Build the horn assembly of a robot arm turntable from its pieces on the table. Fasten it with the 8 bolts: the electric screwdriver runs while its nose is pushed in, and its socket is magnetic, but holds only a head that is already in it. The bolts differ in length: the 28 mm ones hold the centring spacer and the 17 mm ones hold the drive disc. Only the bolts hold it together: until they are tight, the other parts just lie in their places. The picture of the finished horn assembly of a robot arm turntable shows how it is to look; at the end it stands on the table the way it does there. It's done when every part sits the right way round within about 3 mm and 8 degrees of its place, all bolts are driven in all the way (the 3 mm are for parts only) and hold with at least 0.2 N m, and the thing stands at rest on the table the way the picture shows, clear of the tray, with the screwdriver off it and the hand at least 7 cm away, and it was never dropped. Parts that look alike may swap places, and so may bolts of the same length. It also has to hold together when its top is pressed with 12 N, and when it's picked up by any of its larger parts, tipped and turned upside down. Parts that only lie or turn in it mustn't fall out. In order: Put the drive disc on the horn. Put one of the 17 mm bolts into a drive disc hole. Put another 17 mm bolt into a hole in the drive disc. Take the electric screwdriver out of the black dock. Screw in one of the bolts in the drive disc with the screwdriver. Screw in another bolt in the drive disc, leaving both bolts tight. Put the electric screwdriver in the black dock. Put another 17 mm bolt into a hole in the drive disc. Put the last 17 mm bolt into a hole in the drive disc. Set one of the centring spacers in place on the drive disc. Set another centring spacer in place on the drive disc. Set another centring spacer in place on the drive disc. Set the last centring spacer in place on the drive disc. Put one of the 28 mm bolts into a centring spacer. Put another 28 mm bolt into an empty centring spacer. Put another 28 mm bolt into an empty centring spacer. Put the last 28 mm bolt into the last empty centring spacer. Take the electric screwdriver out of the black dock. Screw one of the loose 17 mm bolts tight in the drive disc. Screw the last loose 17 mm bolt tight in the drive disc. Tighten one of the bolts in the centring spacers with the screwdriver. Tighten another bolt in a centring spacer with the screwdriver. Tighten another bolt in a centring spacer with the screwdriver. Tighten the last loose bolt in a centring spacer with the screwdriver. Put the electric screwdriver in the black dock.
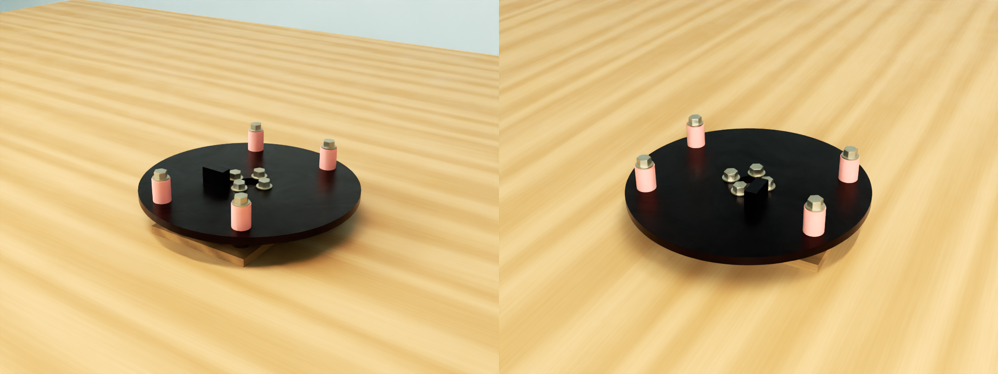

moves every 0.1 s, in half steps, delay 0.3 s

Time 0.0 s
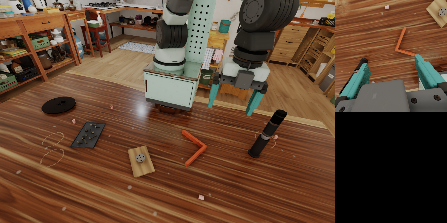C539 R547564337500600500404500528094e521458399

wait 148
R500500500500500500460
R489498503500508500460
R474498505500518500460
R446498507500534500463
R421500512500550500500
R404500513500562500500
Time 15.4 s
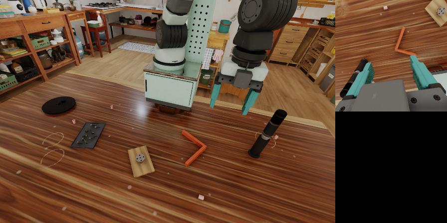C539 R545563337500600500405500531070e521458399

R399498516500566500500
R394498519500570500500
R396502521500568500500
R395504523500568500500
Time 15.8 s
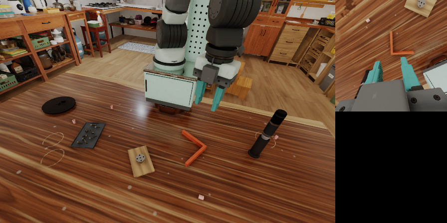C539 R528563339500600500424500565040e517456403

R396506526502566501500
R396510528502566501500
R400512529499564502500
R401512531499562502500
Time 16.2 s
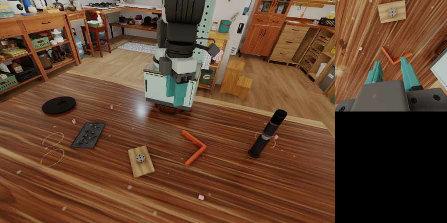C539 R505564344501600500465501594040e511453407

R400514535500562500500
R404518536500562500500
R404520534501562502500
R406520537501560502500
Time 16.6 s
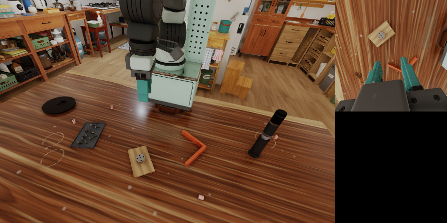C539 R484566351500600500513500599040e506453408

R405520539500562500500
R409522540500560500500
R403524544500560500500
R408526544499558502500
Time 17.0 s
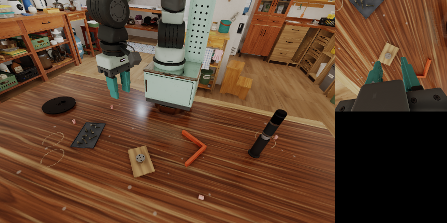C539 R463571359500600500556500583040e500454405

R403528544499560502500
R405528547500560500500
R407530547500558500500
R407532547501558502500
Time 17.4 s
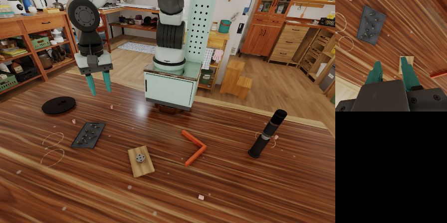C539 R443576368500600500586500550040e493458399

R408534550502558501500
R411534553500558500500
R418530553499556502500
R416532557499558502500
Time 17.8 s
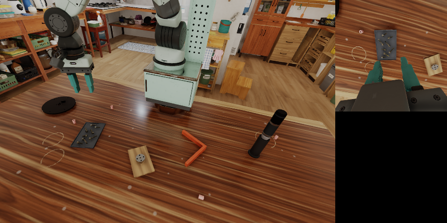C539 R423583379500600500600500508040e481465392

R420534558500558500500
R419540562500558500500
R420542560499556502500
R422542558499558502500
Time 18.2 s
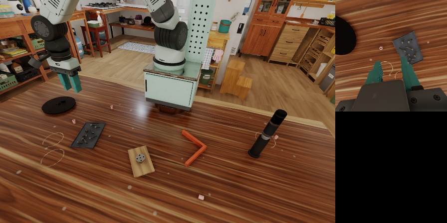C539 R405590390500600500594500466040e466474388

R425542557500556500500
R426546561502558501500
R427548564501558502500
R431546565499556502500
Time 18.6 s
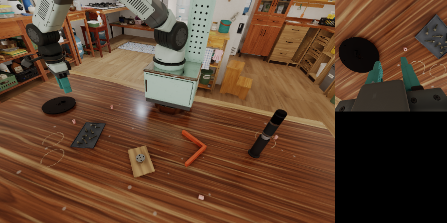C539 R388598403500600500571500430040e451486388

R434542562499552502500
R445540551500544500500
R461538534500532500500
R477532520499518502500
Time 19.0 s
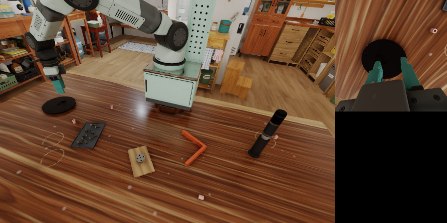C539 R372608417500600500535500406040e436501392

R491524508499508502500
R498514501
hold
hold
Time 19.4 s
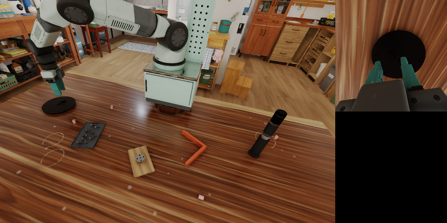C539 R365616423500600500516500401040e428512397

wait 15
R500502500500498500485
R500510500500492500500
R500520500500486500500
R499528498500480500500
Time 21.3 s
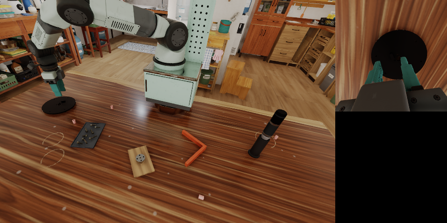C539 R365617424500600500515500401040e428513397

R499532498500478500500
R498532499500482500500
R498532499500488500500
R498530499500492500500
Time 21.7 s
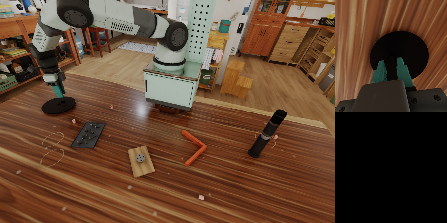C539 R365621423500600500524500403025e427515398

R500526500
R500522500
R500516500
hold
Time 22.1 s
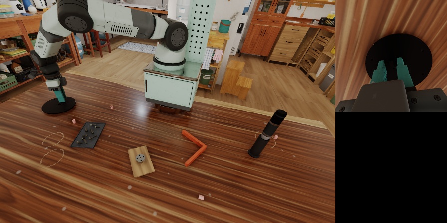C539 R365628423500600500534500406025e425520399

hold
hold
hold
hold
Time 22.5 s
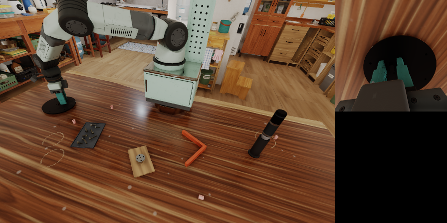C539 R365631423500600500535500406025e424522399

hold
hold
hold
hold
hold
hold
R500500500500500500475
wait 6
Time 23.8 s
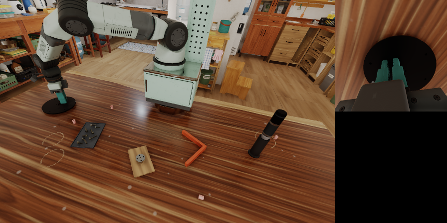C539 R365631423500600500535500406008e424522399

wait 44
R500492500
R501480498
R510464486500490500500
R527452466500474500500
R544456444499456502500
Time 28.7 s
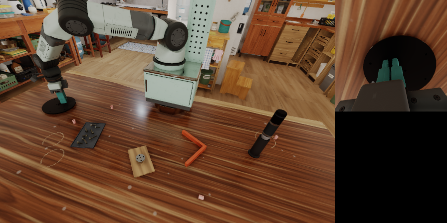C539 R365631423500600500535500406007e424522399

R558470432500446500500
R565480428500440500500
R569482422498438499500
R570484425498438499500
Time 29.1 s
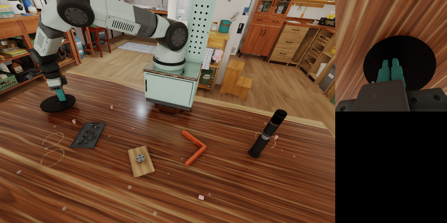C539 R370623417499600500551501414007e430512395

R569484431501440498500
R573486430501438498500
R573488430500438500500
R573490430498438499500
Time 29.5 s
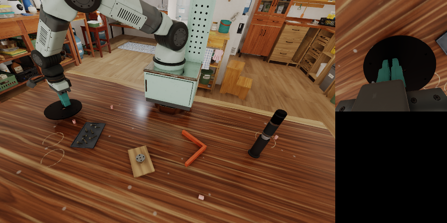C539 R384619401499600500584500445007e439501388

R577488431498438499500
R578490433500438500500
R579490432500438500500
R578492433499438498500
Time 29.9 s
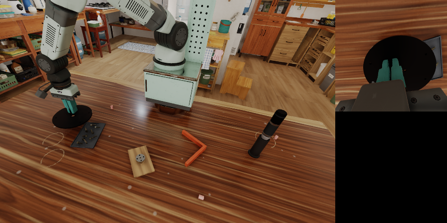C539 R400617386499600500599501489007e449493383

R580496434499438498500
R581498438501438498500
R582496441500438500500
R582496443498438499500
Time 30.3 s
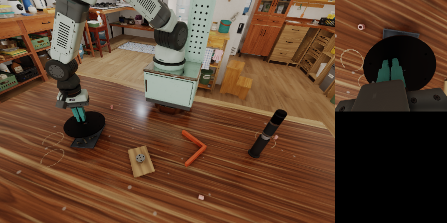C539 R417615371499600500593501536007e459487380

R581500445499436498500
R584502443501434498500
R587504446500434500500
R591504448500434500500
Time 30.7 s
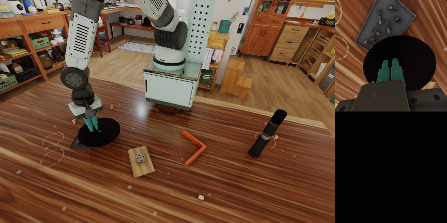C539 R432615360499600500572501570007e468484376

R591504446501434498500
R589504447501436498500
R588506451500436500500
R577512458498444499500
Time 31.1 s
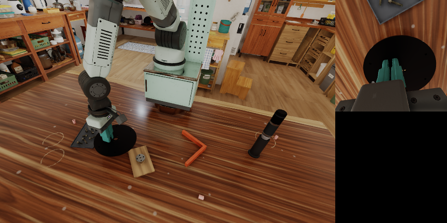C539 R453616347500600500524500597007e478483371

R565520465501452498500
R542528479501468498500
R526534489500482500500
R511532497500494500500
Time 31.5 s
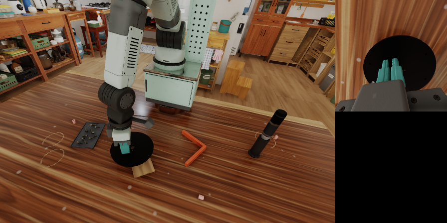C539 R471618336500600500478500598007e488485367

R504526499500498500500
R500514500
hold
hold
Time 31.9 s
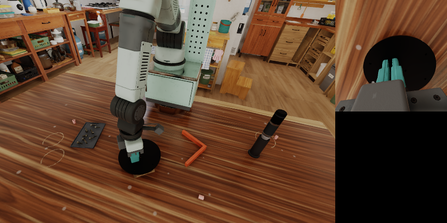C539 R477625333500600500462500593007e490491362

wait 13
R499500502
R499504502
R499504502
R500504500
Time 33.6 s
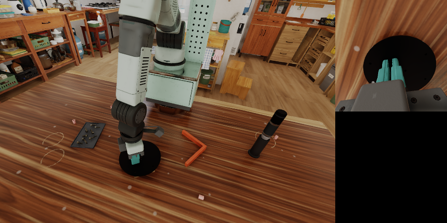C539 R477627333500600500462500593007e490492362

R500502500
R500502500
R498502499
R500498500
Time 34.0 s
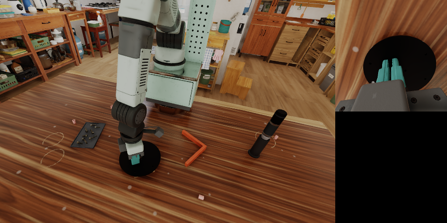C539 R477628333500600500462500593007e489493361

hold
hold
hold
hold
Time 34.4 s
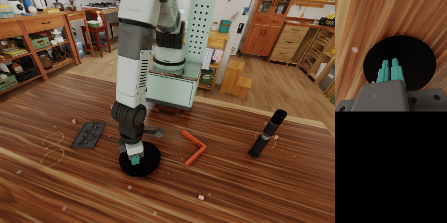C539 R477628333500600500462500593007e489493361

hold
hold
hold
hold
hold
hold
hold
hold
hold
R498498499
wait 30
R502500499
hold
hold
hold
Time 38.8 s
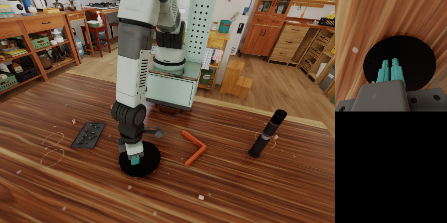C539 R477628333500600500462500593007e489493361

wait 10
R502502501500500500518
hold
hold
hold
hold
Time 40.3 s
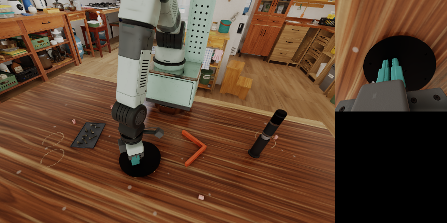C539 R477628333500600500462500593007e489493361

hold
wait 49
R500496500
R498486499
R493474502
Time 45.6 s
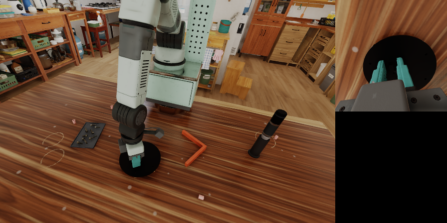C539 R477628333500600500462500593025e489494361

R475462513500504500500
R455458526500510500540
R435464535500514500540
R422472544500516500540
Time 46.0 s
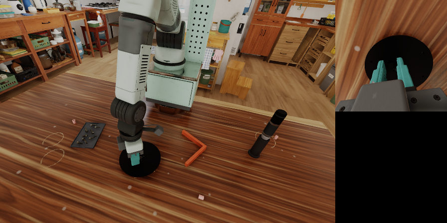C539 R476624334500600500463500593025e490491362

R419476549500518500540
R418478551502518501540
R416478550502518501500
R418480551500518500500
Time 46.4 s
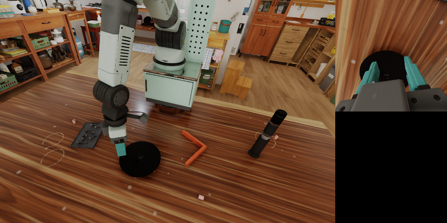C539 R462617342500600499472501596061e482484369

R422484552500518500500
R426488553500516500500
R425492555500516500500
R429494550500516500500
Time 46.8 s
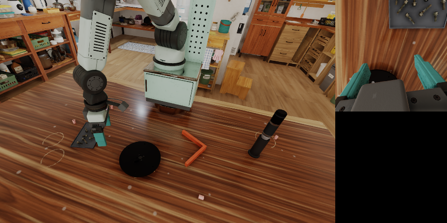C539 R445612353500600500486500599094e471481377

R442496541500514500500
R457498533500510500500
R470500523502506501500
R482502511502504501500
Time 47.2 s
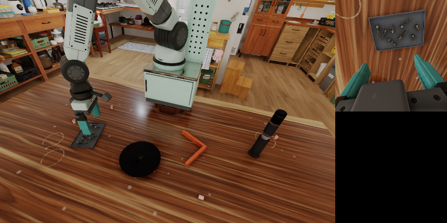C539 R429611364500600500498500600094e461480385

R493502504
hold
hold
hold
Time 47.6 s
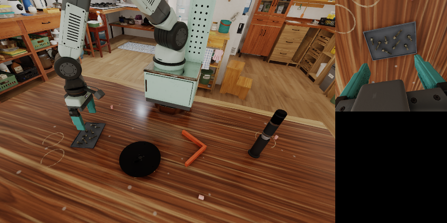C539 R424611368500600500502500600094e457480388

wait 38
R498498499500498500460
R497498497500490500460
R495494496500478500460
R493490494500460500460
R492484491500444500469
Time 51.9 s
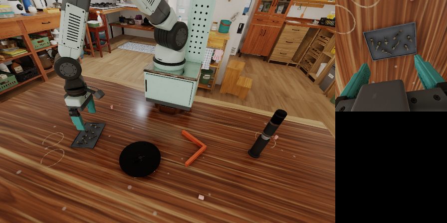C539 R424611368500600500502500600094e457480388

R492484491500436500500
R490484491500432500500
R489488488500432500500
R490490491500430500500
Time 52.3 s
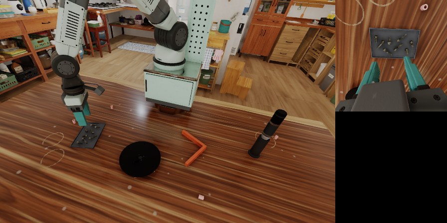C539 R422609366500600500474500597046e456479390

R490494491500430500500
R490498491500432500500
R490500491501430498500
R492502491500430500500
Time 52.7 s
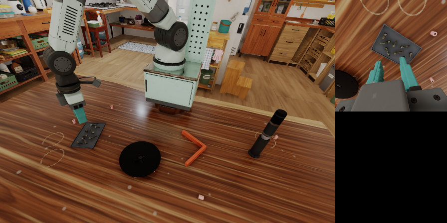C539 R420606364500600500435500576036e453479394

R490504491500430500500
R492508491500432500500
R490510493500432500500
R488512490500430500500
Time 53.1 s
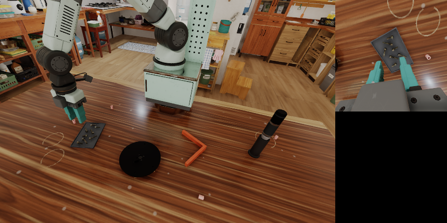C539 R418606362500600500404500527036e449480397

R488516490500428500500
R490520491500432500500
R492524491500432500500
R493526489500432500500
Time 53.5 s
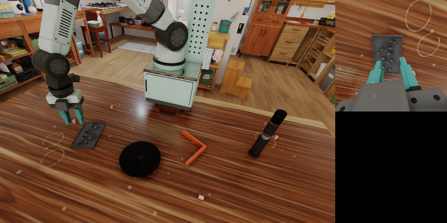C539 R416608360500600500403500475036e444483400

R490528491498432499500
R490530491498430499500
R490532493500432500500
R492534493500436500500
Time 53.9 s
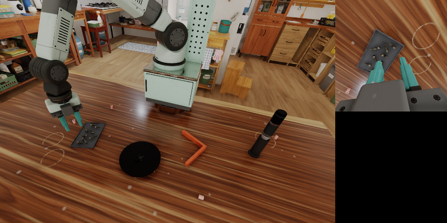C539 R414613358500600500428500431036e438489402

R491534495500446500500
R495532496500460500500
R497528497499478502500
R498520499
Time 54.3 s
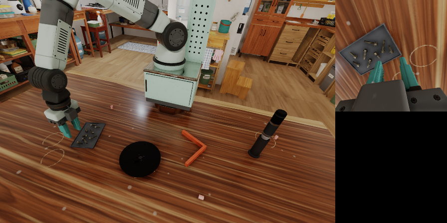C539 R412619357500600500470500405036e432497404

R500510500500500500500
R500504500
hold
hold
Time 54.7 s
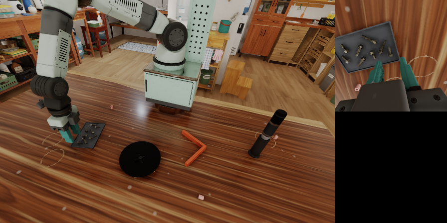C539 R411625356500600500489500401036e430502403

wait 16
R500500500500500500479
hold
hold
hold
hold
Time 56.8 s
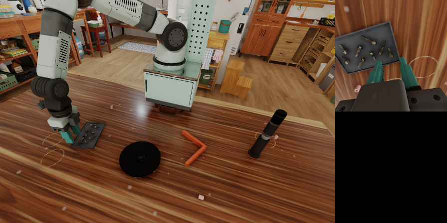C539 R411626356500600500489500401036e429503403

hold
R500502500
R500508500
R500514500500502500500
R500520500500504500500
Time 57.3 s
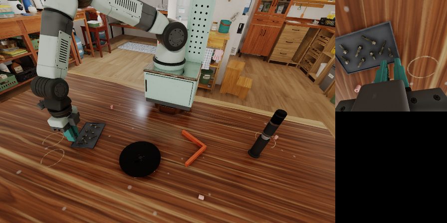C539 R411626356500600500489500401015e429502403

R500522500500504500500
R499520502
R498516501
R498512499
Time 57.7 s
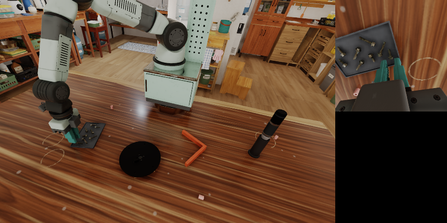C539 R411629356500600500487500401015e429504402

R500510500
R500506500
hold
hold
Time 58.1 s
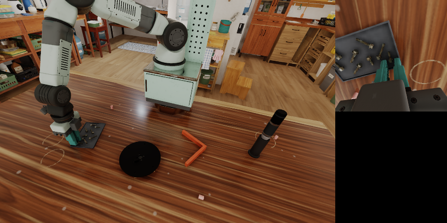C539 R411632356500600500486500401015e428507401

hold
R500500500500500500485
hold
hold
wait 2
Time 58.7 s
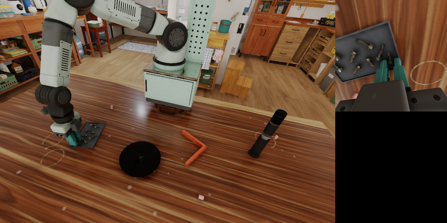C539 R411633356500600500486500401015e428508401

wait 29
R500496500e498498508
R502484501
R507468498501500504500
R521450485502498513500
R538442472503496524500
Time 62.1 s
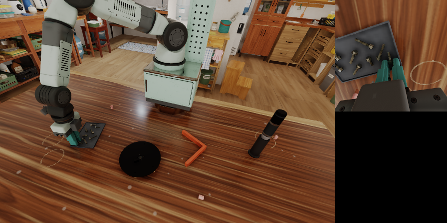C539 R411633356500600500486500401011e428508401

R555444462503496532500
R564450459506496537500
R570454460505496539500
R573458463505494541500
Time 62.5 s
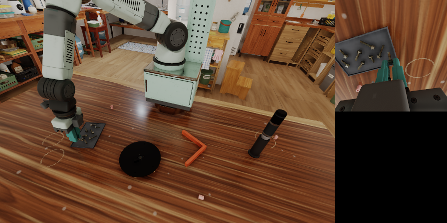C539 R415623353491600501488500401011e437497395

R577462466504494543500e664482425
R581464466503494547500
R579472471503496547500
R586478471504494549500
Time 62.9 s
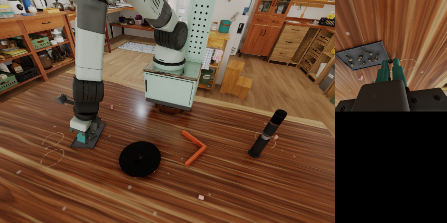C539 R430614345464593503491500400011e468485375

R586486477504494549500
R591492481502494551500
R589502489500494550500
R590510491500494550500
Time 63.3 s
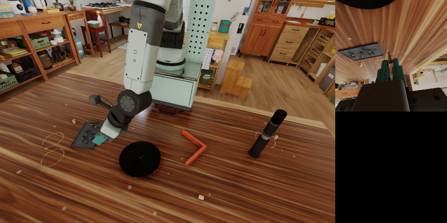C539 R447607339435576503496500400011e500487364

R587518496501494546500
R579526500500496542500
R560534503499496533500
R539538501500496523500
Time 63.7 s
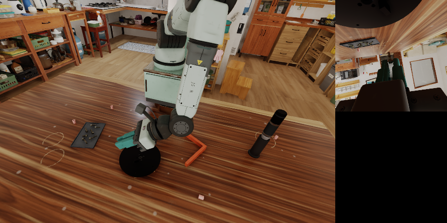C539 R466607335411546499501500400011e526501358

R523544500500498513500
R513544500500500506500
R504532499
R501520498
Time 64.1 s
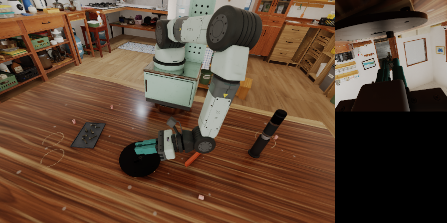C539 R479613336403523496504500400011e542520357

R500510500
R500504500
hold
hold
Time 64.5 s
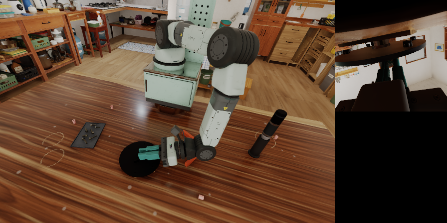C539 R481620335402520496504500400011e544529356

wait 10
R500502500
hold
hold
hold
hold
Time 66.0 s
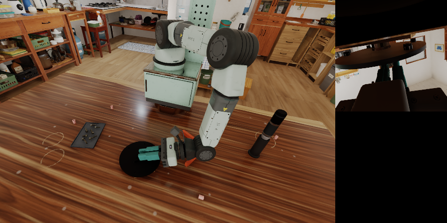C539 R481621335402520496504500400011e544529356

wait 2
R502502501
R502504501
R502504501
R499504502
hold
R502502501
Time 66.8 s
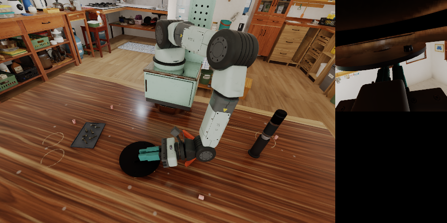C539 R481621335402520496504500400011e544530356

hold
R499502502
R498502501
hold
R496500499
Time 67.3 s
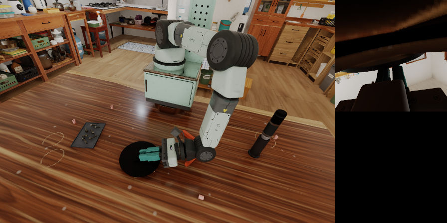C539 R482622336402520496504500400011e544530356

R499500498
R501502498
R502502499
R502502499
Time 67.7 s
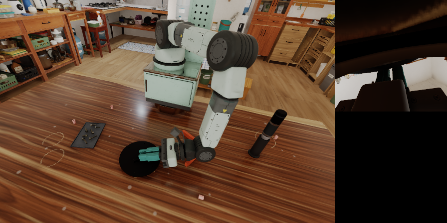C539 R481622336402520496504500400011e544531356

R502502501
hold
R500502500
hold
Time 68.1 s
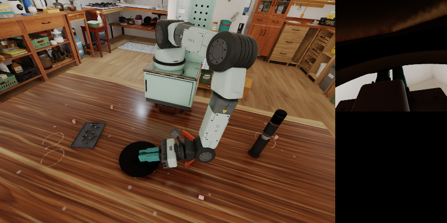C539 R481622335402520496504500400011e544531356

hold
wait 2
Re524504511
hold
hold
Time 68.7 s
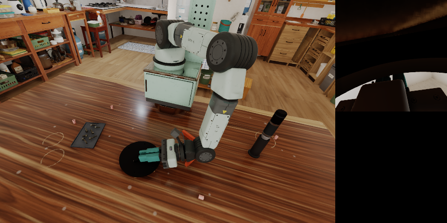C539 R481623335402520496504500400011e544531356

hold
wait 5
R500504500
R500508500
R500508500
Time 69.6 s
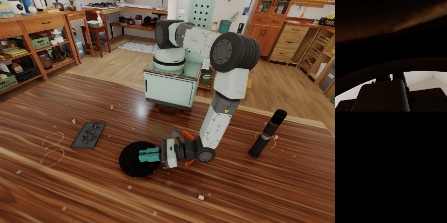C539 R481623335402520496504500400011e547532357

hold
R500502500
R502502501
R500502500
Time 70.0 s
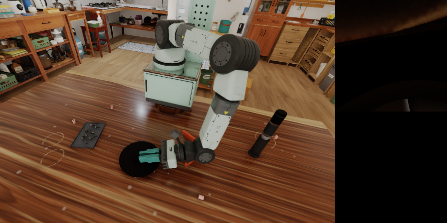C539 R481624335402520496504500400011e547533357

hold
R498502499
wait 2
R498502501
hold
R499500502
hold
R500502500
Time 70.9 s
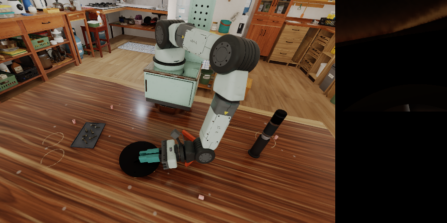C539 R481624335402520496504500400011e547533357

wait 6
Re518506510
R500502500500500500514
R500502500500500500504
hold
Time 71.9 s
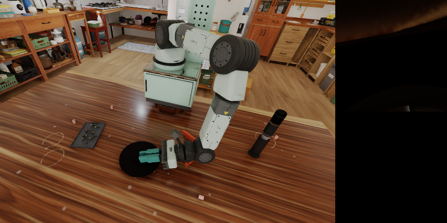C539 R481624335402520496504500400011e547533357

R500498500
hold
R500500500
hold
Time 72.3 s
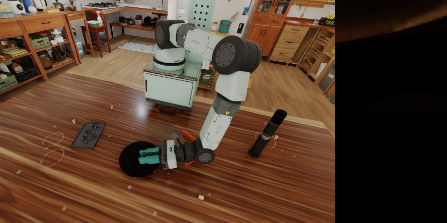C539 R481624336402520496504500400015e549534358

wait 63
R500492500
R498480499
R485466502500496487500
R467458505499494468521
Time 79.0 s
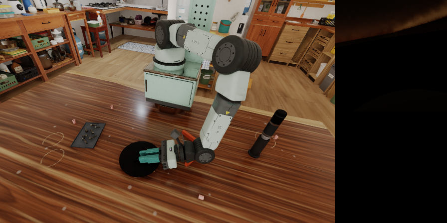C539 R481624336402520496504500400015e549534358

R448460507498492451500
R436470510499488441500
R430476517500486437500
R431478523502486438500e390384520
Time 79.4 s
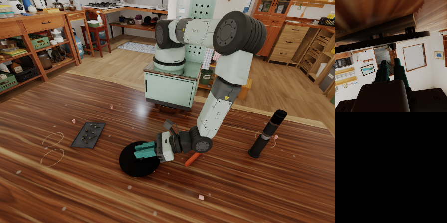C539 R477617336406535493507498400022e547522359

R431482528505484441500
R432486532506484445500
R435490535504484451500
R437494536504484457500
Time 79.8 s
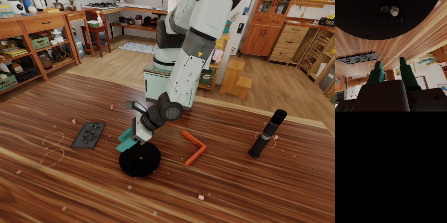C539 R462612340432572485515494401036e528495362

R437496536505482462500
R431500542504482464500
R431506550506482466500
R430512559507482471500
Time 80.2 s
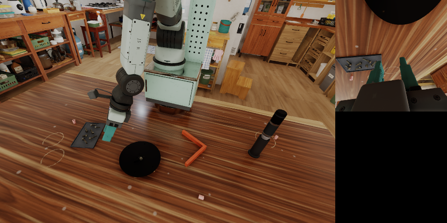C539 R448610348463591482524491403036e492479371

R429516563505482475500
R434522562504484480500e413522560
R437528565505484485500
R443532566503486488500e444530534
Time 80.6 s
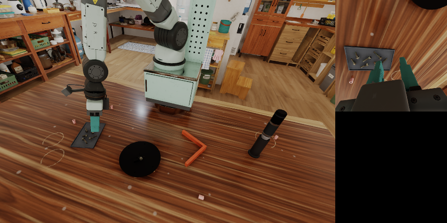C539 R435611358485597483533489406036e462477388

R449534566502486494500e452530528
R459534555501490496500
R467536542501492498500e466532511
R481530522
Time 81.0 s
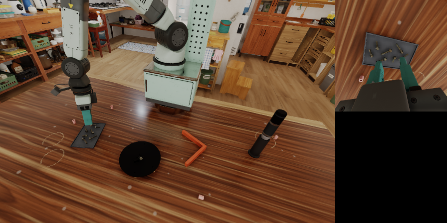C539 R421617373500599485543486411036e446482399

R491522508500498500500
R498512501
hold
hold
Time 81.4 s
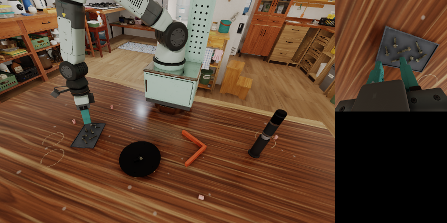C539 R415624381502599485547486413036e438489402

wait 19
R500500500500500500479
hold
hold
hold
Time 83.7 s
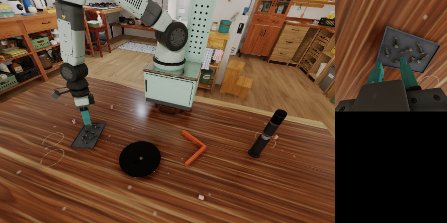C539 R415625381502599485547486413036e437490402

R500502500
R500508500
R499514502500502500500
R497522503500504500500
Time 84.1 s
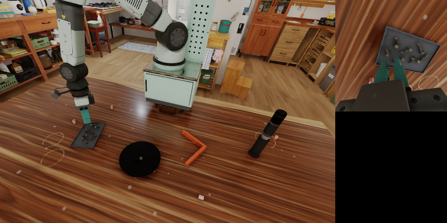C539 R415625381502599485547486413015e437490402

R498526501500504500500
R499524502
R500518500
R501514498
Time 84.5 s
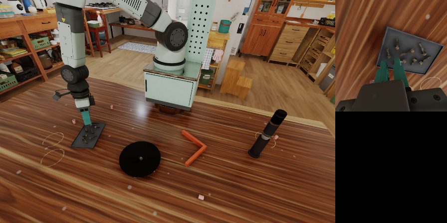C539 R415628381502599485546486412015e436492402

R501512498
hold
R500502500
hold
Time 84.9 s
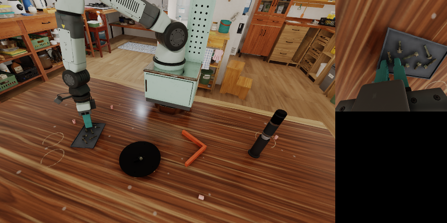C539 R415632381502599485545486412015e433496403

hold
hold
R500500500500500500485
hold
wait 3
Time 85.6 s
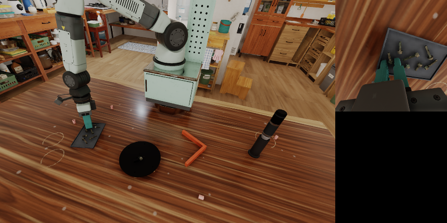C539 R415633381502599485545486412015e433497403

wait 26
R500492500
R500478500500502500500
R503464490499516504500
R511456478497536512500
R516456474497552518500
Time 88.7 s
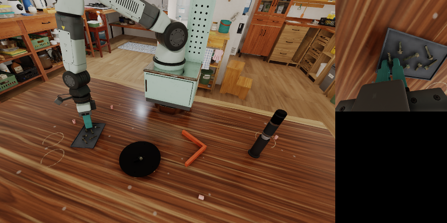C539 R415633381502599485545486412011e433496403

R516464475498560522500
R518468474501564523500
R523470473504566522500e536482463
R525472472506566523500
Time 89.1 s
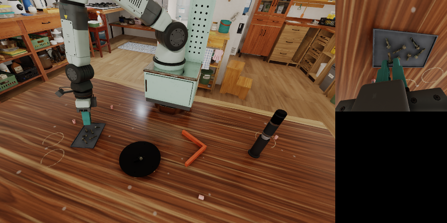C539 R417624377491598484525487404011e438488404

R524476476508566523500
R528476477510566522500
R529478479513564519500
R531480480516566517500
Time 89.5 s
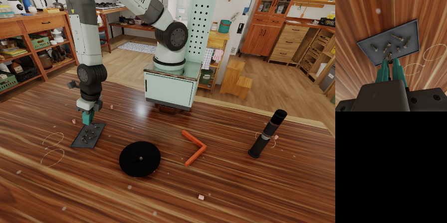C539 R421618371469595496479489403011e444484399

R532482482518566516500e518530453
R537484482519566514500
R538486484519566512500
R542486483522566509500
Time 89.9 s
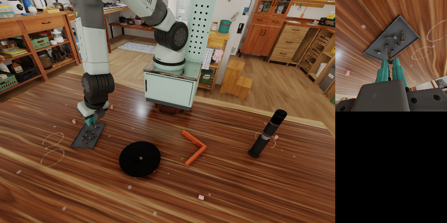C539 R427613367459588523436491423011e453486386

R546488485524566505500
R548490485524566503500
R546490486523564500500e487560475
R548492485524566497500
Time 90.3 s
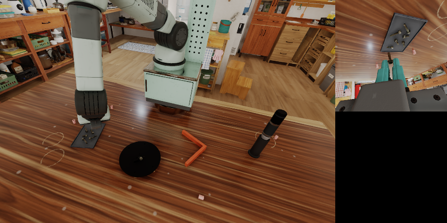C539 R435609363471579553408492461011e456494376

R549496483525568495500
R549498481523566492500
R550500479522566490500
R553502476520568487500
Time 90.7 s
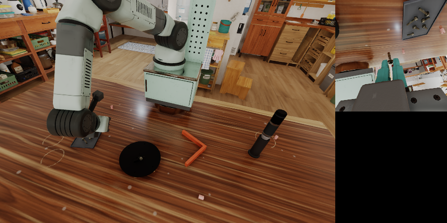C539 R445607360502568573400494508011e454506371

R553504476519568485500
R551506475516566482500e457544525
R554506474514568479500
R552506474513566479500
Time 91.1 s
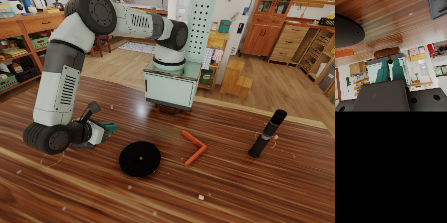C539 R457607355543554572416496553011e449519369

R550510473508566479500
R548512472507568477500
R545510474503568476500
R541514475500562479500
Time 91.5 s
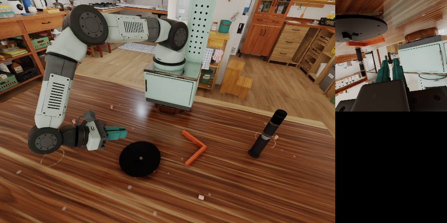C539 R468608350580538547450498586011e441527375

R533520479499552483500
R524532484500538487500
R514544489498524493500e480548525
R507542496499512498500
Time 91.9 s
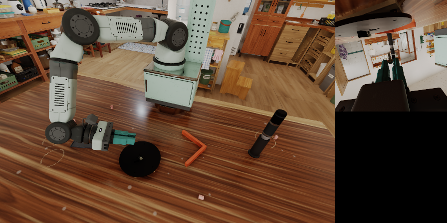C539 R477610344598521505495500600011e431530386

R502532501
R499518502
hold
hold
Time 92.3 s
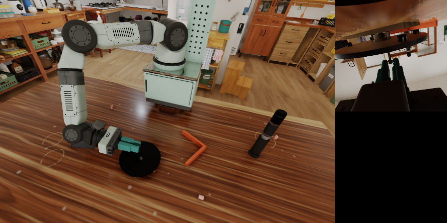C539 R481618341598514485515500599011e427539391

R502500501
hold
hold
hold
hold
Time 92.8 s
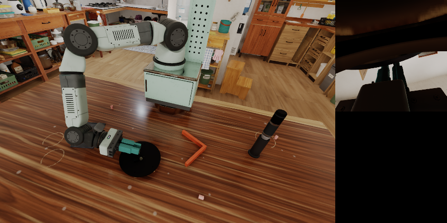C539 R481620341598515485515500599011e427541391

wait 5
R500502500
R501504502
R501504502
hold
hold
hold
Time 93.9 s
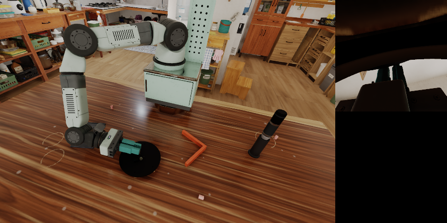C539 R481620341598515485515500599011e427541391

hold
R500502500
hold
R500504500
hold
R498502499
R498502499
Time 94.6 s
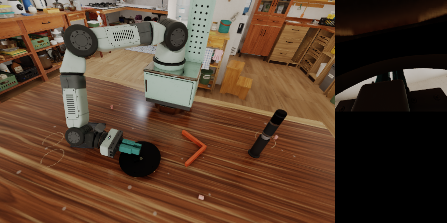C539 R481621341598515485515500599011e427542391

hold
R501502498
hold
R502502499
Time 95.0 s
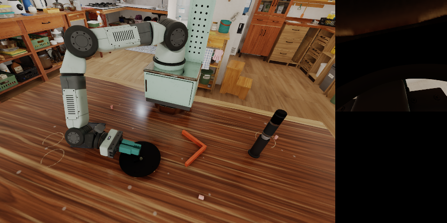C539 R481621341598515485515500599011e427542391

hold
R504502501
R501502502
R499502504
hold
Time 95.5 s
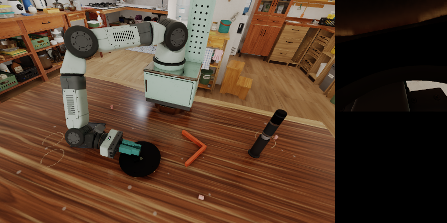C539 R481621341598514485515500599011e427543391

R498500499
hold
hold
R500502500
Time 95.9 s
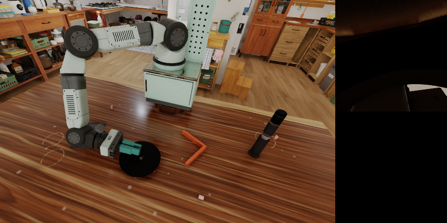C539 R481622341598515485515500599011e427543391

hold
hold
hold
hold
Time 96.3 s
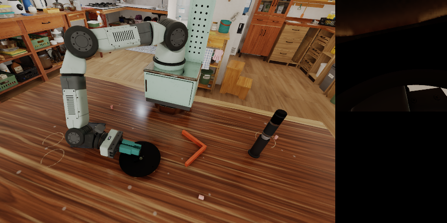C539 R481622341598515485515500599011e427543391

Re516488475
hold
hold
R500500500
hold
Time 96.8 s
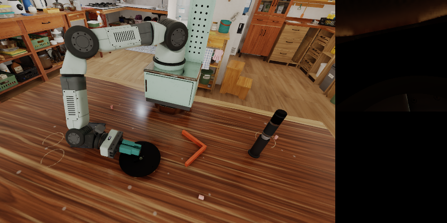C539 R481622341598515485515500599011e428542389

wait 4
R502502501
R502506501
R502510501
R501510498
R501506498
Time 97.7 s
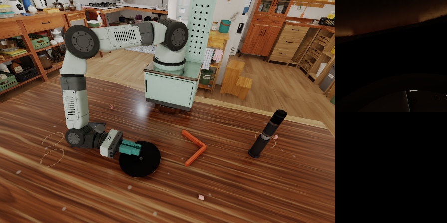C539 R481622341598515485515500599011e429541388

R500504500
hold
hold
R500502500
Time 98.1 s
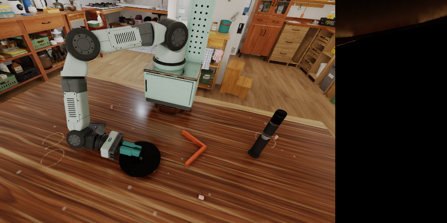C539 R481624341598515486515500599011e429543388

hold
R502502501
hold
R502502499
hold
R501502498
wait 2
R500502500
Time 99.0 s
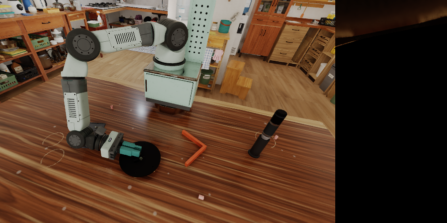C539 R481624341598514486515500599011e429543387

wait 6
Re511492483
R500502500500500500515
R501502498499500502504
hold
R502498501
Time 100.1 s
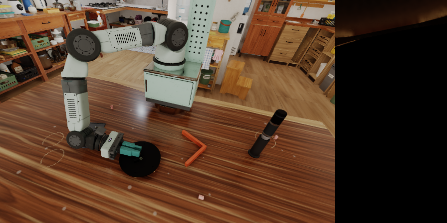C539 R481624341598514485515500599011e430543386

hold
hold
hold
hold
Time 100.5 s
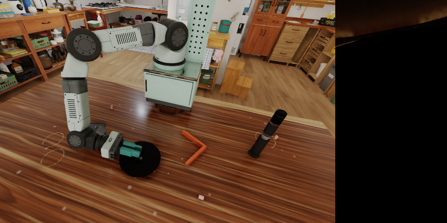C539 R482624341598515485515500599015e431542385

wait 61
R500492500
R501478498
R509458497500492506500
R526438495503482518540
R542426492502472530540
R550424488499466537540
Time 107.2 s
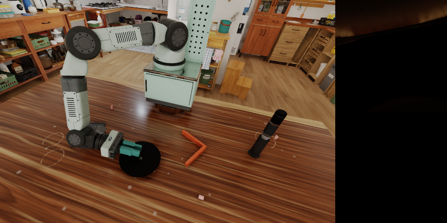C539 R482622341598515485515500599015e431540386

R553426484498462541540
R555426483496460543532
R555428483492460539500
R558426482489458538500
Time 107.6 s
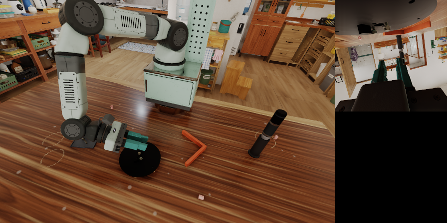C539 R489608339594534503497501600030e440517378

R556430485487458538500
R561432485483458535500
R563436485482456532500
R567438486478454531500
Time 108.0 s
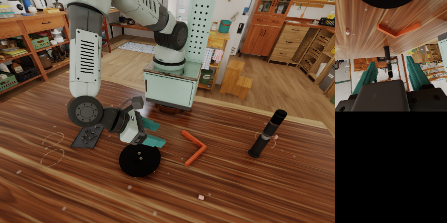C539 R501592336575561526467500594062e462493372

R570438487477454529500
R576438489476452526500
R579446494475450522500
R584452498474448517500
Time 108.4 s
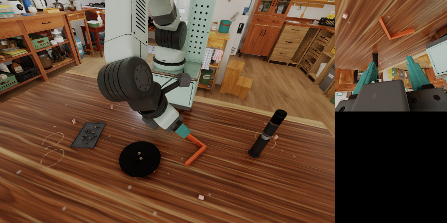C539 R514578333546581536438500578062e484478374

R590458499475448513500
R594464501476448512500
R601472505475444507500
R600480513475444505500
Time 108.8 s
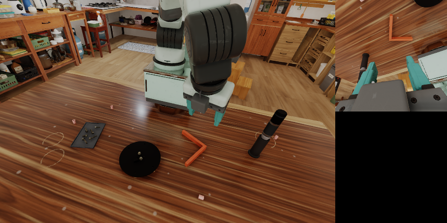C539 R532566331518593531413500550062e501469380

R599490519479446502500
R600496521484446499500e538500507
R596502526486446498500
R598508535486444498500
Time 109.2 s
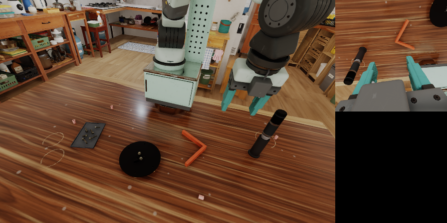C539 R552560332502598517401500512062e513466385

R596516543490446497500
R591520546493448496500
R586526546495450496500
R582532547495450496500
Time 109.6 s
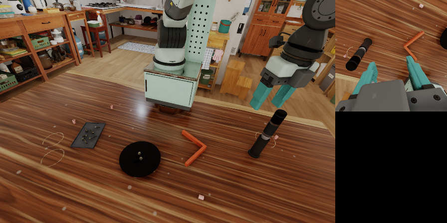C539 R574560338498600506404500471062e522466386

R568532539497458497500
R555530531499468498500
R539526522501478498500
R518522510
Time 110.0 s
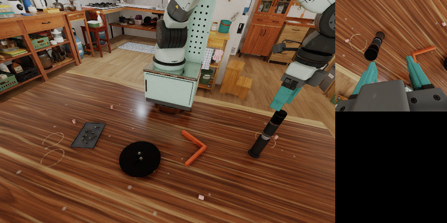C539 R592565348499600501422500438062e531469385

R505516504
hold
R498500499498500499500
hold
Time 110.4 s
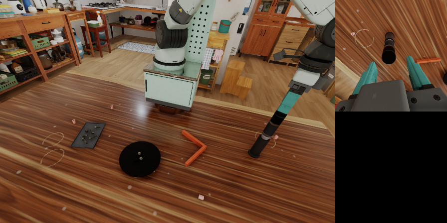C539 R601571353500600500434500425062e536473383

R500500500500500500500
hold
hold
hold
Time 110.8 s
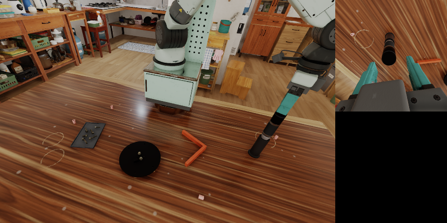C539 R601572353500600500434500425062e536473383

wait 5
R500504500500500500488
R502514501
R503534503
R503558503
R501572502
R501574502e518534474
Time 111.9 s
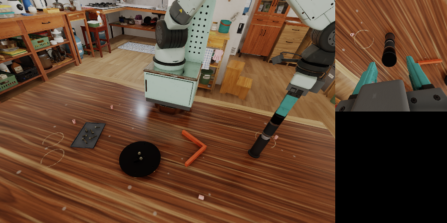C539 R601574353500600500434500425055e537474383

R501560502
R500546500
R500534500
R502526501
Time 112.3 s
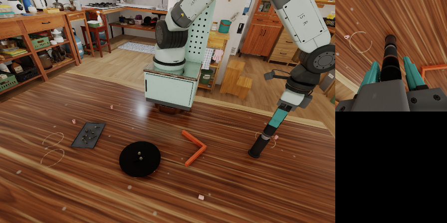C539 R602589353500600500434500425050e541480378

R502516501
hold
hold
hold
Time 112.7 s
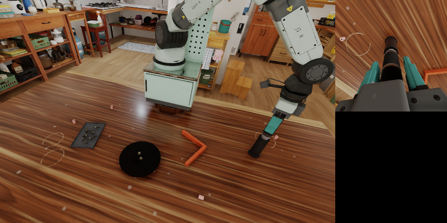C539 R602596354500600500434500425050e543484376

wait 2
R500502500
hold
R500504500
R500504500
R500506500
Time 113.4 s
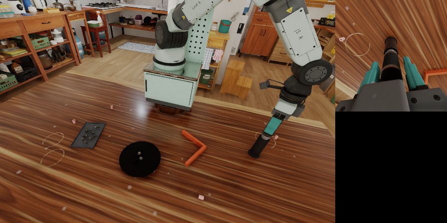C539 R602596353500600500434500425050e544485376

R500504500500500500460
R500504500500500500460
R500504500500500500460
R500504500500500500465
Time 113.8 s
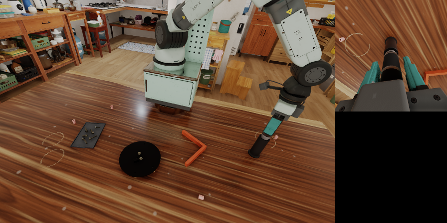C539 R602597353500600500434500425050e544485376

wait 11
Re514494515
hold
hold
hold
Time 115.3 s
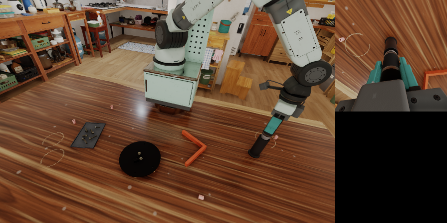C539 R602597353500600500434500425035e544485376

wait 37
R500502500
R499488502
R498468501
R500436500
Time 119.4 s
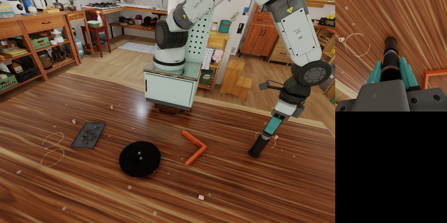C539 R602597353500600500434500425035e546484378

R501408498
R501396498
R494398498
R471412500500506500500
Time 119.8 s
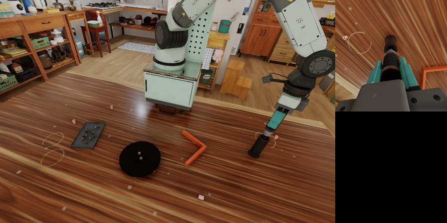C539 R602588354500600500434500425035e543480379

R446428499500514500500
R422464502500520500500
R403488503500526500500
R393498502502528501500
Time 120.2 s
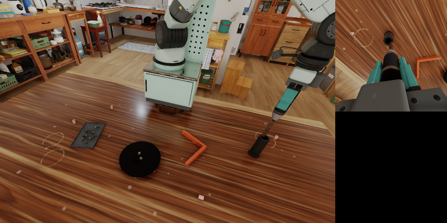C539 R597568353501600500431500427035e536471386

R392498497501528502500
R391498495499528502500
R392498493500528500500
R390498490500526500500
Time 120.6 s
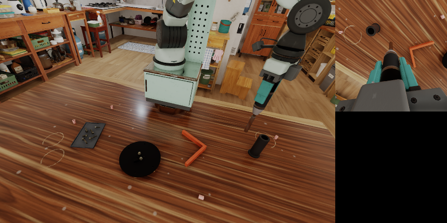C539 R577565354501600500419501441035e524462394

R393500489500526500500
R393504487500528500500
R393508487501528502500
R393510487499528502500
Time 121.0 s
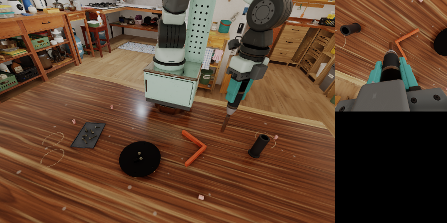C539 R554565352501600500409500459035e515456401

R391510487499526502500
R394512483500526500500
R397514480500526500500
R396518478500526500500
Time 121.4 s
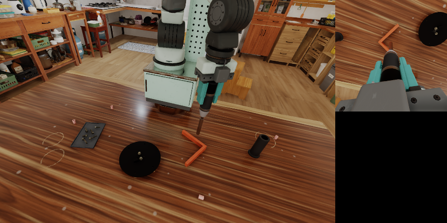C539 R531568349500600500402500478035e508454405

R397518476500526500500
R399518474499526502500
R400518472499526502500
R405520474500524500500e456520472
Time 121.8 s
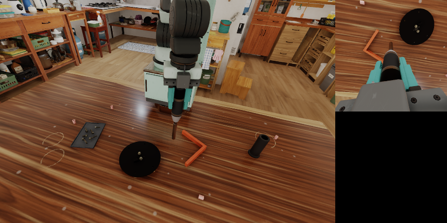C539 R509571345501600500400501497035e501455403

R416522479500520500500
R434524485500516500500
R453526488499512502500
R473532494
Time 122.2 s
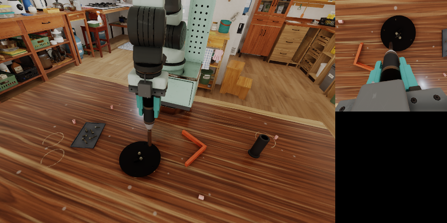C539 R488576340500600500401500516035e493458398

R488534497500502500500
R498530499
R500520500
hold
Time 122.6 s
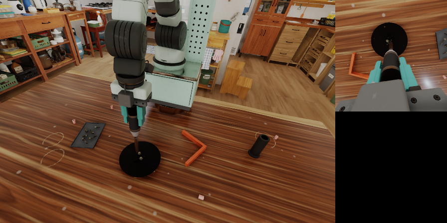C539 R479583338500600500403500523035e487463392

R500500500
R500498500
hold
hold
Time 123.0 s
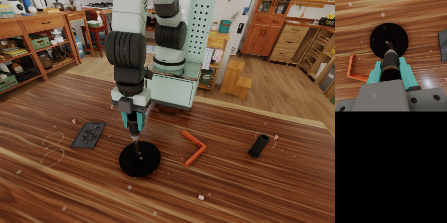C539 R479587338500600500403500523035e486465389

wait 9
R501498502
R503500511
R504504522
R504508522
R504508516
hold
R501500502
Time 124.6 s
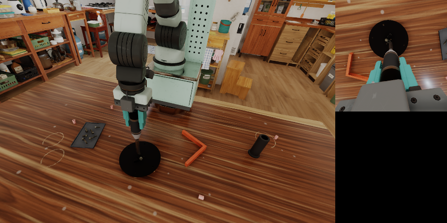C539 R479588341500600500403500523035e486464390

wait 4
R501500498
R501502498
R500506500
R500508500
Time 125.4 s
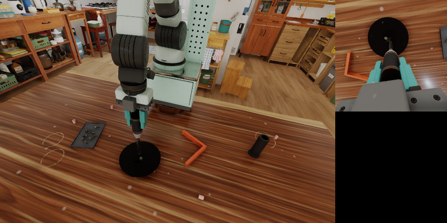C539 R480589342500600500403500523035e486464390

R500512500
R500510500
hold
hold
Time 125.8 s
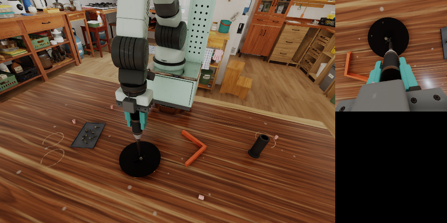C539 R480590342500600500403500523035e486465389

hold
hold
hold
R500508500
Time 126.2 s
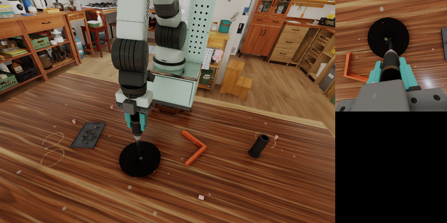C539 R480591342500600500403500523035e486465388

hold
hold
R499506502
hold
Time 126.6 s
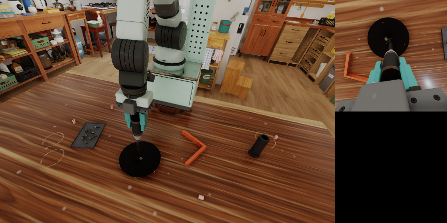C539 R480591342500600500403500523035e486465388

hold
hold
hold
R500496500
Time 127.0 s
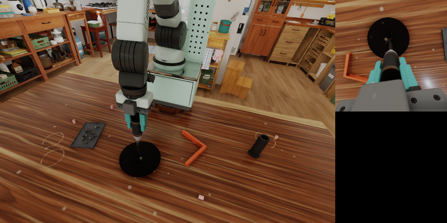C539 R480592342500600500403500523035e486466388

R496436501
R494374500
R497396491
R503470482
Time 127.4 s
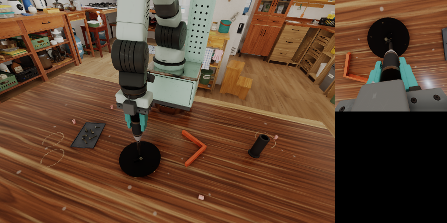C539 R480591342500600500403500523035e486465388

R507522469
R511542457
R511544464
R505542475
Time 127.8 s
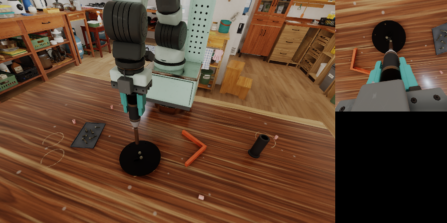C539 R479574340500600500403500523035e489459398

R501530488
R501520498
R501508502
hold
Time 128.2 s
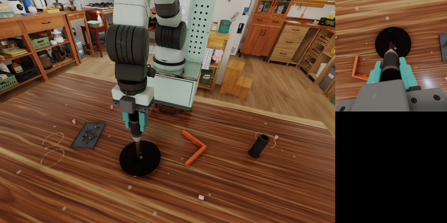C539 R481584333500600500403500523035e487465388

R500498500
hold
hold
hold
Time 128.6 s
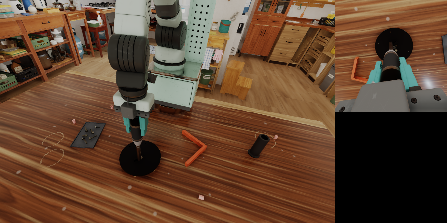C539 R481587333500600500403500523035e487467386

hold
hold
hold
hold
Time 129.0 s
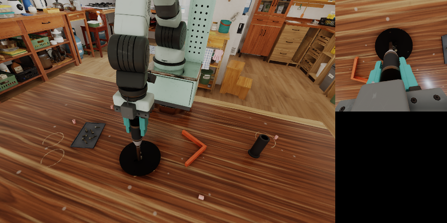C539 R481587333500600500403500523035e487467386

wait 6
R501500511
R502502521
R502506521
R501508517
hold
hold
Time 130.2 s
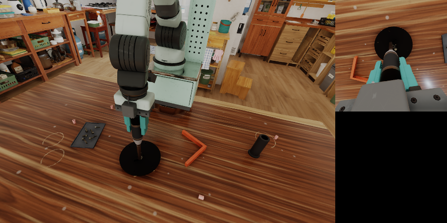C539 R482587335500600500403500523035e487466387

R500498500
hold
hold
hold
R501496502
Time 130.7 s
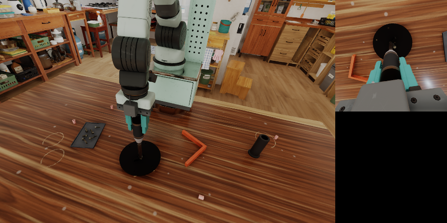C539 R482589337500600500403500523035e487466387

hold
R502498501
hold
hold
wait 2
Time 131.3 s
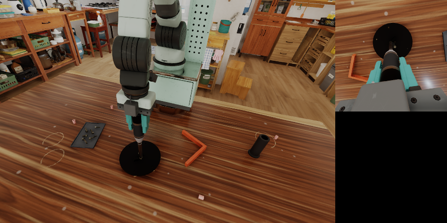C539 R482589337500600500403500523035e487466387

hold
R500500500
R500504500
R500506500
R500508500
R501512502
hold
R499508502
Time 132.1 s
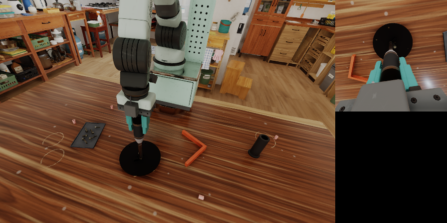C539 R482589337500600500403500523035e487466387

hold
hold
R499506502
R501506502
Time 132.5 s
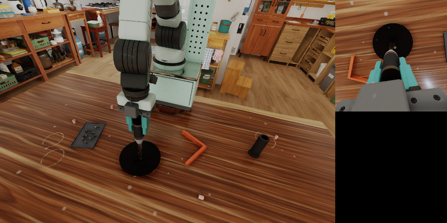C539 R482590337500600500403500523035e487466386

R503508503
R503508503
R501508502
hold
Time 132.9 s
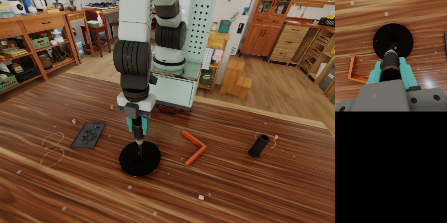C539 R482591337500600499403500523035e487467386

hold
hold
hold
hold
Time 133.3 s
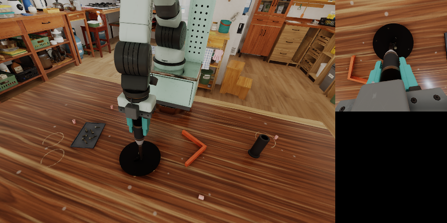C539 R482591337500600499403500523035e487467386

R501510502
R501516502
R501520502
R501520502
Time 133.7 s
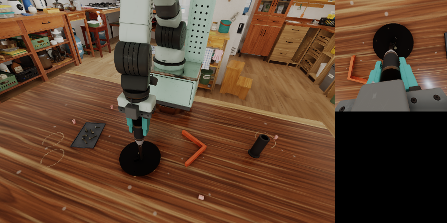C539 R482591337500600499403500523035e487467386

hold
hold
R501520502
R501520502
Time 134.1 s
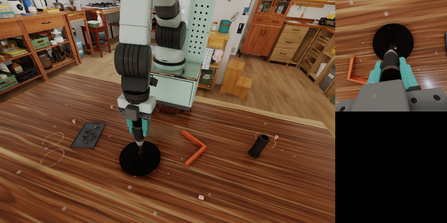C539 R482592337500600500403500523035e487467385

R501522502
hold
hold
hold
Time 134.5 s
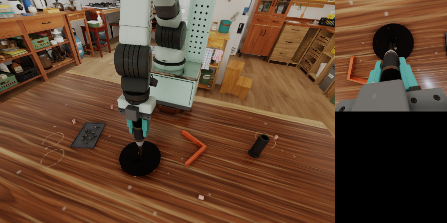C539 R482592337500600500403500523035e487468385

hold
R501522504
hold
R501522504500502500500
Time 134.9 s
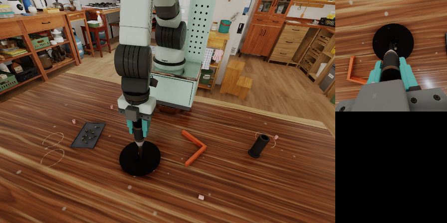C539 R482593337500600500403500523035e487468384

hold
hold
hold
R501522502
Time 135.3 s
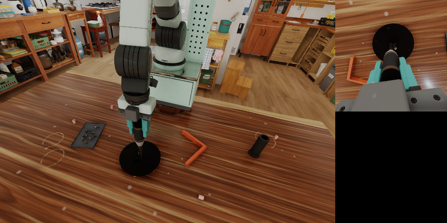C539 R482593337500600500403500523035e487468384

hold
hold
hold
hold
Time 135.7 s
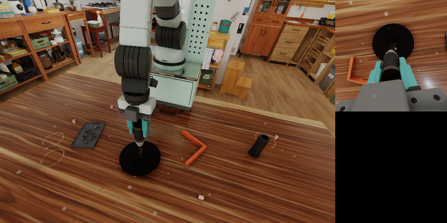C539 R482593337500600500403500524035e487468384

hold
hold
hold
hold
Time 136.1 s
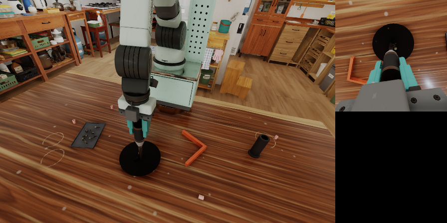C539 R482593337500600500403500524035e487468384

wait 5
R501504504e514500496
R499436504
R499378504
R494406505
R491478508
R487524509
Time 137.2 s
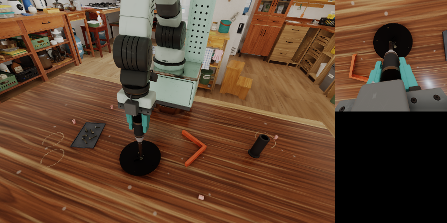C539 R482584337500600500403500524035e490465387

R485534508
R490534505
R497532503
R499522502
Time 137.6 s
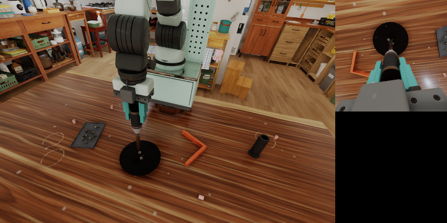C539 R480580339500600500403500524035e490461394

R498512501
hold
hold
hold
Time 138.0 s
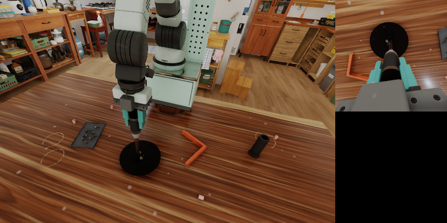C539 R479586340500600500403500524035e489464390

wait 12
R504502507
R508506517
R508508517
R504510514
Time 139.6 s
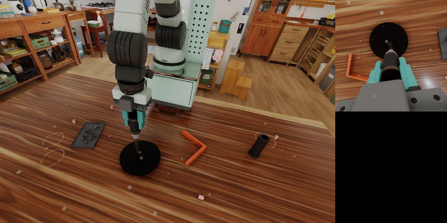C539 R479587340500600500403500524035e488464389

R502508507
hold
hold
hold
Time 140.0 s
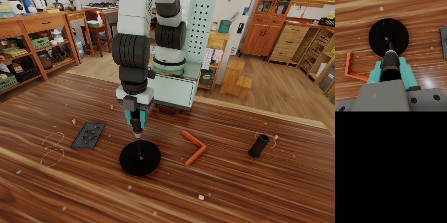C539 R480589343500600500403500524035e489464390

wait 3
R500502500
R500504500
R500508500
R502510501
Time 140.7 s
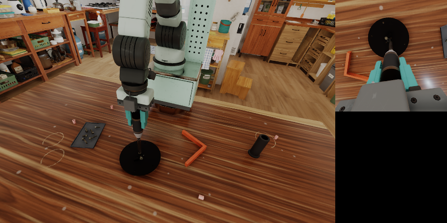C539 R480590343500600500403500524035e489464389

R502512501
hold
hold
hold
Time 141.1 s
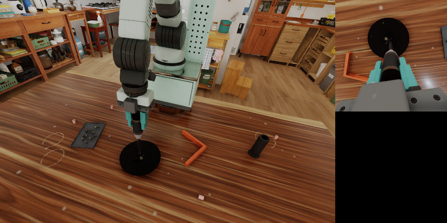C539 R480591343499600500403499524035e489465388

R500504500
hold
R500512500
R502520501
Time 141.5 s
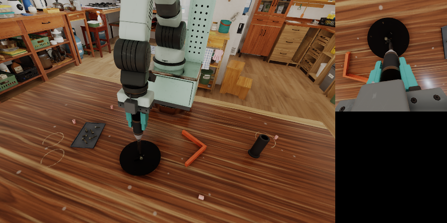C539 R480591343499600500403499524035e489465388

R502518501
R502518501
hold
hold
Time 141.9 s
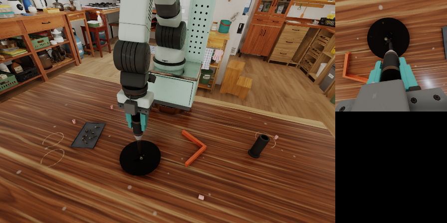C539 R480592343499600500403499524035e488465387

R501520502
hold
R501520502
R500498500500500500500
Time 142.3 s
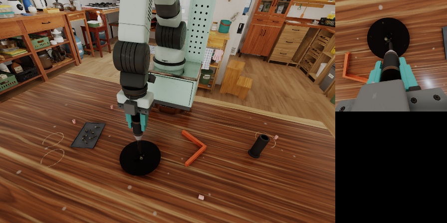C539 R480592343500600500403500524035e488466387

hold
hold
hold
hold
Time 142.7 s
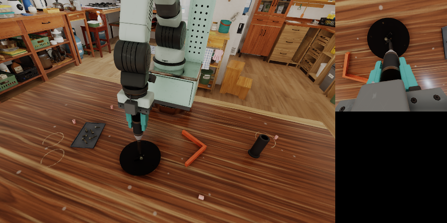C539 R480592343499600500403499524035e489465387

hold
R500506500
R499514502
R499518502498500499500
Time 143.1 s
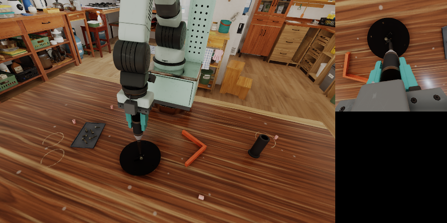C539 R480592343500600500403500524035e488465387

R499516502
R499518502
hold
hold
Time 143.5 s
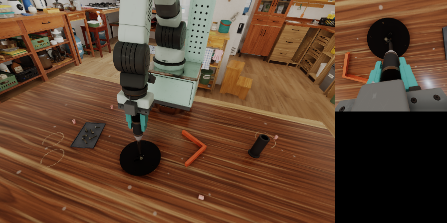C539 R480593343500600500403500524035e488466387

R499518502
hold
hold
R501520502
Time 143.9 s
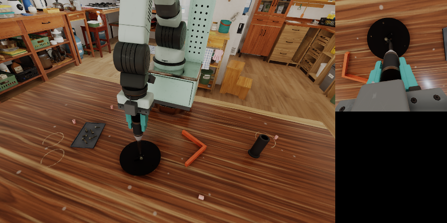C539 R480593343500600500403500522035e488466387

hold
hold
hold
hold
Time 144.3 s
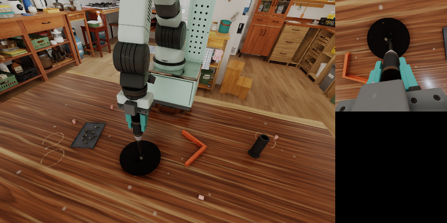C539 R480593343500600500403500524035e488466387

R499506502
R501442502
R503376503
R504394501
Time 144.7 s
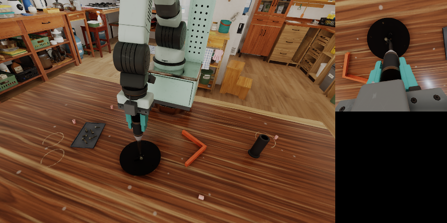C539 R480593343500600500403500524035e488466387

R502458501
R500492500
hold
hold
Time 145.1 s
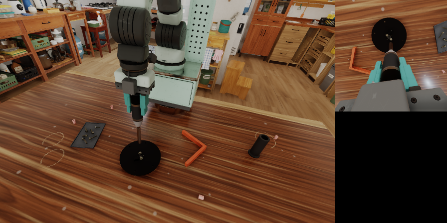C539 R481576344500600500403500524035e491458399

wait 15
R511494499500498500500
R524490497500494500500
R548486493500486500500
R573480492500480500500
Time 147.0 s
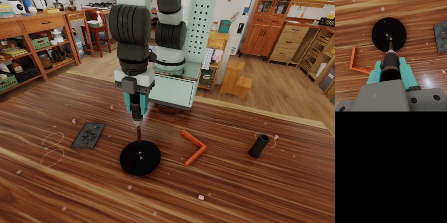C539 R481575343500600500403500524035e492458399

R592474494500476500500
R598472494500474500500
R604472495500472500500
R599474498501474498500
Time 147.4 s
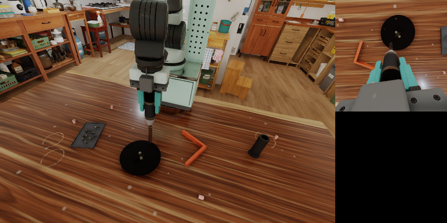C539 R493572342500600499401500513035e495457401

R601478498501474498500
R605482498500472500500
R602486501500474500500
R607486505500474500500
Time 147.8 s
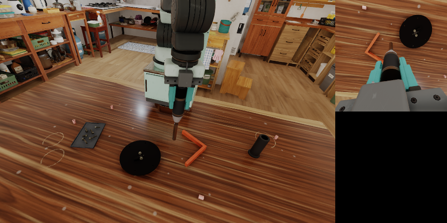C539 R515567341500600500400500492035e502455403

R604486508500474500500
R607486511501474498500
R605486510501474498500
R600488507500474500500
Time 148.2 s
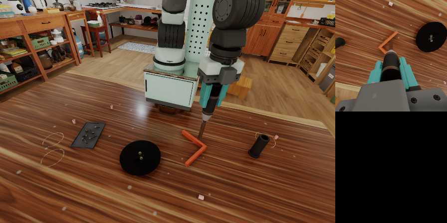C539 R537564342500600500404499473035e509456401

R603492512500474500500
R601494517500474500500
R600494521499474498500
R601494524499474498500
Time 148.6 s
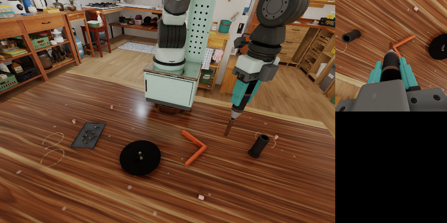C539 R559562344500600500411500455035e516458398

R600496523500474500500
R603500524500474500500
R598510521500476500500
R586522519501478498500
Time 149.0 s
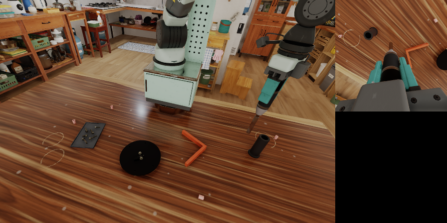C539 R581561348500600500421500438035e525462394

R554546514501486498500
R523570507
R504586501
R499588502
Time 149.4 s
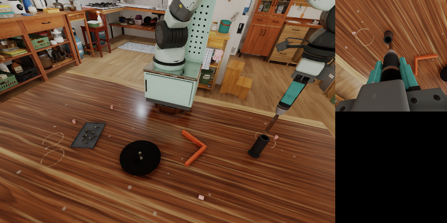C539 R601564353500600500433500426035e536468389

R499576502
R498566501
R498546499
R498526499
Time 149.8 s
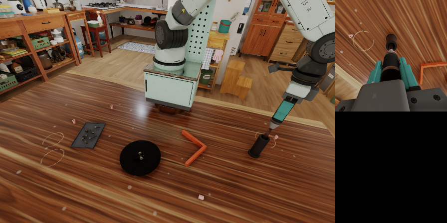C539 R602583353501600500434501425035e542475384

R500510500
hold
hold
hold
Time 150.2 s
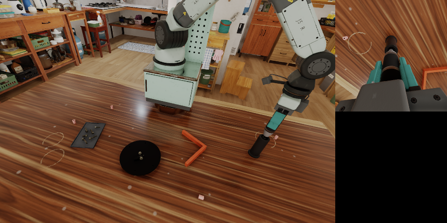C539 R602592354501600500434501425035e546480381

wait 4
R501502498
R502506499
R502508499
R500508500
R498508499
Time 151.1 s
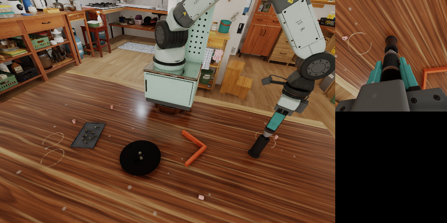C539 R602592353501600500434501425035e546481381

R500506500
R500506500
R498508499
R498508499
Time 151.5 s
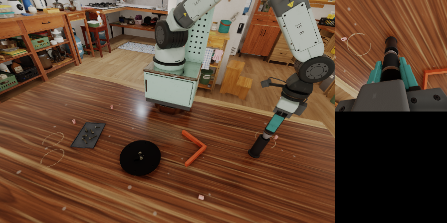C539 R602594353501600500434501425035e547482380

R500506500
R500506500
R500506500
R500498500
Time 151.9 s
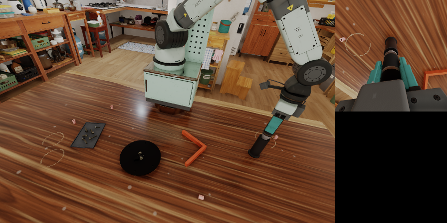C539 R602596353501600500434501425035e547483380

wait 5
R500500500500500500514
hold
hold
hold
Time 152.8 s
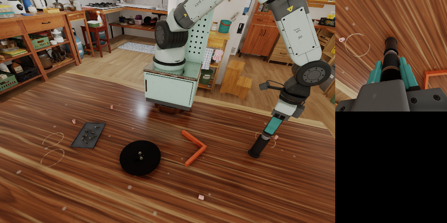C539 R602597353501600500434501425035e547483380

hold
hold
hold
hold
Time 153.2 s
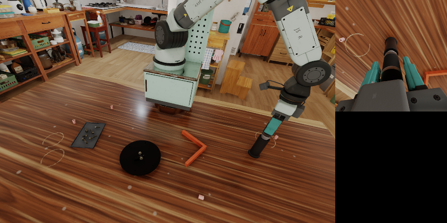C539 R602597353501600500434501425049e547483380

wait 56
R500494500
R500482500
R500460500
R500432500
R502408501
R502400501
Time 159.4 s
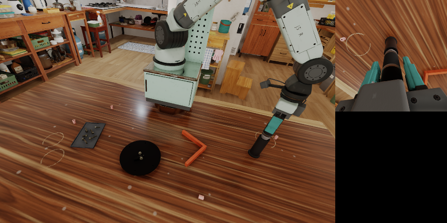C539 R602594353501600500434501425049e547482380

R482408497499496502487
R448428493499490502500
R417446490499488502500
R405462489501486504500
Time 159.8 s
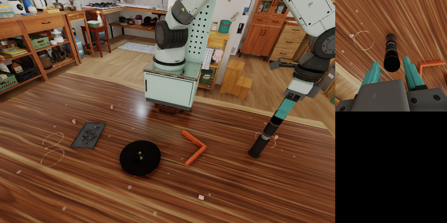C539 R602575353501600500434500425049e541474385

R401470488501484504500
R396472486499484504500
R397476488499484502500
R397480490499484502500
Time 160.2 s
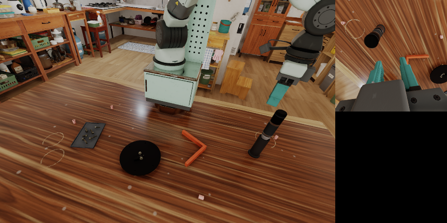C539 R584564351499600499441499419036e529465391

R394484492499484504500
R397488497499484504500
R394492500499484504500
R396498500499484504500
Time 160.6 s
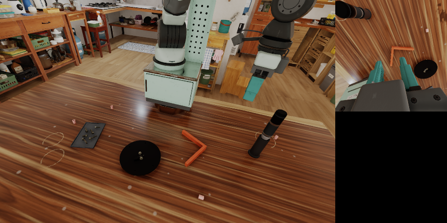C539 R562559349498600498452497413036e517458398

R397502503499484504500
R394506504499482504500
R394510506499482504500
R394516506499484504500
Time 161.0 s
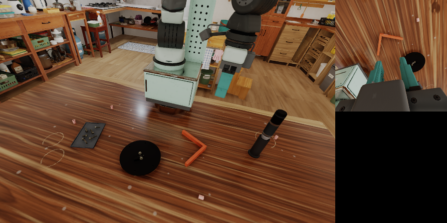C539 R540558348496600497463495407036e509453407

R395520509499484502500
R397524511499484502500
R398528514497486503500
R399534518497486503500
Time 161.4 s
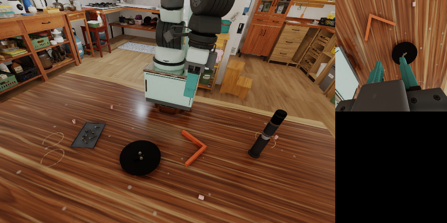C539 R517561350494600495475494403036e503451413

R398538520497484503500
R400538520499484504500
R406540520499484504500
R408544521498486501500
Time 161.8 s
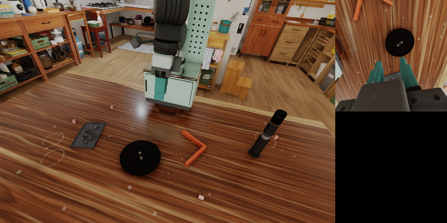C539 R495568353493600493486492401036e498451415

R410548521498486501500
R412550524498486501500
R415552525497484503500
R415554525497486503500
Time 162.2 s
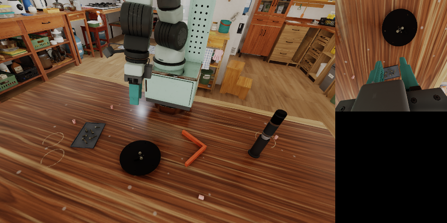C539 R475577357493599491497490400036e490453412

R415558525499486502500
R417560526499486502500
R421562529497486503500
R424564530497486503500
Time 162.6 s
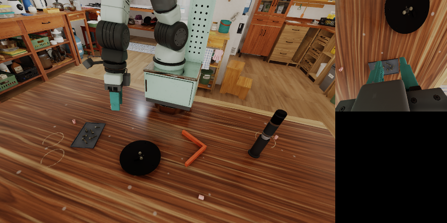C539 R456588363493599488509489401036e476458408

R429564529498488501500
R429568529498488501500
R431568530498488501500
R433564530498488501500
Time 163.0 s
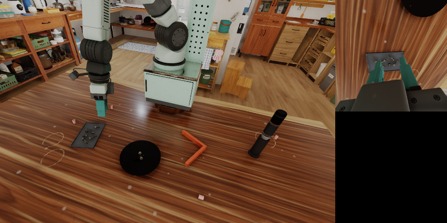C539 R440602369493599486519488403036e460467405

R441560529498488501500
R454554522498492501500
R469544512499496502500
R484532506
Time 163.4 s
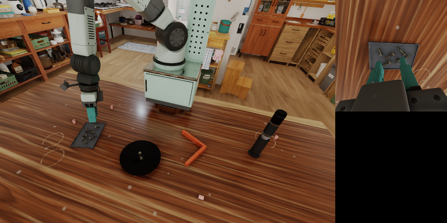C539 R425616375495599484528486405036e443480407

R495518503
R500508500
hold
R500500500
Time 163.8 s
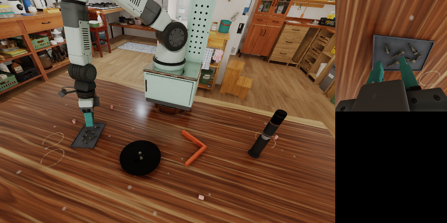C539 R419625378494598483531486406036e436489407

hold
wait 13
R500500500500498500476
hold
R500500500500500500500
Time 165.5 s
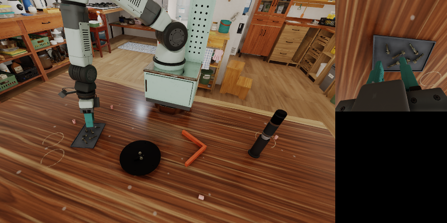C539 R419626378494598483531486406036e436489406

hold
hold
R500506500
R501514502
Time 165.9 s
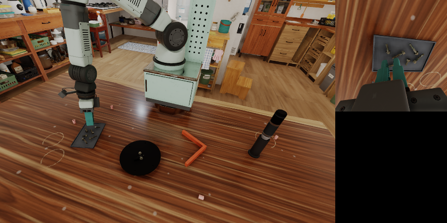C539 R419626378494598483532486406012e436489406

R501522502500502500500
R502524501
R502520499
R500516500
R501512498
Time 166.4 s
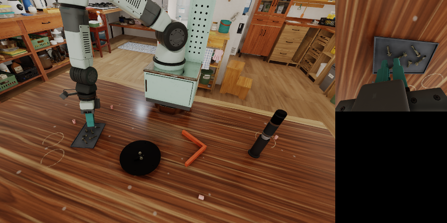C539 R420628378494598483531486406012e435491404

R500510500
R500506500
hold
hold
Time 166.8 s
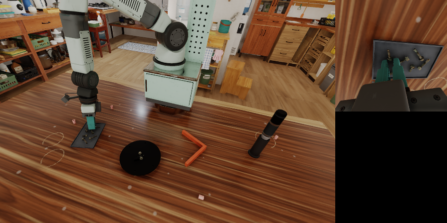C539 R420632378494598483531486406012e435495401

hold
hold
R500500500500500500488
hold
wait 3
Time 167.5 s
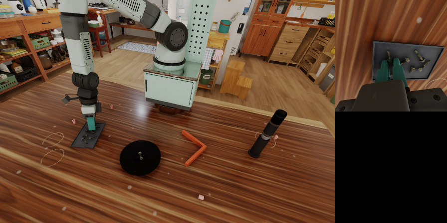C539 R420633378494598483531486406012e434495401

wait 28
R500494500
R499482502
R502470499500512500500
R511466491499534502500
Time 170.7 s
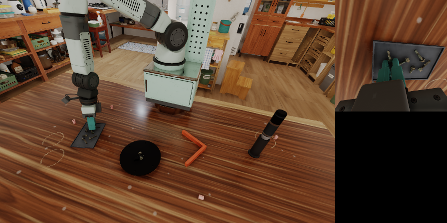C539 R420633378494598483531486406008e434495401

R520472483499552502500
R523482480501564502500
R525488480501568502500
R527490481501570504500
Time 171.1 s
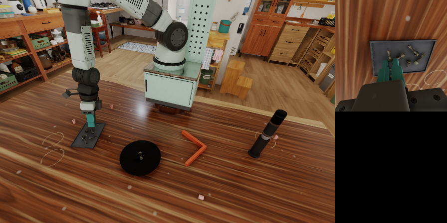C539 R421627377491598484515486402008e438490400

R528492481503570505500
R528492483505570506500
R527490485505568506500
R527490487507568506500
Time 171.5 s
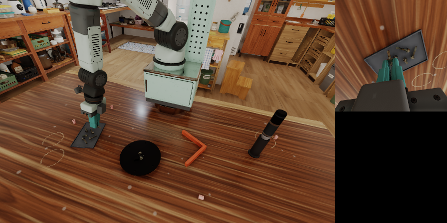C539 R427624373482598492466486407008e452487386

R527492487509568505500
R529492488509568505500
R529492488509566505500
R531492486512568503500e578532454
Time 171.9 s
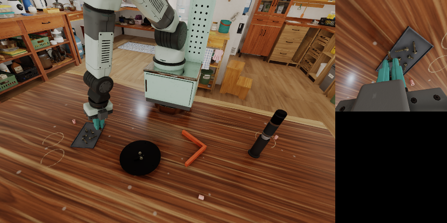C539 R432622370478597506425487436008e469487373

R532494484515570500500
R532494484515568500500
R533492487517566499500
R535492487518566495500
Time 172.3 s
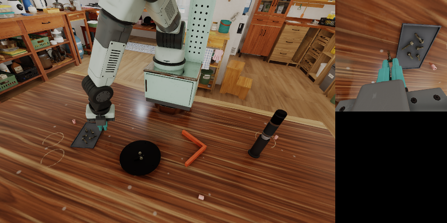C539 R439620367483595524403488480008e486492363

R537492488517566492500
R537494488515566490500
R537494486516566488500
R536494484517566486500e469532493
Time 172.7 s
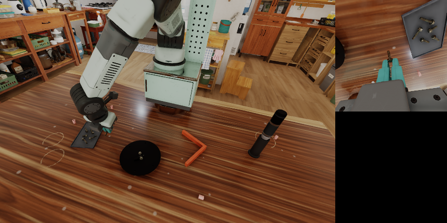C539 R446619364501591540405489528008e494500357

R536494484515566484500
R537494482514566479500
R539492480511566476500
R540494478509566476500
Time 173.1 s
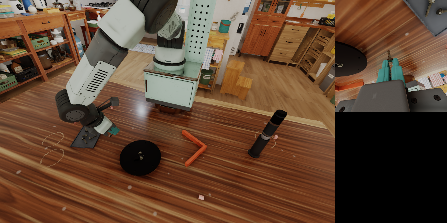C539 R454617361530585544428490568008e489506355

R538494478505564475500e450512512
R537492475504564472500
R533492474500564471500
R531492474496562470500
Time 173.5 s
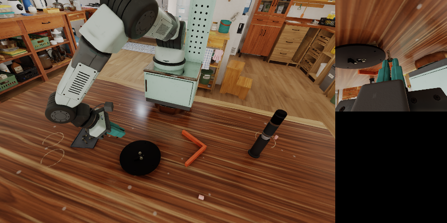C539 R463616356561574528467492594008e479510356

R531492472493564469500
R529492471491564468500e450508523
R526492470486560471500
R523494471483560472500
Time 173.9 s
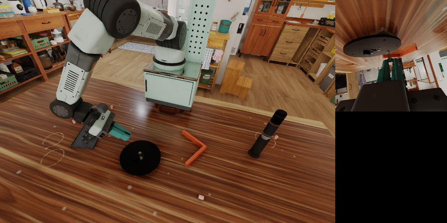C539 R470614350581558494511495599008e468512360

R523492473479560473500
R520492475476560474500e451530525
R517494478475556478500
R514500481476548482500
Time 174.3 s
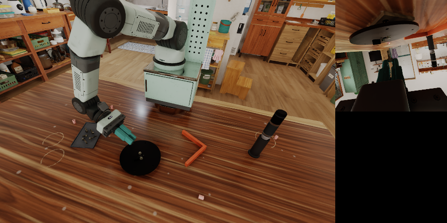C539 R476613344579537451553497585008e457514365

R511512484481538488500
R507528492488526492500
R503536497493514496500
R500532500
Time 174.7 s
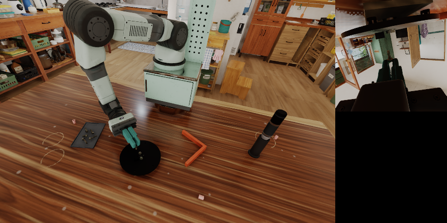C539 R479612339558514420581500559008e447522370

R500520500
R500510500
hold
hold
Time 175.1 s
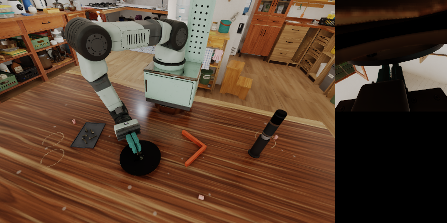C539 R479618338551509414586500551008e443533371

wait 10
R499502498
R497504497
hold
hold
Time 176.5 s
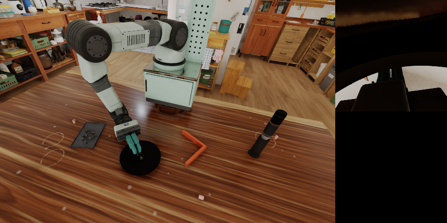C539 R479619338551509414586500551008e443534371

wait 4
R501502498
R501504498
hold
R499502502
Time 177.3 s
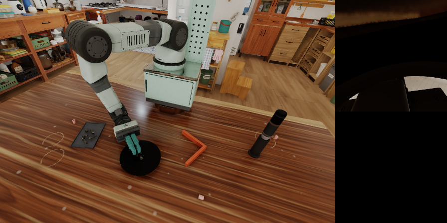C539 R479620338551509414586500551008e443534371

hold
R498502501
R498502499
R501502498
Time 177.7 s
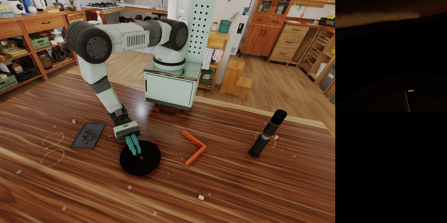C539 R479620338551509414586500551008e443535371

R501502496
R501502498
R502502499
hold
R502502501
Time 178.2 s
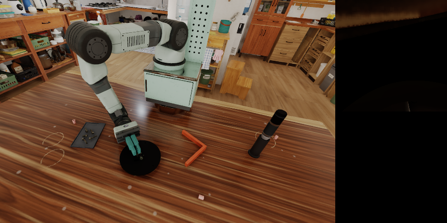C539 R479621338551509414586500551008e443535371

hold
R499500502
R498500499
hold
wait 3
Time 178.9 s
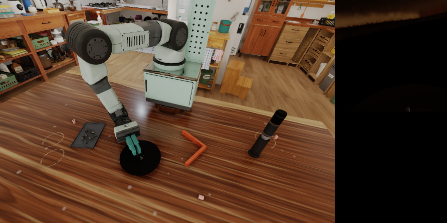C539 R479621338551509414586500551008e443535371

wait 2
R500502500
R500504500
R500508500
R500508500
R500508500
R500506500
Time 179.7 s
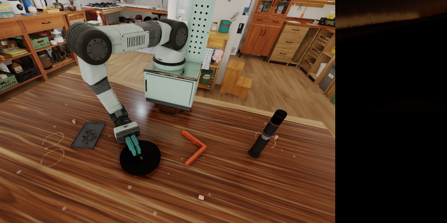C539 R479621338551509414586500551008e443536371

hold
R500502500
hold
R500502500
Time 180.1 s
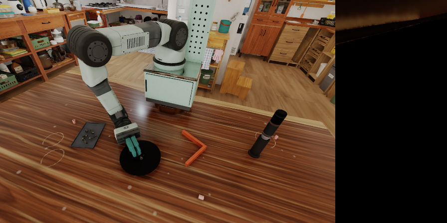C539 R479623338551509414586500551008e443538371

R502502501
R502502499
hold
R501502498
hold
R499502498
hold
R498500499
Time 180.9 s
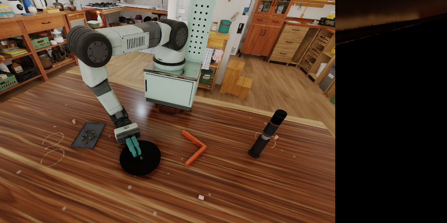C539 R479623338551509414586500551008e443538371

R500502500
hold
hold
R501500498
hold
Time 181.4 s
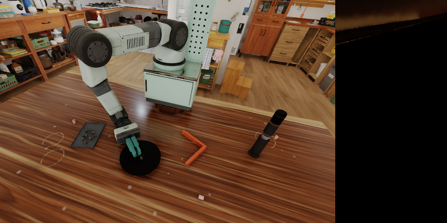C539 R479623338551509414586500551008e443538371

hold
hold
R500500500500500500514
R500500500500500500507
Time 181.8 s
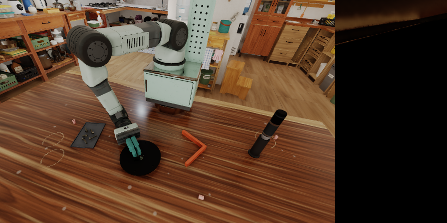C539 R479623338551509414586500551007e443538371

hold
hold
hold
hold
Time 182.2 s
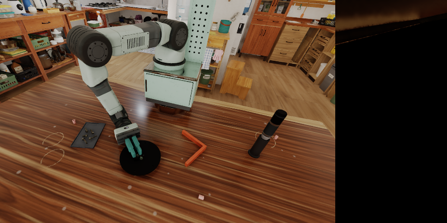C539 R479623338551509414586500551014e443538371

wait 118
R500492500
R498480499
R485464502508492507500
R465454506523482515522
R445452511533472522500
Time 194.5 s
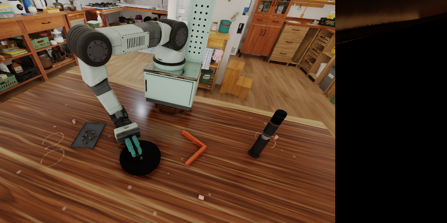C539 R479622338551509414586500551014e443537371

R428460516539464530500
R419472520541462537500e559402492
R415482525540462541500
R412490530536460546500
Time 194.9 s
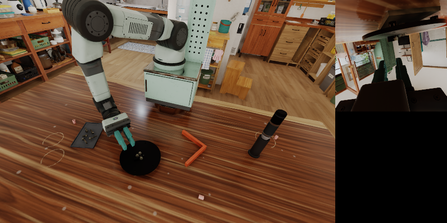C539 R470613340561531427577500564028e447518371

R411498534532460547500
R410510538529460548500e544490478
R408518544526460552500
R409528546522462552500
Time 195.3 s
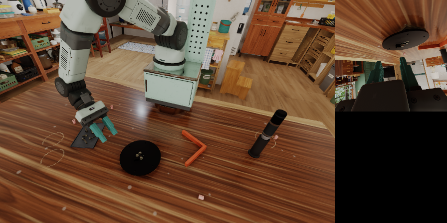C539 R452609345562566458556501583036e458502370

R409536546520462554500
R411544547515462555500
R415546548511462553500e521522479
R429544544507468546500
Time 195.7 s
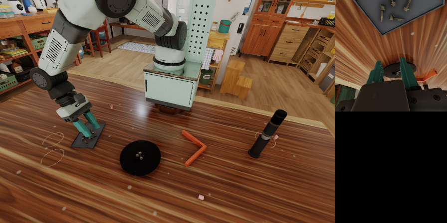C539 R435612353543589484534501594036e465501366

R446544534504476535500
R466538523502486521500
R486528511501494511500
R498516501
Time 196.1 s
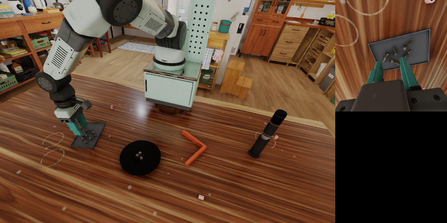C539 R416622364507600499506500600036e469505362

hold
hold
hold
hold
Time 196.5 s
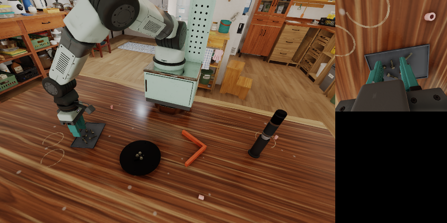C539 R413627366500600500501500600036e467507362

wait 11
R500500500500500500473
hold
hold
hold
hold
R500504500
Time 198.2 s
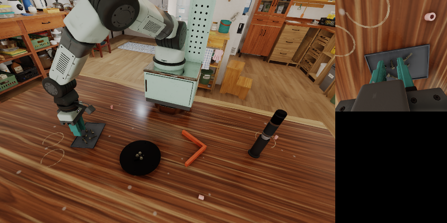C539 R413627366500600500501500600019e467507362

R500510500
R498516499
R498518499
R500518500
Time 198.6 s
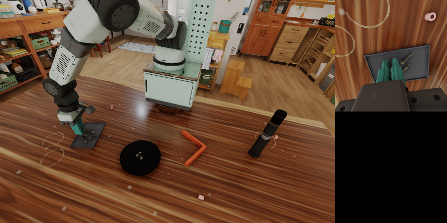C539 R413628366500600500501500600008e467508362

R500516500
R500514500
R500512500
R501508498
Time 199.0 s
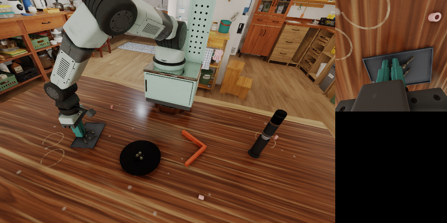C539 R412631366500600500501500600008e466510361

hold
hold
R500500500
hold
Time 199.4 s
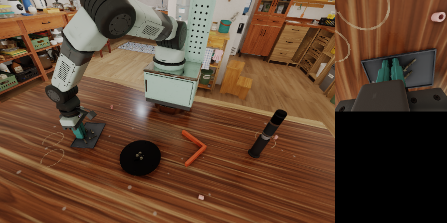C539 R412634366500600500501500600008e465512361

R500500500500500500492
hold
hold
hold
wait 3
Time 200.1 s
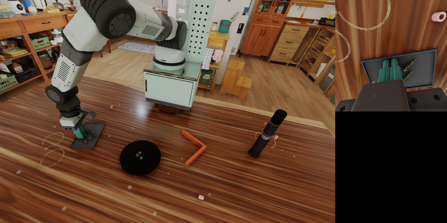C539 R412634366500600500501500600004e465512361

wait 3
R500496500
R500486500e509496497
R503480509
R510480528
R516484544
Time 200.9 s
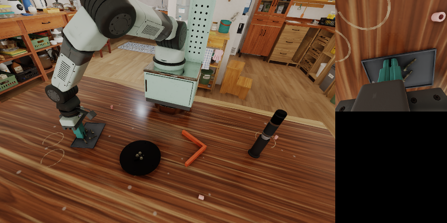C539 R412633366500600500501500600004e465512361

R521490554
R522498552
R519502543
R512506529
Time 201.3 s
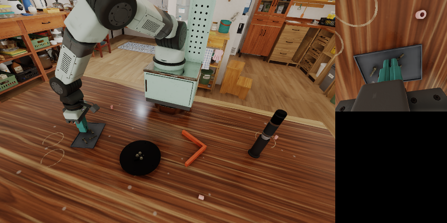C539 R415629372500600500501500600004e465507363

R504514514
R501518504
R500518500
R500512500
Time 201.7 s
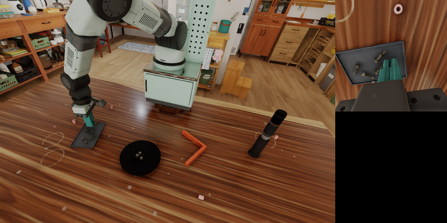C539 R418630380500600500501500600004e462503366

hold
hold
R500500500
hold
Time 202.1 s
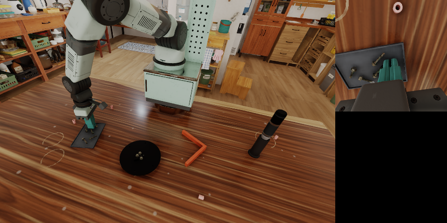C539 R418633380500600500501500600004e460505366

R500500500500498500514
R500500500500498500506
hold
hold
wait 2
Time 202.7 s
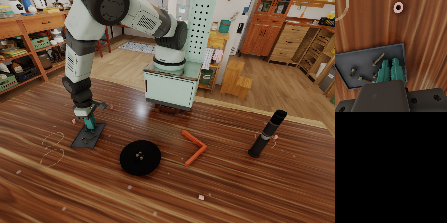C539 R418633380500600500500500600009e460506366

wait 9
R500498500
R502488501
R508478500500500500519
R525480501501500504500e526476495
R537488501502500509500
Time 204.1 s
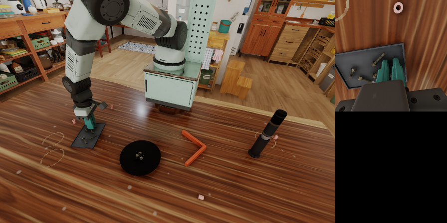C539 R418633380500600500500500600009e460505366

R535494500
R522498502501500504500
hold
R502500501
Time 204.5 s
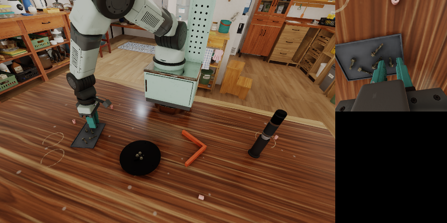C539 R423629381497600500500500600028e465501366

hold
hold
hold
hold
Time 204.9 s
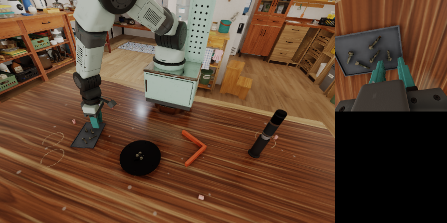C539 R426629381495600501500499600028e466499366

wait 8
R500500500500500500486
hold
hold
hold
hold
hold
hold
hold
R500502500
R501504498500502500500
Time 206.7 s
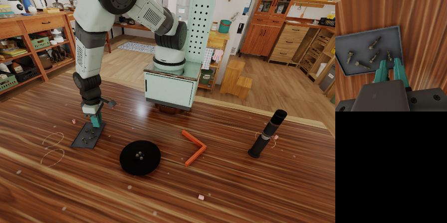C539 R426629381495600501500499600014e466499366

R501508496500504500500
R501510496500504500500
R501512498500504500500
R501512498
R501512498
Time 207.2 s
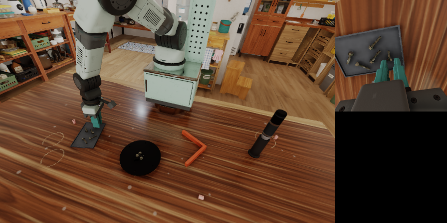C539 R426630380495600501502499600014e466500366

R501510498
R500506500
hold
hold
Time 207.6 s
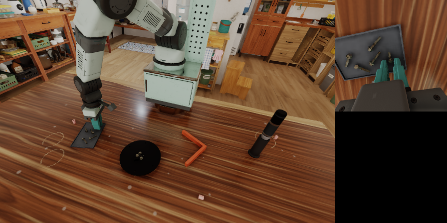C539 R426632380495600501504499600014e465502365

R498500499
hold
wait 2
R500502500
R500502500500500500486
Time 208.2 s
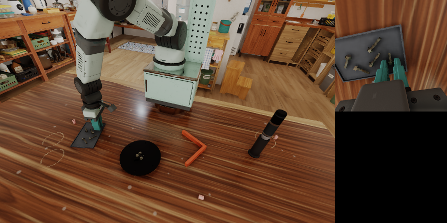C539 R426633380495600501504499600014e465503365

hold
hold
hold
hold
hold
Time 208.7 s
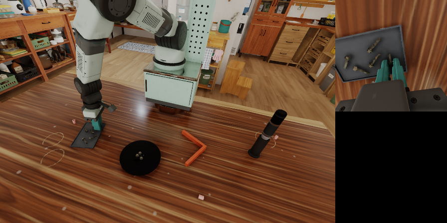C539 R426634380495600501504499600011e465503365

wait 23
R502494501
R502482501
R506468493498490491500
R517458484500474479500
R529458479503460468500
R536464477508450461500
R538468476511446457500e516520482
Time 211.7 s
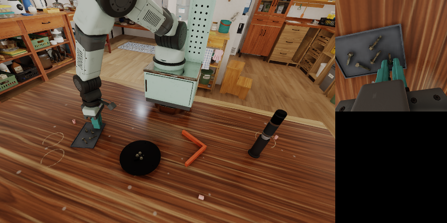C539 R427630379497600500501500600011e466500366

R538470476514446458500
R536470477520446462500
R535470479523444465500
R535470479524442469500
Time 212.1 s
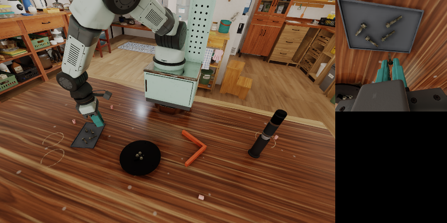C539 R432623375519598506472500596011e470499364

R535472481525442472500
R535476481528442477500e546538470
R534478483529442479500
R532480484530442484500
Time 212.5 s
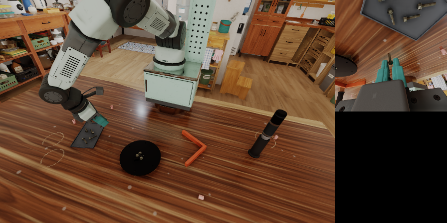C539 R441615370537586535432500573011e475505359

R530482482529440488500
R531484480529438492500
R529486479528438496500e589532481
R530488477527438500500
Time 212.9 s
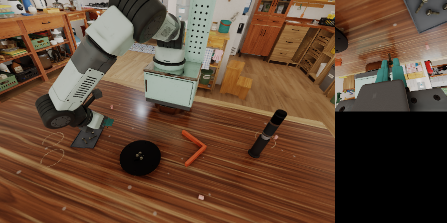C539 R448610366527570566407500538011e485512353

R528488475524436503500
R529490473522434504500
R531494472521434506500
R529498471516436509500
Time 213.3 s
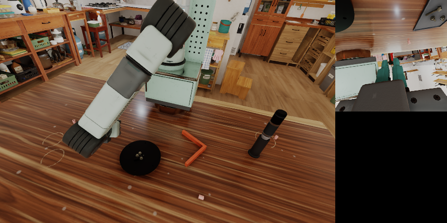C539 R454607362494553585400501492011e503519349

R531502472514434510500e617514526
R536502471512432510500
R538504472508432509500
R540508470506432508500
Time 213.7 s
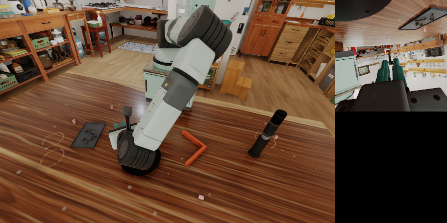C539 R460605356451539578415501447011e525521351

R543514469504432507500
R546518470502432507500e614530573
R546518470500434506500
R545520474501440504500
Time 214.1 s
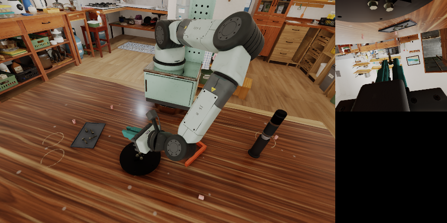C539 R468606349417530546452501412011e550524360

R540526478499448502500
R529534486499462502500
R517540492499478502500
R507540498500490500500
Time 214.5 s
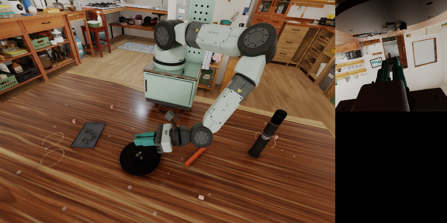C539 R478610343403526502499501400011e572531376

R502532499
R502520501
hold
R500500500
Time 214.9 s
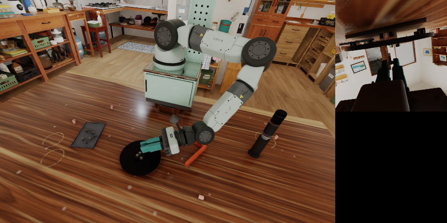C539 R482618341405525483518501402011e580542385

hold
hold
hold
hold
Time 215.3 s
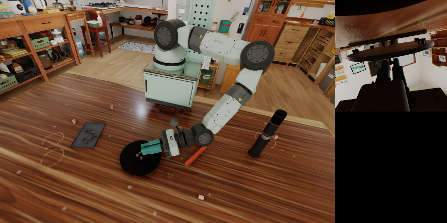C539 R483621341405525483518501402011e580544385

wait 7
R500502500
R501504498
R501506498
hold
hold
hold
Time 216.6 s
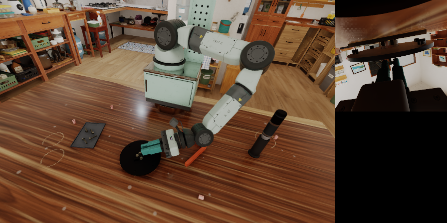C539 R483621341405525483518501402011e579544385

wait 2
R500502500
hold
R499502502
R499502502
R502504501
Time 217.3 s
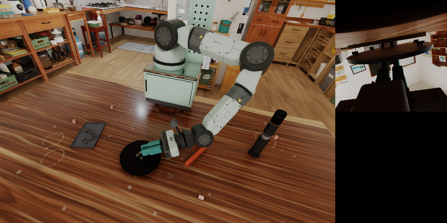C539 R483622340405525483518501402011e579544384

hold
hold
R499502502
hold
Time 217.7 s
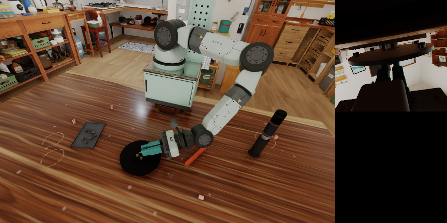C539 R483622341405525483518501402011e579545384

R498500501
R498500499
R499500498
R501502498
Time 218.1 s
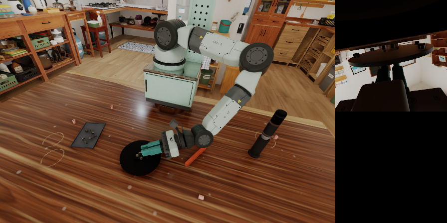C539 R483622341405525483518501402011e579545385

R502502499
hold
R502502501
hold
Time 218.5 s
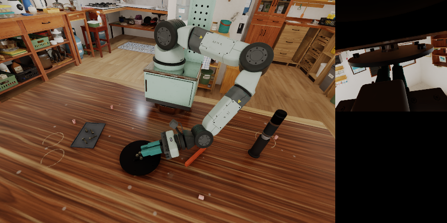C539 R483623341405525483518501402011e579545384

R500502500
hold
hold
hold
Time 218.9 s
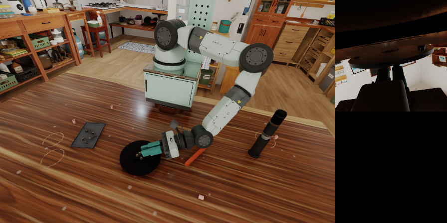C539 R483623341405525483518501402011e579546384

hold
Re482478476
R500504500
R500510500
R500510500
R500506500
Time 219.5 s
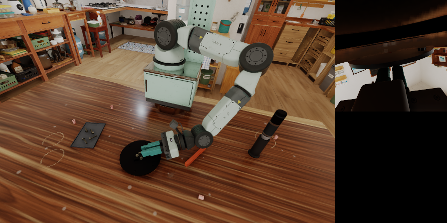C539 R483623341405525483518501402011e578544382

hold
R502502501
hold
R501504498
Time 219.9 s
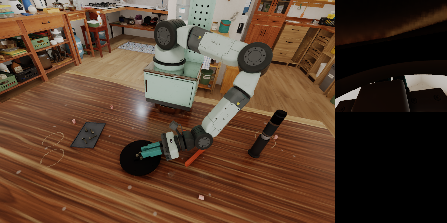C539 R483625341405525483518501402011e577544381

hold
R498502499
hold
R498502501
hold
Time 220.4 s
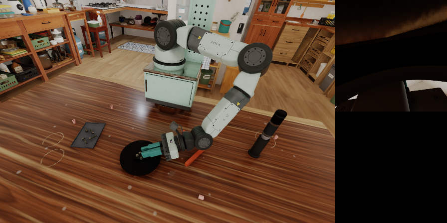C539 R483625341405525483518501402011e577544381

R499500502
hold
R502502501
hold
R500502500
hold
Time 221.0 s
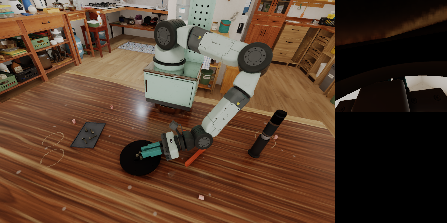C539 R483625341405525483518501402011e577544381

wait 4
R500502500500500500514e479478473
R500502500500500500504
hold
hold
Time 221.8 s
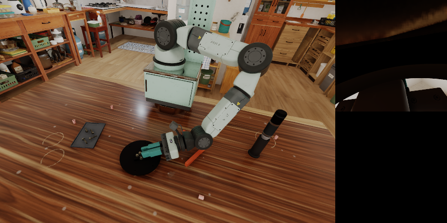C539 R483625341405525483518501402011e577544381

hold
hold
hold
hold
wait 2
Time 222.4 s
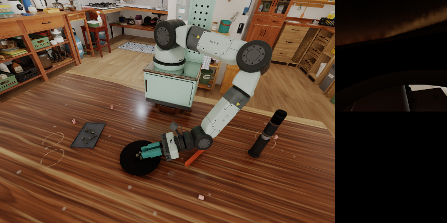C539 R483625341405525483518501402015e574542378

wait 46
R500498500
R500488500
R502478499501500498500
R518474489503504482500
R537476475506512464529
R555488462507518450500
R568502453505520441500
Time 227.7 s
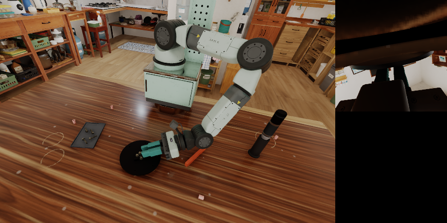C539 R483623341405525483518501402015e574539378

R574506449504520437500
R578506448502520436500
R580506449498522435500
R584508450497522434500
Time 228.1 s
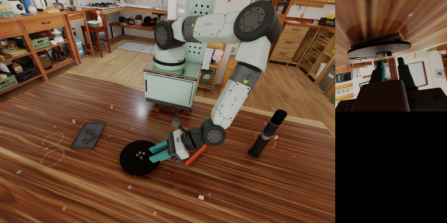C539 R494620333417556494507501400036e560514370

R582508449495520434500
R585510446491520433500
R581512445490520436500
R575514449488520440500
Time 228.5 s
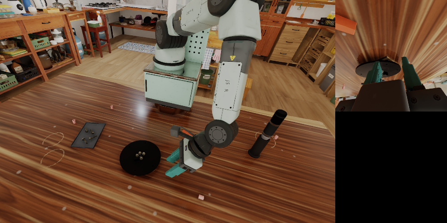C539 R511621322452587504492500400044e536500362

R560520459489516451500
R543526469490512464500
R526530483494506477500
R511526493
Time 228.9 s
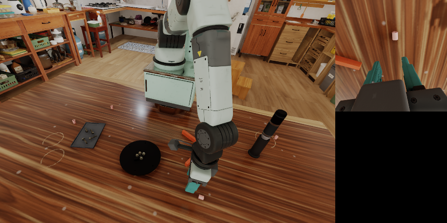C539 R528623311496600501478500403044e514499357

R504516499
hold
hold
R499502502
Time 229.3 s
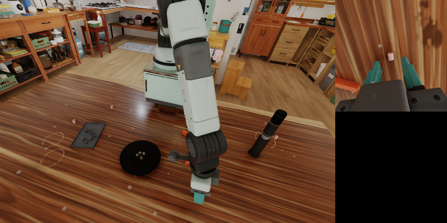C539 R534628306513599496473499404044e506504354

hold
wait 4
R500502500500502500480
R500512500500504500500
R502522501500504500500
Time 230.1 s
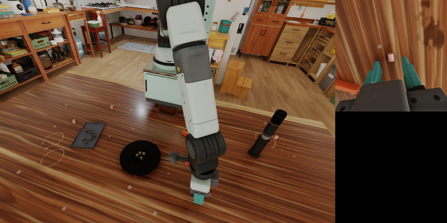C539 R534629306513599496473499404044e506505354

R502524501500504500500
R500518500500504500500
R500510500
R501504498
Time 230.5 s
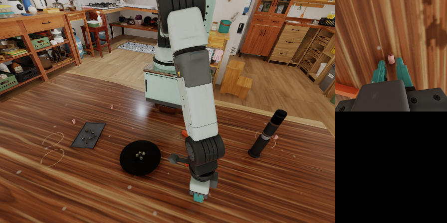C539 R534632306513599495470499404024e506507353

hold
hold
hold
hold
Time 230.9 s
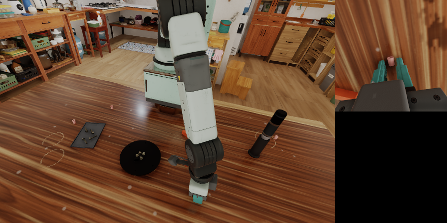C539 R534634306513599495469500405024e507509352

R500502500
R498504499
R498504499
R499504502
R500500500
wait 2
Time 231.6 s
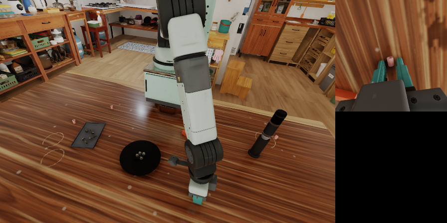C539 R534634306513599495469499405024e507509352

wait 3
R500500500500500500476
hold
hold
R499500502
hold
hold
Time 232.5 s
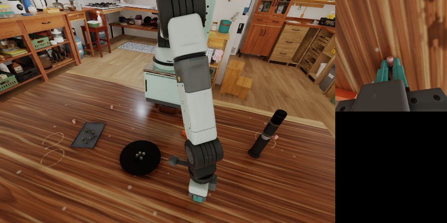C539 R534634306513599495469500405012e507509352

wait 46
R500498500
R500486500
R496472501501500502500
R482452505506500516500
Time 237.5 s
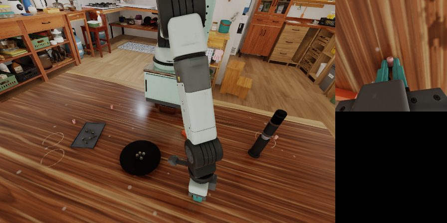C539 R534634306513599495469500405011e507509352

R463438512511500533500
R449436518517500549500
R435442522520502558500
R432452524521502563500
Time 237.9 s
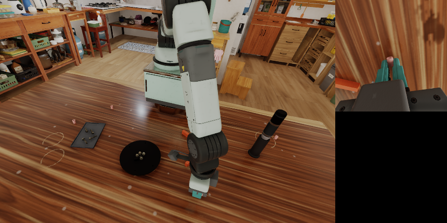C539 R531627307506600498469500405011e509504354

R432460524522502565500
R434470524522500565500
R434478524522500565500
R435486522521500564500
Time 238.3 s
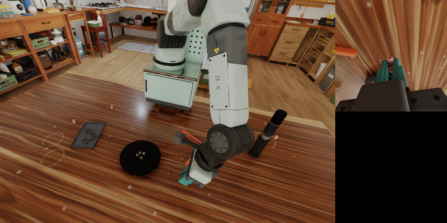C539 R518615312465593512468500405011e525499358

R439494524521500564500
R441504524521500564500
R443512523521502564500
R449520516519502556500
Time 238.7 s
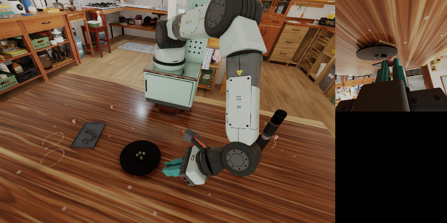C539 R504611317428565525468500405011e538511358

R461530511516500544500
R475540507512500531500
R488542505506500516500
R494534500
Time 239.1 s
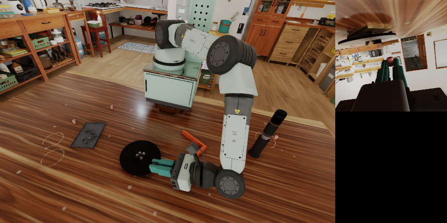C539 R493614321409525532466500406011e545535356

R498522499
R500512500500498500500
hold
hold
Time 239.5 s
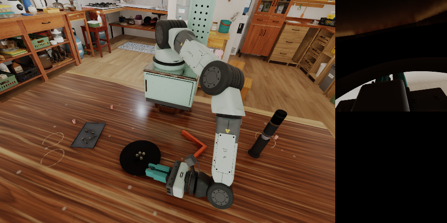C539 R490621321407514533466500406011e543551356

hold
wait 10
R500500506
R503502518
R509502528
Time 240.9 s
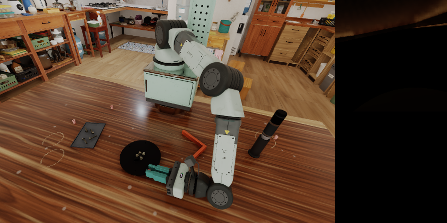C539 R490622322406514532467500406011e543553356

R511502534
R510502530
R508502523
R505502512
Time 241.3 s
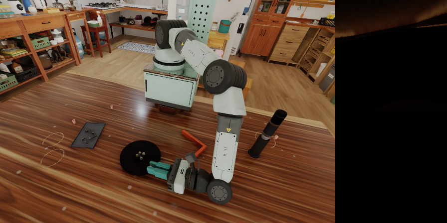C539 R491623326406514532467500405011e545551357

R501502504500502500500
hold
R500500500
hold
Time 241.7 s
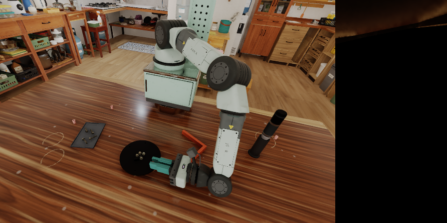C539 R493623330406514532467500406011e548548358

hold
R501502498
R501504498
R500506500
R500506500
R500506500
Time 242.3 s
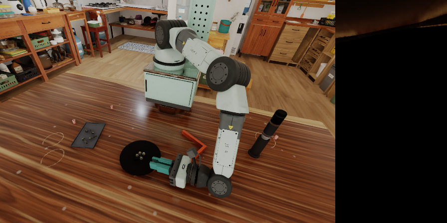C539 R493623330407514533467500406011e548549358

R499506502
R500500500
hold
hold
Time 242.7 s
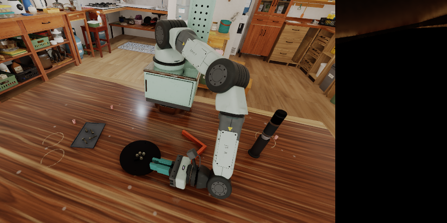C539 R493624330407513533466500406011e548550358

hold
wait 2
R500500500500500500515
R499500502500500500511
hold
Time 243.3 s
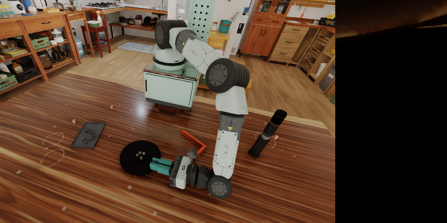C539 R493624330407514533467500406011e548550358

R500500500
hold
hold
hold
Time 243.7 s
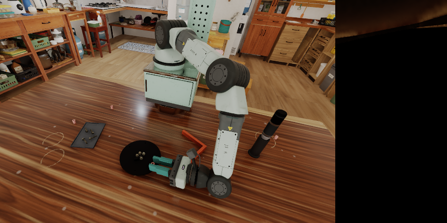C539 R493624330407514533467500406022e548549358

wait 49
R500490500
R499478502
R485470516498510493500
R466470538494526484522
R450478556488540478500
R440488568483548472500
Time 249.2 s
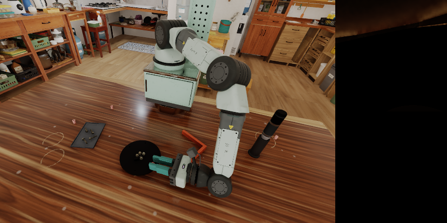C539 R493622330407514533467500406022e548547358

R436494575481552473500
R440496576478554475500
R442498577476554476500
R442498575473552477500
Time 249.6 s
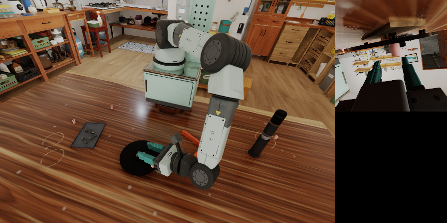C539 R483617341421531554444500417044e538531353

R444500575470552481500
R447502574469554485500
R449504575468554488500
R448504576465554490500
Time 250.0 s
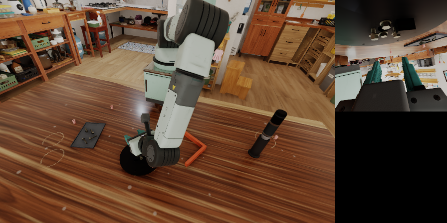C539 R470617358454553571416500445044e516514351

R448504576464554494500
R449506575465554498500
R452506571466554501500
R451504573465554504500
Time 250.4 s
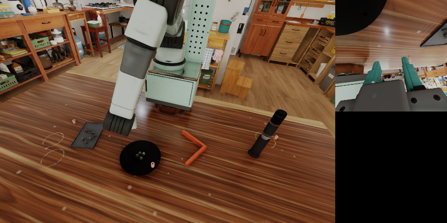C539 R459618374488573567402500482044e493501356

R450506577464556508500
R453510576467554513500
R453510574468554516500
R457510575470554518500
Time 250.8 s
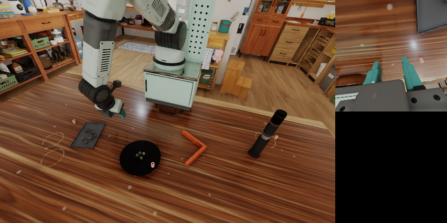C539 R448619390511588546403500523044e469490370

R457510575473552521500
R456512572477550522500
R462518558482542520500
R472526544487530515500
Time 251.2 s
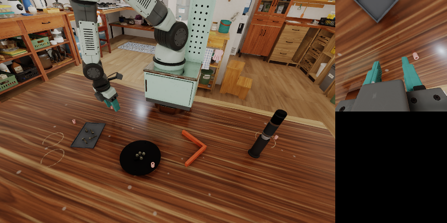C539 R438621406513598518420500560044e448484393

R485526523493516510500
R495522509
R500514500
hold
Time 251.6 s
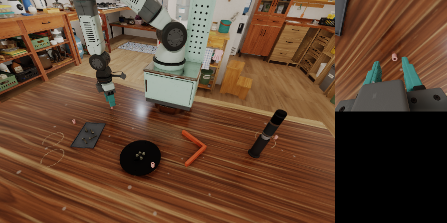C539 R430625419502600501442500581044e434485419

R500500500
hold
hold
R500500500500502500500
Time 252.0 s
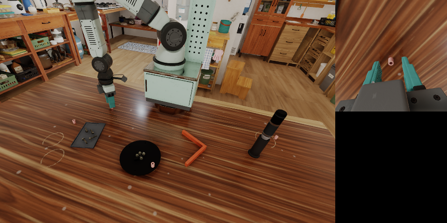C539 R430628420500600500444500583044e431488422

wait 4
R502500501498500501480
R503502503496500505500
R505504504494500507500
R505506504493500510500
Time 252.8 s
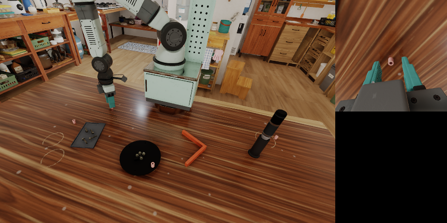C539 R430628420500600500445500583044e431488422

R507504504492500512500
R505504504492500512500e485514550
R505508504493500510500
R503512503493500508500
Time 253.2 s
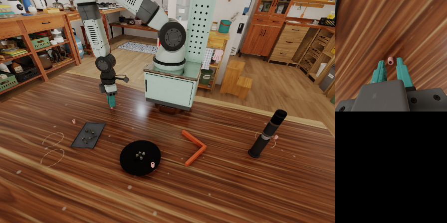C539 R431629420495600496445500583024e429489428

R504516501
R502518501497500503500
R500514500
R500506500500500500500
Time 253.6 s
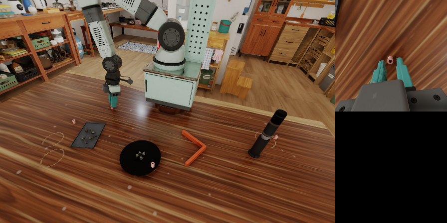C539 R432631421487599491444500583024e426493437

hold
hold
hold
R500500500500500500476
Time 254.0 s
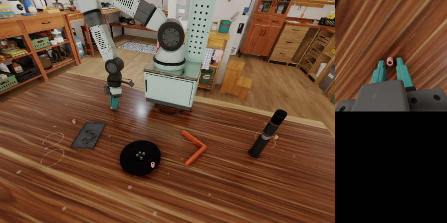C539 R432633421486598490444500583024e424496439

hold
hold
hold
hold
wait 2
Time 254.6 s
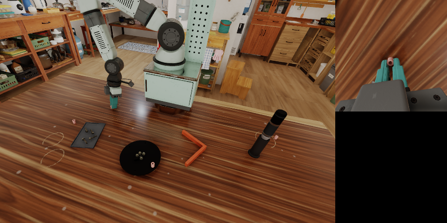C539 R432633421486598490444500583012e424496439

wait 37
R500496500
R500484500
R508472494504502495500
R527464479511506483500
R545462461518508474500
R555472449520512466500
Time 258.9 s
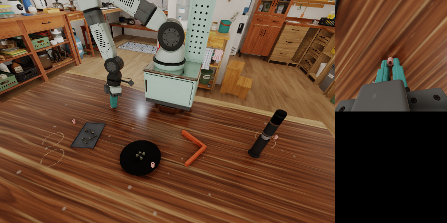C539 R432631421486599490445500583011e425495438

R557484442519514464500
R564486433520514460500
R569484431524514455500
R571484423525516451500
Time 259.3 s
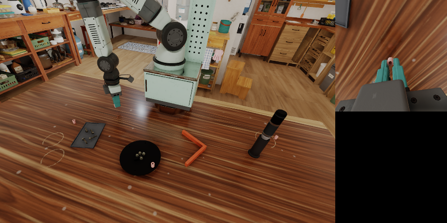C539 R442625413506600503451500587011e435485417

R570484419524518449500
R570486419520518446500
R571486417518518445500
R567488415516518444500
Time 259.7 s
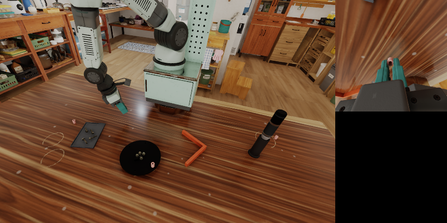C539 R456621397539591516461500592011e451487386

R562488412515518444500
R559490407511520441500
R553492405511520443500
R548496410508518446500
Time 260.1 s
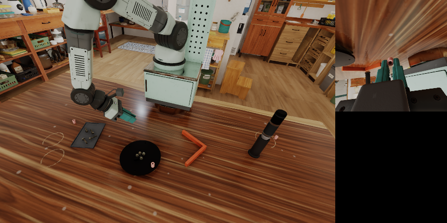C539 R470618379573565520474499596011e452500375

R540500422505516454500
R527512445503514468500
R517528463502510480500
R508532481499506489500
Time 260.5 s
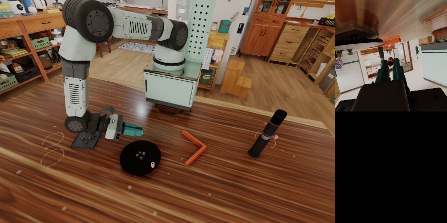C539 R481617360594531514485500599011e447520371

R502528494499502496500
R500516500
R500508500
hold
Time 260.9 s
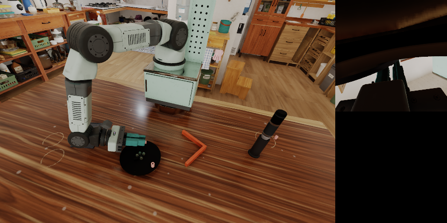C539 R484622353598517509491500600011e445534370

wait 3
R500502500
R500504500
R500506500
R500506500
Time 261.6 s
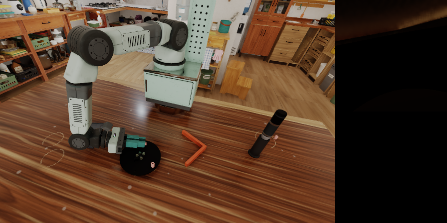C539 R484623353598517509491500600011e444537370

R500504500
R500504500
R500506500
R500500500
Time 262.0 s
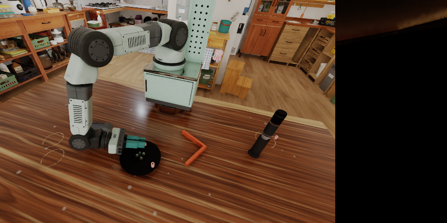C539 R484625353598517509491500600011e444538370

hold
hold
hold
hold
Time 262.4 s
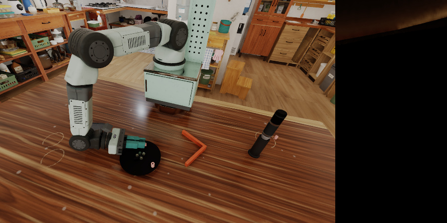C539 R484625353598517509491500600011e444538370

hold
hold
R500500500500500500514
R500500500500500500511
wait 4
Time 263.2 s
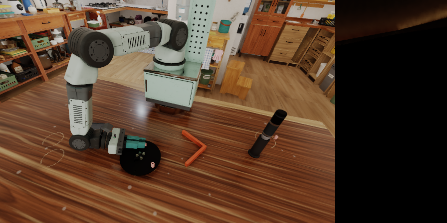C539 R484625353598517509491500600018e444538370

hold
hold
hold
hold
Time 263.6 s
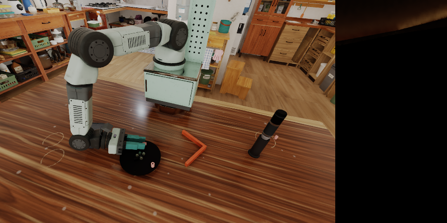C539 R484625353598517509491500600022e444538370

R500492500
R500480500
R502474499498500514500
R504474499496500534514
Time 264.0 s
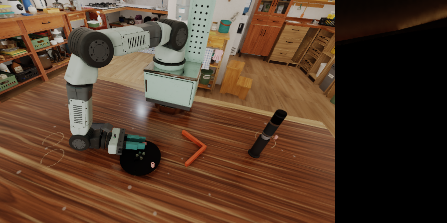C539 R484625353598517509491500600022e444538370

R506482500495500551500
R506496502494500561500
R506502502493500565500
R504502501495500567500
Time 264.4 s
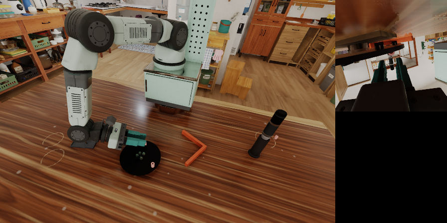C539 R485620353594534508491500600022e447526369

R502500499495500567500
R501498498495498567500
R498498499494498569500
R498496499493500567500
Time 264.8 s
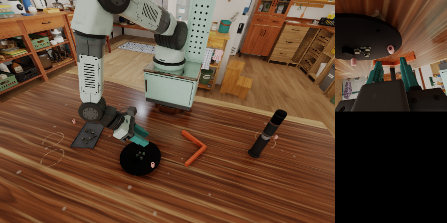C539 R486620353567574506491500600036e461501368

R498494499493500565500
R498492499494500563500
R498500499494500555500
R500512500496500543500
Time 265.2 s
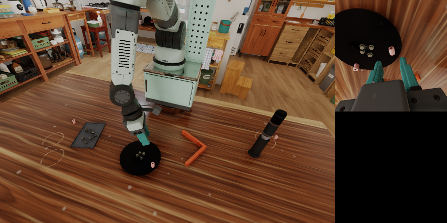C539 R486619353524597502491500600036e482485369

R498520501498500527500
R498520499
R500516500
hold
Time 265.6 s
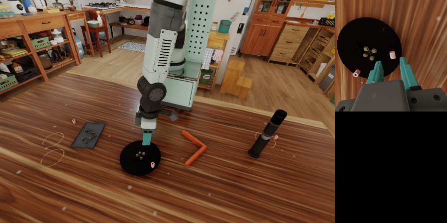C539 R486620353489599498490500600036e505482367

R500502500500500500500
hold
hold
hold
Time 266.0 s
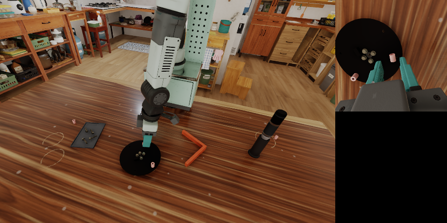C539 R485622353486599498490500600036e507484365

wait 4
R500506500500500500488
R499516502
R501522504
R501522504
R501516504
hold
hold
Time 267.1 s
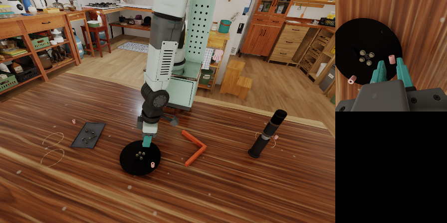C539 R485625354486599499490500600024e504487364

hold
hold
hold
R500502500
R500506500
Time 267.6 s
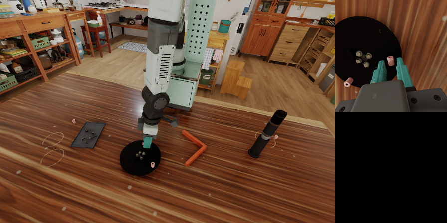C539 R486627354486599498490500600024e501488363

R499506502
R499504502
R500500500
hold
hold
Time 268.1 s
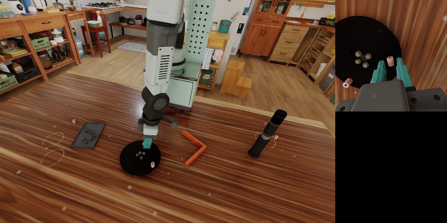C539 R486628354486599498490500600024e500489362

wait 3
R500500500500500500476
R499500502
hold
hold
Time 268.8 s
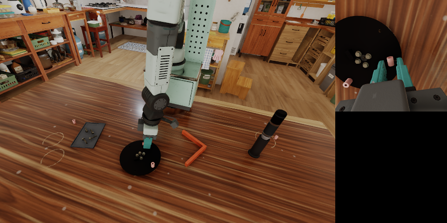C539 R486628354486599498490500600024e501489362

hold
hold
hold
hold
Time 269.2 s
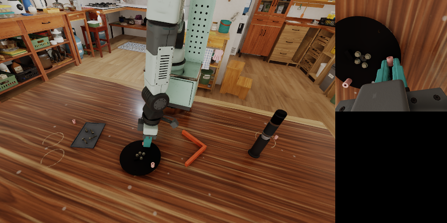C539 R486628354486599498490500600011e500489362

hold
hold
hold
hold
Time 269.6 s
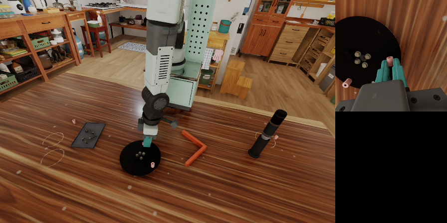C539 R486628354486599498490500600011e500489362

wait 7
R500498500
R500488500
R498476499501500496500
R494468500501502482500
R491470503504502464500
R485480508505504447500
R483490509504504437500
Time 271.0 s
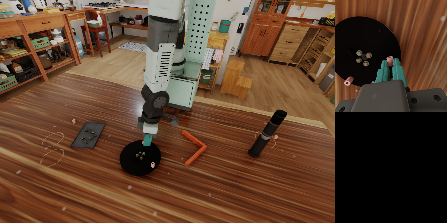C539 R485625354487599499491500600011e502486364

R481494509505504435500
R479494506505502435500
R479494508502502436500
R477492508503504434500
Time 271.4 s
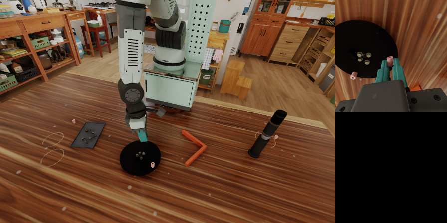C539 R483621356521598502493500600011e480484370

R479490506503504434500
R479488508503504434500
R477488508502504436500
R475488507502504438500
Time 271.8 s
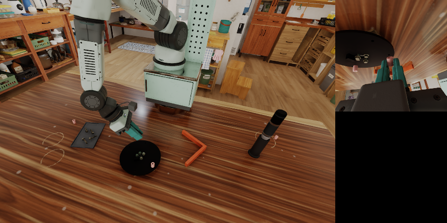C539 R478619357564577503495500600011e457496374

R477490506502504444500
R482498505502502452500
R489518503501502467500
R495534503501502482500
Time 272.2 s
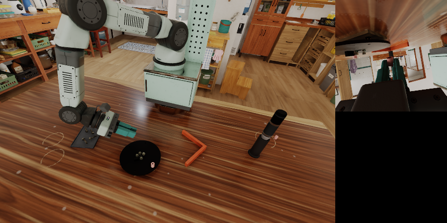C539 R473617359592539502498501600011e440517379

R499532502500500492500
R500520500
R501510498
hold
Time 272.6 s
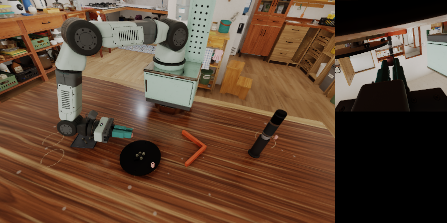C539 R470620360599515501499500600011e433535382

hold
hold
hold
hold
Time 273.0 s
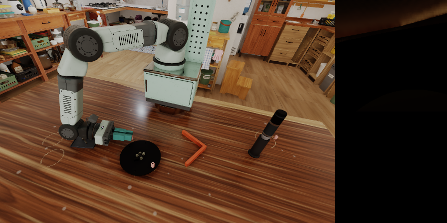C539 R470622360599514501499500600011e433539382

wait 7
R500500494
R499500481
R498502470
R498506464
R499504466
R499502475
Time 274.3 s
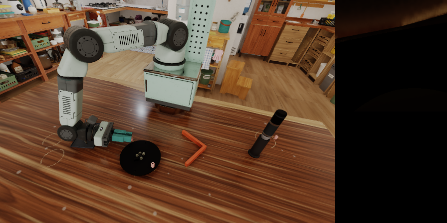C539 R470622357599514501499500600011e434539381

R498500485500502500500
hold
R500500500
hold
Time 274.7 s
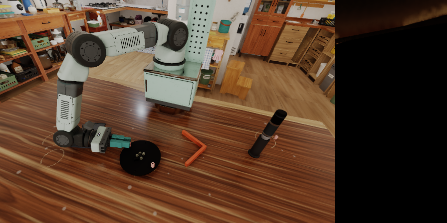C539 R470623351599514501499500600011e436542379

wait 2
R500502500
R500506500
R500508500
R500506500
R500500500
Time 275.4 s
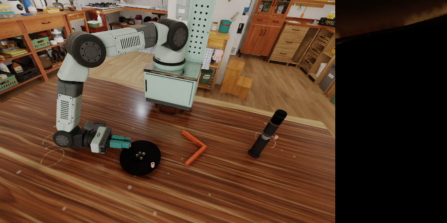C539 R470623351599514500500500600011e436543379

hold
hold
hold
hold
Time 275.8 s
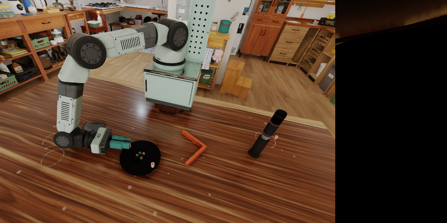C539 R470624351599514500500500600011e436544379

hold
hold
R500500500500500500514
R500500500500500500511
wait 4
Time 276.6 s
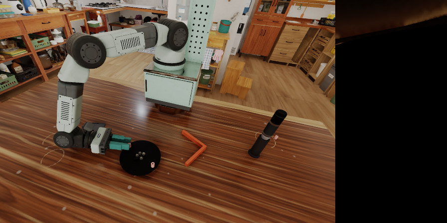C539 R470624351599514500500500600025e436543379

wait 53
R500490500
R498478499
R477472508499496512500
R450474523500492529522
R426482532498488543500
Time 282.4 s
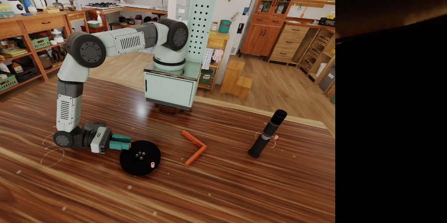C539 R470623351599514500500500600022e436543379

R409492540497484551500
R400500543494484555500
R397504545492484554500
R395504546492484556500
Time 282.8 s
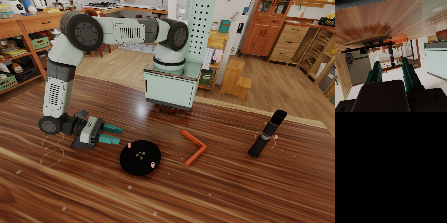C539 R458618356593537506493500600044e436529380

R398504549492484556500
R402504550490484553500
R402508550489484553500
R399510553486484554500
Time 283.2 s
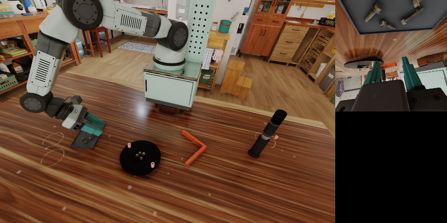C539 R435619366569571513481501598044e438514382

R401512554485484552500
R402512555483484551500
R410514551482486547500
R427518541486488540500
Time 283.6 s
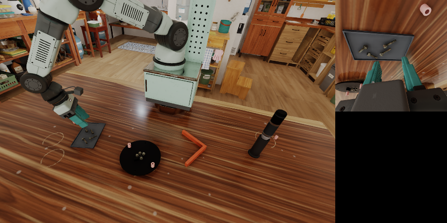C539 R414620377536593511470500595044e440502386

R446524528490492528500
R468526516493496517500
R489524507
R500518500
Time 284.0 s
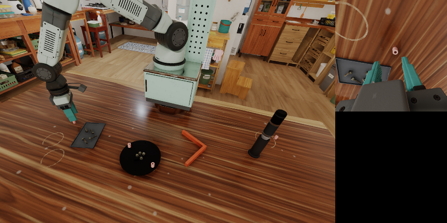C539 R397624386505600502461500592044e437496395

hold
hold
hold
hold
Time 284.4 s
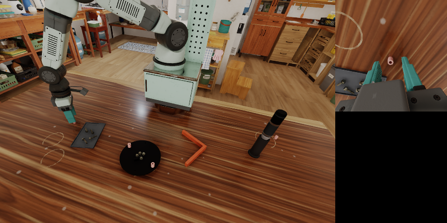C539 R394628388500600500460500592044e434499397

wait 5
R500500500499500502480
R502502501499500504500
R503504503498500508500
R505504504495500511500
R506506502494500513500
R506506502494498513500
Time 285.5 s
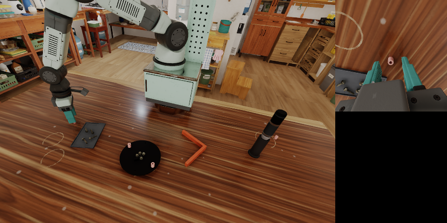C539 R394628388499600499460500592042e434499397

R508508500494498513500
R506510502495500511500
R504514499496500507500
R502516501499500504500
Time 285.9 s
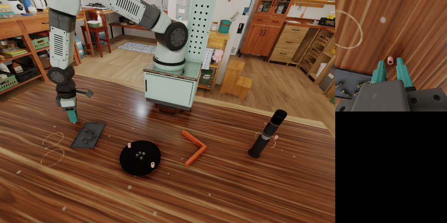C539 R395630388490599496459500591024e434497400

R500516500
R500510500
hold
hold
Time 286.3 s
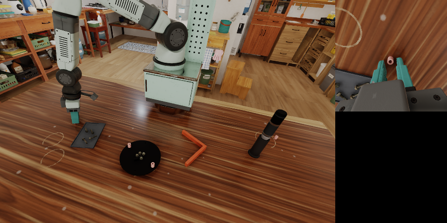C539 R396632388484599493459500591024e432498403

hold
hold
R500500500500500500476
hold
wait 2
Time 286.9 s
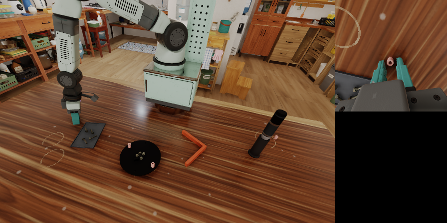C539 R396634388484598493459500591024e431499402

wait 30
R500496500
R500484500
R508472494501502496500
R530462477507506483500
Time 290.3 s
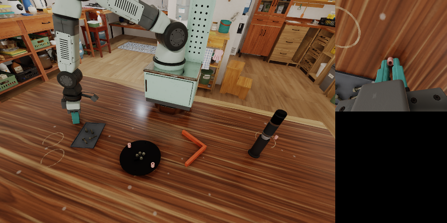C539 R396634388484598493459500591011e431499402

R552460457513510469500
R571468444517514457500
R583480439517516449500
R588484434518518447500
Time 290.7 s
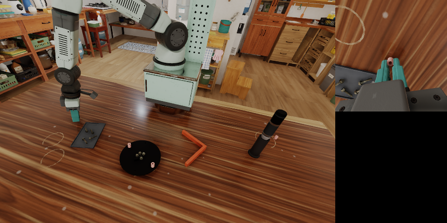C539 R399628387489599495461500592011e436495399

R591486433516518446500
R593488434514518446500
R595486432510518445500
R596484430509518442500
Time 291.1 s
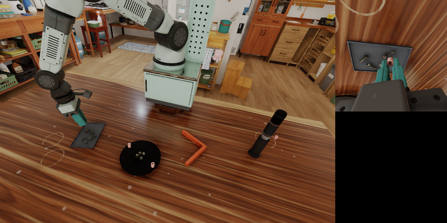C539 R413623376519598505470500596011e444498384

R593484434506518443500
R592486435504518443500
R595488434505518441500
R592492437502518442500
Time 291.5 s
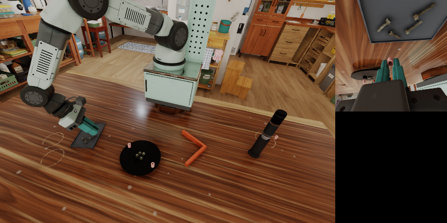C539 R436619359561579509485500599011e443508379

R587494440499518446500
R578498448498518451500
R562504458497514460500
R541522473498510472500
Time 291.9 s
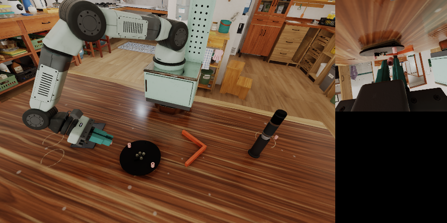C539 R456617345588547503497500600011e440523377

R521534485500506485500
R508532494
R502522499
hold
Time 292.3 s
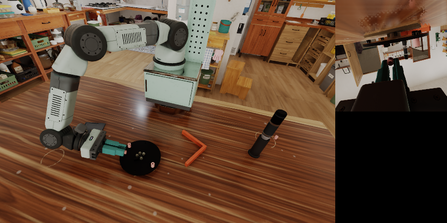C539 R469618336598520493507500600011e438538376

hold
hold
hold
hold
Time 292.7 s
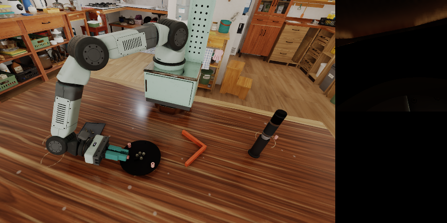C539 R470623336598517492508500600011e438544376

R500502500
R500506500
R500508500
R500506500
R501506498
R501506498
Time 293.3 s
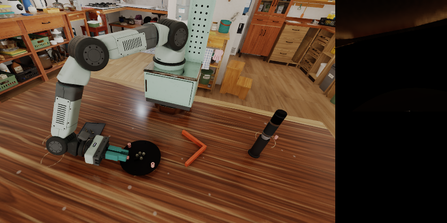C539 R470624336598518492508500600011e438544376

R501506498
R500500500
hold
hold
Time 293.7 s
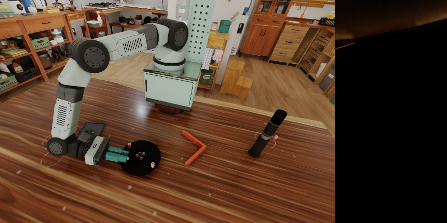C539 R470625335598517492508500600011e439546376

hold
hold
hold
R500500500500500500515
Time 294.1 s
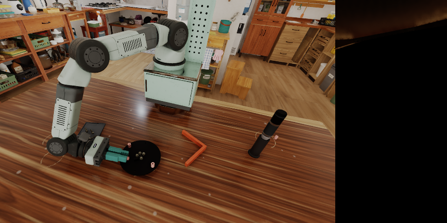C539 R470625336598518492508500600011e439546376

R500500500500500500511
hold
hold
hold
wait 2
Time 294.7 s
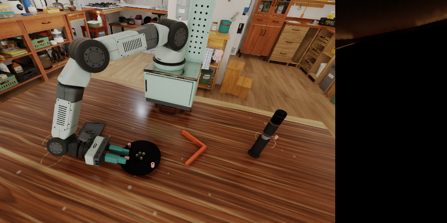C539 R470625336598517492508500600022e439546376

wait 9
R500490500
R500478500499500502500
R502474499501500519500
R504478499503500538514
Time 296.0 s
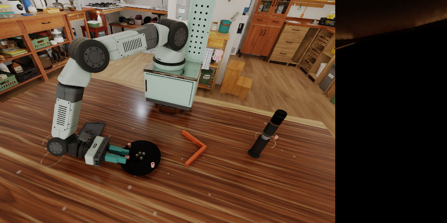C539 R470625336598518492508500600022e439546376

R506486500505500554500
R506496500505500562500
R504502499505498566500
R504502501505498568500
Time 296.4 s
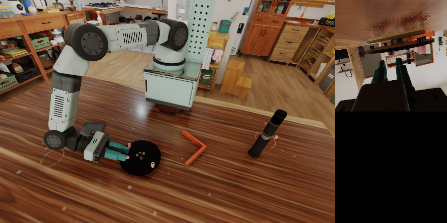C539 R471620335595531492508500600022e440532375

R502500501505500568500
R500498500505500568500
R500498500507500569500
R498498501507500567500
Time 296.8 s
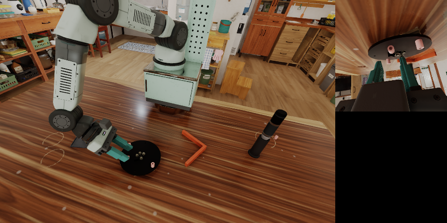C539 R472620335570571494508500600036e454507370

R498494499506500564500
R496492499505500562500
R499502498504500551500
R501514498503500540500
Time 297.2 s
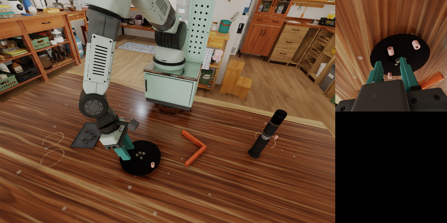C539 R472620336527596498508500600036e478490366

R500520500503500524500
R501520498
R499512498
R500506500
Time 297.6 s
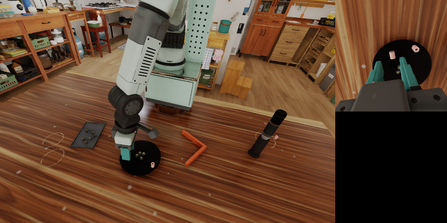C539 R471620336490600500508501600036e505489362

hold
hold
hold
hold
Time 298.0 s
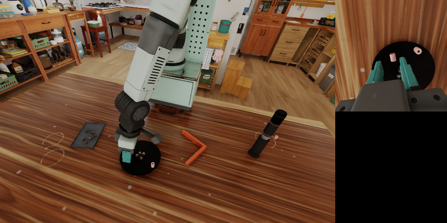C539 R471622335486599501508500600036e508492360

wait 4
R500502500500500500488
R501510502
R500520506
R500522506
R498518506
R497512503
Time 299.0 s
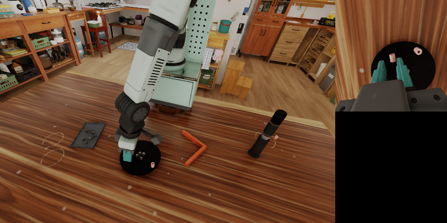C539 R471624336486599501508500600024e508493360

hold
R501500498
hold
hold
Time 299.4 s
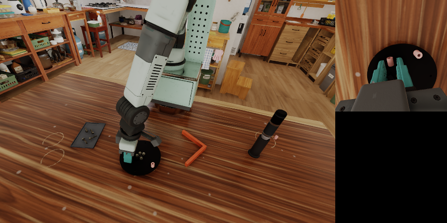C539 R471627337486599501508500600024e506495358

R500502500
R502504501
R502506501
R500506500
R498506499
R500500500
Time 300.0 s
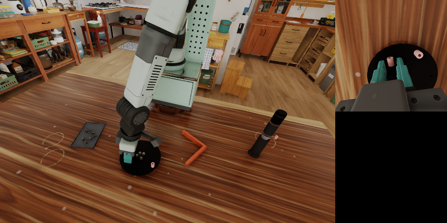C539 R471628337486599501508500600024e506496358

hold
hold
hold
hold
hold
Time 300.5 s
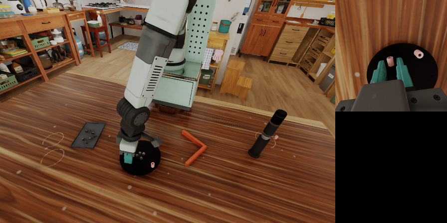C539 R471628337486599501508500600024e506496358

R498500499500500500476
hold
hold
hold
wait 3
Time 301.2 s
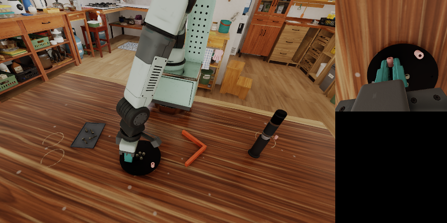C539 R471628336486599501508500600012e506496358

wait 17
R500494500
R502482501
R507464506498504491500
R515446519497510474500
R523442530494514457500
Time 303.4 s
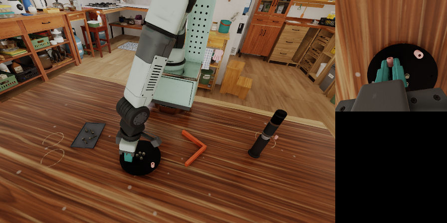C539 R471627336486599501508500600011e506496358

R527448535492518443500
R531458536490520436500
R531466536486520435500
R531474536482520434500
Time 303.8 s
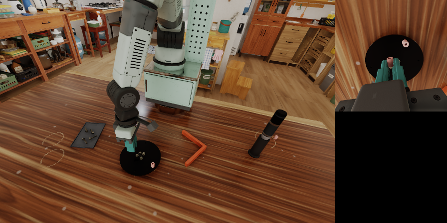C539 R475616341508600498516501599011e494485366

R531482536479522436500e367534561
R529492536479522437500
R525500537476522439500
R523508536472522440500
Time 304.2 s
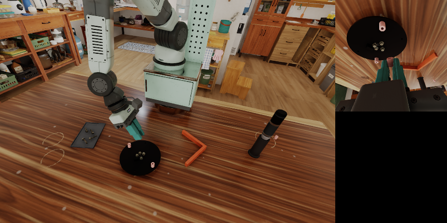C539 R481610349551585483531500595011e464482381

R521514535470522441500
R517522534470520447500
R514530531472518452500
R510538524479512465500
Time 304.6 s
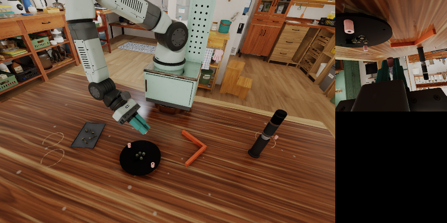C539 R487610357577551460546500589011e438497393

R508544515487508480500
R504542507495504490500
R501530502
R500518500500500500500
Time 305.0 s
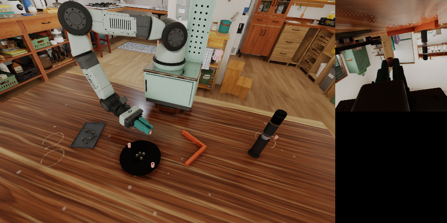C539 R490617362582517445556500583011e421526405

hold
hold
hold
hold
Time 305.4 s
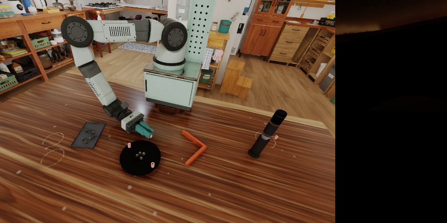C539 R490623363582514444557500582011e420537406

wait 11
R499500498
R493500489
R487502481
R481504473
R480504469
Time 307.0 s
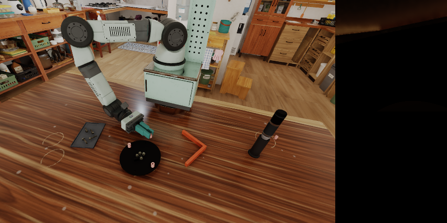C539 R490623362582514444557500582011e420537406

R484502476
R490500485
hold
hold
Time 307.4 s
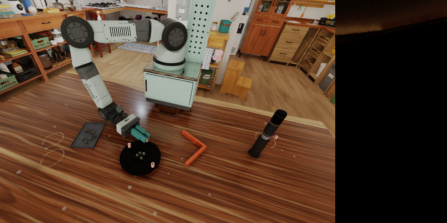C539 R486623357582514444557500583011e421537403

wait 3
R498502499
R498506499
R500506500
R500506500
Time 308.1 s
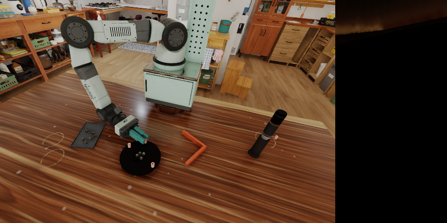C539 R485623355582514444557500582011e421536403

R500506500
R500500500
hold
hold
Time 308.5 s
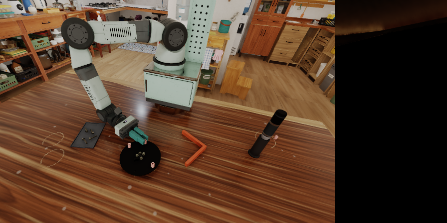C539 R485624355582514444557500582011e421538403

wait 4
R500500500500500500514
R500500500500500500511
hold
hold
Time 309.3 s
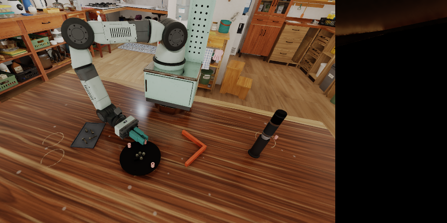C539 R485624355582514444557500582011e421537403

hold
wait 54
R499496502
R501484502
R511474505503496505500
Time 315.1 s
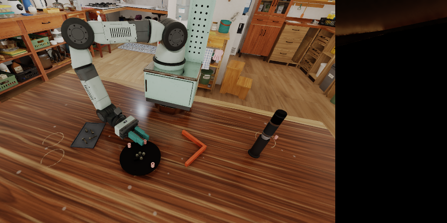C539 R485624355582514444557500582022e421537403

R537470515508480515500
R565474528513466525522
R582488535515456534500
R591496539515450540500
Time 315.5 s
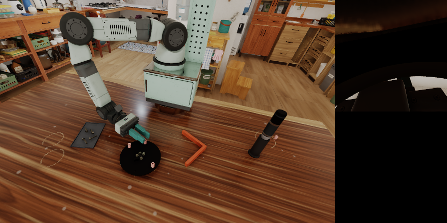C539 R487621356583517446554500584022e421534403

R592500540513448541500
R594498540508446542500
R589498537503446540500
R586498534499448539500
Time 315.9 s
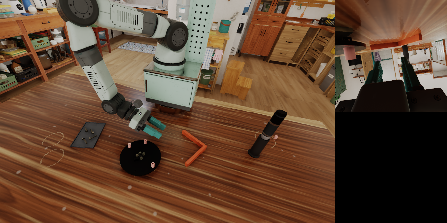C539 R504618364587544478524501597044e433516388

R588498532495446538500
R588498532491444537500
R590498533487442536500
R585498529487444531500
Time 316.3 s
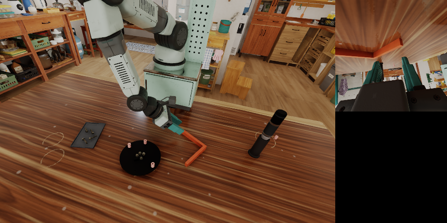C539 R523618372572568511485501599044e457500371

R588498526483444528500
R586498521482444526500
R584500519481444522500
R587500515480442517500e666480560
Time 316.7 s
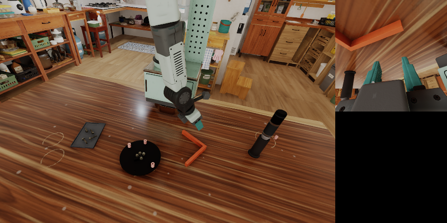C539 R542618378544585528445501583044e492489363

R594502513477438514500
R597500510478438512500
R600500507479438508500
R601502505480436504500
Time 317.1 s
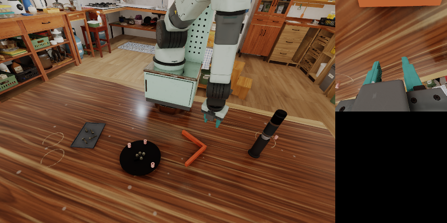C539 R561618382518594528415500553044e531483371

R597508504480438503500
R601510503481438501500
R601510497486438498500
R602508495488438497500
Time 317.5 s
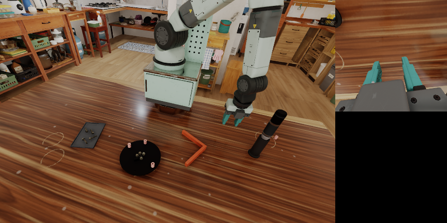C539 R582618383502598517400501509044e558483390

R602506493488438497500
R604506493491438495500
R600506492493438496500
R600508492495440496500
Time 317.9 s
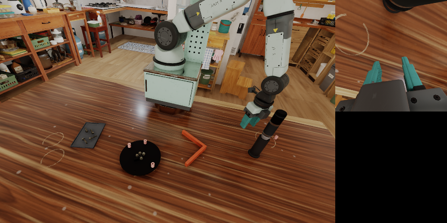C539 R603620382498600507407500464044e572489401

R599510490497442497500
R593514488499446496500
R570522487499460496500
R547530491499472498500
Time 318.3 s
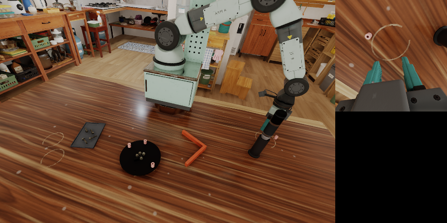C539 R623621380498600501428500430044e580498404

R524526497499486498500
R511520499
hold
R498504499500500500500
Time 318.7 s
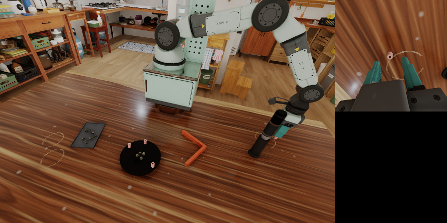C539 R639626378500600500455500410044e585511402

hold
hold
hold
hold
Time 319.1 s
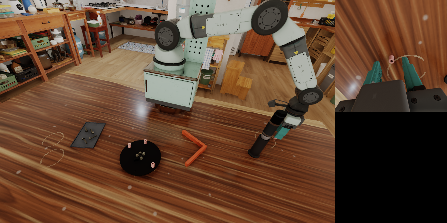C539 R639628378500600500456500410044e585513402

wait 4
R502502501500500500480
R502508499
R502514499
R501518498
R502518499
R502516499
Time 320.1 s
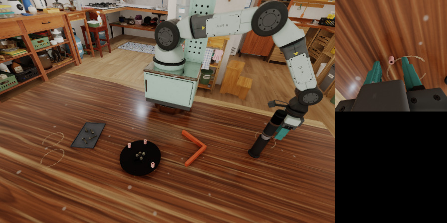C539 R640629378500600500456500410036e585514402

R502512501
hold
hold
hold
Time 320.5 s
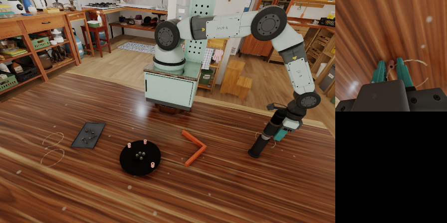C539 R640633377500600500456500410024e586517401

hold
R500500500500500500476
hold
hold
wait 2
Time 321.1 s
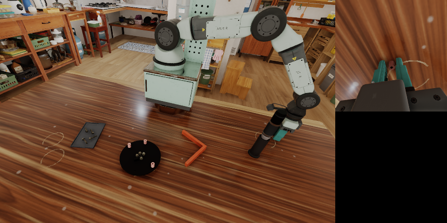C539 R640633378500600500456500410015e586518401

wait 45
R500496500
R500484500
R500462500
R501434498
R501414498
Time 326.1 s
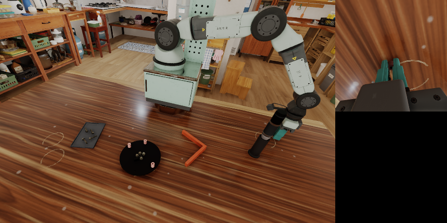C539 R640633378500600500456500410011e586518401

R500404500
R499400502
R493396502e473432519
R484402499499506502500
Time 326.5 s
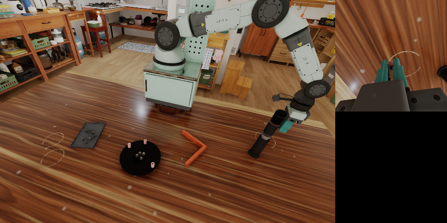C539 R640618377501600500456500410012e584508402

R466410496499512502500
R446420492502516501500
R427438487502522501500
R413454485500526500500
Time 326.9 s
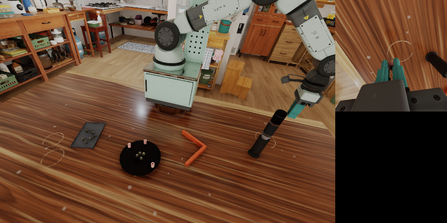C539 R638596377500600499453500412011e578493406

R403466482500528500500
R399474481500530500500
R399482481501532502500
R401488481501530502500
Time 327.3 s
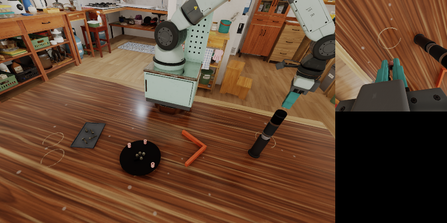C539 R621584375501600500439500420011e566478408

R398492478499530502500
R401494475500532500500
R402496473500532500500
R400498470500532500500
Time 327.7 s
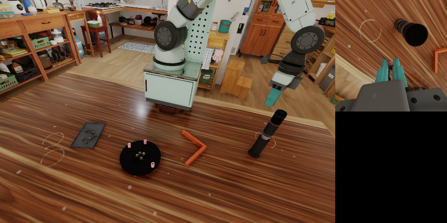C539 R600580371500600500423500436011e554468408

R402502471499532502500
R402506471499530502500
R401510469500530500500
R401514467500532500500e474496484
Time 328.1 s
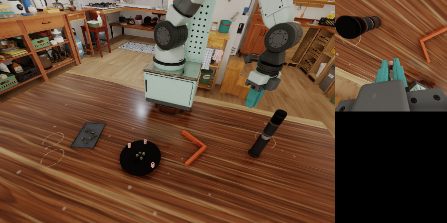C539 R578580365501600500410501456011e543462408

R403518467502532501500
R403518467500530500500
R404520465499530502500
R406524464499530502500
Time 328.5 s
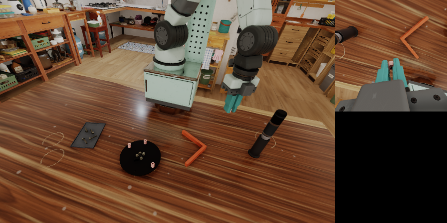C539 R557582358500600500402500478011e536460405

R404528463500530500500
R407528462500530500500
R413530462499528502500
R414534460499528502500
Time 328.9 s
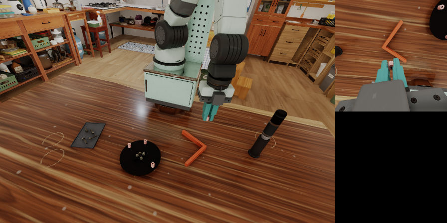C539 R536587351500600500400500501011e531461398

R414538460500528500500
R416538459498528499500
R412542457498528499500
R416544459500528500500
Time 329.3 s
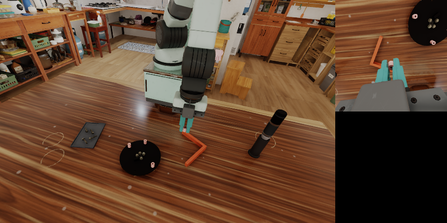C539 R518594342500600500402500522011e524466387

R416546459500526500500
R419544457499526502500
R419544457499526502500
R425542459498524499500
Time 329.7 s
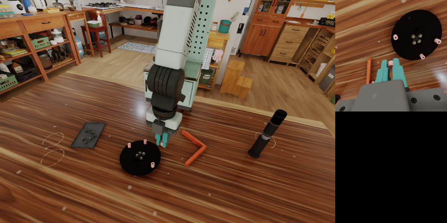C539 R499603333500600500409500542011e515474375

R433542466498520499500
R447542474499516502500
R469544485499510502500e487542473
R485542494
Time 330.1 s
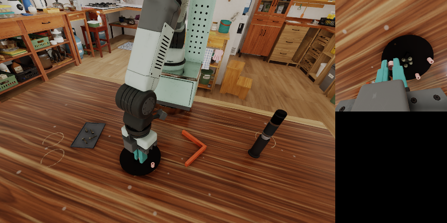C539 R482613325500600500419500558011e505485365

R495532496498502499500
R499520498
hold
hold
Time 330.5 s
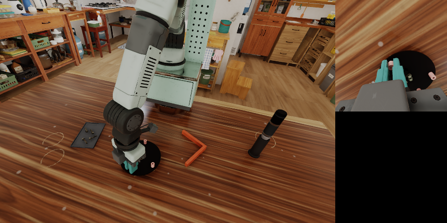C539 R476622322500600500422500563011e501494359

hold
hold
hold
hold
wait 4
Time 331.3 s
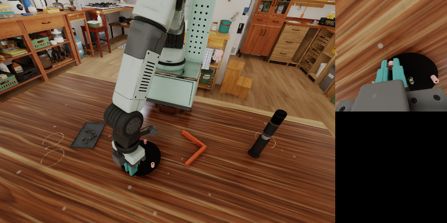C539 R476624322500600499423500563011e499496358

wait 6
R501502502
R503504503
R505504506
R507506506
R507506506
R505508506
R505508504
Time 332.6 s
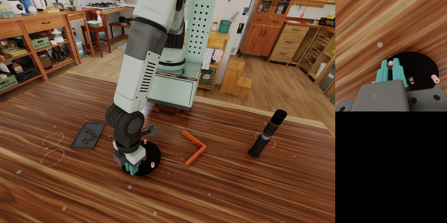C539 R477624322500600499423500563011e500496358

R505506504
R505506504
R503506503
R501506502
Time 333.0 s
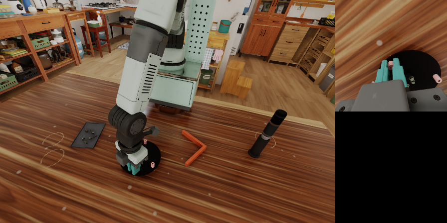C539 R478626323500600499423500563011e500496358

R499506502
R500506500
R500500500
hold
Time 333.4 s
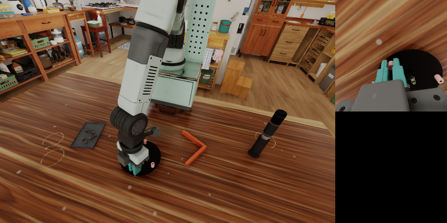C539 R479627324500600499423500563011e500497358

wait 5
R500500500500500500515
R500500500500500500511
hold
hold
hold
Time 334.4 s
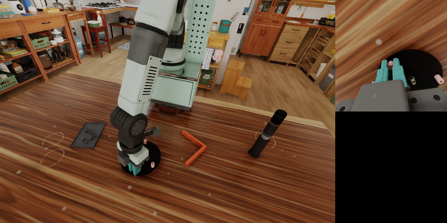C539 R479627324500600499423500563011e500497358

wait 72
R500496500
R498486499
R491474503500494500500
R470466516500480500500
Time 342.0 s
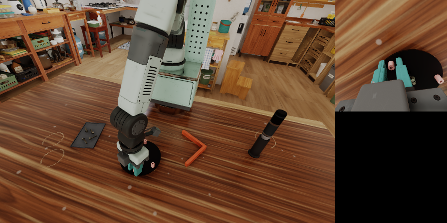C539 R479627324500600499423500563022e500497358

R446466528499464502514
R424476540499452502500
R415488546500444500500
R409494546498442499500
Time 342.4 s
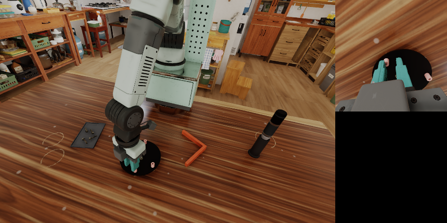C539 R476623325500600499419500558022e498493360

R411496547498442499500
R411496549498442501500
R417500548498442501500
R416504550498442499500
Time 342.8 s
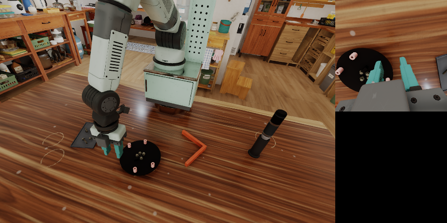C539 R456619336500600498401500517036e480488367

R418508551498442499500
R420508551498442499500
R424508553498442499500
R423510554500444500500
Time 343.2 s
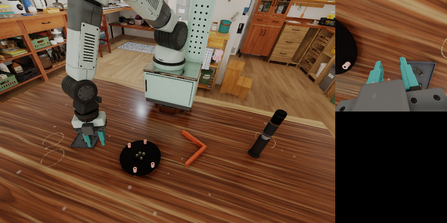C539 R438619346501600496403500474036e462487377

R433514549500450500500
R447520539498462499500
R463522527498474499500
R482520511500486500500
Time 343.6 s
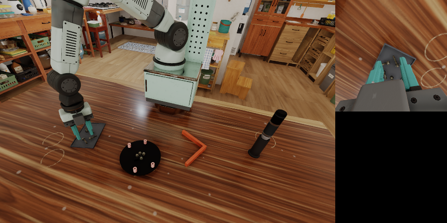C539 R422621357503600497422500437036e445490390

R493518504
hold
hold
hold
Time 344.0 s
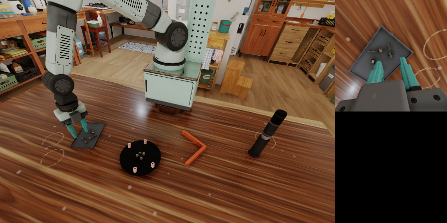C539 R415626362504600496434500424036e437495396

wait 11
R500500500500500500478
hold
hold
hold
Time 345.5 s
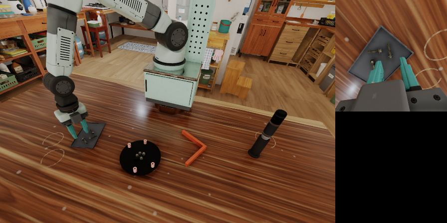C539 R415626362504600496434500425036e437496396

hold
R500506500
R500512500
R500518500
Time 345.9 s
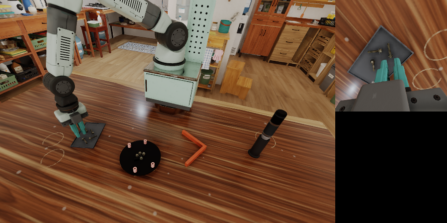C539 R415626362504600496434500425014e437496396

R500522500
R502522501
R502518501
R500514500
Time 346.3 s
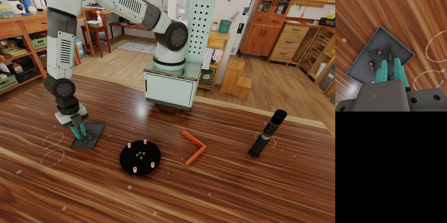C539 R415629362504600497434500425014e436498395

R499512498
R501508498
hold
hold
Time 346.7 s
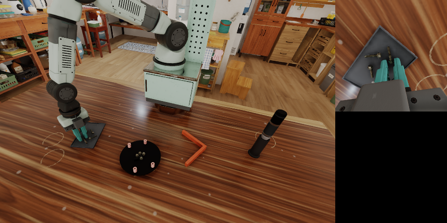C539 R415633362504600497434500425014e435501394

R500500500
hold
R500500500500500500486
hold
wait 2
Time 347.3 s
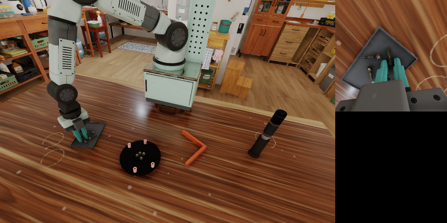C539 R415634362504600496434500425014e435502393

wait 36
R500498500
R500488500
R503472497
R519454485502498501500
R542440471501496502500
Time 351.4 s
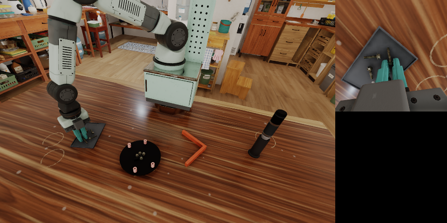C539 R415633362504600497434500425011e435502393

R560438459503494505500e569444464
R568446453507492506500
R575452451510490509500
R576456454511490512500
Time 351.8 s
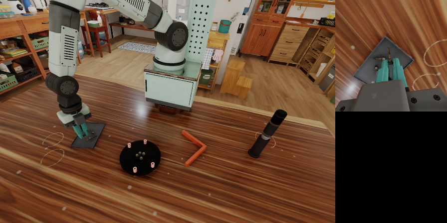C539 R421623358502600497436499423011e441494392

R578462454514492517500
R579466452517492522500
R581472453519490528500
R583476452523488534500
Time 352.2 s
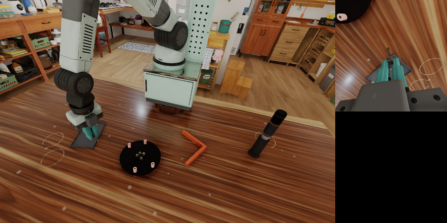C539 R437613348495600504441500419011e459484382

R582484455525490541500
R586492457528490548500
R585498460532490553500
R584500462535490558500
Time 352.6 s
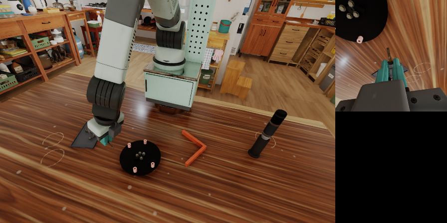C539 R452607339476596516446500416011e488483369

R575504466534490562500
R570508469532490562500
R562510473530492559500
R559512476529492559500
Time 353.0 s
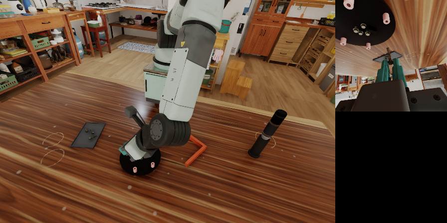C539 R472606329437570534453501412011e520498358

R549522481524494547500
R533530489516496532500
R516532496509498517500
R504528499
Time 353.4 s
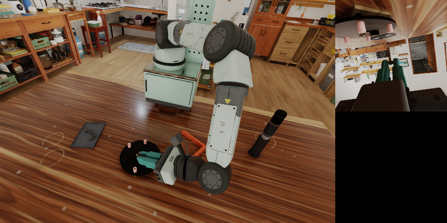C539 R486608323413529540458500409011e541527355

R498516499
hold
hold
hold
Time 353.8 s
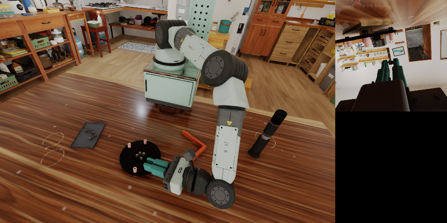C539 R489613322410517540460501409011e543544355

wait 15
R503500505
R507500512
R512500522
R516500532
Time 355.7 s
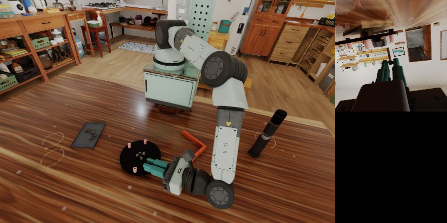C539 R489614322410517540460501409011e543545355

R514500531
R510500522
R507502512
hold
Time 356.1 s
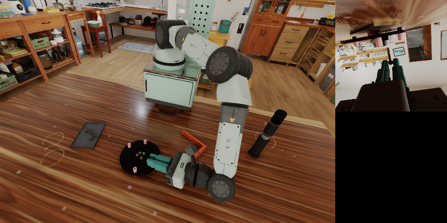C539 R491614327410517540460501408011e546542356

hold
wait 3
R499502502
R499504502
R499504502
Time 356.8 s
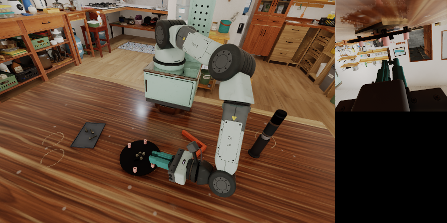C539 R493614330410517540460501409011e548540357

R500502500
R500502500
R502502499
R502502501
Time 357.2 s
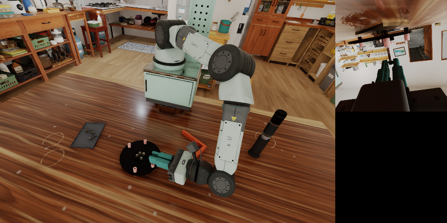C539 R492615330410517540460501409011e548541357

R499502502
R498502501
R498502501
R498504499
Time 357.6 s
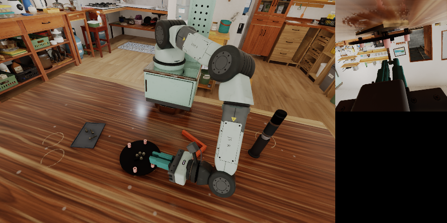C539 R493615330410517540460501409011e548541357

R499502498
hold
R501500498
R502502499
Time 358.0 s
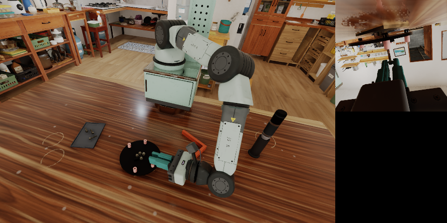C539 R492616330410517540460501409011e548541357

R502502501
hold
R499502502
hold
hold
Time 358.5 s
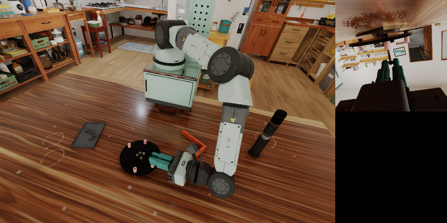C539 R493616330410517540460501409011e547542357

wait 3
R500502500
R500508500
R500512500
R500512500
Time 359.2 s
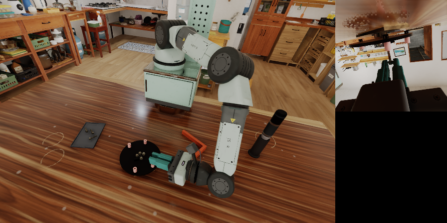C539 R492616330410517540460501409011e547542357

R500512500
R500514500
R500510500
R500506500
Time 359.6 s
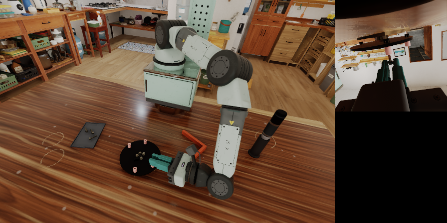C539 R493618330410517540460501409011e547544357

hold
R502502501
R501502498
hold
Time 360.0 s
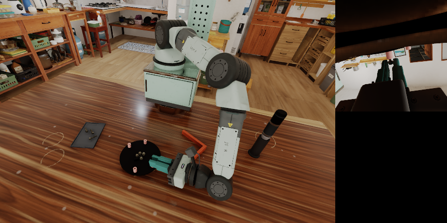C539 R492620330410517540460501409011e547546357

R498502499
hold
hold
R499502502
hold
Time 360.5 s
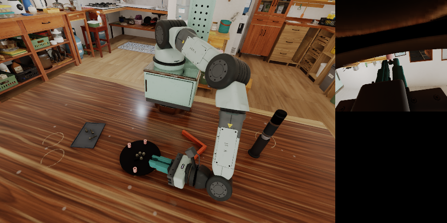C539 R492620330410517540459501409011e547546357

R501502502
R502502501
hold
hold
R500502500
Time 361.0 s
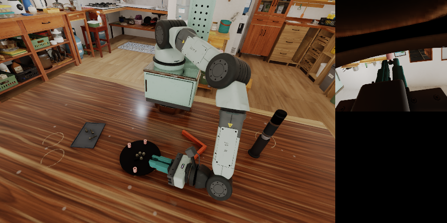C539 R492621330410517540460501408011e547546357

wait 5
R500502500498500499514e473488486
R500502500498500499505
hold
hold
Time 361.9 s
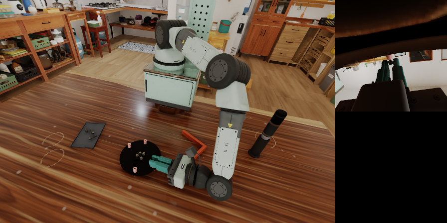C539 R492621330410517540460501409011e547546357

hold
hold
hold
hold
hold
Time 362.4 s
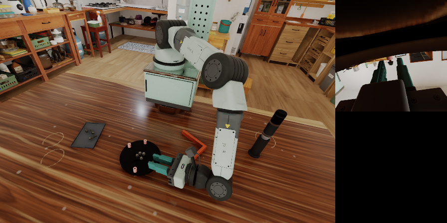C539 R493621330410517540460500409025e543545355

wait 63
R500498500
R500488500
R498476501501504498500
R489470507497522495500
R480472513495542490520
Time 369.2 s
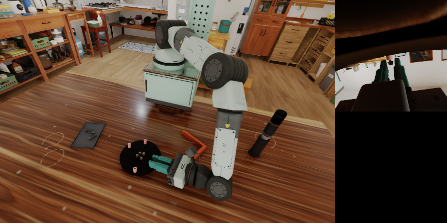C539 R493621330410517540459500409016e543545355

R475484513491556487500
R475496513487564486500
R475502513485568487500
R476502512484566489500
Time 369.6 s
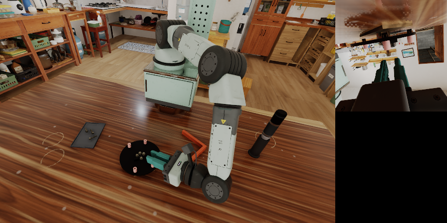C539 R490615331418522553446500416016e537540353

R474502509484568491500
R477500508483566493500
R475500507481568494500
R475500505480568496500
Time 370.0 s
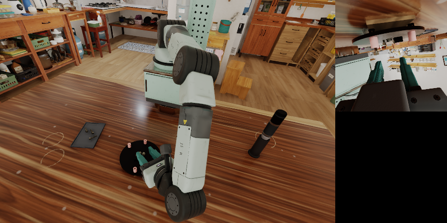C539 R486615334449534579416500446036e517540348

R475502505481566501500
R475502505480566503500
R476502503482566505500
R474504503481566507500
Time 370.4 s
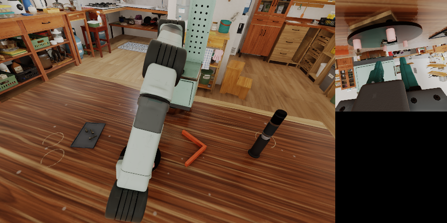C539 R480615336499548588400501499036e497537347

R474504503483566509500
R470504502484568512500
R469504499486566513500
R466502501488566513500e462446528
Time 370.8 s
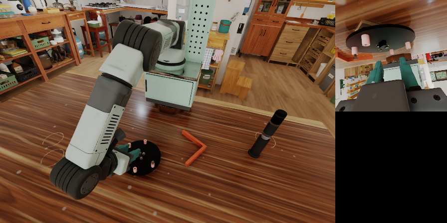C539 R475616337537560571411500546036e481528351

R464502502489568516500
R466502502490566518500
R463502504494564519500
R461502505496566520500
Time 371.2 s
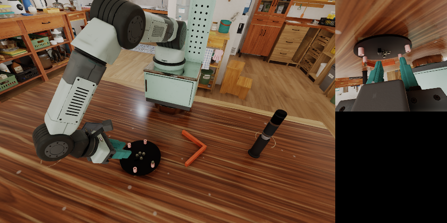C539 R468616337559570539444500583036e471516357

R461504505498566520500
R460504507501566519500
R458504508503566518500
R455504512505566518500
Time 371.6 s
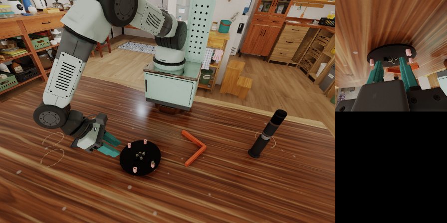C539 R460617338560580506491500600036e465505364

R459504513507564519500
R458504515509564517500e516474509
R458504517512566516500
R459504519515566513500
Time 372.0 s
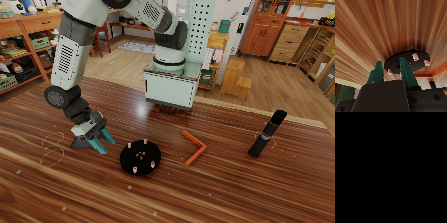C539 R451618340544588481540500592036e464497369

R460504524516568511500
R462506522516566511500
R461508526518566510500
R465508527519564506500
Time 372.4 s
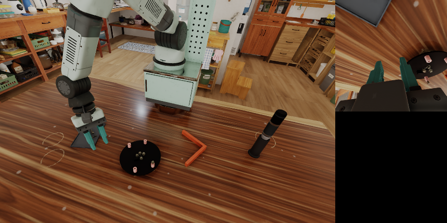C539 R442619343522594473578500562036e467492370

R465506527520564504500
R467506526518566501500
R469506526519568499500
R471506529520566496500e534542464
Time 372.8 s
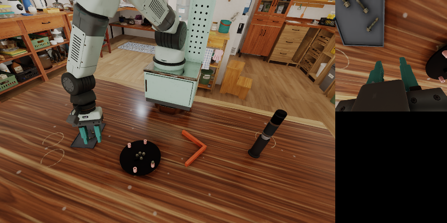C539 R435620348505597478597500523036e471492368

R471506527519564493500
R473506527517562492500
R478508525512552493500
R484514520510540495500
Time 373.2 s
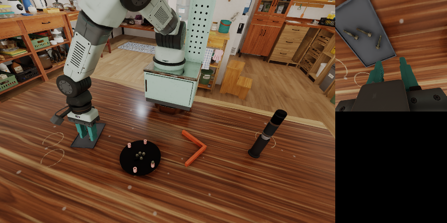C539 R428621355498600493595500469036e478498362

R490520512506524495500
R494520505
R498514499500502500500
hold
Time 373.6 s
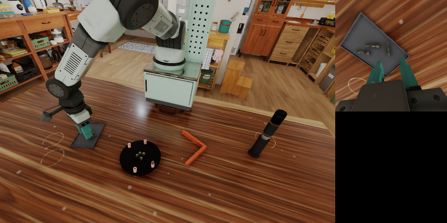C539 R423623360502600503576500435036e478506358

R500500500
hold
hold
hold
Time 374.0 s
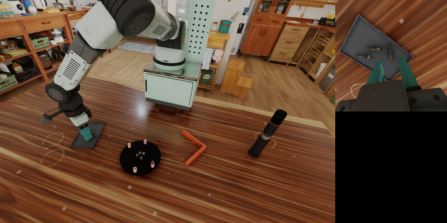C539 R422626360504600504573500432036e477509357

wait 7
R500500500500500500479
hold
hold
hold
hold
hold
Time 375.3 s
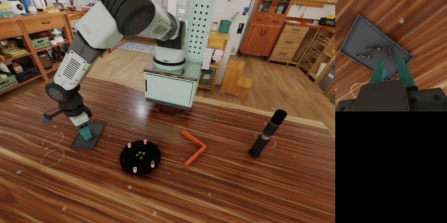C539 R422626361503600504573500432022e477509357

R500502500
R501508498
R501516498
R501522498
R501522498500502500500
R498518499
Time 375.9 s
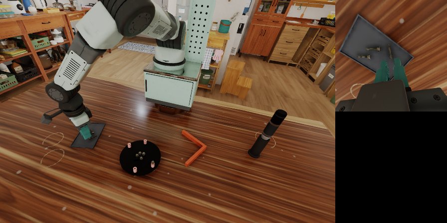C539 R422627360503600504573500432015e477509357

R498516501
R499514502
R500510500
R500504500
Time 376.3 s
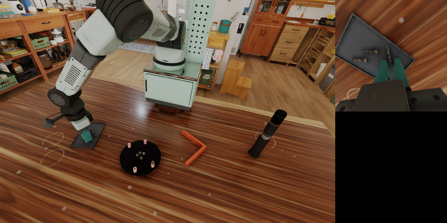C539 R422631360504600504572500431015e475513356

hold
hold
hold
R500500500500500500485
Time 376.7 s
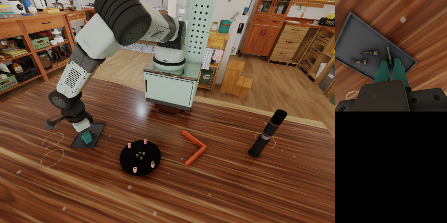C539 R422633360503600504572500431015e475514356

hold
hold
hold
hold
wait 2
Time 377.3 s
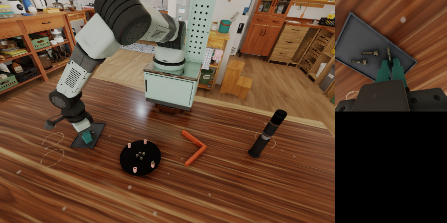C539 R422633360503600504572500431011e475514356

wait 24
R502488501
R506474500500496500500
R525462499498480501500
R548452500494460505500e538436511
R568454497488446507500
R575466493481440509500
R569476493476448510500
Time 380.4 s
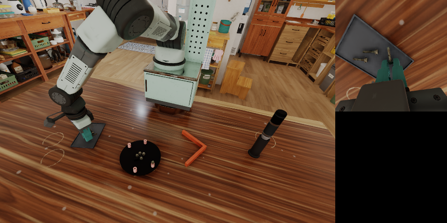C539 R424629360503600503576500435011e477509357

R556482496475458507500e459432561
R547484495475462505500
R550484494470462504500
R555484491460460501500
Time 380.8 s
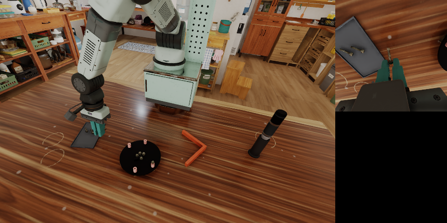C539 R439621359497599490595500470011e480491365

R555482489452458500500
R556482487446458499500
R554482487443460494500
R553482489441462487500
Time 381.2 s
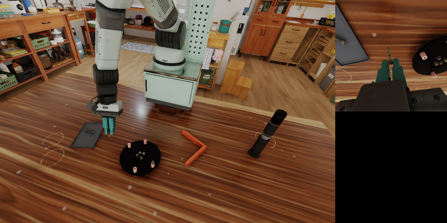C539 R450617358500595467600499498011e478485370

R554480493441462480500
R552480494442466477500
R549482496443468475500
R548484500446470471500
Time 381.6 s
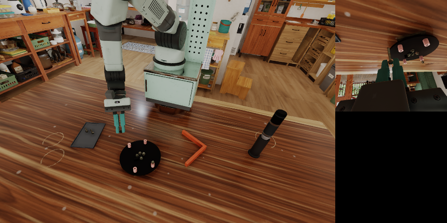C539 R462613355518574435596500527011e468494368

R541492502454474474500
R532508503465478477500
R518518501479486486500e459562517
R508522500490494493500e467538521
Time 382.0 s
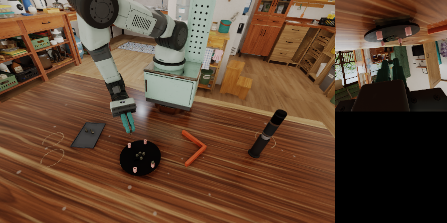C539 R472609354545538419587500549011e450511371

R500516500
hold
hold
hold
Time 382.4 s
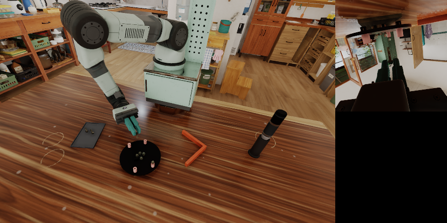C539 R477612354556517419582501557011e441525374

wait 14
R493502494
R483502487
R474502482
R469502478
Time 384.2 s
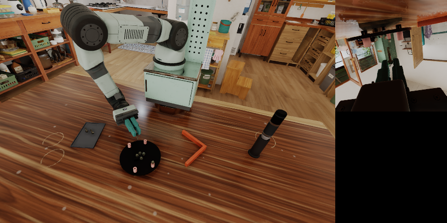C539 R477613355556518419582500557011e441526375

R472504481
R483502489
R492502493
R497500497
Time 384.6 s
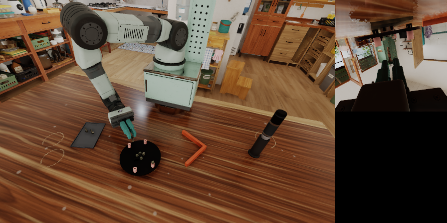C539 R472614351557517420582500558011e441525375

hold
hold
hold
R500502500
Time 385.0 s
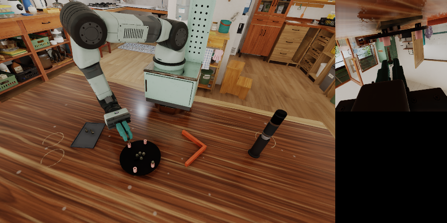C539 R470614349556518419582500557011e440525375

R499504502
R499504502
hold
R500502500
R498502501
R498502501
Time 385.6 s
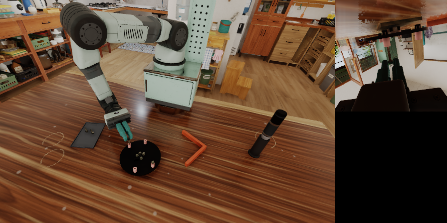C539 R469615349556518419582501557011e440525376

R498502499
R501502498
R501502496
R502502499
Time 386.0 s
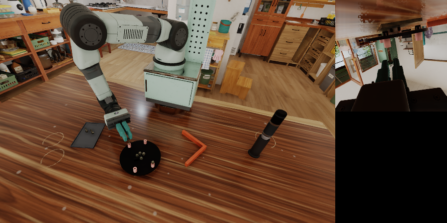C539 R469615350556518419582501557011e440526376

hold
R501502502
R501502502
hold
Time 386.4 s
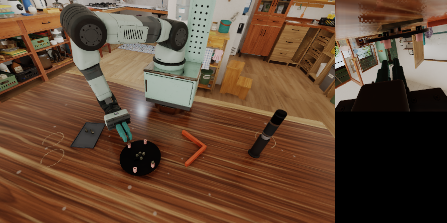C539 R469615349556517419582501557011e440526376

R498502501
hold
R500502500
hold
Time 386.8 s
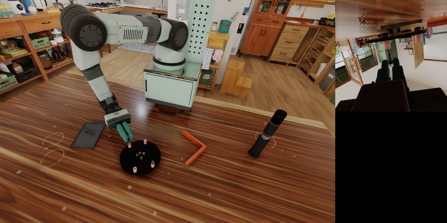C539 R470616349556518419582501557011e440527376

R501500498
hold
hold
hold
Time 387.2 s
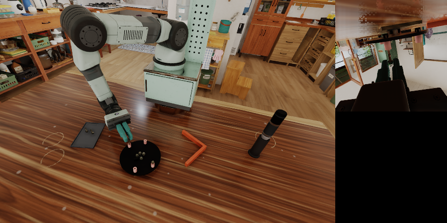C539 R469616349556518419582500557011e440527376

hold
R500506500
R500510500
R500512500
R500514500
R500514500
R500512500
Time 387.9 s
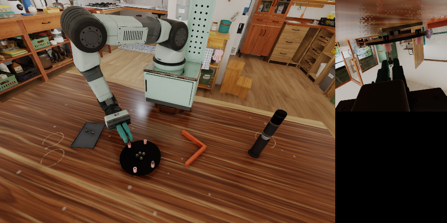C539 R469617349557517419582500557011e440528376

R500508500
hold
hold
R499502502
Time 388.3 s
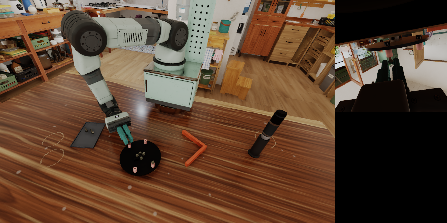C539 R469620349557517419582500557011e439531376

hold
R500502500
hold
R502502499
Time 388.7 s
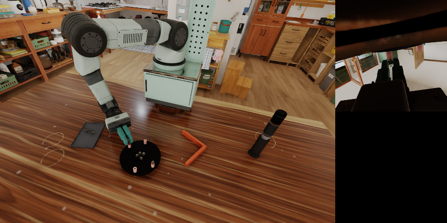C539 R469620349556517419582501557011e439531376

R501502498
hold
R499500498
R498500499
hold
R499502502
hold
R500502500
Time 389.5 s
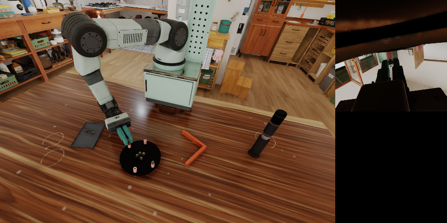C539 R469620349557517420582500558011e439531376

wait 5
R500502500500500500514
R500502500500500500505
hold
hold
hold
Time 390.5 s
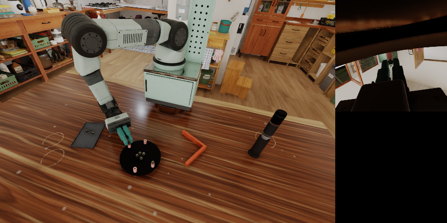C539 R469620349557517419582500557011e439532376

hold
hold
hold
hold
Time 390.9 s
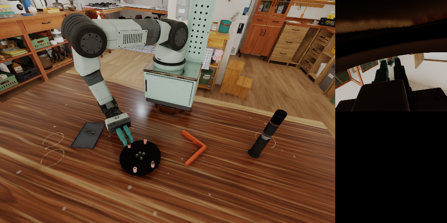C539 R469621349557517419582500557016e439532376

hold
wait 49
R500492500
R501478498501500502500
R493472502512498510500
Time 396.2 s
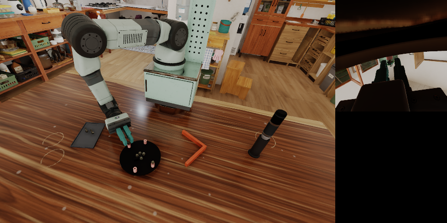C539 R469621349557517419582500557016e439532376

R481480509529498521500
R469490514545498530520
R464504516554498537500
R459512519557498540500
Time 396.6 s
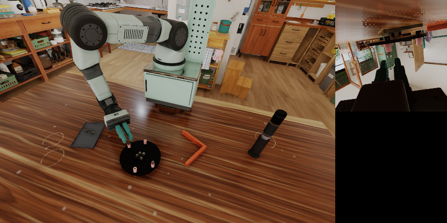C539 R468617350556525421581501558016e440526375

R454512522556498542500e599424469
R448510522556498542500
R445510525556498542500
R437512529556498544500
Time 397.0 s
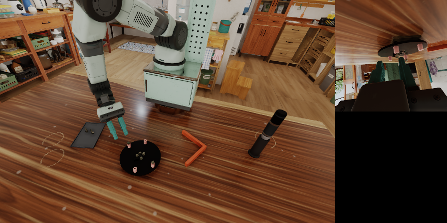C539 R460618354544566440581500559036e455505370

R428510533556496544500
R413510535553496541500e574524461
R404512536544494534500
R411516532532494526500
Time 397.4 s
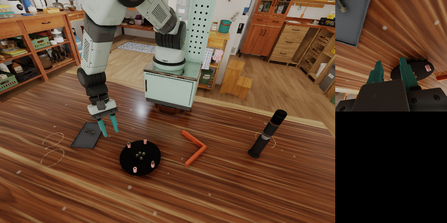C539 R447620360520595474580500561036e475495365

R428520525518496516500
R454522515508498507500
R479522506
R496516501
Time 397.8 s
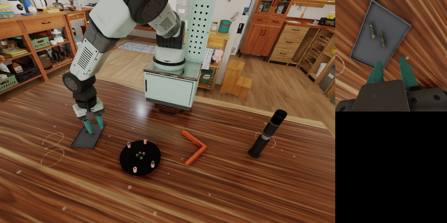C539 R429622367498600502577500563036e484502358

hold
R500502500
hold
hold
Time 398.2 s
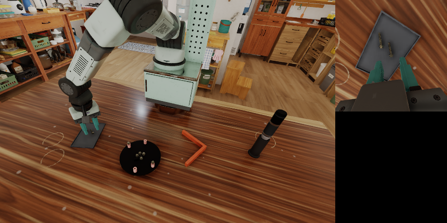C539 R424626368497600504577500564036e481507356

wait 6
R500500500500500500479
hold
hold
hold
R500504500
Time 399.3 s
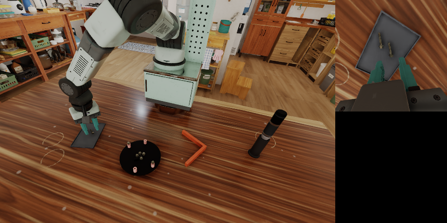C539 R424626368497600504577500564026e481507356

R501510502
R501518502
R501522502e495518494
R501522502
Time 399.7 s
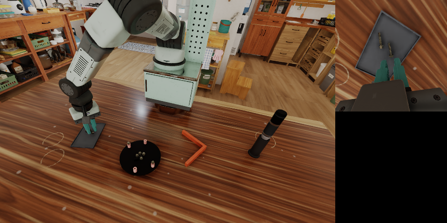C539 R424627368497600504577500564015e481507356

R500518500
R500516500
R500514500
R500508500
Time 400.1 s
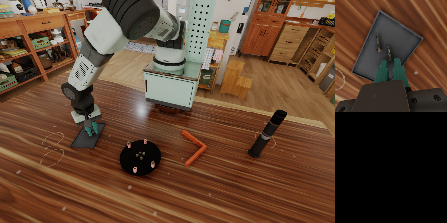C539 R425631369497600504577500564015e480511356

R500504500
hold
hold
hold
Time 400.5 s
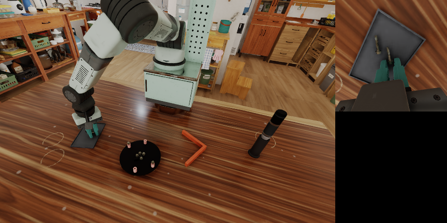C539 R425633369497600504577500564015e479513355

R500500500500498500485
hold
R500500500500500500500
hold
hold
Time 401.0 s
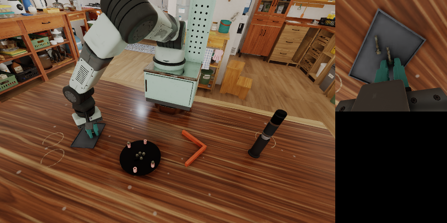C539 R425634369497600504576500564013e478513355

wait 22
R500498500
R501488498
R502476499498500499500
R525464493488500490500
R555458489477500479500e485438531
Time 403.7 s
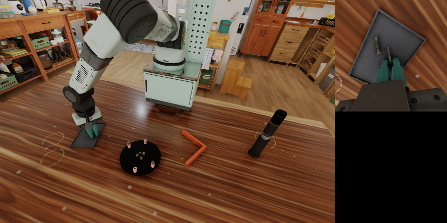C539 R425633369497600504577500564011e478513355

R582458483463500468500
R599462481455498462500
R606466479450498458500e445462546
R610468480450498456500
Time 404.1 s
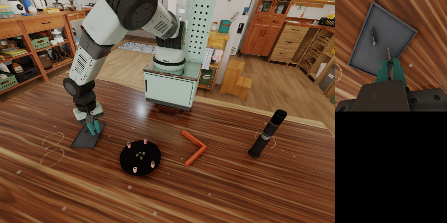C539 R430626367504600496577500564011e478504359

R611468485449500454500
R608466488449500454500
R607468492447498453500
R602472495449498456500e427572514
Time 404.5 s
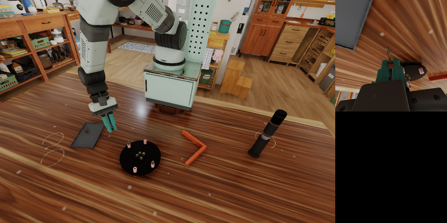C539 R452619363531588463576500565011e467495368

R599474496450500456500
R592476498454500459500
R571492500462500466500
R550510500474500476500
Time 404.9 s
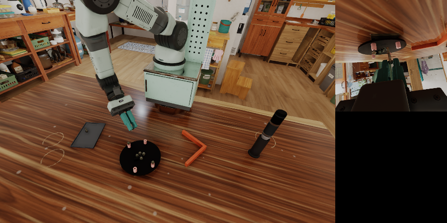C539 R475612361555554437575500566011e452503373

R527520502485500487500
R510520501
R502514501
hold
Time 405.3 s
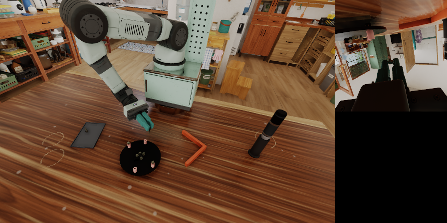C539 R490610360564520426576500565011e441523375

hold
hold
hold
hold
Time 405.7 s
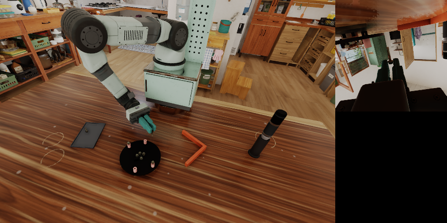C539 R492613360565517426576500565011e440528375

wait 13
R493500496
R484502489
R476502482
R471502477
R475502480
R484500485
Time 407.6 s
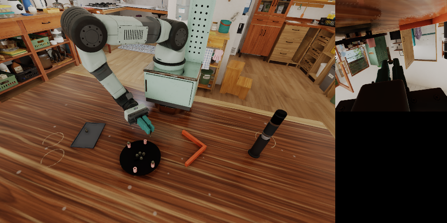C539 R490614359565517426575500566011e440527375

R492500491e506498495
R497500497
hold
hold
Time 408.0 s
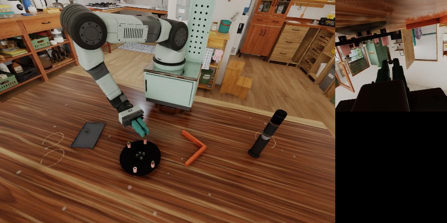C539 R485614355565517426576500566011e440526376

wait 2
R502502501
R502504501
R500504500
hold
R500502500
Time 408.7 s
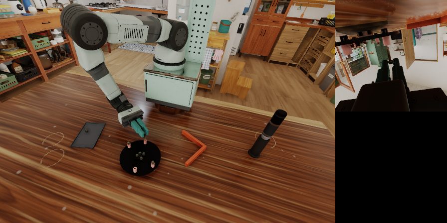C539 R485614355565517426576500565011e441526375

R499502502
R498502499
R499502498
R501502498
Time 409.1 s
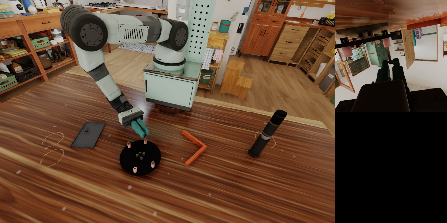C539 R485615355565517426576500565011e441527375

R502502499
R504502501
hold
R501502502
R499500502
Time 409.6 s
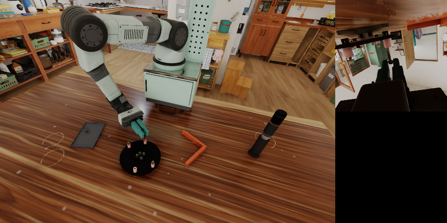C539 R485615355565517426576500565011e441527375

R498500501
hold
R498502499
R501502498
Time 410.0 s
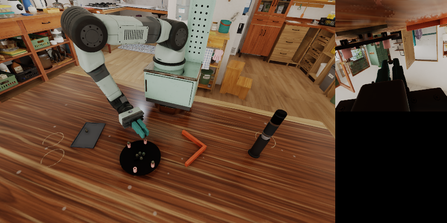C539 R485615355565517426576500565011e441527375

hold
hold
hold
hold
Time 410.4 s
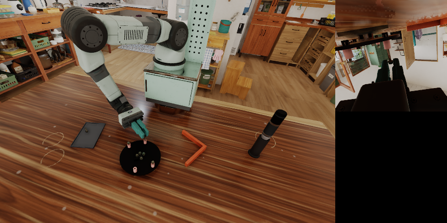C539 R485616355565517426576500565011e440527375

hold
R500504500
R500508500
R500512500
R500514500
R500514500
R499514502
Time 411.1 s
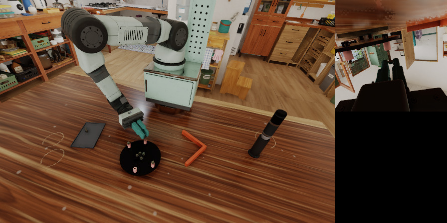C539 R485616355565517426576500566011e440528375

R499512502
hold
hold
R500502500
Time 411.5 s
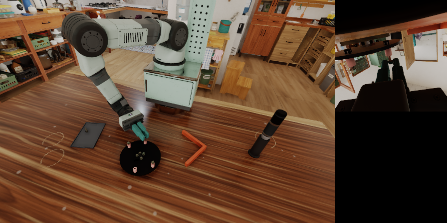C539 R485619355565517426576500565011e440531375

hold
R502502501
hold
hold
R501502498
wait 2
R498502499
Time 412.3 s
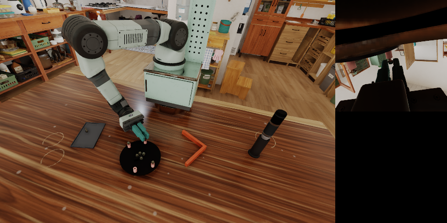C539 R485620355564517425576500565011e440532375

R499500502
R499500502
R499502502
hold
R502502501
hold
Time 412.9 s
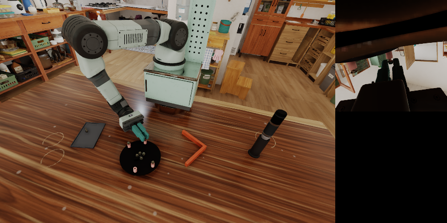C539 R485620355564517425576500565011e440532375

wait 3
R500502500502498501514
R500502500502500501505
R500502500500500500500
hold
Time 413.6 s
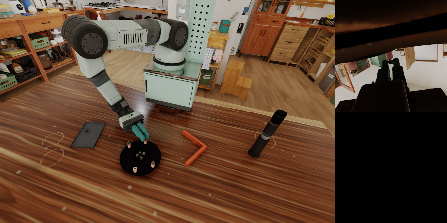C539 R485620355564517425576500565011e440533375

hold
hold
hold
hold
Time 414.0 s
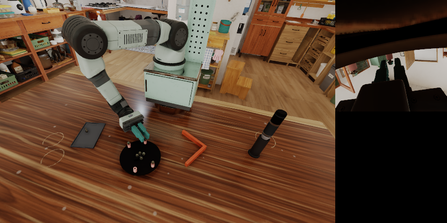C539 R485621355565517426575500566016e440533375

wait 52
R500492500
R500480500502500501500
R485466500508500507500
R462454495522502519500
R437452494535502529520
R416460496546502536500
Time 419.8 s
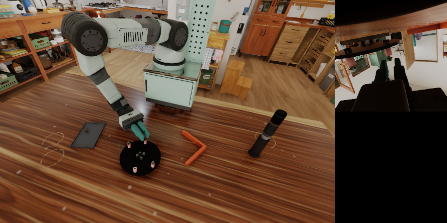C539 R485618355565519426575500566016e440530375

R400476500550504542500
R390490505551506544500e587402496
R385502514553506545500
R386514525554504543500
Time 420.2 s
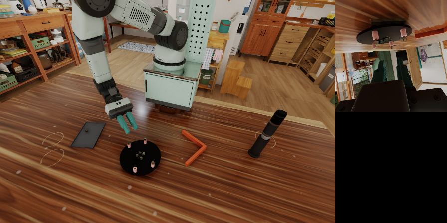C539 R470609354555551435577499564031e450504375

R385526530555504541500
R385538537553504541500e544526457
R394544540549504538500
R400546541548504535500
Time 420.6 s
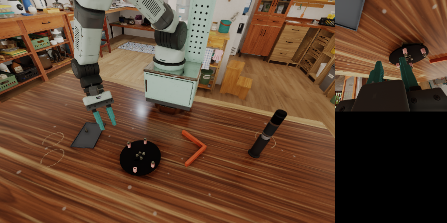C539 R446610358531586460579500561036e465488374

R416548538541502531500
R438548532529500523500
R462542522519500514500
R482532511510500507500
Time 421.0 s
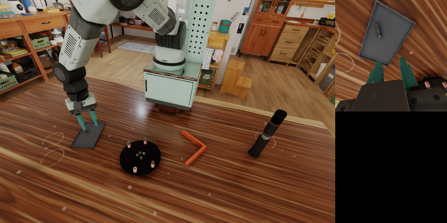C539 R424618367506600493581499558036e473496365

R497522503
hold
hold
hold
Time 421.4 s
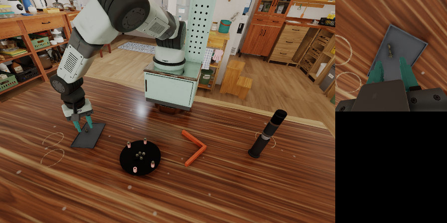C539 R417626370497600504581500558036e474507359

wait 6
R500500500500500500479
hold
hold
hold
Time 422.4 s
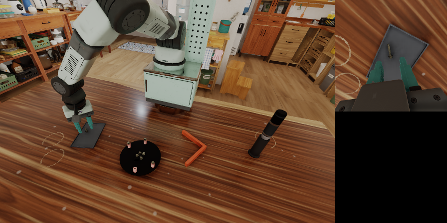C539 R417627370497600505581500558036e474508359

hold
R500504500e503508497
R500512500
R500518500
R500520500
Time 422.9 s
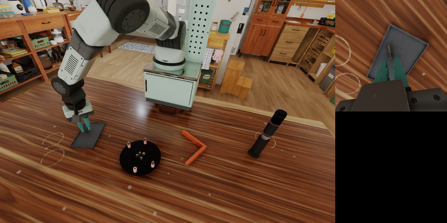C539 R417627370497600505581500558015e474508359

R499520502
R500518500
R502514499
R501510498
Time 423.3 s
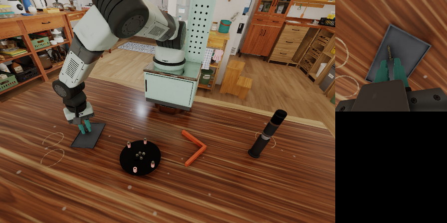C539 R417630370497600505581500558015e473511358

R500506500
R500504500
hold
hold
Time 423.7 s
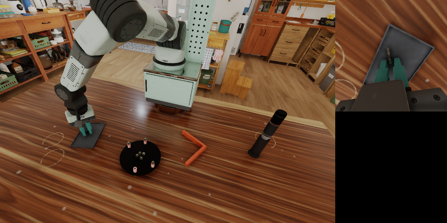C539 R417633370497600505581500558015e472513358

hold
R500500500500500500485
hold
hold
hold
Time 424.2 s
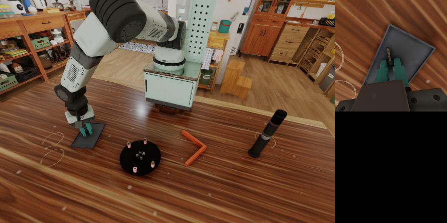C539 R417634370497600505581500558015e471513357

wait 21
R500496500
R501486498
R506474493497496497500
R525462478484488489500
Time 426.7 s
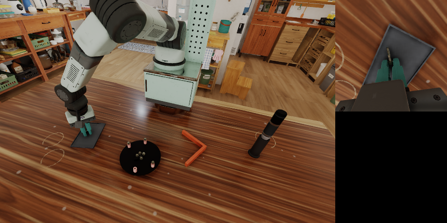C539 R417634370497600505581500558011e471513357

R547456460473478477500
R566460447467470469500e475450534
R578468440463466462500
R583472439463464456500
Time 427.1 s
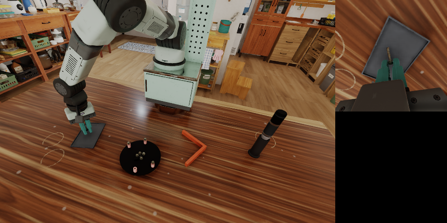C539 R421627367502600497578500563011e471508360

R584470441466464454500
R585472444469464451500
R589472447471462450500e468532503
R588472449476462447500
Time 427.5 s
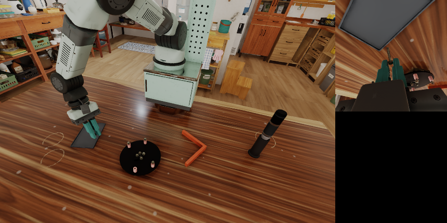C539 R437620355533591477559499581011e465499367

R589474453480462446500
R587476461483464445500
R588478463485464444500
R581480468491466445500
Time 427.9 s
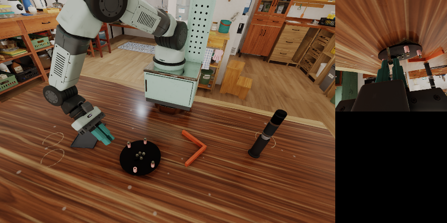C539 R456614343569568475535499594011e459505368

R572486469496470451500e500586477
R555502477499478462500
R537518486499484475500
R519522493500492487500
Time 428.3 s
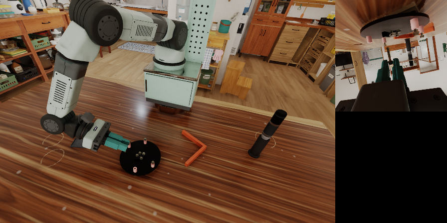C539 R473610336594533492509499600011e455519365

R506518495
hold
R500504500
hold
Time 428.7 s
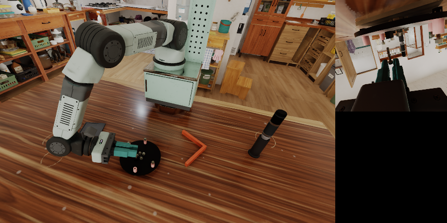C539 R480612333598517502499499600011e455533362

hold
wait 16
R499500496
R500500487
R499502475
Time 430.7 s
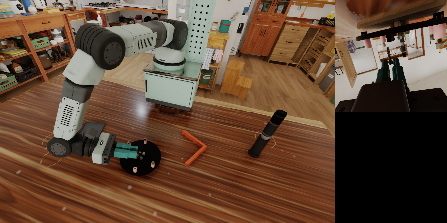C539 R480613333598518501499499600011e455535362

R500504465
R503502463
R502500471
R501500482
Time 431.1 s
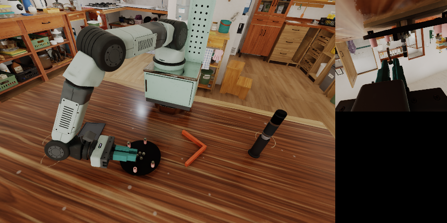C539 R480614329598518501499499600011e456536362

hold
hold
R500500500
hold
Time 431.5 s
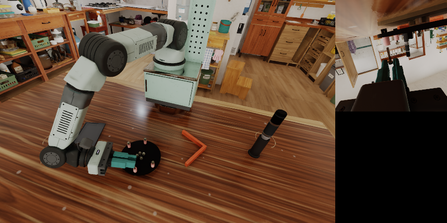C539 R480614324598518501499499600011e456540361

hold
R500502500
R501506502
R501506502
hold
R498502499
hold
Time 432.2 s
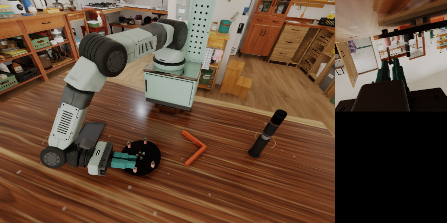C539 R480614324598518501499499600011e456540361

R498502499
R501502498
R502504499
R504504501
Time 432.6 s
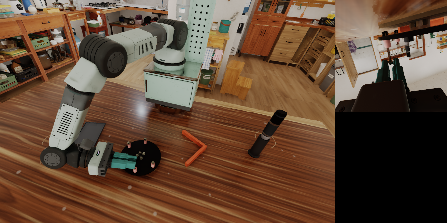C539 R480615324598518501499499600011e456541361

hold
R503502503500500500500
R501502504
R499502504
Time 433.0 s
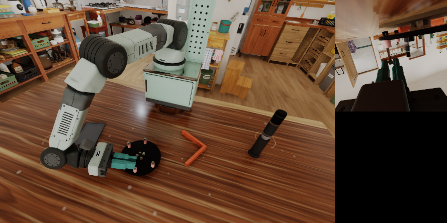C539 R480615324598518501499499600011e456541361

R498502501
R499500498
hold
R501502498
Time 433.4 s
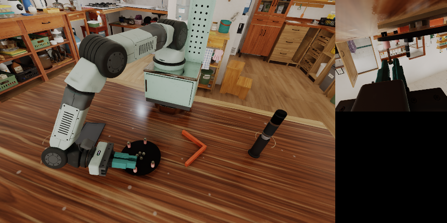C539 R480615324598517501499499600011e456541361

R502502501
hold
hold
hold
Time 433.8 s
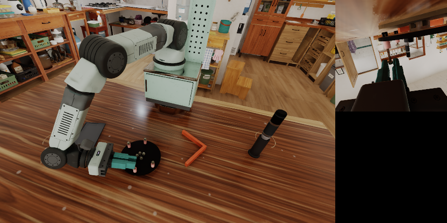C539 R480615324598518501499499600011e456541361

hold
R500502500
R500508500
R500514500
R498516499
R498514499
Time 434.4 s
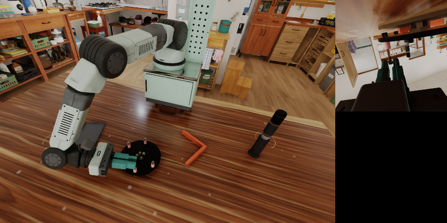C539 R480616324598518501499499600011e456541361

R500514500
R500512500
R500506500
R500504500
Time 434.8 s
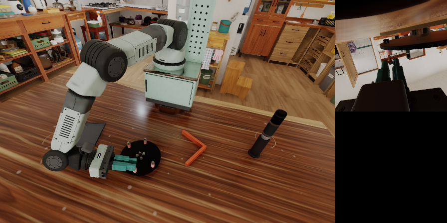C539 R480619324598517501499499600011e456545361

R498502499
R498502499
R499502502
hold
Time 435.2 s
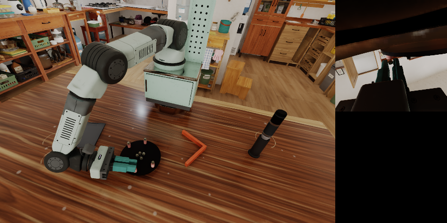C539 R480620324598518501499499600011e456546362

R502502501
hold
R502502499
hold
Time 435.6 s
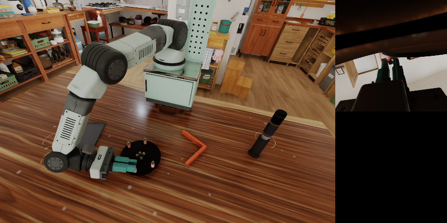C539 R480620324598517501499499600011e456547362

R501502498
hold
R498502499
R500502500
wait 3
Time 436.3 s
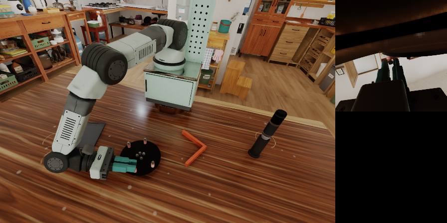C539 R480620324599517501499499600011e456547362

hold
hold
hold
R500502500500500500514
R500502500500500500505
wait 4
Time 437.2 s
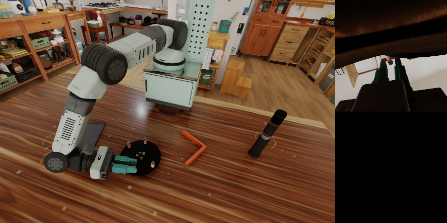C539 R480621324599517501499499600023e456547362

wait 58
R502494501
R502482501499500502500
R511466499498494506500
R530450496499482518500
R554442495497472532540
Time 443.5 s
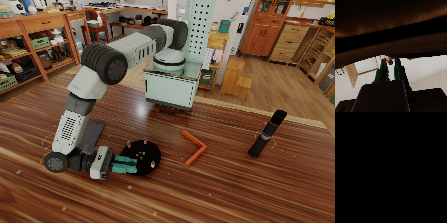C539 R480620324599517501499499600016e456546362

R569442493493462544540
R575446493490456547540
R576448491486454546531
R575448493481454544500
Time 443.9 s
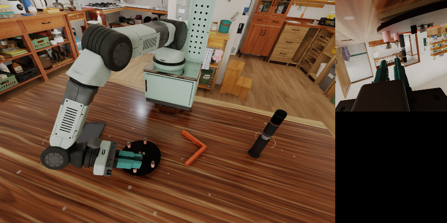C539 R487611323595530512488500599017e464531357

R575448493479454542500
R579448492477454537500
R580452497476454532500e614430530
R582456499474452530500
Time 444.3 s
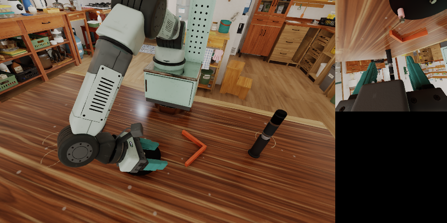C539 R502600322571561534457500590062e488508354

R585454500473452527500
R583456502472452523500
R586458505472452519500
R591462508473450515500
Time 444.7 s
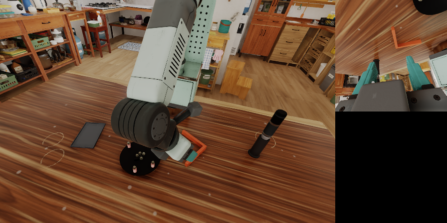C539 R517590321544580541432500573062e512492361

R594464515474450511500
R596466522475450507500
R593468525476450503500
R594472528479450502500
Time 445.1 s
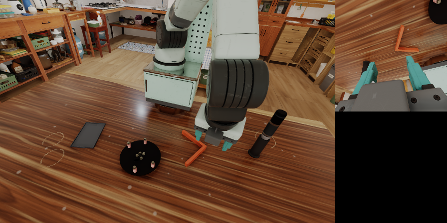C539 R538580322513594531408500540062e529481372

R593478530481450501500
R594482536484448499500
R594482542486448498500
R590484548488448497500
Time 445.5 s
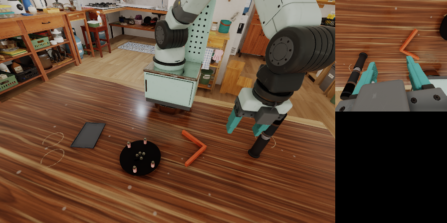C539 R558573327501599516400500503062e538473384

R587488553491448495500
R584494554495450496500
R583496558497450497500e526498531
R579498557497454497500
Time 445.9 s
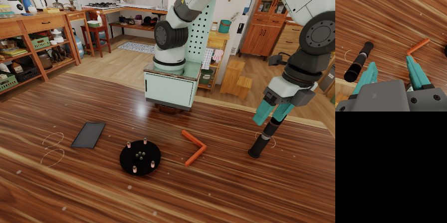C539 R578570335498600505406500465062e544470393

R563502548497464497500
R546510535499474498500
R523516519500486500500
R508516509500494500500
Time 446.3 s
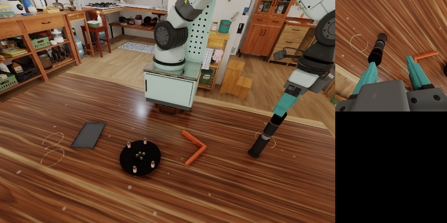C539 R596569347499600501425500434062e549469399

hold
R500504500
hold
hold
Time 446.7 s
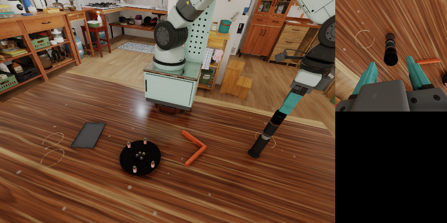C539 R602571352500600500434500425062e552470400

hold
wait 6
R500504500500500500488
R499514502
R496534505
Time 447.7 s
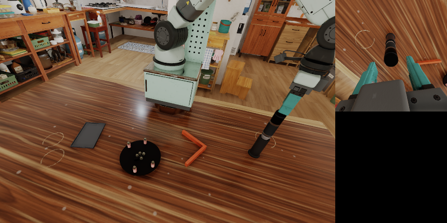C539 R602572352500600500434500425062e552470400

R496558507
R496572505
R499572504
R501562502
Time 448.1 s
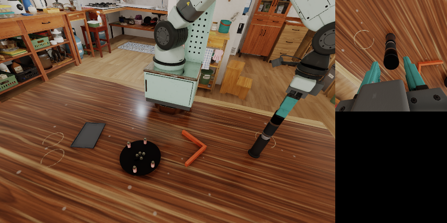C539 R602577353500600500434500425050e553471400

R502548501
R501534498
R501524498
R501516498
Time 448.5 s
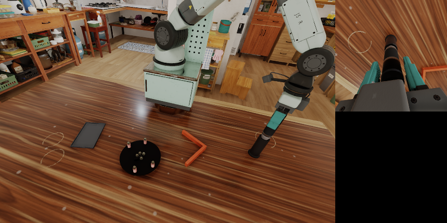C539 R602591354500600500434500425050e557477396

hold
hold
hold
hold
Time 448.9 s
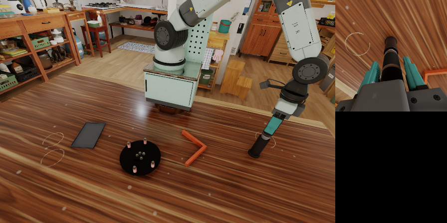C539 R602596353500600500434500425050e559480394

hold
R500502500
hold
R500504500
R500504500
R500506500
R500504500500500500460
R500504500500500500460
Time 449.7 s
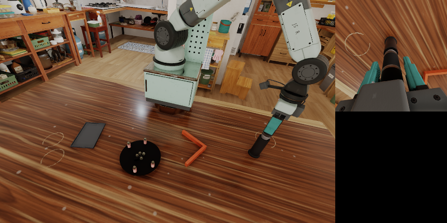C539 R602596353500600500434500425050e559481393

R500504500500500500460
R498504501500500500461
hold
hold
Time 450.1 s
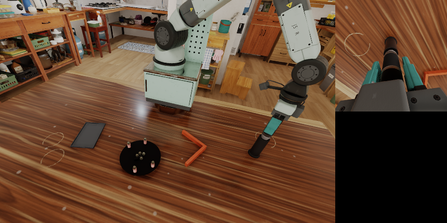C539 R602597353500600500434500425039e559481393

hold
hold
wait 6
Re493502489
hold
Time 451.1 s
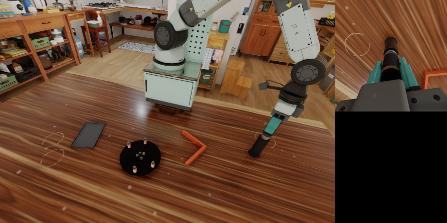C539 R602597353501600500434500425035e559481393

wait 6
R500498500
R498488501
R498468501
R499436502
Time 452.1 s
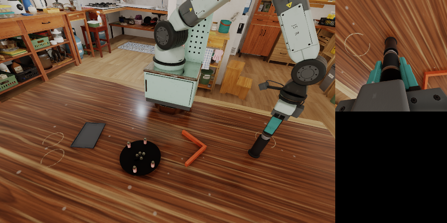C539 R602597353501600500434500425035e558481392

R501410502
R500398500
R495398496500502500500
R476412491500510500500
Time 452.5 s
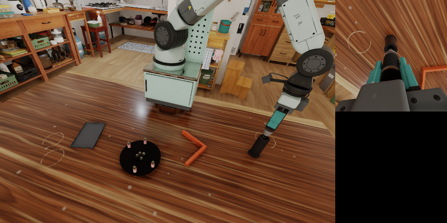C539 R601588354500600500434500425035e556477394

R451432483500518500500
R422458475500528500500
R404484472500534500500
R400494470500536500500
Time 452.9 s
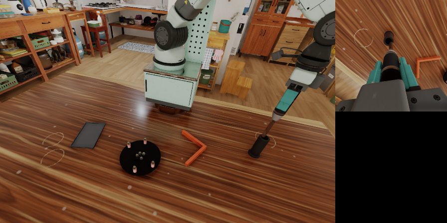C539 R598568353500600500431500428035e548468400

R398496472500538500500
R403498475500536500500
R397500474499536502500
R401502475499536502500
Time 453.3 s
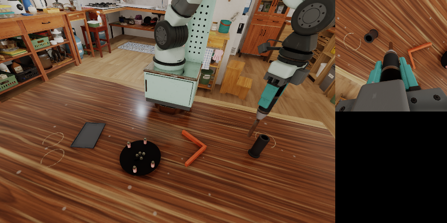C539 R578565347501600500415500447035e538462402

R402504477500536500500
R399506483500536500500
R398508486500536500500
R397510488500536500500
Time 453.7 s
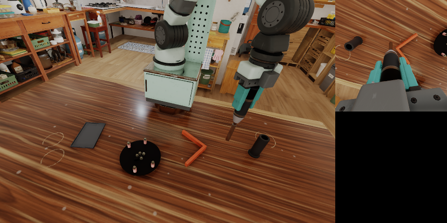C539 R556565341500600500404500473035e530459402

R397512488499536502500e479498492
R396514492501538502500
R399514495500536500500
R397514495500536500500
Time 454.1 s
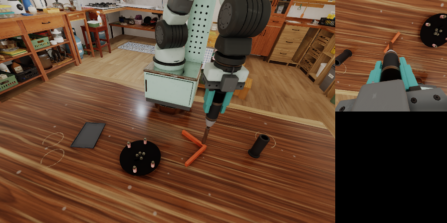C539 R534568338500600500400500499035e523458401

R395516496500538500500
R393518495500538500500
R394518498499536502500
R404518499499534502500
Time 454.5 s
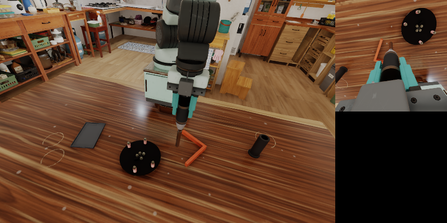C539 R512571337500600500404500527035e518458398

R414520502500532500500
R439524501500524500500
R458528502500516500500
R476534503500508500500
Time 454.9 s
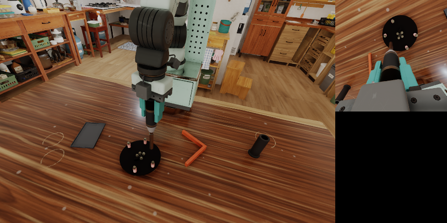C539 R490576337500600500414500551035e511460393

R489534503499504502500
R495528503
R499518502500500500500
R499508502
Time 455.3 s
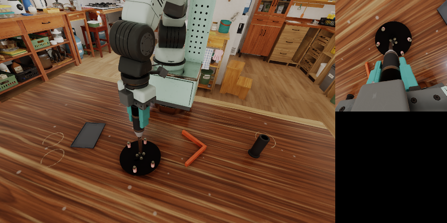C539 R482583338500600500420500560035e507463387

hold
hold
hold
hold
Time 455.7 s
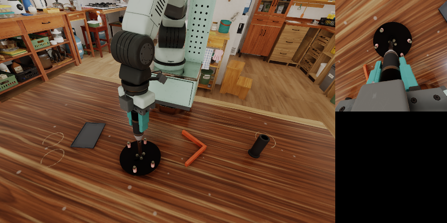C539 R482587338500600500420500560035e506465385

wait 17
R502498501
R508500509e510498503
R513504519
R513508519
R509508511
R505504506
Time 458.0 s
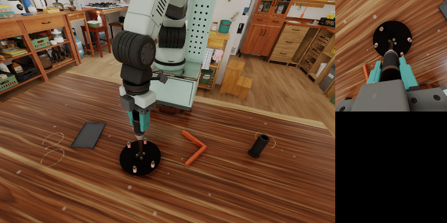C539 R483587339500600500420500560035e507465385

hold
hold
hold
hold
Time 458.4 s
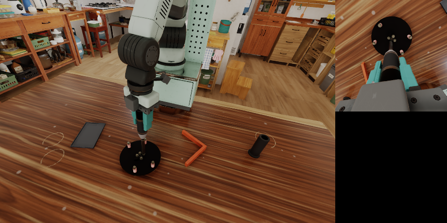C539 R484589342500600500420500560035e508465385

R502500499
R502502499
R502504501
R500506500
R499508502
R501512502
R501512502
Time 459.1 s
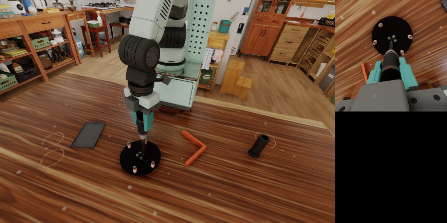C539 R485589341500600500420500560035e508465385

hold
hold
hold
hold
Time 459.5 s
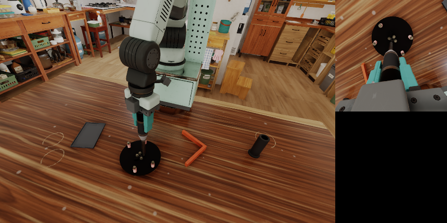C539 R485590341499600499420500560035e508466384

R502506501
R500508500
R500510500
hold
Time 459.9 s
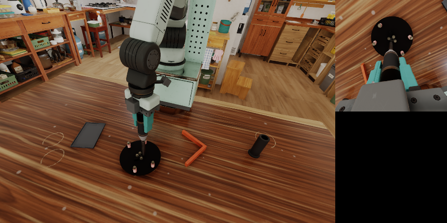C539 R485591341499600500420500560035e508466384

hold
hold
hold
hold
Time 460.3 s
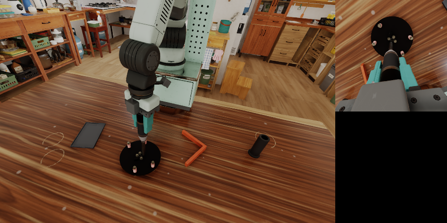C539 R485591341499600500420500560035e508466383

hold
hold
R502506501
R502508501
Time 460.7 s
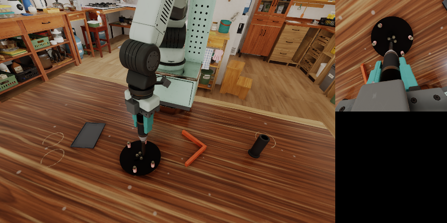C539 R485591341499600500420499560035e508466383

hold
hold
hold
hold
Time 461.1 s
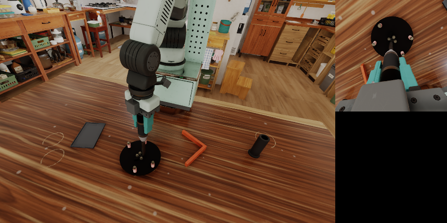C539 R485592341499600500420499560035e508467383

hold
R501512502
R501518502
R502518501
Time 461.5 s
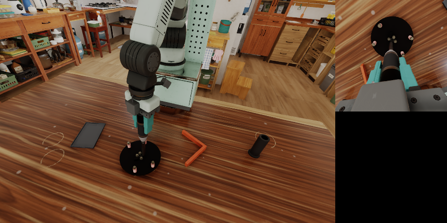C539 R485592341499600500420499560035e508467383

R502518501
R501520502
hold
hold
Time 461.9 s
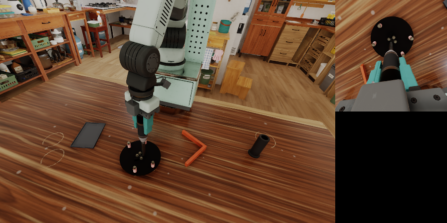C539 R485593341499600500420499560035e508467382

hold
R501520502
hold
R503520503
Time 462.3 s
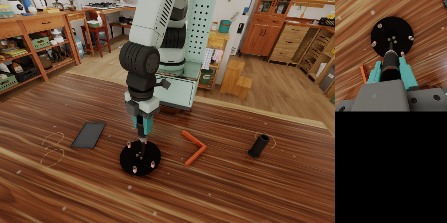C539 R485593341499600500420499560035e508467382

hold
hold
R501522502
hold
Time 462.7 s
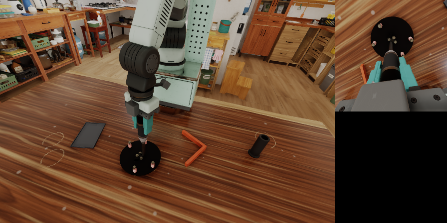C539 R485593341499600500420500560035e507467382

hold
R503520503
hold
hold
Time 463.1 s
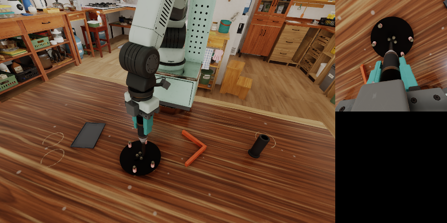C539 R485593341500600500420500560035e507467382

hold
hold
hold
Re471506491
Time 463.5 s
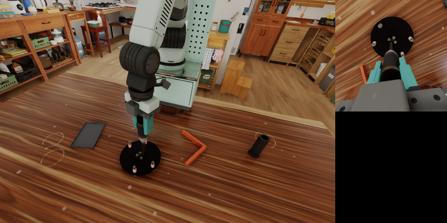C539 R485593341499600500420500560035e508467382

R501478502
R499404502
R494382498
R486434492
R477494487
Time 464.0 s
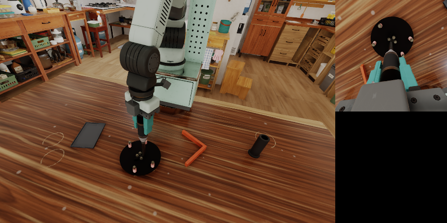C539 R485591341499600500420499560035e505466384

R464520479
R465528477
R476534482
R488530492
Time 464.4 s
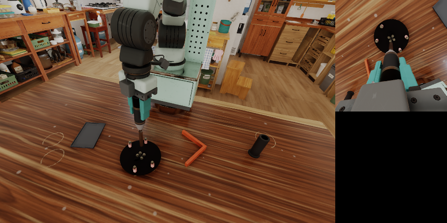C539 R482577340500600500420500560035e505460392

R494522498
R498512499
hold
hold
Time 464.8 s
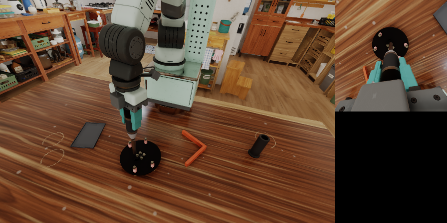C539 R477584336500600500420500560035e502465385

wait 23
R502500501
R506504508
R510508515
R510510515
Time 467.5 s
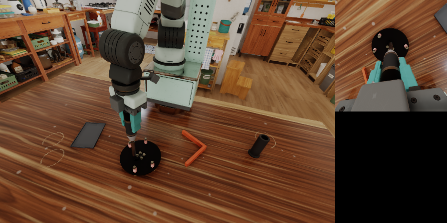C539 R476586336500600500420500560035e502466384

R507510511
hold
hold
R500498500
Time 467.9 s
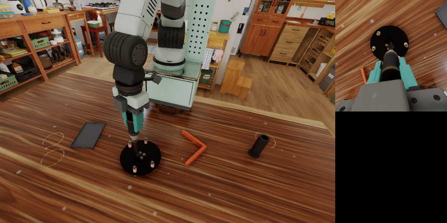C539 R478588339500600500420500560035e502466384

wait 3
R500500500
R500502500
R500504500
hold
R502502499
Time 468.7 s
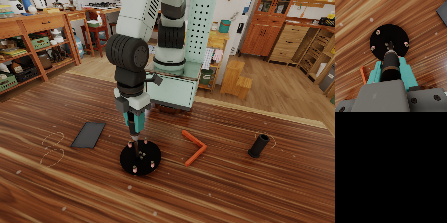C539 R478589339500600500420500560035e502466384

R504502499
R504502501
R502506501
R500512500
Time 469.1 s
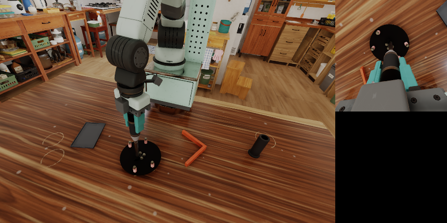C539 R478589339500600500420500560035e502466384

R500512500
hold
hold
R500504500
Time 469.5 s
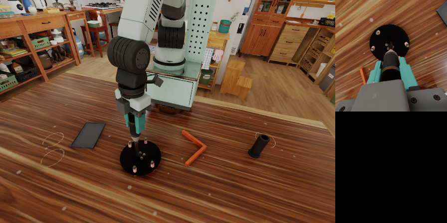C539 R479590339499600500420499560035e502466383

hold
R500506500
R500510500
R500510500
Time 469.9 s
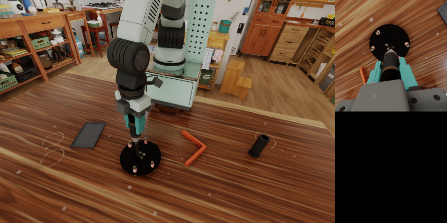C539 R479591339500600500420500560035e502467383

hold
hold
R500506500
hold
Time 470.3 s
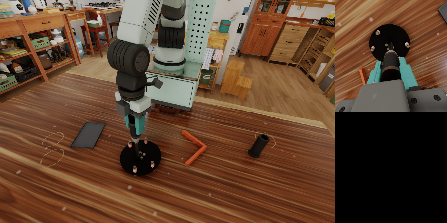C539 R479592339500600500420500560035e502467382

hold
hold
R500508500
R500516500
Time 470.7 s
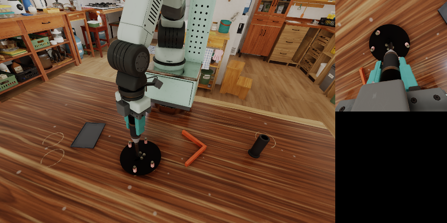C539 R479592339500600500420500560035e502467382

R500518500
R500520500
hold
hold
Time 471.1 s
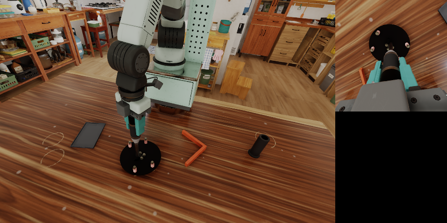C539 R479592339500600500420500560035e502468382

hold
R501520502
hold
R502520501
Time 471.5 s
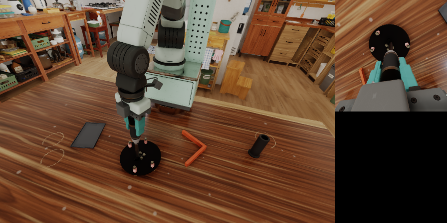C539 R479592339500600501420499560035e502468381

R500520500
hold
R499520502
R501520502
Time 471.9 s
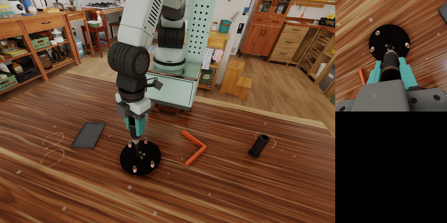C539 R479593339500600500420499560035e502468381

hold
R502520501
R502522501
hold
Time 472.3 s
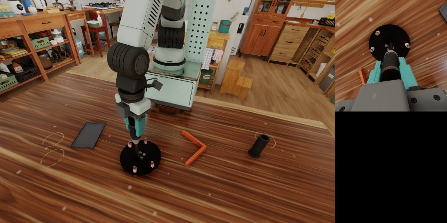C539 R479593339500600500420500560035e501468381

hold
R500520500
hold
hold
hold
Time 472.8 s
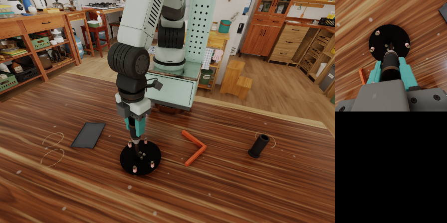C539 R479593339500600501420499560035e502468381

hold
hold
hold
hold
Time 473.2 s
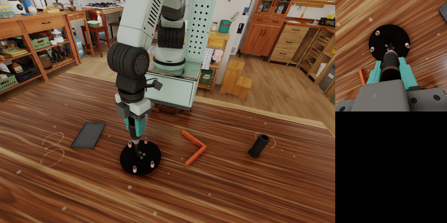C539 R479593339500600501420499560035e501468381

R501512502e479502500
R502450501
R501382496
R499392489
R496450480
R494494463
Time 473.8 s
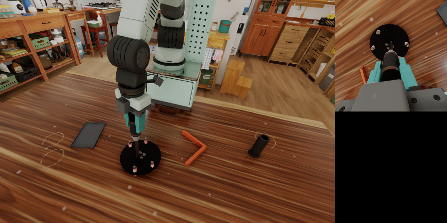C539 R479586339500600500420500560035e500466384

R494502444
R491504439
R491504439
R494512457
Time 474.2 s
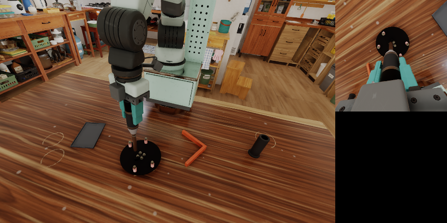C539 R478576333500600500420500560035e502462390

R497524474
R497524489
R499516496
R500506500
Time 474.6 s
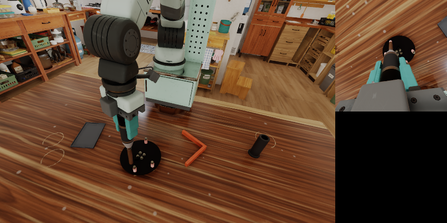C539 R477578323500600500420500560035e501468382

hold
R500498500
hold
hold
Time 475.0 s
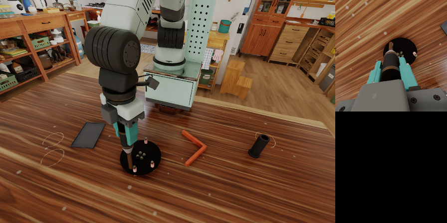C539 R477582321500600500420500560035e500470379

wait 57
R501498502
R505502510
R510508515
R511512514
R508512509
hold
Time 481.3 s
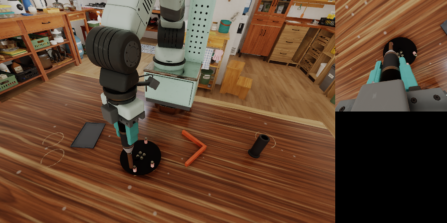C539 R477582322500600500420500560035e500470379

hold
hold
hold
hold
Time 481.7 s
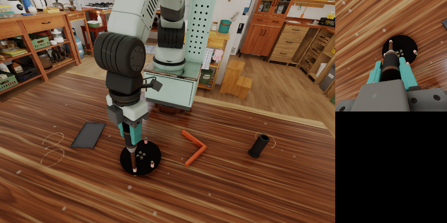C539 R479585324500600500420500560035e501470379

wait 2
R499502502
R499506502
R499508502
R500510500
R500508500
hold
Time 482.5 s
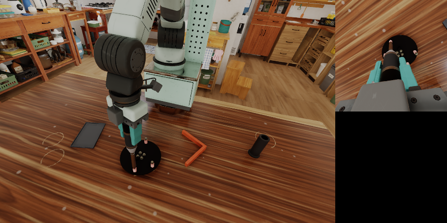C539 R478586324500600500420500560035e501470379

hold
hold
hold
R500506500
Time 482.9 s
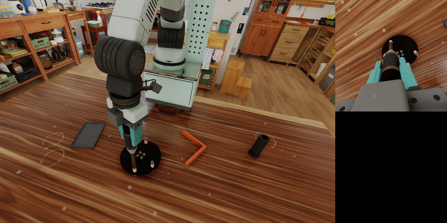C539 R479587324500600500420500560035e500471378

R500510500
R500512500
hold
hold
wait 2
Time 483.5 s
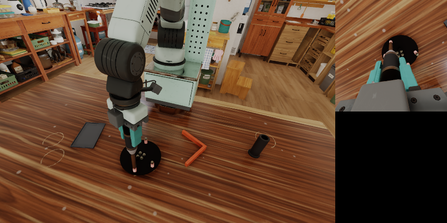C539 R479587324500600500420500560035e500471378

hold
hold
R502508501
R503514505
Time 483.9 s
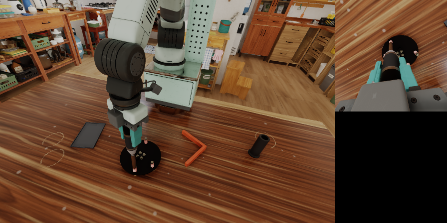C539 R479588324500600500420500560035e500471378

R502520507
R503522509
R505522512
R506522514
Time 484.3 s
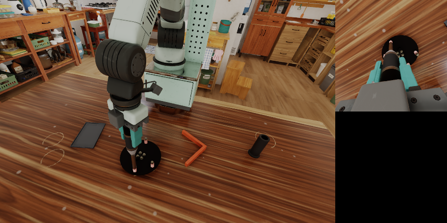C539 R479588324500600500420500560035e501471378

R506522514
hold
R505522512
R505524512
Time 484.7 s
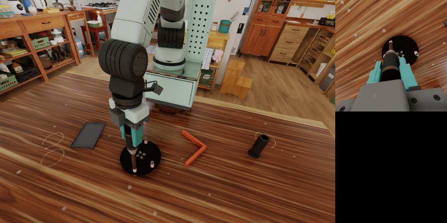C539 R479588325499600498420501560035e501470379

hold
R503524511
hold
R505524510
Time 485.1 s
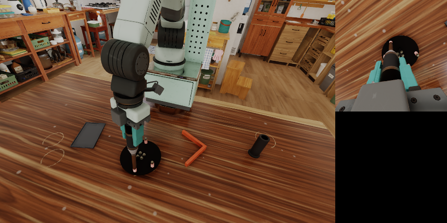C539 R479588326498600497420501560035e501470379

R505524510
hold
R503526511
hold
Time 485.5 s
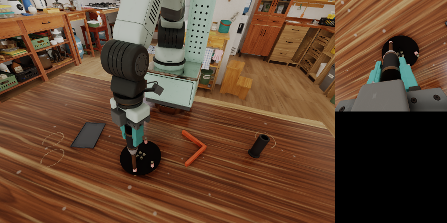C539 R479589326499600497420501560035e501470379

hold
hold
hold
hold
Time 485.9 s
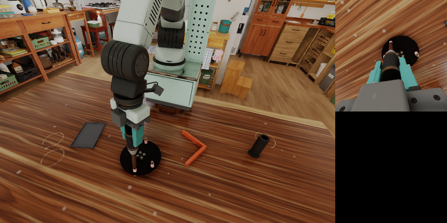C539 R479589326498600497420501560035e501470379

hold
hold
hold
hold
hold
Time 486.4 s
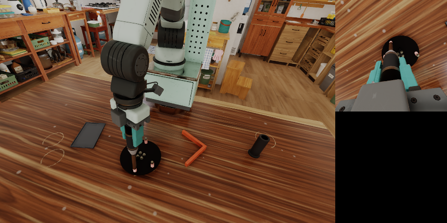C539 R479589326499600497420501560035e501470379

hold
hold
R504524507505500497500
R501524504
R499524502502500499500
R499524502498500499500
R499524502
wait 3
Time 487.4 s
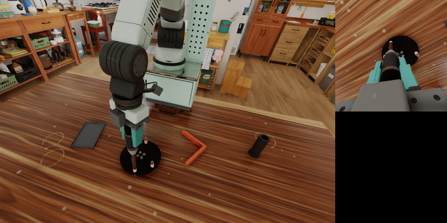C539 R479589325499600497420501561035e500470378

R500520500e479508494
R498444493
R497338482
R498358485
R500484500
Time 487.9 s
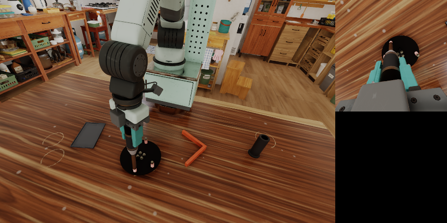C539 R479589325499600497420501561035e499470379

R502552507
R501530502
R500502500500500500500
hold
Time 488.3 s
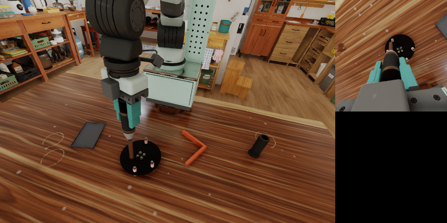C539 R479570323499600496420501561035e500463388

hold
hold
hold
hold
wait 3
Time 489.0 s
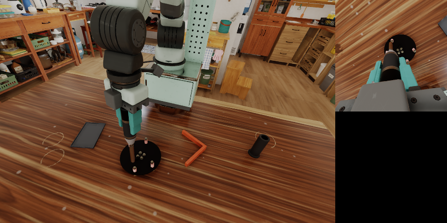C539 R479575324499600497420501561035e500465386

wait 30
R504500499
R516504503
R531508507502500499500
R549512510504500499500
R555516512504500499500
R545520511
R527522506502500499500
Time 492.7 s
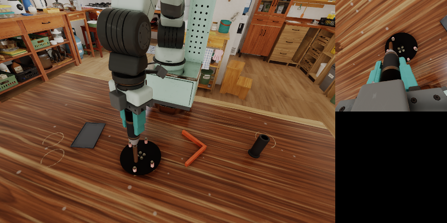C539 R482576325500600497420501561035e501465386

R512520503
R504514501
R500506500
hold
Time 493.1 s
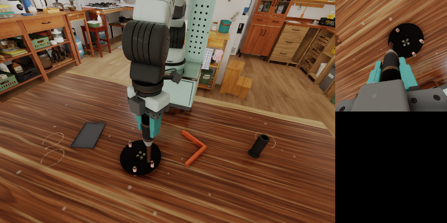C539 R491580327500600500420500561035e505465384

R500498500
hold
hold
hold
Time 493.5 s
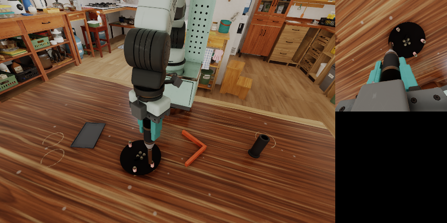C539 R492583327500600500420500561035e505466383

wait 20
R505500506
R509504513
R508506515
R505508512
R502506507
hold
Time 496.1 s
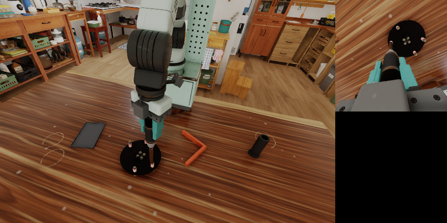C539 R493583329500600500420500561035e505466384

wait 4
R501500498
R502502499
R502506501
R500508500
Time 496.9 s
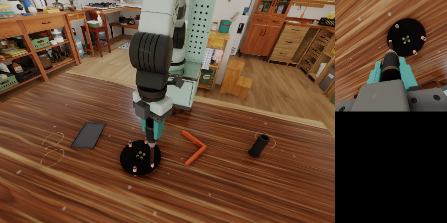C539 R493585330500600500420500561035e505466384

R500512500
R500512500
R502510501
hold
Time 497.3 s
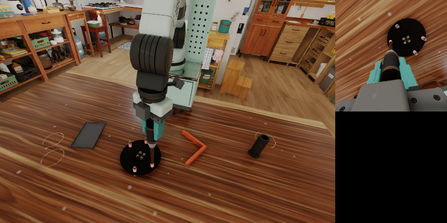C539 R493586330500600500420500561035e506467383

hold
hold
hold
R500508500
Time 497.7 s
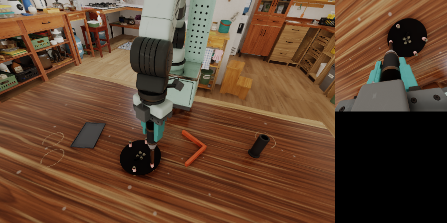C539 R494587330500600500420500561035e505467382

R500510500
hold
hold
hold
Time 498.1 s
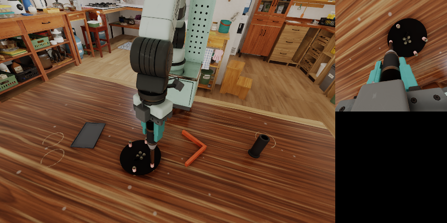C539 R494587330500600500420500561035e505467382

hold
hold
hold
hold
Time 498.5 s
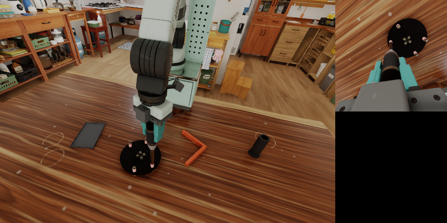C539 R494587329500600500420500561035e505467382

R499512502
R498520506
R496520507
R493518508
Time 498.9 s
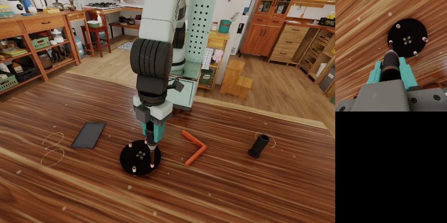C539 R494587329500600500420500561035e505467382

R493520508
R493520510
R493522510
hold
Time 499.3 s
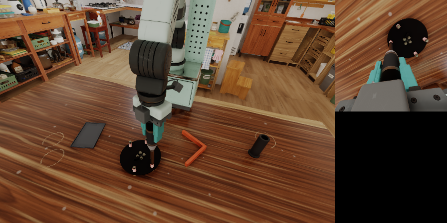C539 R493588330501600499420501560035e504467382

hold
R496522507
R496522507
R495524509
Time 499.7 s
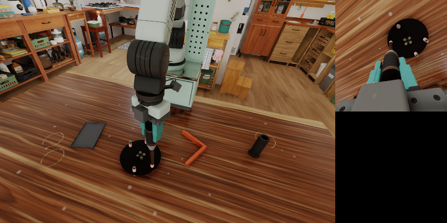C539 R493589330502600498420503560035e503467382

hold
hold
hold
hold
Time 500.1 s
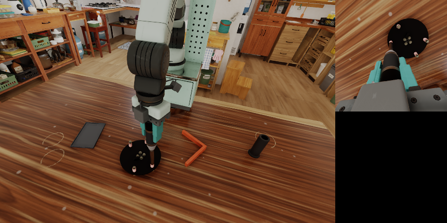C539 R493589330502600498420503560035e503467382

hold
R496524507
hold
hold
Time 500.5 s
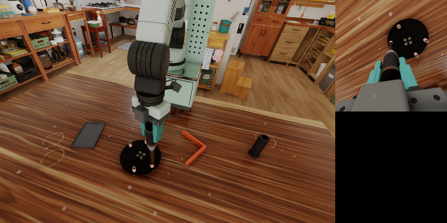C539 R493589330502600498420503560035e503467382

R495524509
hold
R495522509
hold
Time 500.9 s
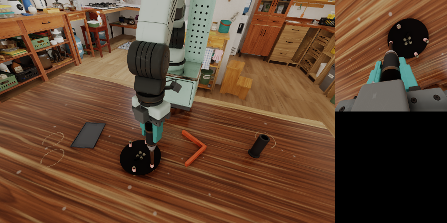C539 R493589330502600498420503560035e503467382

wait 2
R496522507503500503500
R498522506
R501522504501500502500
R501522502499500502500
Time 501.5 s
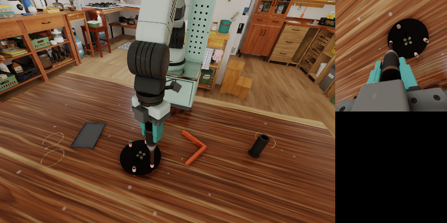C539 R493589330502600498420503560035e503467382

R501522502
hold
R501522502498500499500
hold
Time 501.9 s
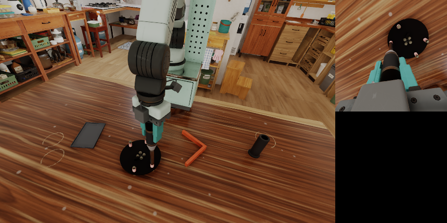C539 R493589330502600498420503560035e504467382

hold
R499464498
R497360489
R497352489
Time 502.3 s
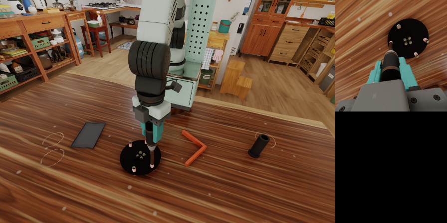C539 R493589330502600498420503560035e504467382

R498462501
R500546508
R501536504
R500506500
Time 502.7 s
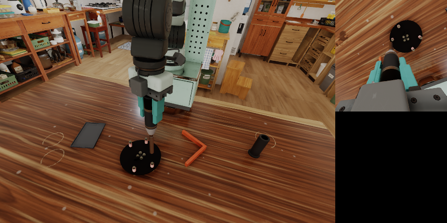C539 R493568329502600497420503560035e505460393

hold
hold
hold
hold
hold
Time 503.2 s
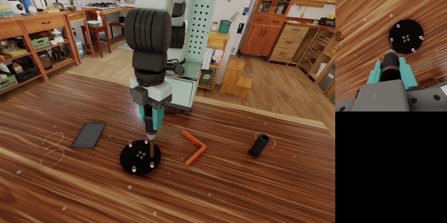C539 R493575330502600497420503560035e504462390

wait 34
R496498507
R493500517
R485502535502500501500
R478502554
R472504567502500501500
R470506573503500503500
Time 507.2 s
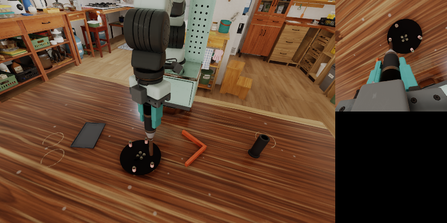C539 R492576332502600497420503560035e504461391

R472506565
R478506554502500501500
R482510539
R489516524
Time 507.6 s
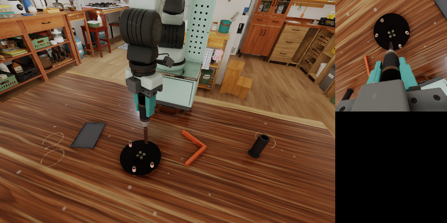C539 R486577346500600499420501560035e502457398

R495516509502500501500
R499514504
R500508500
hold
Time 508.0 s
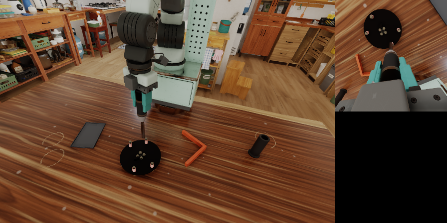C539 R482580354501600500420501560035e500456400

hold
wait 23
R503500503
R511504512
R514508517
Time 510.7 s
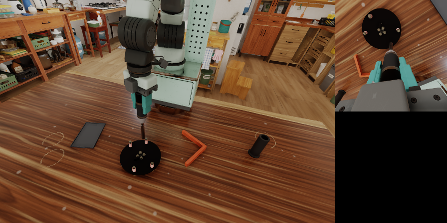C539 R482582354500600500420500560035e500457399

R511510514
R506508508
hold
hold
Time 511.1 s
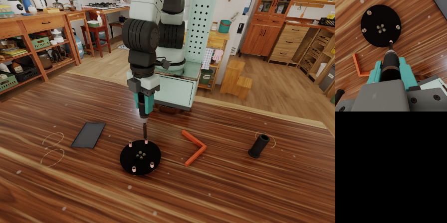C539 R484583356500600500420500560035e500457399

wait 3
R501500498
R501502498
R500506500
R500508500
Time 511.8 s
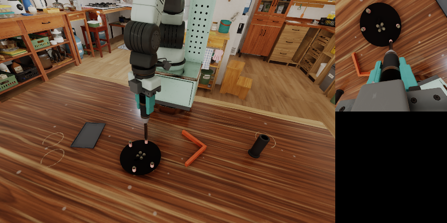C539 R485584357500600500420500560035e500457398

R500508500
R502512501
R502510501
hold
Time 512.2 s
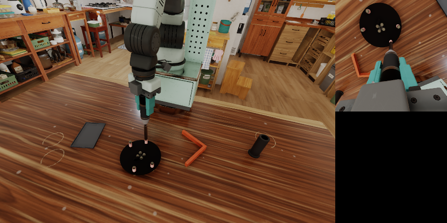C539 R485586356500600500420500560035e500458397

hold
hold
hold
R500508500
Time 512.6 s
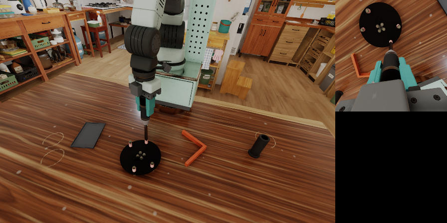C539 R485586356500600500420500560035e500458396

R500512500
hold
hold
hold
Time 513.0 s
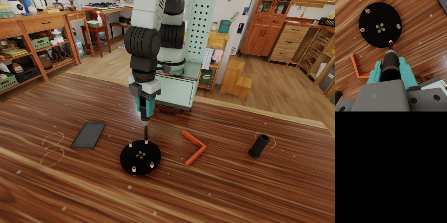C539 R485587356500600500420500560035e500458396

hold
hold
hold
hold
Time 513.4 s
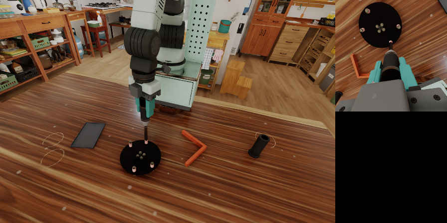C539 R485587356500600500420500560035e500459395

R500510500
R500518500
R499518498
R499518498
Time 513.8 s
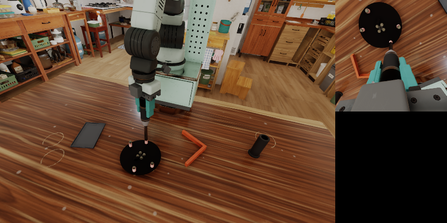C539 R485588356500600500420500560035e500459395

R499518498
R499518498
hold
R499518498
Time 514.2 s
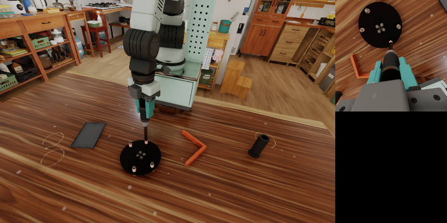C539 R485588356501600501420500560035e499459394

hold
R499518498
R499518498
hold
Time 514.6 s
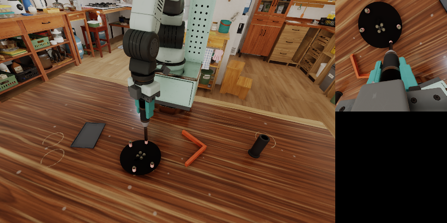C539 R485588356501600502420500560035e499460394

R499518498
hold
R499518498
hold
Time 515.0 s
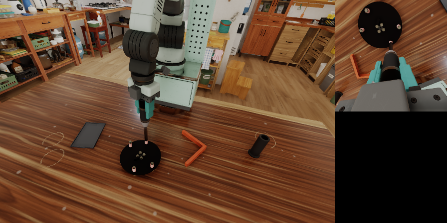C539 R485589356501600502420500560035e499460394

R499518498
hold
R499520498
hold
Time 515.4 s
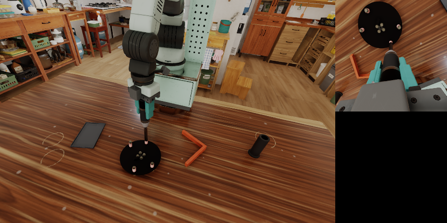C539 R485589356501600502420500560034e499460393

hold
R498518499
hold
hold
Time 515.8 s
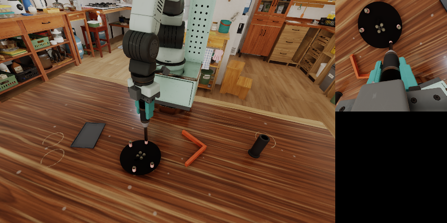C539 R485589356501600502420500560034e499460393

hold
hold
R501518498
hold
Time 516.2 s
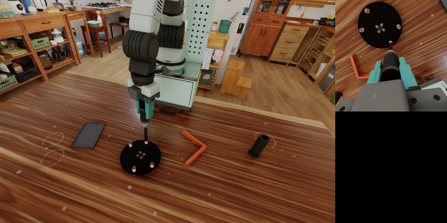C539 R485589356501600502420500560034e499460393

R502518501498500501500
R502518501499500502500
hold
hold
hold
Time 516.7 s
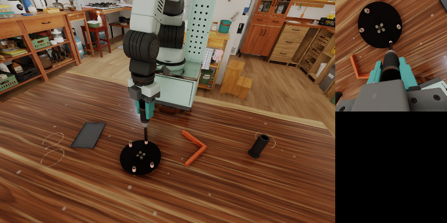C539 R485589356501600502420499560034e499460393

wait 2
R501482498e494492515
R499394489
R498330485
R500404494
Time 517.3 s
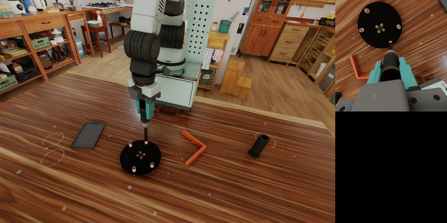C539 R485589356500600502420499560034e500460393

R500522506
R500554508
hold
R500498500
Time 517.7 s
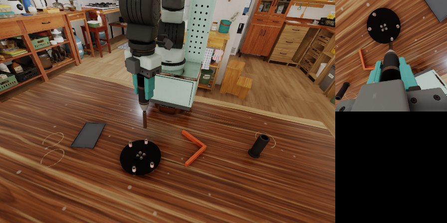C539 R485569354500600502420499560034e502452410

hold
hold
hold
hold
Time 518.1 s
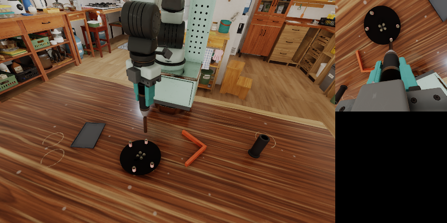C539 R485574355500600502420499560034e501454405

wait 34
R496498499
R485500494
R470506487
R451510481498500499500
R440512478
R442512479
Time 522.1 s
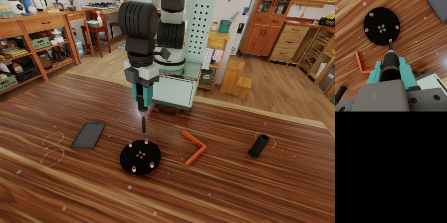C539 R483575354500600502420499560034e500454405

R451516483498500501500
R466520488
R481518492
R492516498
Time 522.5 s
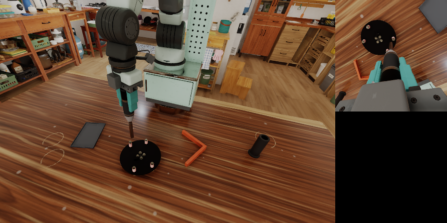C539 R471578350500600501420500560034e495457399

R498510499
hold
hold
hold
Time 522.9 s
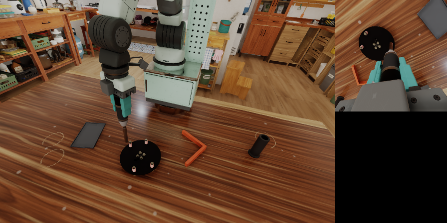C539 R467582348500600500420500560034e492460395

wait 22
R501500502
R507502512
R511506518
R512508516
R508508509
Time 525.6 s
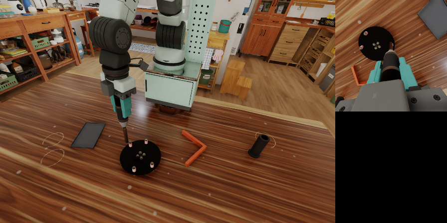C539 R467582349500600500420500560034e492460394

R503504503
hold
hold
hold
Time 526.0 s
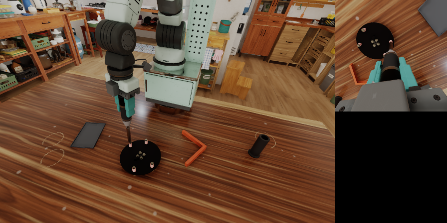C539 R469584351500600500420500560034e493460395

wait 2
R500500500
R500504500
R500508500
R500510500
R500510500
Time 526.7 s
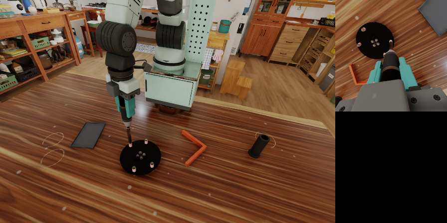C539 R470585352500600500420500560034e493460394

R502506501
hold
hold
hold
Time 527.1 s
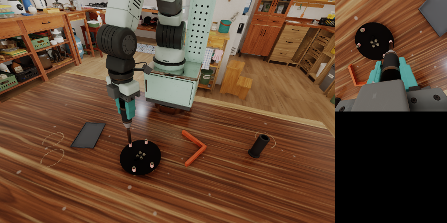C539 R470587352500600500420500560034e492461393

hold
R500506500
R502508501
R501508502
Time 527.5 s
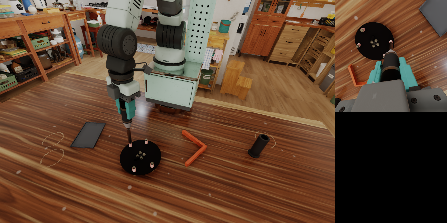C539 R470587352500600500420500560034e492461393

R501508502
hold
hold
hold
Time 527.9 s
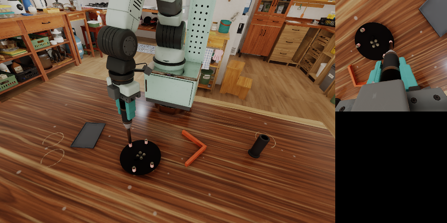C539 R470587352500600500420500560034e492461393

hold
hold
R502508501
R504516501
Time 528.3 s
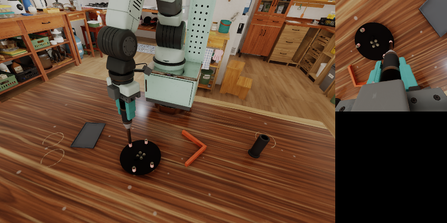C539 R470587352500600500420500560034e492461393

R506518500
R508518500
R510518501
R512520501
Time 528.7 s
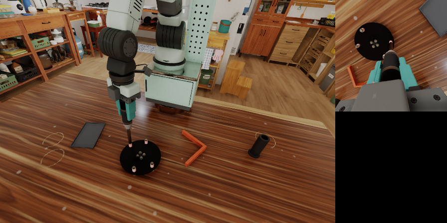C539 R470588352499600500420500560034e492462392

hold
hold
hold
R510520503
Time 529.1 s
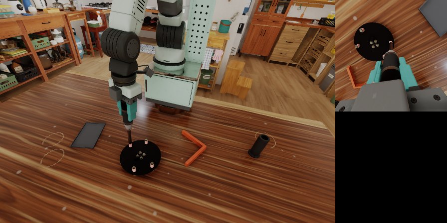C539 R470588351497600500420498560034e493462391

hold
hold
R508520500
hold
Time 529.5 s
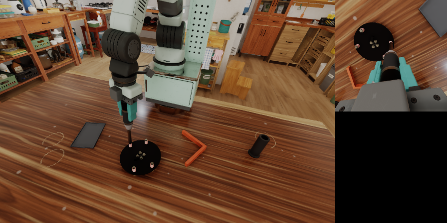C539 R471589352497600500420497560034e494462391

R508520502
hold
R508520502
R508520500
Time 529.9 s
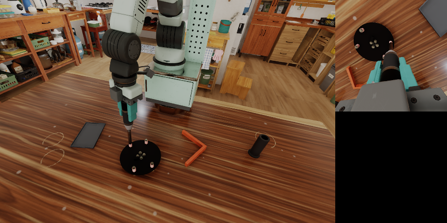C539 R471589351497600500420497560034e494462391

hold
hold
hold
hold
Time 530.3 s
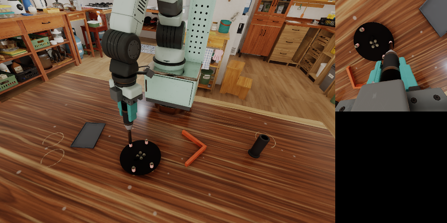C539 R471589352497600500420498560034e494462391

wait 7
R504520499500500494500
R502520499501500496500
R501520498503500497500
R501520498
R500520500
hold
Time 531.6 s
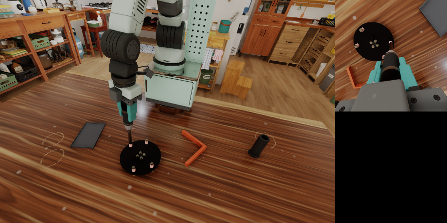C539 R470589351498600501420497560034e493462390

hold
hold
R502512501
R496430493
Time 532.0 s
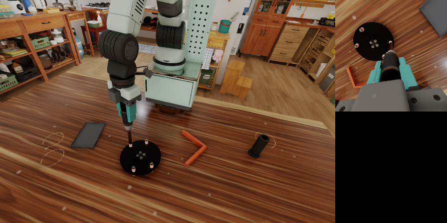C539 R470589351499600502420497560034e493463390

R492328483
R493370488
R500502500
R501554504
R501526504
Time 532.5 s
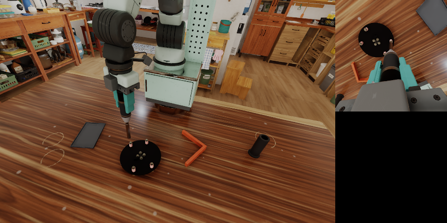C539 R469572349499600502420498560034e496456401

R500500500499500502500
hold
hold
R500498500
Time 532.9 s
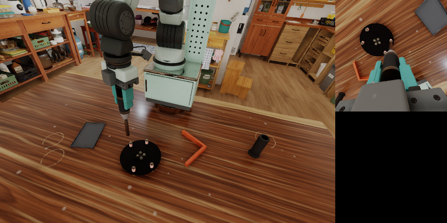C539 R469574349499600502420498560034e496457399

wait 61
R506496500500498500500
R520492497500494500500
R543488494500486500500
R567482491500476500500
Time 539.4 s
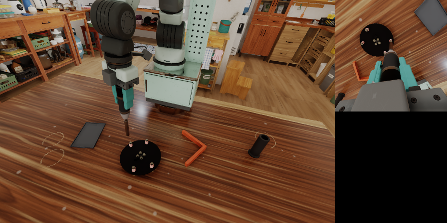C539 R469574349498600502420497560034e496457399

R587478486501470498500
R596476485501468498500
R603474483498466499500
R605478483498464499500
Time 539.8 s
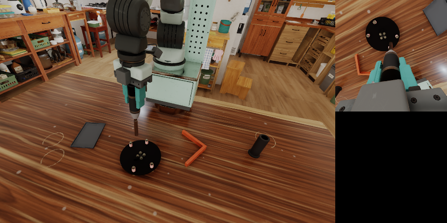C539 R480572348498600502413497550034e499456402

R601480488501466498500
R600476492501466498500
R601476497501466498500
R602482501500466500500
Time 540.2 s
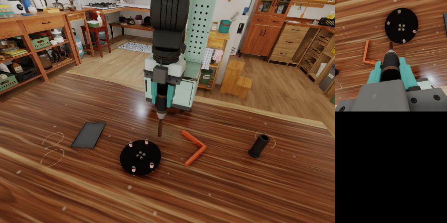C539 R502567344498600501403498526034e505454405

R601486503500468500500
R603486503499468498500
R607488505501466498500
R608490503501466498500
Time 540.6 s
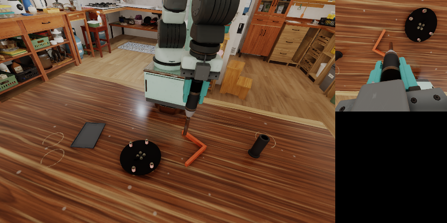C539 R524563344498600501400498501034e511454406

R605492504501468498500
R606494508501466498500
R601496511498468499500
R604496514498468499500
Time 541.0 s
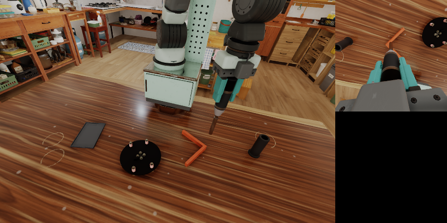C539 R547561344499600500403499476034e517455405

R600494515501468498500
R600494513501466498500
R602498516501468498500
R603500520500468500500
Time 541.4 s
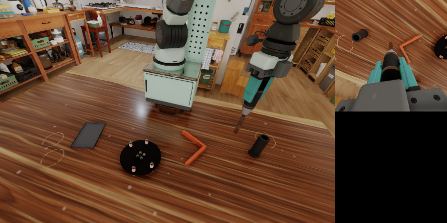C539 R566560347499600500410499456034e524458401

R598508521500468500500
R588520520501472498500
R564542515501480498500
R531568507
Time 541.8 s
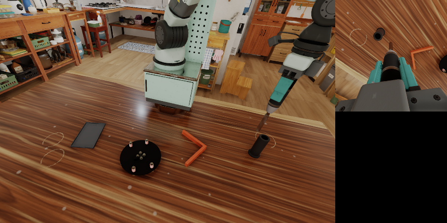C539 R591560351499600500425500434034e534463397

R508584500
R499588502500500500500
R499578502
R499568502
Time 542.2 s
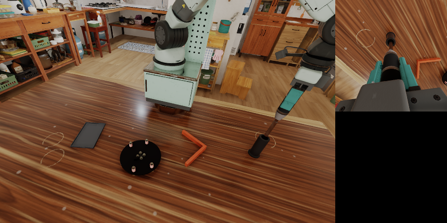C539 R602572353500600500434500425034e543470392

R499550502
R499532502
R500518500
hold
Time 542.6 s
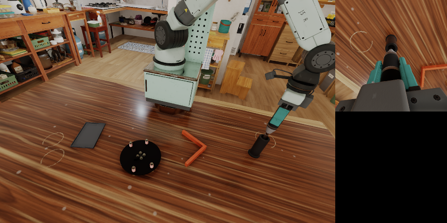C539 R602588354500600501434500425034e548477387

hold
hold
hold
hold
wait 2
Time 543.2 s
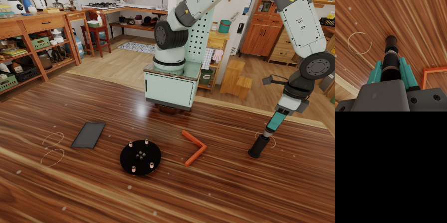C539 R602592354500600500434500425034e550479385

R498502499
R498506499
R498508499
R498508499
R500508500
R500506500
R502506501
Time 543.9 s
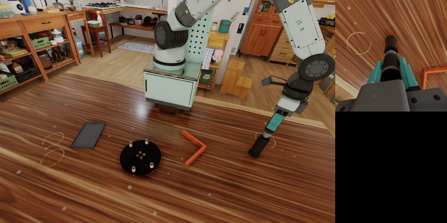C539 R602593353500600500434500425034e550480385

R500508500
R500508500
R500506500
R500506500
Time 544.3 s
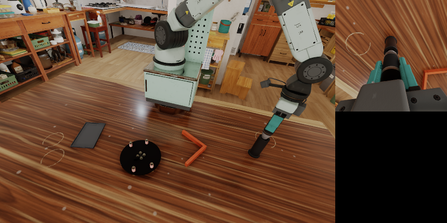C539 R602595354500600500434500425034e551481384

R500508500
R500498500500500500500
hold
hold
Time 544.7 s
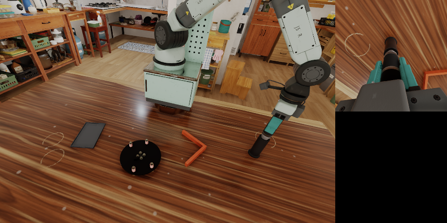C539 R602597353500600500434500425034e551482384

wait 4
R499500502500500500514
hold
hold
hold
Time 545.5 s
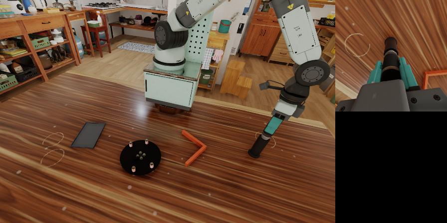C539 R602597353500600500434500425034e551482384

hold
hold
hold
hold
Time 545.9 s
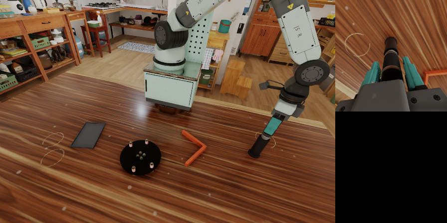C539 R602597354500600500434500425048e551482384

hold
R500498500
R500488500
R500474500
R498452501
R497432503
R498422501
R500420500
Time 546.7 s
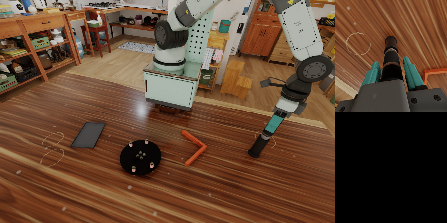C539 R602593354500600500434500425048e550480385

R502434499
R502446499
R501464498
R502478499
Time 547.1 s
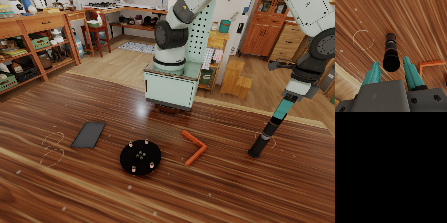C539 R602577354500600500434500425048e545473390

R502490501
hold
hold
hold
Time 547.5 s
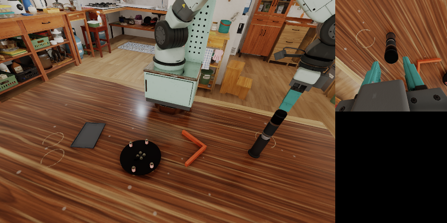C539 R602570353500600500434500425048e543470392

hold
hold
hold
hold
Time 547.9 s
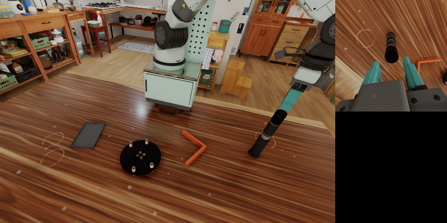C539 R602569354500600500434500425048e543470392

hold
hold
hold
hold
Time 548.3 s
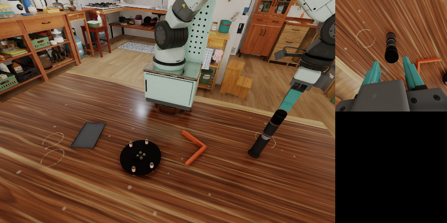C539 R602570354500600500434500425048e543470392

done
